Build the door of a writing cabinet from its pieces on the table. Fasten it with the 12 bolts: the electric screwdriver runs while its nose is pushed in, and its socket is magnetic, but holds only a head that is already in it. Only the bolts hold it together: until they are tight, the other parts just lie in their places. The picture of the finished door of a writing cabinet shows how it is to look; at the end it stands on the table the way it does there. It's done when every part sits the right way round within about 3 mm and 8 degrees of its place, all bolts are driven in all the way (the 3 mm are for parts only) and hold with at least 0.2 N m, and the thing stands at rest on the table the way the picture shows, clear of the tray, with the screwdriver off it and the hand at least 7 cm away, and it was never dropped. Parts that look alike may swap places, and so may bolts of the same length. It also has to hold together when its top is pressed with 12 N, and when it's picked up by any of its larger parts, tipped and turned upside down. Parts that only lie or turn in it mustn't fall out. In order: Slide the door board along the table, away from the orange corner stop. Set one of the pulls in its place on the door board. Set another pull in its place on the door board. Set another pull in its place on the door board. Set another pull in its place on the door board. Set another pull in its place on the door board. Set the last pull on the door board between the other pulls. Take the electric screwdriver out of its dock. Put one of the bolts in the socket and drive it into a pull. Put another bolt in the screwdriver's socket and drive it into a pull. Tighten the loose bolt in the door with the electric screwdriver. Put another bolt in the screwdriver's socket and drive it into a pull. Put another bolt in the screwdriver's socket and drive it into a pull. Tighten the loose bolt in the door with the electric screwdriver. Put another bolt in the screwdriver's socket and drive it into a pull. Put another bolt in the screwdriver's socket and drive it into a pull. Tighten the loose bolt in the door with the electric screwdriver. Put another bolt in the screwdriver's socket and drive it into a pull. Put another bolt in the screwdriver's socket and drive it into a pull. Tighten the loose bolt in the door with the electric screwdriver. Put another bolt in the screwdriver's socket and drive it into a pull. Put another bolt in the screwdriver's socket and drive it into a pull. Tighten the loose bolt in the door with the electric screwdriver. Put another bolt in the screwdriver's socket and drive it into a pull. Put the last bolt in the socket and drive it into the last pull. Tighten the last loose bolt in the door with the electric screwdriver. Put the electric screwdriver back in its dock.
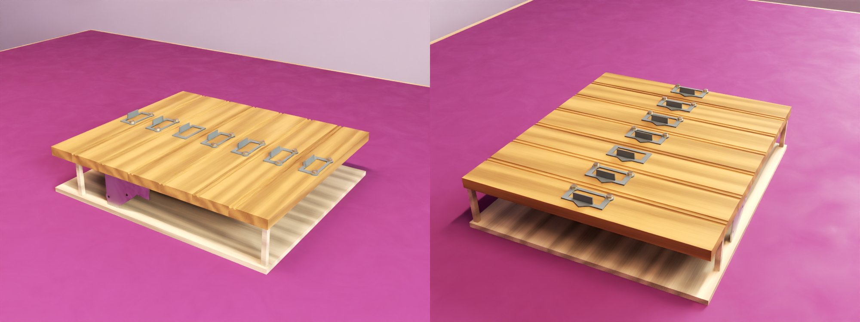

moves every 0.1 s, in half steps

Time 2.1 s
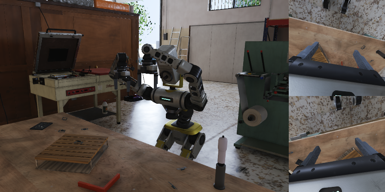C513 R463574632500600500574500432110e445552693 L505560581500600500574500433110e568538573

hold
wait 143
R500494500 L500494500
R500484500e500484500 L500484500e500484500
R500468500e500468500 L500470500e502466498
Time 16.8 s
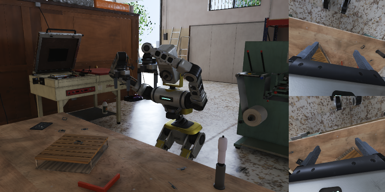C513 R463572632500600500574500432110e445551693 L505558581500600500574500433110e568537573

R500456500e498454502 L500456500e502454498
R500448500e500446502 L500448500e500446498
R500440500e498438500 L500440500e500438498
R500434500e498432500 L500434500e502430496
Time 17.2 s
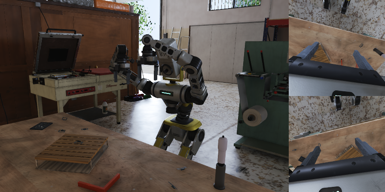C513 R463559632500600500574500432110e446540693 L505545581500600500574500433110e568527574

R500432500e494428500 L500430500e501424492
R500434500e490426501 L498432502e501420486
R500438500e484428501 L498438500e501422478
R500446500e480432501 L498444500e502426472
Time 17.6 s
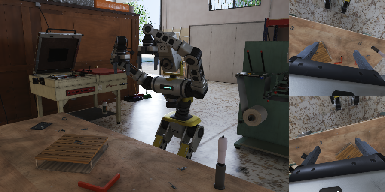C513 R463546632500600500574500432110e448527693 L505532581499600500574501433110e568514577

R500456500e476442500 L500454500e502434466
R500468500e476454500 L498466500e500446464
R500482500e476468500 L498480500e500462466
Re480482499 Le500476472
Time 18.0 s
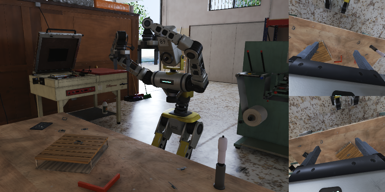C513 R463540632499600500574501432110e446519693 L505525581500600500574500433110e568506575

hold
hold
hold
R500496500
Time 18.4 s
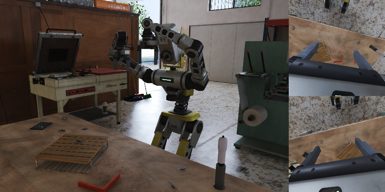C513 R463540632500600500574500432110e445518693 L505526581500600500574500433110e568504573

hold
B500500498
R498500504 L496500502 B500500493
R497500510500504500500 L490500505500504500500 B499500484
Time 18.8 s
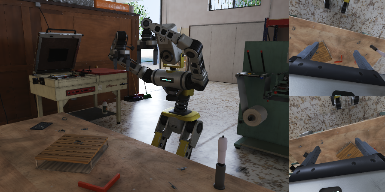C513 R462540633499600500573501431110e445518694 L503526582500600500573500432110e567504573

R493500520500506500500e501498522 L483500511500506500500 B498500475
R492500527500508500500 L479498515500508500500 B497500467
R492498527500508500500 L479498517500508500500 B497500459
R494500524500508500500e504500526 L479500517500508500500 B497500452
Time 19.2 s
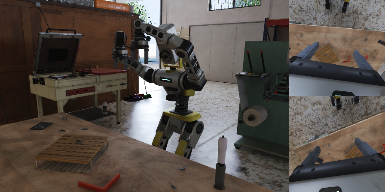C513 R459540650500600500560501420110e449518710 L491525592500600500561500421110e555504576

R496500524500506500500 L481500517500506500500 B497500445
R498498524500506500500e508498526 L483500517500506500500 B496500439
R497498522500506500500 L485500517500506500500 B495501433
R499500520500506500500e509498521 L487500517500506500500 B495501428
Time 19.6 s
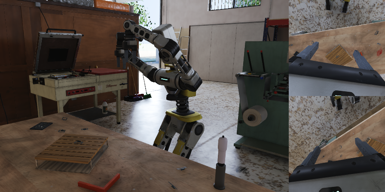C513 R459540674500600500540500408110e462518735 L477526611500600500541500409110e537505583

R501500520500506500500 L491500515500506502500 B495500424
R503498516 L491500515 B495500421
R503500514500504500500e509498511 L493500513500504500500 B495500418
R503500510 L497500508 B494501416
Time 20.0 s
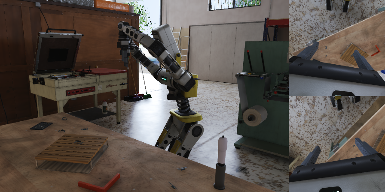C513 R466540702500600500514500401110e484518760 L466526636500600500515500401110e518505594

R503498508500502500500 L498500506 B494501416
B494500416
B495500417
B495500419
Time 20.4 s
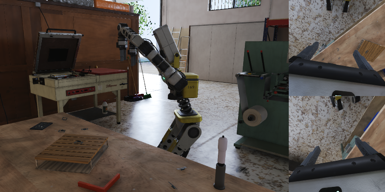C513 R480540726500600500489500401110e512518777 L463526662500600500490500401110e503505609

R498500496 L500500496 B495501422
R495500492500498500500 L501500492 B495501425
R493500490 L499500488500498500500 B495500430
R491500491500496500500 L499500486500496500500 B495500435
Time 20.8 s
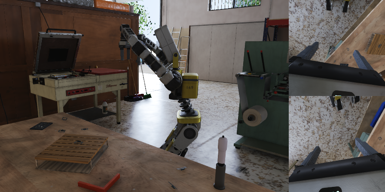C513 R495540741500600500469500405110e539518785 L466526682500600500469500405110e493505623

R491500491500494500500 L499500486500494502500 B496500441
R489500487500494500500e480502493 L499498482 B497500447
R485500485502494500500 L495500478500494500500 B497500454
R481500485500494500500 L493500478500494498500 B497500462
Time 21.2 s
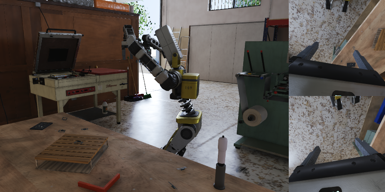C513 R505540749500600501459500409110e555518787 L469526693500600500459500409110e487504631

R481500483500494500500e473500492 L494500476500494500500 B498500470
R481500483500494500500 L496500474500494500500 B499500478
R479500483500492500500 L492500472500492500500 B499500487
R479500483500492500500 L492500472500492500500 B501500495
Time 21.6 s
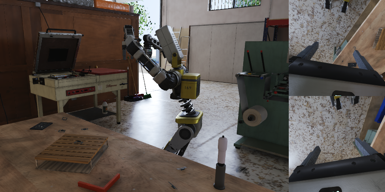C513 R506540749500600500458500409110e559518786 L470526693500600500459500409110e484505631

R479500483500492500500e471500492 L494500474500492500500 B507500499
R483500487 L495500480500494500500 B518500500
R488502495500498500500 L493502490 B531500500
R492502499 L494502498500498498500 B543500500
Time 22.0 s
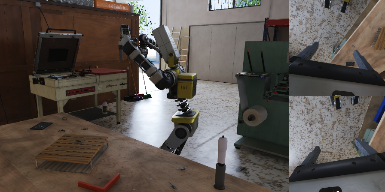C513 R495540750499600501461500408110e549517787 L461525693499600500462500408110e477505630

B552500499
B559500499
B564500499
L500500500 B566500499
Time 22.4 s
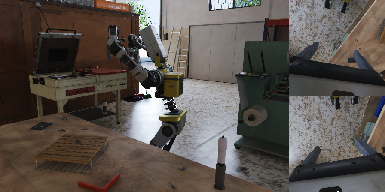C513 R471540760499600500461500408110e526517796 L437526703500600500462500407110e454505639

B565500499
B561500500
B556500500
B548500499
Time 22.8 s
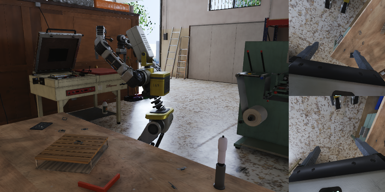C513 R450540769500600500461500408110e502517806 L416526712500600500462500408110e429505650

R502500500 B538500499
B526500500
R504498498500498500500 B514500500
B504500502
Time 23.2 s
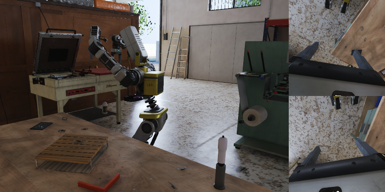C513 R438540773500600500461500408110e491517811 L404526717500600500462500408110e418505655

R500498496 L502498494 B501500507
R493500492500498500500 L499498488500496502500e505496490 B502500516
R483502487500494500500 L495500480500494500500 B504500524
R479502483500492500500 L494502474500494500500 B506500533
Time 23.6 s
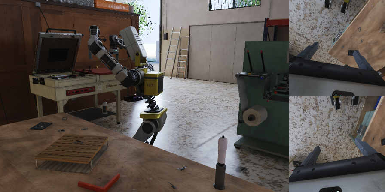C513 R432540768500600500469500405110e483517810 L402525709500600500469500405110e420504649

R481498481500492500500 L496500472500492500500 B508500540
R481500479500494500500 L496500474500492500500 B509501548
R483500481500494500500 L496500476500492498500e507496478 B510501555
R487500481500492500500 L500500476500494500500 B511501561
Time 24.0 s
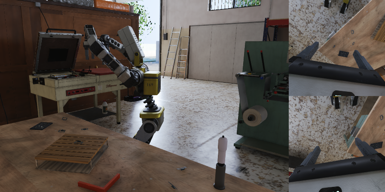C513 R415540753500600500489500401110e461516803 L398525690500600500490500401110e424504634

R489500483500494500500 L503498478500494500500 B512500566
R489500485500494500500 L503500482500494500500 B512500571
R491500485 L503500484 B513501576
R495500484500496502500 L505500484500496500500 B513501579
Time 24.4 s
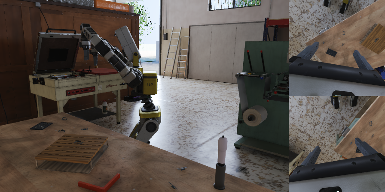C513 R398540731500600500514500401110e432516790 L398525665500600500515500401110e436504617

R495500486500496502500 L505500484500496500500 B514501582
R497500490500496500500 L505500490500496500500 B514501584
R499500492 L504500494 B515501584
R500500494 B515501584
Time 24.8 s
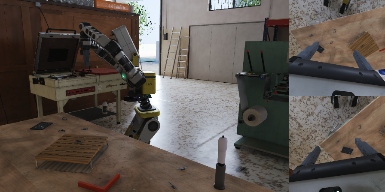C513 R388540707500600500537500407110e405516770 L403526643500600500538500407110e453505602

B514501583
R500500502 B514502582
R502500504 L500498502 B513501579
R500500506 L496500504 B513501576
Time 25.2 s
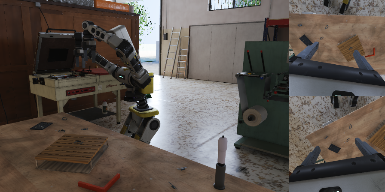C513 R383540677500600500561500421110e384516745 L415526619499600500561500421110e471505594

R499500510500502500500 L493500509500502500500 B512501571
R497500514500504500500 L491500509500504500500 B512501566
R497500514500504500500 L489500509500506498500 B511500560
R495500516500506500500 L487500511498506498500 B509500554
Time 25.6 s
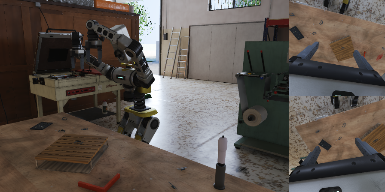C513 R383540658500600500573500432110e372516724 L424526607500600500573500432110e485505592

R493500518500506500500 L485500511498506500500 B508500548
R493500520500506500500 L485500511500506502500 B507501540
R493500520500506500500 L481500511500506500500 B506500532
R491500523500508500500 L477500512500506500500 B504500524
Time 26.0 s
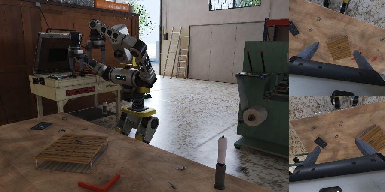C513 R383540650500600500577500437110e365517712 L428526601500600500578500437110e491504593

R490498525500508500500 L477498516500506500500 B502500516
R490500525500508500500 L479500513500508500500 B501500507
R492500525500506500500 L479500511500508500500 B504500502
R491500521500506500500 L479500511500506500500 B510500500
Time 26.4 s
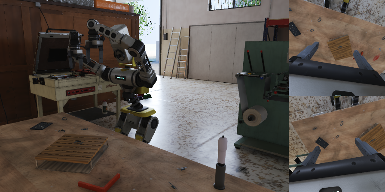C513 R382540652500600500575500434110e363518713 L425525602500600500576500435110e488504595

R493500513 L484502507500504500500 B513500500
hold
R500500502 L498500502
hold
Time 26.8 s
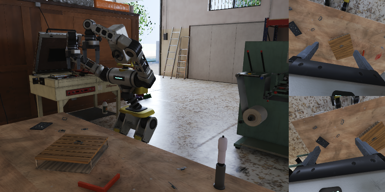C513 R379540651500600500574500433110e360519712 L421526601500600500575500433110e484504593

hold
hold
hold
hold
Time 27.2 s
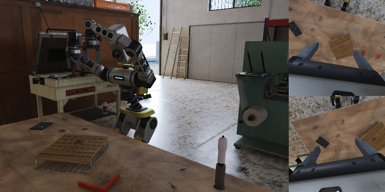C513 R379540651500600500574500433110e360519712 L421526601500600500575500433110e484504593

hold
hold
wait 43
R496500504500506500460 L500500496500494500460
R489502513500524500460e506492524 L497502482500478500460e507488510
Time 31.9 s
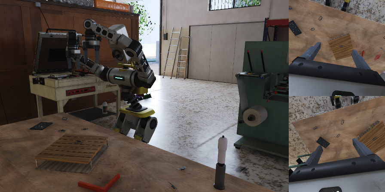C513 R378540652500600500572500431079e360519712 L421526600500600500577500436083e484504593

R479504523500544500463e513480545 L496506464500458500460e511480519
R470508536500562500500e522472565 L495510448500438500460
R465512544500576500500e519482569 L494518438500424500460e500498502
R461516547500582500500 L492528432500418500482
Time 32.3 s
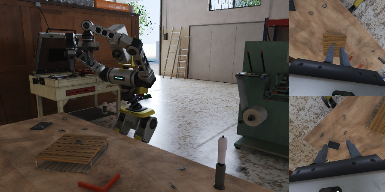C513 R373541658500600500538500408058e363514724 L420528590500600500596500471018e485502595

R461522545500582500500 L491536430500418500500
R461526545500582500500e499520552 L491544430500418500500
R463528547500582500500 L494554432498416500500
R463532549500582500500 L494564434498418500500
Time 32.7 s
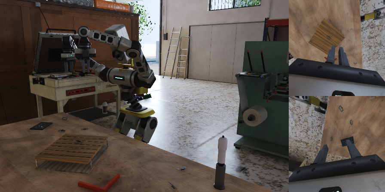C513 R364548670500600500471500404058e363519735 L418539574500600500592500539012e484505592

R463540547500582500500 L494576434500420500500
R461546547502582502500 L494586438500426500500
R461552547502582502500 L494592444500432500500
R463560547500582500500 L493594454498440500500
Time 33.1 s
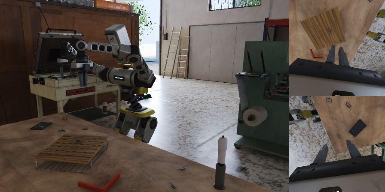C513 R356558680500600500422500438058e362528745 L417557561500600500559500580012e484512586

R463572545500580500500 L493598460498448500500
R463582545500578500500 L496600464500456500500e500542470
R465590540500574500500 L498602468500464500500
R468594536500566500500 L498604474500470500500e500548472
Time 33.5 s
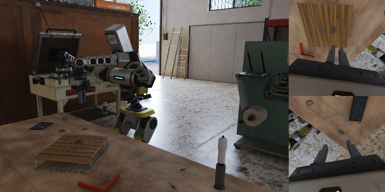C513 R348576688500600500401500489058e362543754 L416579554501600500532500595012e483520580

R472596532500558500500 L499604480498476502500e502556470
R478598528500550502500 L499604484500480502500
R482600525502542500500 L499604488500484500500
R483602519500534500500 L497602490500488500500
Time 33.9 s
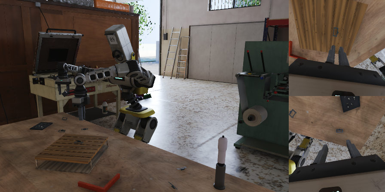C513 R343597694501600500403500524058e365556761 L416602551501600500518500598012e483532575

R485604515500528500500e515526519 L497594492
R491604513500522502500 L500570496498496500500
R493604511500518502500 L500546500
R495602508500514500500 L498528502e502524494
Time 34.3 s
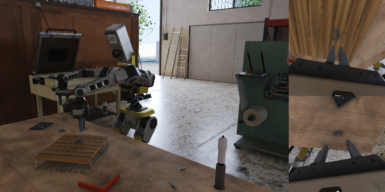C513 R341620697500600501408500539058e367560764 L415615550501600499516501599012e480538573

R496590504500508500500 L500520498
R498564500498504502500 L502516498
R500540500 L500512500e504516496
R500524500 L500508500
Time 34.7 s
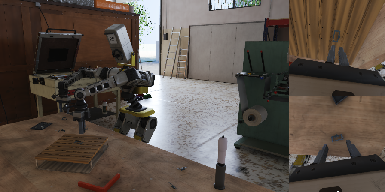C513 R341633697500600500409500542058e366559763 L415618550500600499516501599012e481542572

R500518500500500500500
R498514500
R498512502
R500508500
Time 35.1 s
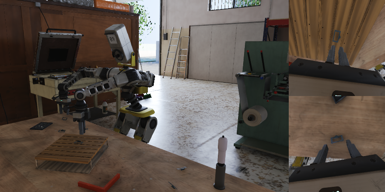C513 R341635697500600500409500542058e366559762 L415619550500600499516501599012e481543572

R500502500
hold
hold
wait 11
L492510503
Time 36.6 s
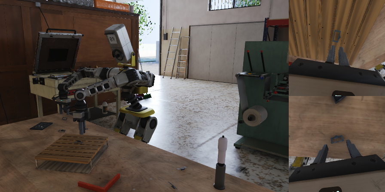C513 R341636697500600500409500542058e366559762 L415619550500600499516501599012e481543572

L478524503
L472540504502500500500
L474550504
L482546503
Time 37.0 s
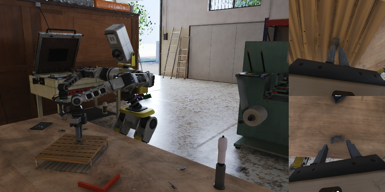C513 R341636697500600500409500542058e366559762 L410627551501600500516499599012e475549573

L492534503
L498520500
hold
hold
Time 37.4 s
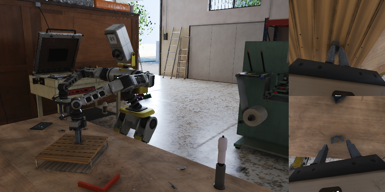C513 R341636697500600500409500542058e366559762 L410631551500600500516500599012e473552574

L500500500500500502488
hold
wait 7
L502500500
L505500510
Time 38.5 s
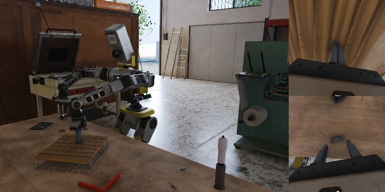C513 R341636697500600500409500542058e366559762 L410631551500600500516500599001e474552574

L510500523500498500500
L517500539
L519500551502496498500
L520500553502494498500
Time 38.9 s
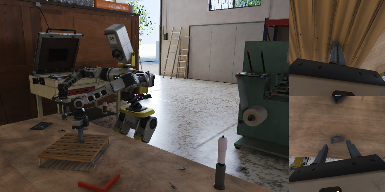C513 R341636697500600500409500542058e365559762 L412631556499600499514502599001e477548572

L520500555504492498500
L520500555504492498500
L520500557504492498500
L520500555504490498500
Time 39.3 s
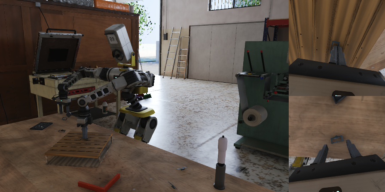C513 R341636697500600500409500542058e366559762 L415631564499600499509502600001e481545571

L520500555504488498500
L520500555504488498500e514494497
L522500555504490498500
L520500553504490498500
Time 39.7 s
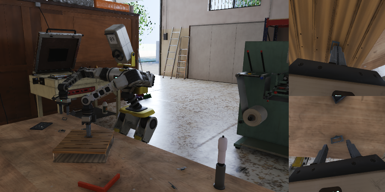C513 R341636697500600500409500542058e366559762 L419631574499600499501501600001e484543571

L522500555502490498500
L522500555502492498500
L522500555504494498500
L519500551504494498500
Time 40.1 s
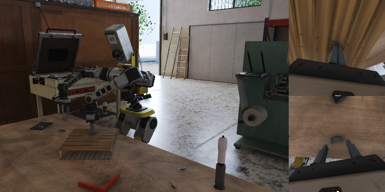C513 R341636697500600500409500542058e366559762 L422631583499600498496502600001e484541571

L517500543
L514500531
hold
hold
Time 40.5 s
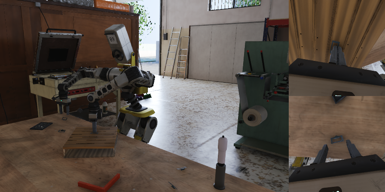C513 R341636697500600500409500542058e366559762 L424631587499600498495501600001e485540571

hold
hold
hold
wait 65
R500506498
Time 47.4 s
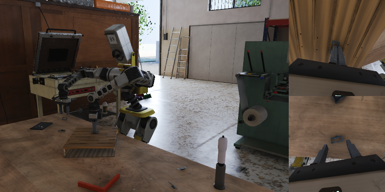C513 R341636697500600500409500542058e366559762 L424631588499600499495501600001e485540571

R496520494
R493534490500498500500
R495542490
R497540492500498500500e482494473
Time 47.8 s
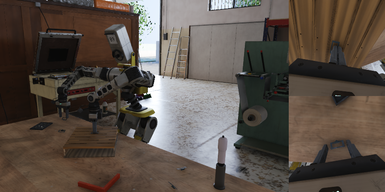C513 R340643695500600500409500541058e362556757 L424631588499600499495501600001e485540571

R500532496
R500522498
hold
hold
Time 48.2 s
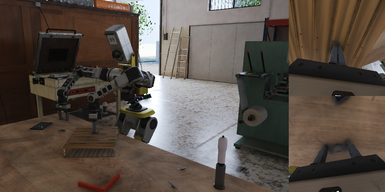C513 R340647695500600500409500541058e360556754 L424631588499600499495501600001e485540571

R500500500500500500495
hold
R500500502500500500495
hold
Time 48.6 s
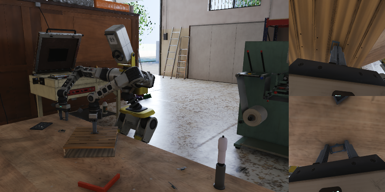C513 R340647695500600501409500541048e360556754 L424631588499600499495501600001e485540571

R500500500500500500495
hold
R500500500500500500495
hold
R500500502500500500495 L503500508
hold
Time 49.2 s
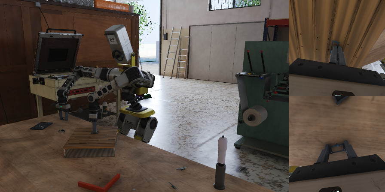C513 R340647695500600501409500541044e360556754 L424631588499600499495501600001e485540571

hold
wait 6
L503500508502500498514
R500488500 L503500508502500498511
R500470498
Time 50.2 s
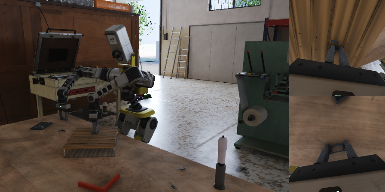C513 R340646695500600501409500541044e360556754 L424631589500600500495500600012e485540571

R503444492498500500500 L500492502
R509422485 L500478500
R516412473e507506510 L498458500500506500500
R525412458 L496440502500518500500
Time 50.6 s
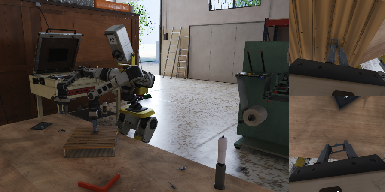C513 R341634693500600499409500541044e363558758 L424628589500600500496500600012e486538572

R536420443502500496500e480484471 L492432507502538502500
R544430435499502492500 L487432511504560502500e510474503
R551444428495516484500e473474452 L483444513509572507500
R553450420490536473500 L479454515515572515500
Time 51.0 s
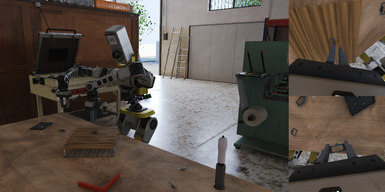C513 R350616678505600498411505545044e358552750 L422612591497600503535498594012e489534572

R555464424492552462500 L481470519521570521500
R551466426495562458500 L479472521526568526500
R550476437501566456500 L478476524530564534500
R544480441505568456500 L476478524531560540500e529546484
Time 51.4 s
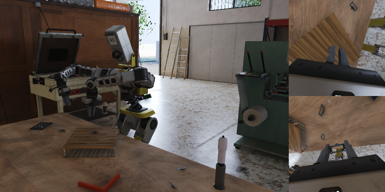C513 R360609665527596489437527573044e354550741 L418607595487597522572494569012e495542569

R542482445511566453500 L476480524531554544500
R539482449515564453500 L476480528531550550500
R537486453521562453500 L474482530534546554500
R537484455525560450500 L472480532536540558500
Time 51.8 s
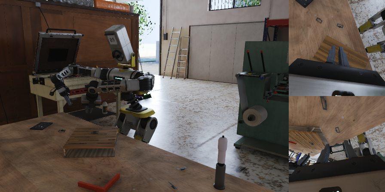C513 R370605652552582477496529595044e352549735 L412602601469578555593514533012e501554566

R537486455527556448500 L468480534540530559500
R537488457531552448500 L466480538546520557500
R535488460534548446500 L465484544549512551500e493584513
R533488460536546445500 L461486551551504541500
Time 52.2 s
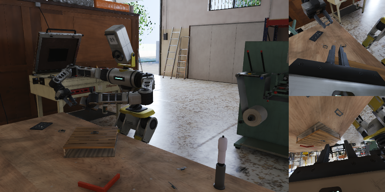C513 R377603644569567470535505593044e351550729 L406598608457545578588540526012e502572567

R535490460540542445500 L465492546538500526500
R535490460542538443500 L476498536521500513500
R535490458544534443500 L487500521
R537490459546530443500 L497502508502500500500
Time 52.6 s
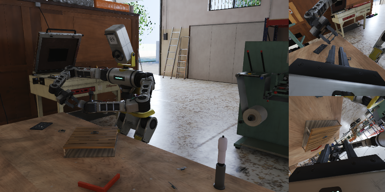C513 R384600635582545464554460574044e349553722 L400597617452518586581547535012e498581570

R541492459548526443500e497514458
R541494459546522445500 L500500500
R538498465535514458500 L500500500
R531500478522508474500
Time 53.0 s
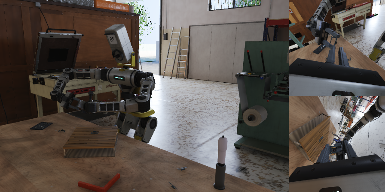C513 R394599626590521461538417541044e349557713 L399597617452518586581547535012e498581570

R519500489509504489500
R510500497504500496500
hold
R500500500500500500500
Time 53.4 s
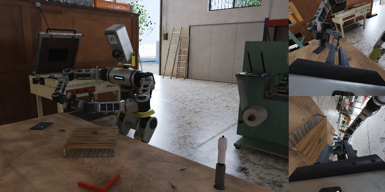C513 R397599625590518460533413536044e349558711 L400597617452518586581547535012e498581570

hold
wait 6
L497502508
L489504521
L486504529
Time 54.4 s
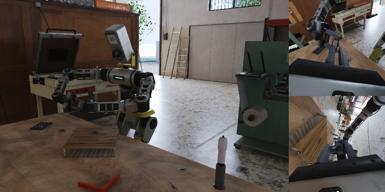C513 R397599625590518460534413537044e349558711 L398597620452518586581547535012e497581571

L488504527
L489504521
L491504517
L495502512
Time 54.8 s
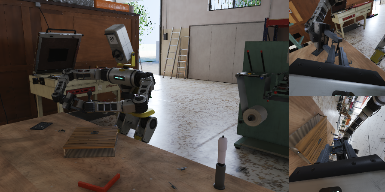C513 R397599625590518460534413537044e349558711 L396598624452518586581547535012e494582571

hold
hold
L500500498500500500488
hold
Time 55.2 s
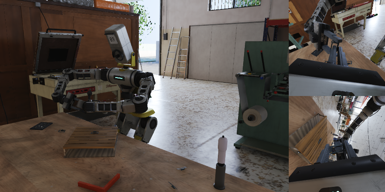C513 R397599625590518460534413537044e349558711 L396598624452518586581547535000e494583572

hold
hold
hold
L500500500
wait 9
R500500500500500500520
hold
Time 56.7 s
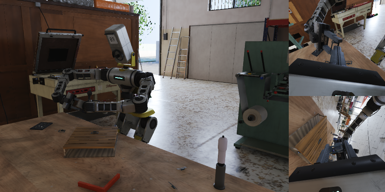C513 R397599625590518460533413537059e349558711 L396598624452518586581547535000e494583572

hold
hold
R496500502 L500500498
R482496507 L505498488
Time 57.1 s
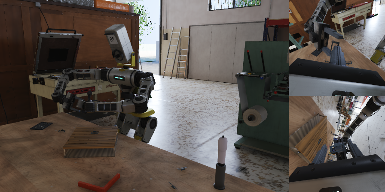C513 R396599625590518460533413537064e349558711 L396598624452518586581547535000e494583572

R469494512498500502495 L513496477496500498500
R465494514494500504500 L518502471481500489500
R469494514486498507500 L522510470466498476500
R481498509467492518500 L526516462457492459500
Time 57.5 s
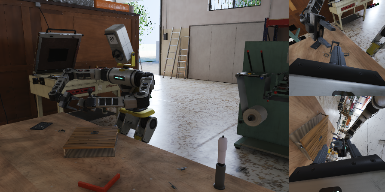C513 R389597628590519460537418544059e349557714 L400599618455538581586542529000e497575569

R490500503446486532500 L529520456456486447500e499392482
R494502500436484538500e500504506 L531520452460478441500
R494502502432482539503 L531520450462472438500e488406501
R496502502431480541500 L531516452464464442500
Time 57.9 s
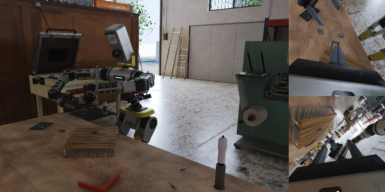C513 R388598628589525461546459579062e349558716 L407603607468576557592512537000e496553567

R494508502433478541495 L531522452466458444500
R492502501433478541500 L529516452469452450500
R492504503433476541500 L531518452469448454500e477432522
R492504501435474542500e500502504 L533520452469444458500
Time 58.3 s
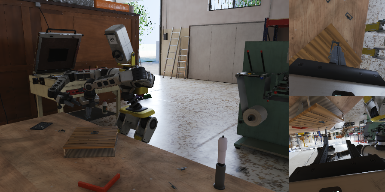C513 R386599629587532462535516592057e349561718 L413608597484595528574493567000e492539570

R492504501435474542500 L531520452469440462500
R492502501435472540500 L531522454470436470500
R492508503437470540500 L531530454474434476500
R490506503439468542500 L531538454483430483500
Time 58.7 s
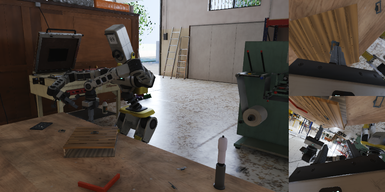C513 R385600629584540463503564577057e349562719 L420613587497600504534497594000e487530574

R490506503439466542500 L529550456489430489500e502520494
R488504503441464542500e500498502 L522558466494444494500e507542484
R486506503443462544500 L515558479498460498500e509550481
R486506503445460546500 L507544489500478500500
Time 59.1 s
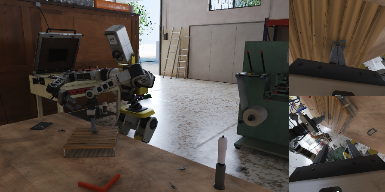C513 R382601629579551465462584539057e349562719 L424625581500600500497500600000e488536572

R484510505447458546500 L504528496
R478512505455456549500 L500512500
R472518508468460554500
R460528509492472559500
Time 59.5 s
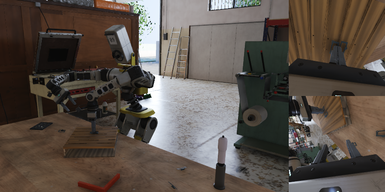C513 R377604631566570471427568499057e349562718 L424627580500600500496500600000e488539571

R447540512516488565500e499458478
R437552514529498570500 Le502500498
R433566516533500572500
R437584516530500566500
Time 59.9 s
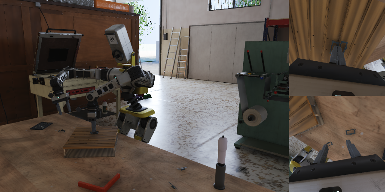C513 R363617634523597490403524506057e349554712 L424627581500600500496500600000e488539571

R449592511524500555500e505494452
R466588508516500535500
R480572505507502520500
R492548503503502510500
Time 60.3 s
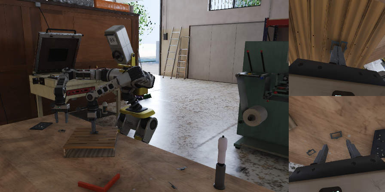C513 R357634636500600500400500508057e350556704 L424627581500600500496500600000e488540571

R498528502 L500500500
R500510500
hold
hold
hold
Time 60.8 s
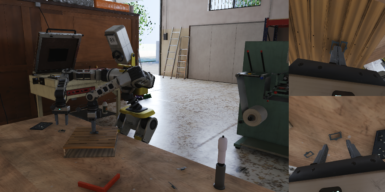C513 R357636636499600500400499508057e350557703 L424627580500600500496500600000e488540571

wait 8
L500500498
L500502496
L501504492
L501504490
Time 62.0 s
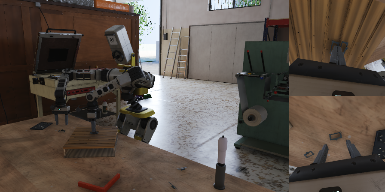C513 R357636636499600500400500508057e350557703 L424627580500600500496500600000e488540571

L501506490498498498500
L499506490
L499506490500500498500
L499506492
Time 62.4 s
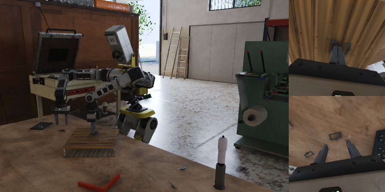C513 R357636636499600500400500508057e350557703 L424628578501600499495501600000e488541571

L499508492
L500508494
L502508496
hold
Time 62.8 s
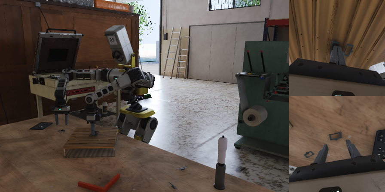C513 R357636636499600500400499508057e350557703 L424630576501600500495500600000e487542570

L500504500
L498504500
L500504500
L500504500
L500506500
L500508500
hold
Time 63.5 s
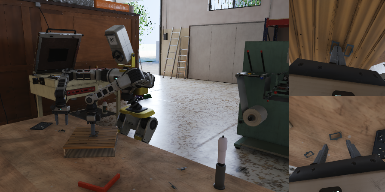C513 R357636636499600500400499508057e350557703 L424631576502600499495501600000e487542570

L500500500
hold
hold
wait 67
R500502500
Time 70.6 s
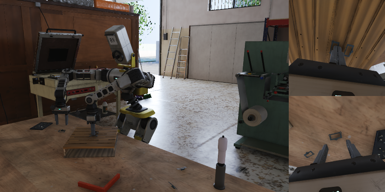C513 R357636636499600500400500508057e350557703 L424631576501600500495500600000e487542570

R502516496
R501532492
R501540492500498500500
R502540494
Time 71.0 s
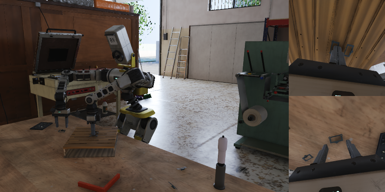C513 R357640634500600500400500508057e350560701 L424631576501600500495500600000e487542570

R502534496
R500528500
R500514500
hold
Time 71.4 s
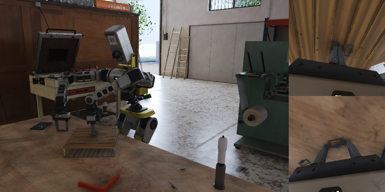C513 R357647634500600500400500507057e351563700 L424631576501600500495500600000e487542570

hold
R500500500500500500495
hold
R500500500500500500495
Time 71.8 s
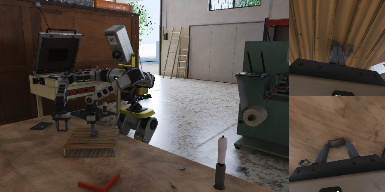C513 R357647634500600500400500507047e351563700 L424631576501600500495500600000e487542570

hold
R500500500500500500495
hold
R500500500500500500495
hold
R500500500500500500495
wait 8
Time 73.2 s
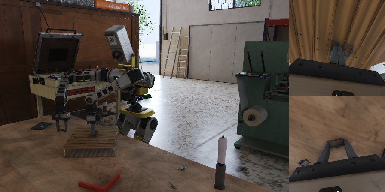C513 R357647634500600500400500507044e351563700 L424631576501600500495500600000e487542570

R500492500 L500500500500500500514
R500476498 L500500500500500500510
R500454498500502500500 L500496500
R504430502500508500500 L500482502
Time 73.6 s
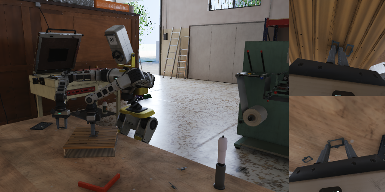C513 R357640634499600500400499508044e350561700 L424630576501600500495500600010e487542570

R510410503500516500500 L498460506500502500500
R522400505500528500500e499450514 L499436514500510500500
R534404506498540494500 L496424526502522506500
R546414501485552483500 L489426547509536521500
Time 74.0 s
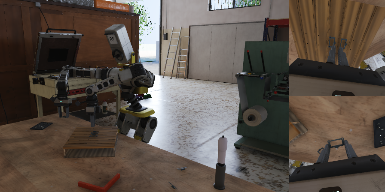C513 R363620635502600497405503531044e350551705 L424617580498600501507499600010e490536571

R552430499472554470500 L484440561518542537505
R554444494461550456500 L480454565526540552500
R553458490456542447500 L478466564528536564497
R553468486454534443500 L476472560529530572500
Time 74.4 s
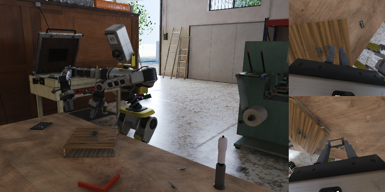C513 R374609633527590465428543555044e349553721 L419607594462589523537492593012e507540568

R551472485452528441500 L472474558531524574500
R551472485450522439500 L472476558531518574500
R545474485452516441500 L473478554529512572500
R537478486457510451500 L477480544526506562500e539582507
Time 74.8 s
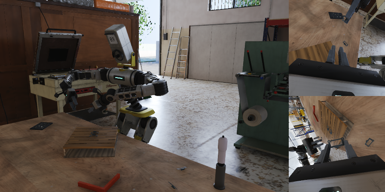C513 R385603630551555434464584541044e352562737 L414602606428552545552497586012e522557568

R533482486459506459500e512540525 L478484538524502553500e521580509
R531484486461504462500 L476486538523502549500e511592513
R535482482460502467500 L473486540525502546500
R539486479458500467500 L467488540527500544500e488622529
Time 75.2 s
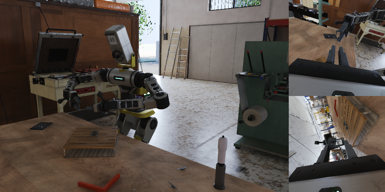C513 R392599627560518422489598514044e355571740 L408599614417516553554500584012e525576571

R535488478466500472500e509566483 L468490534522498535500
R527492478479502483500 L472494526511498521500
R517494483489502493500 L481498515505500510500
R507498491496500498500 L490500507
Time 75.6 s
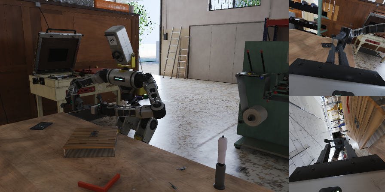C513 R397598623560500420500600501044e356582737 L403598619415501553553500585012e521591575

hold
hold
R500500500500500500504
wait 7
L492500507
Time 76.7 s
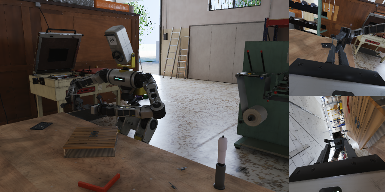C513 R397598622560500420500600500044e356582736 L403598619415501553553500585012e520592575

L481500513
L475500516
L477500514
L483500511
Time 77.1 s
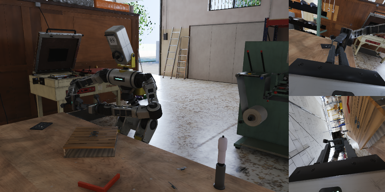C513 R397598622560500420500600500044e356582736 L398597622415500553553500585012e515593574

L485500509
L490502505
L496500502
hold
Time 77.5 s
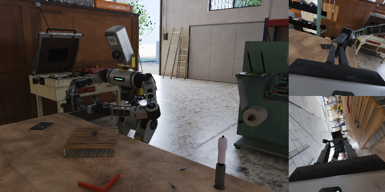C513 R397598622560500420500600500044e356582736 L397598623415501553553500585012e513593574

L500500500500500500488
hold
hold
hold
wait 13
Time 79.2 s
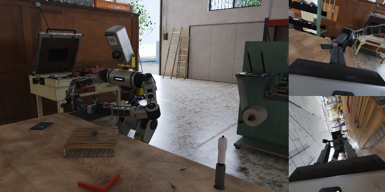C513 R397598622560500420500600500044e356582736 L397598623415500553553500585000e513593574

R500500500500500500520
hold
R500500502
R495500510 L508500495
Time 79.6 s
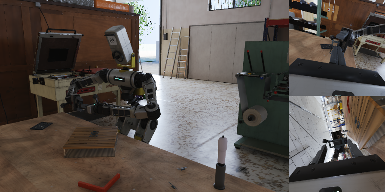C513 R397598623560500420500600500064e356582736 L397598623415501553553500585000e513593574

R485500521 L517500491498500498500
R481498523 L519502489493500488500
R483496521 L513506491486500477500e500420468
R487494519 L509508491482500471500
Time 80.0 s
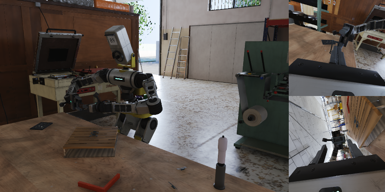C513 R394597627560501420500600500064e357580741 L400599621416513553553500585000e515584571

R487490517502500500500 L510510493482500469500
R489484513504500504500 L511510489484498467500
R491478511506500506500 L511510489486498467500e467370490
R493474511508500505500 L513510489486498465500
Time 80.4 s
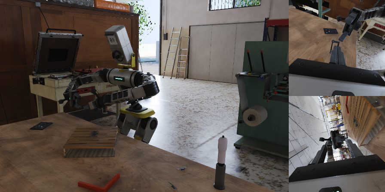C513 R391593630560505420497600504064e357575744 L403601619422538549552497585000e509558566

R491474511511500507500 L515512489486498465500e459376515
R479472521519498515500 L517514487483494457500e452368531
R464470536532498524500 L521518483480492447500
R451472549542500533500 L527518478478488439500
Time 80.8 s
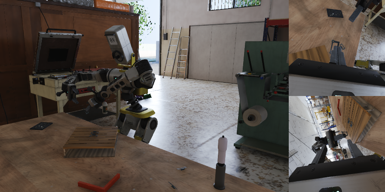C513 R386587636559527424483596521064e357566749 L407604616438568539546492588000e499530572

R442480560553500541500 L532520474476482433500
R432488569561500544500 L538524471471478430500
R425494575563502546500 L540526469471474430500
R423496577563502548500 L542532469472468434500e419464576
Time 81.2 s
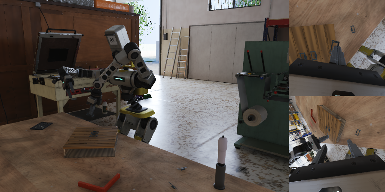C513 R371585651541572445456569558064e359559752 L415609610475596515525492596000e482508592

R423498579563500548500 L544542469474462442500e427498545
R425498577563500546500 L542556469479460455500e439522518
R429498577561500544500 L532568476488468477500e457538491
R438498568555498538500 L519566487495478492500e474542476
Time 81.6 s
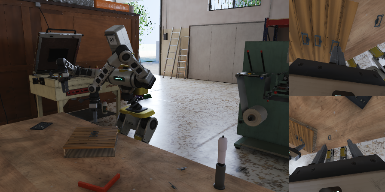C513 R355584668512598483442521579064e356555745 L423622604500600500499500600000e470511596

R453500551542498529500 L510550495500488500500
R470502534529498520500 L502528498e493522488
R487502517 L500512500500500500500
hold
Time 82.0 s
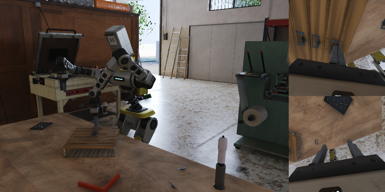C513 R350584674500600500440500580064e354553741 L423627603500600500495500600000e468516593

hold
hold
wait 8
L500500498
L502502494e507506487
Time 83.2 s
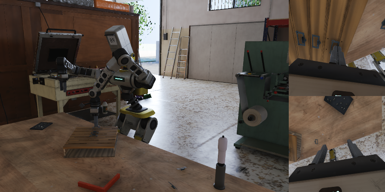C513 R350584674500600500440500580064e354553741 L423627603500600500496500600000e468516593

L501504490500500502500
L501504490e511510483
L501504490500500502500
L501506490e511512483
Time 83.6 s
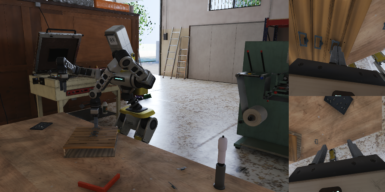C513 R350584674500600500440500580064e354553741 L424628601499600500496500600000e470518590

L501506492
L499506492500500502500e509514483
L499508492
L500510494e507516484
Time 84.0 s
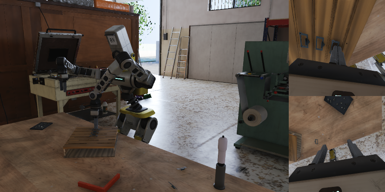C513 R350584674500600500440500580064e354553741 L424630599498600500496500600000e471521586

L500508496
Le505512488
L500504500e507512487
hold
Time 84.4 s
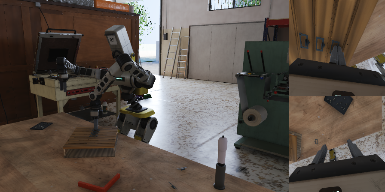C513 R350584674500600500440500580064e354553741 L424631599498600500496500600000e473524584

L500506500e505512490
Le505516488
L500500500e498498502
hold
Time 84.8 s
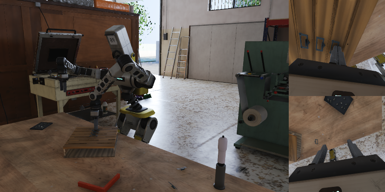C513 R350584674500600500440500580064e354553741 L424630599498600500496500600000e474525583

hold
hold
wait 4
L502502502e504504496
L502504500
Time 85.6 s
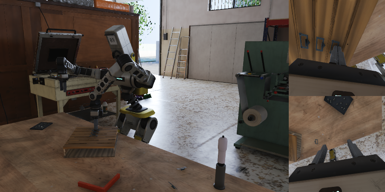C513 R350584674500600500440500580064e354553741 L424630599498600500495500600000e473525583

L502504500500498500500e507512489
L502506500
L502508500500500500500e505516488
hold
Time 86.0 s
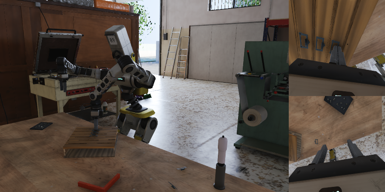C513 R350584674500600500440500580064e354553741 L424631599497600499495500600000e475526581

L500500500e496496504
hold
hold
hold
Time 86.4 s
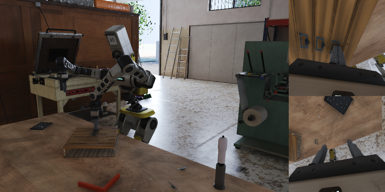C513 R350584674500600500440500580064e354553741 L424631599497600500495500600000e474526582

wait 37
L502500500500500500514
L502500500500500500510
hold
hold
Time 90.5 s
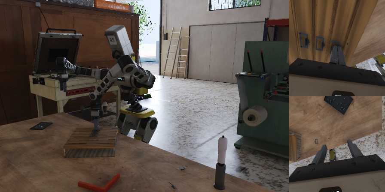C513 R350584674500600500440500580064e354553741 L424631599497600500495500600000e475526582

hold
hold
hold
L498490500e510504493
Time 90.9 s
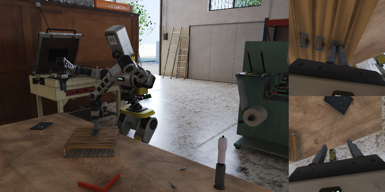C513 R350584674500600500440500580064e354553741 L424631599497600500495500600010e475526582

L498476502500506500500e519508487
L491474513500526500500e521524479
L481480523498548498500e509540477
L474486532498566498500
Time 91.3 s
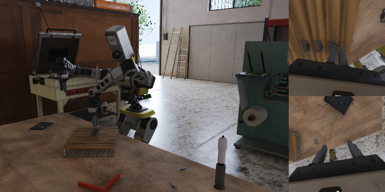C513 R350584674500600500440500580064e354553741 L421625603498600499519501598010e478531578

L468490536498576500500
L467492540498580500500
L469496540500580498500
L468498538500580498500
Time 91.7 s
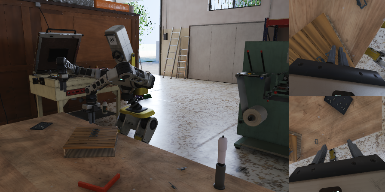C513 R350584674500600500440500580064e354553741 L414624611499600500570501571010e471534579

L468500538498582500500
L467500540498582500500
L469500540500582500500
L469502540500580500500e463514520
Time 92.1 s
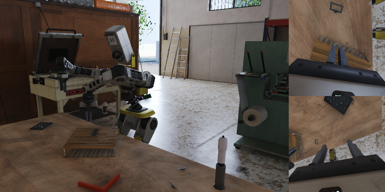C513 R350584674500600500440500580064e354553741 L407624619499600500598501519010e464538583

L468504538500580500500
L467506540500580500500
L469508540498582500500
L469508540498582500500
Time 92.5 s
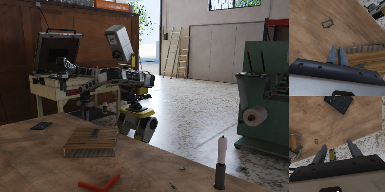C513 R350584674500600500440500580064e354553741 L401625628499600499592501460010e456543588

L468512538500580500500
L468516538500580500500
L467518540500580500500
L469524540500578500500
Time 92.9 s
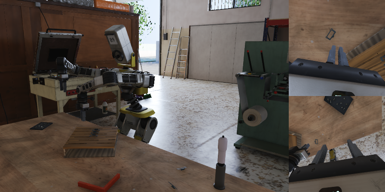C513 R350584674500600500440500580064e354553741 L394629636499600500554500416010e449549594

L470532536500572500500
L479534523500552500500
L489530513500530500500
L496518504
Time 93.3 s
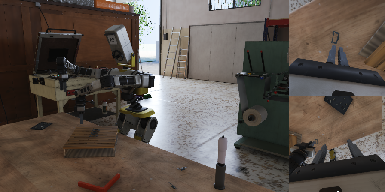C513 R350584674500600500440500580064e354553741 L390635640500600500525500403010e444555599

hold
hold
hold
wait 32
L500502500
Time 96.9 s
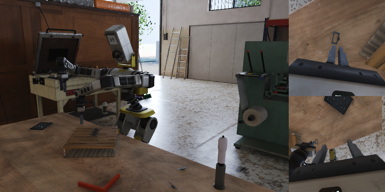C513 R350584674500600500440500580064e354553741 L390636641500600500524500403010e444556600

L508514503e498498502
Re500502500 L518528507498502500500
L522538507
L518542505
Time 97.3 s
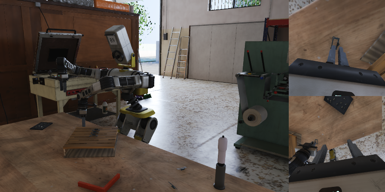C513 R350584674500600500440500580064e354553741 L393642642500600499523499403010e444557600

L510536501
L504528502
L500516500
hold
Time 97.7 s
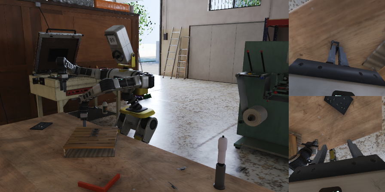C513 R350584674500600500440500580064e354553741 L394647642500600499523499403010e444560600

hold
L500500500500500500490
hold
hold
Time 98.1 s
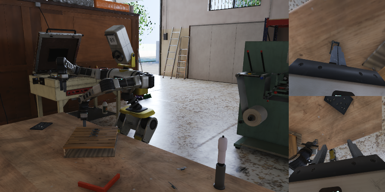C513 R350584674500600500440500580064e354553741 L394647642500600499523499403000e444561600

hold
hold
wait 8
L500496500
L500480500502498500500
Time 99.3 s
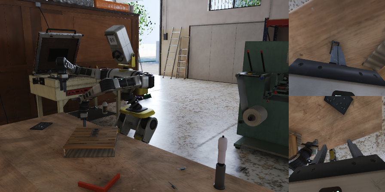C513 R350584674500600500440500580064e354553741 L394646642500600499523499403000e444560600

L502460500502492500500
L509444491500472500500
L517438483498450500500e517448481
L522444476500434500500
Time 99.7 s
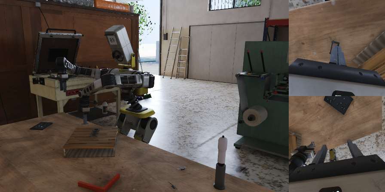C513 R350584674500600500440500580064e354553741 L397634640499600499547500412000e446553597

L524458476500426500500
L526468474500422498500
L526474474500422498500
L526480474500422500500
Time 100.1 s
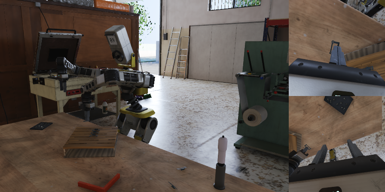C513 R350584674500600500440500580064e354553741 L402628635500600499584500445000e452545591

L526484474500422500500e525470482
L526486474500420500500
L524488474500420500500
L526490474500422500500
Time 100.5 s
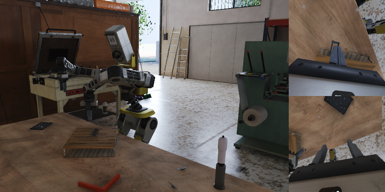C513 R350584674500600500440500580064e354553741 L408625629500600499600500508000e457540588

L526492474500422500500
L526494474500422500500
L526496474500422500500e525476490
L526498476500422500500
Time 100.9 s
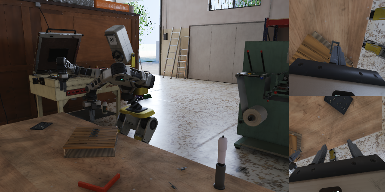C513 R350584674500600500440500580064e354553741 L413624624500600499584501555000e463535584

L526498476500422498500
L526500474500422500500
L526504472500422500500
L526506472500422500500e524482492
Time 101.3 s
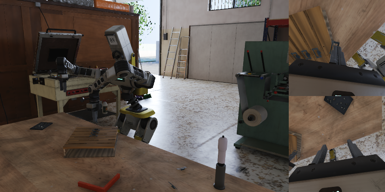C513 R350584674500600500440500580064e354553741 L419624618500600500534500594000e468532582

L522508476500426500500
L519514483500442500500
L513516487500460500500
L506510494500480500500
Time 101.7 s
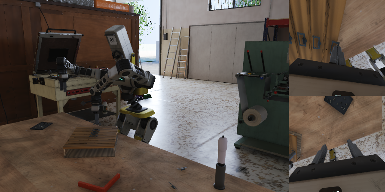C513 R350584674500600500440500580064e354553741 L423627614500600500496500600000e471530581

L502504498
hold
hold
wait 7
L500500498
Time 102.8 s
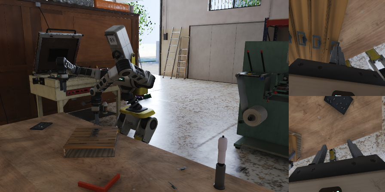C513 R350584674500600500440500580064e354553741 L423627614500600500496500600000e471530581

L500502496
L499506492
L499506490
L499506490
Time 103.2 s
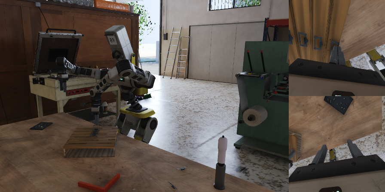C513 R350584674500600500440500580064e354553741 L423628613500600500496500600000e472531580

L501506490
L501506492
L499508492
L499508492
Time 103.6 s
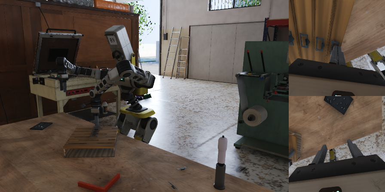C513 R350584674500600500440500580064e354553741 L423629611500600500496500600000e472532580

L500508494
L500506498
L500504500
L500504500
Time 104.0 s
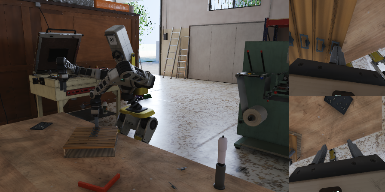C513 R350584674500600500440500580064e354553741 L423631610500600500495500600000e472533579

L500504500
L500504500
hold
L500504500
L500506500
L500508500
L500500500
hold
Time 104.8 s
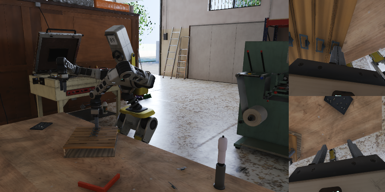C513 R350584674500600500440500580064e354553741 L423631610500600500496500600000e472533579

hold
hold
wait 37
L500500500500500500514
L500500500500500500510
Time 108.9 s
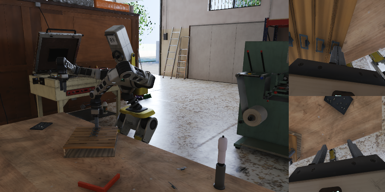C513 R350584674500600500440500580064e354553741 L423631610500600500496500600002e472533579

hold
hold
L500498500
L500486500
L502468500
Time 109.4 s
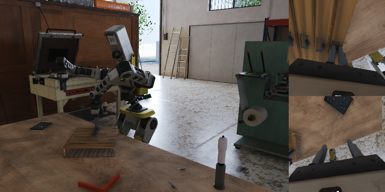C513 R350584674500600500440500580064e354553741 L423630610500600500496500600010e472533579

L504440498
L508418493
L515406485
L525404478
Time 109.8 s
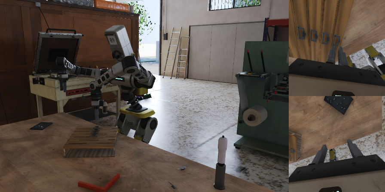C513 R350584674500600500440500580064e354553741 L425614609500600500496500600010e481525579

L534406470
L542412461e580468499
L549422453
L555430446
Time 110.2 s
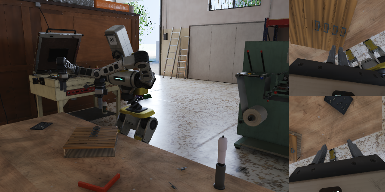C513 R350584674500600500440500580064e354553741 L432597602499600500496500600010e498519578

L560438442
L564446440
L568454435
L572462431e584520504
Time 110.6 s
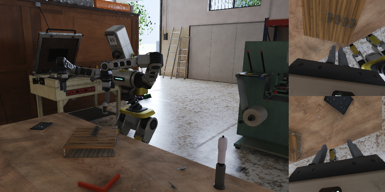C513 R350584674500600500440500580064e354553741 L447583588499600500496500600010e518521577

L573470429
L575476427
L575482425
L573488427
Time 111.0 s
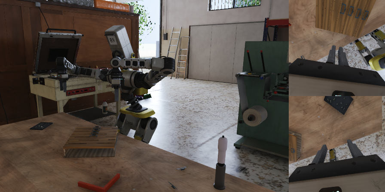C513 R350584674500600500440500580064e354553741 L461578575499600500496500600010e535529579

L562492438e545530509
L547496453
L526500474
L509502489
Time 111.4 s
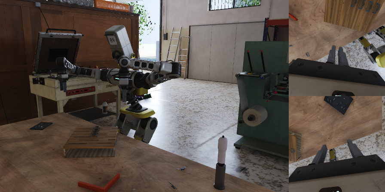C513 R350584674500600500440500580064e354553741 L473576563500600500495500600010e542534580

hold
hold
L500500500
hold
R500500498 L502500500 B499500503
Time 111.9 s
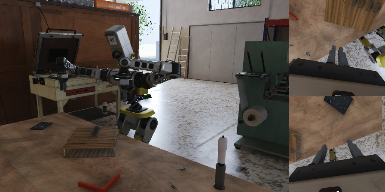C513 R350584674500600500440500580064e354553741 L473576563500600500495500600010e542534580

R501500492500498500500 L508500499500498500500 B498500509
R503500484500496500500 L516500501500496500500 B497500517
R504500476500494500500 L524500500500494500500 B496500524
R504500474500494500500 L526500500500494500500 B494500531
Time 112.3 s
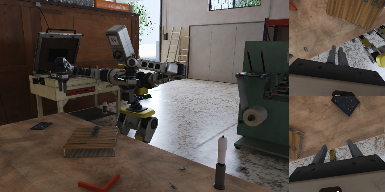C513 R352584664500600500433500574064e352553734 L485576564500600500487500599010e550536585

R506500474500494500500 L528500502500494500500 B493500537
R506500476500494500500 L528500504500494500500 B492500543
R506500476500494500500 L524500504500494500500 B491499549
R508500475500494500500 L524500504500494500500 B489499555
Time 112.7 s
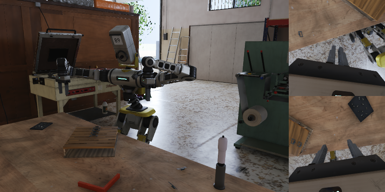C513 R361584646500600500421500561064e348552715 L509576571500600500469500595010e568540600

R509500477500494500500 L524498506500494500500 B488499561
R511500479500494500500 L522500507500494500500 B488500565
R511500481 L520500507 B487499569
R511500483498496500500 L516500507502496500500 B486499573
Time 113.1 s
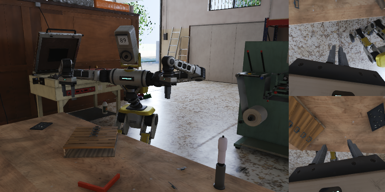C513 R375584627500600501410500544064e349552690 L535576584500600500451500587010e589545626

R509498487498496500500 L515498509500496500500 B485499577
R509498489500496500500 L515500509500496498500 B485499580
R509500489500496502500 L513500507500496500500 B485499583
R507500491 L509500507 B484499585
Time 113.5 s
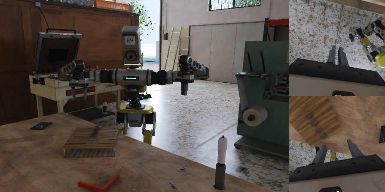C513 R401584607500600500401500515064e357552664 L566576613500600500427500568010e605548662

R508500493500498500500 L507500508500498500500 B484499586
L504500506 B484498586
R502500498 B484498586
B484499586
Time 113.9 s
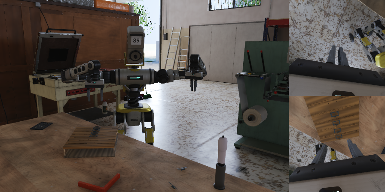C513 R429584596500600501401500489064e371551639 L587576646500600500412500547010e611549703

B484499585
R500500502 B484499583
R494500502 L498500496 B484499581
R492500503 L498500494502502500500 B485499578
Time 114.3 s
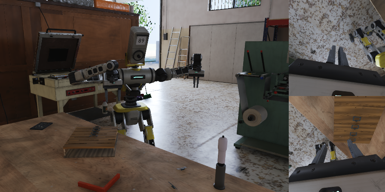C513 R456584594500600500406500465064e390551621 L597576680500600500403500524010e606549742

R490500503500502500500 L497500492 B486499575
R488502501500504500500 L495500488500502500500 B487499572
R486500501 L495500486500502500500 B488499568
R484500501500504498500 L497500484500504500500 B488499562
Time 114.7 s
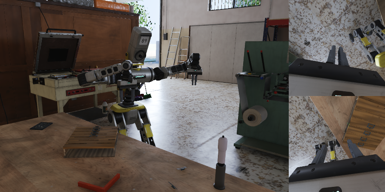C513 R476584597500600500415500448064e407552611 L599576708500600500400500505010e595547772

R482500499500504500500 L499500480500504500500 B489499557
R480500499500504500500 L497498480500504500500 B490500552
R480500499500504500500 L499498480500506500500 B492500546
R478500497500506500500 L501500478500506500500 B493500540
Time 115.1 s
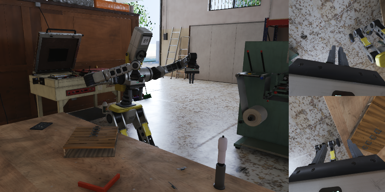C513 R488584601500600500421500439064e419552606 L597576725500600500400500494010e584543791

R476500496500506500500 L498500474500506500500 B494500533
R474500496500506500500 L498500474500506500500 B494500527
R474500498500506500500 L500500474500506498500e505474482 B496500520
R474500496500506500500 L500500472500506498500 B497500513
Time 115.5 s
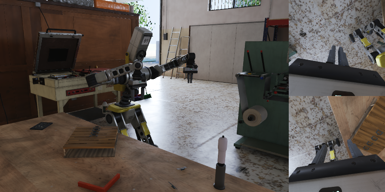C513 R490583603500600500423500436064e422553604 L595576730500600500400500491010e578539798

R474502494500506500500 L500500470500506500500 B499500506
R474502496500506500500 L500502472500506502500 B503500501
R478500497500506500500 L501498478500504500500 B509500500
R486500497 L503500484500504500500 B517500500
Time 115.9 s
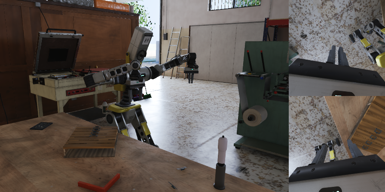C513 R487584601500600500420500439064e419553605 L597576724500600500400500494010e579535794

B524500500
B532500500
R500500500 B538500500
B545500500
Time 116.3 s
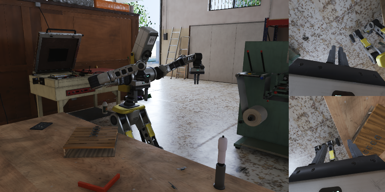C513 R495584593500600500420500439064e428553597 L606576716500600500400500495010e589534785

B551500500
B556500500
B560500500
B564500500
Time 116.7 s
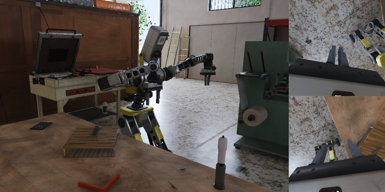C513 R515584575500600500420500439064e445553581 L626576698500600500400500495010e607534769

B568500500
B571500500
B572500500
B573500500
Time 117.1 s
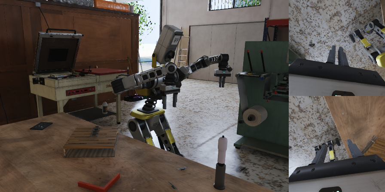C513 R538584554500600500420500439064e467553561 L649576678500600500400500495010e629534749

B573500500
B573500501
B571500501
B569500500
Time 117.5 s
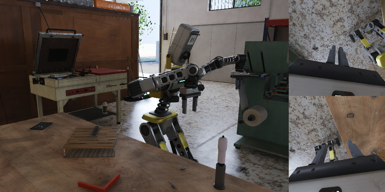C513 R561584534500600500421500439064e491553540 L672576657500600500400500495010e652534728

B566500499
B562500500
B557500500
B552500500
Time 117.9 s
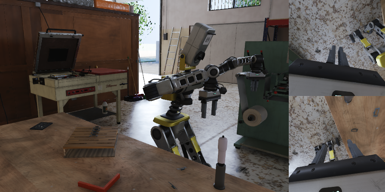C513 R580584516500600500420500439064e510553522 L691576640500600500400500495010e672534710

B547500500
R500500500 B541500500
B534500500
B526500500
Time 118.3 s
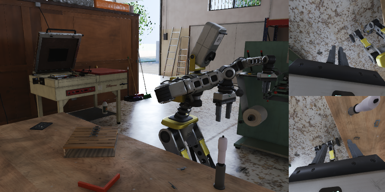C513 R592584506500600500420500439064e524553510 L702576629500600500400500495010e685534698

B519500500
B512500500
hold
R496500500500502500500 L498500498 B501500496
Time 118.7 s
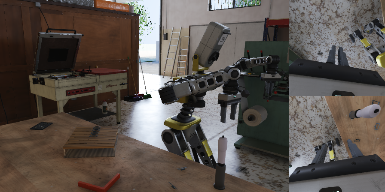C513 R596584502500600500420500439064e528553506 L706576626500600500400500495010e689534695

R490500501 L497498492500502500500 B501500490
R482500499500504500500 L499500482500504500500 B503500483
R478500497500506500500 L500500474500506500500 B505500476
R474500498500506500500 L498500472500506500500 B506500469
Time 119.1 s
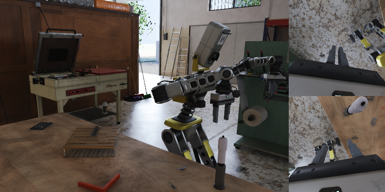C513 R586584501500600500415500447064e521554510 L707576614500600500400500504010e694532686

R472500498500506500500 L498500472500506500500 B507500462
R472500500500506500500 L496500474500506500500 B508499456
R474500502500506500500 L496500474500506500500 B509499450
R476500502500506500500 L494500474500506498500 B510500444
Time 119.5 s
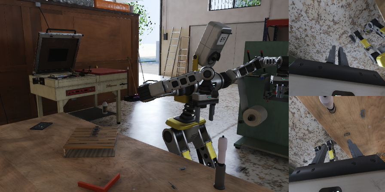C513 R565584500500600500407500463064e504554519 L705576589500600501402500522010e703530664

R478500503500506500500 L494500476500506498500 B510500439
R478500505500506500500 L495500480498506500500 B511499434
R480500505 L493500482 B512499430
R482502505502504500500 L491500483500504500500 B513499426
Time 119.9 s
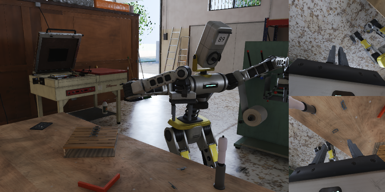C513 R540584504500600500401500486064e485555537 L696576558500600500410500544010e711528632

R486500507500504500500 L493500484500504500500e493488484 B514499423
R486500507500504500500 L493500486500504500500 B514499420
R486500507 L493498490 B514499418
R490500507500502500500 L493500492500502500500 B514499416
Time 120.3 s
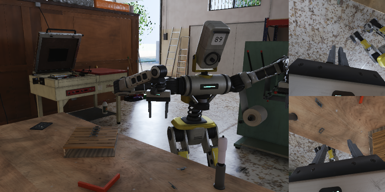C513 R514584515500600500401500512064e469556560 L679576526500600500425500566010e711526595

R492500507500502500500 L494500494500502500500 B515499414
R494500504500502500500 L494500494500502500500 B515499413
R496500502 L496500496 B515499414
B515499415
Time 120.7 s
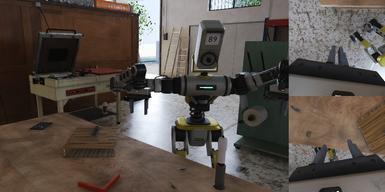C513 R491584532500600500408500538064e460556588 L653576499500600500445500584010e702526557

B515499415
R502500498 L502500502 B515499417
R502500496 L504500504 B514499419
R504500494500498500500 L506500504 B513499422
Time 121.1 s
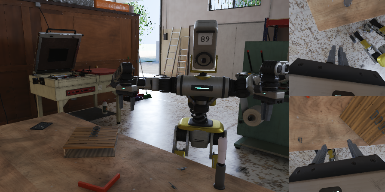C513 R475584552500600500420500559064e459556614 L625576481500600500467500594010e686526525

R503500492 L508500503500498500500 B513499425
R503500490500498500500 L512500503500496500500 B512499430
R503500486500496500500 L514500503 B512499434
R505500484500496500500 L516500503500496500500 B511499439
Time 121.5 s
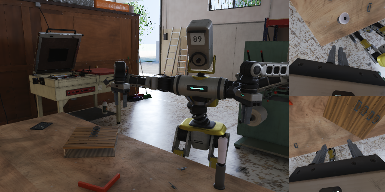C513 R466584569500600499432500573064e462555634 L600576472500600500485500599010e668527503

R505500482500496500500 L518500503500496500500 B510499443
R505500482502496500500 L520500501500496500500 B509500449
R505500482500494500500 L522500503498494500500 B508500455
R505500478500494500500 L524500500500494500500 B506500462
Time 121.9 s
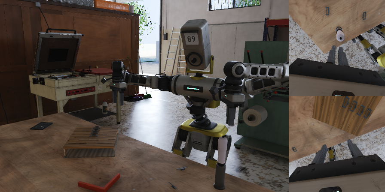C513 R462584580500600500440500580064e465555646 L584576468501600500496500600010e654528489

R502500476500494500500 L524500500500494500500 B505500468
R502500476500494500500 L524500500500494500500 B504500474
R502500474500494500500 L526500500500494500500 B504500481
R502500474500494500500 L526500500500494500500 B502500489
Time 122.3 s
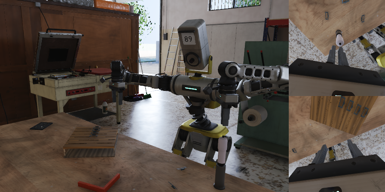C513 R460584581500600500442500582064e466555649 L580576467500600500498500600010e649531483

R502500472500494500500 L528500500500494500500 B502500495
R502500474500494500500 L528500500500494500500 B505500499
R503500480e495490484 L520500499 B511500500
R499500486500498500500 L510502497500496500500e510502505 B512500500
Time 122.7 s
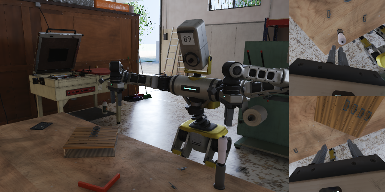C513 R459584575500600500440500580064e463553643 L582576464500600500495500600010e651534482

R499500492 L506500498
R502500498 L504498502
hold
hold
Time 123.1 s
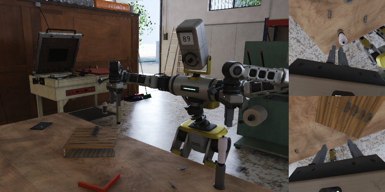C513 R458584574500600500440500580064e462553641 L582576464500600500494500600010e651534481

hold
hold
hold
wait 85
L498500498500504500540
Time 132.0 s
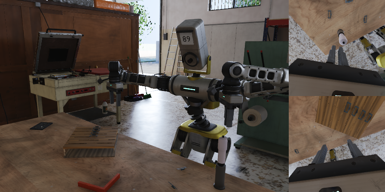C513 R458584574500600500440500580064e462553642 L582576464500600500494500600010e651534481

L487502489500520500540
L476506478500538500539
L466514468500558500500
L459522463500570500500
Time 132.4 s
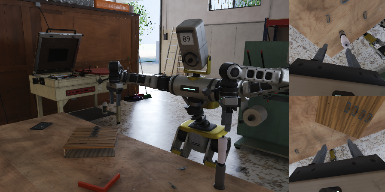C513 R458584574500600500440500580064e462553642 L579577461500600500514500599058e646533479

L455532459500576500500e453494481
L453544457500578502500
L455560457500578502500
L457572459498574502500
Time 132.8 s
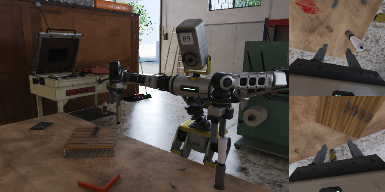C513 R458584574500600500440500580064e462553642 L568587451500600500570499572058e636533475

L462582464498566500500e457520481
L468590470498556500500
L474594476500544500500
L481598481500534502500
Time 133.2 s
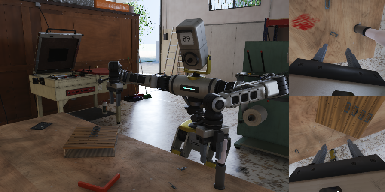C513 R458584574500600500440500580064e462552642 L562603445501600500592499540058e627539471

L485598485500526502500
L491598489498520500500e473534490
L494592494498512500500
L496578498500508502500
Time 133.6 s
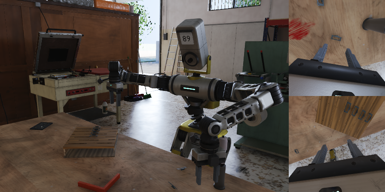C513 R458584574500600500440500580064e462552642 L559624442501600500597499523058e621547468

L500554498
L500532500
L500518500
L500514500
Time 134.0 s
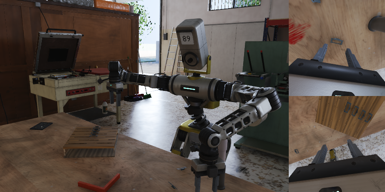C513 R458584574500600500440500580064e462552642 L558635442500600500598500521058e619551468

hold
hold
hold
hold
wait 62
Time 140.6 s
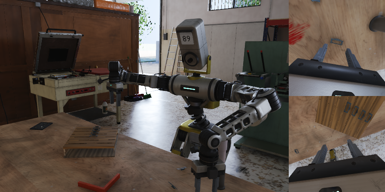C513 R458584574500600500440500580064e462552642 L558636442500600500598500521058e619551467

L500504502
L497516508
L493530514
L493540514e492526499
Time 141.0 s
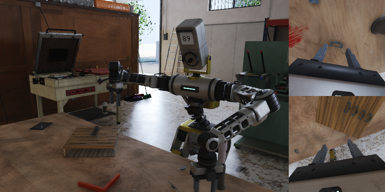C513 R458584574500600500440500580064e462552642 L558639443500600500598500521058e618553467

L495542512
L496536506
L498524502
L500514500
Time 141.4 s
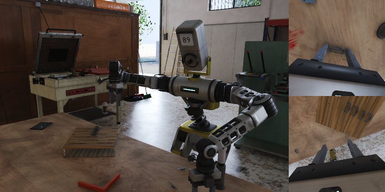C513 R458584574500600500440500580064e462553641 L557647445500600500598500521058e616557467

hold
hold
L500498500498500498495
hold
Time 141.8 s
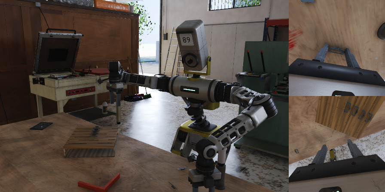C513 R458584574500600500440500580064e462553641 L557647445500600500598500521053e616557467

L500500500500500500495
hold
L502500500500500500495
L500500500
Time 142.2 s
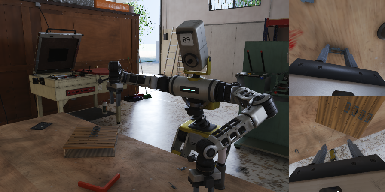C513 R458584574500600500440500580064e462553641 L557647445500600499598500521045e616557467

L500500500500500500495
hold
L500500500500500500495
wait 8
R500500500500500500495
R510500497500488500500 L500486500
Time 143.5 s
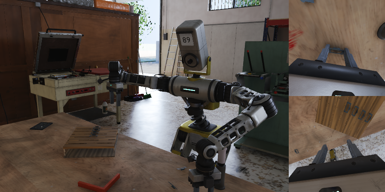C513 R458584574500600500440500580059e462553641 L557647445500600499598500521044e616557467

R524500494498474498495 L500468502
R539502489483462489500 L499442508
R549502483464456476495 L493420518
R553502478452458467500 L482410537502496500500
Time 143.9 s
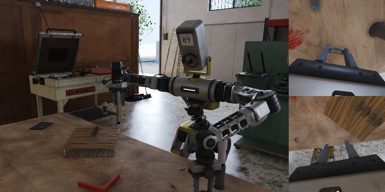C513 R466584571510599489422515561049e463555645 L556636446500600499598500521044e619552468

R553504476443464464495 L475414554502494500500
R552504474439472462500 L468426568502494500500e494458506
R550502475435476462495 L465436578502494502500
R550504473433482460500 L461448585506494506500
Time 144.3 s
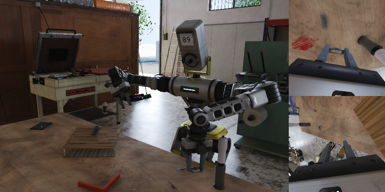C513 R476585567537584459420551532039e471558659 L551621458500600500597501524044e619544469

R552508470433486458495 L456456589511494513500
R556512468435492458500 L452462593517494521500
R556522464439496456495 L450464595522494525500e502494502
R548532465451500461500 L448468598526494530500
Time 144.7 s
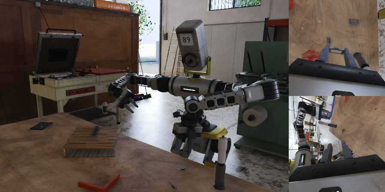C513 R488587560561543433438578493029e476559665 L542611477488599509595509529044e618542469

R536540466468502472495 L446472600528494534500
R526536474483502485500 L446474600532494536500
R519524485494502494495 L447474602535494540500e508520495
R510512493498500498500 L445476602535494542500
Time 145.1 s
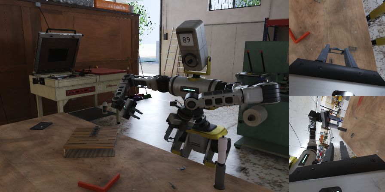C513 R495595554566516427453585476019e473562661 L529605501461587530589527538044e620545469

R504506498500500500495 L443478602537496544500
L440480600537498546500
L440482598537498546500
L448484586533498542500e466538496
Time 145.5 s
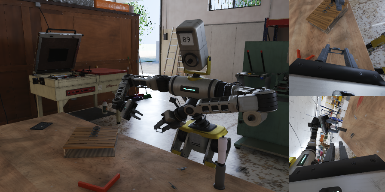C513 R496595553566516427453585476014e472562660 L518601520439564546578540548044e616553467

L456486569528498534500
L464488559524500530500e452502503
R500498500500500500503e500500500 L464490563522502529500e423456513
L456490567522500531500
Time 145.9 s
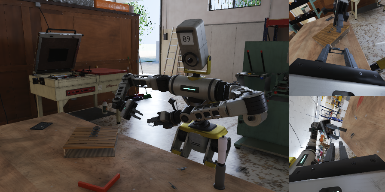C513 R496595553566516427453585476017e472561660 L508597537425534558566548558044e604552468

R500502502500500500495 L454494563522498529500
L463496543515498519500
L478500526507500510500
R500500500 L489500511
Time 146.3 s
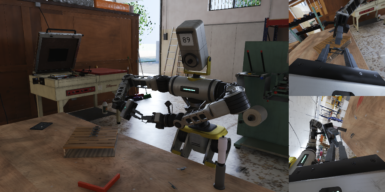C513 R496595553566516427453585476012e472562661 L500597547422516560559550563044e591554471

hold
L500500500
L500500500
hold
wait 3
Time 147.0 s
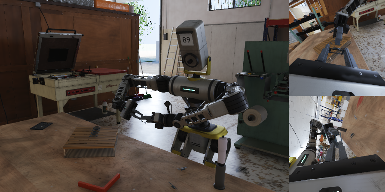C513 R496595554566516427453585476012e472562661 L500597548422516560559550563044e590554471

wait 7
R504500494
R513502483
R519502477
R519502477
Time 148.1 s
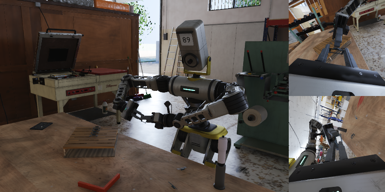C513 R498596551566516427453585476012e471563658 L500597548422516560559550563044e590554471

R517502481500500498500
R513504485
R509504489
hold
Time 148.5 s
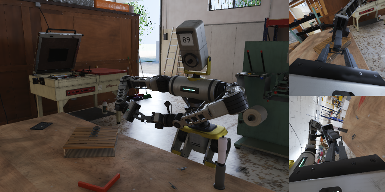C513 R501596547566515427454585476012e469564656 L500597548422516560559550563044e590554471

hold
R498500502500500500488
hold
R500500500
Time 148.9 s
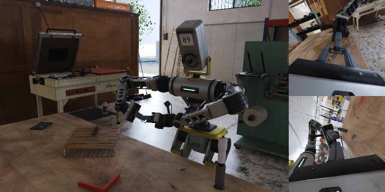C513 R501596547566515427454585476000e469564656 L500597548422516560559550563044e590554472

hold
hold
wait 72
L500500500500500500520
hold
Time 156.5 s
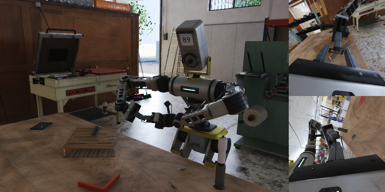C513 R501596547566515427454585476000e469564655 L500597548422516560559550563063e590554471

hold
hold
R498500502 L502500498
R491498509 L513498491
R485496515502500502500 L523496484
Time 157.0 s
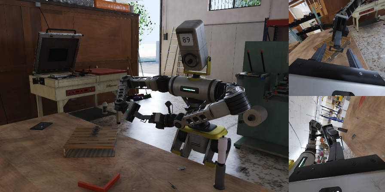C513 R500596548566516427454585476000e469564656 L502596546422516560559550563064e592555471

R489498511 L517496489
L506498496e518520495
Re498496498 L500500498500500500495e518532495
R484502497511500509500 L511498489
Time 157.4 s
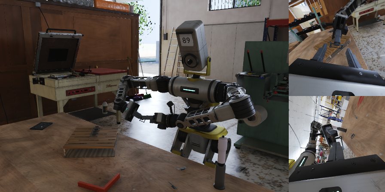C513 R498596549566517427453585477000e470564657 L503596545422516560559550563059e597558469

R464508496522498525500 L524494476502498496500
R442518496529494542500 L528504462505496478500e557508490
R426518495530488558500e482492473 L523506450507492461500
R420518495525482569500 L524514432510486445500
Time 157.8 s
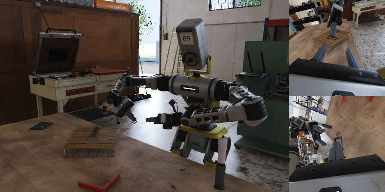C513 R485599548558553438427567489000e468561654 L509597536423529557564535568059e607559467

R420520499519474571500 L529518420514482433503e554482496
R422516499516464567500 L532518412513474427500
R424518499516458565500 L534524410511470427500
R424522499514452561500 L532528410507464429495
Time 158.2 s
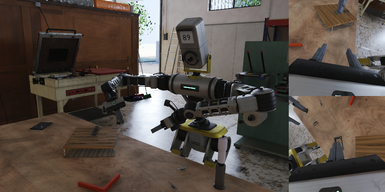C513 R468603548538583459408528472000e462558643 L516601517437561548557495582062e616551467

R426518499514448555500 L534528410504460432500
R428518501517444551500 L536530409500456434500
R428520501517440547500 L536532407498452436500
R428522499519436541500e490486441 L536536407494448440500
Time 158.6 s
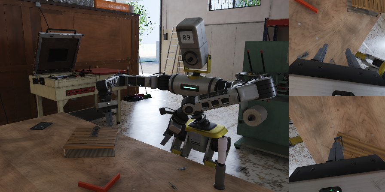C513 R455606548520596478419504442000e459556631 L522607500456584533525476594057e614540469

R428524499518434537500 L538542407490446443500
R428526497518430531500 L538550407484446447500
R428532497516428525500 L536556409483446451500e456502509
R429542495511426515500e499508454 L533568420481450459500e458530501
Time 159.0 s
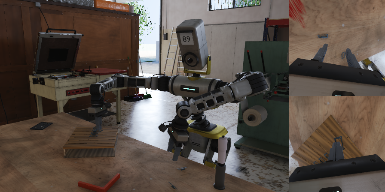C513 R437613548502600498464499407000e457556618 L531619479486598510472486595057e607536471

R431550493507426508500 L528576432482458465500e462546495
R445552494500440504500 L519572453484472477500
R464562498500458502500 L512568473489484487500
R480548499500476502500 L505548490e488528497
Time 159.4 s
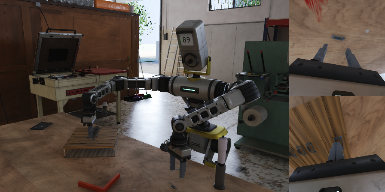C513 R427624547500600501502501400000e457559611 L535633470500600500454500589057e600544470

R494530498 L502528496498498500500
R500514498498498500500 L500512498
hold
L500500500500500500500
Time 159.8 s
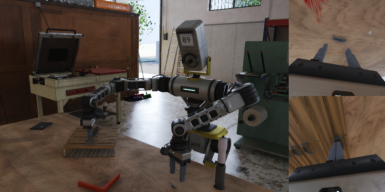C513 R426627546500600500505500400000e457561610 L535636470500600500453500588057e599547470

hold
hold
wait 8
R500500498
R500502494
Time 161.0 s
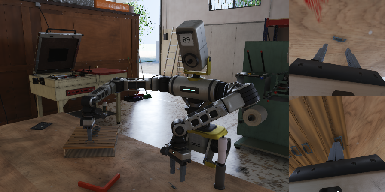C513 R426627546500600500504500400000e457561610 L535635470500600500453500588057e599547470

R499504492
R499506490502500498500
R499506490
R499506490
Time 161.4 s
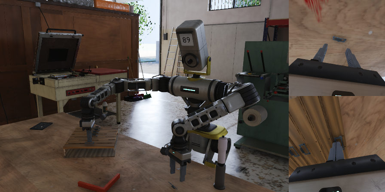C513 R426628544501600501504501400000e458562607 L535635470500600500453500588057e599547470

R497506492
R497508492500500498500
R499508492
R500508494
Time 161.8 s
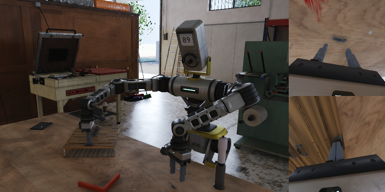C513 R426630542502600501504501400000e458563605 L535635470500600500453500588057e599547470

R500506498
R500506500
R500504500
R500504500
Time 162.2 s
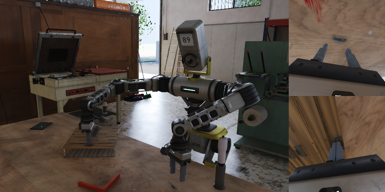C513 R426631542502600501504501400000e458563604 L535635470500600500453500588057e599547470

hold
R500506500
R500508500
R500510500
R500500500
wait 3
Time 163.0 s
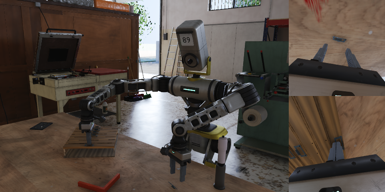C513 R426631542502600501504501400000e458563604 L535636470500600500453500588057e599547470

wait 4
R498502500
R498504500
hold
R498506500
hold
R498508500
R500510500
R500502500500500500500
hold
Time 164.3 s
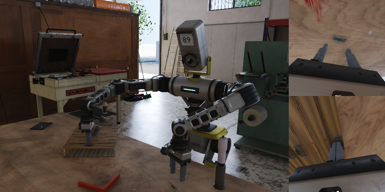C513 R426631542503600501505500400000e458563604 L535635470500600500453500588057e599547470

hold
hold
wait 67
L496506500
L490520499
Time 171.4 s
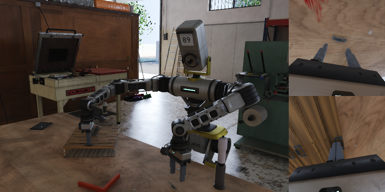C513 R426631542503600501504500400000e458563604 L535636470500600500453500588057e599547470

L486534497500502500500
L488542497
L490540499
L496534498
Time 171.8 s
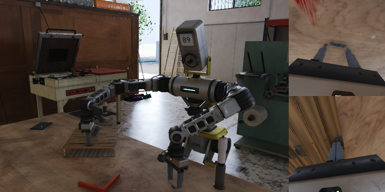C513 R426631542503600501504500400000e458563604 L533643469500600500454500589057e595552470

L498524500
hold
hold
L500500500500500500495
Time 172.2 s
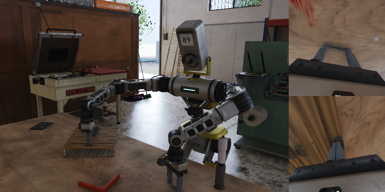C513 R426631542503600501504500400000e458563604 L532647469500600500454500589057e594554470

hold
L500500500500500500495
hold
L500500500500500500495
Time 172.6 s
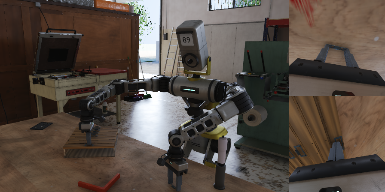C513 R426631542503600501504500400000e458563604 L532647469500600500454500589048e594554470

hold
L500500500500500500495
hold
L500500500500500500495
hold
L500500500500500500504
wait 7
R498502500500500500514 L500496500
R498502500500500500510 L500480500
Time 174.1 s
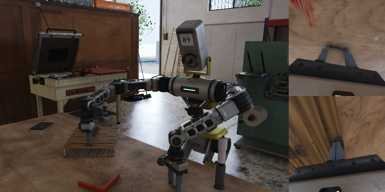C513 R426631542503600501505500400000e458563604 L532647469500600500454500589044e594554470

R500498502500500502512 L500460500
R500484502 L496432502500502500500
R500464500 L494410506500504500500
R504434500 L495398510500506500500
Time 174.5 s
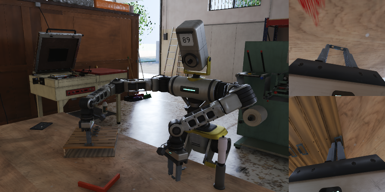C513 R426627542502600501505501400012e458562605 L532633470499600499455500589044e597547470

R512416499 L495398516500508498500e511446509
R522404497 L490400525500512498500
R534404496500498498500 L486402531502516500500
R550408495495498490500 L481408541508520503500
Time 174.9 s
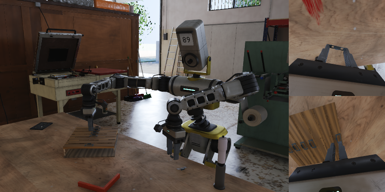C513 R430608542502600500505500400012e458554608 L530612475500600500463500593044e599536472

R566416492491500483500 L475412552517522509500
R581426489486500469500 L468420564529524520500
R593434486481498453500 L463428573542526529500e520508493
R603440483474498440500 L459438581555524536500
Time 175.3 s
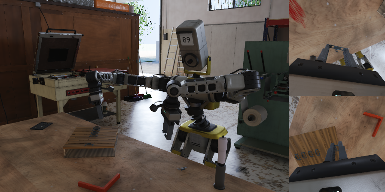C513 R447591540523597490505489401012e458551612 L524594488488597520481478596044e602534473

R609448481469498432500 L458446585561522542500
R609456479465500428500 L459456583563518548500
R611460477465500424500e498542534 L461462579565514550500
R611466477465500422500 L461466579567508548500
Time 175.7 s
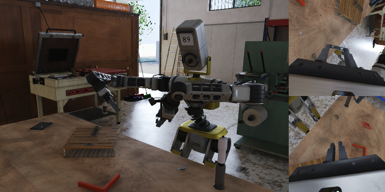C513 R470581535566569470494466406012e457557618 L515584505466570562509436577044e606547469

R607472475465500426500 L459470579567504544500
R599482475472502436500 L459478577561500536500
R585488476479502449500 L463486571552500529500
R561496482486502469500 L473496554533500518500
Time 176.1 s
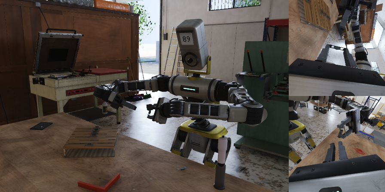C513 R489577531587530461477455414012e458568623 L508579520454531583529416547044e604566468

R537502488493500486500 L482502533517498509500
R516504493498500494500 L491502517
hold
L500500500
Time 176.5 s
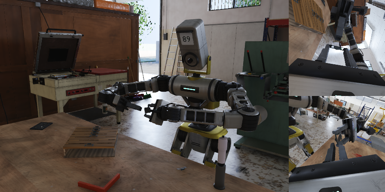C513 R496577529590518460472453416012e458571622 L504579526452518586534414537044e602571469

hold
R502500500
hold
hold
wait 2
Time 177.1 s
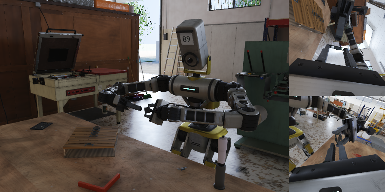C513 R496577529590518459472453416012e458571622 L504579526452518586534414537044e602571469

R512502495
R527504488
R531504488
R525504490
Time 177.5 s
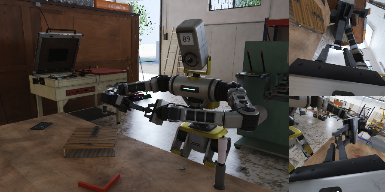C513 R500578527590518460472453416012e458572621 L504579526452518586534414537044e602571469

R520504493
R516504493
R510502495
hold
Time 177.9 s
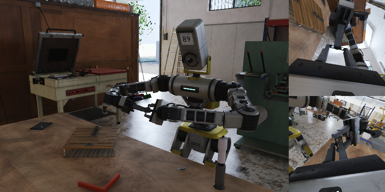C513 R504578526590518459472453416012e459572620 L504579526452518586534414537044e602571469

hold
R500500500500500500488
hold
hold
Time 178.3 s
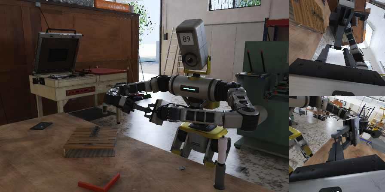C513 R504578525589518459471453416000e459572620 L504579526452518586534413537044e602571469

hold
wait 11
L500500498500500500520
hold
hold
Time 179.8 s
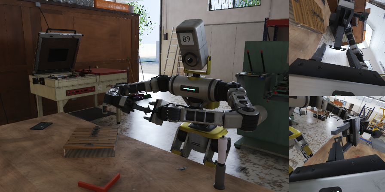C513 R504578526590518459472453416000e459572620 L504579526452518586534413537064e602571469

hold
R492498503500500502500 L504498494
R480496507 L511496483
R465500512505500512500 L516494473498500502495
R453508519512500527500 L520494467496502502500
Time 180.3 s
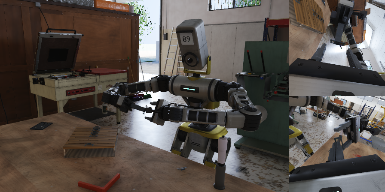C513 R500578527589522460473454416000e458571621 L506578523452519586534414538059e604570469

R436516526521500547500 L526500470484504503500
R414524534528500562500 L535508478464506504500
R396528541533500570500e496438500 L545518485446512508500
R391530545533502570500 L553526482434518508500
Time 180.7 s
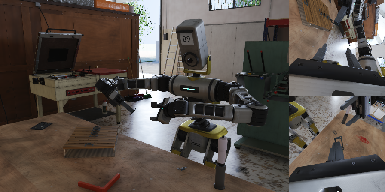C513 R483583534571563468491463408000e457560622 L513579517455537582539426555059e610564467

R389532545533502568500 L559534480428524507503
R389536545530500566500 L559536478428528507500
R391538545528500562500 L561542476430532503496
R393542545526500556500 L562548474432536498500
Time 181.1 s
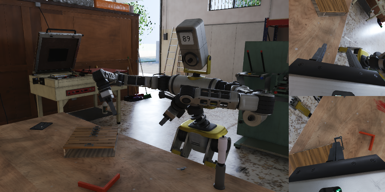C513 R459590544533593485503483402000e458553621 L526587513467573560555463575059e615553467

R395548543523500549500 L562556474433540494500
R398554539519500541500e500496504 L560568472435542492500e496470504
R408562536514500531500 L556578474441542488500
R420570533507500520500 L551584479449540485500
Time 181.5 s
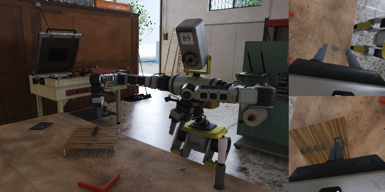C513 R438600552504600498505498400000e458553622 L539601507485595527576494565058e615547468

R434584528505500510500 L543592481457536485500
R447594522 L535596484467528486500
R465590514 L527596488477520489500
R481574509 L518592493486512493500e476528500
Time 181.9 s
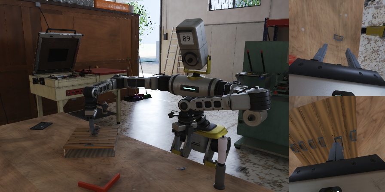C513 R427617557500600501505501400000e457559622 L546619504497600506587500549058e610552467

R492552503e500516498 L510578495492508497500
R498532500 L504552496496504498500
R500514498 L502532500
L500522502
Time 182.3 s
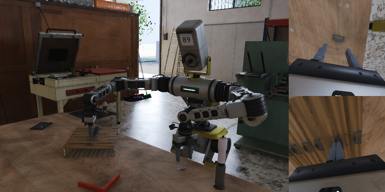C513 R425627558500600500505500400000e457562622 L548634503500600500590500544058e607557468

L500514500
R500500500
hold
hold
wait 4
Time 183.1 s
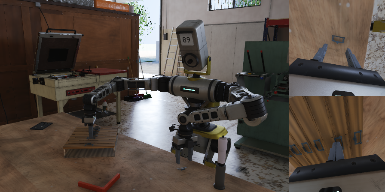C513 R425627558500600500505500400000e457562622 L548635503500600500590500544058e607558468

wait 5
R500500498
R502502494500502500500
R501504490
R501504490
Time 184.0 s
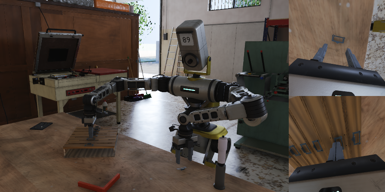C513 R425628557500600500504500400000e457562621 L548635503500600500590500544058e607558468

R501504490
R499506490
R499508490
R499508492
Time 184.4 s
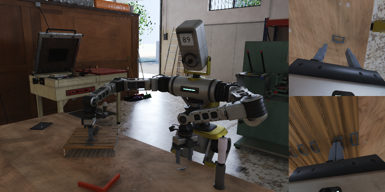C513 R425629554500600500504500400000e457563618 L548635503500600500590500544058e607558468

R500508494
R500508496
R500508498
R500506498
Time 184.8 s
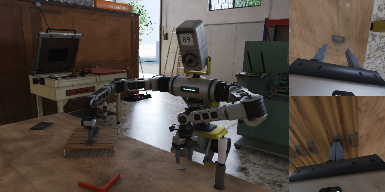C513 R425631554500600500504500400000e457563617 L548635503500600500590500544058e607558468

R500504500
R500504500
hold
R502506500
hold
R500500500
hold
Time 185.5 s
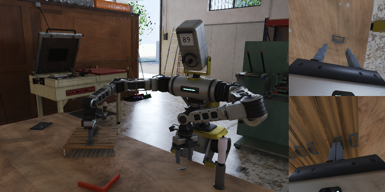C513 R425631554500600500504500400000e457563617 L548635503500600500590500544058e607558468

hold
hold
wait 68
L498514506
L495530512
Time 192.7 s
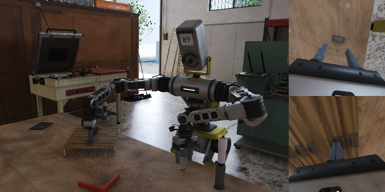C513 R425631554500600500504500400000e457563617 L548636503500600500590500544058e606558468

L495540512
L497540510
L498536504
L500528502
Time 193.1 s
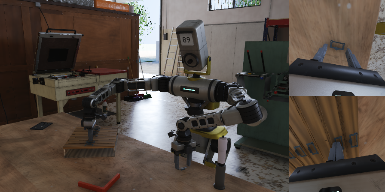C513 R425631554500600500504500400000e457563617 L547645505500600500590500544058e603563468

L500516500
hold
hold
L500500500500498500495
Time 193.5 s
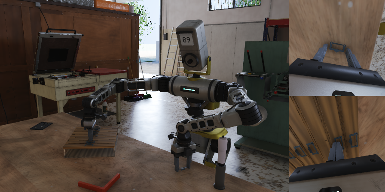C513 R425631554500600500504500400000e457563617 L547647505500600500590500544058e603564468

hold
L500500500500500500495
hold
L500500500500500500495
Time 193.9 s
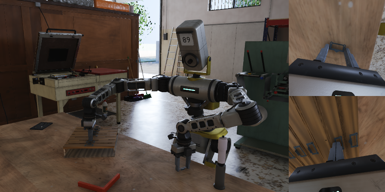C513 R425631554500600500504500400000e457563617 L547647505500600500590500545049e603564468

hold
L500500500500500500495
hold
L500500500500500500495
hold
L500500500500500500504
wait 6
R502500500500500498514
R502500500500500498510 L500488500
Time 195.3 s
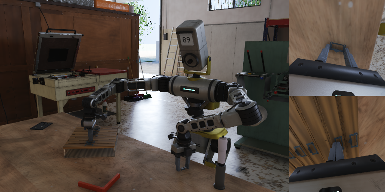C513 R425631554500600500504500400000e457563617 L547647505500600500589500545044e603564468

R500500500500500500500 L500472500
R500490500 L498446504500490500500
R500474500 L496424506500478500500
R512452501500508500500 L493412509500460500500e502452500
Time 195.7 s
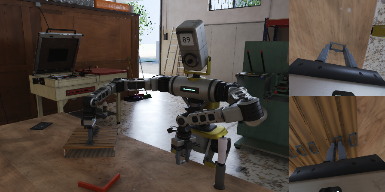C513 R426629554500600500504500400010e457563617 L547639506499600500587500549044e604559468

R530436504500520500500e501476522 L491416511500440500500
R556434504496532496505 L487428515500428500500
R580444505493544492500 L485442519502424502500
R596452502483550481497 L483452521509424507500
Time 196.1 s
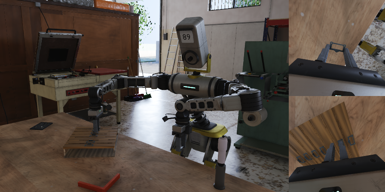C513 R437615554502600497482498402015e458558624 L544620509498600500551501586044e603551468

R606460499472552468500 L481460521515426513500e518488501
R612468497463552456500e520506583 L479466521521428519500
R614472492461548448500 L475468522525430520500
R613470488456542443500 L476472524532432524500
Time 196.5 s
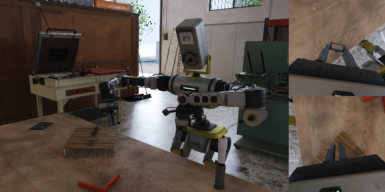C513 R460608554523592469445486417012e462559641 L540612513483598510501490599044e608549468

R611476487456536437500 L474478526538436526500
R609476485453528433500 L472478526544440525500
R607474485453522433500e536512560 L472478526548446525500
R599476485454514437500 L472480524550454525500e552534503
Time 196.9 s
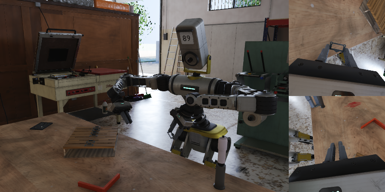C513 R480604551546565439426491434012e469561656 L535608518461589524467462586044e618556467

R589478484452508445500e515512521 L474482524548460525500
R583480482453506453500 L474480524550466525500e544536505
R581482477455504459500e487510479 L472480528556470528500
R574490473462502466500 L468482528560474534500e539562509
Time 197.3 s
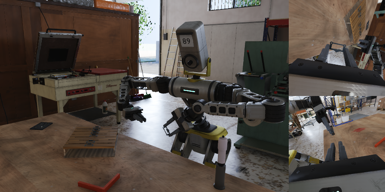C513 R502599547560515422421501439012e470565658 L528604525435564541457424549044e627563468

R550492473475502482500 L462476533561482542500
R529502480487500491500 L460480535557490548500
R511498489 L454478535546496553500e468542502
L454484533533498550500e444528498
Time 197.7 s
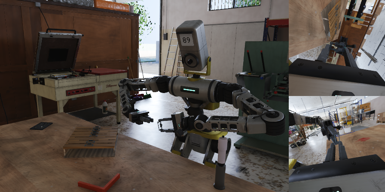C513 R510598543560499420420500440012e467569652 L519599532417519552484402510044e628575470

R500500500 L464488528520500533500
L477494518509498515500
L488498507
hold
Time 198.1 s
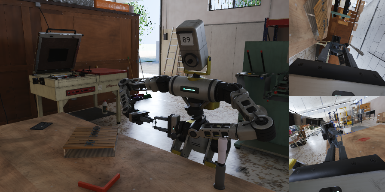C513 R510598543560499420420500440012e467569652 L514597536415500553500400501044e621581471

hold
hold
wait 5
R505500492
R513498481
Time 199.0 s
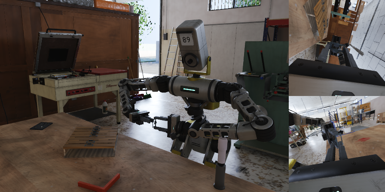C513 R510598541560499420420500440012e467569651 L514597536415501553500400501044e621581471

R518498475
R516500475
R515500479
R511500483
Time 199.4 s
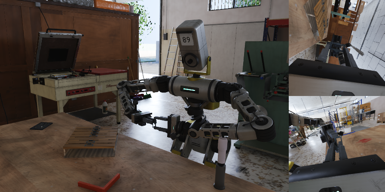C513 R514597536561499420420500439012e465572646 L514597536415501553500400501044e621581471

R507500491
hold
hold
R500500500500500500488
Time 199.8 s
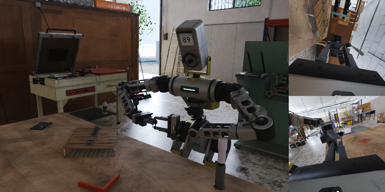C513 R514598536560499420420500440012e465573645 L514598536415501553500400501044e621581471

hold
hold
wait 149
L500500500500500502520
hold
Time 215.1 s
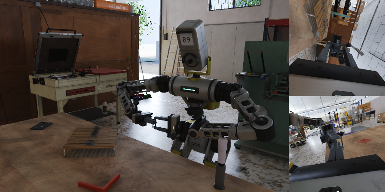C513 R514598536560500420420500440000e465573645 L514598536415500552500400501044e621581471

hold
hold
hold
R494500506 L510500495
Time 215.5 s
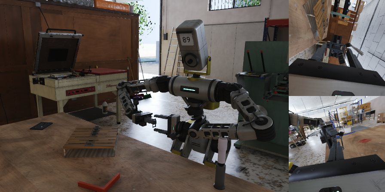C513 R514597536560499420420500440000e465573645 L514598536415500553501400501064e621581471

R487500515502500502500 L521500489500502500495
R473504520513500509500 L529496482500502498500
R459508519523500519500 L533490480498500496500
R447512520532500528500 L525488482491500487500
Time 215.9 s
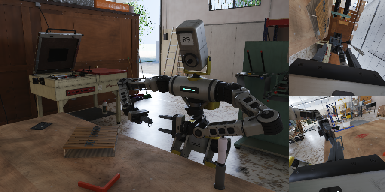C513 R509598539560510421420500439000e466567650 L519597533415501553499400501059e626574469

R435516522534498536500 L515488487482500471500
R425518525537496542500 L509488491475500462500
R414522530541492551500 L513490491469500450500
R400522535544488561500 L517494485462500440500
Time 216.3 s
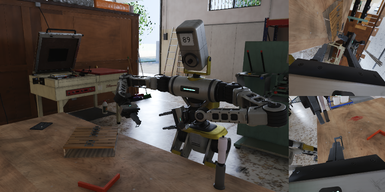C513 R491602546551554433425490435000e468561653 L523594530422539548467408521059e629566469

R392524537544482563500e486474475 L523498480458502435500
R390522537544478561500 L527500478456502435500
R392522539542472557500 L530498474456504435500
R392522541540466554500e481476451 L534498470456506435500
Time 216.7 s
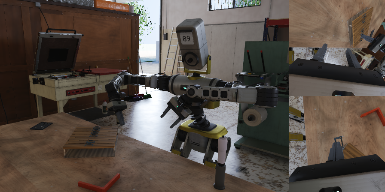C513 R468607554529588462444484419000e464556647 L529593524452582530432443547059e617547468

R394524541539462550500 L538494467454508435500
R394524539537462544500 L544490461456510437500
R398528539534460536500 L553484452462514444500
R400530537530458528500 L560480442471520458500
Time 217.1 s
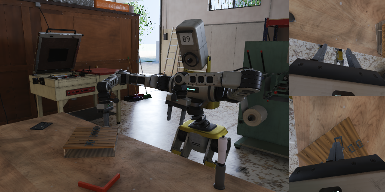C513 R445612563507599491472494404000e461552638 L539590515492600504423491563059e603533473

R406536532521458521500e492498468 L566480434482528475500
R412542528513458511500 L569482429493532490500e580508493
R427552523506464506500 L571484429498532498500
R445558518502474502500 L569484427500534500500
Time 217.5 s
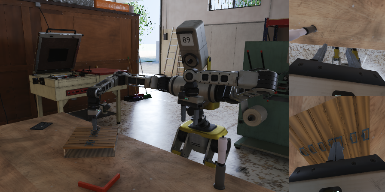C513 R428621568500600501499501400000e459553632 L554586501499600499439500579059e617534472

R469548510500484500500 L569488427500536500500
R488532503 L569490427500536500500
R500516500 L569492429500536498500
L569494429500536498500
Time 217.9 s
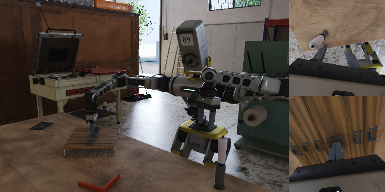C513 R425627569500600501504501400000e459556630 L568584485500600500462500592059e637542473

L569496429500536500500
L566498432498536500500e564524524
L552498444498530500500
L537500459500522498500
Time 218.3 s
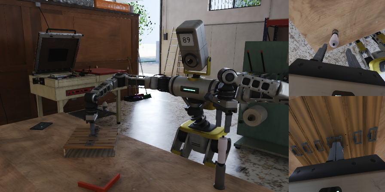C513 R425627569500600500504500400000e459556631 L581583472499600500484500599059e650547477

L519500479500512498500
hold
L500500500
hold
hold
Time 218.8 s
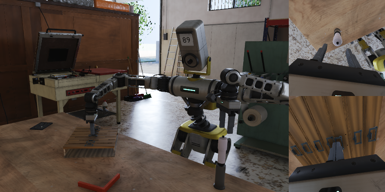C513 R425627569500600500504500400000e459556631 L583583471500600500488500599059e652548478

hold
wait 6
R500502496500498500500
R499504492
R499504490
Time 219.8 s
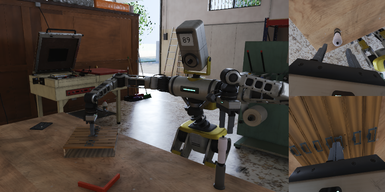C513 R425628569500600501504500400000e459556630 L583584471500600500488500599059e652548478

R501504490
R501504490
R499506490
R499506492
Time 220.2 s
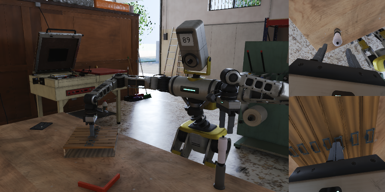C513 R425629566500600501504500400000e458556628 L583584471500600500488500599059e652548478

R499508492
R500508494
R500508496
R500506498
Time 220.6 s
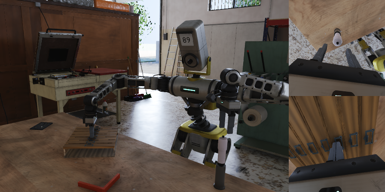C513 R425630565500600500504500400000e458557626 L583584471500600500488500599059e652548478

R500504498
R500502500
R500502500
R500504500
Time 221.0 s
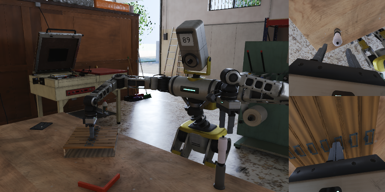C513 R425631565500600500504500400000e458557626 L583584471500600500488500599059e652548478

R500506500
hold
R500508500
R500510500
R500500500
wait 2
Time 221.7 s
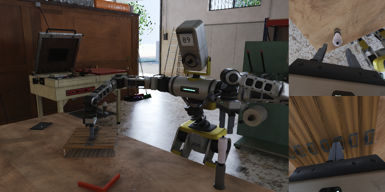C513 R425631565500600501504501400000e458557626 L583584471500600500487500599059e652549478

hold
hold
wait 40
R500502500500500500514 L498506500
R500502500500500500510 L494522500
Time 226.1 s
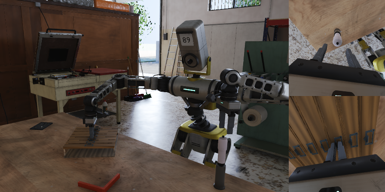C513 R425631565500600500504500400014e458557626 L582584471500600500487500599059e652549478

R500496500 L490540499
R500480500 L490552499
R502458500 L494560498
R504432502 L500564500
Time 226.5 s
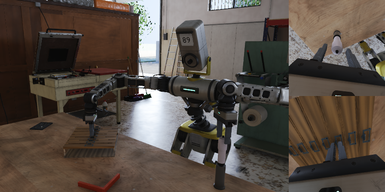C513 R425625565500600500504500400010e458556627 L581596470500600500488500599059e652551477

R508412501500502500500 L502564500
R516402505 L502558500
R529400508500502500500 L500550500
R543404511500504500500 L500538500
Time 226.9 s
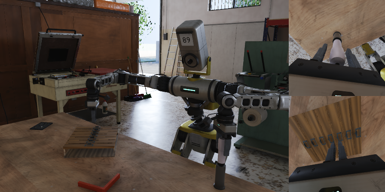C513 R430604566500600500503500400010e459551631 L581608470500600500488500599059e653555478

R555412512500506500500 L500524500
R567422516500508500500e512476529 L500514500
R578434521502508500500 L500508500
R586448522502510498500 L500506502
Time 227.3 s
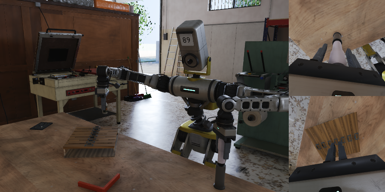C513 R444588570499600500497500400010e462546638 L581610470500600499488501599059e653555478

R586464522500510498500
R573478519500508498500 L500506500
R553490515
R528498506502502498500
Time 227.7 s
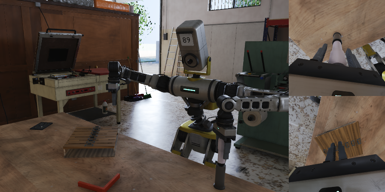C513 R458584574499600500492500400010e464547643 L581610470500600499488501599059e653556478

hold
hold
R500500500500500500500 L500506500500500500460
R500500500 L502506502500500500460
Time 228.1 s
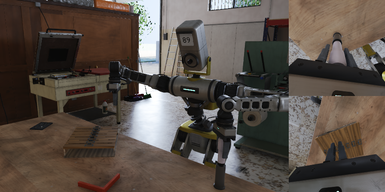C513 R459584574499600500492500400010e464547643 L581610471499600499488501599037e653556478

L502506502502500500460
L502506498502500498490
L502506498500500498490
L502506500500500498490
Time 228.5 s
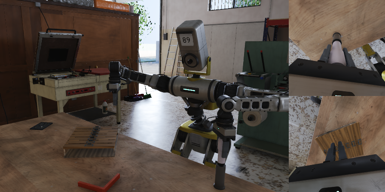C513 R459584574499600500492500400010e464547643 L581610471499600500488500599036e653556478

hold
R500500498
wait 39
L502500500
L502492500
L502476500
L502458500
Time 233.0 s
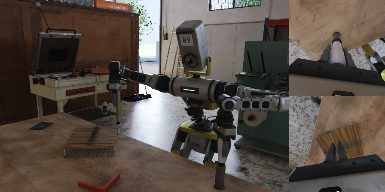C513 R459584574499600500492500400010e464547643 L581609471500600500488500599036e653555478

L498438500e496478500
L498426500
L498418500
L500420500
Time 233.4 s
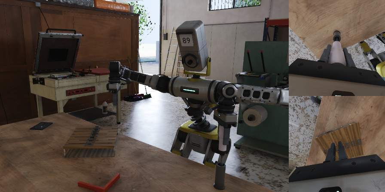C513 R458584574499600500492500400010e464547643 L581594471500600500488500599036e652551478

L500438500
L500458500
L500474498
L498478498
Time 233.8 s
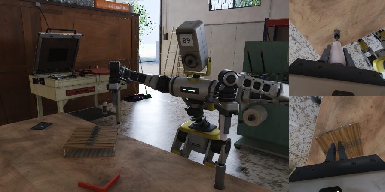C513 R459584574499600500492500400010e464547643 L581585471500600500488500599036e650548477

L500476494
L503470484
L504472472
L506480464
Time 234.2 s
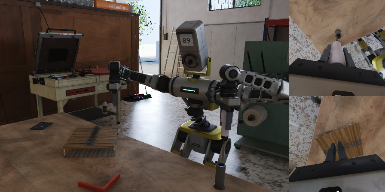C513 R459584574499600500492500400010e464547643 L581579467500600500488500599036e649547477

L504490474
hold
L500498498
hold
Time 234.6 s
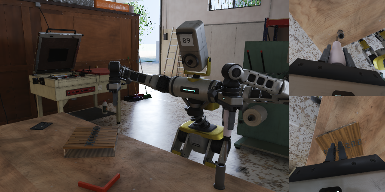C513 R459584574499600500492500400010e464547643 L582578464500600500488500599036e649547477

hold
hold
R500500502 L498498502 B499500497
R499500508500502500500 L492498501500502500500 B497500491
R497500518500504500500 L484498501500504500500 B494500483
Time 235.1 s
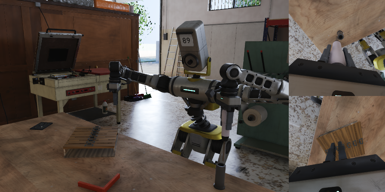C513 R459584577499600500490500401010e465547645 L579578464500600500490500600036e647547476

R498500524500506500500 L476498502500506500500 B492500476
R498500528500506500500 L474498504498506500500 B490500470
R500500528500506500500 L474498504498506500500 B488501464
R500500526500506500500 L474498504500506500500 B486501457
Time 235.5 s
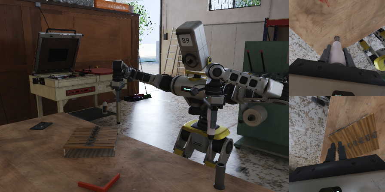C513 R461584595500600500478500402010e475550662 L567578468500600499502501600036e636545472

R502498526500506500500 L474498506500506502500 B484501451
R502500526500506500500 L474498508500506502500 B482501445
R504500526500506500500 L476496508500504500500 B481501440
R504500524500506500500 L478496507500504500500 B479501436
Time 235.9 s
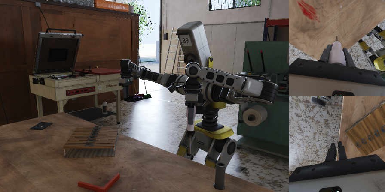C513 R472584628500600500456500410010e497552687 L546578481500600500524500597036e617544470

R503500522 L480498507500504500500 B478501432
R505500520500504500500 L485498509500506500500 B476501427
R507500518500504500500 L485498509e486488503 B475502423
R507500516500504500500 L487498509500504500500 B474502420
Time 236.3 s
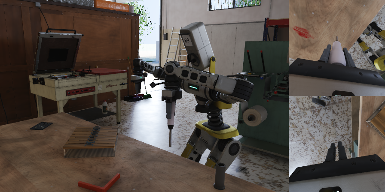C513 R493584662500600500435500424010e530554712 L528578501500600500548500588036e595542473

R509500511 L491496509 B473502418
R507500510500502500500 L493498509500502502500 B472502416
R507498508500502500500 L494498506500502502500 B472502415
R504498506500502500500 L496498504 B472502414
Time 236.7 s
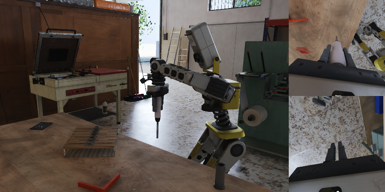C513 R525584691500600500417500444010e574555729 L515578526500600500570500572036e573541482

R502500502 L496498504500502500500 B472502414
R502500502 B472503414
R502500500 B472503415
L502498496 B473502416
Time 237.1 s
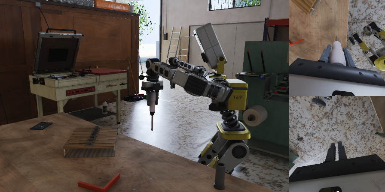C513 R562584710500600500406500467010e619556734 L511578553500600500586500551036e555541496

R498500498 L502498496 B474502418
R494500498 L502498496500498500500 B474502421
R492500495 L503498492 B475502424
R490500495500498500500 L503498488500498500500 B476501427
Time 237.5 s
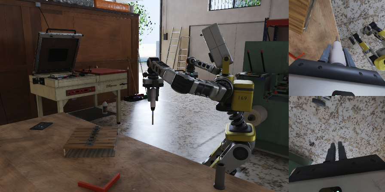C513 R598584718500600500401500490010e660555729 L513578577500600500595500531036e543541511

R488500497500496500500 L503498488500496500500 B478501431
R486500497 L503498486 B479501436
R484500493500496500500 L501498482500496500500 B480501441
R482500493500494500500 L501498478500496500500 B482501446
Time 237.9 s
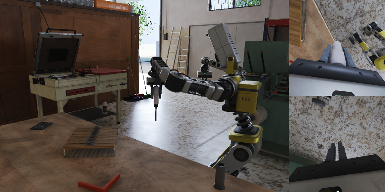C513 R622584719500600500400500504010e690553718 L518578591500600500599500517036e537542524

R480500495 L501498478500494500500 B484501451
R478500495500496498500 L499498478500494500500 B487501457
R478500495500494498500 L499498478500496500500 B488500464
R476500498500494500500 L498498476500496500500 B490500470
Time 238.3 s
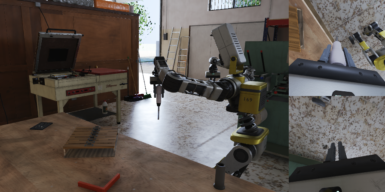C513 R640584716501600500401501513010e707551709 L523578599500600500600500507036e534544530

R474500500500494500500 L500498474500494500500 B492500477
R472500498502494500500e480482507 L498498472500492500500 B495500484
R472500498502494500500 L496498472500494500500 B497500491
R474498498500494500500 L498498472500494500500 B500500497
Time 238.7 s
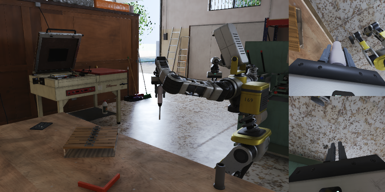C513 R641584715500600501401500513010e710548706 L525578597500600500600500507036e535545530

R476500498498494500500 L500498476500494500500 B505500500
R480500499500496500500 L499500482 B512500500
B519500500
R496500502 L500498498 B526500500
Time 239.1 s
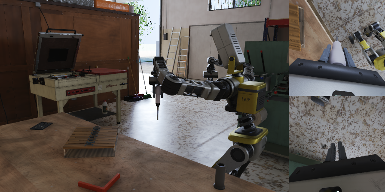C513 R633584718501600501401500511010e703546710 L520578598500600500600500510036e533547529

R498500500 L500498498500498500500 B532500500
L500498500 B538500500
R498502500 B544500500
B550500500
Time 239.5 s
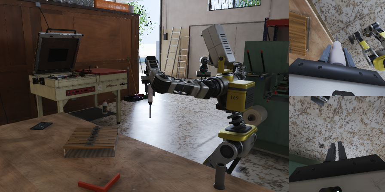C513 R620584730500600501401500511010e692546721 L508578609500600501599500511036e521547540

B555500500
B559500500
B563500500
B566500500
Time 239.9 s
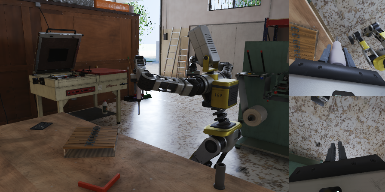C513 R604584745500600501401500511010e673546738 L492578624500600500599500511036e503547557

B569500500
B571500500
B573500501
B574500501
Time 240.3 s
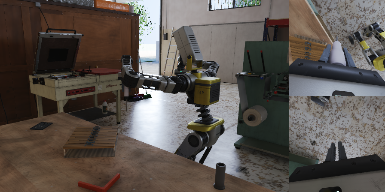C513 R579584768500600501401500511010e651546759 L466578647500600500599500511036e481547577

B575500500
B574500500
B573500500
B571500500
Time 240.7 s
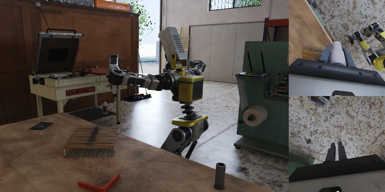C513 R555584790501600501401500511010e628546780 L443578669500600500599500511036e458547599

B568500500
B565500500
B562500500
B558500500
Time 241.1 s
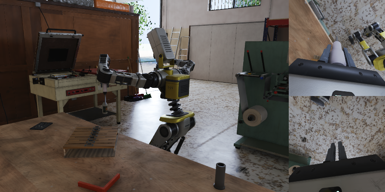C513 R535584808501600501401500511010e607546799 L423578687500600500599500511036e437547618

B554500500
B548500500
B542500501
B536500501
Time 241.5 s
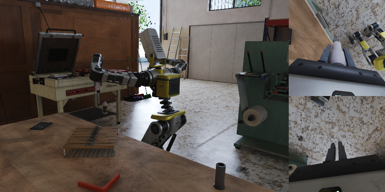C513 R520584822501600501401501510010e591546814 L408578701500600500599500511036e421547632

B531500500
B524500500
B517500500
B510500500
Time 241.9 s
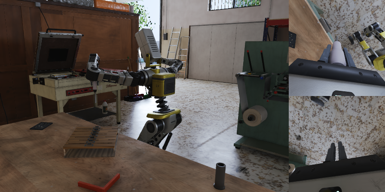C513 R513584828501600501401501511010e583546821 L401578707500600500599500511036e414547639

hold
R498500498500498502500 L500498496 B501500504
R492498499500496502500 L501498490500498500500 B503500511
R482500497500496500500 L501498480500496500500 B506500519
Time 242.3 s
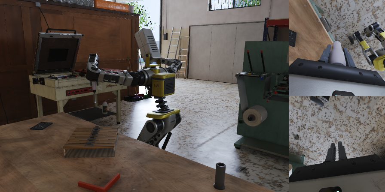C513 R509584829500600501400500507010e581546823 L401578704500600500599500514036e414547638

R474500498500494498500 L498498476500494500500 B509500525
R476500496500494500500 L500498474500494500500 B510501532
R476500496500494500500 L502498474500494500500 B512501538
R476500494500494500500 L502498474500494500500 B514501544
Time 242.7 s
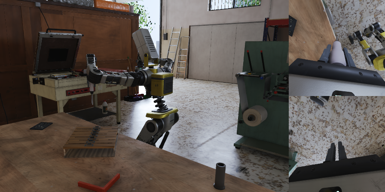C513 R491584828500600501400500495010e561544831 L399578691500600500597500526036e420549627

R476500494500494500500 L504498476500494500500 B516500550
R478500495500494500500 L507498480500494500500 B518501556
R478500493500494500500 L507498480500494500500 B519501561
R479500491500494500500 L505498478 B520501566
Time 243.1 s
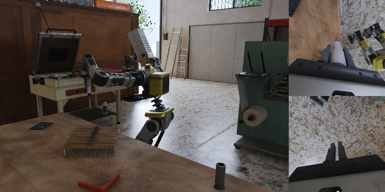C513 R457584822500600501404500471010e530543840 L399578668499600500588500548036e431551612

R481500491 L507498480498496498500 B522501570
R485500491500496502500 L509496483500494500500 B523502574
R485500491500496500500 L507498486500496500500 B524502578
R487500489500496500500 L509498485500496500500 B525502581
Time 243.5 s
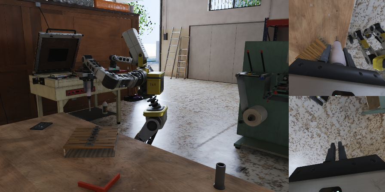C513 R421584807500600500415500448010e489542842 L405578643500600500573500568036e448553598

R491500491 L509498489 B526502583
R494500494500498500500 L506498494500498500500 B526502584
R496500496 L506498496 B527502585
R496500496500498502500 L506498496500498500500 B527502586
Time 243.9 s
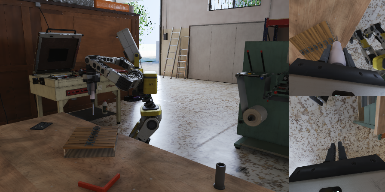C513 R389584783500600500431500427010e445541834 L416578620500600500552500585036e470554588

B527502586
R500500498 B526502586
B526502585
B526502583
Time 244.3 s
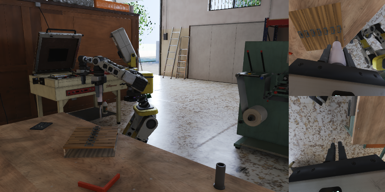C513 R367584756499600500449500414010e406541816 L430578604500600500532500595036e493554585

R502500504 L496498502 B525502581
R503500508500502500500 L492498503500502500500 B524502578
R503498512 L492498503 B523501575
R503498512500502500500 L490498503500504500500 B522501571
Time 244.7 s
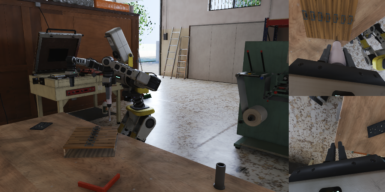C513 R349584722499600500473500404010e375542793 L449578590500600500507500600036e512553586

R503500514500504500500 L486498505 B521501566
R503500516500504500500 L484498503500504500500 B520501561
R501500518500504500500 L484498503500504500500 B518501557
R499500518500504500500 L482498501500504500500 B516501552
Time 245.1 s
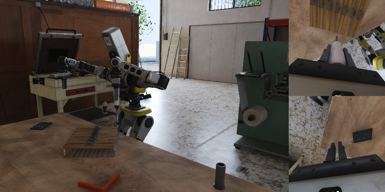C513 R343584699500600500487500401010e356543771 L460578583500600500492500600036e525552590

R501500520500506500500 L480498501500504500500 B514501545
R499500522500506500500 L478498501500506500500 B512500539
R498500526500506500500 L476496502500506500500 B510500532
R498498526500506500500 L476496502500506500500e482484493 B508500526
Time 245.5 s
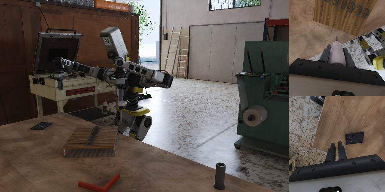C513 R340584687500600500494500400010e346544758 L466578579500600500485500599036e531550592

R498498526500506500500e508500524 L474498500500506500500 B506500519
R498500526500506500500 L474496500498506500500 B504500513
R498500526500506500500 L474498500498506500500
R498502526500506500500 L474500500500506500500 B505500501
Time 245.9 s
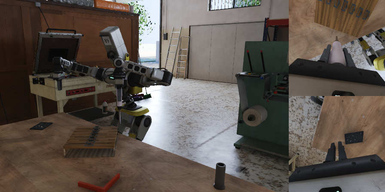C513 R339584687500600500492500400010e344545756 L463578578500600499486501599036e531547592

R497500522 L478498499500506500500 B511500499
R497502514500502500500 L484498499 B513500500
R496500506500502500500 L492498499
R500498504
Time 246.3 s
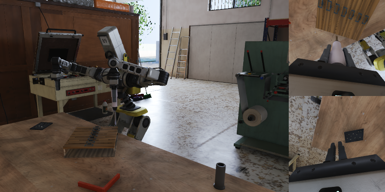C513 R336584687500600500491500400010e342546757 L457578575500600500489500599036e525546588

hold
hold
hold
hold
L500498502
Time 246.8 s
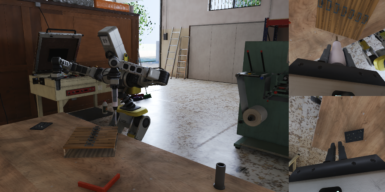C513 R336584687499600500490500400010e342546757 L458578575500600499489501599036e525546588

hold
hold
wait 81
R494500496 L494498500500506500500
R479502483 L482498499500522500500
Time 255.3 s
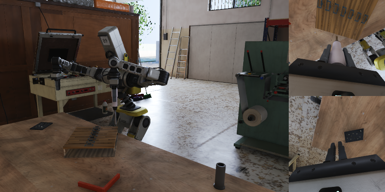C513 R335584687499600500490500400010e342546757 L457578576500600499492501600036e525546588

R460506467500502500500 L464502500500540500500
R441514452 L446506500500560500500
R430522444500502500500 L436510500500574500500
R428532443500502500500 L432520500500578500500
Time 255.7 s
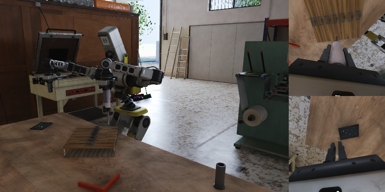C513 R322588676500600500489500401010e339545747 L445580575500600500537500593036e516544584

R430540442500502500500 L436532500500574500500e447496485
R434552444e490502435 L446546500500566500500
R441564450498502502500 L460550501500550502500
R449574459498504502500 L478542501500528502500
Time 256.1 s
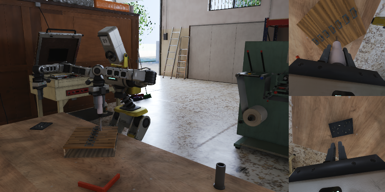C513 R310597666500600501488501401010e337546733 L435589575500600500571500571036e507545581

R458584469 L492528501500512500500
R468588476
R479586483
R489572491 L500496500
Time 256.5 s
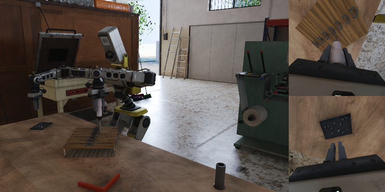C513 R303618660500600501487501401010e336553724 L434593575500600500575500567036e506546581

R496554494
R498532498
R498516500
hold
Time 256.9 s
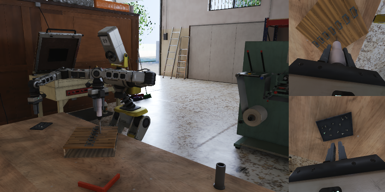C513 R303624660500600500487500401010e335556723 L434593575500600500575500567036e506546581

R500502500
hold
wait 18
L500502502
L500506502
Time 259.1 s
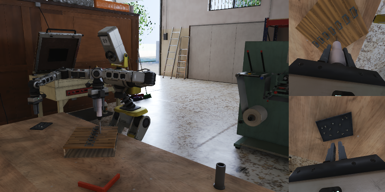C513 R303624660500600500487500401010e335556723 L434593576500600500575500567036e506546581

L500510500
L500510500
L500506500
L500502500
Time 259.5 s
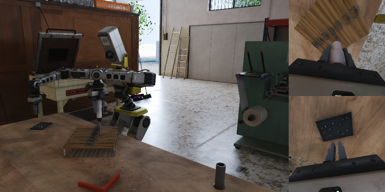C513 R303624660500600500487500401010e335556723 L434595576500600500575500567036e506547581

L500502500
hold
L500500502
L500500502
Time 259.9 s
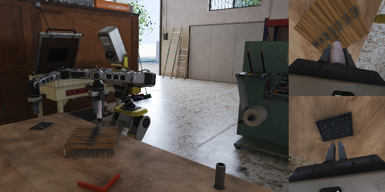C513 R303624660500600500487500401010e335556723 L434596576500600500575500567036e506547581

L500502500
hold
L500502500
L500498500
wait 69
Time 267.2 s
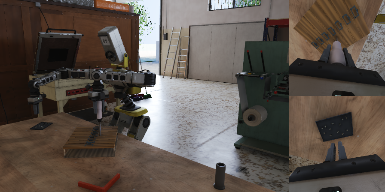C513 R303624660500600500487500401010e335556723 L434596576500600500575500567036e506547581

R500500500500502500503
R502502500502514504500 L500492500
R502506500506530506496 L500484500
R504512500509548507500 L500480500
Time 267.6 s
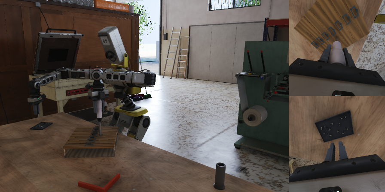C513 R303624660498600502476502403008e336556722 L434595575500600500574500567036e506547581

R504522500507562510500 L500482502
R506536500503568510500 L500488502
R506548500501566508500
R504556500500552506500
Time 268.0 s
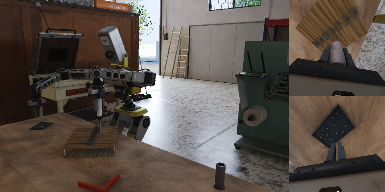C513 R304631660494599508434502424008e336558719 L434593576500600500574500567036e506546581

R502558498498536504500
R500546500498520502500
R500530500
R500514500
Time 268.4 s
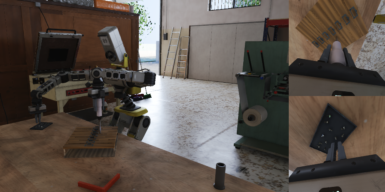C513 R304641660493599508422500437008e336563717 L434593576500600500575500567036e506546581

hold
hold
hold
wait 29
R500502500
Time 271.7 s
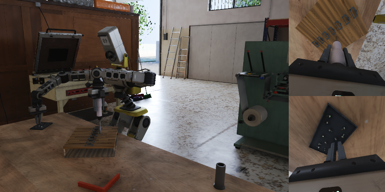C513 R304642660493599508422500437008e336563717 L434593576500600500575500567036e506546581

R500506500500498500500
R500510500
R500512500
R500512500
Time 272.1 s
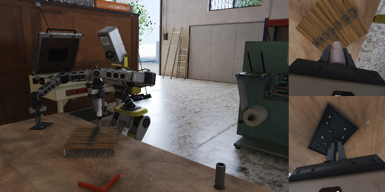C513 R304644660493599508423500436008e336564717 L434593576500600500575500567036e506546581

R500512500
R502510502
R502508502
R500506500
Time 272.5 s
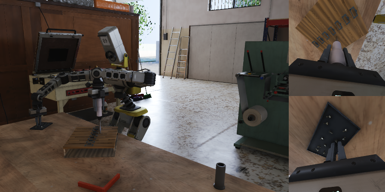C513 R304646660493599508423500436008e336565716 L434593576500600500575500567036e506546581

hold
R500502500
R500504502
hold
R500506500
hold
R500500500
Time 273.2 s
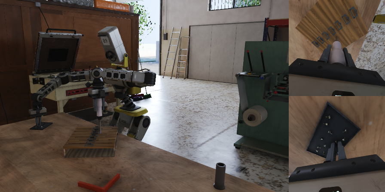C513 R304646660493599508423500436008e336566716 L434593576500600500575500567036e506546581

hold
hold
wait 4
R500500500500500500503
R500500500500500500503
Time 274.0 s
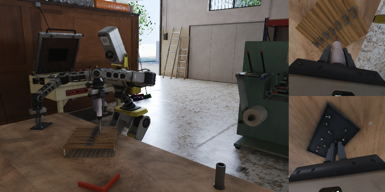C513 R304646660493599508423500436009e336566716 L434593576500600500575500567036e506546581

R500500500500500500495
hold
hold
hold
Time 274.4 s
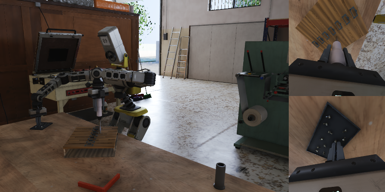C513 R304646660493599508423500436002e336566716 L434593576500600500575500567036e506546581

hold
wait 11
R500500502500500500495 L496492502
L491482509
R500496500 L475472522
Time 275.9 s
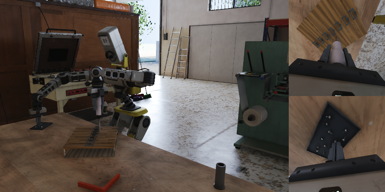C513 R304646660493599508423500436001e336566716 L433590577500600500575500567036e505546581

R500482500 L455468541
R510468497500498498500 L436470558
R534456492498492496500 L426476567
R563452480489488487500 L422482569
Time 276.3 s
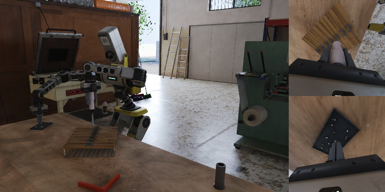C513 R309639658495600506426500433001e336562718 L419585589501600500575500567036e492541581

R588460470474486468500 L422488569e417476514
R602470465461484452500 L420492569
R606480463452484443500 L420494569
R606482459446488441500 L423496571
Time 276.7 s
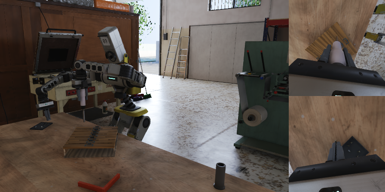C513 R330633651529593479434504425001e335564728 L402584604500600500575500567036e473537584

R602486459444490440500 L422498569
R600490461444492440500 L422500567
R600494461446496439500e513562519 L422504567
R598502461450500441500 L422506567
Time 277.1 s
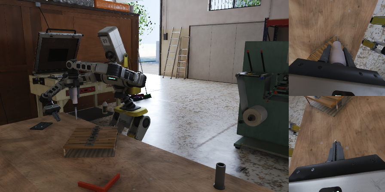C513 R349631644561564453439501421001e337575735 L388584617501600500574500567036e455536593

R588512462459502451500 L424508567
R570522469472502466500 L424514565
R547524477485500483500 L426518563
R525520486 L437522554
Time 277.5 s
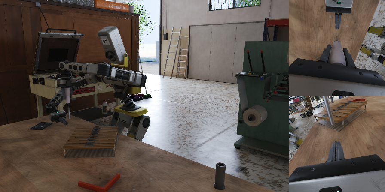C513 R365635637574534442439500421001e341588733 L369588632501600500575499567036e438538606

L458524537498500502500
R502504500 L479520517
L492510505
hold
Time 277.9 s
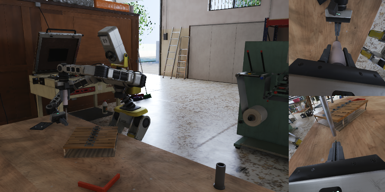C513 R365636636574534442439500421001e341589732 L365592636500600499574501567036e433540611

R500500500
hold
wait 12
L500498502500498500500
L500498500500492500500
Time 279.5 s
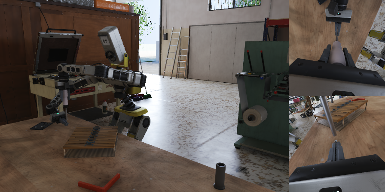C513 R365636636574534442439500421001e341589732 L365592636500600499574501567036e433540611

L500498500500484500500
L500496500500474500500
L500496502500466500500
L498498502500456500500
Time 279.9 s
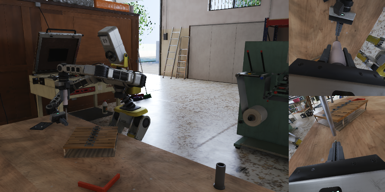C513 R365636636574534442439500421001e341589732 L365592636500600500564501577036e433540611

L498500500500446500500
L500498500500442500500
L500498502500442500500e502488504
L500498502500442500500
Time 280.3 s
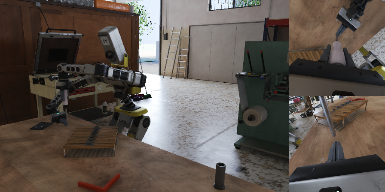C513 R365636636574534442439500421001e341589732 L365592636500600500529500596036e433539612

L500498502500442500500
L500498500500442500500
L500498500500446500500
L498498500500460500500
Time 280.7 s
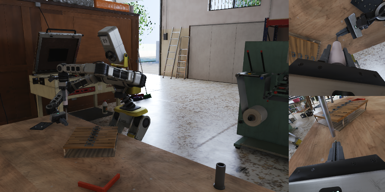C513 R365636636574534442439500421001e341589732 L365592636500600500482500598036e433537613

L498498502500474500500
L500498502500482500500
L500498500500486500500
L500498500500492500500
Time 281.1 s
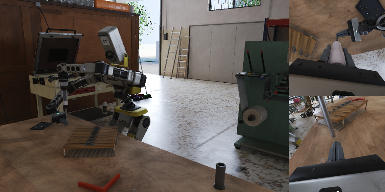C513 R365636636574534442439500421001e341589732 L365592636500600500467500594036e433537613

hold
hold
hold
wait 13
L502506498
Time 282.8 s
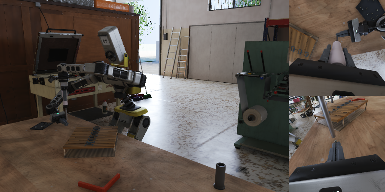C513 R365636636574534442439500421001e341589732 L365592637500600500466500594036e433537613

L504518498
L504520498
R500498500 L502514498
L500506498500504500500
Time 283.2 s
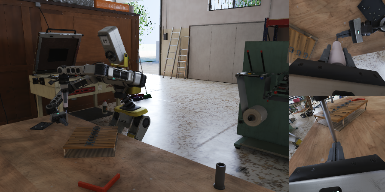C513 R365636636574534442439500421001e341589732 L365596636500600500466500594036e433538612

L500504500500508500500
L500502502500520500500
L500502502500532500500
L500500502500538500500
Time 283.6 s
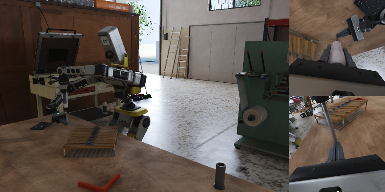C513 R365636636574535442439500421001e341589732 L365596636500600500483500599036e433539612

L502500502500540500500
L502500502500540500500
L500500500500540500500
L500500500500540498500
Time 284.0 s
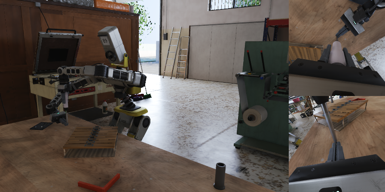C513 R365636636574534442439500421001e341589732 L365596636500600499509501600036e433540611

L500500500500538500500
L502498502500538500500
L502498500500540500500
L500498502500540500500
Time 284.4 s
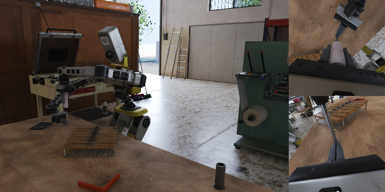C513 R365636636574534442439500421001e341589732 L365597636500600499541501591036e433541611

L500498502500540500500
L500498502500540500500
L500498502502540500500
L500498500502538500500
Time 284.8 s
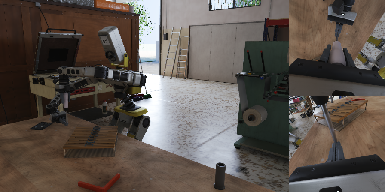C513 R365636636574534442439500421001e341589732 L365597637500600500566500575036e433542611

L500498500502538500500
L500498502500534500500
L500498502500526500500
L500498502500520500500
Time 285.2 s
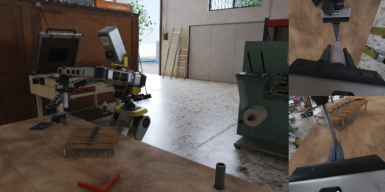C513 R365636636574534442439500421001e341589732 L365597637500600499581500559036e433543611

L500498500502516500500
L500498500502506500500
L500500500500494500500
L500500500500486500500
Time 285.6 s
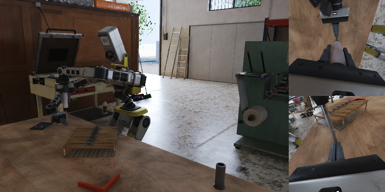C513 R365636636574534442439500421001e341589732 L365597637500600500582500557036e432543611

L500500500500484500500
L500500500500484500500
L500500500500484500500
L502500500500488500500
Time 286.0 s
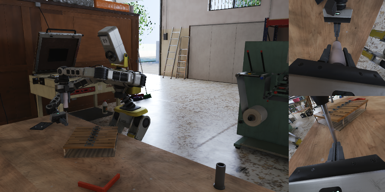C513 R365636636574535442439500421001e341589732 L365597637500600500575500566036e432543611

hold
hold
hold
L500500502
hold
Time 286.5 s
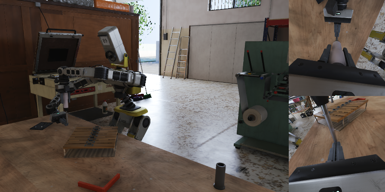C513 R365636636574534442439500421001e341589732 L365597637500600500574500567036e433543611

hold
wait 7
L500498500
hold
L502496500
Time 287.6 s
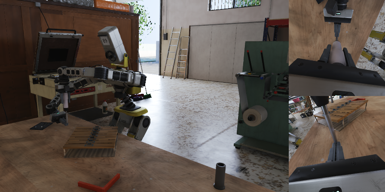C513 R365636636574534442439500421001e341589732 L365597637500600500574500567036e433543611

hold
L502494498500498500500
L500496500500492500500
L500496500500482500500
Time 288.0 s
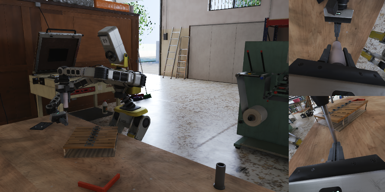C513 R365636636574534442439499421001e341589732 L365597637500600500573500569036e433543611

L500496500500470500500
L500496498500462500500
L500496498500458498500
R500502500 L500496498500458498500
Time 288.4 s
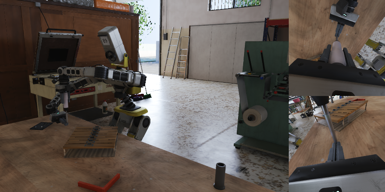C513 R365636636574534442439500421001e341589732 L365597636500600500553500585036e433542611

L502496500500458500500
L502496500500458500500e502488504
Re498496500 L500496500500460498500
L500496500500464498500
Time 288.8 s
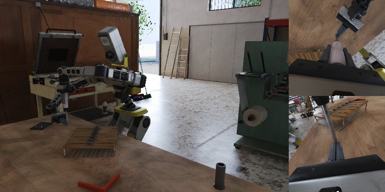C513 R365636636574534442439500421001e341589732 L365597636500600500524500597036e433541611

L502496500500474500500
L502498500500484500500
L500498500500498498500
L500498500500510498500
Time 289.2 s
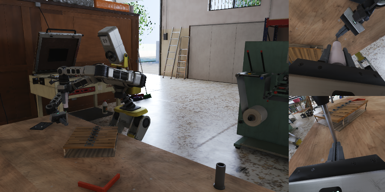C513 R365636636574534442439500421001e341589732 L365597636500600500512500599036e433540611

L502500500500514500500
L502500500500514500500
hold
hold
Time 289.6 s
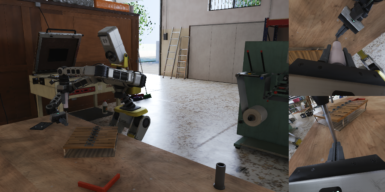C513 R365636636574534442439500421001e341589732 L365597636500600500521500598036e433540611

hold
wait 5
R500500500500500500515
R500500500500500500507
hold
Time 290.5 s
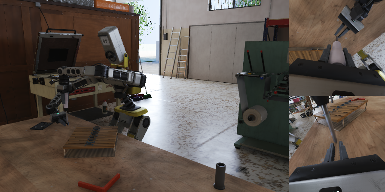C513 R365636636574534442439500421008e341589732 L365597636500600500521500598036e433540611

hold
hold
L500488500
L500480500
L500474502
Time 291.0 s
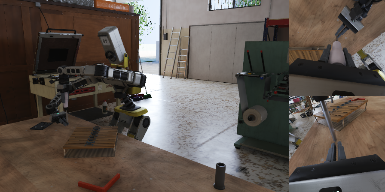C513 R365636636574534442439500421007e341589732 L365595636500600500521500598036e433540611

L500478500
L500484500
hold
hold
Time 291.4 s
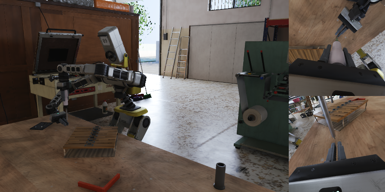C513 R365636636574534442439500421007e341589732 L365592636500600500521500598036e433538612

hold
hold
hold
hold
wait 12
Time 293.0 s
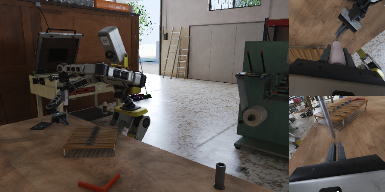C513 R365636636574534442439500421007e341589732 L365592636500600500521500598036e433538612

R496496502 L502492496
R490490507502500502500 L509480489500502500500
R479484509509500513500 L524470474500508500500
R465484512520500531500 L545466455500514500500
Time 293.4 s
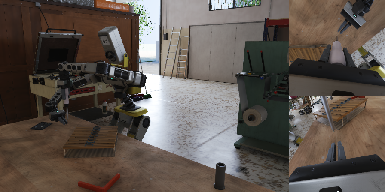C513 R362634638571542444439499421007e340586733 L369588632500600500525500597036e436537610

R447486516529498546500 L562470438500518500500
R435494520534496558500 L571476429500518500500
R425500523534492564500 L573482427500520498500
R419504525536488566500 L573488427500520498500
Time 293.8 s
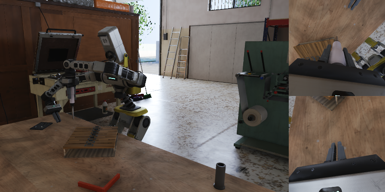C513 R348633642547579461444493418007e336572732 L384584617500600499538501592036e450534597

R414506528536486566500e492440462 L573492427500520500500
R410506528538484566500 L575494427500520500500
R406508530538480562500 L575494427500522498500
R398512533538478558500 L573496427500522498500
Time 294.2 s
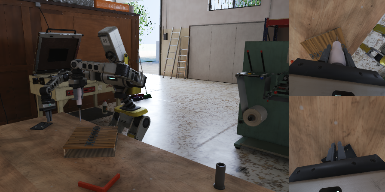C513 R328634648508599490458494409007e335561724 L400583602500600499552501585036e467536587

R398518531531476546500 L573498429500520500500e580508473
R410524526522476529500 L573502429500520500500
R433530518513480513500 L573504427500520500500
R461534513504488506500 L573508427500520498500
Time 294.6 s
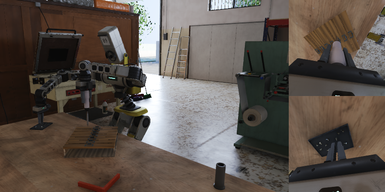C513 R311639653490599503473500404007e336561717 L415584586499600500564501577036e485539582

R484524505500494502500 L574510431500520498500
R494510502 L570516433500518500500
L554522444500514500500
L536524464500510500500
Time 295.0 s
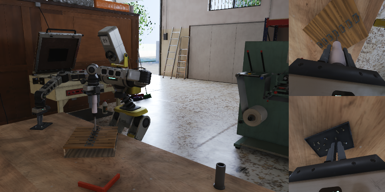C513 R310641653489599503474500403007e336562717 L429588573500600500573500568036e499544580

L517518483500506500500e518504501
hold
hold
hold
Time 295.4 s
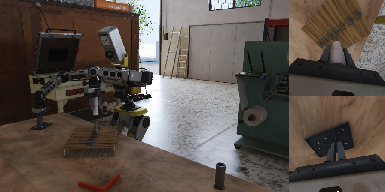C513 R310642653489599503474500403007e336562717 L430590572500600500574500567036e501545580

hold
hold
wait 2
L502498500
hold
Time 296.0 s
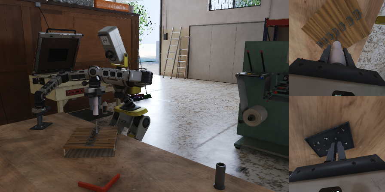C513 R310642653489599503474500403007e336562717 L430590572500600500574500567036e501545580

hold
hold
hold
hold
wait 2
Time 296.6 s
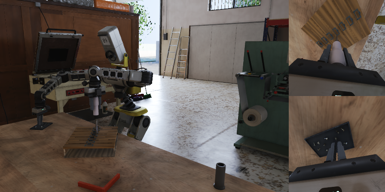C513 R310642653489599503474500403007e336562717 L430590572500600500574500567036e501545580

hold
L498502502
L498512506
L498518506
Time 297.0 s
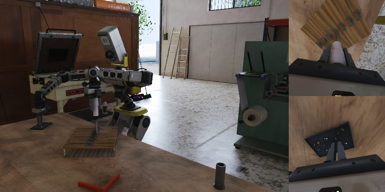C513 R310642653489599503474500403007e336562717 L430592573500600500574500567036e501545580

L498512504
L500506500
L500504500
L500504500
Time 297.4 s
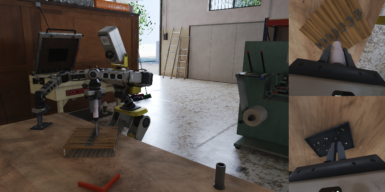C513 R310642653489599503474500403007e336562717 L430594573500600500574500567036e501546580

L498502500
hold
hold
hold
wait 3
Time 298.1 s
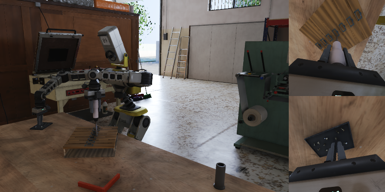C513 R310642653489599503474500403007e336562717 L430594573500600500574500567036e501546580

hold
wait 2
L500500500
L500502502
L500504502
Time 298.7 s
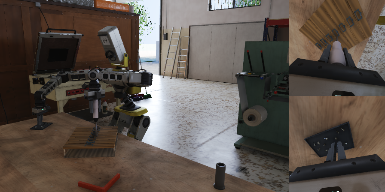C513 R310642653489599503474500403007e336562717 L429595573500600500574500567036e501547580

L500504500
L500506500
R500502500 L500508500
L500508500
L500502500
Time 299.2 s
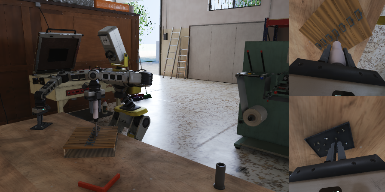C513 R310642654489599503474500403007e336562717 L429595573500600500574500567036e501547580

L500498500
L500498500
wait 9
L500500500
L500502500
L500506500
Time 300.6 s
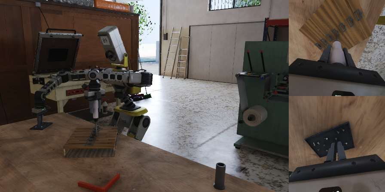C513 R310642654489599503474500403007e336562717 L429595573500600500574500567036e501547580

L500508500
L500510500
L500512500
hold
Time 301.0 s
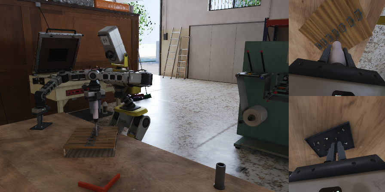C513 R310642654489599503474500403007e336562717 L429596573500600500574500567036e501547580

L500510498
hold
hold
hold
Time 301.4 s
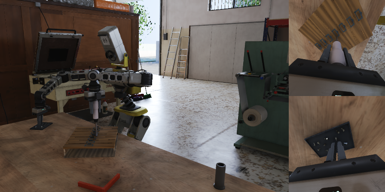C513 R310642654489599503474500403007e336562717 L429596573500600500574500567036e501547580

L500508500
hold
hold
hold
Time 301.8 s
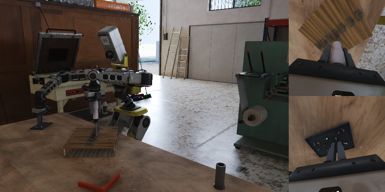C513 R310642654489599503474500403007e336562717 L429596573500600500574500567036e501547580

hold
L500506500
L502500500
L502496500
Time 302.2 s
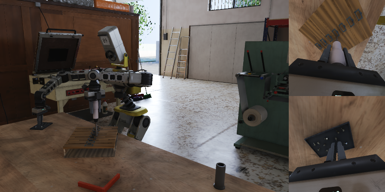C513 R310642654489599503474500403007e336562717 L430595573500600500574501567036e501547580

hold
hold
hold
hold
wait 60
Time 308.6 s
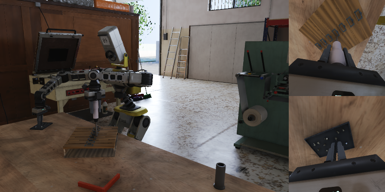C513 R310642654489599503474500403007e336562717 L430595573499600500574501567036e502547580

R500506500 L500492500
R500516500 L500480500
R500520502 L500468500
R498516502 L498464500
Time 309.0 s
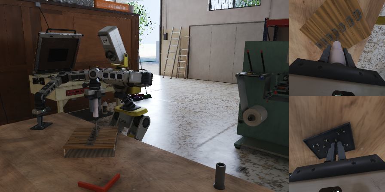C513 R310644654489599503474500403007e336564716 L430593573500600500574500567036e501546580

R498512500 L498474500
R500510500 L500486500
R500508500
L500498500
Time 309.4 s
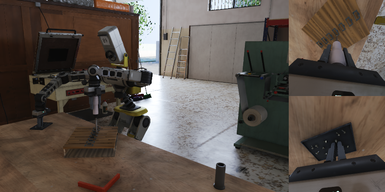C513 R309646654489599503474500403007e336565716 L430589573500600500574500567036e501545580

hold
R500502500500500500503
R500502500500500500503
R500502500500500500496
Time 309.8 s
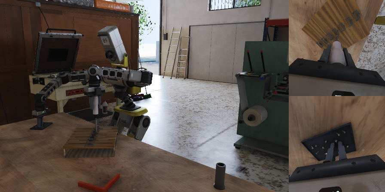C513 R309646654489599503474500403010e336565716 L430589573500600500574500567036e501545580

hold
hold
hold
hold
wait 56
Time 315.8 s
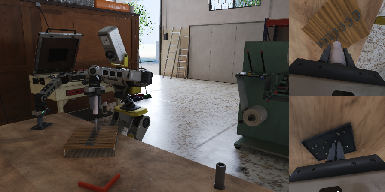C513 R309646654489599503474500403003e336565716 L430589573500600500574500567036e501545580

R500502500500500500495 L496492504500498500500
L489482513500494500500
R500496500 L472474528500486500500
R502484500 L451474547500476500500e454474503
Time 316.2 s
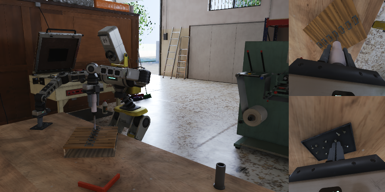C513 R309646654489599503474500403001e336565716 L427586576500600500571500571036e498543580

R512468497498506498500 L436478564500468500500
R534456494496514494500 L429482571500462500500
R557454488487524483500 L427486573500460500500
R583462480475528462500 L427492573500460500500
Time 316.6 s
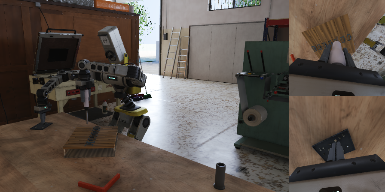C513 R318637652498600497462496408001e336561719 L410583592500600500547500588036e483538582

R593472476466530446500 L427494573500462500500e421476523
R594480472462526436500 L427496571500462500500
R592486472461522432500 L427496571500460500500
R590488472461518432500 L427500571500460502500
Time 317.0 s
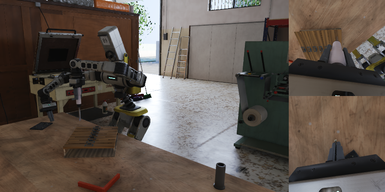C513 R338633646539587468444495418001e336566730 L395582607500600500519500598036e466534588

R590490472459512431500 L427502571500460502500
R590492470457508431500 L427504573500462500500
R586500470460504437500e514566507 L427508573500462500500
R580510471465502448500 L429512573498462500500e426496563
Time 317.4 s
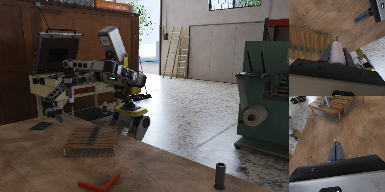C513 R357632640569548446439500421001e338579734 L379584623500600500491500600036e449533598

R566518474474502464500 L430518569498462502500
R543522481487500483500 L434522564500464502500
R521520489 L447530552500472500500
L468530530500482500500
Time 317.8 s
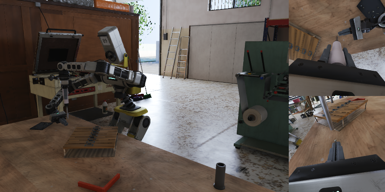C513 R365636636574534442439500421001e341588732 L366589635501600499468501595036e435535611

R504502500500500500500 L485522513
L494508502500498502500
R500500500
L502498500
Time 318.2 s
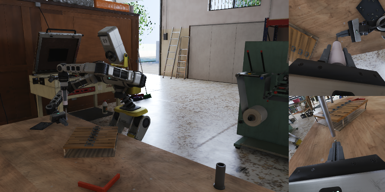C513 R365636636574534442438500421001e341588732 L365592636500600499466500594036e433537613

L502498500
hold
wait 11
L500506500
L502518500
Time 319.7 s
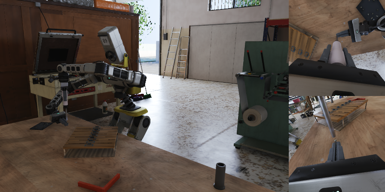C513 R365636636574534442439500421001e341588732 L365593636500600499466500594036e433537613

L502522500
L500514500
L500506500500504500500
L500504500500510500500
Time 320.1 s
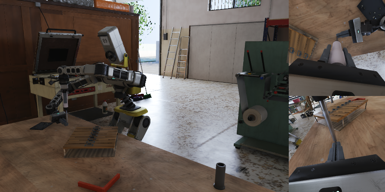C513 R365636636574534442439500421001e341588732 L365596636500600499468500595036e433538612

L500502500500520500500
L500500500500532500500
R500496500 L500500500500538500500
L502500500500540500500
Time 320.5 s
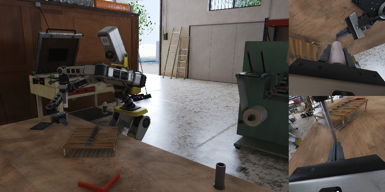C513 R365636636574534442439500421001e341588732 L365596636500600500491500600036e433539612

L502500500500540500500
L502500502500540500500
L500500502500538498500
L500498502500538498500
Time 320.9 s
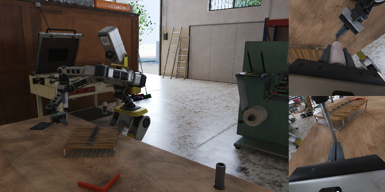C513 R365636636574534442439500421001e341588732 L365596636500600499520501598036e433540611

L500498502500540500500
L502498500500540500500
L502498500500538500500
L502498500500538498500
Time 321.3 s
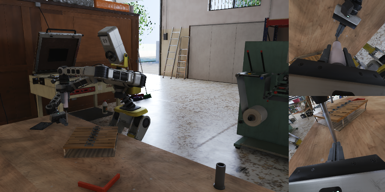C513 R365636636574534442438500421001e341588732 L365596636499600499548501588036e433541611

L500498500500540498500
L500498502500540498500
L500500502500540500500
L500498502500538500500
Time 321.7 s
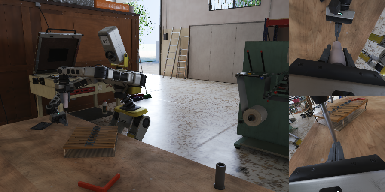C513 R365636636574534442439500421001e341588732 L365597637500600499571501570036e433542611

L500498500500532500500
L500498500500526500500
L500498500500520500500
L500498500500516500500
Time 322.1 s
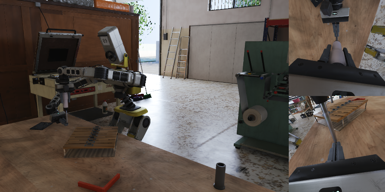C513 R365636636574534442438500421001e341588732 L365596637500600500583500556036e433543611

hold
L500500502500494500500
L500500500500486500500
L500500500500484500500
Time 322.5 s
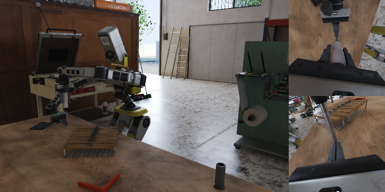C513 R365636636574534442439500421001e341588732 L365597637500600500581500559036e433543611

L500500500500484500500
L500500500500484500500
L502500500500488500500
hold
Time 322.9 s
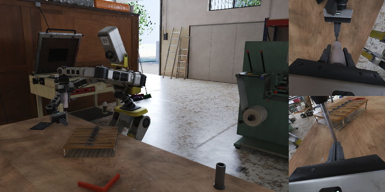C513 R365636636574534442439500421001e341588732 L365597637500600499574500567036e433543611

hold
L500500500
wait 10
L500498500
hold
L502496500
L502496500500498500500
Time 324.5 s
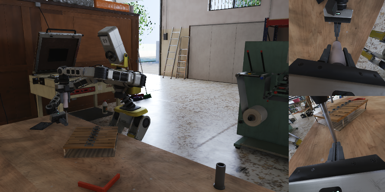C513 R365636636574534442439500421001e341588732 L365596637500600499574500567036e433543611

L502496500500490500500
L500496500500480500500
L500498500500470500500
L500498498500462500500
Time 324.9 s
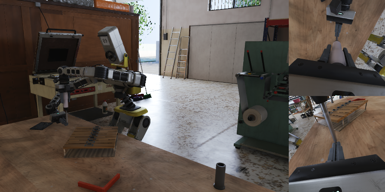C513 R365636636574534442439500421001e341588732 L365596636500600499565501576036e433542611

L500498498500458500500
L500498498500458498500
L500496500500458498500
L500496500498458500500
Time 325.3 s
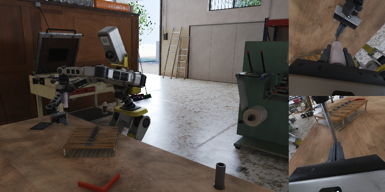C513 R365636636574534442439500421001e341588732 L365596636500600500538500592036e433542611

L502496500498460500500e502488504
L500498498500464500500
L500496498500474500500
L500496500500486500500
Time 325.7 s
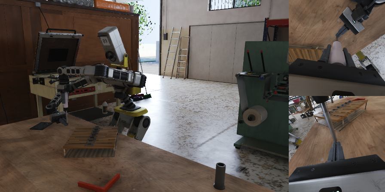C513 R365636636574534442439500421001e341588732 L365596636500600500514500599036e433540611

L500498500498500500500
L500500500500510500500
L500500500500516500500
L502500500500514500500
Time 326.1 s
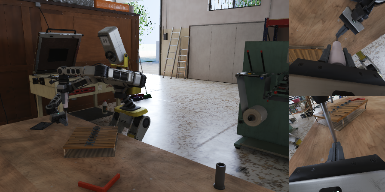C513 R365636636574534442438500421001e341588732 L365596636500600500518500598036e433541611

hold
L500500500
hold
hold
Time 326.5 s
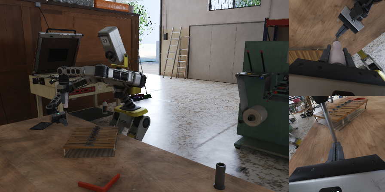C513 R365636636574534442438500421001e341588732 L365597636500600500521500598036e433541611

hold
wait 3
R500500500500500500515
R500500500500500500507
hold
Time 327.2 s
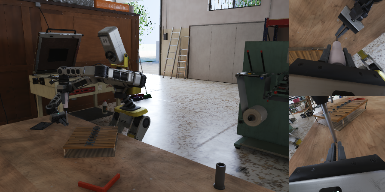C513 R365636636574534442439500421007e341588732 L365597636500600499521501598036e433541611

L500490500
L502482500
L500476500
L500476500
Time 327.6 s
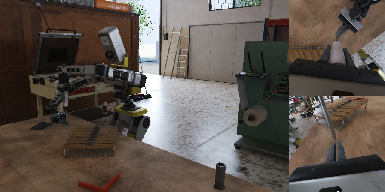C513 R365636636574534442439500421007e341588732 L365594636500600500521500598036e433539612

L500482502
hold
L500496500
hold
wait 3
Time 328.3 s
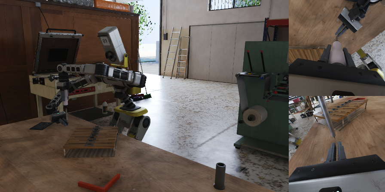C513 R365636636574534442439500421007e341588732 L365592636500600500521500598036e433539612

hold
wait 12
R496494504500500502500 L504490496
R491488509502500504500 L509478489500502500500
R477484514517502513500 L524470472500508500500
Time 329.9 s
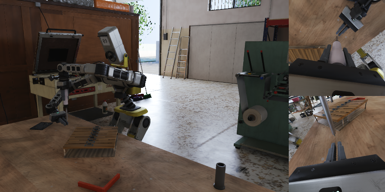C513 R364635637574536442438500421007e340587733 L366590635500600499521501598036e434538611

R463484520536504524500 L541468453500514500500
R452488527552510529500 L556472436500518500500
R446496532562518528500 L561476428500520500500
R442500532566526528500 L563482426500520498500
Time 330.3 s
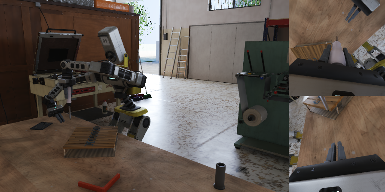C513 R356633641563562453433511426007e337573734 L375585625499600499532501595036e445535600

R438502532568532528500 L563488428500520498500
R438504534564538528500e494440468 L563492428500522500500
R438504534560544528500 L563494426500522500500
R438506534556548528500 L563496426500520498500
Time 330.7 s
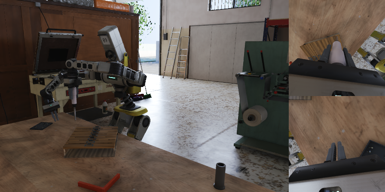C513 R343633649539589477414525455007e335561728 L388583609499600499546501589036e460535590

R438508534552552531500 L563498426500520498500
R438508536544556531500 L561498426500520500500
R436510536538560532500 L561500426500520500500
R436516534530562524500e502486476 L561504428500520500500
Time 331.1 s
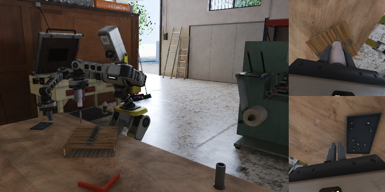C513 R328635657510599503401510505007e336556722 L404583591500600499560501580036e475538583

R438522530519564517500 L561508428500522500500
R454528525509550509500 L560514430500520498500
R475530516502530504500 L556520432500518498500
R488520507500514502500 L543522449500514500500
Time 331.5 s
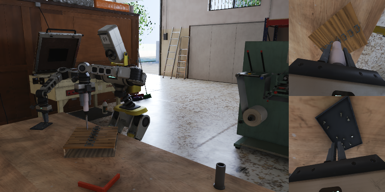C513 R318641662505599510409500541007e336556720 L416586576500600500572500570036e488541580

L528522468500508500500
L511514487500504500500
L502504496
L500498500
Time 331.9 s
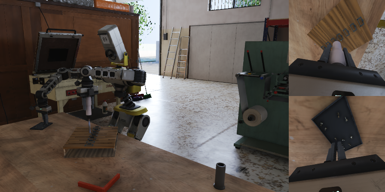C513 R318642663504599510409500542007e336557720 L420590572500600500574500567036e491543580

hold
hold
hold
hold
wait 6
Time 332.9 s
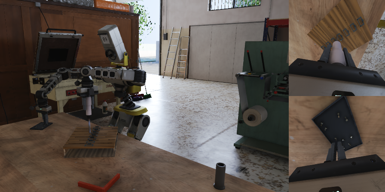C513 R318642662504599510409500542007e336557720 L420590572500600500574500567036e491543580

hold
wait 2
L498508502
L496518506
L496518506
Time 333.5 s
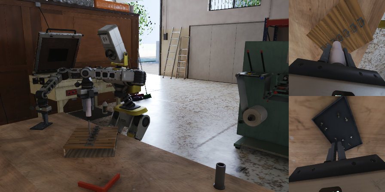C513 R318642662504599510409500542007e336557720 L419593572500600500574500567036e491544580

L498508502
L500504500
L502504500
L502504500
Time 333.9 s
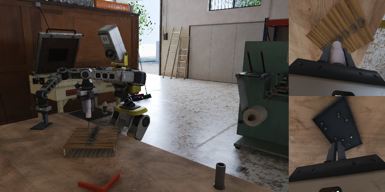C513 R318642662504599510409500542007e336557720 L419594572500600500574500567036e491545579

L500502500
hold
hold
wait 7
L500500502
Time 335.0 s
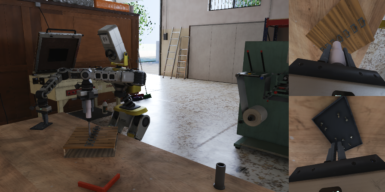C513 R318642662504599510409500542007e336557720 L419594572500600500574500567036e491545579

L500502502
L502504500
L502506500
L500508500
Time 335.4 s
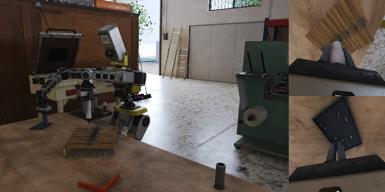C513 R318642663504599509409500542007e336557720 L420595573500600500574501567036e491545579

L500510500
L500506500
L500500500
L500498500
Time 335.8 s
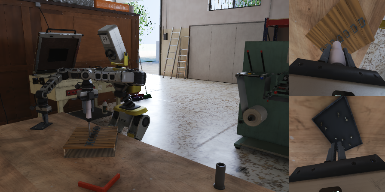C513 R318642663504599510409500542007e336557720 L419595573500600500574500567036e491545579

L500500500
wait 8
L500502500
L500504500
L500508500
L500510500
L500512500
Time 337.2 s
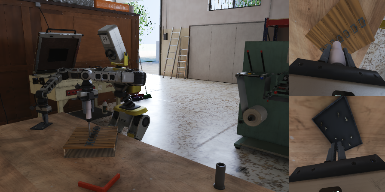C513 R318642663504599509409500542007e336557720 L419595573500600500574500567036e491546579

L500512500
L500512500
hold
hold
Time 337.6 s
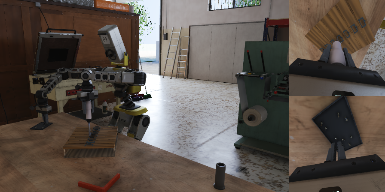C513 R318642663504599509409500542007e336557720 L419596573500600499574500567036e491546579

L502512498
hold
hold
hold
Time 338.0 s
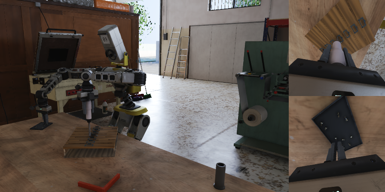C513 R318642663504599509409500542007e336557720 L420596573500600500574500567036e491546579

hold
hold
hold
hold
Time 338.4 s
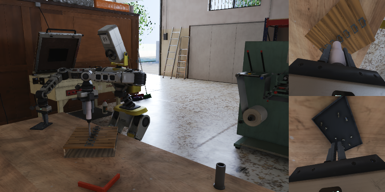C513 R318642663504599509409500542007e336557720 L420596573500600500574500567036e491546579

L500512500
hold
hold
hold
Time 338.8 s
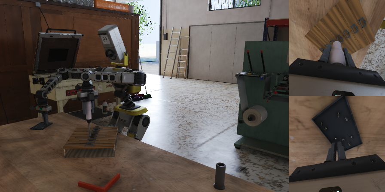C513 R318642663504599509409500542007e336557720 L419596573500600500574500567036e491546579

hold
hold
hold
hold
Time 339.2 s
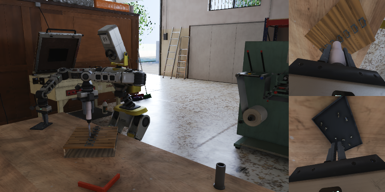C513 R318642663504599509409500542007e336557720 L419597573500600500574500567036e491546579

hold
hold
L500510500
hold
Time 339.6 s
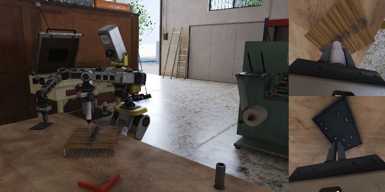C513 R318642663504599509409500542007e336557720 L419597573500600500574501568036e491546579

hold
hold
hold
hold
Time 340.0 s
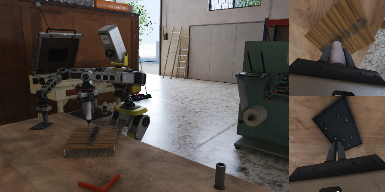C513 R318642663504599509409500542007e336557720 L419597573500600500574500567036e491546579

hold
hold
hold
hold
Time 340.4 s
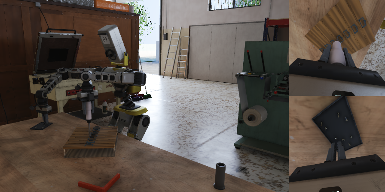C513 R318642663504599509409500542007e336557720 L419597573500600500574500567036e491546579

hold
hold
L500502500
L500494500
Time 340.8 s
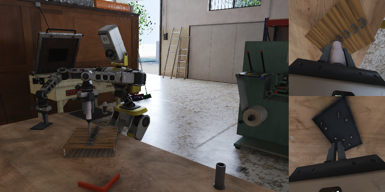C513 R318642663504599509409500542007e336557720 L419596573500600500574500567036e491546579

L500486500
L502482500
L512478501
L526484502
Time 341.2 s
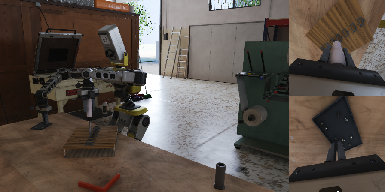C513 R318642662504599510409500542007e336557720 L420593573500600500574500567036e492545579

L538494501
L544500501
L534502502
L520504501
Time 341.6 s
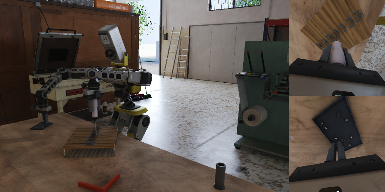C513 R318641662504599510409500542007e336557720 L429593573500600500574501567036e500546580

L508506499
L502506500
L500506500
L500504502
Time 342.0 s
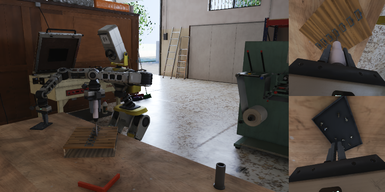C513 R318642662504599510409500542007e336557720 L429595573500600500574500567036e501547580

L500502500
L500502500
hold
hold
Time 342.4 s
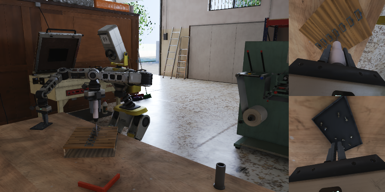C513 R318642662504599510409500542007e336557720 L429595573500600500574500567036e501547580

hold
hold
hold
hold
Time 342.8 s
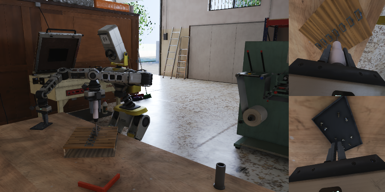C513 R318642662504599510409500542007e336557720 L429595573500600500574500567036e501547580

hold
L500502500
L500504500
L500508500
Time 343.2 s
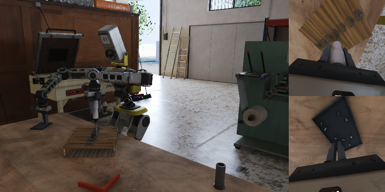C513 R318642663504599509409500542007e336557720 L429595573500600500574500567036e501547580

L500510500
L500512500
L500512500
L500512500
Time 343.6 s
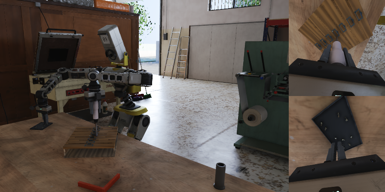C513 R318642663504599509409500542007e336557720 L429596573500600500574500567036e501547580

hold
hold
L502510500
hold
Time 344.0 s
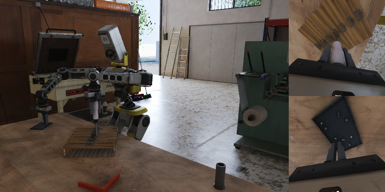C513 R318642663504599509409500542007e336557720 L429596573500600500574500567036e501547580

L500510500
hold
L500510500
hold
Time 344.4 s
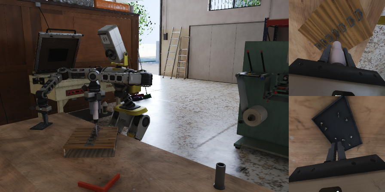C513 R318642663504599509409500542007e336557720 L429597573500600500574500567036e501547580

hold
hold
L500510500
hold
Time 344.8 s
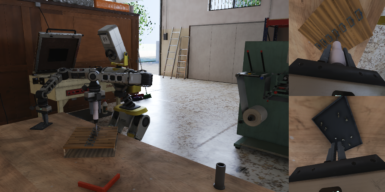C513 R318642663504599509409500542007e336557720 L429597573500600500574500567036e501547580

hold
hold
hold
hold
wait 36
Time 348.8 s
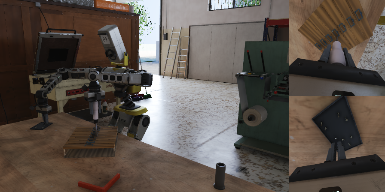C513 R318642663504599509409500542007e336557720 L429597573500600500574500567036e501547580

hold
hold
hold
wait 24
R500504498500502500500 L500506500
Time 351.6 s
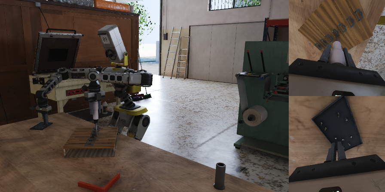C513 R318642663504599509409500542007e336557720 L429597573500600500574500567036e501547580

R500514498500504500500 L502494500
R500520500500504500500 L500482500
R500518500 L500476500
R500512500 L500468500
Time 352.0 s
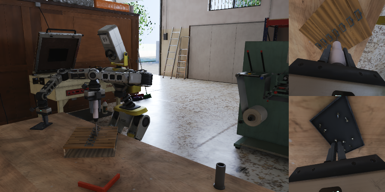C513 R318645662505599509410500544007e336559719 L429594573500600500574500567036e501547580

R500512500
R500510500 L500494500
hold
hold
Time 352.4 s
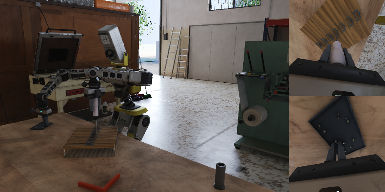C513 R318646662505599509410500544007e336559718 L430592573500600500574500567036e501546580

R500502502500500500503
R500502502500500500503
hold
R502502500502500500496
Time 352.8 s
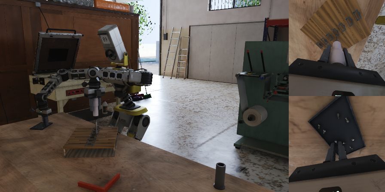C513 R318646662504599509410500544010e336559718 L430592573500600500574500567036e501546580

hold
R500502500500500500500
hold
hold
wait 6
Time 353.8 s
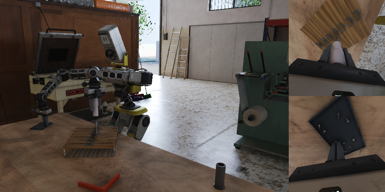C513 R318646662505599510410500544002e336560718 L430592573500600500574500567036e501546580

hold
hold
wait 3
R500502500500500500495
hold
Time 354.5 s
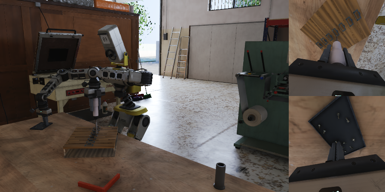C513 R318646662505599510410500544001e336560718 L430592573500600500574500567036e501546580

hold
hold
R500494502
R500482502
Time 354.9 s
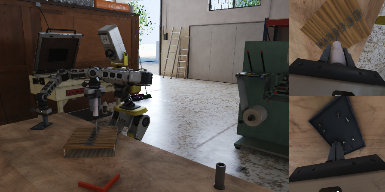C513 R318646663505599510410500544001e336559718 L430592573500600500574500567036e501546580

R506470498500486498500 L496492504500498500500
R519464491498466496500 L489480511500494500500
R531464484491448491500 L472472526500486500500e474478502
R539472481483438483500 L453470547500476500500
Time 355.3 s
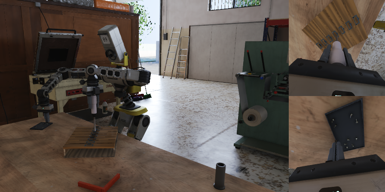C513 R322639661506600508403504523001e336556720 L427589575500600500571500571036e498544580

R545478479474436478500 L438474562500468500500
R547484477468438474500 L429480571500464500500
R548488473462440474500 L427484571500462500500
R548490473456444473500 L427488571500460500500
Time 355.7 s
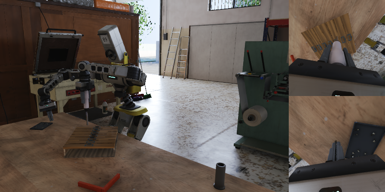C513 R331635656523597492405520475001e335559726 L412584590500600500551500586036e483539581

R550490473450448473500 L429492571500460500500e421476521
R552490472446452475500 L427496573500460500500
R556490470442458476500 L427498573500460500500
R558492468438464474500 L427500573500460502500
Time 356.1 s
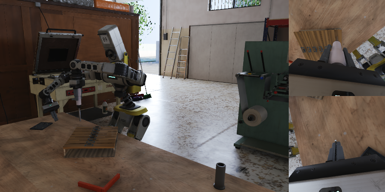C513 R343633649547583469425519436001e336566732 L397584605501600500523500597036e466535587

R562494466436470470500 L427500573498462502500
R568494463438480466500e513558507 L429502571498462500500
R570500461445490464500 L427506571500460500500
R567510459456498465500 L427510571500460502500
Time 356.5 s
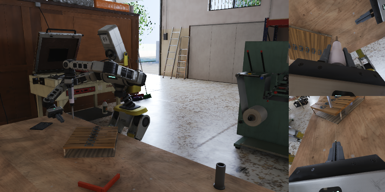C513 R356632642569550448439503421001e339578734 L381584620500600499494501600036e449534597

R556516466472502474500 L429516571500462502500
R539518477487502487500 L432522567500466500500
R519514487 L447524552500472500500
R508508495 L468526532500482502500
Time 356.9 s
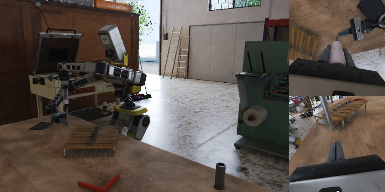C513 R365636636574534442438500421001e342587731 L366590635500600499468501595036e435536610

R502502500 L485518515500492502500
hold
L498500500
L500498498500500500500
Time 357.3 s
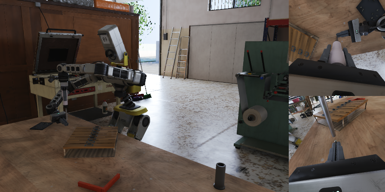C513 R365636636574534442438500421001e342587731 L365592636500600500466500594036e433537612

hold
hold
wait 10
L502506502
L502516502
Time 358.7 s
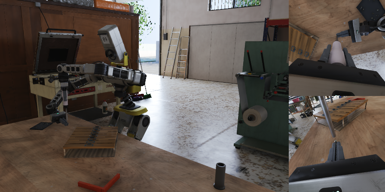C513 R365636636574535442438500421001e342587731 L365593636500600500466500594036e433538612

L502520502
L502514500
L500508500
L500504498500502500500
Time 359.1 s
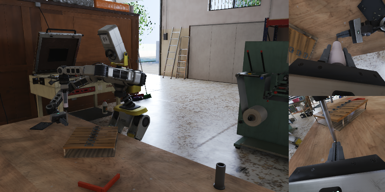C513 R365636636574535442438500421001e342587731 L365596636500600500466500594036e433539611

L500502500500512500500
L500500500500526500500
R500498500 L500500502500534500500
L500500502500536500500
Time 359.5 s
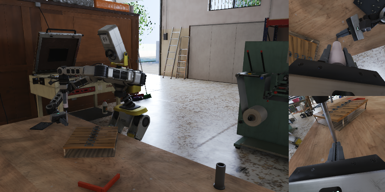C513 R365636636574535442438500421001e342587731 L365596636500600500485500599036e433540611

L500498500500538500500
L500498500500538500500
L500498500500536500500
L502498502500536500500
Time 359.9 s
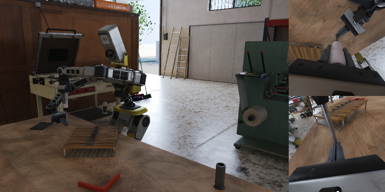C513 R365636636574534442438500421001e341587731 L365597636500600500509500600036e433541611

L502498502500536500500
L500498500500536498500
L500498500500536498500
L502498502500538498500
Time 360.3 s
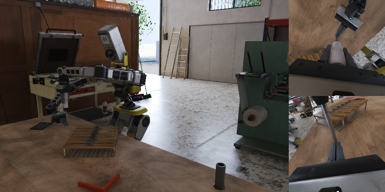C513 R365636636574534442438500421001e341587731 L365597636500600500538500592036e432542611

L502498502500538500500
L502498502500536500500
L500498500500536498500
L500496500500536498500
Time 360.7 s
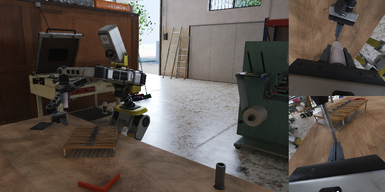C513 R365636636574535442438500421001e341587731 L365597637500600499560501580036e432542610

L500498502500536498500
L502498502500536500500
L502498502500532500500
L500498500502524500500
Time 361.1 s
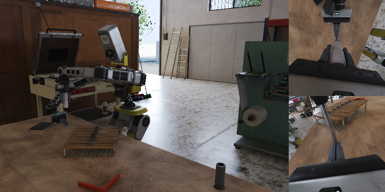C513 R365636636574535442438500421001e341587731 L365597637500600499579501561036e432543610

L500498500502518498500
L500498502500514500500
L500498502500506500500
L500498500500494500500
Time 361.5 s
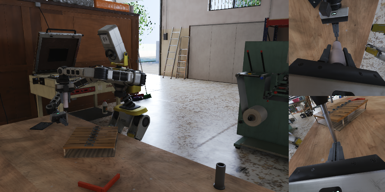C513 R365636636574535442438500421001e341587731 L365597637500600499584500555036e432543610

L500500500502486500500
L500500500500484500500
L500500500500484500500
L500500500500484500500
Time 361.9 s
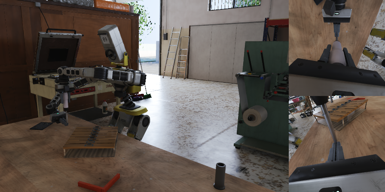C513 R365636636574535442438500421001e341587731 L365597637500600499577500564036e432543610

L500500500502488500500
hold
hold
hold
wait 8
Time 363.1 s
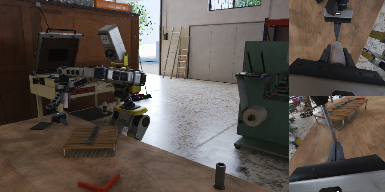C513 R365636636574535442438500421001e341587731 L365597637500600500574500567036e432543610

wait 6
R500500500500500498514
R500500500500500498507
hold
hold
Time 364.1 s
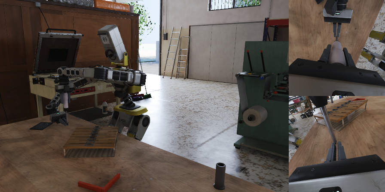C513 R365636636574534442438500421007e342587731 L365597637500600500574500567036e432543610

L500494500
L502484500498500500500
L502476500
L500474500
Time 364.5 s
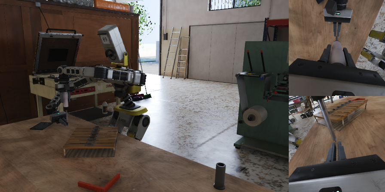C513 R365636636574534442438500421007e342587731 L365595637500600499574500567036e432542611

L498478498
hold
L500496500
hold
hold
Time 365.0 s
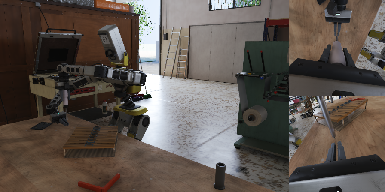C513 R365636636574534442438500421007e342587731 L365592637500600499574500567036e432541611

hold
hold
hold
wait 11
R498496500500500502500 L502494498
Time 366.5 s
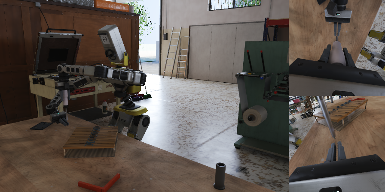C513 R365636636574534442438500421007e342587731 L365592637500600499574500567036e432541611

R492488505502500504500 L509484491
R481482509509500507500 L519474481
R461482513527502518500 L537470459
R445484514548508525500 L552470440e555478446
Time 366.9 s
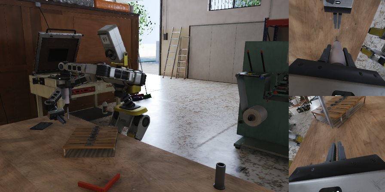C513 R359633638569549447437505422007e339581732 L371588631500600499574501567036e437539607

R431490513562516528500 L561474428
R427496517570526527500 L565480426
R425500517570534525500e487428461 L567484423
R423502519568540526500 L567488423
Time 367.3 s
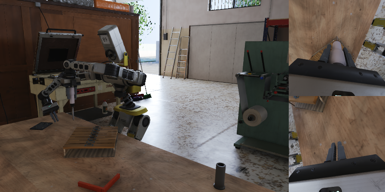C513 R344632642548582468420525445007e336566727 L385584614500600499574501567036e451536594

R423504519564546526500 L565490424
R423504519560550528500 L565492422e576498461
R423508521554554529500 L567494421
R423510519548558531500 L567498423
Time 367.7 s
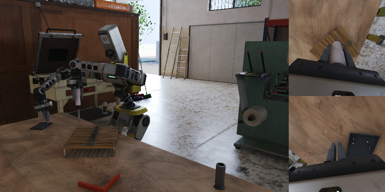C513 R327633646522597493403521490007e336556716 L399583598500600499574501567036e467537585

R421514519542564529500 L565502424
R419516517534568526500 L565502424
R423524515523568521500 L565504424
R435530512513560513500 L565504424
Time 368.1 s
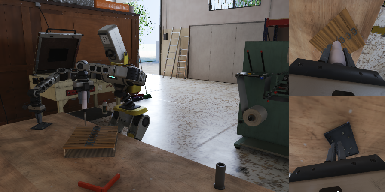C513 R310637650506599509408502540007e339556705 L413584581500600500574500567036e482540581

R458532509504542506500 L565506424500500500500
R480528503502522502500 L563508424e558508496
R494516500500508502500 L561514428
L554516436
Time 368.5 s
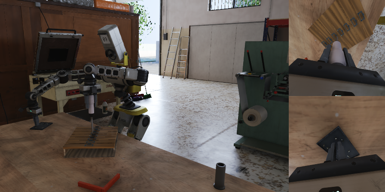C513 R306642650506599509415500553007e340561701 L425586567500600500574500567036e495542580

L537520457
L521518477
L509510489
hold
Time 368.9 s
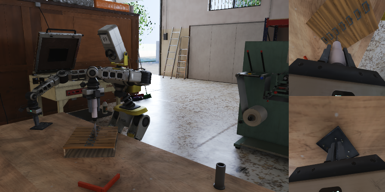C513 R306642650505599509415500553007e340561701 L431590561500600500574500567036e499545580

hold
hold
hold
hold
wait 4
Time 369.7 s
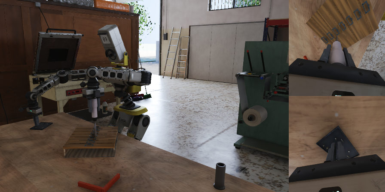C513 R306642650505599509415500553007e340561701 L431590561500600500574500567036e499545580

hold
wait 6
L496506504
L494516506
L494518506
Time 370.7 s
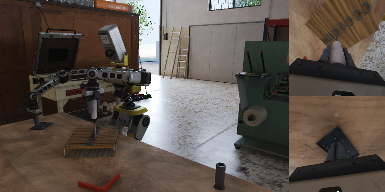C513 R306642650505599509415500553007e340561701 L430592561500600500574500567036e499546580

L498510502
L500504502
L502504500
L502504500
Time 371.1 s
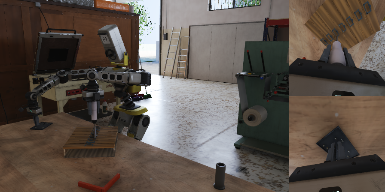C513 R306642650505599509415500553007e340561701 L430594562500600500574500567036e499546579

L500502500
L500500500
hold
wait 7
L500500502
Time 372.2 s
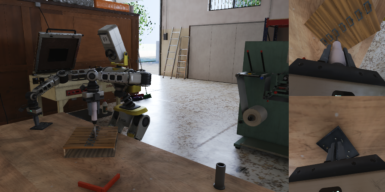C513 R306642650505599509415500553007e340561701 L430595562500600500574500567036e499547579

L500502502
L500504502
L500504500
L500508500
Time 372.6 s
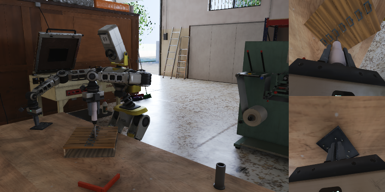C513 R306642650505599509415500553007e340561701 L430595562500600499574500567036e499547579

L500510500
L500506500
L500500500
L502498500
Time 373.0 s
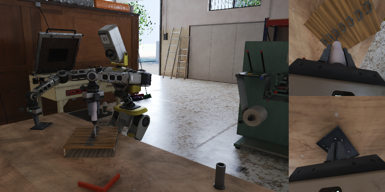C513 R306642650505599509415500553007e340561701 L430595562500600499574500567036e499547579

hold
L500500500
L500500500
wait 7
L500504500
L500506500
L500508500
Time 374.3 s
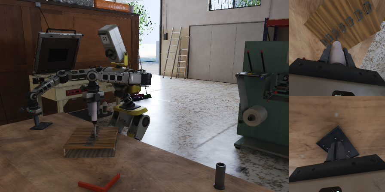C513 R306642650505599509415500553007e340561701 L430595562500600499574500567036e500547579

L500510500
L500512500
hold
L500510500
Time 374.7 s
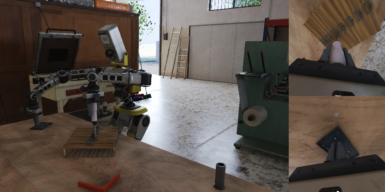C513 R306642650505599509415500553007e340561701 L430596562500600499574500567036e500547579

hold
hold
hold
hold
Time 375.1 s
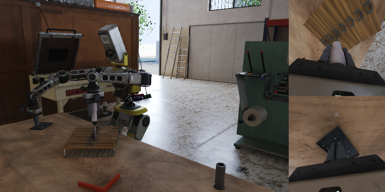C513 R306642650505599509415500553007e340561701 L430596562500600499574500567036e500547579

hold
hold
hold
hold
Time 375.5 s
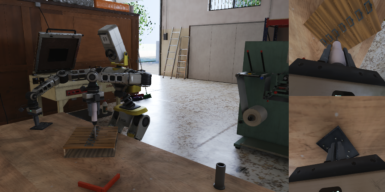C513 R306642650505599509415500553007e340561701 L430596562500600499574500567036e500547579

L502506498
L502500500
L502496500
L500498500
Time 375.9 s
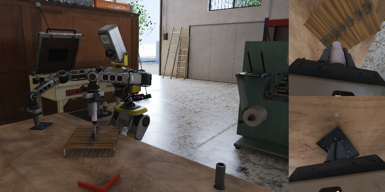C513 R306642650505599509415500553007e340561701 L430595562500600499574501567036e500547579

hold
hold
hold
hold
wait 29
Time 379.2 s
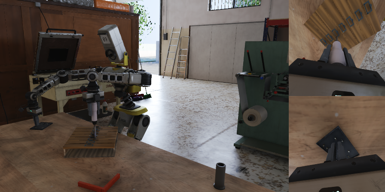C513 R306642650505599509415500553007e340561701 L430595562500600499574500567036e500547579

R500504500 L500494500
R500512500 L502482500
R502518500 L502470500
R502516500 L500464500
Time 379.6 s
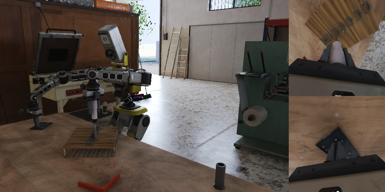C513 R306644650506599509415500553007e341562701 L430591562500600500574500567036e500546580

R500512500 L498472502
R498510500
R500510500 L500494500
hold
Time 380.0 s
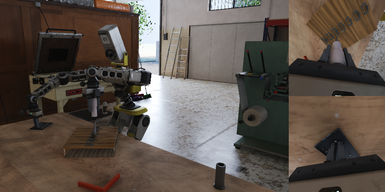C513 R306646650505599509415500553007e341564700 L430589562500600500574500567036e499545580

hold
R500502500500500500503
R500502500500500500503
R500502500500500500496
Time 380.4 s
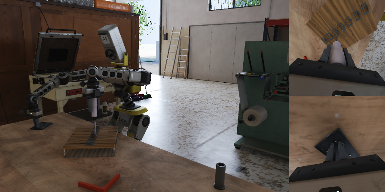C513 R306646650505599509415500553002e341564700 L430589562500600500574500567036e499545580

hold
hold
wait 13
R500502500500500500495
hold
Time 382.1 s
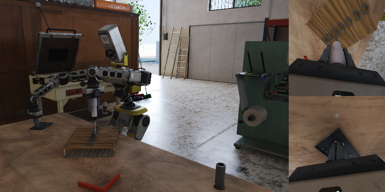C513 R306646650505599509415500553001e341564700 L430589562500600500574500567036e499545580

hold
hold
R500498502 L498494502
R500486502 L491486511500496500500
R506470500500492498500 L478476526500488500500
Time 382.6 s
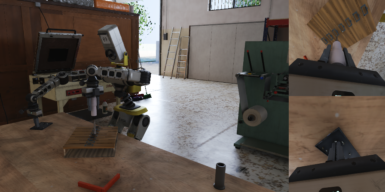C513 R307645650505599509415500553001e341563701 L429587563500600500573500569036e499545580

R520460499498470496500 L459472547500480500500e468478502
R534460496493450492500 L446476564500472500500
R548468493485438487500 L437482572500468500500
R556474492477432479500 L435488574500466500500
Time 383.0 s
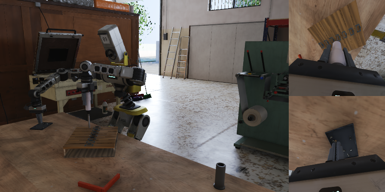C513 R315637649510599504402509517001e338557706 L417583576500600500557500582036e490540580

R557480490468432476500 L433490575500464500500
R557484488462436474500 L433492577500464500500e435478514
R561490486458440475500 L435496576500466500500
R563490486452442475500 L437498576500466502500
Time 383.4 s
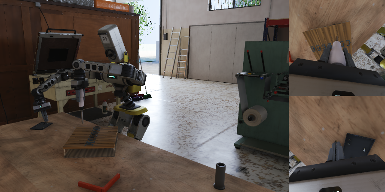C513 R327634646530594486409524466001e336559717 L403582593501600499534500594036e475537583

R565490486446446475500 L435498574500464502500
R565490484442452476500 L433498575500464500500
R571490483438458476500 L433500577500466500500
R577492483436464474500e505546540 L435504576500466500500
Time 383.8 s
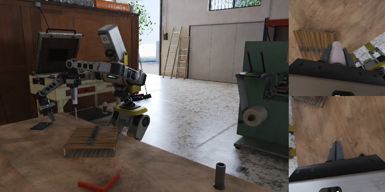C513 R340632643551579465428517433001e336567727 L390582607501600500512500599036e460535589

R585494480434476468500 L437506576500464502500e431490547
R589498478437486462500 L435508576500464502500
R585508478451496463500 L435508574500466500500
R573520479468500470500 L437516572500468500500
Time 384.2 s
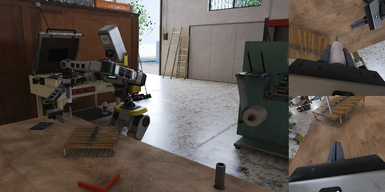C513 R358632639571544445439501421001e339580732 L376584623500600500486500599036e445534600

R549524483485500483500 L440522568500468502500
R525520488 L450526559500472502500
R510510493 L466526538500482500500
L483522519500492500500
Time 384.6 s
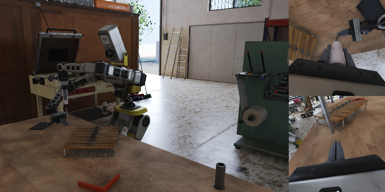C513 R365636636574534442439500421001e341586731 L365591636500600500467500594036e434536611

R502500500500500500500 L494512506
R502500500
R500500500
hold
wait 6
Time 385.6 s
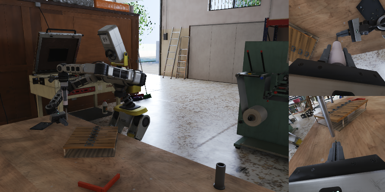C513 R365636636574534442439500421001e341586731 L365592636500600500466500594036e433537612

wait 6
L500502500
L500514500
L500522498
L500518498
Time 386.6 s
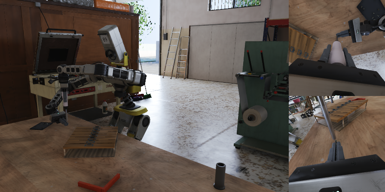C513 R365636636574534442439500421001e341586731 L365594636500600500466500594036e433539611

L500508500
L500504502500506500500
L500504502500516500500
L500502502500528500500
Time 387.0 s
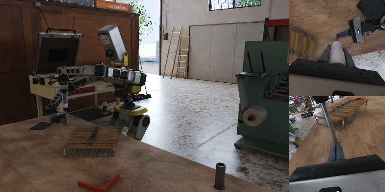C513 R365636636574534443439500421001e341586731 L365596636500600500471500596036e433540611

R500498500 L502500502500536500500
L502498502500540500500
L500498500502540500500
L500498500502540498500
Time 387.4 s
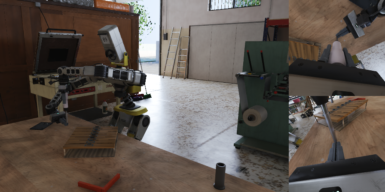C513 R365636636574534442439500421001e341586731 L365597636500600500499500600036e433541611

L500498502500538500500
L502498502500538500500
L502498502500540500500
L500498500502540500500
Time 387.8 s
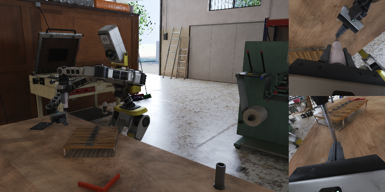C513 R365636636574534442439500421001e341586731 L365597636500600500528500596036e433541611

L500498502502540498500
L500498502500538500500
L502498502500540500500
L500498500502540500500
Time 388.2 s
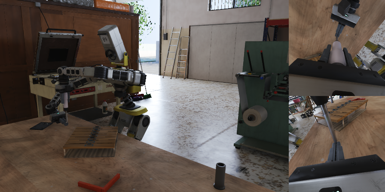C513 R365636636574534442439500421001e341586731 L365597636500600499551501586036e432542610

L500498500502540500500
L500498502500538500500
L502498502500536500500
L502498502500530500500
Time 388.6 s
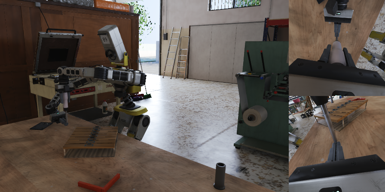C513 R365636636574534442439500421001e341586731 L365597637500600500576500565036e432543610

L500498500502522500500
L500498500502518500500
L500498502500512500500
L500498502500500500500
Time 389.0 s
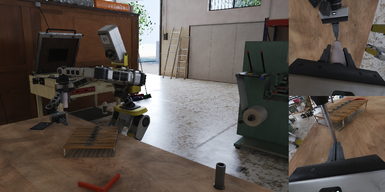C513 R365636636574534442439500421001e341586731 L365597636500600500584500554036e432543610

L500498500500488500500
L500500500502484500500
L500500500500484500500
L500500500500484500500
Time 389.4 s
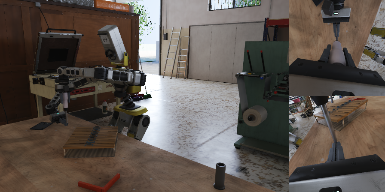C513 R365636636574534443439500421001e341586731 L365597636500600500579500561036e432543610

L500500500500486500500
hold
hold
hold
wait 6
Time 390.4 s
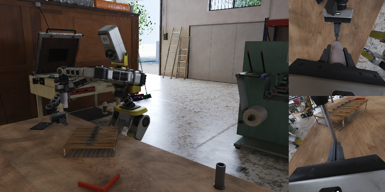C513 R365636636574534443439500421001e341586731 L365597636500600500575500567036e432543610

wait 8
R500500500498500500514
R500500500498500500507
hold
L500498500
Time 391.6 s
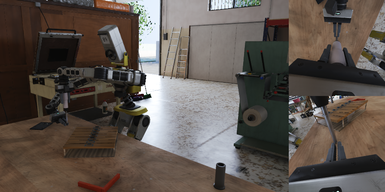C513 R365636636574534442439500421007e341586731 L365597637500600500575500567036e432543610

hold
L500490500
L500480500
L500474500
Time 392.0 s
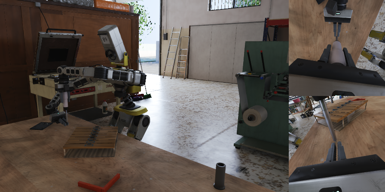C513 R365636636574534442439500421007e341586731 L365596636500600500575500567036e432542611

L500476502
L500484502
L500492500
hold
hold
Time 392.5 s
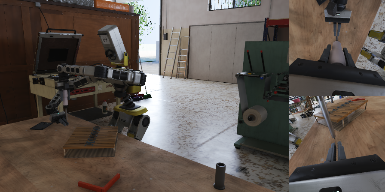C513 R365636636574534442439500421007e341586731 L365592637500600500575500567036e432541611

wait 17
R496494502502500502500 L504488494
R490486507502502504500 L511476485
R473480512511502515500 L528468464
R451480513522502531500 L544468441
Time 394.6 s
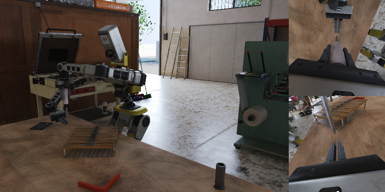C513 R364634637573537442438500421007e340582733 L367590634500600500575500567036e435539608

R431484513533504542500 L557472424
R417494516543508547500 L561478418
R415498518553524537500 L563484416e569490445
R427500515555542518500 L562488414
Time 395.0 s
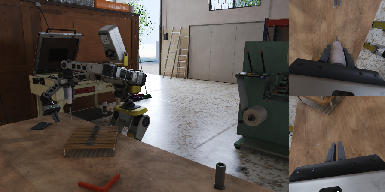C513 R346632641551574455431503427007e336568731 L380584616500600500575500567036e449537595

R443502512552556505500e494450476 L562492414
R452502509548562499500 L562494414
R458500509544566495500 L564496414
R463502510540568495500 L564498414
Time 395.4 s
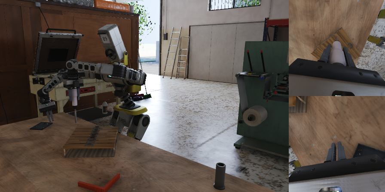C513 R335632643533588467408523468007e335559727 L394583597500600500575500567036e465537586

R464502508536570494500 L562498414
R466502508532572494500 L560500414
R468502508530574494500 L560504412
R470502506528576496500e503474480 L560506414
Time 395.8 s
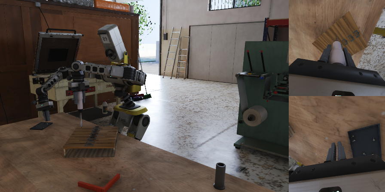C513 R329632645523594474406528517007e335555723 L405584581500600500575500567036e478540581

R470504506524576496500 L559512416
R470504506522576497500 L557516420
R470504508520576495500 L544520439
R472502506516576495500 L528522462
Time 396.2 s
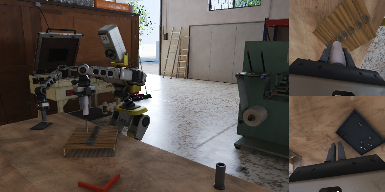C513 R322633646512597481436522574007e336551719 L419588562500600500575500567036e488543580

R472502506514578497500e501496490 L511516483
R474504506514578497500 L504506494
R476504506512578497500e501502492
R476504506510578497500
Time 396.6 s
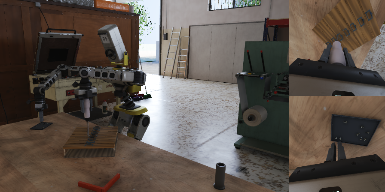C513 R316634647505599486487515598007e336551717 L420590560500600500575500567036e489544579

R476506506508580495500
R476504504506580496500
R476504504504578496500
R478506505502578496500e500516500
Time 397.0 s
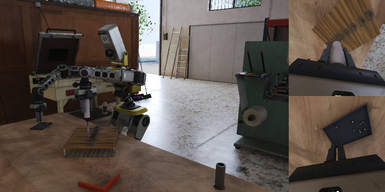C513 R311635648501599489544510589007e337551715 L420590560500600500575500567036e489544579

R478508505502578494500 Le502494502
R478508505502578494500e500512498
R480506501500578494500
R482516507499578492500
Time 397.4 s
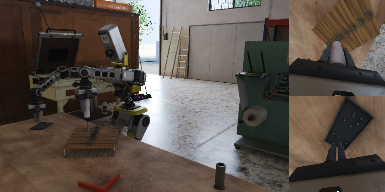C513 R306637649499599490586506551007e337554714 L420590560500600500575500567036e489544580

R480512503497578492500
R482514503499578492500
R486516501500564494500
R490518501500542496500
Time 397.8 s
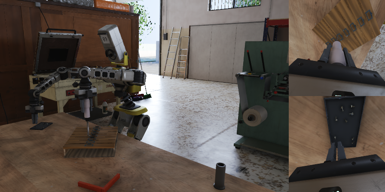C513 R303640650498599490600501499007e337555712 L420590560500600500575500567036e489544580

R494514502500522498500
R498506502
hold
R500500500500500500500
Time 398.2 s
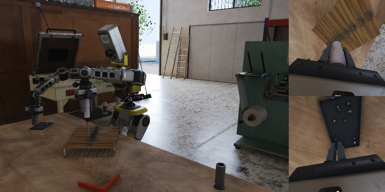C513 R302642650498599490599500489007e337557711 L420590560500600500575500567036e489544580

hold
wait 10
L500502502
L496512506
L496518506
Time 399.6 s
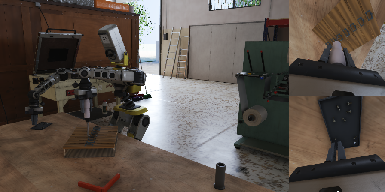C513 R302642650498599490599500489007e337557711 L420591561500600500575500567036e489544579

L498514504
L500506500
L500502500
L500502500
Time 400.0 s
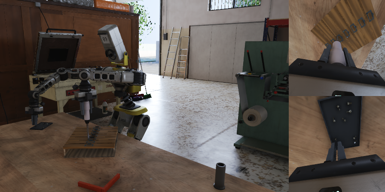C513 R302642650498599490599500489007e337557711 L420594561500600500575500567036e489545579

L500502500
L500502500
hold
hold
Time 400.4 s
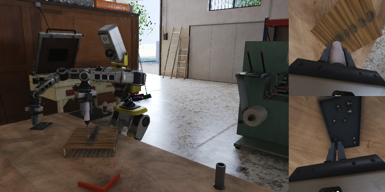C513 R302642650498599490599500489007e337557711 L420595561500600500575500567036e489546579

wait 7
L502500502
L502502502
L500504500
L500506500
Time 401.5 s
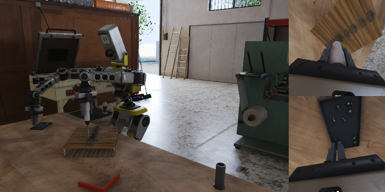C513 R302642650498599490599500489007e337557711 L420595561500600500575500567036e489546579

L500508500
L500510500
L500504500
L500498502
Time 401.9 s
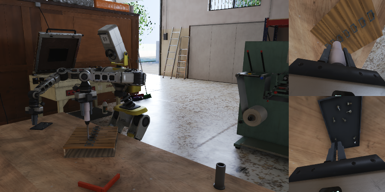C513 R302642650498599490599500489007e337557711 L420595561500600500575500567036e489546579

hold
hold
L500500500
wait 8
L500504500
L500506500
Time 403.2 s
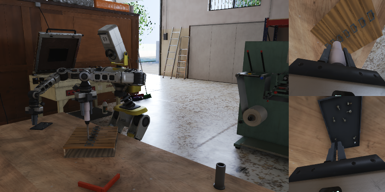C513 R302642650498599490599500489007e337557711 L420595561500600500575500567036e489546579

L500510500
L500512500
L500512500
L500514498
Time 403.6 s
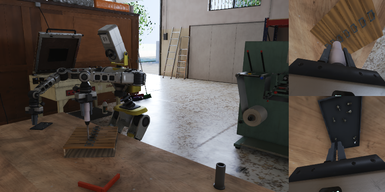C513 R302642650498599490599500489007e337557711 L420596561500600500575500567036e489546579

hold
hold
hold
hold
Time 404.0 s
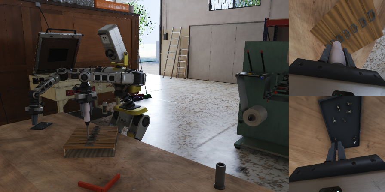C513 R302642650498599490599500489007e337557711 L420596561500600500575500567036e489546579

hold
L502510500
hold
hold
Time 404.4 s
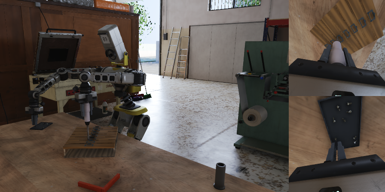C513 R302642650498599490599500489007e337557711 L420596561500600500575500567036e489546579

L500510500
hold
hold
hold
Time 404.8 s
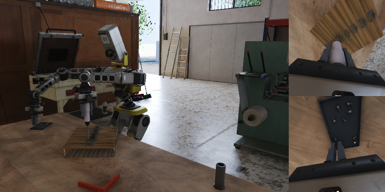C513 R302642650498599490599500489007e337557711 L420596561500600500575500567036e489546579

L500512500
hold
hold
hold
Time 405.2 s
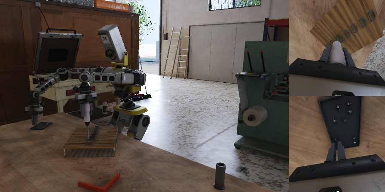C513 R302642650498599490599500489007e337557711 L420596561500600500575500567036e489547579

hold
L502510498
hold
L500510500
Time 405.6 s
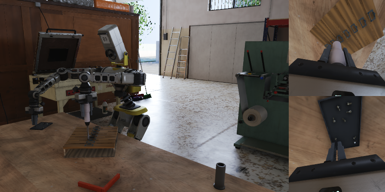C513 R302642650498599490599500489007e337557711 L420597561500600500575500567036e489547579

L500510500
hold
hold
L500510500
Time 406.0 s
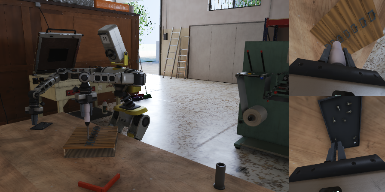C513 R302642650498599490599500489007e337557711 L420597561500600500574500567036e489547579

hold
hold
hold
hold
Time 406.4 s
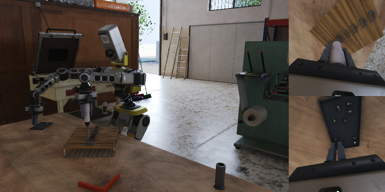C513 R302642650498599490599500489007e337557711 L420597561500600500575500567036e489547579

hold
hold
hold
hold
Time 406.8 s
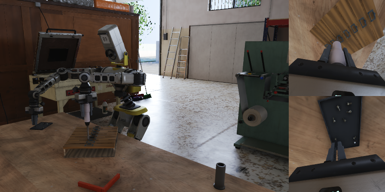C513 R302642650498599490599500489007e337557711 L420597561500600500575500567036e489547579

hold
hold
L500506500
L500496500
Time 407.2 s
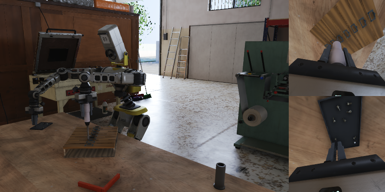C513 R302642650498599490599500489007e337557711 L420596561500600500575500567036e489547579

L500488500
L500484500
L510480501
L524480502
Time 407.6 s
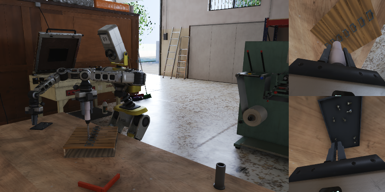C513 R302642650499599490599500489007e337557711 L421593561500600500575500567036e490546579

L536492502
L542498499
L538500501
L526502502
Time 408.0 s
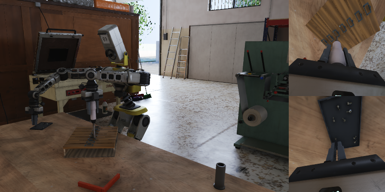C513 R302642650498599490599500489007e337557711 L428593561500600500575500567036e498546579

L512504501
L504506500
L500506500
L500506500
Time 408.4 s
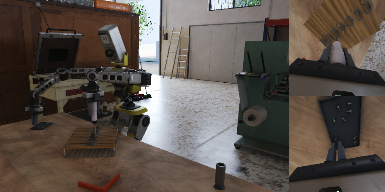C513 R302642650498599490599500489007e337557711 L430595562500600500575500567036e499547579

hold
L500502500
hold
hold
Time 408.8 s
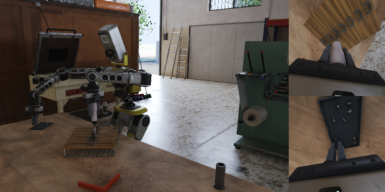C513 R302642650498599490599500489007e337557711 L430595562500600500575500567036e499547579

hold
hold
hold
hold
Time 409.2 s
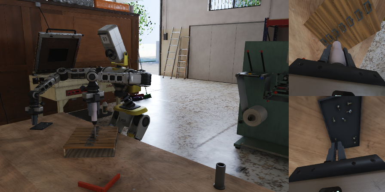C513 R302642650498599490599500489007e337557711 L430595562500600500575500567036e499547579

hold
L500502500
L500504500
L500508500
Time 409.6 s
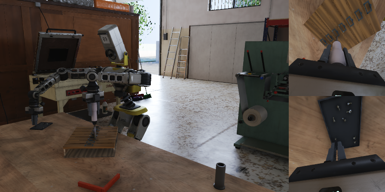C513 R302642650498599490599500489007e337557711 L430595562500600500575500567036e499547579

L500510500
L500512500
L500512500
L502512500
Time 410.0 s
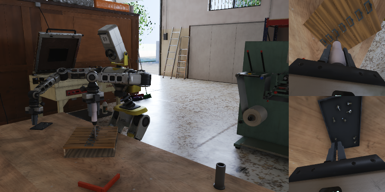C513 R302642650498599490599500489007e337557711 L430596562500600500575500567036e499547579

L502512500
hold
hold
L500510500
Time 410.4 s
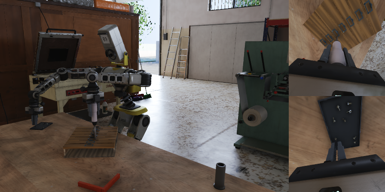C513 R302642650498599490599500489007e337557711 L430596562500600500575500567036e500548579

hold
hold
L500510498
hold
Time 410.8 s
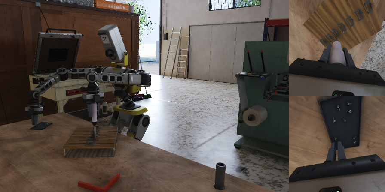C513 R302642650498599490599500489007e337557711 L430597562500600500575500567036e499548579

L500510500
L500510500500500500500
hold
hold
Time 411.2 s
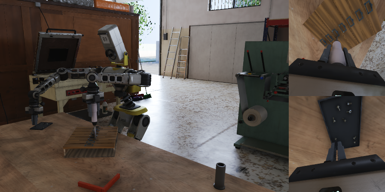C513 R302642650498599490599500489007e337557711 L430597562500600500574500567036e499548579

L500510500
hold
hold
hold
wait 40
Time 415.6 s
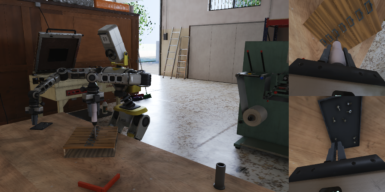C513 R302642650498599490599500489007e337557711 L430597562500600500574500567036e499548579

hold
hold
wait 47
R500506498 L500504500
R500516498 L500492500
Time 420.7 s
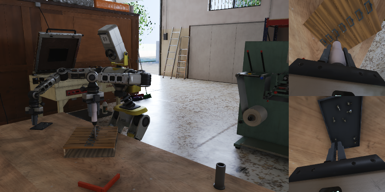C513 R302642650498599490599501489007e337557711 L430596562500600500574500567036e499547579

R500520498 L500480500
R500516498 L502474500
R498510500 L502468500
R500510502
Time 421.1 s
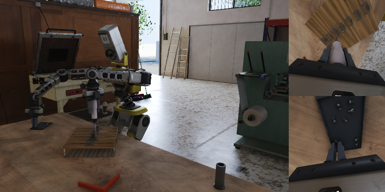C513 R302646650498599490599500489007e338559710 L430591562500600500574500567036e499546580

R500510500
R500506500
hold
R500502500498500500503
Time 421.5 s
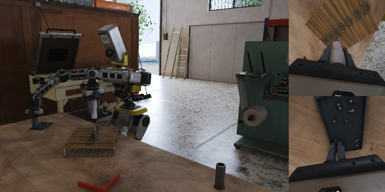C513 R302646650498599490599500489007e338560709 L430592562500600500574500567036e499546580

R500502500500500500503
R500502500500500500496
hold
hold
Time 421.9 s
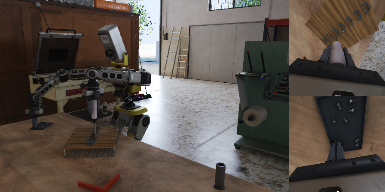C513 R302646649498599490599500489002e338560710 L430592562500600500574500567036e499546580

hold
hold
hold
hold
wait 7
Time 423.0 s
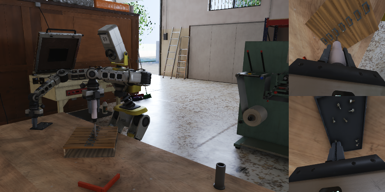C513 R302646649498599490599500489002e338560710 L430592562500600500574500567036e499546580

hold
R500502500500500500495
hold
R500500500
R500492500500496500500
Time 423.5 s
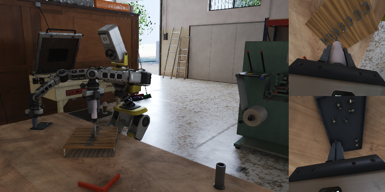C513 R302646649498599490599500489001e338560710 L430592562500600500574500567036e499546580

R500480500500492500500
R504474500500468504500
R506478500500442506500
R506484500501426508500
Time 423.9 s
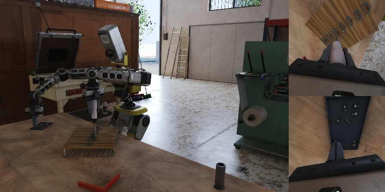C513 R302642650499599489599503512001e337558712 L430592562500600500574500567036e499546580

R508488499501420508500
R508490499501420508500
R510492499501420508500
R510494499501420508500e500492502
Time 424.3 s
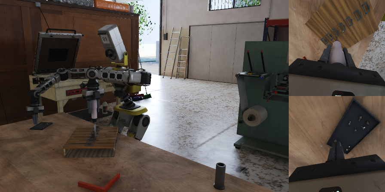C513 R304640649499599489580507559001e337557714 L430592562500600500574500567036e499546580

R510494499501420508500
R508494497501420510500
R510496499501418508500
R510492499499418508500
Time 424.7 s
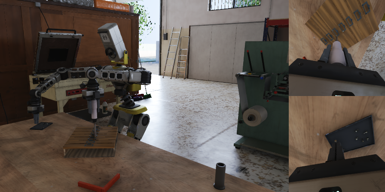C513 R306639649499599489525510596001e337556714 L430592561500600500574500567036e499544579

R510494501498420506500
R512496499498420506500
R512496497498420506500
R512494497496418506500
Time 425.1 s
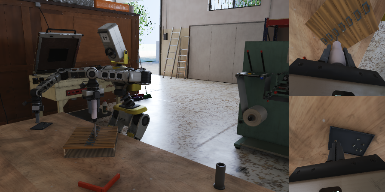C513 R309638649501599488467511594001e336557716 L430592561500600500574500567036e499544579

R512494499494418506500
R512494499494420506500
R514496499494420506500 L498496502
R516496497492420507500 L494488506500498500500
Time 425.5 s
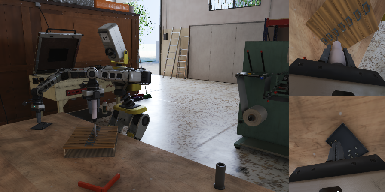C513 R311636648504599487424512564001e336558718 L430592562500600500574500567036e499544579

R516496499490420507500 L487478515500494500500
R516494499488420505500 L470472534500484500500
R516496499488420505500 L453470553500476500500
R518496497486420505500 L442474568500470500500
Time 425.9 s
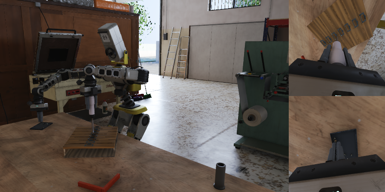C513 R315635648509598483401510502001e336559721 L424587568500600500567500575036e494542579

R522496497484420507500 L437482576500466500500
R524494496482420507500 L435488578500464500500
R526496494478422505500 L433490579500466500500e435482516
R536494494474428500500e497510518 L433492577500466500500
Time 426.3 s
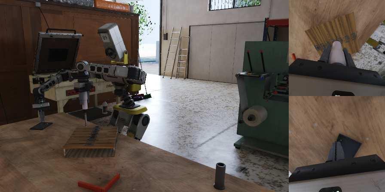C513 R320635647516596477416502446001e336562724 L410584585500600500546500589036e481538581

R548490493469434492500 L433494577498464500500
R563486486464456478500 L433494577500464502500e429480523
R577490485466480464500 L435498576500464502500
R583492482467494456500 L435502576500466500500
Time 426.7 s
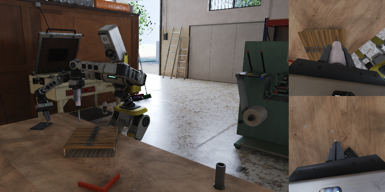C513 R330633645535587466437495423001e336565729 L398583599500600500525500597036e466535586

R585492482467498452500 L435502576500466500500
R589494482467498450500 L435502574500464500500
R589498482467498450500 L437504574500464500500
R589508480469498454500 L435508574500466502500
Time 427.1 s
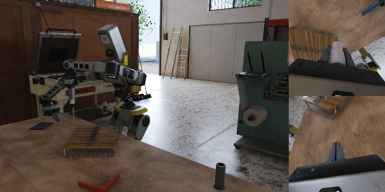C513 R349631641562559449438498422001e338576733 L384584615501600500499500600036e450534595

R583516479473498462500 L435510574500466502500
R561522482482500475500 L439516572500468500500
R537524488 L444522566500470500500
R518516493 L457524549498478502500
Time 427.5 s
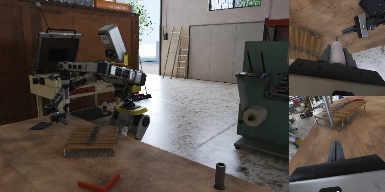C513 R365635637574534441438500422001e341586732 L369588632501600500472500596036e436536608

L476524528498486502500
L491516511
R500500500500498500500
hold
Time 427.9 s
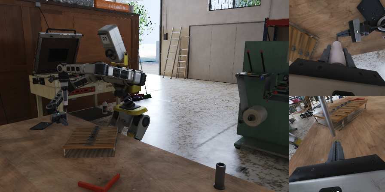C513 R365636636574534442438500421001e342587731 L365592636500600499466501594036e433537611

hold
hold
hold
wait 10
L498504502
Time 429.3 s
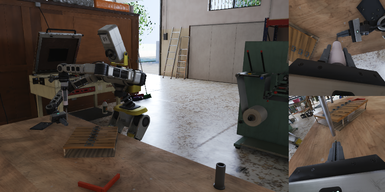C513 R365636636574534442438500421001e342587731 L365592636500600499466501594036e433537611

L498516502
L500520502
L502514500
R500498500 L502508500
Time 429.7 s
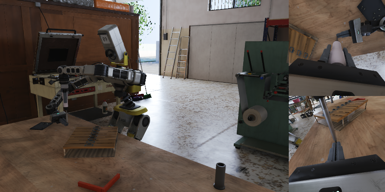C513 R365636636574534442438500421001e342587731 L365596636500600499466501594036e433539611

L500506500500502500500
L500504502500512500500
L500502502500524500500
L500500502500534500500
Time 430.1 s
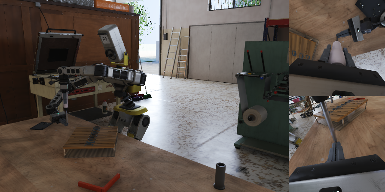C513 R365636636574534442438500421001e342587731 L365596636500600499475501597036e433540611

L500500500500538500500
L500500500500538500500
L500500500500536498500
L500500500500536498500
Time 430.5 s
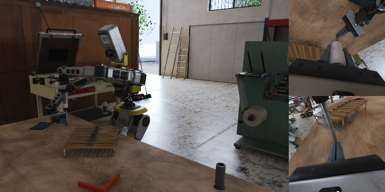C513 R365636636574534442438500421001e342587731 L365597636500600499502501600036e433541611

L502500502500536500500
L502498502500536500500
L502498502500538500500
L500498502500538498500
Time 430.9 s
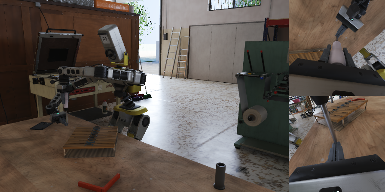C513 R365636636574534442438500421001e342587731 L365597637499600499533501595036e433541610

L500498500500536498500
L500498502500536498500
L500498502500536500500
L500498502500536500500
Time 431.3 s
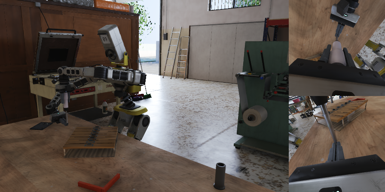C513 R365636636574534442438500421001e342587731 L365597637500600499556501583036e432542611

L500498500502536500500
L500498500502538500500
L500498500500538500500
L500498502500530500500
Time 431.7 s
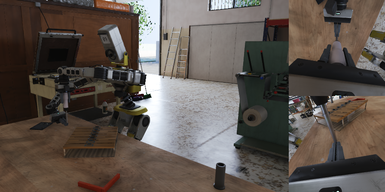C513 R365636636574534442438500421001e342587731 L365597637500600499577501564036e432543610

L500498502500522500500
L500498502500518500500
L502498500500516500500
L502498500500506500500
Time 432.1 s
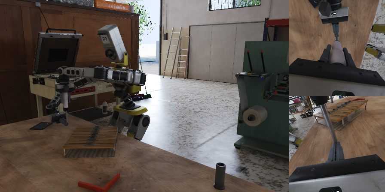C513 R365636636574534442438500421001e342587731 L365597637500600499584501554036e432543610

L500498500500494500500
L500500500500486500500
L500500500500484500500
L500500500502484500500
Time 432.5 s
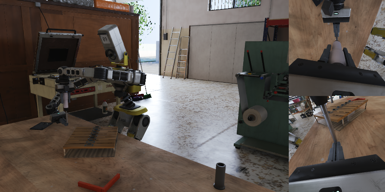C513 R365636636574534442438500421001e342587731 L365597637500600499579501562036e432543610

L500500500500484500500
L500500500500488500500
hold
hold
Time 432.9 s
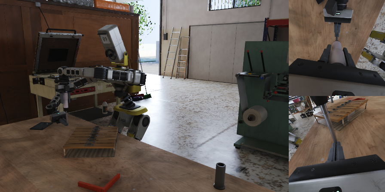C513 R365636636574534442438500421001e342587731 L365597637500600499574501567036e432543610

hold
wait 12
R500500500500500500515
R500500500500500500507
hold
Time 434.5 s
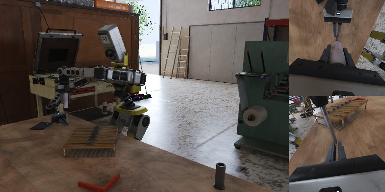C513 R365636636574534442438500421007e342587731 L365597637500600499574501567036e432543610

hold
hold
L500490500
L500480500
L500476502
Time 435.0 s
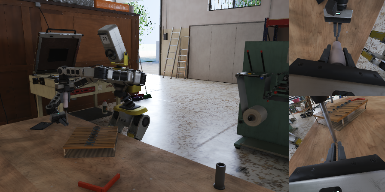C513 R365636636574534442438500421007e342587731 L365596637500600499574501567036e432542611

L500476502
L500482502
hold
hold
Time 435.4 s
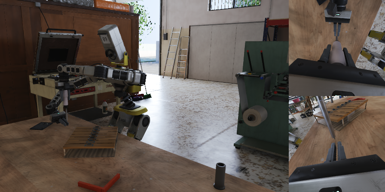C513 R365636636574534442438500421007e342587731 L365592637500600499574501567036e432541611

hold
hold
hold
hold
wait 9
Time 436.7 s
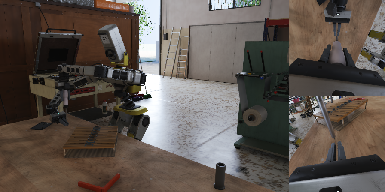C513 R365636636574534442438500421007e342587731 L365593637500600499574501567036e432541611

hold
R498496502 L502494498
R494490504502500502500 L507484489
R485484509506500506500 L516472475
R469480518519502517500 L533468454
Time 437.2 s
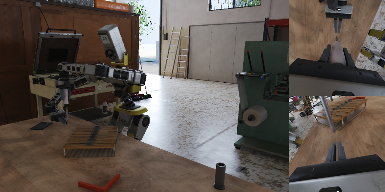C513 R363634638573539444438501421007e341585732 L368589634500600499574501567036e434539609

R452482527534504528500 L548470435
R440486534550508533500 L557474424
R430494539560514534500 L559480422e565486446
R423500543565520536500 L559486422
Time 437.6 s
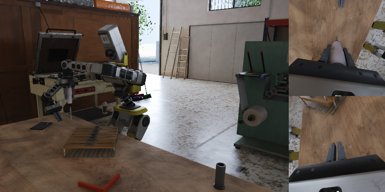C513 R349632645555573460431514429007e337570734 L380584618499600499574501567036e446537597

R419504545563526536500e491434479 L559488420
R419504545559532536500 L559492420
R417506546557536536500 L559494422
R415508548553540537500 L561496422
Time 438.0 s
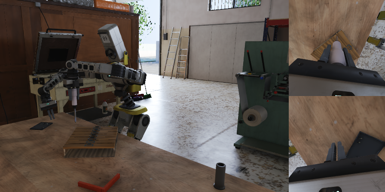C513 R334633654530594483414519452007e335559729 L391583603500600499574501567036e461536588

R413508548549544537500 L561494420
R411512550542548535500 L559496420
R413518548532550530500e502488472 L559498422
R423526543519546521500 L559500422e559510486
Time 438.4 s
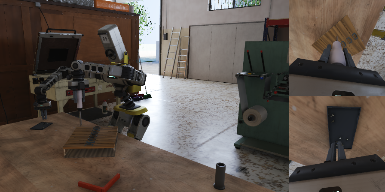C513 R313636665503600509400503493007e335554724 L405583584500600499574501567036e475539583

R440530532509538511500 L559498420
R463532520502524504500 L559498420500500500500
R483528511500512502500 L559506420
R496514502 L559508420
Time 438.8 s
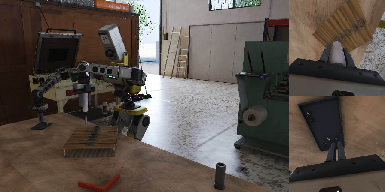C513 R306641669501599511400500509007e335557722 L418584566500600500574500567036e487541580

L559510422
R500500500500500500500 L557514424
L550518433
L535520454
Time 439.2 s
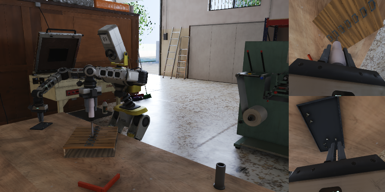C513 R306642669501599511400500509007e335557722 L428587553500600500574500567036e494544580

L520518475
L509508489
hold
hold
hold
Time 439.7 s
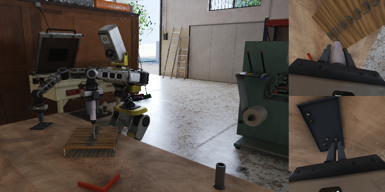C513 R306642669501599511400500509007e335557722 L431590549500600499574500567036e496545579

hold
hold
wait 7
L498502502
L497512508
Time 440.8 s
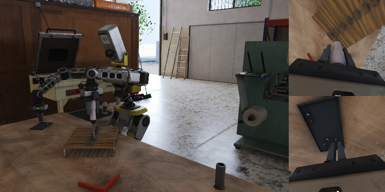C513 R306642669501599511400500509007e335557722 L431590549500600499574500567036e496545579

L495516510
L498512506
L500506502
L500506500
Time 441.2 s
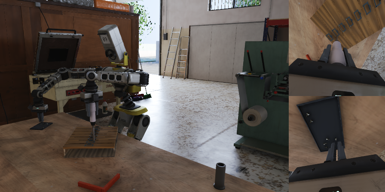C513 R306642669501599511400500509007e335557722 L430593551500600499574500567036e496547579

L500504500
L500502500
L500502500
hold
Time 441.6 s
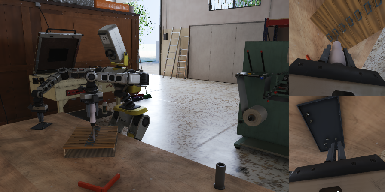C513 R306642669501599511400500509007e335557722 L430594550500600499574500567036e496547579

L502500500
hold
hold
hold
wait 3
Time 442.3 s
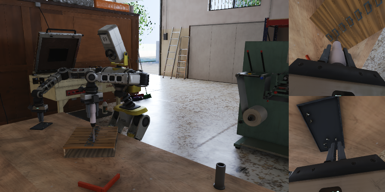C513 R306642669501599511400500509007e335557722 L430595550500600499574500567036e496547579

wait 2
L500498500
L500500500
L500504500
L500506500
L500506500
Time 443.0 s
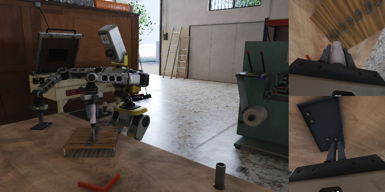C513 R306641669501599511400500509007e335557722 L430595550500600499574500567036e496547579

L502510500
L502508500
L502502500
L500498500
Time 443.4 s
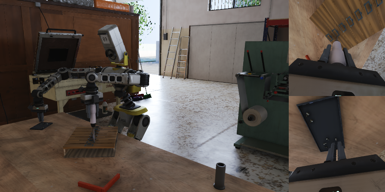C513 R306642669501599511400500509007e335557722 L430595550500600499574501567036e497548579

L500498500
hold
hold
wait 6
L500502500
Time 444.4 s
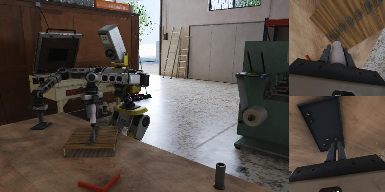C513 R306642669501599511400500509007e335557722 L430595550500600499574501567036e496547579

L500504500
L500506500
L500508500e500496500
L500510500
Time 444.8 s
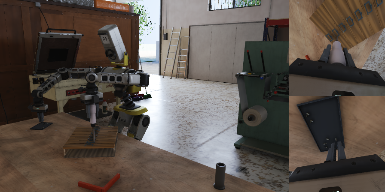C513 R306641669501599511400500509007e335557722 L430595550500600499574501567036e496547579

L500510500
L500512500
hold
hold
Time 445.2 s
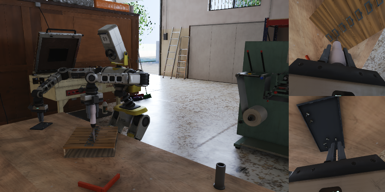C513 R306642669501599511400500509007e336557722 L430596551500600499574501567036e496547579

hold
hold
hold
hold
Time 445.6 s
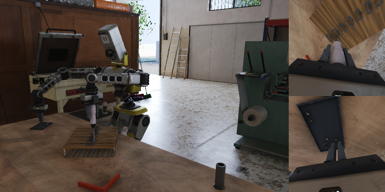C513 R306642669501599511400500509007e336557722 L430596551500600499574501567036e496547579

hold
hold
hold
L500506500
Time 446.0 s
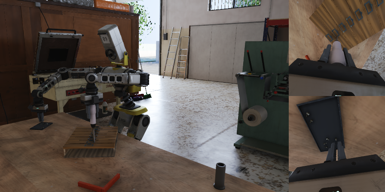C513 R306642669501599511400500509007e336557722 L430596551500600499574501567036e496547579

L500500500
L500498500
L500500500
hold
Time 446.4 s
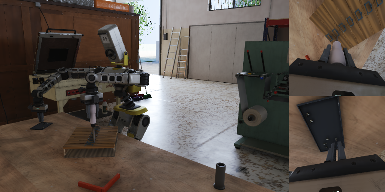C513 R306642669501599511400500509007e336557722 L430595550500600499574500567036e496547579

hold
hold
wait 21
R500502500502500500500 L500498500
R500504500508504499500 L500486500
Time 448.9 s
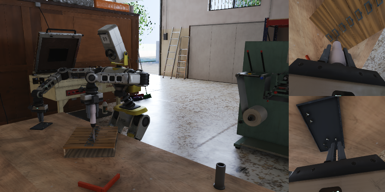C513 R306642669501599512400500509007e336557721 L430595550500600499574500567036e496547579

R502506502514506497500 L500472500
R502508502518508497500 L500462500
R502512502516508499500 L498468500
R500512500510504499500 L498482500
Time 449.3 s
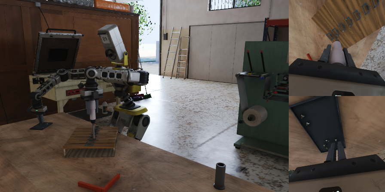C513 R306644669503597523401500514007e337559714 L430589550500600499574500567036e496545579

R500512502506502500500 L500492500
R500512502
R500512502
hold
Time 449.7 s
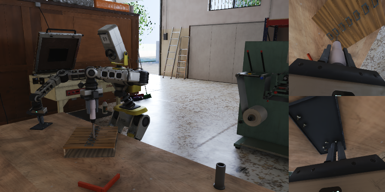C513 R306646670504597525401500515007e337561712 L430589550500600499574500567036e496544579

hold
R500502500500500500503
R500502500500500500503
R500502500500500500496
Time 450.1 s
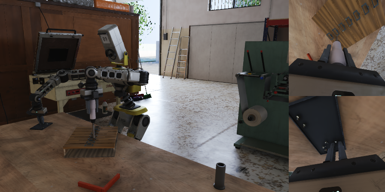C513 R306646670504597525401500515003e337561712 L430589550500600499574500567036e496544579

hold
hold
hold
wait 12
R500500500498500500495 L496494506500498500500
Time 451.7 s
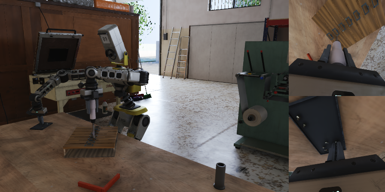C513 R306646670504597525401500515003e337561712 L430589550500600499574500567036e496545579

L487484517500494500500
R500494500 L472474536500486500500
R500482500500498500500 L456472557500478500500
R510468497500490498500 L445478576500470500500
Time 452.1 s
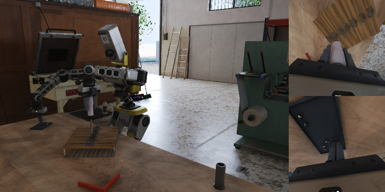C513 R306645670503597524401500515001e337560713 L425585557500600499567500574036e492543580

R527458488497472492500 L437482584500466500500e458480507
R547456477491456483500 L436486586500466500500
R562462468478444471500 L436490586500466500500
R572472461466442466500 L436494586500466500500
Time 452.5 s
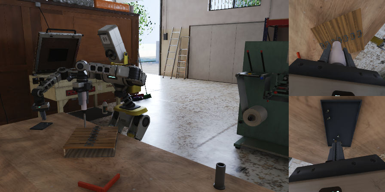C513 R315636665509598518402511485001e336556718 L411582575500600499547501588036e482539581

R575480459457446463500 L436496586500466500500
R577484459449450463500 L434498587500466502500
R577486457443454464500 L434498587500466502500e433482524
R579490455439458464500 L436500586500464500500
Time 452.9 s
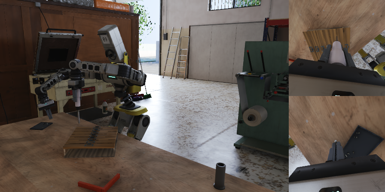C513 R332632656532594491420522443001e335559727 L397582594500600499524501597036e468536585

R581492453436466466500 L434500587500464500500
R587494448434476464500 L433504585500466500500
R593496446433484462500 L435506584500466502500
R591504446441494462500 L437508584500466502500
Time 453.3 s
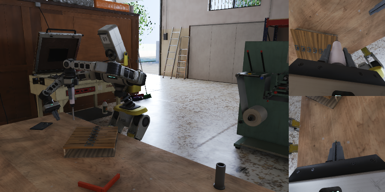C513 R350631645559570460438507422001e337569733 L383583612500600499498501600036e452534594

R583516450456502465500e514562497 L437512584502466500500
R567524459472504474500 L435516584500466500500
R542526475487502487500 L439524580500468502500
R521520487 L450526565500474502500
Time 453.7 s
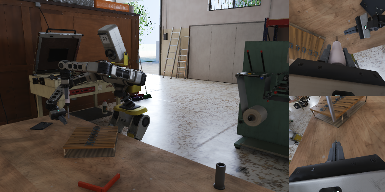C513 R364635637569547446438500421001e339580732 L370587630500600500474501596036e438535606

R508510495 L469526540500484500500
R504504500500500500500 L483522519500492500500
L494510506
R500500500
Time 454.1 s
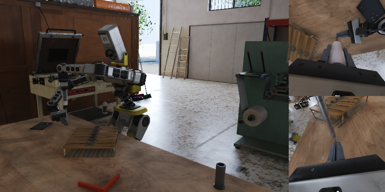C513 R365636636570547446438500421001e339581731 L365592636500600500466500594036e433538612

L500498500
L500498500
hold
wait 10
L500502500
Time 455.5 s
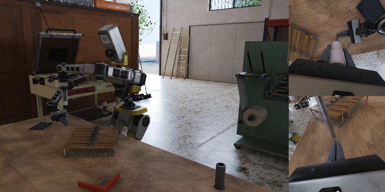C513 R365636636570547446438500421001e339581731 L365592636500600500466500594036e433538611

L500512500
L502520500
L502516500
L500510500
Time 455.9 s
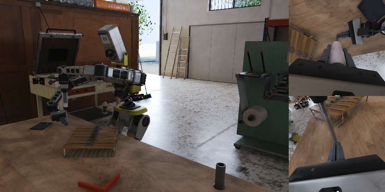C513 R365636636570547446438500421001e339581731 L365596636500600500466500594036e433540611

L500506502500502500500
L500504502500508500500
L500500500500522500500
R500498500 L500498500500532500500
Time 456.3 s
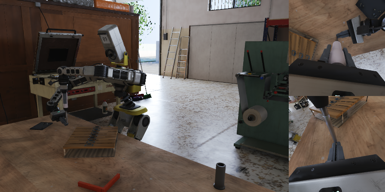C513 R365636636570547446438500421001e339581731 L365597636500600500477500597036e433540611

L500498502500536500500
L500498502500536500500
L502498502500538500500
L502498500500538500500
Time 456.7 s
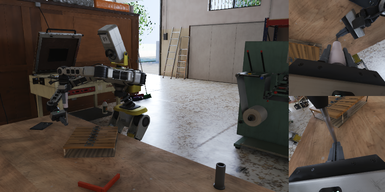C513 R365636636570547446438500421001e339581731 L365597636500600499504501600036e432541611

L500498500500536500500
L500498500500536498500
L500498502500536498500
L500498502500536500500
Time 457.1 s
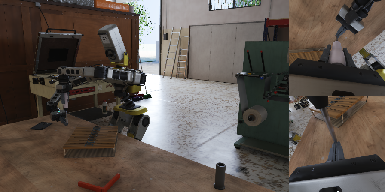C513 R365636636570547446438500421001e339581731 L365597636500600499530500595036e432542611

L500498500500538500500
L500498500502538500500
L500498502500536500500
L500498502500536500500
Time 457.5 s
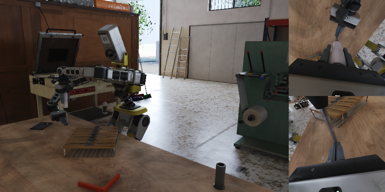C513 R365636636570547446438500421001e339581731 L365597636500600499555500583036e432542611

L500498502500536500500
L500498500500536500500
L502498500500536500500
L500498500500534500500
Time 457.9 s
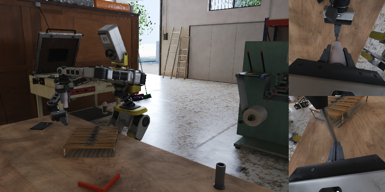C513 R365636636570547446438500421001e339581731 L365597637500600499575500566036e432543610

L500498500500526500500
L500498502500518500500
L500498502500514500500
L500498500500510500500
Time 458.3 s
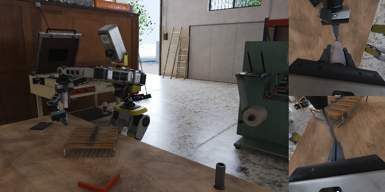C513 R365636636570547446438500421001e339581731 L365597637501600499584500555036e432543611

L500498500500500500500
L500498500500490502500
L500500500500484502500
L500500500500482500500
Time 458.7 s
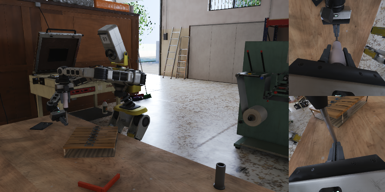C513 R365636636569547446438500421001e339581731 L365597637500600499579500561036e432543610

L500500500500484500500
L500500500500488500500
hold
L500500500500496500500
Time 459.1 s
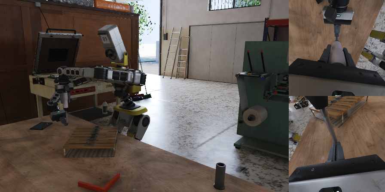C513 R365636636570547446438500421001e339581731 L365597637500600500575500567036e432543610

hold
hold
hold
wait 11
R500498500498500500514
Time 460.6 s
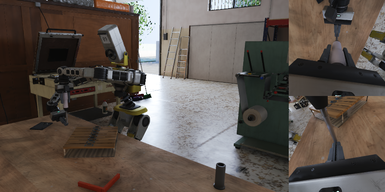C513 R365636636569547446438500421002e339581731 L365597637500600499574500567036e432543611

R500500500500500500507
hold
hold
hold
L500490500
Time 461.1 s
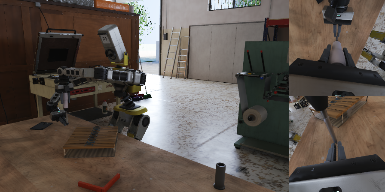C513 R365636636569547446438500421007e339581731 L365597637500600500574500567036e432543610

L500482500
L500476500
L500476500
L500482500
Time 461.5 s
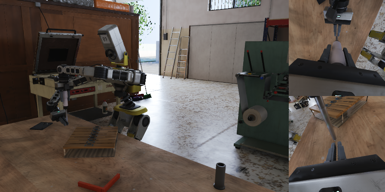C513 R365636636569547446438500421007e339581731 L365593637500600500574500567036e432542611

hold
hold
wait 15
L500496500
R496492504500500502500 L504486494
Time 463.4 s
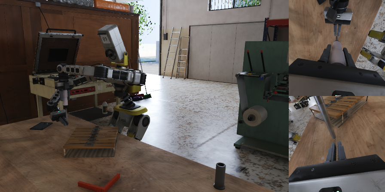C513 R365636636569547446438500421007e339581731 L365593637500600499574500567036e432541611

R489484509502500504500 L511474483
R473482518515500515500 L525468460
R456482525532500530500 L542470435
R442488534545502543500 L553474418
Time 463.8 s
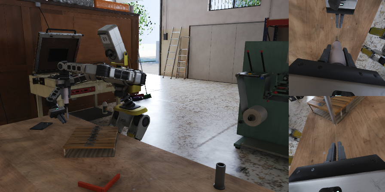C513 R360633640563561452438502421007e337574732 L370587629500600499574500567036e438538605

R431494541553506549500 L554478414
R421500545557510550500e490426473 L554484412e565490450
R417502546557512550500 L556488412
R411504550558516552500 L558490412
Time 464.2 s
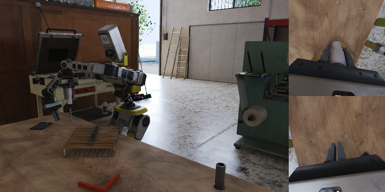C513 R346632648537590476433508427007e335559728 L380584612500600499574500567036e452537593

R407506552556518554500 L556492412
R403510554550520553500 L554494412
R401514553543520547500e507478453 L554498412500500500500
R409522550530520534500 L554498412e559506476
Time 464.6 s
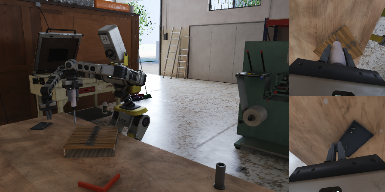C513 R323634660496599513419505442007e336552719 L394583591500600500574500567036e465539586

R421528543515520521500 L556498410
R446534530507516510500 L556498412
R473534516502508504500 L556504414
R492520505500502502500 L556506412
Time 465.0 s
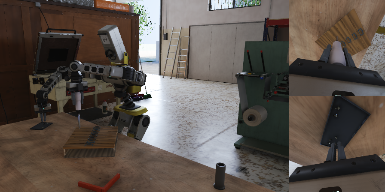C513 R311640667488597522413501451007e336554716 L406583572500600500574500567036e476540582

R498508502 L556506412
L554512414
L551518418
L538522437
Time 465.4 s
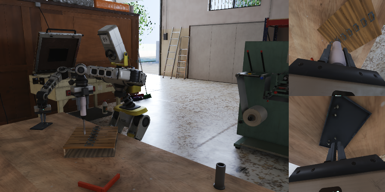C513 R310642667488597522413500451007e336555716 L418587554500600500574500567036e484543580

L524520462
L511512485
L504504496
hold
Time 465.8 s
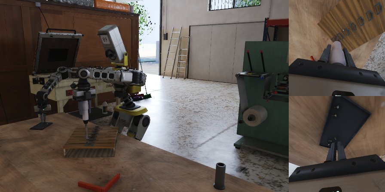C513 R311641667488597521413500451007e336555716 L421590549500600500574500567036e485545580

hold
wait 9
L498506504
L495518508
L497518508
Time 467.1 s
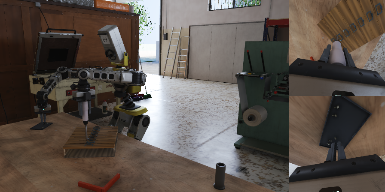C513 R311641667488597521413500451007e336555716 L420591549500600500574500567036e485546580

L498510504
L500504500
L500504498
L500504500
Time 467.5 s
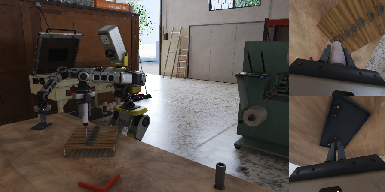C513 R311641667488597521413500451007e336555716 L420594550500600500574500567036e485547579

L500502500
L500500500
hold
hold
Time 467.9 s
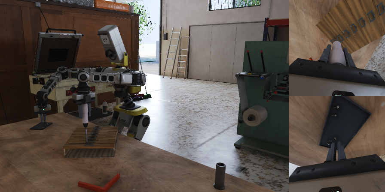C513 R311641667488597521413500451007e336555716 L420594550500600500574500567036e485547579

hold
hold
hold
hold
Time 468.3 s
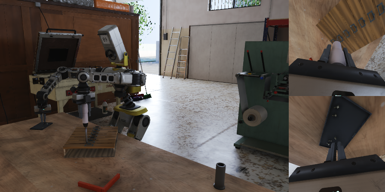C513 R311641667488597521413500451007e336555716 L420594550500600500574500567036e485547579

hold
hold
L502500502
L502502502
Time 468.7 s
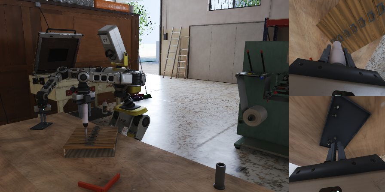C513 R311641667488597521413500451007e336555716 L420595550500600500574500567036e486547579

L502504500
L500506500
L500508500
L500510502
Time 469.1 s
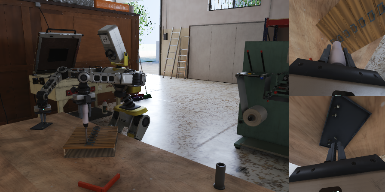C513 R311641667488597521413500451007e336555716 L420595550500600500574500567036e486547579

L500506502
L500500500e500492500
Re500502502 L500498500
Le500498500
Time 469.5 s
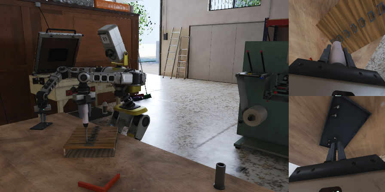C513 R311641667488597521413500451007e336555716 L420595550500600500574500567036e486547579

Re500504504
Le500496500
Re500504502
Le500492500
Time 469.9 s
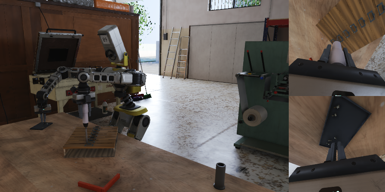C513 R310641667488597521413500451007e336555716 L420595550500600499574500567036e486547579

Re498506502
hold
hold
hold
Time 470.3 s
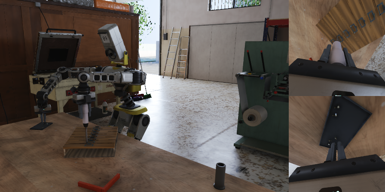C513 R311642667488597522413500451007e336555716 L420595550500600499574500567036e486545579

hold
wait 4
L500502500
L500506500
L500508500
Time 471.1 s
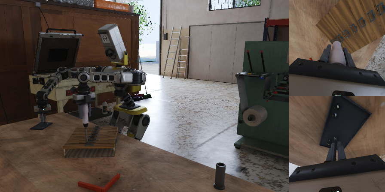C513 R311641667488597521413500451007e336555716 L420595550500600499574500567036e486545579

L500510500
L500512500
L500514500
hold
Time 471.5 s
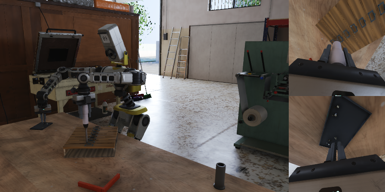C513 R311641667488597521413500451007e336555716 L420596550500600499574500567036e486546579

hold
hold
hold
L500510498
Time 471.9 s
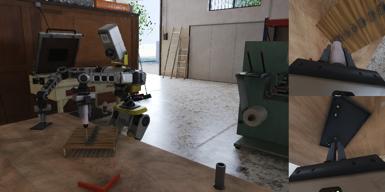C513 R311641667488597521413500451007e336555716 L420596550500600499574500567036e486546579

hold
hold
L500512500
hold
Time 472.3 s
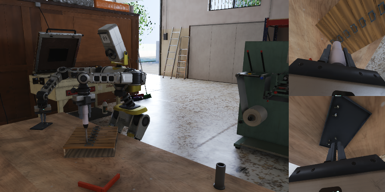C513 R311641667488597521413500451007e336555716 L420596550501600499574500567036e486546579

hold
hold
hold
hold
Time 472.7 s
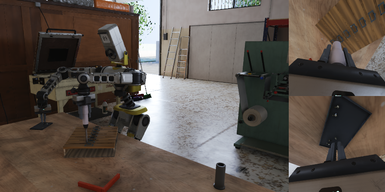C513 R311641667488597521413500451007e336555716 L420596550500600499574500567036e486546579

hold
L500512500
hold
hold
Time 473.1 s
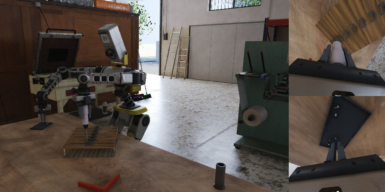C513 R311641667488597521413500451007e336555716 L420596550500600499574500567036e486546579

hold
hold
hold
hold
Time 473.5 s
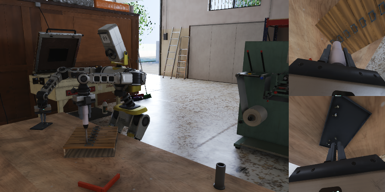C513 R311641667488597521413500451007e336555716 L420597550500600499574500567036e486546579

L500512500
hold
hold
hold
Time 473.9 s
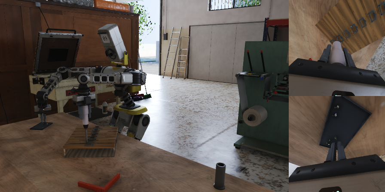C513 R311641667488597521413500451007e336555716 L420597550500600499574500567036e486546579

hold
hold
hold
hold
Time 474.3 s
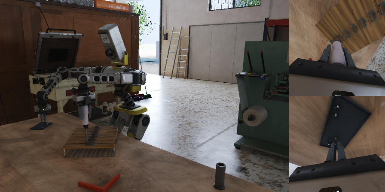C513 R311641667488597521413500451007e336555716 L420597550500600499574500567036e486546579

hold
hold
hold
hold
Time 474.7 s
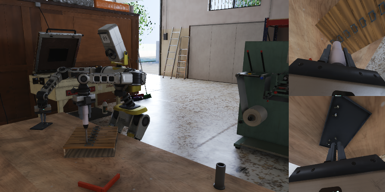C513 R311641667488597521413500451007e336555716 L420597550500600499574500567036e486546579

hold
L500508500
L500500500
L500492500
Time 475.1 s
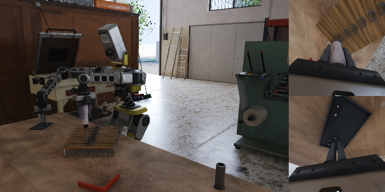C513 R311641667488597521413500451007e336555717 L420596550500600499574500567036e486546579

L500486500
L504482500
L516478501
L530484502
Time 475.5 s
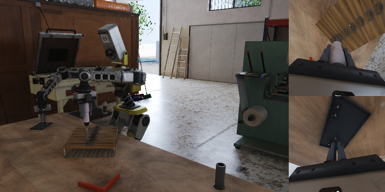C513 R311641667488597521413500451007e336555717 L422593550500600500574500567036e487545579

L540496501
R500500500 L542500501
L532502502
L516504501
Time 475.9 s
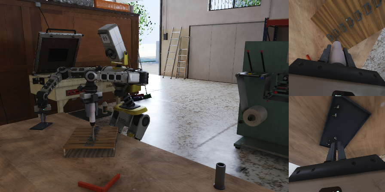C513 R311641667488597521413500451007e336555717 L430593550500600500574500567036e495545579

L506506500
L502506500
L500504500
L500504500
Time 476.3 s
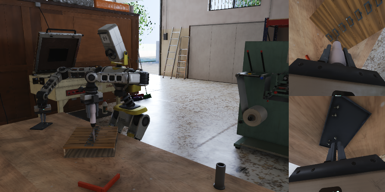C513 R311641667488597521413500451007e336555717 L430595550500600500574500567036e496546579

hold
hold
hold
hold
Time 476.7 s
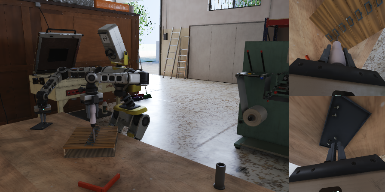C513 R311641667488597521413500451007e336555717 L430595550500600500574500567036e496546579

hold
hold
hold
hold
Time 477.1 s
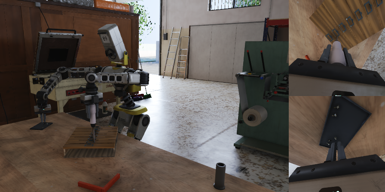C513 R311641667488597521413500451007e336555717 L430595550500600500574500567036e496546579

L500500500
L500502500
L500506500
L500508500
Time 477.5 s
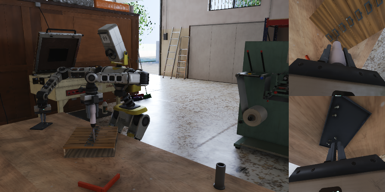C513 R311641667488597521413500451007e336555717 L430595550500600500574500567036e496546579

L500510500
L500512500
L500514500
hold
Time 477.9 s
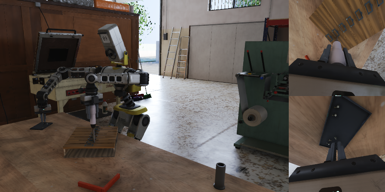C513 R311641667488597521413500451007e336555717 L430596550500600499574500567036e496546579

hold
hold
L500512500
hold
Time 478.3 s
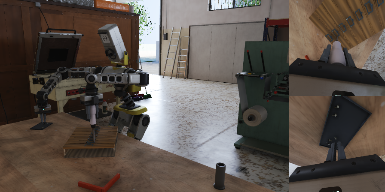C513 R311641667488597521413500451007e336555716 L430596550500600499574500567036e496546579

hold
hold
hold
hold
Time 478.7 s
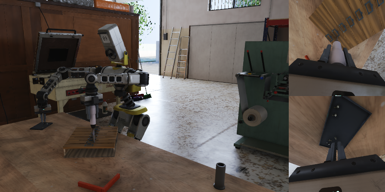C513 R311641667488597521413500451007e336555717 L430597550500600499574500567036e496547579

hold
hold
L500512500
hold
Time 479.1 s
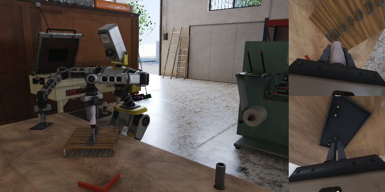C513 R311641667488597521413500451007e336555717 L430597550500600499574500567036e496547579

hold
hold
hold
hold
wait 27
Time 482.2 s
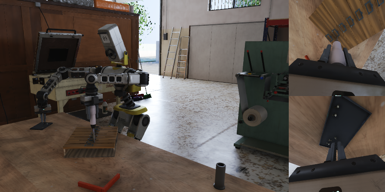C513 R311641667488597521413500451007e336555717 L430597550500600499574500567036e496547579

hold
hold
hold
hold
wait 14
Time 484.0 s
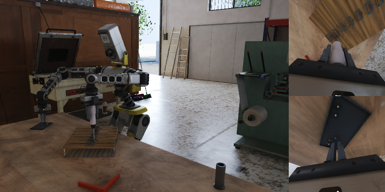C513 R311641667488597521413500451007e336555717 L430597550500600499574500567036e496547579

hold
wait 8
R500502500 L500508500
R500512500 L500496500
R500520500 L500484500
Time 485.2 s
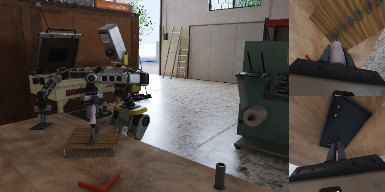C513 R311643667488597521413500451007e336556716 L430596550500600499574500567036e496546579

R500520498 L500478500
R500514500 L500470500
R502510502 L500476502
R500510500
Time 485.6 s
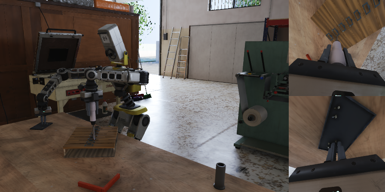C513 R311646667488597522413500451007e336557716 L430592550500600500574500567036e496545579

hold
R500502500
R500502502500500500503
R500502502500500500503
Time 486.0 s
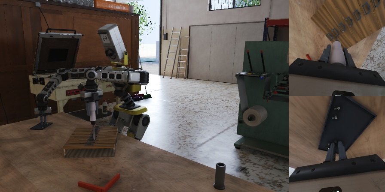C513 R311646667488597521413500451010e336558715 L430592550500600500574500567036e496545579

R500502500500500500496
hold
R500502500
hold
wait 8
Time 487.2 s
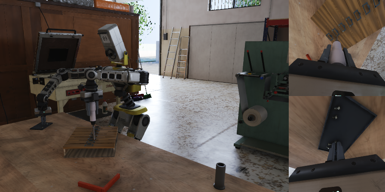C513 R311646667488597522413500451002e336558715 L430592550500600500574500567036e496545579

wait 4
R500502500500500500495 L498496502
L493486509500498500500
R500498500 L481474523500492500500
R500486500 L465470544500482500500
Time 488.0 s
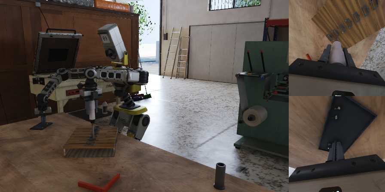C513 R311646667488597522413500451001e336558715 L429589552500600500572500569036e495544579

R508470497498498498500 L452474563500474500500
R527454486498488494500 L445478574500472500500e466480504
R550450475491480485500 L443482578500470500500
R574458461476474468500 L441488578500468500500
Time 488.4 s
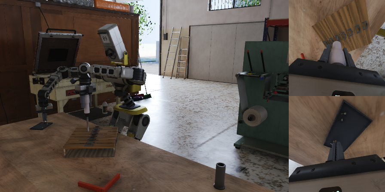C513 R315639665490598519416502446001e336553718 L419585565500600500559500580036e488540580

R589472454461472452500 L439490580500468500500
R593480450450474447500 L439492580500468500500
R591484450446478445500 L441494578500468500500
R589488450442482446500 L441496578500470502500e443484518
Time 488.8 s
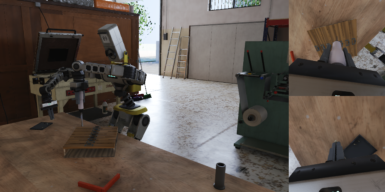C513 R333633655521597491430509429001e335557728 L406584582501600499539500592036e476538582

R589490450440488446500 L441496580500470502500
R591492450440494444500 L441498580500468500500
R589498448444498446500e511566511 L441500580500468500500
R581512451453500453500 L441500580500468500500
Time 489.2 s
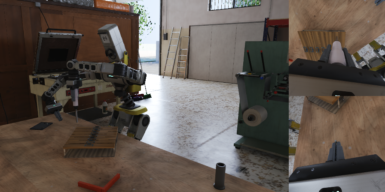C513 R352631645557570458438503421001e337570734 L393583599500600499517500599036e462535588

R567520457466502466500 L441502578500468502500
R546524471483502481500 L441504578500468502500
R525520484 L443508580500468500500
R510512493 L443510580500468500500
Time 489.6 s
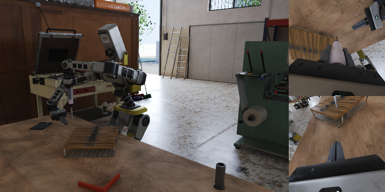C513 R364635637569547446438500421001e339579731 L381584616500600499493501600036e448534597

R504506500500500500500 L443512578500470500500
L445516572500472502500
R500500500 L452522561500476502500
L469524540500484500500
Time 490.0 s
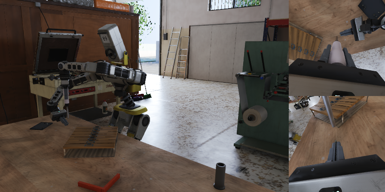C513 R365636636569547446438500421001e339580731 L368589633500600499470501595036e435536608

L483520521500490500500
L492510507
hold
hold
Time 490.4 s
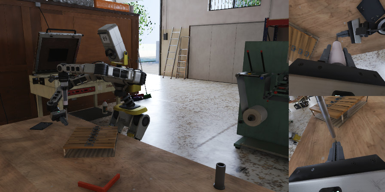C513 R365636636569547446438500421001e339580731 L365592636500600499466501594036e433537611

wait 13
L500500502
L500510502
L500520502
L500520500
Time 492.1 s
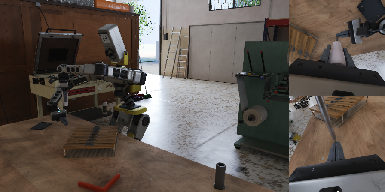C513 R365636636569547446438500421001e339580731 L365594636500600499466501594036e433538611

R500498500 L500512500
L502506500500502500500
L502504500500508500500
L500502500500520500500
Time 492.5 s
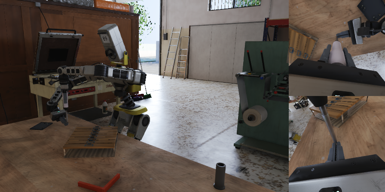C513 R365636636569547446438500421001e339580731 L365596636500600500468500595036e433539610

R500498500 L500500500500530500500
L500500502500536500500
L500500502500538500500
L500500500500536500500
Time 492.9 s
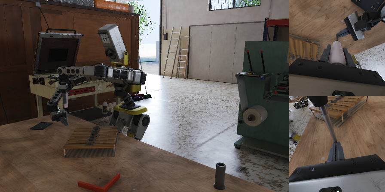C513 R365636636569547446438500421001e339580731 L365596636500600499492501600036e433540610

L500500500500536500500
L500500500500536500500
L500500502500536500500
L500500502500536500500
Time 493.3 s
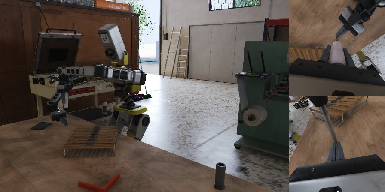C513 R365636636569547446438500421001e339580731 L365596636500600499519501598036e432541610

L500500502500538500500
L500500502502538500500
L500502502502536500500
L500502500500536500500
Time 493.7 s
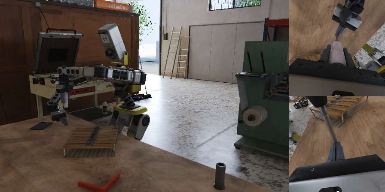C513 R365636636569547446438500421001e339580731 L365596637500600500545500589036e432542610

L500500500500536500500
L500500500500536500500
L500502500500536500500
L500502500500538500500
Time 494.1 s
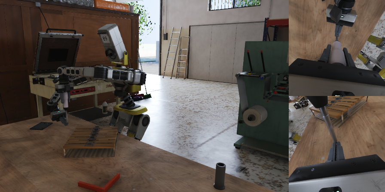C513 R365636636569547446438500421001e339580731 L365596637500600499567500574036e432542610

L500500500500536500500
L500500500500526500500
L500500502500518500500
L500498502500516500500
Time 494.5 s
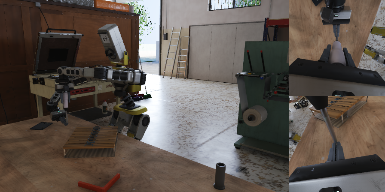C513 R365636636569547446438500421001e339580731 L365597637500600499581500558036e432543610

L500498502500512500500
L500500500500502500500
L500500500500490500500
L500500500500484500500
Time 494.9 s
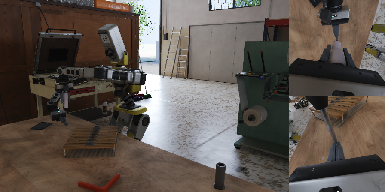C513 R365636636569547446438500421001e339580731 L365597637500600499582500557036e432543610

L500500500500482500500
L500500500500484500500
L500500500500486500500
hold
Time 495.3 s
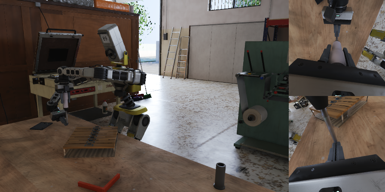C513 R365636636569547446438500421001e339580731 L365597637500600499575500566036e432543610

hold
hold
hold
hold
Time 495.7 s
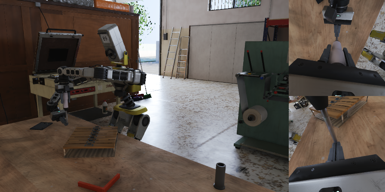C513 R365636636569547446438500421001e339580731 L365597637501600499575500567036e432543610

hold
hold
hold
hold
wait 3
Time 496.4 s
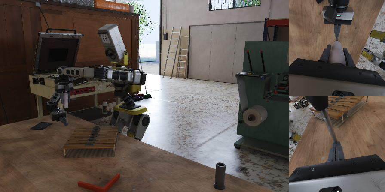C513 R365636636569547446438500421001e339580731 L365597637500600499575500567036e432543610

hold
L500498500500498500500
L500500500500492502500
L500498500500486502500
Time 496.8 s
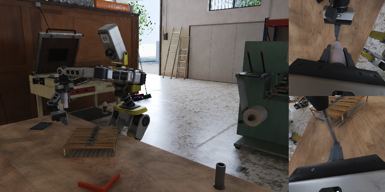C513 R365636636569547446438500421000e339580731 L365597637500600499573500568036e432543610

L500498500500482500500
L500498500500478500500
L500498500500472500500
L500498498500466500500e502490502
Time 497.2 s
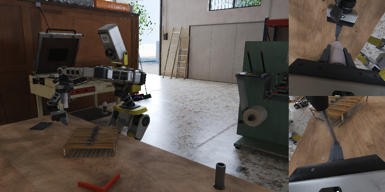C513 R365636636569547446438500421000e339580731 L365597637500600499561500579036e432543610

L500498498500464500500
L500498500500464500500
L502498500500464500500
L502498500500464500500
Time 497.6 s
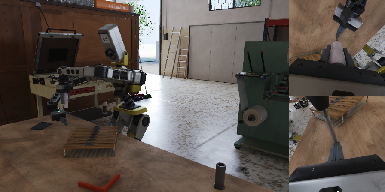C513 R365636636569547446438500421000e339580731 L365597636500600500540500591036e432541610

L500496500500462500500
L500496500500462500500
L500496500500464500500
L500498500500464500500
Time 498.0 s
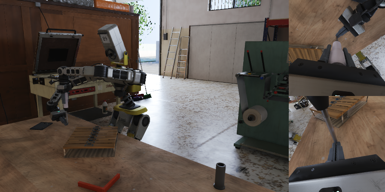C513 R365636636570547446438500421001e339580731 L365597636500600499511501599036e432540611

L500498500500464500500
L500498500500464500500
L502498500500464500500
L502498500500464500500
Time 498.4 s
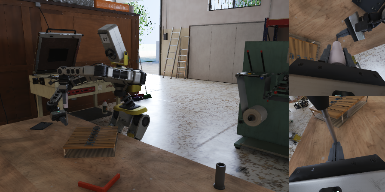C513 R365636636569547446438500421001e339580731 L365597636500600499484501599036e433540611

L500496500502462500500
L500496500502464500500
L500496500500472500500
L500498500500480500500
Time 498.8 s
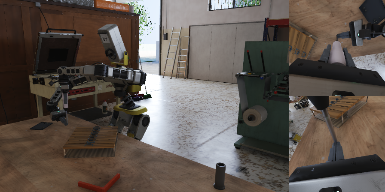C513 R365636636570547446438500421000e339580731 L365597636500600499460501592036e433539611

L500498500502482500500
L500498500500486500500
L500496502500498500500
L500498502500508500500
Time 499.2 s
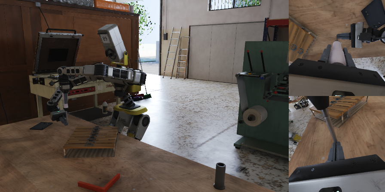C513 R365636636570547446438500421001e339580731 L365597636500600499452501588036e433539611

L500500500502514500500
L500500502502518500500
L500500502502516500500
L500500502500514502500
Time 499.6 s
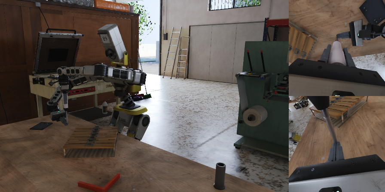C513 R365636637569547446438500421000e339580731 L365597636500600499462501592036e433539611

L500500500500510500500
L500500502
hold
hold
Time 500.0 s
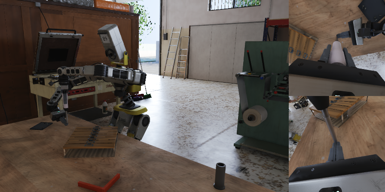C513 R365636636569547446438500421000e339580731 L365597636500600499466501594036e432540611

hold
hold
L500500500502500500500
hold
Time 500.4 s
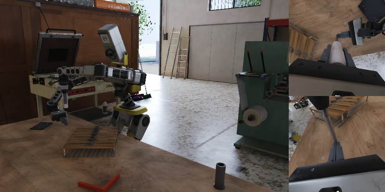C513 R365636636569547446438500421000e339580731 L365597636501600499466501594036e432539611

R500498500500500500514
R500498500500500500509
hold
hold
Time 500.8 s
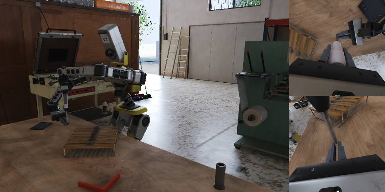C513 R365636636569547446438500421008e339580731 L365597636500600499466501594036e432540611

L500492500
L500484500
L500476500
L502474500
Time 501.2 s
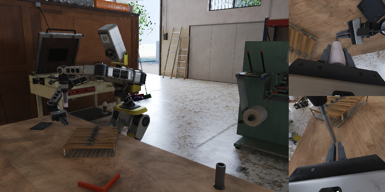C513 R365636636569547446438500421008e339580731 L365595636500600500466500594036e433538611

L502480500
L500490498
hold
hold
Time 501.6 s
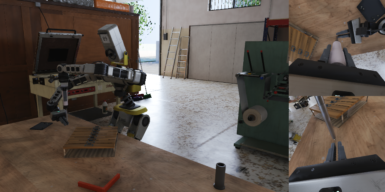C513 R365636636569547446438500421008e339580731 L365592636500600500466501594036e433537611

hold
hold
hold
hold
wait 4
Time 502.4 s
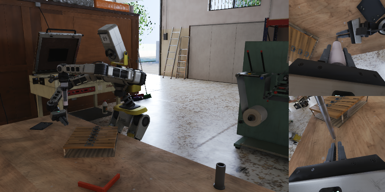C513 R365636636569547446438500421008e339580731 L365593636500600500466501594036e433537611

hold
hold
hold
hold
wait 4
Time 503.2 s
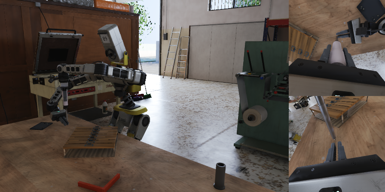C513 R365636636569547446438500421008e339580731 L365593636500600500466501594036e433537611

hold
hold
hold
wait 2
R498498502 L502494498
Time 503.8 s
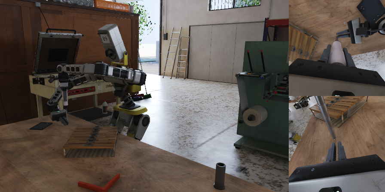C513 R365636636569547446438500421008e339580731 L365593636500600500466501594036e433537611

R492490507502500502500 L507484489500504500500
R481482513507502508500 L518472475500510500500
R466482524521504519500 L535470450500518500500
R450486533540510527508 L549472427500524500500
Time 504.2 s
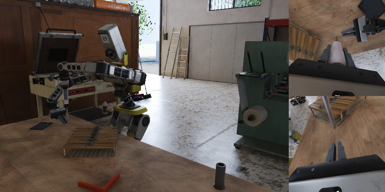C513 R361633639565555448437502422008e338575733 L369588630500600499473501596036e437535607

R437492542554520532500e486420505 L558476414500528500500
R429498551560528534500 L560480412500530500500
R425502555560536534500 L560486414500532500500
R425506555558544532500 L558490412500532498500
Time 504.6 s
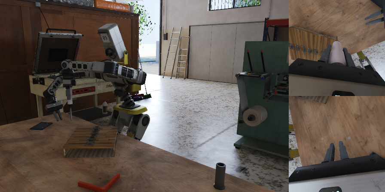C513 R349632648544583465425513436016e336559734 L380585614500600499491501600036e451534594

R423506553552550533500 L558492412500530498500
R419508555548552533500e499458484 L560494412500530500500
R418512560542558531500 L560496412500530500500
R420516557534562528500 L560496410500530500500
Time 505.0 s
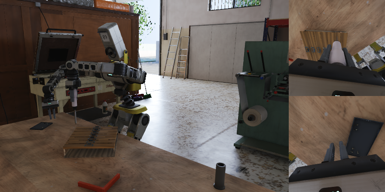C513 R330634661510599491403508479016e335551732 L394583593500600499517501599036e466535585

R429526553521560519500 L558498410500532500500
R443532542511550509500 L558494410500532500500
R464534528504532502500 L560498412500530498500
R481528511500516500500 L558502412500530500500
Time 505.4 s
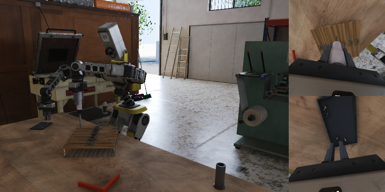C513 R317640671500600500401500515016e335553732 L407583574500600500539500592036e478537581

R494514502 L558504412500532500500
L558504412500532500500
L558504412500530500500
R500500500 L558508414498530500500
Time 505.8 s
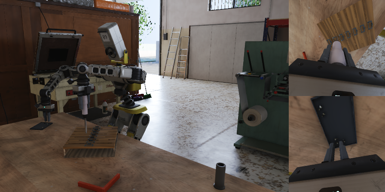C513 R317642671500600500401500517016e335553732 L420585555500600500559500581036e487540580

L559512416498530500500
L551518424500528500500
L536520445500520500500
L520518471498512500500
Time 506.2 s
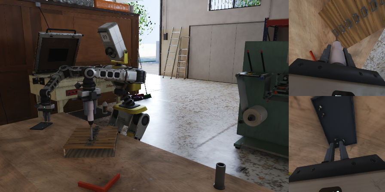C513 R317642671500600500401500517016e335553732 L430589539500600500573500568036e490543579

L507508489
hold
hold
hold
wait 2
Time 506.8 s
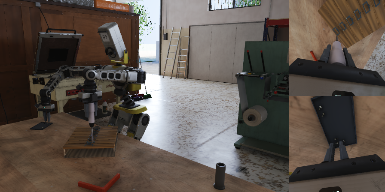C513 R317642671500600500401500517016e335553732 L431590538500600500574500567036e490543579

L500498500
hold
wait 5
L500500502
L498508506
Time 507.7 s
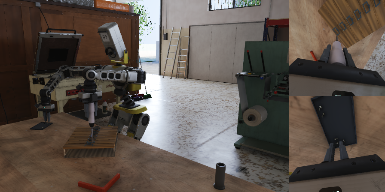C513 R317642671500600500401500517016e335553732 L431590538500600500574501567036e490544579

L497514510
L497514508
L498508504
L500504500
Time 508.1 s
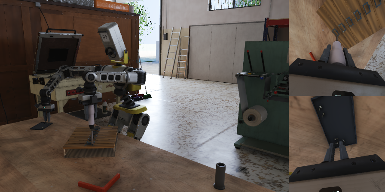C513 R317642671500600500401500517016e335553732 L431593539500600499574501567036e491545579

L500502500
L500502500
L500502500
L502502498
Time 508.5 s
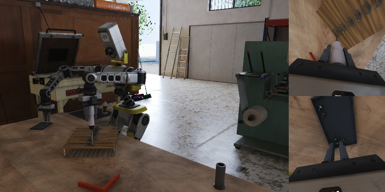C513 R317642671500600500401500517016e335553732 L431594539500600500574500567036e491545579

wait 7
L500498500
hold
hold
L500500500
L500502502
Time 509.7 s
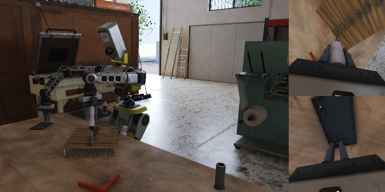C513 R317642671500600500401500517016e335553732 L431595539500600499574501567036e491545579

L500504502
L500508500
L500510500
L500510500
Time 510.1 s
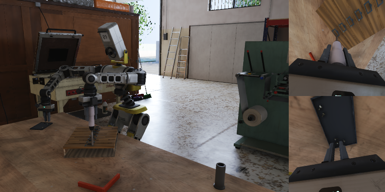C513 R317642671500600500401500517016e335553732 L431595539500600499574501567036e491546579

L500506500
L500500500
L502498502
hold
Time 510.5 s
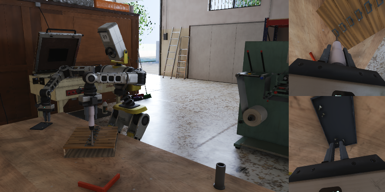C513 R317642671500600500401500517016e335553732 L431595539500600499574501567036e491545579

hold
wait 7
L500502500
L500504500
L500508500
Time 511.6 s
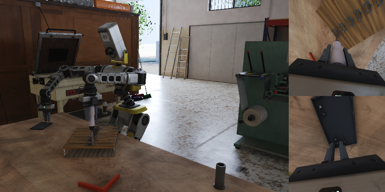C513 R317642671500600500401500517016e335553732 L431595539500600499574501567036e492546579

L500510500
L500510500
L500512500
hold
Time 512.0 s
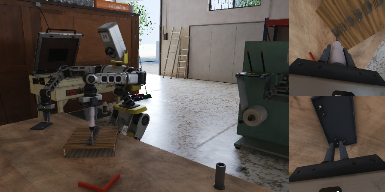C513 R317642671500600500401500517016e335553732 L431596539500600499574501567036e492546579

L500510500
hold
hold
hold
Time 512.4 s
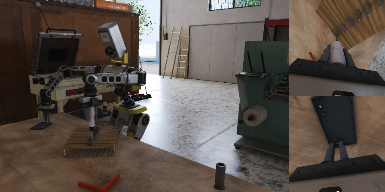C513 R317642671500600500401500517016e335553732 L431596539500600499574501567036e491546579

hold
hold
hold
hold
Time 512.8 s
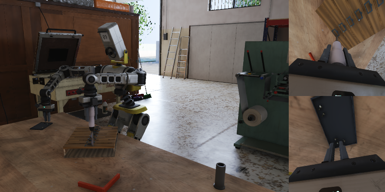C513 R317642671500600500401500517016e335553732 L431596539500600499574501567036e491546579

hold
L500504500
L500498500
L502498500
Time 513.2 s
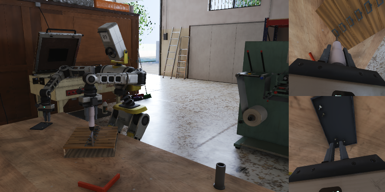C513 R317642671500600500401500517016e335553732 L431595539500600499574501567036e491546579

hold
L500500500
hold
hold
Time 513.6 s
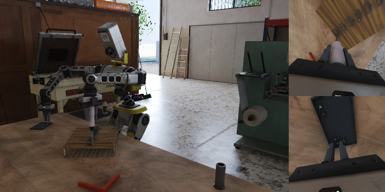C513 R317642671500600500401500517016e335553732 L431595539500600499574501567036e492546579

hold
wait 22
R497504492
R497508480
R496514476
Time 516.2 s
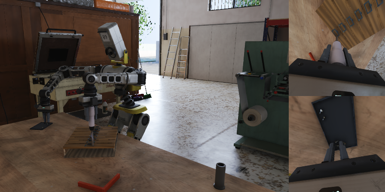C513 R316642669500600500401500517016e335554730 L431595539500600499574501567036e492546579

R497518484
R500518494
R500516498
R500510500
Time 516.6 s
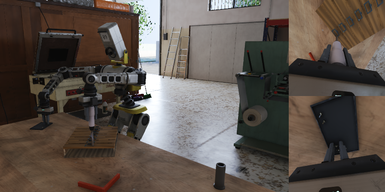C513 R316646667500600500401500517016e335556727 L431595539500600499574501567036e492546579

hold
R500500500500502500497
R500500500500502500496
R500500500500500500497
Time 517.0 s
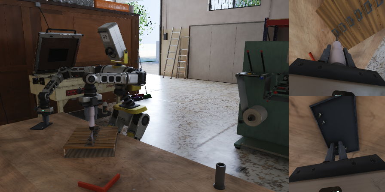C513 R316647667500600500402500518011e335556727 L431595539500600499574501567036e492546579

hold
hold
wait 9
R500494500 L500492500
R500486500 L500480500
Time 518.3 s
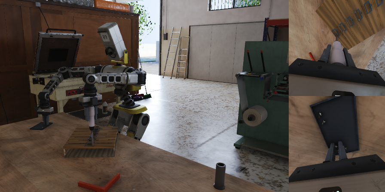C513 R316646667500600500402500517011e335556727 L431595539500600499574501567036e492546579

R499484492 L500466500
R499488480 L500462502
R498498476 L500476502
R499508482 L500490500
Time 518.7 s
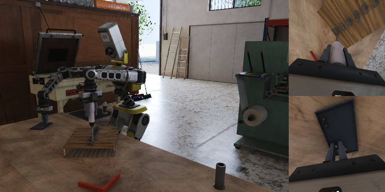C513 R316644663500600500402500517011e335556724 L431589539500600500574500567036e491543579

R499514490
R500512496
R500508500
R500504500500500502505
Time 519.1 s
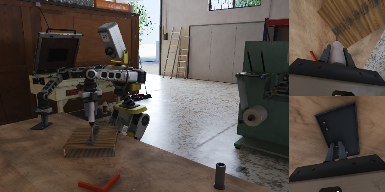C513 R315646662500600500402500517011e336557722 L431589539500600500574500567036e491543579

hold
R500500500500500500500
R500492502
R500482502500500500497
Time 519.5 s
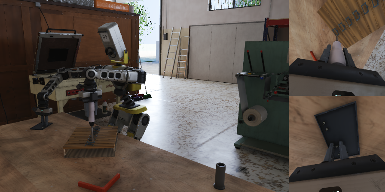C513 R316646662500600500402500517016e336557723 L431589539500600500574501567036e491543579

R498478500500488502500
R496484500502468506497
R496490502503446508500
R496496504504430506497
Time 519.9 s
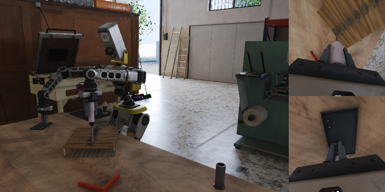C513 R315642662496600501400496495010e335555724 L431589539500600500574500567036e491543579

R494496504504422506500
R494498504506420506504e500492500
R496498502506420504500
R496498500506420504500
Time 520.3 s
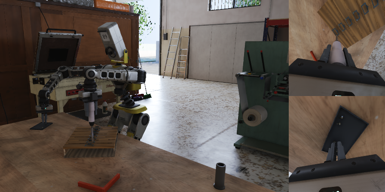C513 R314642663492600502415494447006e335554724 L431589539500600500574501567036e491543579

R496500502508420503500 L500498500
R496500502508420501500
R498500502508426499500
R498500502506438500500
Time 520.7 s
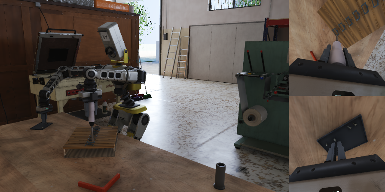C513 R313642663490599502464498407006e335554724 L431589539500600500574500567036e491543579

R498500502504458500500
R500500502502482500500
hold
hold
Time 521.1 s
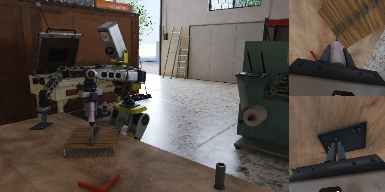C513 R313642664489599502483500401006e335554725 L431589539500600500574501567036e491543579

hold
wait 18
R500502500500504500500
R498506502500512500500
R498512502500516500500
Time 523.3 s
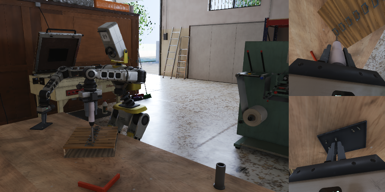C513 R313642664489599502478500402006e335555724 L431589539500600500574501567036e491543579

R498516502500514500500e501502490
R500518502500508500500 Le500502500
R500516500e499504492
R500514502 Le498506502
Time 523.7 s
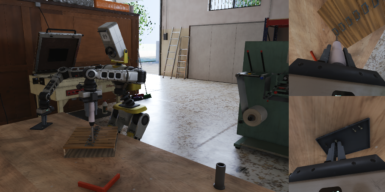C513 R313646664490599503472500404006e335556723 L431589539500600499574501567036e491544579

hold
R500502500
hold
hold
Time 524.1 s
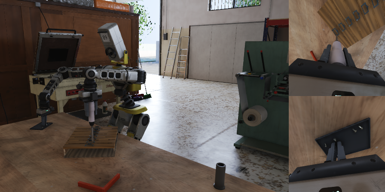C513 R313646664489599503472500404006e335556722 L431589539500600499574501567036e491543579

R500502500500500500503
R500502500500500500503
R500502500500500500503
R500502500500500500503
R500502500500500500503
R500502500500500500503
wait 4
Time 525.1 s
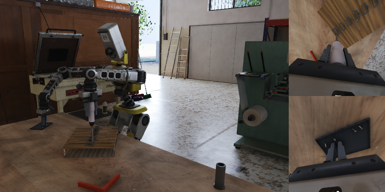C513 R313646664489599503472500404008e335556722 L431589539500600500574501567036e491543579

R500502500500500500503
R500502500500500500503
R500502500500500500495
hold
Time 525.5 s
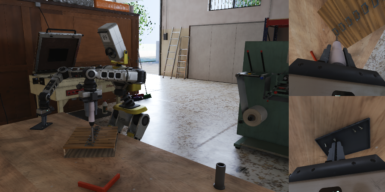C513 R313646664489599503472500404003e335556722 L431589539500600500574501567036e491543579

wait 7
R500502502500500500505
hold
hold
hold
hold
hold
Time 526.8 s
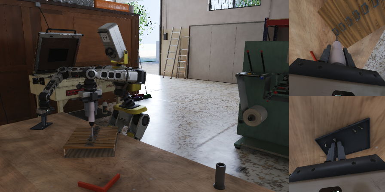C513 R313646664489599503472500404006e335556722 L431589539500600500574501567036e491543579

R500502500500500500503
R500502500500500500503
hold
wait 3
R500502502500500500503
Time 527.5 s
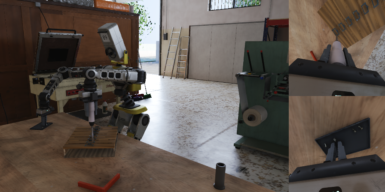C513 R313646664489599503472500404008e335556722 L431589539500600500574501567036e491543579

R500502502500500500503
R500502500500500500495
hold
hold
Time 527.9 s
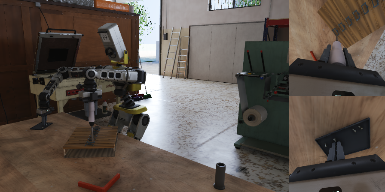C513 R313646664489599503472500404003e335556722 L431589539500600500574501567036e491543579

hold
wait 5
R500502500500500500506
hold
hold
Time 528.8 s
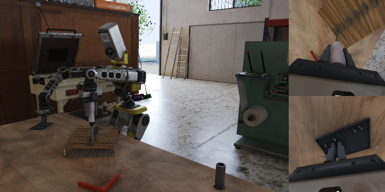C513 R313646664489599503472500404007e335556722 L431589539500600500574501567036e491543579

hold
R500498500
R500490500
R500480500
R500474500
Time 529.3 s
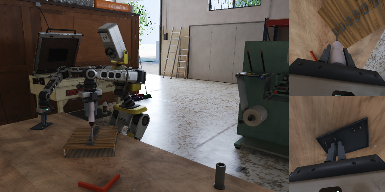C513 R313644664489599503472500404007e335555723 L431589539500600500574501567036e491543579

R500478500
hold
hold
R500500502
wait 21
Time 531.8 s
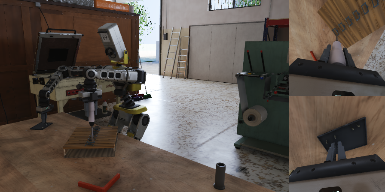C513 R313642664489599503472500404007e335553724 L431589539500600500574501567036e491543579

R502500500500496500500
R508500497500488500500
R510500497500484500500
hold
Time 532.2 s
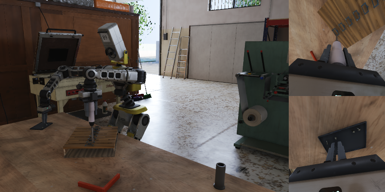C513 R314642664489599503478500402007e335553724 L431589539500600500574501567036e491543579

R502500500
hold
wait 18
R500504500
R500514500
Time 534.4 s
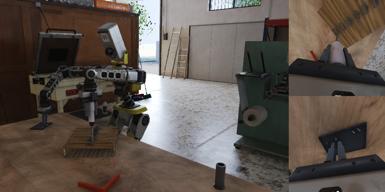C513 R314642664489599502479500402007e335553724 L431589539500600500574501567036e491543579

R502520502
R502516502
R500512500
R500512500
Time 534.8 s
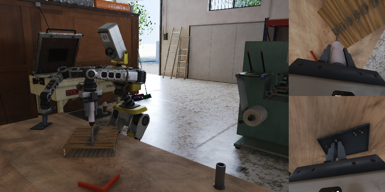C513 R314646664489599502480500402007e335555723 L431589539500600500574501567036e491543579

R500510500
hold
R500502500500500500503
R500502500500500500503
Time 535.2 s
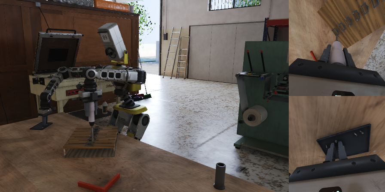C513 R314646664489599502480500402010e335556723 L431589539500600499574501567036e491543579

R500502500500500500496
hold
hold
hold
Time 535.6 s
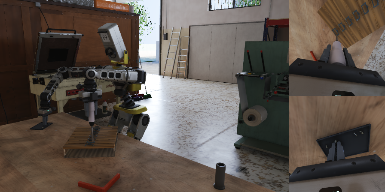C513 R314646664489599502480500402003e335556723 L431589539500600500574501567036e491543579

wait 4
R500502500500500500504
hold
R500502500500500500505
R500502500500500500504
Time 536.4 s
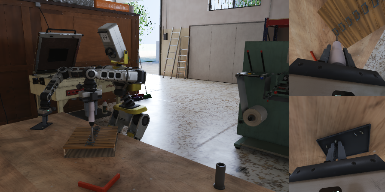C513 R314646664489599502480500402008e335556723 L431589539500600499574501567036e491543579

hold
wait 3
R500502500500500500503
R500502500500500500503
R500502500500500500496
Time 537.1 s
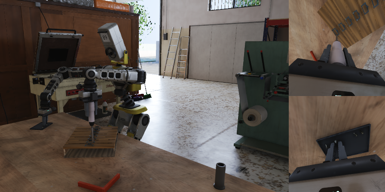C513 R314646664489599502480500402010e335556723 L431589539500600500574501567036e491543579

hold
hold
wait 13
R500502502500500500495
L495492508500498500500
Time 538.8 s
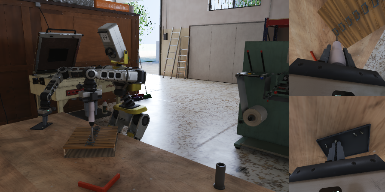C513 R314646664489599502480500402002e335556723 L431589539500600500574501567036e491543579

L487482519500494500500
R500494500 L471476540500486500500
R500480500 L454476563500478500500
R514464493498508498500 L445480580500472500500
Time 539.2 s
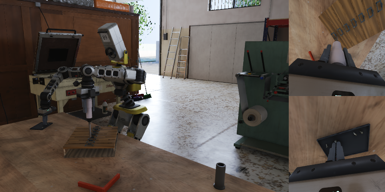C513 R315646664489599502480500402001e335555724 L427586545500600500569501572036e489541579

R535454484493518492500 L444484588500470500500
R558458470485528479500 L442488588500470500500
R576466461473534460500 L440490588502468500500
R583478456464532444500 L440492588502468500500
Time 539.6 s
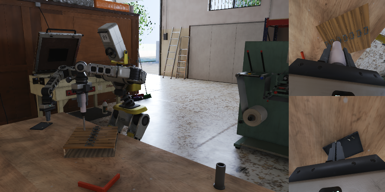C513 R326636658504600492461494408001e335553728 L413583566500600499549501587036e483540580

R583482456462528436500 L442492588500468500500
R581484457463524432500e504538528 L442494588500468500500e451482513
R581486457463520430500 L440496588500468500500
R581490455461514430500 L440498588500470500500
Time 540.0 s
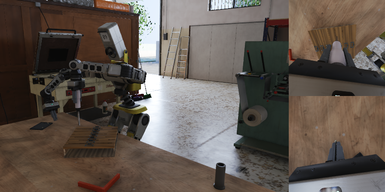C513 R343633649545581463442495419001e336561734 L400582584500600499528501596036e471536583

R583494454459508431500 L442502590500470500500
R579500455460504439500 L442502588500468502500
R573510459465502450500 L442504588500468502500
R558516468476500468500 L442506588500470500500
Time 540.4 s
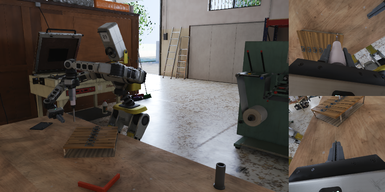C513 R360633639571542444438500421001e339577732 L387583603500600499505501600036e458535589

R539520479489500485500 L440506588502470500500
R519516489 L440508588502468500500
L442510588500468500500
L443516584498470500500
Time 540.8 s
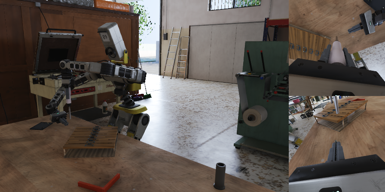C513 R366636636574534442438500421001e341583729 L375585622501600500482500598036e443535600

R500500500 L445522580500472502500
L458526561500478502500
L474526538500488500500
L489518517500494500500
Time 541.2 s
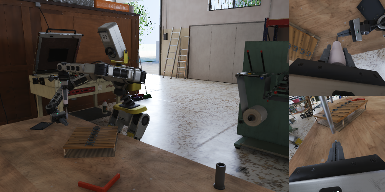C513 R365636636574534442438500421001e341583729 L366591635500600500467501594036e433538610

hold
hold
hold
hold
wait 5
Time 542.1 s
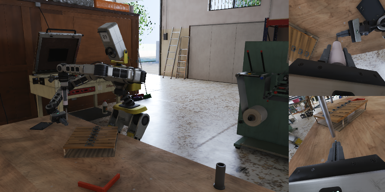C513 R365636636574534442438500421001e341583729 L365592636500600500466500594036e432538610

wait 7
L500502500
L500512500
L500520500
L500516500
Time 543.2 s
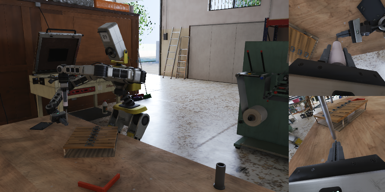C513 R365636636574534442438500421001e341583729 L365594636500600500466500594036e432539610

L500510500500502500500
L500506500500508500500
L500504502500516500500
L502500502500526500500
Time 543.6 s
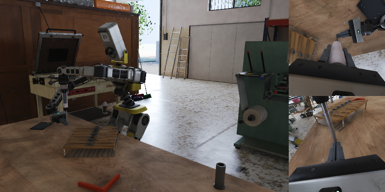C513 R365636636574534442438500421001e341583729 L365596636500600500472500596036e432541610

R500498500 L502498502500534500500
L502498500500538500500
L500498500500540500500
L500500500500540500500
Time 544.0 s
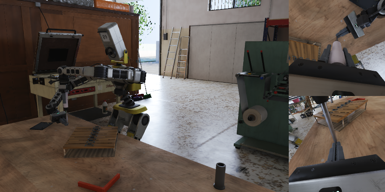C513 R366636636574534442438500421001e341582729 L365596636500600499495501600036e432541610

L500500502500540498500
L500500502500540498500
L500498502500540500500
L502498500500538500500
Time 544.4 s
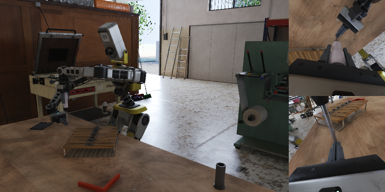C513 R365636636574534442438500421001e341582729 L365596636500600499524501597036e432542610

L502498500502538500500
L500498500502538500500
L500496502500540498500
L500496502500540498500
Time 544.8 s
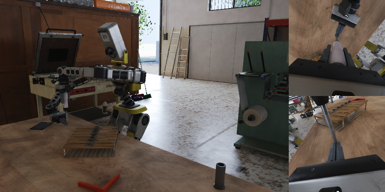C513 R365636636574534442438500421001e341582729 L365596636500600500554500584036e432542610

L500498502500540500500
L500498500500538500500
L500498500500536500500
L500498500500530500500
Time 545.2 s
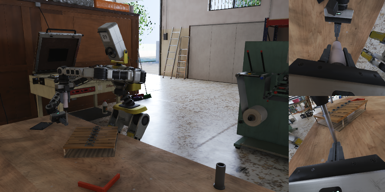C513 R365636636574534442438500421001e341582729 L365596637500600500573500568036e432543610

L500498500500522500500
L500498500500518500500
L500498500500512500500
L500498502500500500500
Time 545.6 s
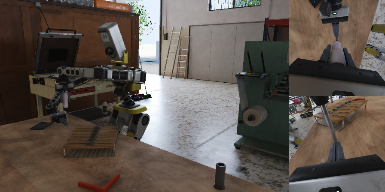C513 R365636636574534442438500421001e341582729 L365596637500600500584500554036e432543610

L500500500500490500500
L500500500500484502500
L500500500500484502500
L500500500500484500500
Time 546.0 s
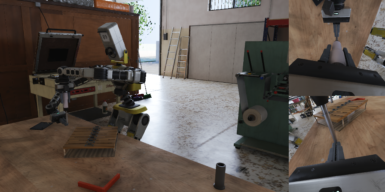C513 R365636636574535442438500421001e341582729 L365597637500600500579500562036e432543610

L500500500500486500500
hold
hold
hold
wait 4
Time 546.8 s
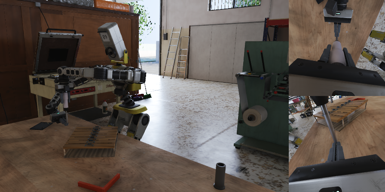C513 R365636636574535442438500421001e341582729 L365597637500600500575500567036e432543610

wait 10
R500498500500500500515
R500498500500500500507
hold
hold
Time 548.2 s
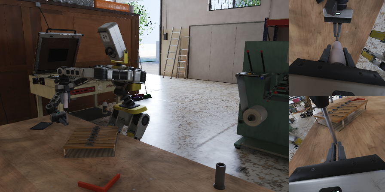C513 R365636636574535442438500421007e341582729 L365597637500600500575500567036e432543610

L500496500
L500488500
L500478500
L500476500
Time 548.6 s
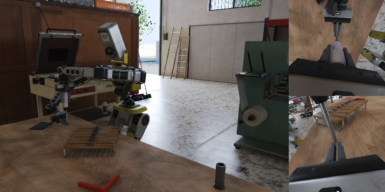C513 R365636636574535442438500421007e341582729 L365595637500600500575500567036e432542610

L500478502
L500484502
hold
hold
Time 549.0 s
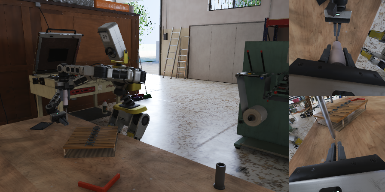C513 R365636636574535442438500421007e341582729 L365592637500600500575500567036e432541610

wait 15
R498498502 L502496498
R492492507500500502500 L505486490
R485486513506500506500e489472509 L514474475
R473484522527506510500 L529468450
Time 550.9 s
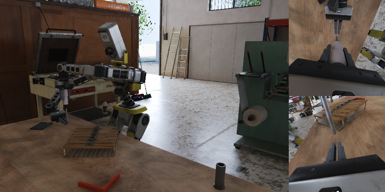C513 R364634638573537443438501421007e340580730 L366590634500600500575500567036e434540608

R462486529549514515500 L541470427
R456490533563524512500 L548476415
R454496533569532505500 L548480413
R454500533568542502500 L550484412
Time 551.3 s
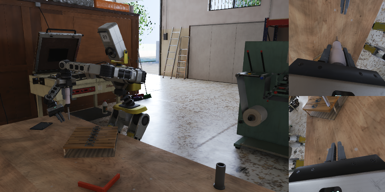C513 R355632644561564453426525438007e336565733 L376585617500600500575500567036e445538597

R456502531566548502500 L550488412e561492458
R458502531562552502500 L550490410
R460502533560556504500 L550490410
R460504533556560504500e499448486 L550494410
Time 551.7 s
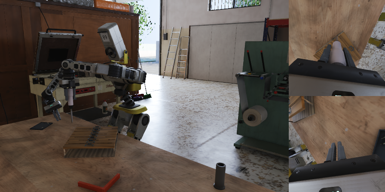C513 R346633651545584468411542486007e335554732 L387583598500600500575500566036e458537589

R460504531552564505500e499462488 L550496410
R458504531547566507500e500480494 L550498409e551508479
R460508533545568509500e502492498 L548500409
R462504531541570509500e500498502 L548498411
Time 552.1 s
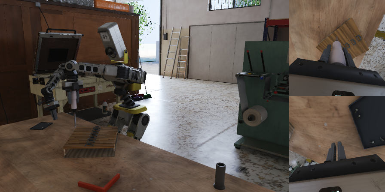C513 R338634657530593480414535536007e335549730 L396583581500600500575500567036e469539584

R462502529537572510500 L550496410
R462508531531576510500e500494496 L552504410
R462512531529576510500e500506502 L552512410
R462508529523578509500 L550506410
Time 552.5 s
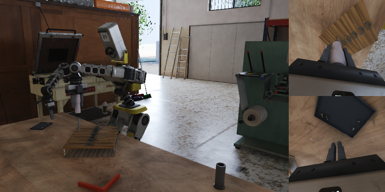C513 R330635663516598493445515582007e335549730 L407584562500600500575500567036e476540581

R462510529518578505500e500508506 L550506412
R464518526514578501500 L548514415
R470524524510574499500 L545518423
R479524517506554500500 L532518446
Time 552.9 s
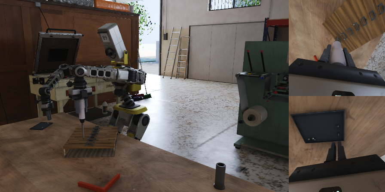C513 R321639669511599498504502600007e335551732 L419587542500600500575500567036e479542581

R487524511504532500500 L518518469
R494514502502514500500 L505510486
hold
hold
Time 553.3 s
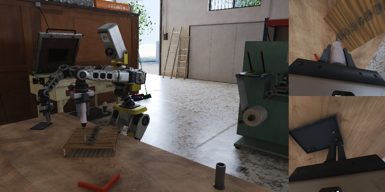C513 R320642671511599498519500598007e335552731 L421590537500600500575500566036e478544580

hold
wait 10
L500500502
L498510506
L499520508
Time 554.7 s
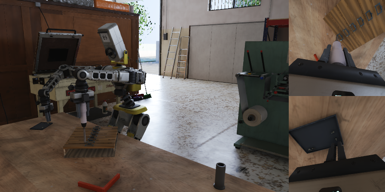C513 R320642671511599498519500598007e335552731 L421590538500600500575500567036e479544580

L498518506
L498508502
L498502502
L500502502
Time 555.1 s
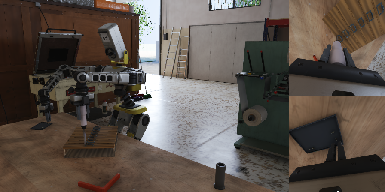C513 R320642671511599498519500598007e335552731 L421594539500600500575500567036e479546580

L500502500
L500502498
hold
hold
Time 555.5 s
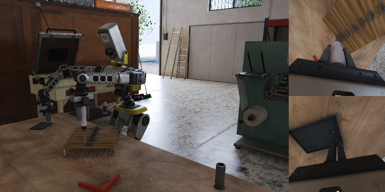C513 R320642671511599498519500598007e335552731 L421595539500600500575500567036e479546580

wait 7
L500500500
L500502500
L500504500
L500506500
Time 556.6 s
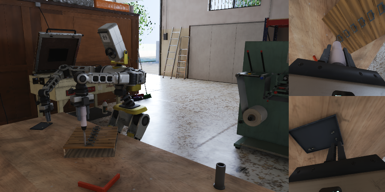C513 R320642671511599498519500598007e335552731 L421595538501600500575500567036e479546580

L500508500
R500502500 L500510500
L500504500
L500498500
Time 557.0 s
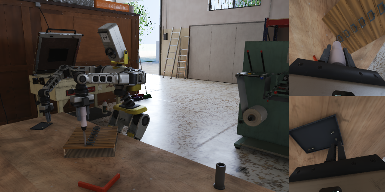C513 R320642671511599498519500598007e335552731 L421595539501600500575500567036e479546580

hold
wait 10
L500504500
L500506500
L500508502
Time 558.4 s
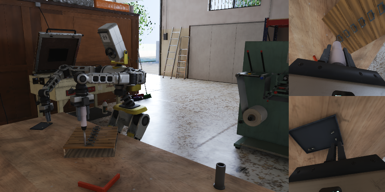C513 R320642671511599498519500598007e335552731 L421595539501600500575500567036e479546580

R500500500 L500510502
L500512500
L500512500
hold
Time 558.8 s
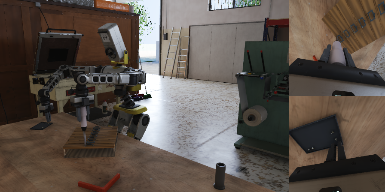C513 R320642671511599498519500598007e335552731 L421596539501600499575500567036e480547580

hold
hold
hold
hold
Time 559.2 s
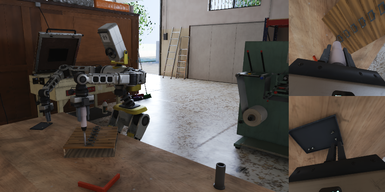C513 R320642671511599498519500598007e335552731 L421596539501600499575500567036e480547580

hold
hold
hold
hold
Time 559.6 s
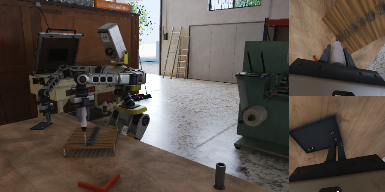C513 R320642671511599498519500598007e335552731 L421596539501600499575500567036e480547580

L500506500
L500500500
L500496500
hold
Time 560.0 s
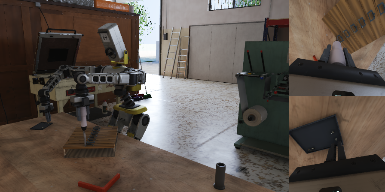C513 R320642671511599498519500598007e335552731 L421595539500600499575500567036e480546580

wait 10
L500504500
L500506500
L500510500
L500512500
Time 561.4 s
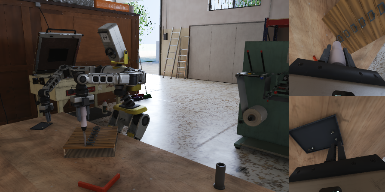C513 R320642671511599498519500598007e335552731 L421596539500600499575500567036e480547580

L500512500
L500512500
L500512500
L500512500
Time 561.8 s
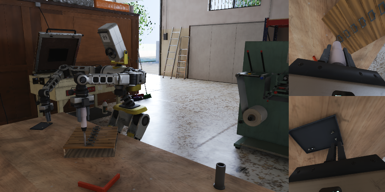C513 R320642671511599498519500598007e335552731 L421596539500600499575500567036e480547580

hold
hold
hold
L500512498
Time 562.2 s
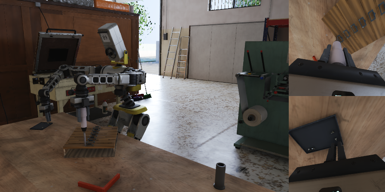C513 R320642671511599498519500598007e335552731 L421597539501600499575500567036e480547580

hold
hold
L500512500
L500512500500502500500
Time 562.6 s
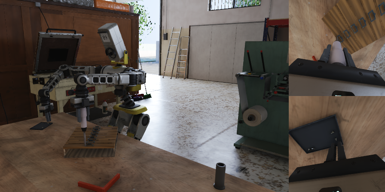C513 R320642671511599498519500598007e335552731 L421597539500600500574500567036e479547580

hold
hold
L500512500
hold
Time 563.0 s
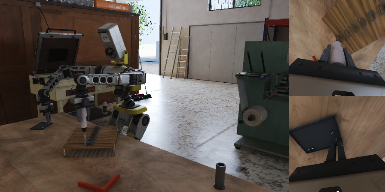C513 R320642671511599498519500598007e335552731 L421597539500600499574500567036e480547580

hold
hold
hold
hold
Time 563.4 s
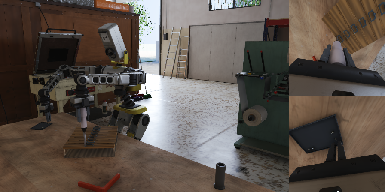C513 R320642671511599498519500598007e335552731 L421597539500600499574500567036e480547580

hold
hold
hold
hold
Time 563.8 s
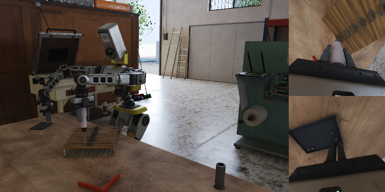C513 R320642671511599498519500598007e335552731 L421597539500600499574500567036e480547580

hold
hold
L500504500
L502496500
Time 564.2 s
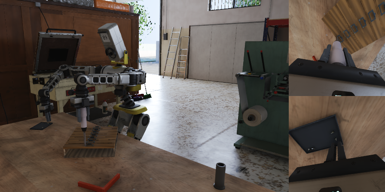C513 R320642671511599498519500598007e335552731 L421596539500600499574500567036e480547580

L502488500
L502482500e500486500
Re500502504 L510480499
L526482500
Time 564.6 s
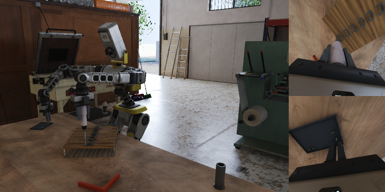C513 R319642671510599498519500598007e335552731 L422593538500600500574500567036e480545580

L538494501
L542496501
L534500502
L522502503
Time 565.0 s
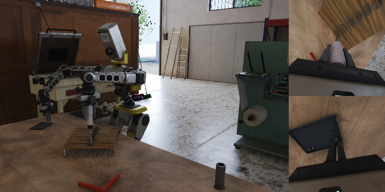C513 R320642671511599498519500598007e335552731 L430593539500600500574500567036e489546579

L510504501
L504506500
L500506500
L500504500
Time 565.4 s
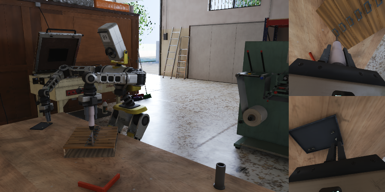C513 R320642671511599498519500598007e335552731 L431595539500600500574500567036e491546579

L500502502
hold
hold
hold
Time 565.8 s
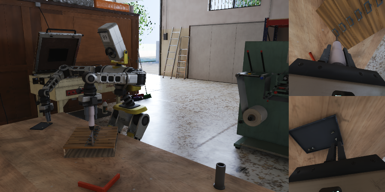C513 R320642671511599498519500598007e335552731 L431595539500600499574500567036e491546579

hold
hold
hold
hold
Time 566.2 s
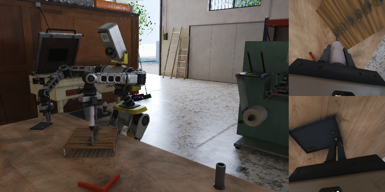C513 R320642671511599498519500598007e335552731 L431595539500600499574500567036e491546579

L500504500
L498506500
L498508500
L498510500
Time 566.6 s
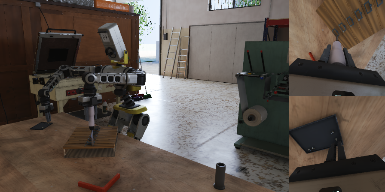C513 R320642671511599498519500598007e335552731 L431595539500600500574500567036e490546579

L500512500
L500514500
L500512500
hold
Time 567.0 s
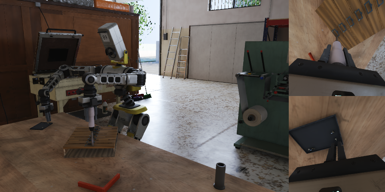C513 R320642671511599498519500598007e335552731 L431596539500600500574500567036e491547579

L500512500
hold
hold
hold
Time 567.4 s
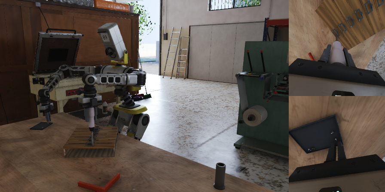C513 R320642671511599498519500598007e335552731 L431596539500600499574500567036e491547579

hold
hold
L500510500
hold
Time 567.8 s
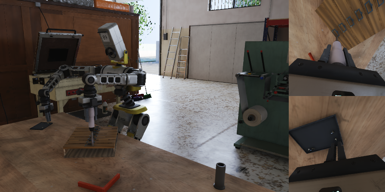C513 R320642671511599498519500598007e335552731 L431596539500600499574500567036e491547579

hold
L500510500
hold
L500512500
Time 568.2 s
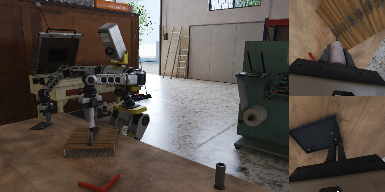C513 R320642671511599498519500598007e335552731 L431597539500600499574500567036e491547579

hold
hold
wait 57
L500510500
R502510498 L500500500
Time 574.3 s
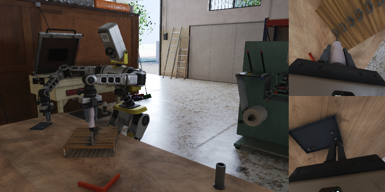C513 R320642671511599498519500598007e335552731 L431597539500600499574500567036e491547579

R504518498 L500486500
R504518500 L500478500e498484502
R502514500 L500470500
R500512502 L500472500
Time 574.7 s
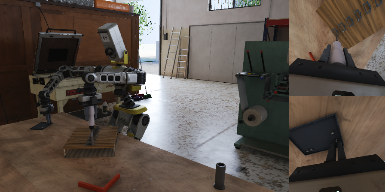C513 R320645671511599498519500598007e335554730 L431593539500600500574500567036e490545579

R498512500
hold
R500502500
R500502502500500500503
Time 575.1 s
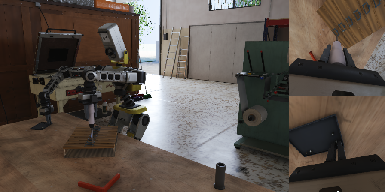C513 R320646671511599498519500598007e335555730 L431592539500600500574500567036e490544579

R500502502500500500503
hold
R500502500500500500496
hold
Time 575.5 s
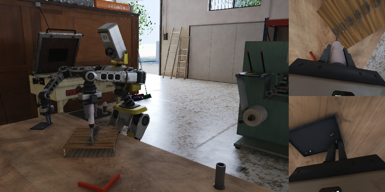C513 R320646671510599498519500598010e335555730 L431592539500600500574500567036e490544579

hold
hold
hold
hold
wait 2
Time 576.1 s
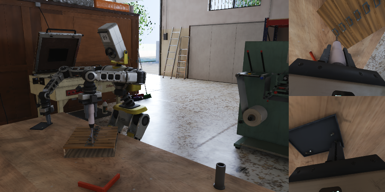C513 R320646671510599498519500598002e335555730 L431592539500600500574500567036e490544579

hold
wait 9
R500502500500500500495
hold
hold
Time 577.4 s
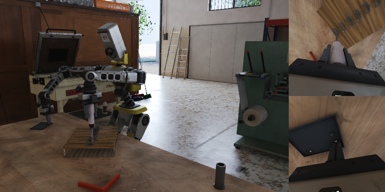C513 R320646671510599498519500598001e335555730 L431592539500600500574500567036e490544579

hold
R500496502
R502484500500498500500
R504470496498484500500
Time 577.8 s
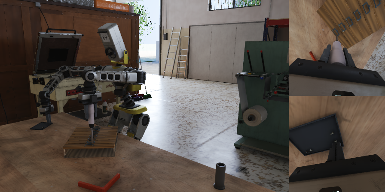C513 R320644671510599498517500599001e335554731 L431592539500600500574500567036e490544579

R511466491494458500500
R517470487492436501500 L496492506500498500500
R521478485490426499500 L489482515500496500500
R523482482486422497500 L476472532500490500500
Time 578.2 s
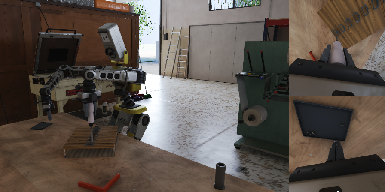C513 R324638668512599497471506595001e335552732 L429590541500600500573500569036e490544579

R525486482482422495500e500498504 L462470557500480500500
R527488480478424493500 L449474578500474500500
R527490480473424492500 L444480586500470500500
R527492480471426492500 L442484588500470500500
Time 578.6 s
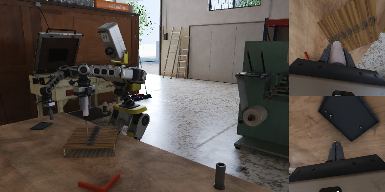C513 R330636664521597489425523562001e335553733 L419585557500600500558500582036e487541580

R527492480467428492500 L440486590500468500500
R531492478464428494500 L440490590500468500500
R530492476460430495500 L440494588500468500500
R530492476458432495500 L442494586500470502500
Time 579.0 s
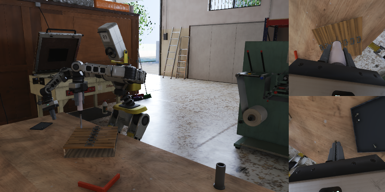C513 R335634659532592479408536516001e336557735 L407584573501600499540501592036e478539581

R530492476454434497500 L442496588502470502500
R532492474450436499500 L442498588502468500500
R536492474448438499500e502522504 L440500590500468500500
R538494471444442498500 L440500588500468500500e436486528
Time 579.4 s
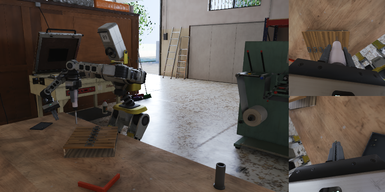C513 R342633654546582466414533461001e336562737 L394583592500600500518500598036e466537585

R542494469438448498500 L442500588500470500500
R548494465435456494500 L442502588500470500500
R557496458433464486500 L442506588500468500500
R563502450439476480500 L440508588500468502500
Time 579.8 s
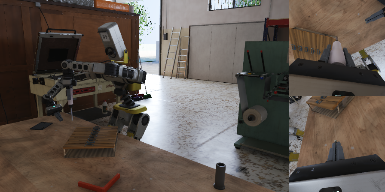C513 R354632645566555449436506423001e338571736 L380585613500600500492500600036e451535593

R567512449452490473500 L440508588500470502500
R559516456468498474500 L444512586500470500500
R540520469485502485500 L445518582500470500500
R521516483496502494500 L454524569500476500500
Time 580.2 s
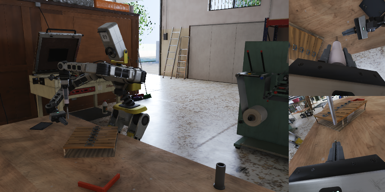C513 R365635637574534442438500421001e342584731 L368588631500600500471500596036e437536605

R510508493 L469524546500484502500
L483520523500492502500
L495508508
hold
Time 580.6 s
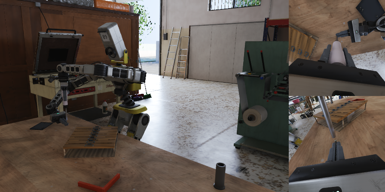C513 R366636636574534442438500422001e343585730 L365592636500600500466500594036e432538610

hold
hold
L500498500
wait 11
L502504500
L504516498
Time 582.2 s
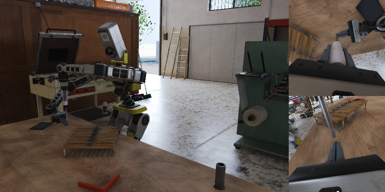C513 R365636636574534442438500422001e343585730 L365592636500600500466500594036e432538610

L504520498
L502514498
L500506500500502500500
L500504502500508500500
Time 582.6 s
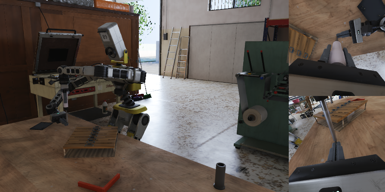C513 R365636636574534442438500422001e343585730 L365596636500600500467500594036e433540609

L500502502500518500500
L500500502500530500500
R500498500 L500500502500538500500
L500500502500540500500
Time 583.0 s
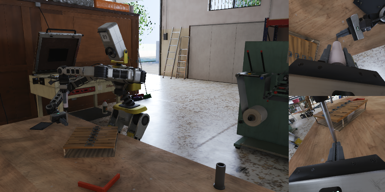C513 R365636636574534442438500422001e343585730 L365596636500600500486500599036e433541609

L500500500500540500500
L500500500500540500500
L500500500500540500500
L502500502500538500500
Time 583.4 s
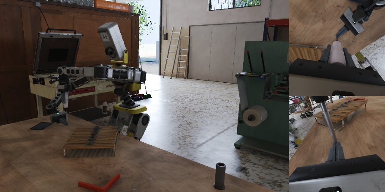C513 R365636636574534442438500422001e343585730 L365596636500600500516500599036e432541609

L502500502500538500500
L502498500500540500500
L500498500500540500500
L500498502500538500500
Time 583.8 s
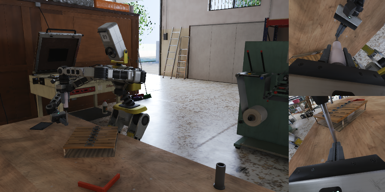C513 R365636636574534442438500422001e343585730 L365596636499600500543500590036e433542609

L500498502500538498500
L500498502500540500500
L502498502500540500500
L502498500500538500500
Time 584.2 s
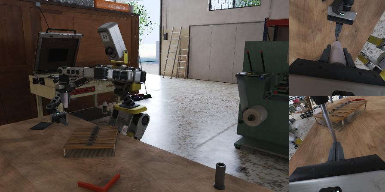C513 R365636636574534442438500422001e343585730 L365596637499600500567501574036e432543609

L500498500500534500500
L500498500500528498500
L500498500500522500500
L500498502500518500500
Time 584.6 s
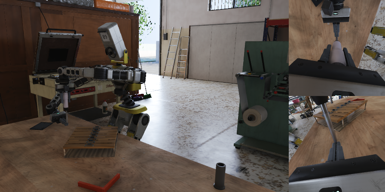C513 R365636636574534442438500422001e343585730 L365596637500600500582501558036e432543609

hold
L500498500500496500500
L500498500500486500500
L500498500500484500500
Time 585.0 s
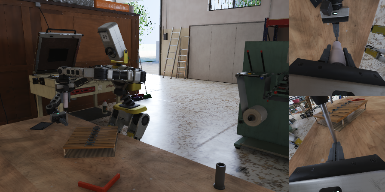C513 R365636636574534442438500422001e343585730 L365596637500600500581500558036e432543609

L500500500500484500500
L500500500500484500500
L500500500500488500500
L500500500500494500500
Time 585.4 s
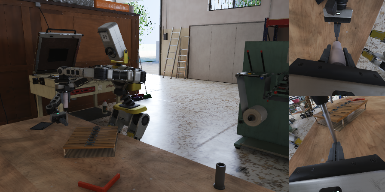C513 R365636636574534442438500422001e343585730 L365597637500600500575500566036e432543609

R500498500
hold
hold
hold
hold
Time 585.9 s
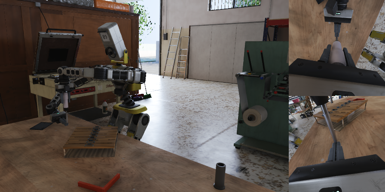C513 R365636636574534442438500422001e343585730 L365597637500600500574500567036e432543609

hold
hold
hold
hold
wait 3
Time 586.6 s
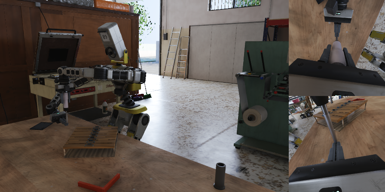C513 R365636636574534442438500422001e343585730 L365597637500600500574500567036e432543609

hold
hold
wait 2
R500500500500498500514
R500500500500498500508
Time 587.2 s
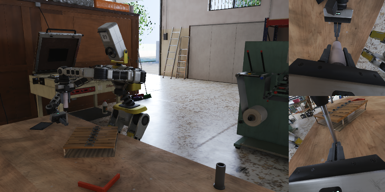C513 R365636636574534442439500421013e343585730 L365597637500600500574500567036e432543609

hold
hold
L500494500
L500484500
L500476500
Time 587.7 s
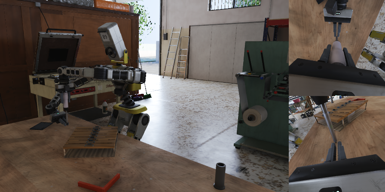C513 R365636636574534442439500421007e343585730 L365596637500600500574500567036e432543609

L500474502
L500480502
L500488500
hold
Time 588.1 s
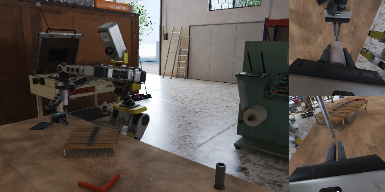C513 R365636636574534442439500421007e343585730 L365592637500600500574500567036e432541610

hold
hold
hold
hold
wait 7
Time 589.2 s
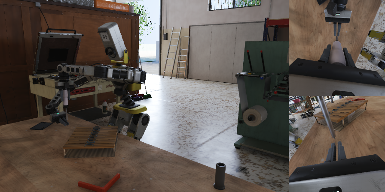C513 R365636636574534442439500421007e343585730 L365592637500600500574500567036e432541610

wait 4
R498498502 L502494500
R492490507502500504500 L510482495
R483482511510504505500 L523472484
R467480520529510510500 L544466469
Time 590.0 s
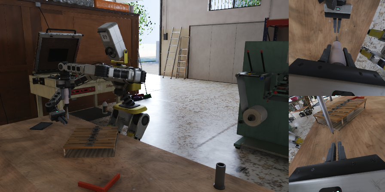C513 R363634638572539443437503422007e341583732 L369588634499600500574501567036e434539608

R458484525547518511500 L565466458
R454488527560528504500 L577472451
R458496527568538496500 L581480447
R458498525568548492500 L583486444
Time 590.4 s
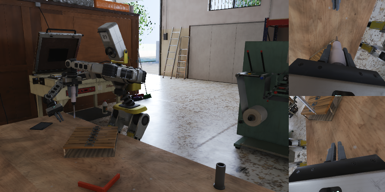C513 R353632644559564452422532447007e338570735 L385583624499600500574501567036e448536595

R460500525564552492500e490446501 L583490446e583492450
R462500525560556492500 L585494446
R461500523558560492500 L585496446
R461502523554562492500 L585500444
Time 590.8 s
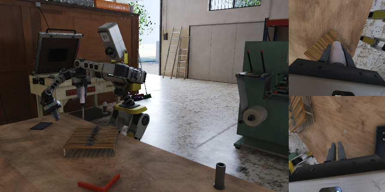C513 R346632648547579460413548493007e336560735 L400582614499600500574501567036e466536585

R463502522550564495500 L583504444
R463504522548568495500 L583508444
R463502522544570495500 L581510445
R463502522540572497500e499466490 L577516447
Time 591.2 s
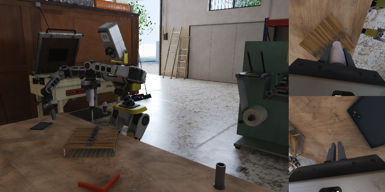C513 R337632654531591471430542557007e335553733 L420585600499600500574501567036e486540580

R465502522538574497500 L567520455
R465504522534576498500 L546524471
R463508522530576500500e500490496 L525522484
R463506520526578500500e500500500 L508510493
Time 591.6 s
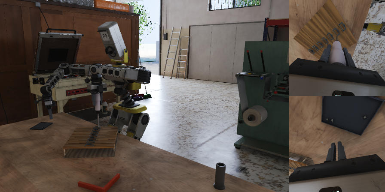C513 R329633658518596480473525593007e335548732 L429590595500600500574500567036e499543579

R465506520524580500500e500504500
R465506520522580501500 L500498500
R467504520518580501500e500502500
R469508520514580501500
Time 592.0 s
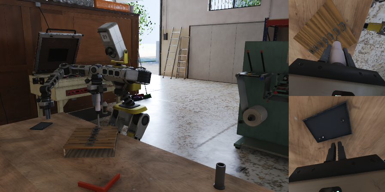C513 R322635662507599487530510595007e335549732 L429590595500600500574500567036e499544579

R469510520512582499500
R467510518510582497500
R469514518506582494500
R471518518503580492500
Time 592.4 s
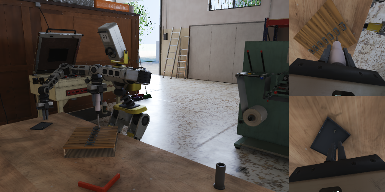C513 R315637666503599490579504561007e335549732 L429590594500600500574500567036e499544579

R473520518504574494500
R481522511502554496500
R490522507500532496500
hold
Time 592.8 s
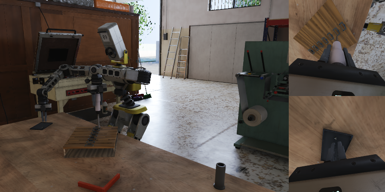C513 R312642669504599490595500531007e335551732 L429590595500600500574500567036e499544579

R500504500500502500500
R500500500
R500500500
hold
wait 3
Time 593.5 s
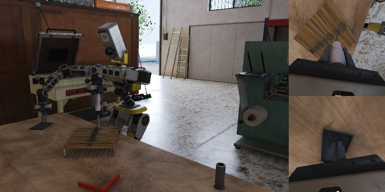C513 R312642669503599490595500531007e335552732 L429590595500600500574500567036e499544579

hold
hold
hold
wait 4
L500508506
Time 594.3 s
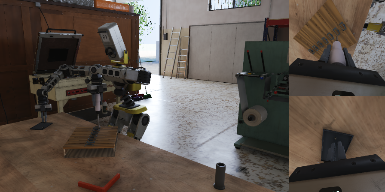C513 R312642669503599490595500531007e335552732 L429590595500600500574500567036e499544579

L501516510e500500500
L501516508
L500508502
L500506502
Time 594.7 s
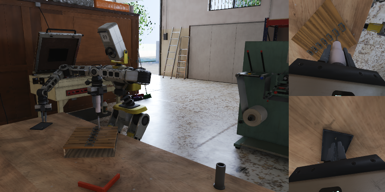C513 R312642669503599490595500531007e335552732 L429593596500600500574500567036e499544579

L500504500
L500502500
L500502500
L500502500
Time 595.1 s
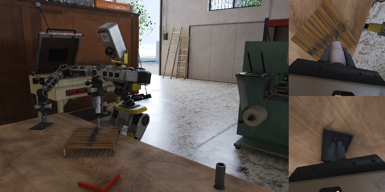C513 R312642669503599490595500531007e335552732 L429594596500600500574500567036e499545579

hold
hold
L498498498
hold
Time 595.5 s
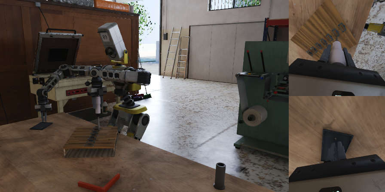C513 R312642669503599490595500531007e335552732 L428594596500600500574500567036e499545579

L500498500
hold
hold
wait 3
L500500502
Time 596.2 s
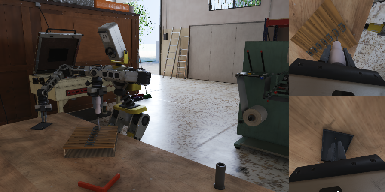C513 R312642669503599490595500531007e335552732 L429594596500600500574500567036e499545579

L500504502
L500506502
L500506500
L500510500
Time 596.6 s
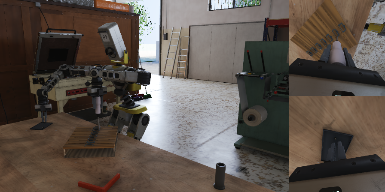C513 R312642669503599490595500531007e335552732 L429595596500600500574500567036e499545579

L500510500
L500506500
L500498500
L502498500
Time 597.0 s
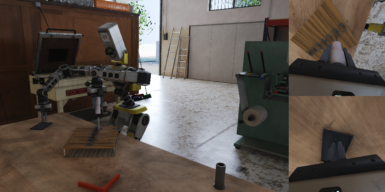C513 R312642669503599490595500531007e335552732 L428595596500600499574501567036e499545579

L502500500
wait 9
L500502500
L500506500
L500508500
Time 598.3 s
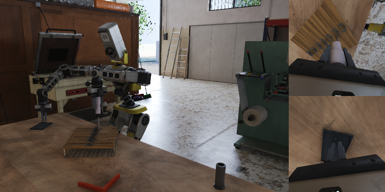C513 R312642669503599490595500531007e335552732 L429595596499600500574501567036e499545579

L500510500
L500510500
L502510500
hold
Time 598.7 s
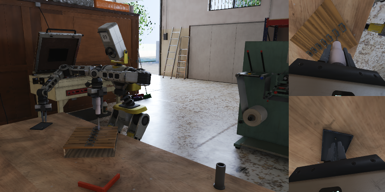C513 R312642669503599490595500531007e335552732 L429596596499600499574501567036e499546579

hold
L500508500
hold
hold
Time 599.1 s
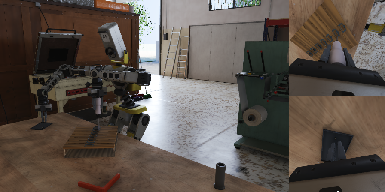C513 R312642669503599490595500531007e335552732 L429596596499600499574501567036e499546579

hold
hold
hold
hold
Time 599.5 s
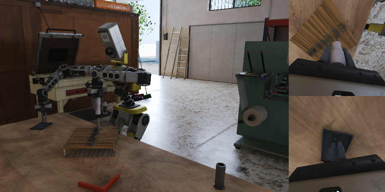C513 R312642669503599490595500531007e335552732 L429596596499600500574501567036e499546579

hold
L500502502
L500496502
L500496502
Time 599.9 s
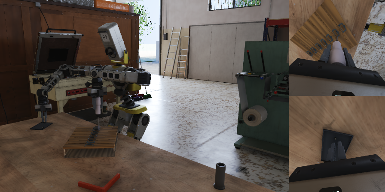C513 R312642669503599490595500531007e335552732 L429595596499600499574501567036e499546579

hold
hold
hold
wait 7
L502500500
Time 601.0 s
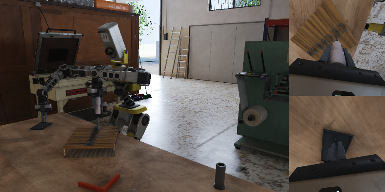C513 R312642669503599490595500531007e335552732 L429595596499600499574501567036e499545579

hold
hold
hold
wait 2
R500502500 L500496500
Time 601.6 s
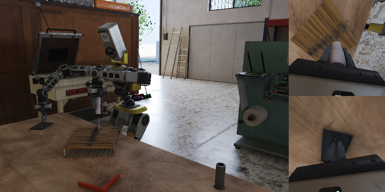C513 R312642669503599490595500531007e335552732 L429595596499600499574501567036e499546579

R500510500 L500484500
R502518500 L500472500
R502518500 L500466502
R500514500 L500470502
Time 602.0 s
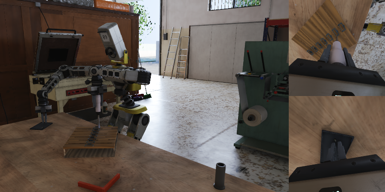C513 R312645669503599490595500531007e335553731 L429591596500600500574500567036e499544579

R500512500 L500482500
R500510500
hold
hold
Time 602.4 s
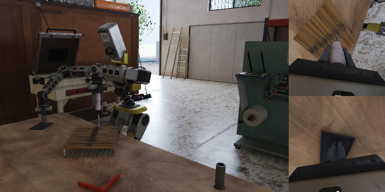C513 R312646669503599490595500531007e335554730 L429589596500600500574500567036e499543579

R500500500500500500503
R500500500500500500503
R500502500500500500495
hold
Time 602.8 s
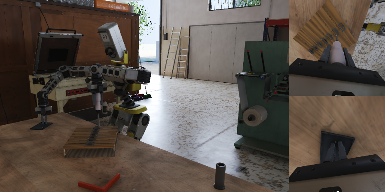C513 R312646669503599490595500531009e335554730 L429589596500600500574500567036e498543579

hold
hold
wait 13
R500500500500500500495
hold
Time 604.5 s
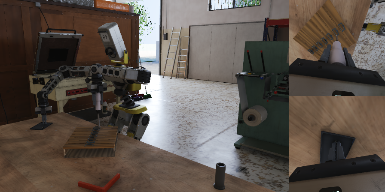C513 R312646668503599490595500531002e335554730 L429589596500600500574500567036e499543579

hold
hold
R500494500
R500480500500496500500
R504470498500480502500
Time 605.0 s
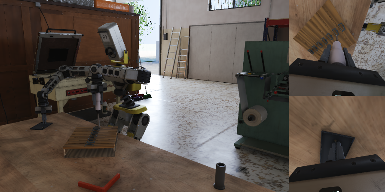C513 R312645669503599490595500532001e335553731 L429589596500600500574500567036e499543579

R512468495498452504500
R515474491496430506500
R517480489496422506500
R519486489494420506500
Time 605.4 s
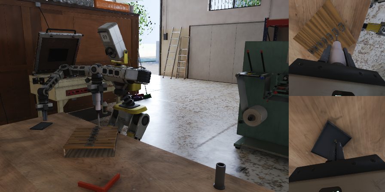C513 R314639667504599490576504565001e335551732 L429589596500600500574500567036e499543579

R521488489492418505500e500496502
R523490488490418503500
R525490486488420503500
R525492486486420501500 L500498500
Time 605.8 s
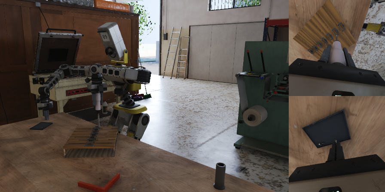C513 R319637664508599487526511596001e335551733 L429589596500600500574500567036e499543579

R523490486482420501500
R523492486480420501500
R525494484478420501500
R525492482474422502500
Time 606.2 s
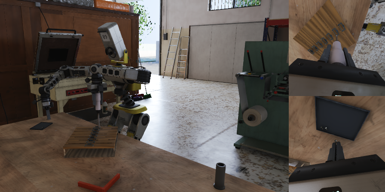C513 R325635661517596480462525589001e336554735 L429589596500600500574500567036e499543579

R525492484472422504500
R527494484470424504500 L496492504500498500500
R529494484466424504500e500510504 L487482509500492500500
R529494484464426504500 L469474518500484500500
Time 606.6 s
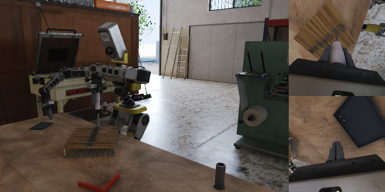C513 R331634657529592473421539548001e336557736 L428588597500600500573500569036e497542579

R529494482460428507500 L448472533500472500500e440472504
R531496482458430507500 L429476545500462500500
R531496482454430507500 L419484551498456500500
R533496480451434509500 L415490554500456500500
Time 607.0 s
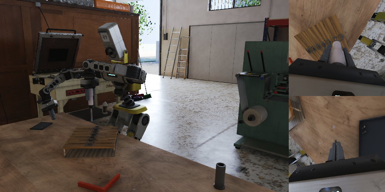C513 R337632654541584464409540490001e336561737 L414583605500600500553500585036e481537581

R535496480447436510500 L415492554500456502500
R539496477444440508500 L415494554500454502500
R542494475440442506500 L415498554500454500500
R550496471438452502500 L413502554500454500500
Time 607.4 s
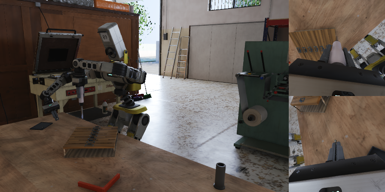C513 R344632649553572455421524444001e337568738 L398582615500600500526500597036e461534588

R562498464435462492500 L413504554498454502500
R569506457445474482500 L415506554498454502500
R573516455458488473500 L417510552500456502500
R564522462476498476500 L421518549500458502500
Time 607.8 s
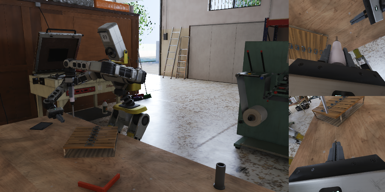C513 R359633640572541444438500421001e341581734 L377584628500600500489500599036e443534600

R542524473489500487500 L427526545500460500500
R519518487 L444530536500470500500
R508510495 L467530520500482502500
L488522507
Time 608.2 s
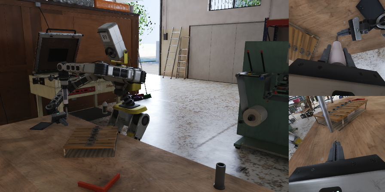C513 R365637636574534442438500421001e343587731 L365590636500600500467500594036e433537610

L498510500500498500500
hold
hold
hold
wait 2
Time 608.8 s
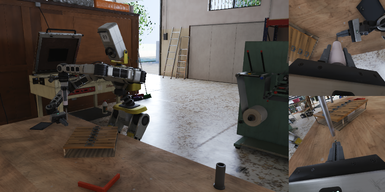C513 R365637636574534442438500421001e343587731 L365592636500600500466500594036e433538610

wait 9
L500502500
L500512500
L500520500
L500516502
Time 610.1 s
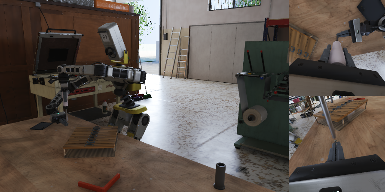C513 R365637636574534442438500421001e343587731 L365594636500600500466500594036e432539610

R500498500 L500510502
L500506500500502500500
L500504500500508500500
L500502500500522500500
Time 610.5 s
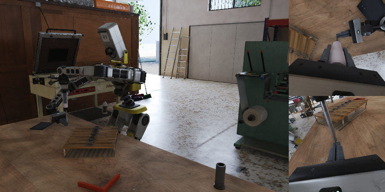C513 R365637636574534442438500421001e343586731 L365596636500600500468500595036e432540610

L500500502500532500500
L500500502500536500500
L500500502500536500500
L500500500500538500500
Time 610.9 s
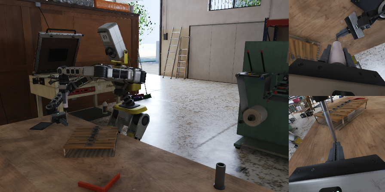C513 R365637636574535442438500421001e343586731 L365596636500600499493501600036e432541610

L502500500500538500500
L502500500500536500500
L500500502500536500500
L500500502500536498500
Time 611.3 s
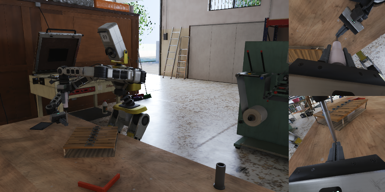C513 R365637636574535442438500421001e343586731 L365596636500600500517500599036e432541610

L500500502500536498500
L502500500500536500500
L502500500500538500500
L500500500502538500500
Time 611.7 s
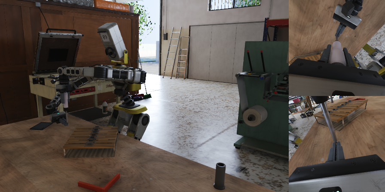C513 R365636636574534442438500421001e343586731 L365597637500600499546501589036e432542610

L500500502500536498500
L500498502500536500500
L500498502500536500500
L500498500500536500500
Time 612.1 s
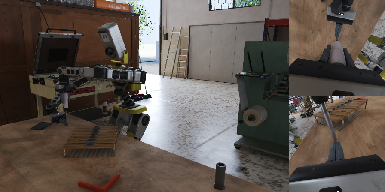C513 R365636636574534442438500421001e343586731 L365597637500600499568501573036e432542610

L500498500500534500500
L500498500500526500500
L500498500500518500500
L500498500500516500500
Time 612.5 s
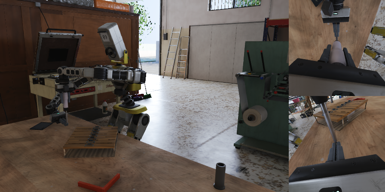C513 R365636636574534442438500421001e343586731 L365597637500600499581500558036e432543610

hold
L500498500500498500500
L500500500500488500500
L500500500500484500500
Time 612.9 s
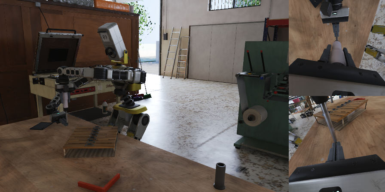C513 R365636636574534442438500421001e343586731 L365597637500600500582500558036e432543610

L500500500500484500500
L500500500500484500500
L500500500500486500500
hold
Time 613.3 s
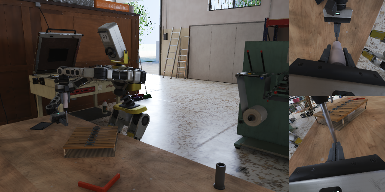C513 R365637636574535442438500421001e343586731 L365597637500600500575500566036e432543610

hold
hold
hold
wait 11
R500500500500500500514
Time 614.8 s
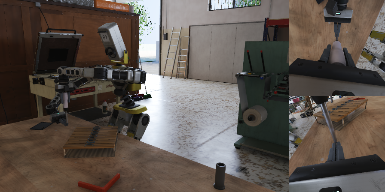C513 R365637636574535442438500421002e343586731 L365597637500600500574500567036e432543610

R500500500500500500507
hold
L500498500
L500496500
L500488500
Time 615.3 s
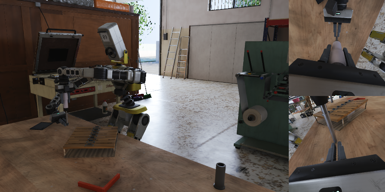C513 R365637636574535442438500421007e343586731 L365597637500600500574500567036e432543610

L500478500
L500474502
L500478502
L502486500
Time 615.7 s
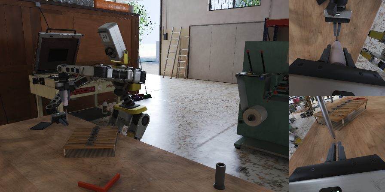C513 R365637636574535442438500421007e343586731 L365593637500600500574500567036e432541610

hold
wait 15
R498496500 L502494498
R494490504502500502500e494486502 L506482494
R484486507509502507500 L519470483
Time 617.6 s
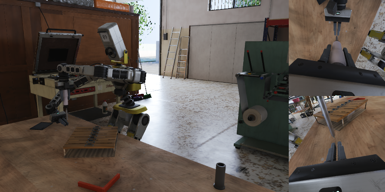C513 R365636636574535442438500421007e343585731 L365592637500600500574500567036e433540610

R470486508525504516500 L544464465
R460490509544510523503 L565466450
R452494509558520524500 L576472439e572480435
R449500511564530522500 L580480439
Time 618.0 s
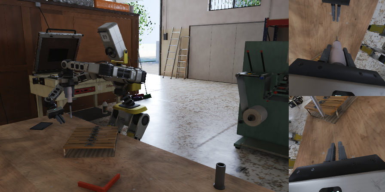C513 R358634638565556449434510426010e338574731 L375585628500600500574500567036e444536599

R447504512563538520500 L582488438
R449506511561542518500 L582492436
R449504511557548518500 L582494436500500500500
R447504512553552521500e497444458 L582498436
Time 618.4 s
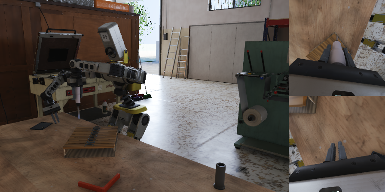C513 R347635641543584466414526456010e336561725 L393583615500600500574500567036e462536587

R449504513549556521500 L582504436
R449504511545560521500 L580510437
R449508511539564521500 L578518439
R447506510534568522500 L569520445
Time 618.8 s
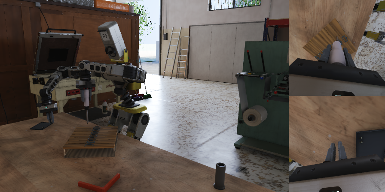C513 R334636643516598487402517511010e336553716 L412585600499600500574501567036e481538580

R447508512527570520500 L548524463
R449510511521570517500 L525522480
R451514509513572511500e506496474 L508512493
R456518507506566506500 L502502500
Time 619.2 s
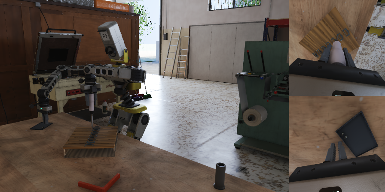C513 R323638646501600499420501560010e338551709 L419590594500600500574500567036e489541579

R470522506502548502500
R484524503500528500500
R492514501500512500500
hold
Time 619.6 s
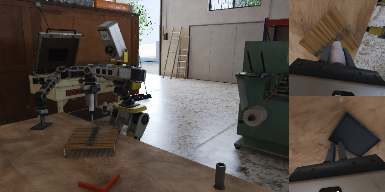C513 R319642646500600500437500577010e338553707 L419590595500600500574500567036e489541579

R502498500
hold
hold
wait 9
L498502502
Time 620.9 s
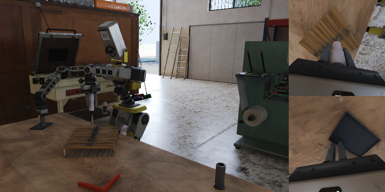C513 R319642646500600501437500577010e338553707 L419590595500600500574500567036e489541579

L496512506
L497516508
L498512504
L498508502
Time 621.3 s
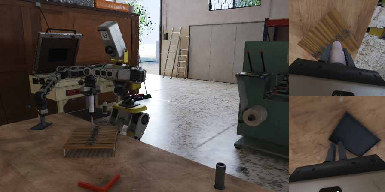C513 R319642646500600501437500577010e338553707 L418593596500600500574500567036e489542579

hold
L500504500
L500502500
L500502500
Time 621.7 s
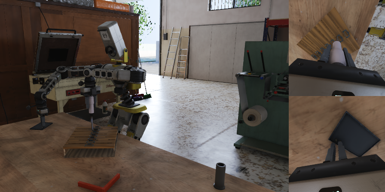C513 R319642646500600501437500577010e338553707 L418594596500600500574500567036e488543579

L500500500
L502500498
hold
L500498500
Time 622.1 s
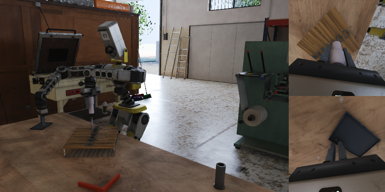C513 R319642646500600501437500577010e338553707 L418594595500600500574500567036e489543579

hold
hold
hold
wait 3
L500500500
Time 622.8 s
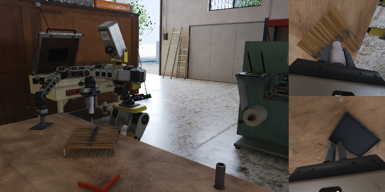C513 R319642646500600501437500577010e338553707 L418594595500600500574500567036e489543579

L502502500
L502504500
L500506500
L500508500
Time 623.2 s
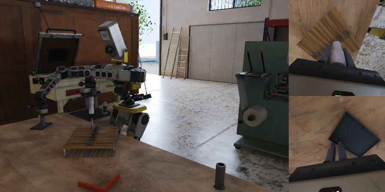C513 R319642646500600500437500577010e338553707 L418595595500600499574501567036e489543579

L500510500
L500506500
L500500502
L500498502
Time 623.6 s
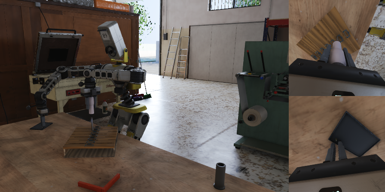C513 R319642646500600500437500577010e338553707 L418595595500600499574501567036e489543579

hold
hold
hold
L500500500
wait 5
L500504500
L500506500
L500508500
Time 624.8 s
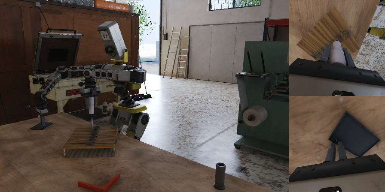C513 R319642646500600500437500577010e338553707 L418595596500600499574501567036e489543579

L502510500
L502510500
L500512500
hold
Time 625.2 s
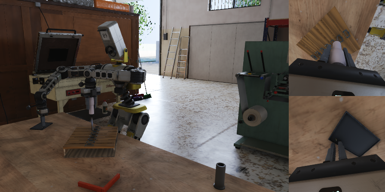C513 R319642646500600500437500577010e338553707 L418596596500600499574501567036e489544579

hold
hold
hold
hold
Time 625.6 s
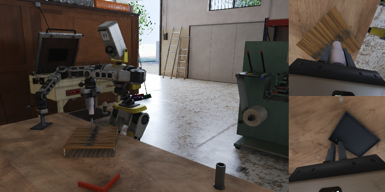C513 R319642647500600500437500577010e338553707 L418596596500600499574501567036e488544579

hold
hold
hold
hold
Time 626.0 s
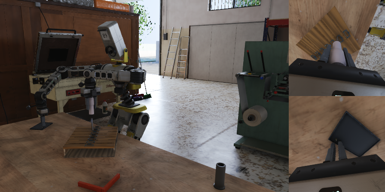C513 R319642646500600501437500577010e338553707 L418596596500600499574501567036e488544579

L502506500
L502502500
L502496500
hold
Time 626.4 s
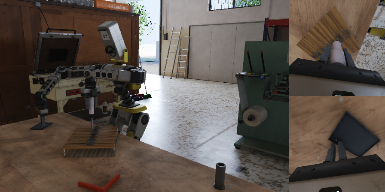C513 R319642646500600501437500577010e338553707 L418595596499600499574501567036e489543579

hold
L500500502
hold
hold
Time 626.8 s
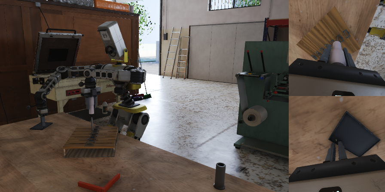C513 R319642646500600501437500577010e338553707 L418595596500600499574501567036e489543579

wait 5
L500504500
L500506500
L500508500
L500510500
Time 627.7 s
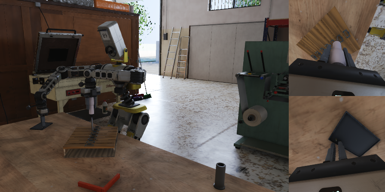C513 R319642646500600500437500577010e338553707 L418596596500600499574501567036e489544579

L500512500
L500512500
L500512500
hold
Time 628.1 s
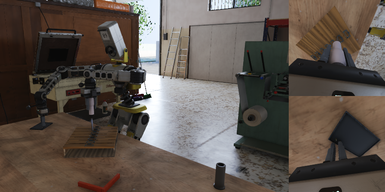C513 R319642647500600500437500577010e338553707 L418596596500600499574501567036e489544579

hold
hold
hold
L500510500
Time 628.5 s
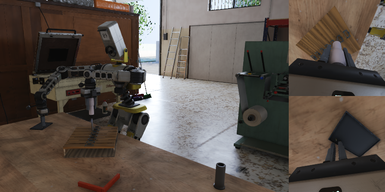C513 R319642646500600500437500577010e338553707 L418596596500600499574501567036e489544579

hold
L500510500
hold
hold
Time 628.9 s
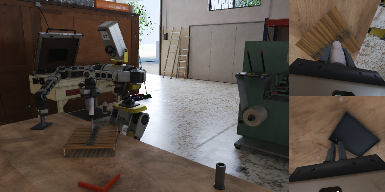C513 R319642646500600500437500577010e338553707 L418597595500600499574500568036e488544579

hold
hold
hold
hold
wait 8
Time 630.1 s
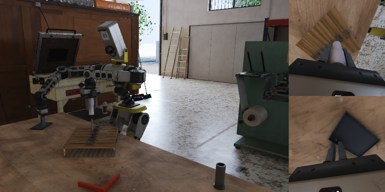C513 R319642647500600500437500577010e338553707 L418597596500600499574501567036e488544579

L500504500
L500496500
L500488500
L502484500
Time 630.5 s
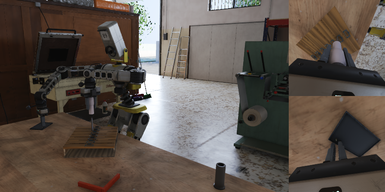C513 R319642646500600501437500577010e338553707 L418595595500600499574500567036e488544579

L510480499
L524484502
L536494502
L544498501
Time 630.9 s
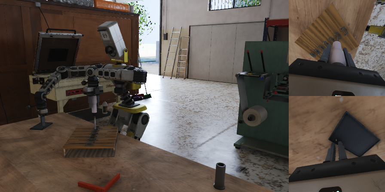C513 R319642646500600501437500577010e338553707 L423593596500600500574501567036e493543579

L536500502
L522504503
L510506499
L504506500
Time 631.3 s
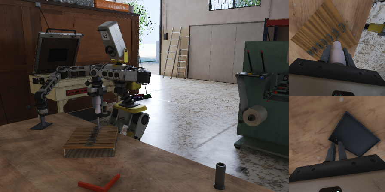C513 R319642646500600501437500577010e338553707 L428594596500600500574500567036e498544579

L500504500
L500504500
L500504500
hold
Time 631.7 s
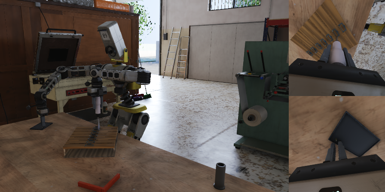C513 R319642646500600501437500577010e338553707 L428595596500600499574501567036e499544579

hold
hold
hold
hold
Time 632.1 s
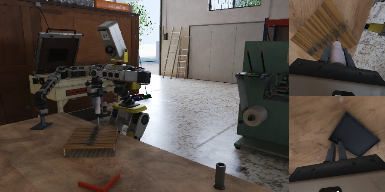C513 R319642646500600501437500577010e338553707 L428595596500600499574501567036e499544579

hold
hold
L500504500
L500506500
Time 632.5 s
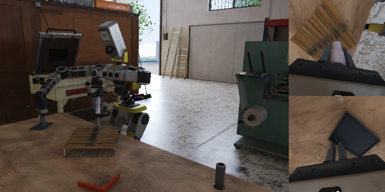C513 R319642646500600501437500577010e338553707 L428595596500600499574501567036e499544579

L500510500
L500512500
L500512500
L500514500
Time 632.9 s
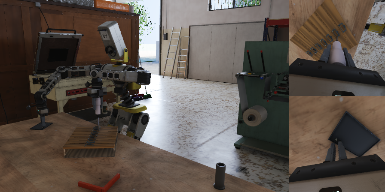C513 R319642646500600500437500577010e338553707 L428596596500600499574501567036e499545579

L500512500
hold
L500510500
hold
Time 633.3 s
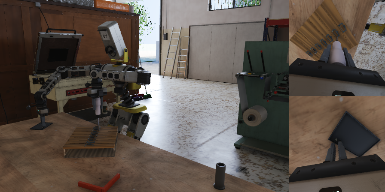C513 R319642647500600500437500577010e338553707 L428596596500600499574501567036e498545579

hold
hold
hold
hold
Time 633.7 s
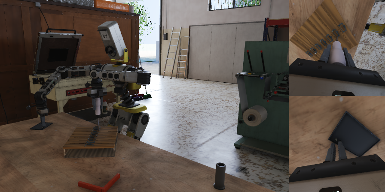C513 R319642647500600500437500577010e338553707 L428597596500600499574501567036e498545579

L500510500
hold
hold
hold
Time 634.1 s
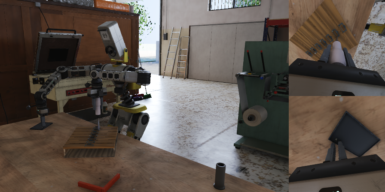C513 R319642647500600500437500577010e338553707 L428597596500600499574501567036e498545579

hold
hold
hold
hold
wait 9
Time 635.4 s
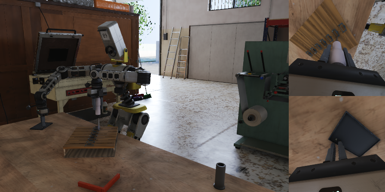C513 R319642647500600500437500577010e338553707 L428597596500600499574500567036e498545579

hold
hold
hold
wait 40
R494502494
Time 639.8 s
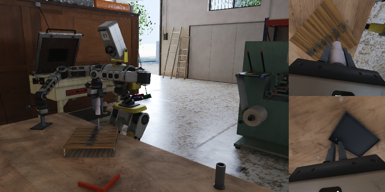C513 R319642646500600500437500577010e338553707 L428597596500600499574501567036e498545579

R485504487500502500500
R483508483
R485514487
R491518493
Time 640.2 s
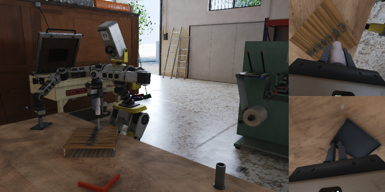C513 R316644644500600501437500578010e340556703 L428597596500600499574500567036e498545579

R496518498
R498510498
hold
R500502500
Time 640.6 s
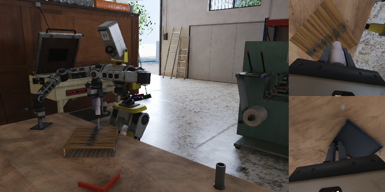C513 R315645644500600500437500578010e340557702 L428597596500600499574500567036e498545579

R500502500500500500497
R500502500500500500508
R500500500500500500497
R500502500
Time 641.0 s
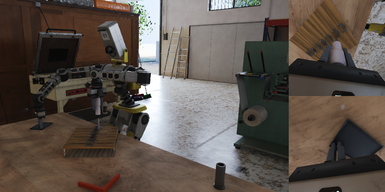C513 R315645643500600500438500578000e340557702 L428597596500600499574501567036e498545579

hold
R498500498 L498498498
hold
hold
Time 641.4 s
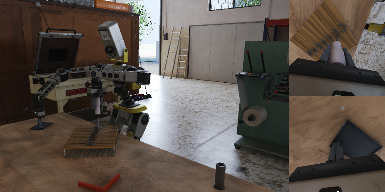C513 R315645643500600500438500578000e340557702 L428596596500600500574500567036e498545579

L500506500
hold
hold
R502502500500500500510
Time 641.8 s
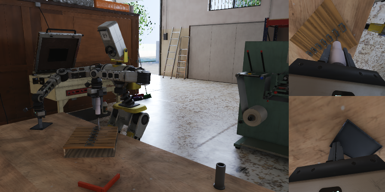C513 R315645643500600500437500578000e340557702 L428596596500600500574500567036e498545579

R502504500 L500504500
R502506500498500500497
R500504500498500500497
hold
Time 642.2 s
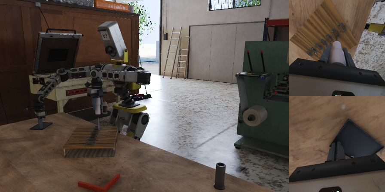C513 R316646643500600499437501578004e340557703 L428596596500600499574500567036e498545579

R500500500500500500497
hold
hold
hold
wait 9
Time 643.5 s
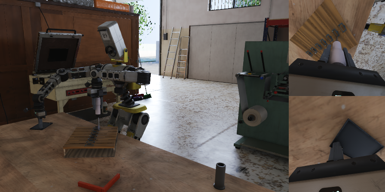C513 R316646643500600499437500578000e340557703 L428596596500600500574500567036e498545579

R500500500500500500510 L500498500
L500484500
R500494500 L500474500
R500482502 L500464500
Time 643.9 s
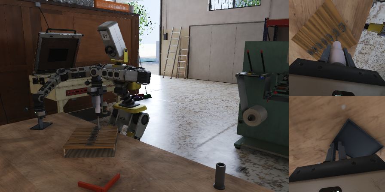C513 R316645643500600499437500578010e340557703 L428592596500600500574500567036e498544579

R509478507502500502500 L500474502
R521484517 L500486500
R523492519500500500500
R513496511
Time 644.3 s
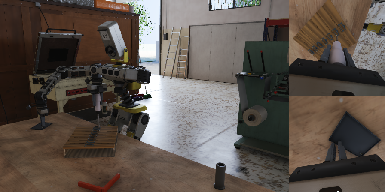C513 R319642646499600500437500578010e338553707 L428590596500600500574500567036e498543579

hold
hold
hold
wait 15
R500500502500504500500
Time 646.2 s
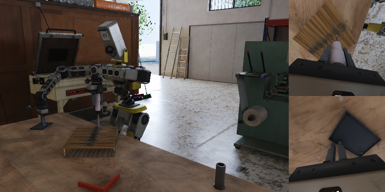C513 R319642646499600500438500578010e338553707 L428590596500600500574500567036e498543579

R499498510500514500500
R499498516500524500500
R501500516500530500500
R501502512500528500500
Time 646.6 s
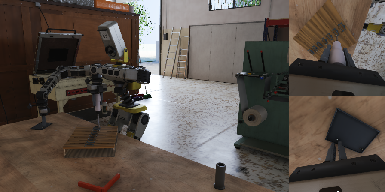C513 R319642649499600500452500588010e338552710 L428590596500600500574500567036e498543579

R500502506500516500500
hold
hold
hold
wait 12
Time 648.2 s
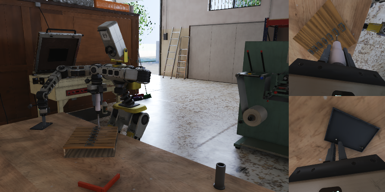C513 R319642650499600500456500590010e337552710 L428590596500600500574500567036e498543579

R490502497
R479506491500502500500
R479512489
R486518493
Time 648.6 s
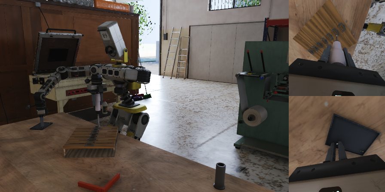C513 R316644648500600500457500590010e338554708 L428590596500600500574500567036e498543579

R492518497
R496516498
R500510500
hold
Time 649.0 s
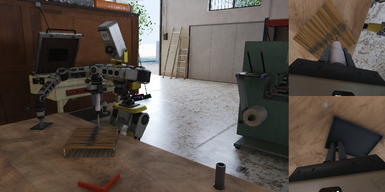C513 R315646648500600500457500590010e339556706 L428590596500600500574500567036e498543579

hold
hold
R500500500500500500497
R500500500500500500508
R500500500500500500497
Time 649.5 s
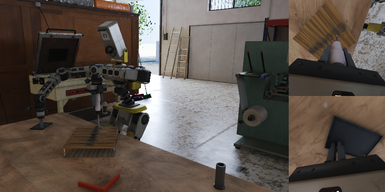C513 R315646648499600500457500590008e339556706 L428590596500600500574500567036e498543579

R500500500500500500497
hold
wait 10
R500496500
R500488500
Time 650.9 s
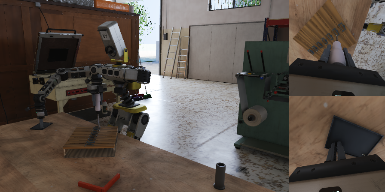C513 R315646648500600500457500590006e339556706 L428590596500600500574500567036e498543579

R494482500
R478486503
R468496508
R474508508
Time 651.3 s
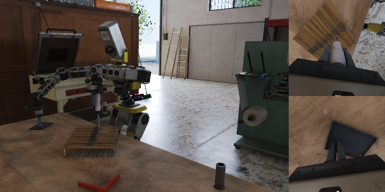C513 R311644649500600500457500590006e338556707 L428590596500600500574500567036e498543579

R484512505
R494514500
R498512500
hold
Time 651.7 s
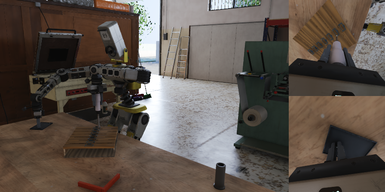C513 R309646649500600500457500590006e339558706 L428590596500600500574500567036e498543579

R500500500500500500504
R500500500
R500494500
R502482500502500498500
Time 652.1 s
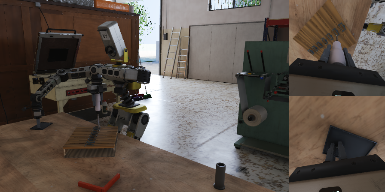C513 R309646649500600500457500590010e339558706 L428590596500600500574500567036e498543579

R508474503504500494497
R523478511505500488508
R529488514507500484500
R519494509
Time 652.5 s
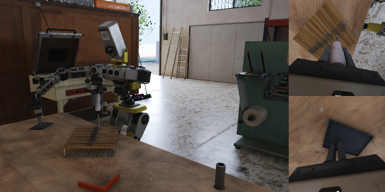C513 R313642651507600504457500590008e338556707 L428590596500600500574500567036e498543579

hold
hold
hold
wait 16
R502504502
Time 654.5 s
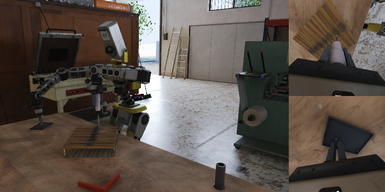C513 R314642651509600504457500590008e338556707 L428590596500600500574500567036e498543579

R502514502
R500520502
R500518500
R500514500
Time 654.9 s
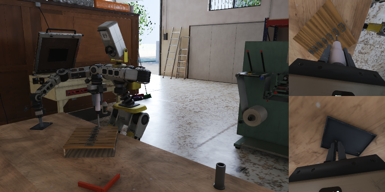C513 R314645651509599505457500590008e339558706 L428590596500600500574500567036e498543579

R500510500
R500508500
hold
hold
R500502500502500500503
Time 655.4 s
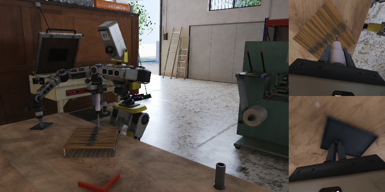C513 R314646651509600504457500590008e339559706 L428590596500600500574500567036e498543579

R500502500502500500503
R500502500500500500495
hold
hold
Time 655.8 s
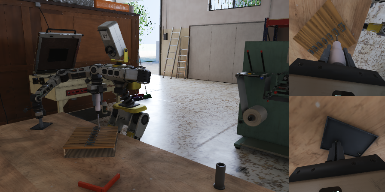C513 R314646651509599505457499590002e339559705 L429590596500600500574500567036e498543579

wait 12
R500502502500500500495
hold
hold
hold
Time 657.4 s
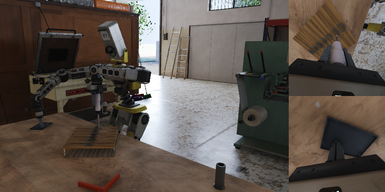C513 R314646651509600505457500590001e339559706 L429590596500600500574500567036e498543579

R500494500
R502482500500498498500
R508468497498482498500
R518464497496456498500
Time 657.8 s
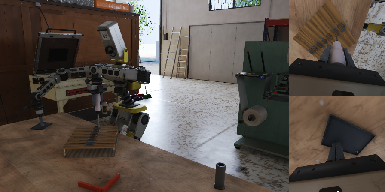C513 R315642651509599505449501586001e339557707 L428590596500600500574500567036e498543579

R526468494490434495500e493476516
R532476494485426489500 Le500498500
R538482494479424485500 L496494502500498500500
R540486491473426484500 L489490509500494500500
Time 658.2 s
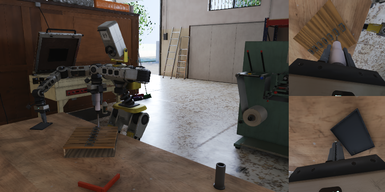C513 R321637650514599500416512552001e337553711 L428590596500600500574501567036e498542579

R540490491469428484500 L471486520500486500500
R541488489463430484500 L446474534500472500500
R543488489459432483500 L429472545500462500500
R543490489455434485500 L419476551498458500500
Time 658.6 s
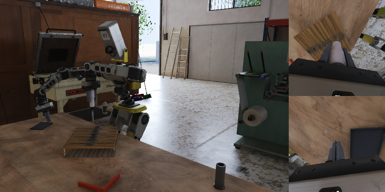C513 R331635647532593484405531492001e336556719 L416585604500600500557500582036e486539580

R545492487451436487500 L417484552498456500500
R547492487445440488500 L415490554500454502500e408478526
R551492487441444486500 L415494554500454502500
R553492484437450486500 L415496552500454500500
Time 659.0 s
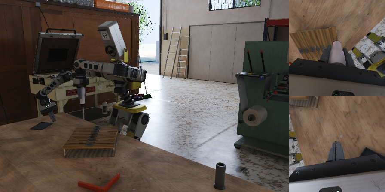C513 R342633644551579466423525442001e336563726 L398583615500600499527501596036e466535585

R559494482433458484500 L415500552500454500500
R569494479431466481500 L415502554500454502500
R577500477436478474500 L415504556500456502500
R581508475448492465500 L415508554500456502500
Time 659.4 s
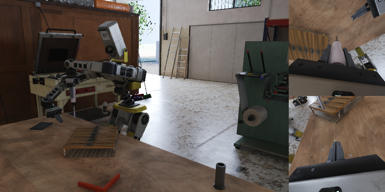C513 R357633640570548448439502421001e340576731 L380584627500600500494500600036e447534595

R567516478466500470500 L419516551500456500500
R545520483485502485500 L427524547500460500500
R523516488 L444528536500470502500
R510508495500500498500 L467528520498482502500
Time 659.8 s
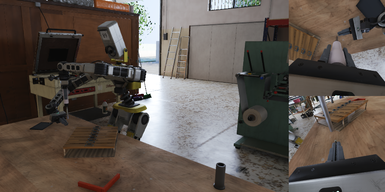C513 R365636636574534442439500421001e344585730 L366590636500600500468500595036e434536609

L486520507500490502500
R500500500 L496508500
L500500498
hold
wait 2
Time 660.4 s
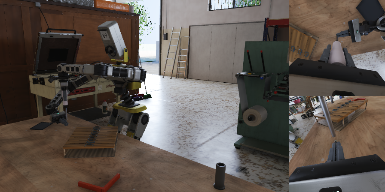C513 R365636636575534443439501421001e344585730 L365592636500600500466500594036e432538610

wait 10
L500500500
L502510500
L502520502
L502518502
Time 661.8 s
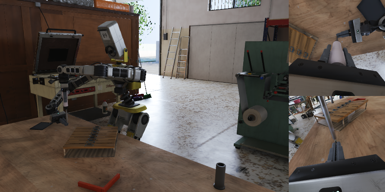C513 R365636636575534443439501421001e344585730 L365595636500600500466500594036e432539609

L500510500
L500506500500504500500
L500504500500512500500
L500502502500524500500
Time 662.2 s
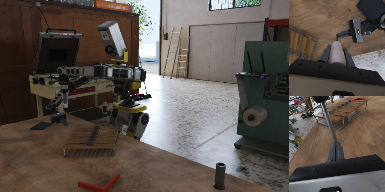C513 R365636636575534443439501421001e344585730 L365596636500600500472500596036e432540609

R500498500 L500498500500534500500
L500498500500538500500
L500498500500540500500
L500498502500540500500
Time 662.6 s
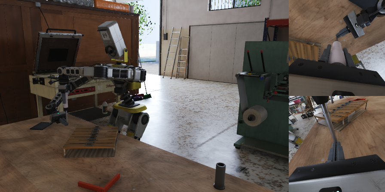C513 R365636636575534442439501421001e344585730 L365596636500600500500500600036e432541609

L500498502500540500500
L500498502500538500500
L500498502500538500500
L500498502500540500500
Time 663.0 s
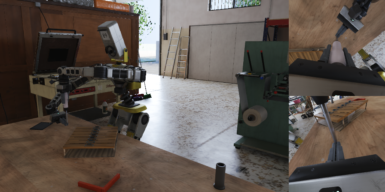C513 R365636636575534442439501421001e344585730 L365597636500600500528500596036e432541609

L500498502500540500500
L500498500500540500500
L500498500500540500500
L500498500500538500500
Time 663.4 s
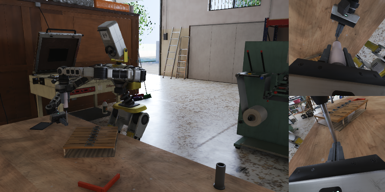C513 R365636636574534442439501421001e344585730 L365597637500600500555500583036e432542609

L502498500500538500500
L502498502500540500500
L500498500500538500500
L500498502500532500500
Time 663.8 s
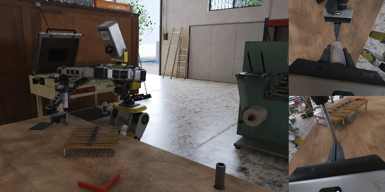C513 R365636636574534442439501421001e344585730 L365597637500600500576500565036e432542609

L500498500500524500500
L500498500500520500500
L500498500500516500500
L500498500500504500500
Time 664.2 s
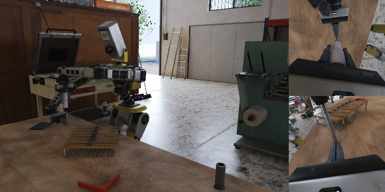C513 R365636636575534442439501421001e344585730 L365597637500600500584500554036e432542609

L500498500498492500500
L500500500500484500500
L500500500500482500500
L500500500500484502500
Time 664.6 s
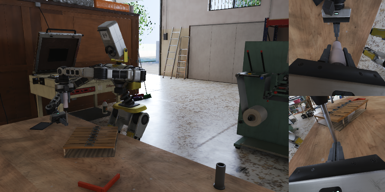C513 R365636636575534443439501421001e344585730 L365597637500600500578500563036e432542609

L500500500500486502500
L500500500500490500500
hold
hold
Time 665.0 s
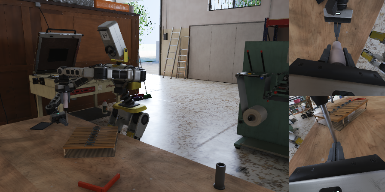C513 R365636636574534443439501421001e344585730 L365597637500600500574500567036e432542609

hold
hold
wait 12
R500500500500500500514
R500500500500500500507
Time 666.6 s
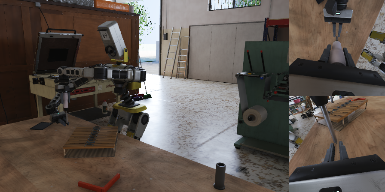C513 R365636636574534443439501421013e344585730 L365597637500600500574500567036e432542609

hold
hold
L500494500
L500484500
L500476500
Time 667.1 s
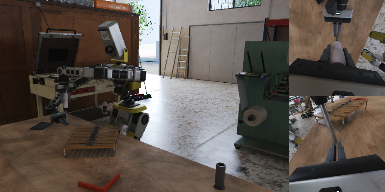C513 R365636636574534443439501421007e344585730 L365596637500600500574500567036e432542609

L500474500
L500480500
L500488500
hold
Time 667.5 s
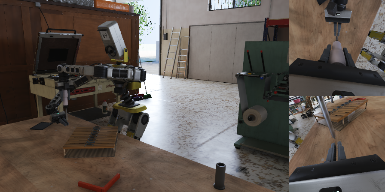C513 R365636636574534443439501421007e344585730 L365592637500600500574500567036e432540610

hold
hold
hold
hold
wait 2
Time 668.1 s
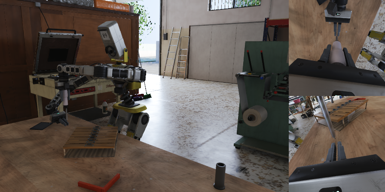C513 R365636636575534443439501421007e344585730 L365592637500600500574500567036e432540610

hold
hold
hold
hold
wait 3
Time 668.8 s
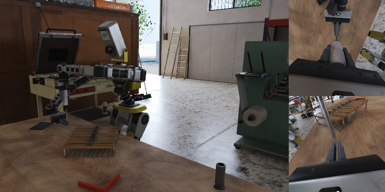C513 R365636636574534443439501421007e344585730 L365592637500600500574500567036e432540610

hold
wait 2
R496494502500500502500 L506488498
R490486507502500504500 L516474493
R479482515521506509500 L539464481
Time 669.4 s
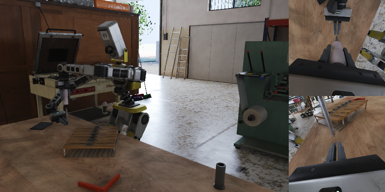C513 R364635637574535443439500421007e343584730 L366590636500600500574500567036e433539608

R468486524543512513503 L566464470
R462490527559522510500e473426514 L585470458
R464494526566534502500 L593476456
R464498528568544498500 L595486456
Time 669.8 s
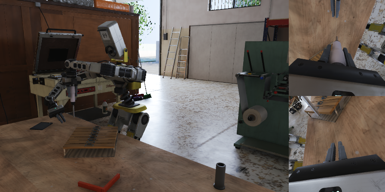C513 R357633642563560451427525437010e338571733 L383584628499600500574501567036e447535595

R466502528568550496500 L595490454
R468502524564554496500 L595494454e591496452
R467502522560556496500 L595498454
R468502524556560496500 L595502456
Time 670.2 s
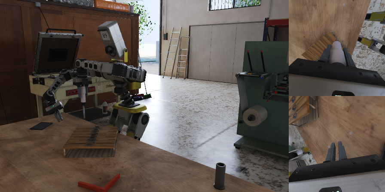C513 R350633648548579462412546486010e336560733 L403583618499600500574501567036e467535585

R470502524552564497500 L597506455
R470502524550568499500 L595512456
R469502522546570501500e497460484 L589520456
R469504522542570503500 L568524467
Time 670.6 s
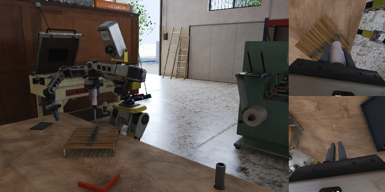C513 R344633652535590472418543537010e335553732 L421585610499600500574501567036e488539579

R469504522540572503500 L541526479
R470504524536574504500 L517518491
R469502522532576506500
R471502522529578508500e500490494 L500500500
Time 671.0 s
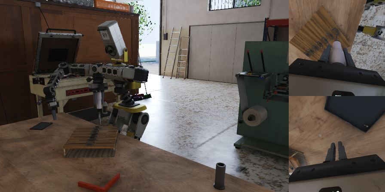C513 R337634658518597485456522587010e335547729 L428590606500600500574500567036e495541579

R471504522527580508500
R472506524523580509500e500504500
R471506522519580509500
R473504522515580509500 L500496500
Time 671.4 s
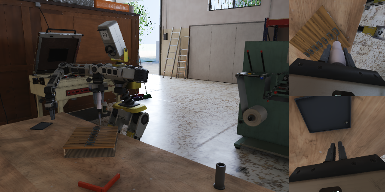C513 R331635662506600495512505599010e335547729 L428590606500600500574500567036e495541579

R473504520513582509500
R475508520511582507500e500512504
R475510518506582504500 Le500496502
R475514520502582502500
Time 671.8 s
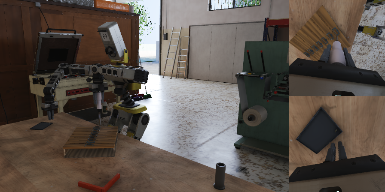C513 R325637666500600501566500575010e335548729 L428590606500600500574500567036e495542579

R475514518500582502500 L500496500498500500500
R481522515500566500500
R487522509500546500500 L500498500
R492516507500524500500
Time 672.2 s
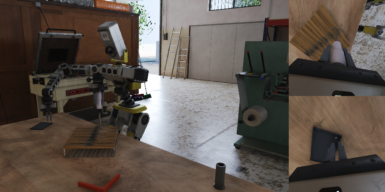C513 R321641670500600501593500536010e335550730 L428590606500600499574500567036e495541579

R498508502500508500500
hold
hold
hold
hold
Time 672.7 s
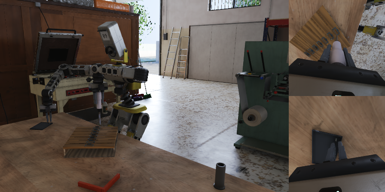C513 R321642670500600501595500533010e335550730 L428590606500600499574500567036e495541579

hold
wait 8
L498504502
L496514506
L497520508
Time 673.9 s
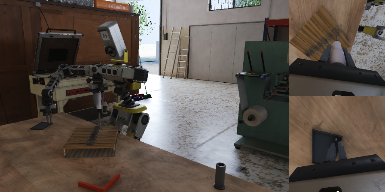C513 R321642670500600501594500533010e335550730 L428591607500600499574500567036e494541579

L498514504
L500506502
L500504502
L500504500
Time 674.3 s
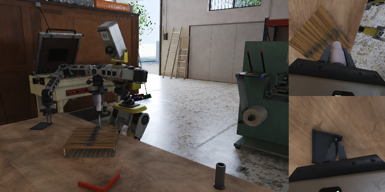C513 R321642670500600501594500533010e335550730 L428594607500600499574501567036e494542579

L500502500
L500500500
hold
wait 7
L500500500
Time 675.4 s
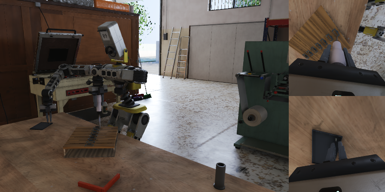C513 R321642670500600501594500533010e335550730 L428594607500600499574500567036e494543579

L500502500
L500504500
L500504502
L500506502
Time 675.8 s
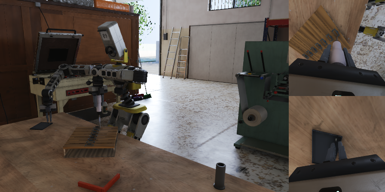C513 R321642670500600501594500533010e335550730 L428595607500600499574501567036e494543579

L500510500
L502510500
L502504500
L500498500
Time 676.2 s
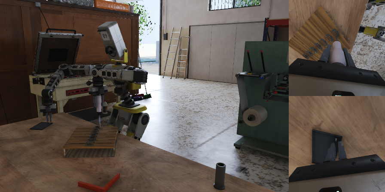C513 R321642670500600501594500533010e335550730 L428595607500600499574501567036e494543579

L500498500
hold
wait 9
L500504500
L500506500
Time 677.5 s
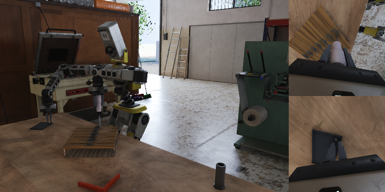C513 R321642670500600501594500533010e335550730 L428595607500600499574501567036e494543579

L500508500
L500510500
L500510500
L500510500
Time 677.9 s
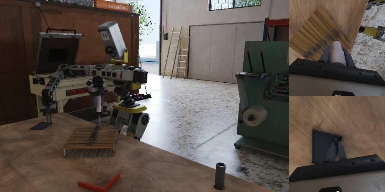C513 R321642670500600501594500533010e335550730 L428596607500600499574501567036e494543579

L500510500
hold
hold
hold
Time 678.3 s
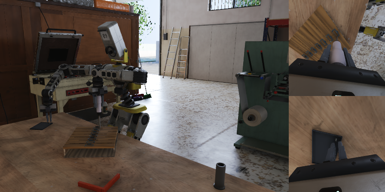C513 R321642670500600501594500533010e335550730 L428596607500600499574501567036e494544579

hold
hold
hold
hold
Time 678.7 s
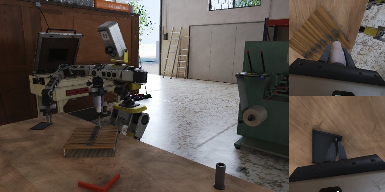C513 R321642670500600501594500533010e335550730 L428596607500600499574501567036e494544579

hold
hold
L500502500
L500496500
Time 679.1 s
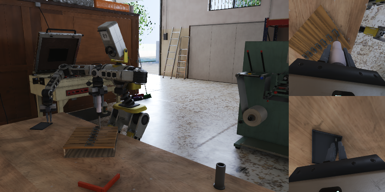C513 R321642670500600501594500533010e335550730 L428596607500600499574501567036e494544579

L500496500
hold
hold
hold
hold
hold
hold
R500500500
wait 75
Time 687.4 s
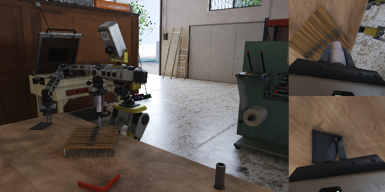C513 R321642670500600501594500533010e335550730 L428595607500600499574500567036e494543579

hold
hold
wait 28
R500500500500504500500 L500494500
R496498500500514500500 L500482500
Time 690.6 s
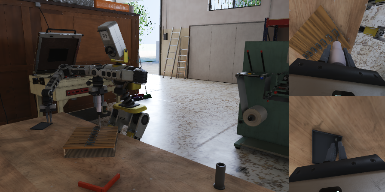C513 R320642670500600501595500531010e335550730 L428595607500600499574500567036e494543579

R494498500500526500500 L500470500
R496498500500542500500 L500466500
R498500500500546500500 L500472500
R498502498500534500500 L500484500
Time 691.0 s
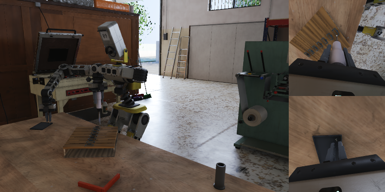C513 R320641670500600501600500503010e335550730 L428589607500600499574500567036e494541579

R502504498500518500500
R513506491500510496500e502466466
R506504498500512498500e506426439
R488494503500512504500e509430449
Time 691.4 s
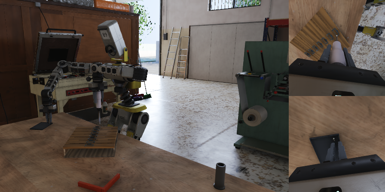C513 R320642669500600501600500493010e336543723 L428589607500600499574500567036e494540579

R487496509
hold
hold
R500500500500500500500
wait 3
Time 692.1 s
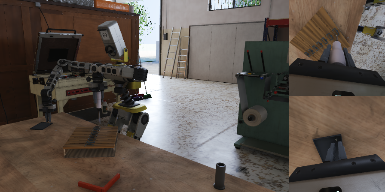C513 R319642670500600501600500491010e336540721 L428589607500600499574500567036e494540579

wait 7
R500502506
R503508514500498500500
R503512516e499510516
R501514510
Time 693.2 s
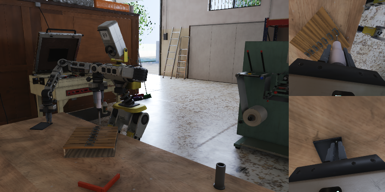C513 R320643672500600501600500492010e336540723 L428589607500600499574500567036e494541579

R498514504
R500514502
R500512500
hold
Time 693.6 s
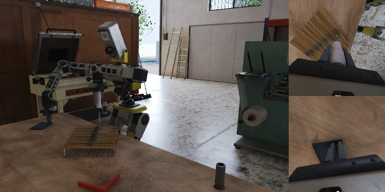C513 R320646673500600501600500492010e336542723 L428589607500600499574500567036e494541579

R500504500
R500504500500500500497
hold
hold
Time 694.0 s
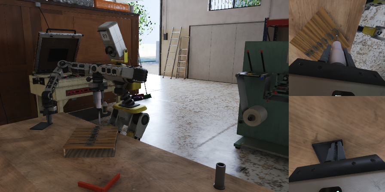C513 R320646672500600501600500492006e336543723 L428589607500600499574500567036e494541579

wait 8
R500498500
R500492500500498500500e499502512
R498484500500496500500
R496486500500484500500e497508518
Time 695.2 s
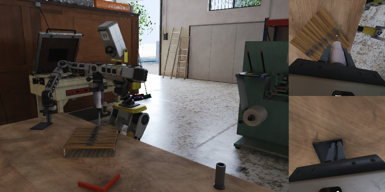C513 R319645672500600501600500494006e336543724 L428589607500600499574501567036e494541579

R494490496500470500500e497518518
R490496497500464500500e497526518
R490498497500462500500e499530518
R490498497500462500500e499528518 Le500500500
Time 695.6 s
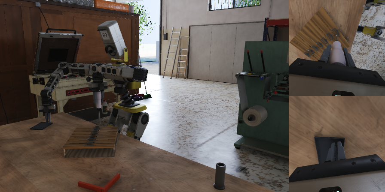C513 R318643672500600501598500518006e335547728 L428589607500600499574501567036e494541579

R492498497500462500500
R488500497498462500500
R490506497500462500500
R490502497500462500500
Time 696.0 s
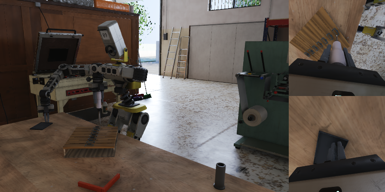C513 R315643671500600501589500545006e335550729 L428589607500600499574500567036e494540579

R492502497500464500500
R492508497500470500500
R496512498500478500500
R498512500500488500500
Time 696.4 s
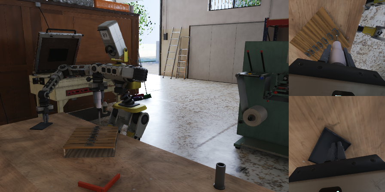C513 R314645670500600501577500564006e335552727 L428589607500600499574500567036e494540579

R500510498
R500506498
R500504500500500500504
hold
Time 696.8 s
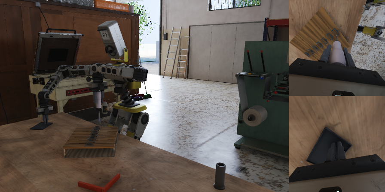C513 R314646670500600501576500565010e335553727 L428589607500600499574500567036e494540579

R500498502
R500490500
R500480500498498500497
R506478496494490494500
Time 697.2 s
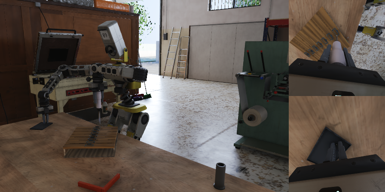C513 R314644670500600500575500566005e335552728 L428589607500600499574500567036e494540579

R511482491489482489504
R511490491491474489500
R510496493493472492500
R506498496496480496500
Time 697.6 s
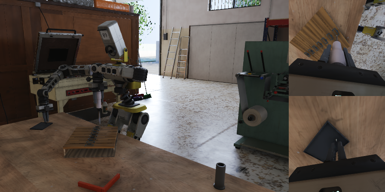C513 R316642669507600495563499577008e335552730 L428589607500600499574500567036e494540579

hold
hold
hold
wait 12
R502506498
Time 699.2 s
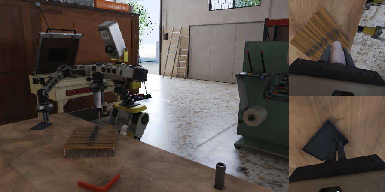C513 R316642668508600494561500580008e335552730 L428589607500600499574500567036e494540579

R504514498500496500500
R504518498
R502516500
R500514500
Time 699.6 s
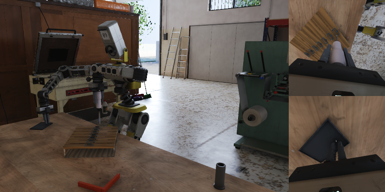C513 R317645668508600495559499581008e335554729 L428589607500600499574500567036e494540579

R498512500
R500508500
hold
R500502500500500500503
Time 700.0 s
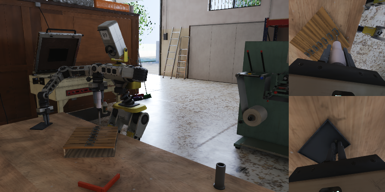C513 R317646668508600495559500581008e335555728 L428589607500600499574500567036e494540579

R500502500500500500503
R500502500500500500495
hold
hold
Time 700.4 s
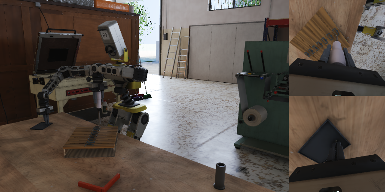C513 R317646668508600495559500581002e335555728 L428589607500600499574500567036e494540579

hold
hold
hold
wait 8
R500502502500500500497
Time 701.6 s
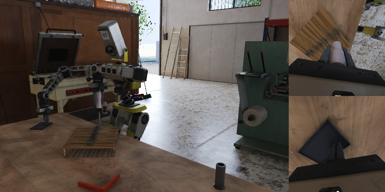C513 R317646668508600495559500581002e335555728 L428589607500600499574500567036e494540579

hold
hold
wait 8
R500502500
hold
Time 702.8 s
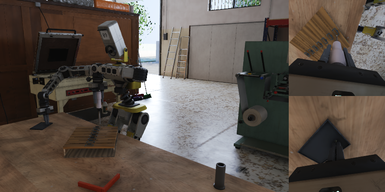C513 R317646668508600495559500581001e335555728 L428589607500600499574500567036e494540579

R500492500500498500500
R502478500498494500500
R508468495496472502500
R513468491496444502500
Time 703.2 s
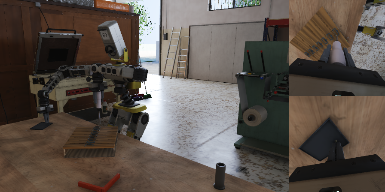C513 R318643668508600494552501585001e335553730 L428589607500600499574500567036e494540579

R517472487492426503500
R521480487490420501500
R523484486488420501500
R525488486484420499500
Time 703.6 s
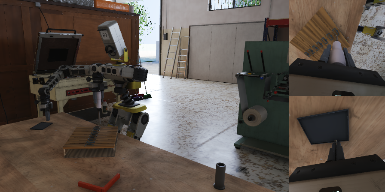C513 R322638665510599492498508600001e335552731 L428589607500600499574500567036e494540579

R525490484480420497500
R525492484478422495500e500502506
R525492482476422498500
R527490482472422498500
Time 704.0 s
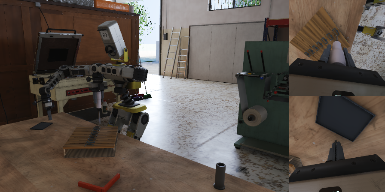C513 R327636661519597485444523580001e335553733 L428589607500600499574500567036e494540579

R529492482468424498500
R529492482466424498500
R529492482464426500500 L490488505500496500500
R529492482460428501500 L478476507500490500500
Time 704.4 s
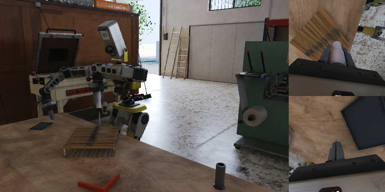C513 R333634658531592476413537531001e336557735 L427588608500600499573500568036e493540579

R531494480456430501500 L453472521500476500500
R533494480452432501500 L430474533500462500500
R535494478448434503500 L412478540500454500500
R535494478446438504500 L407482542498450500500
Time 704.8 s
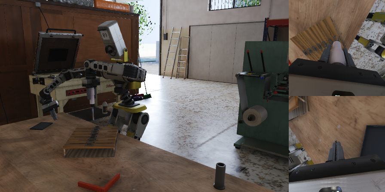C513 R340633653545582465411537472001e337562737 L414583614501600500554500584036e477536581

R540494475442442504500 L405490544498448502500e404476536
R544494471438446502500e506534498 L405496544500448502500
R552496467434454496500 L403498545500448502500
R559496460433464488500 L403502545500448502500
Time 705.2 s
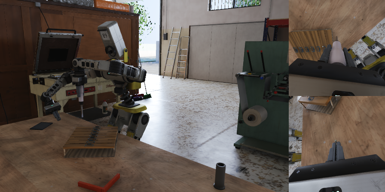C513 R350631647561563452431513429001e338570736 L393582623501600500519500598036e457531590

R567506457444478478500 L403510545500448502500
R569512453458492471500 L405516544500448502500
R556520462476500478500 L410524540500450500500
R536522476491502489500 L420530535500456500500
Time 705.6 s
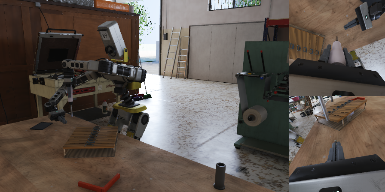C513 R363634638574535442438500421001e343583731 L373585632501600500481500598036e439533603

R517514489 L443530524500468502500
L469530512498482502500
L488520503
hold
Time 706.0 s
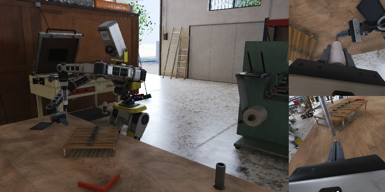C513 R365636636574533442438501421001e344585730 L365592636500600499466501594036e432536611

R500500500
L500498500
hold
hold
R500500500500498500500
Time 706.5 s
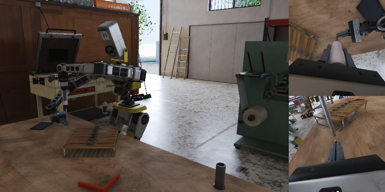C513 R365636636574534442438501421001e344585730 L365592636500600499466501594036e432536611

hold
hold
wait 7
L500506500
L502518502
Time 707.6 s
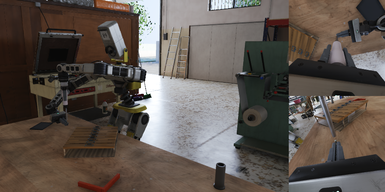C513 R365636636575534443439501421001e344585730 L365592636500600499466501594036e432536610

L502520502
L500514500
L500506500500504500500
L500502502500510500500
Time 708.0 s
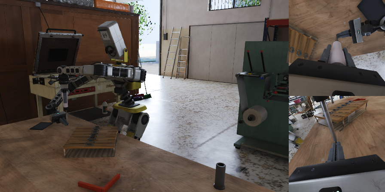C513 R365636636575534443439501421001e344585730 L365596636500600499467501595036e432538610

L500500502500522500500
R500498500 L500500500500532500500
L500498500500538500500
L500498500500540500500
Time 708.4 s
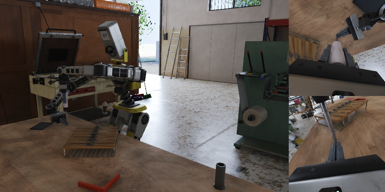C513 R365636636575534443439501421001e344585730 L365596636500600499484501599036e432539610

L500500502500540500500
L500498502500538500500
L500498502500538500500
L502498502500540500500
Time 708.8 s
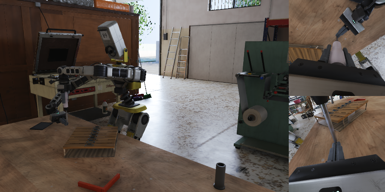C513 R365636636575534442439501421001e344585730 L365596637500600499517501599036e432539610

L502498502500540500500
L500498500500538500500
L500498500500538498500
L500498500500540498500
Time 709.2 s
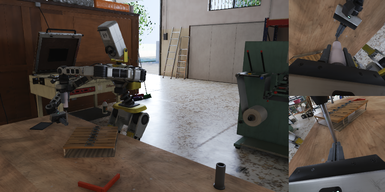C513 R365636636575534442439501421001e344585730 L365596637500600499544501590036e432540610

L500498502500540500500
L500498500500538500500
L500498500500538500500
L500498502500538500500
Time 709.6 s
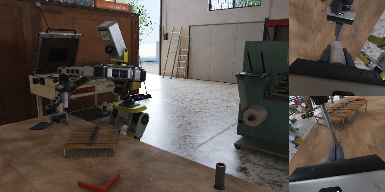C513 R365636636575534442439501421001e344585730 L365596637500600499566500575036e432541610

L500498502500534500500
L500498502500526500500
L500498500500520500500
R500500500 L500498500500516502500
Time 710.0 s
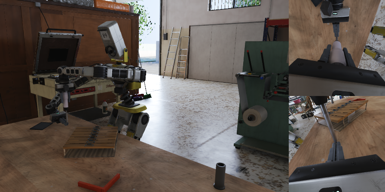C513 R365636636575534442439501421001e344585730 L365596637501600499582500557036e432541610

L500498500500506502500
L500498500500494500500
L500500500500486500500
L500500500500484500500
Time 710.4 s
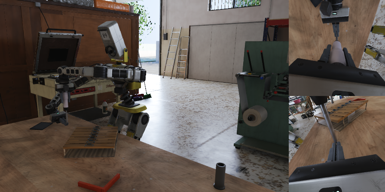C513 R365636637575534443439501421001e344585730 L365596637500600499581500558036e432541610

L500500498500484500500
L500500500500484500500
L500500500
L500500500500496502500
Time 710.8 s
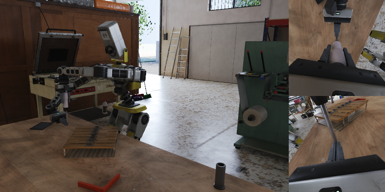C513 R365636636575534443439501421001e344585730 L365597637500600499575500566036e432541610

hold
hold
L498500500500500500500
hold
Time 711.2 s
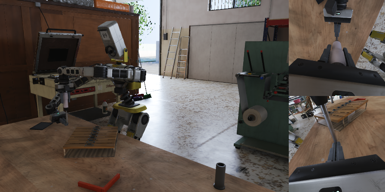C513 R365636636575534443439501421001e344585730 L365597637500600499574500567036e432541610

hold
hold
hold
hold
hold
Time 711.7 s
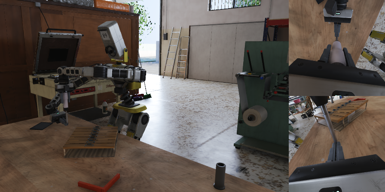C513 R365636636575534443439501421001e344585730 L365597637500600499574500567036e432541610

hold
hold
hold
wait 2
R500500500500500500514
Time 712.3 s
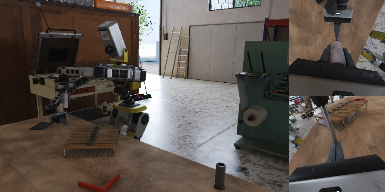C513 R365636636575534442439501421001e344585730 L365597637501600499574500567036e432541610

R500500500500500500508 L500498500
hold
L500490500
L500480500
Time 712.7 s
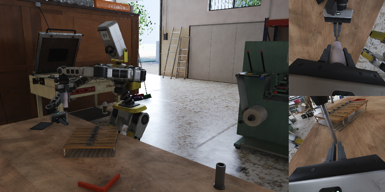C513 R365636636575534442439501421007e344585730 L365596637500600499574501567036e432541610

L500474502
L500476502
L500484500
L500492500
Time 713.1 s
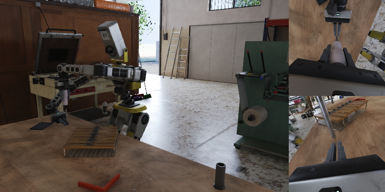C513 R365636636575534442439501421007e344585730 L365592637500600499574501567036e432539610

hold
hold
hold
hold
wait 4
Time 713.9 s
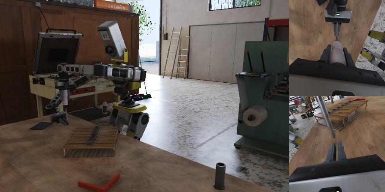C513 R365636636575534442439501421007e344585730 L365592637500600499574501567036e432539610

hold
hold
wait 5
R498488502 L506488498
R492472507500500502500 L512476493
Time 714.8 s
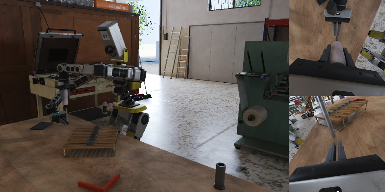C513 R365634637575534442439501421007e344585730 L366591637500600499574500567036e432538610

R491444509 L531466482
R493418509502500504500 L554464470
R491404515507500510500e476436536 L571468459
R489404523511500513500 L579476455
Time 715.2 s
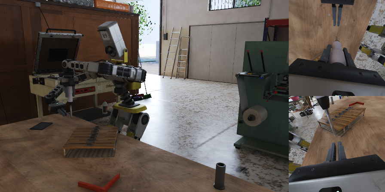C513 R363620639573538443439500421007e340575736 L375585631499600499574501567036e441535601

R484408533515500517500 L583484450
R481412541518500523500 L583488450
R473418552522500529500 L583494450e581494451
R468426560528498532500 L583498452
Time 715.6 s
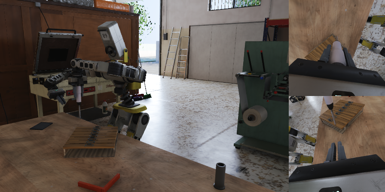C513 R358599649563560450438500422007e338561746 L395583620499600499574501567036e457534589

R461438571533498538500 L585504450
R455448579535500544500 L585508450
R450456586537500548500 L581514453
R446464592541500551500 L573520457
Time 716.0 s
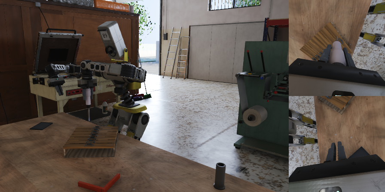C513 R348588666538587469438500422007e339551753 L412585609499600499574501567036e476536582

R444472596543498551500 L554526468
R444480596541498551500 L531526482
R453488581535500544500 L512516493
R464494561528500532500 L504506498
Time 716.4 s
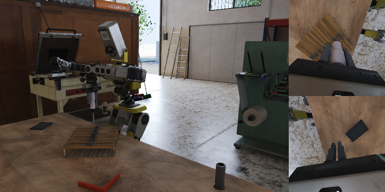C513 R337584684505600495437499422007e341547757 L418590606500600499574501567036e485539580

R480498533517498517500
R493500513507498508500 L500498500
R498500502502500502500
hold
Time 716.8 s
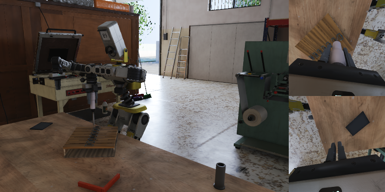C513 R336584687500600500438500422007e341546757 L418590606500600499574501567036e485540580

hold
hold
hold
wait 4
L500500502
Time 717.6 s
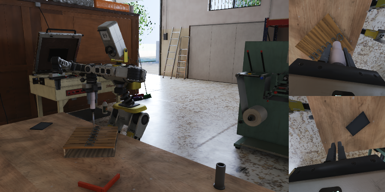C513 R336584687500600500438500422007e341546757 L418590606500600499574501567036e485540580

L498508504
L496516506
L496514506
L498508504
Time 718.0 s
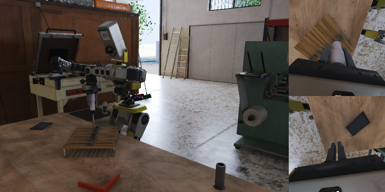C513 R336584687500600500438500422007e341546757 L418593607500600499574501567036e484541579

L500504500
L500504500
L500504500
hold
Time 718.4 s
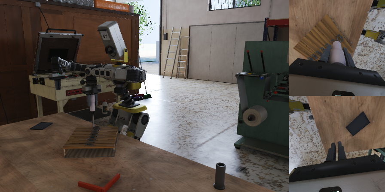C513 R336584687500600500438500422007e341546757 L418594607500600499574501567036e484541579

L500500500
L500500502
hold
hold
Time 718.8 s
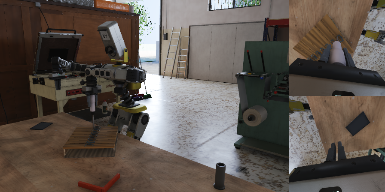C513 R336584687500600500438500422007e341546757 L418594607500600499574501567036e484542579

L500498500
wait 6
L500500500
L500502500
L500504500
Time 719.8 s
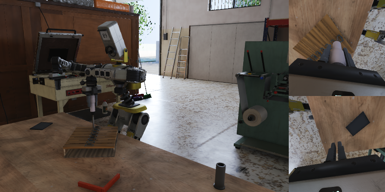C513 R336584687500600500438500422007e341546757 L418595607500600499574501567036e484542579

L500506500
L500508500
L500510500
L500504500
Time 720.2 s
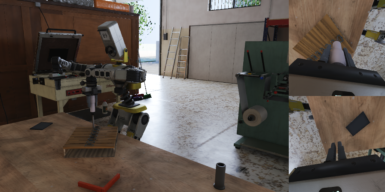C513 R336584687500600500438500422007e341546757 L418595607500600499574501567036e484542579

L502498500
L502498500
R500500500 Le500494500
hold
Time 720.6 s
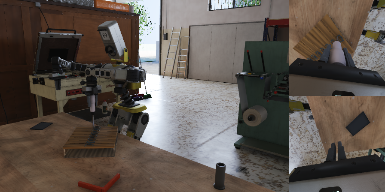C513 R336584687500600500438500422007e341546757 L418595607500600499574501567036e485541579

hold
hold
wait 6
L500502500
L500506500
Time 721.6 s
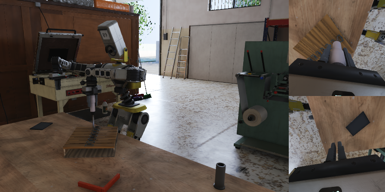C513 R336584687500600500438500422007e341546757 L418595607500600499574501567036e485541579

L500508500
L500510502
L500510502
L500510500
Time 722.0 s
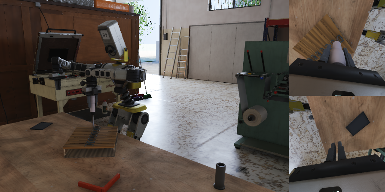C513 R336584687500600500438500422007e341545757 L418596607500600499574501567036e484541579

L500510500
hold
hold
hold
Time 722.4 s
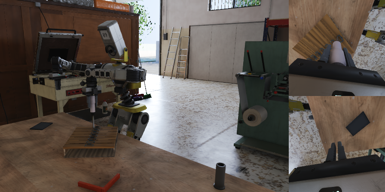C513 R336584687500600500438500422007e341546757 L418596607500600499574501567036e484542579

hold
hold
hold
hold
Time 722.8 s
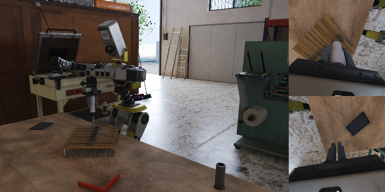C513 R336584687500600500438500422007e341546757 L418596607500600499574501567036e484542579

hold
hold
L500502500
L502496500
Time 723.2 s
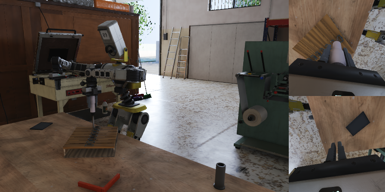C513 R336584687500600500438500422007e341546757 L418596607500600499574501567036e484542579

L502496500
hold
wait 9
L500502500
L500506500
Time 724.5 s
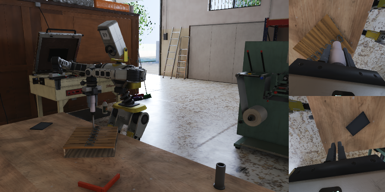C513 R336584687500600500438500422007e341545757 L418595607500600499574501567036e485541579

L500508500
L500510500
L500512500
L500512500
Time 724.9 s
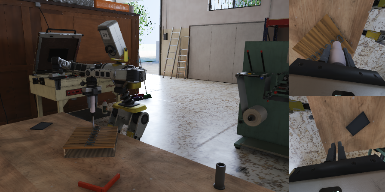C513 R336584687500600500438500422007e341545757 L418596607500600499574501567036e484542579

hold
L500510500
hold
hold
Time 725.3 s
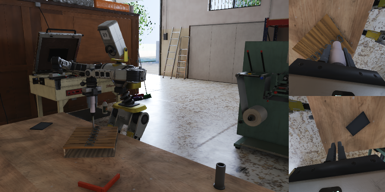C513 R336584687500600500438500422007e341545757 L418596607500600499574501567036e484542579

hold
hold
hold
L500510500
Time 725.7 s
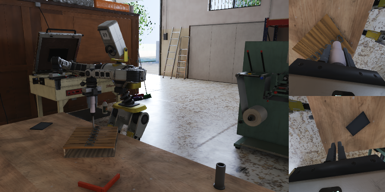C513 R336584687500600500438500422007e341546757 L418597607500600499574501567036e484542579

hold
hold
hold
hold
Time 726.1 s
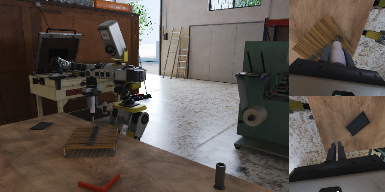C513 R336584687500600500438500422007e341546757 L418597607500600499574501567036e484542579

hold
hold
hold
hold
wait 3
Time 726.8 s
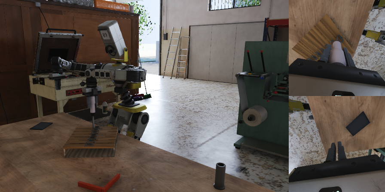C513 R336584687500600500438500422007e341546757 L418597607500600499574501567036e484542579

hold
hold
hold
L500508500
L500500500
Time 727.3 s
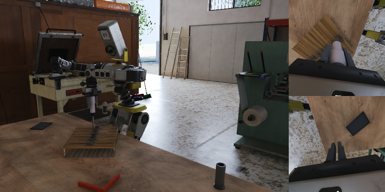C513 R336584687500600500438500422007e341546757 L418597607500600499574501567036e484542579

L500492500
L500486500
L502482500
L514480501
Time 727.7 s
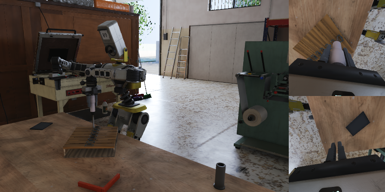C513 R336584687500600500438500422007e341546757 L418595607500600499574501567036e484541579

L528488502
L540496501
L544498501
L532502502
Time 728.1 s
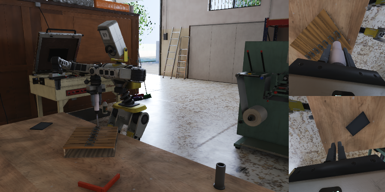C513 R336584687500600500438500422007e341545757 L424593607500600499574501567036e492541579

L516504501
L506506500
L502506500
L500506500
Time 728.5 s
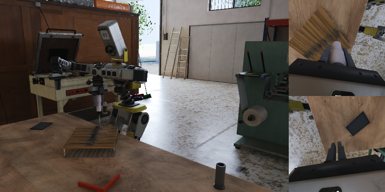C513 R336584687500600500438500422007e341545757 L428595607500600499574501567036e494542579

L500504500
L500502500
hold
hold
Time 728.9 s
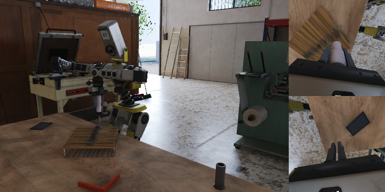C513 R336584687500600500438500422007e341545757 L428595607500600499574500567036e494542579

hold
hold
hold
hold
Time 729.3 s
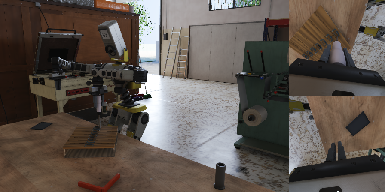C513 R336584687500600500438500422007e341546757 L428595607500600499574500567036e494542579

hold
L500500500
L500502500
L500506500
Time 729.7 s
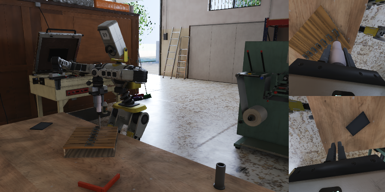C513 R336584687500600500438500422007e341545757 L428595607500600499574501567036e494542579

L500508500
L500510500
L500512500
L500512500
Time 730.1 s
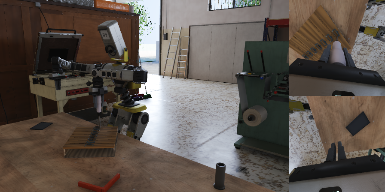C513 R336584687500600500438500422007e341545757 L428596607500600499574501567036e494543579

hold
hold
L500510500
hold
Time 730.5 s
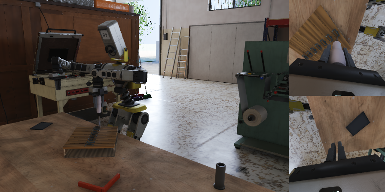C513 R336584687500600500438500422007e341546757 L428596607500600499574501567036e494543579

hold
hold
hold
hold
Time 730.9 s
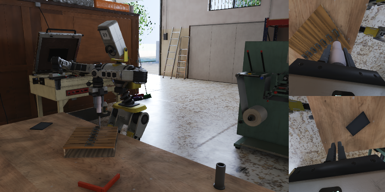C513 R336584687500600500438500422007e341546757 L428597607500600499574501568036e494543579

hold
L500510500
hold
hold
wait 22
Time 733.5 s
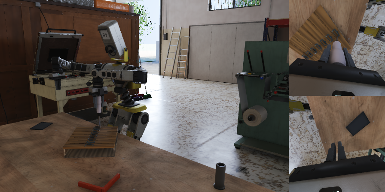C513 R336584687500600500438500422007e341546757 L428597607500600499574501567036e494543579

hold
hold
hold
hold
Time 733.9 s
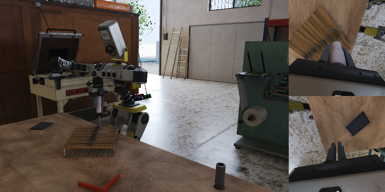C513 R336584687500600500438500422007e341546757 L428597607500600499574501567036e494543579

hold
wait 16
L500498500
L500486500
L500476500
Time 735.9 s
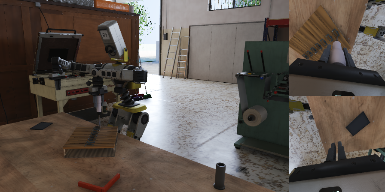C513 R336584687500600500438500422007e341546757 L428595607500600499574500567036e494542579

L500468500
L504466498
L505468492
L521460477e530482504
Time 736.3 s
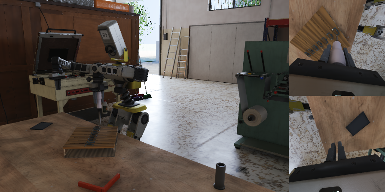C513 R336584687500600500438500422007e341546757 L428589607500600499574501567036e495540579

L539452459
L554458444
L560468436
L564476432
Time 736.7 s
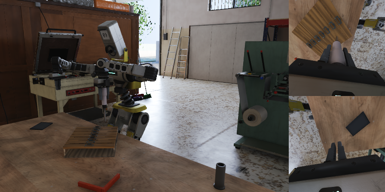C513 R336584687500600500438500422007e341546757 L440580594500600499574501567036e508539581

L566482432
L566488432
L564492432
L552496444
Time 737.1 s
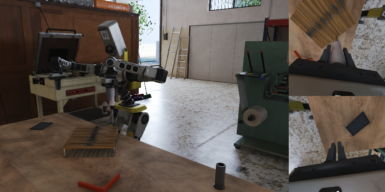C513 R336584687500600500438500422007e341546757 L454578579500600499574500567036e522542585

L539498459
L521498479
hold
L500498500
hold
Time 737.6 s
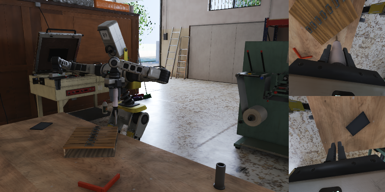C513 R336584687500600500438500422007e341546757 L458578575500600499574500567036e526543587

hold
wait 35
B499500502
R500500496500498500500 L504498500500498500500 B498500507
R501500488500496500500 L514498501 B495500514
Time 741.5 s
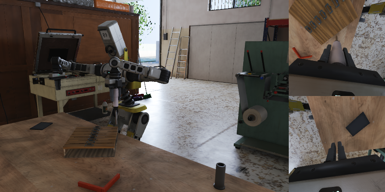C513 R336584686500600500439500421007e341546756 L459578576500600499573500568036e528543588

R505500478500496500500 L522498501500496500500 B493500522
R506500474500494500500 L528498502500494500500 B490500530
R506500472500492500500 L530498502500492500500 B488499537
R506500472500492500500 L530498504500492500500 B485499544
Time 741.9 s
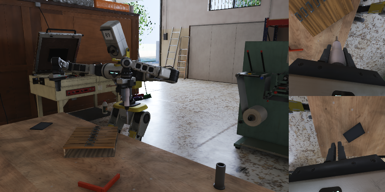C513 R341584674501600500450501414007e338545744 L478578580500600499564500576036e544544600

R508498473500494500500 L528496504500494500500 B483499550
R510498475500494500500 L528498504500494500500 B481499556
R510500475500494500500 L528498506500494500500 B479499562
R511500477498494500500 L525498508500494500500 B478499567
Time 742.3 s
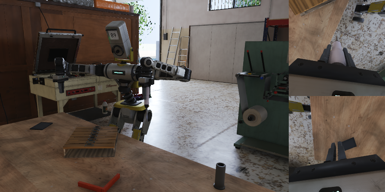C513 R352584658501600501466501406007e337545723 L503578590500600499550500587036e568546626

R511500481 L523498509500494500500 B476499572
R511500483500496502500 L519498509 B475498576
R509500485500496502500 L517496509500496500500 B474498579
R509500489500496500500 L513496509500496500500 B473498581
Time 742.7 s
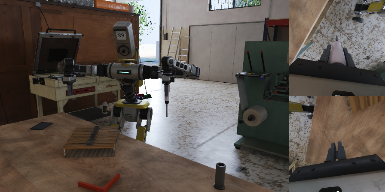C513 R376584639500600501494501400007e342544700 L540578617500600500523500597036e589547664

R507500491 L511498507 B472498584
R508500493500496500500 L509498507500498500500 B471498585
R506500496 L504498506500498500500 B471498585
B472498585
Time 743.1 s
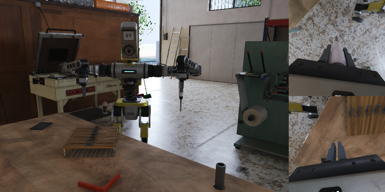C513 R403584629500600501521501402007e354544679 L567578651500600500496500600036e601547710

B472497585
R498500500 B473497583
R494498502 L498496498 B473498580
R492498503498502498500 L496496494500502500500 B474499577
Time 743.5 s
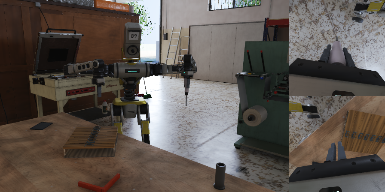C513 R429584627499600501544501410007e369544663 L582578689500600500472500596036e601547754

R490500503 L495498490 B475499574
R488500503500504500500 L495498488500502500500 B477498570
R484502503 L493498484500504500500 B479498565
R480500503500504500500 L491498481 B480499560
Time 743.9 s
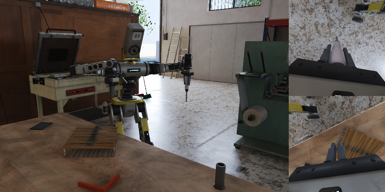C513 R448584630500600500560500420007e382545655 L587578720500600500454500589036e593547788

R478500503500504500500 L493498480500504500500 B482499554
R478500503500506500500 L495498480500506500500 B484499548
R476502500500506500500 L494498476500506500500 B487500541
R472502500500506500500 L494498472502506500500 B489500533
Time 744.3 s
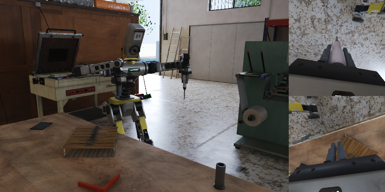C513 R458584635500600500569500427007e390545651 L586578740500600500445500583036e585546808

R472500502500506500500 L496498470500506500500e510486473 B491500526
R470500500500508500500 L494498470500506498500 B493500519
R468500500500508500500 L494496470500508498500 B496500511
R470502500502506500500 L494500470500508500500 B500500504
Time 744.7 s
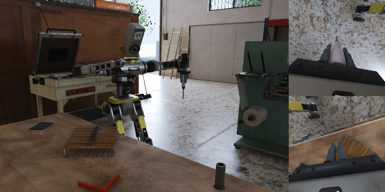C513 R458584637500600500569500428007e389545653 L585578744501600500443501582036e583544812

R472500500502506500500 L494498470500506500500 B506500501
R478500501 L497498478500504500500 B515500500
R488500501500502500500 L499498486 B525500500
R496502498500502500500 L501498492500502500500 B534500500
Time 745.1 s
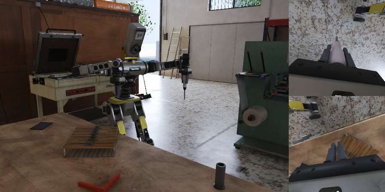C513 R455583634500600500567500426007e388545650 L586578736501600500446501584036e588543804

B542500500
B550500500
B556500500
B562500500
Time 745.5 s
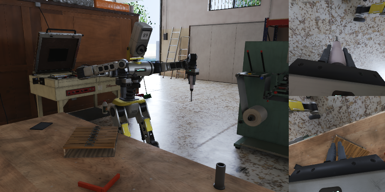C513 R468584617500600500566500425007e400545634 L600578718501600500447501585036e600543787

B566500500
B569500500
B570500500
B570500500
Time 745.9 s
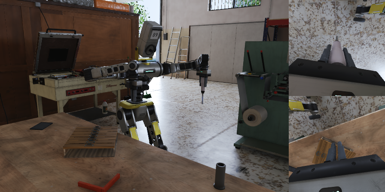C513 R484584597500600501566500425007e418545611 L615578698501600500447501585036e618543764

B569500500
B567500500
B563500500
B558500500
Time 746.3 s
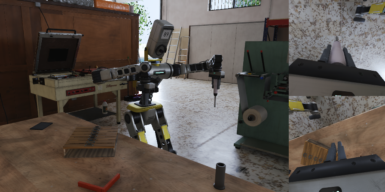C513 R502584573500600501566500425007e436545589 L633578674501600500447500585036e636543741

B552500500
B545500500
B537500500
B529500500
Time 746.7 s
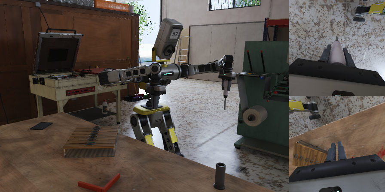C513 R516584555500600501566501425007e448545573 L647578656501600500447500585036e648543726

B520500500
B510500500
B503500498
R494498502 L498498498 B501500493
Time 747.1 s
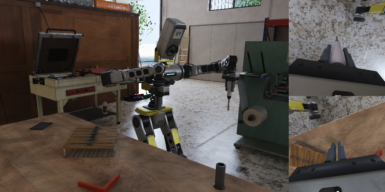C513 R519584551500600501566501425007e451545569 L651578652501600500447500585036e651543721

R486500501500502500500 L497498486500502500500 B502500485
R478500499500506500500 L494498476500506500500e505490480 B504500477
R470500502500508500500 L492498470500508500500 B506500469
R470500506500508500500 L492496470500508500500 B507500462
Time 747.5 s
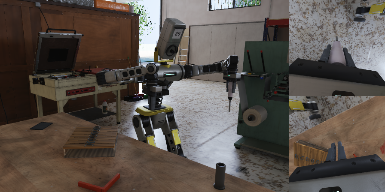C513 R508584551500600500559500419007e442546575 L648578639501600500456501590036e655542708

R472500506500506500500 L492498472500506500500 B508500455
R472500506500506500500 L490498475500506500500 B509499449
R472500508500506500500 L488498475500506500500 B510499443
R474502508500506500500 L488498477500506500500 B511499438
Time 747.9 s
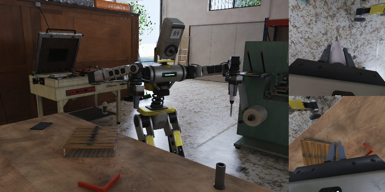C513 R489584554500600500544500410007e426546591 L643578617500600500471500596036e661541680

R479502509500506500500 L489498479500506500500 B512500432
R481500511500504500500 L489498481 B513500428
R483500511500504500500 L489498483500504500500 B513499424
R485500509500504500500 L487498487498504500500 B514499421
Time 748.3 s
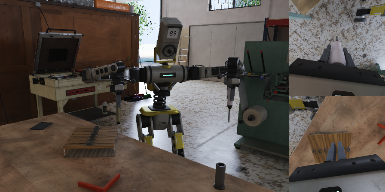C513 R461584564500600500518500402007e412547614 L626578582500600500498500600036e660540643

R487500509500504500500 L487498491498504500500 B514499418
R489500509 L491498493500504500500 B515499416
R493500509502502500500 L494498494 B515498414
R494500504502502500500 L494498496 B515499414
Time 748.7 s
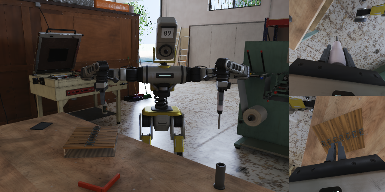C513 R437584581500600500491500400007e403547642 L601578554500600500526500597036e650540604

R496500502 L496498498 B515499415
R500498502 B515499416
R502500500 L502496502 B514499417
R502500496 L502496502 B514499420
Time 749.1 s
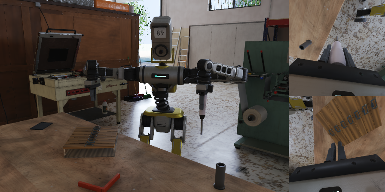C513 R420584602500600501466501406007e403547669 L571578534500600500549500587036e632540570

R504500494500498500500 L506496504 B513499423
R503500490 L510498503498498500500 B513499427
R503500488500496500500 L512498503500496500500 B512499431
R503500486 L516498503500496500500 B511499436
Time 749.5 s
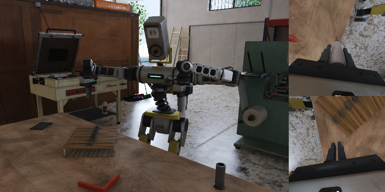C513 R410584620501600500448501415007e406547690 L544578524500600500566500575036e611540546

R503500484500496500500 L518498503500496500500 B510499441
R505500482500496500500 L520498503500496500500 B509500447
R505500478500494500500 L522498501500494500500 B508500454
R504500476500494500500 L526498500500494500500 B507500461
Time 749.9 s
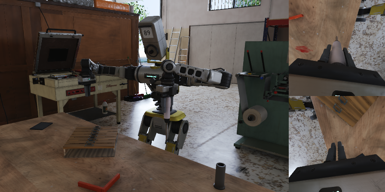C513 R405584632501600500438501422007e411546702 L528578520500600500574500567036e595541533

R502500476500494500500 L528498500500494500500 B506500468
R502498474500494502500 L526496500500494500500 B505500475
R502498472500494502500 L528498500500494500500 B503500482
R502500470500492500500 L530498500500494500500 B501500490
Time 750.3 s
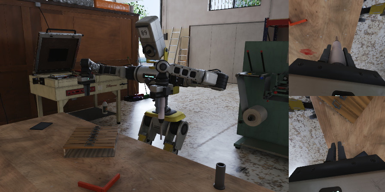C513 R403584635500600501435501424007e411546704 L521578518500600500577500564036e590542528

R502500472500492500500 L530498500500492500500 B502500497
R502500474498494500500 L528498500500492500500 B508500500
R501500480500496500500 L520498499 B513500500
R499502486 L508500499 B510500500
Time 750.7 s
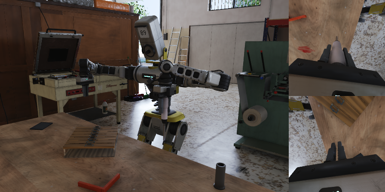C513 R402584628500600500438500422007e407546698 L524578516500600499574500567036e592543528

L504498500
R504498502498500500500
R502498502
L498498500500498500500
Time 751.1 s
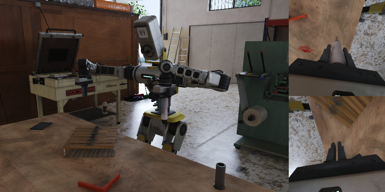C513 R401584627500600500438500421007e406546697 L524578516500600500574500567036e592543528

hold
hold
L500498500
hold
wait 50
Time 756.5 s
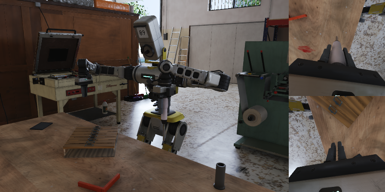C513 R401584627500600500438500421007e406546697 L524578516500600500574500568036e592543528

L504492498
L511480491
L528472476
L549472459
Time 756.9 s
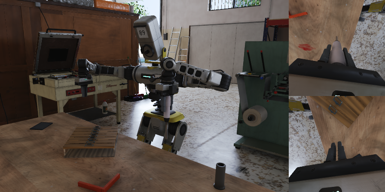C513 R401584627500600500438500421007e406546697 L528574512500600500574500567036e594543528

L565478446
L572482439
L576488435
L576492435
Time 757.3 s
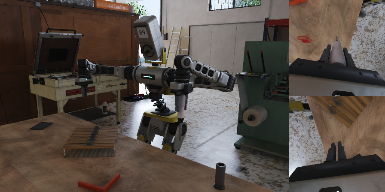C513 R401584627500600500438500421007e406546697 L544571499500600500574500568036e600544532

L578496437
L576498437
L576502437
L574506437
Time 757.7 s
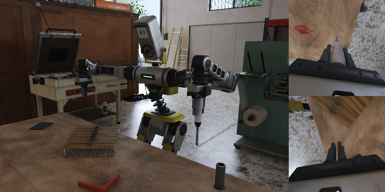C513 R401584627500600500438500421007e406546697 L560572486500600500574500568036e604545535

L574508437
L574512437
L570518439
L564526444
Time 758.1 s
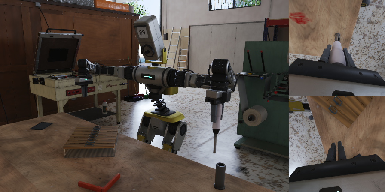C513 R401584627500600500438500421007e406546697 L576575473500600501574500568036e603545535

L549530457
L528528472
L511520487
hold
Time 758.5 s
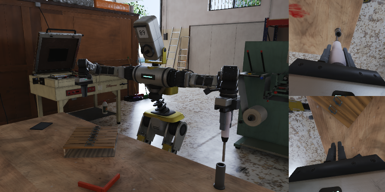C513 R401584627500600500438500421007e406546697 L581581468500600500574500568036e602546534

L500500500
hold
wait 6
L498500502
L495508512
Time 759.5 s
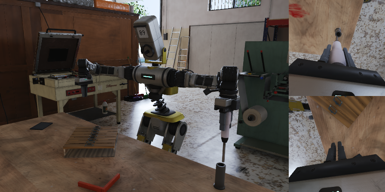C513 R401584627500600500438500421007e406546697 L581581468500600500574500567036e602546534

L493520522
L495538520
L499552510
L500560504
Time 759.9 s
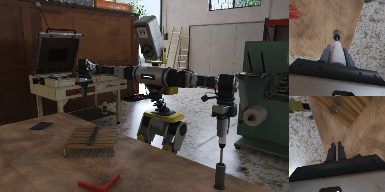C513 R401584627500600500438500421007e406546697 L580589471500600500574500568036e606547537

L498562500
L498562500
L500558500
L500540502
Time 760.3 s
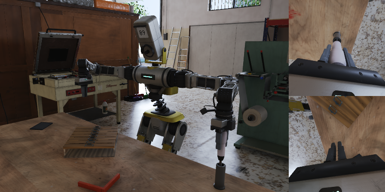C513 R401584627500600500438500421007e406546697 L580604471500600500574500568036e607549538

L500520502
L500506500
hold
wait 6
L500500500
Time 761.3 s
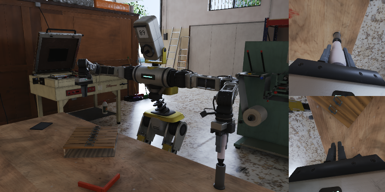C513 R401584627500600500438500421007e406546697 L580605471500600500574500567036e607549538

L498504500
L498506502
L500506502
L502506500
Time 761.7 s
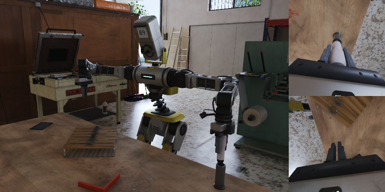C513 R401584627500600500438500421007e406546697 L580607471500600500574500567036e607549538

L500504500
L498504500
L500504500
L500506500
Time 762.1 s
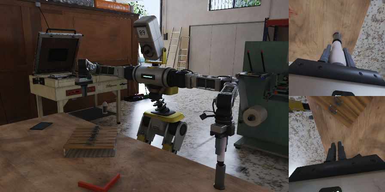C513 R401584627500600500438500421007e406546697 L580608471501600500574500567036e607549538

L500508500
L498508500
L498508500
L496506500
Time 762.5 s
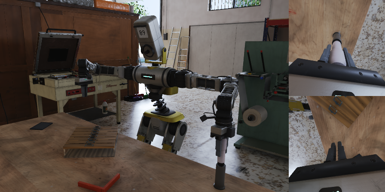C513 R401584627500600500438500421007e406546697 L580610471501600500574499568036e607549538

hold
L498498500
hold
hold
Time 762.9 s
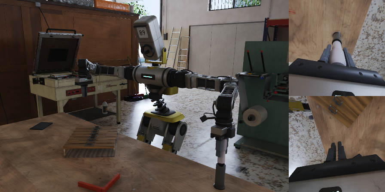C513 R401584627500600500438500421007e406546697 L580610471501600500574499567036e607549538

hold
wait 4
L494500502500500502526
hold
hold
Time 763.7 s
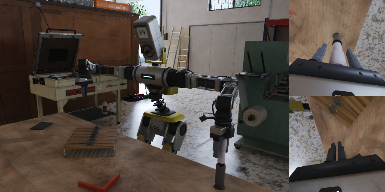C513 R401584627500600500438500421007e406546697 L580610471501600500574500567062e607549538

L502500500
L502496500
L502488500
L500472500
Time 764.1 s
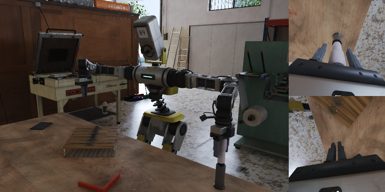C513 R401584627500600500438500421007e406546697 L580609471500600500574500567062e607549538

L500454500
L500436502
L500422502
L500422500
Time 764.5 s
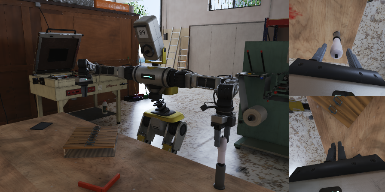C513 R401584627500600500438500421007e406546697 L580596471500600500574500568062e607548538

L500436498
L500456498
L500472500
L498484500
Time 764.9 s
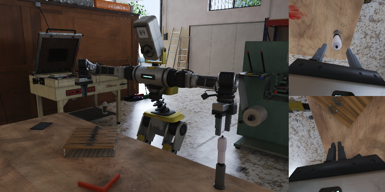C513 R401584627500600500438500421007e406546697 L580586471500600500574500568062e606547537

hold
hold
hold
hold
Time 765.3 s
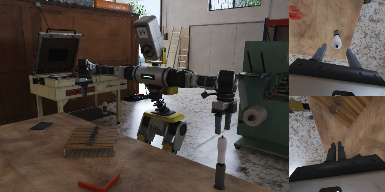C513 R401584627500600500438500421007e406546697 L580585471500600500574500568062e606547536

hold
hold
hold
hold
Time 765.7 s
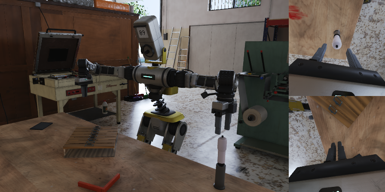C513 R401584627500600500438500421007e406546697 L580585471500600500574500568062e606547536

done
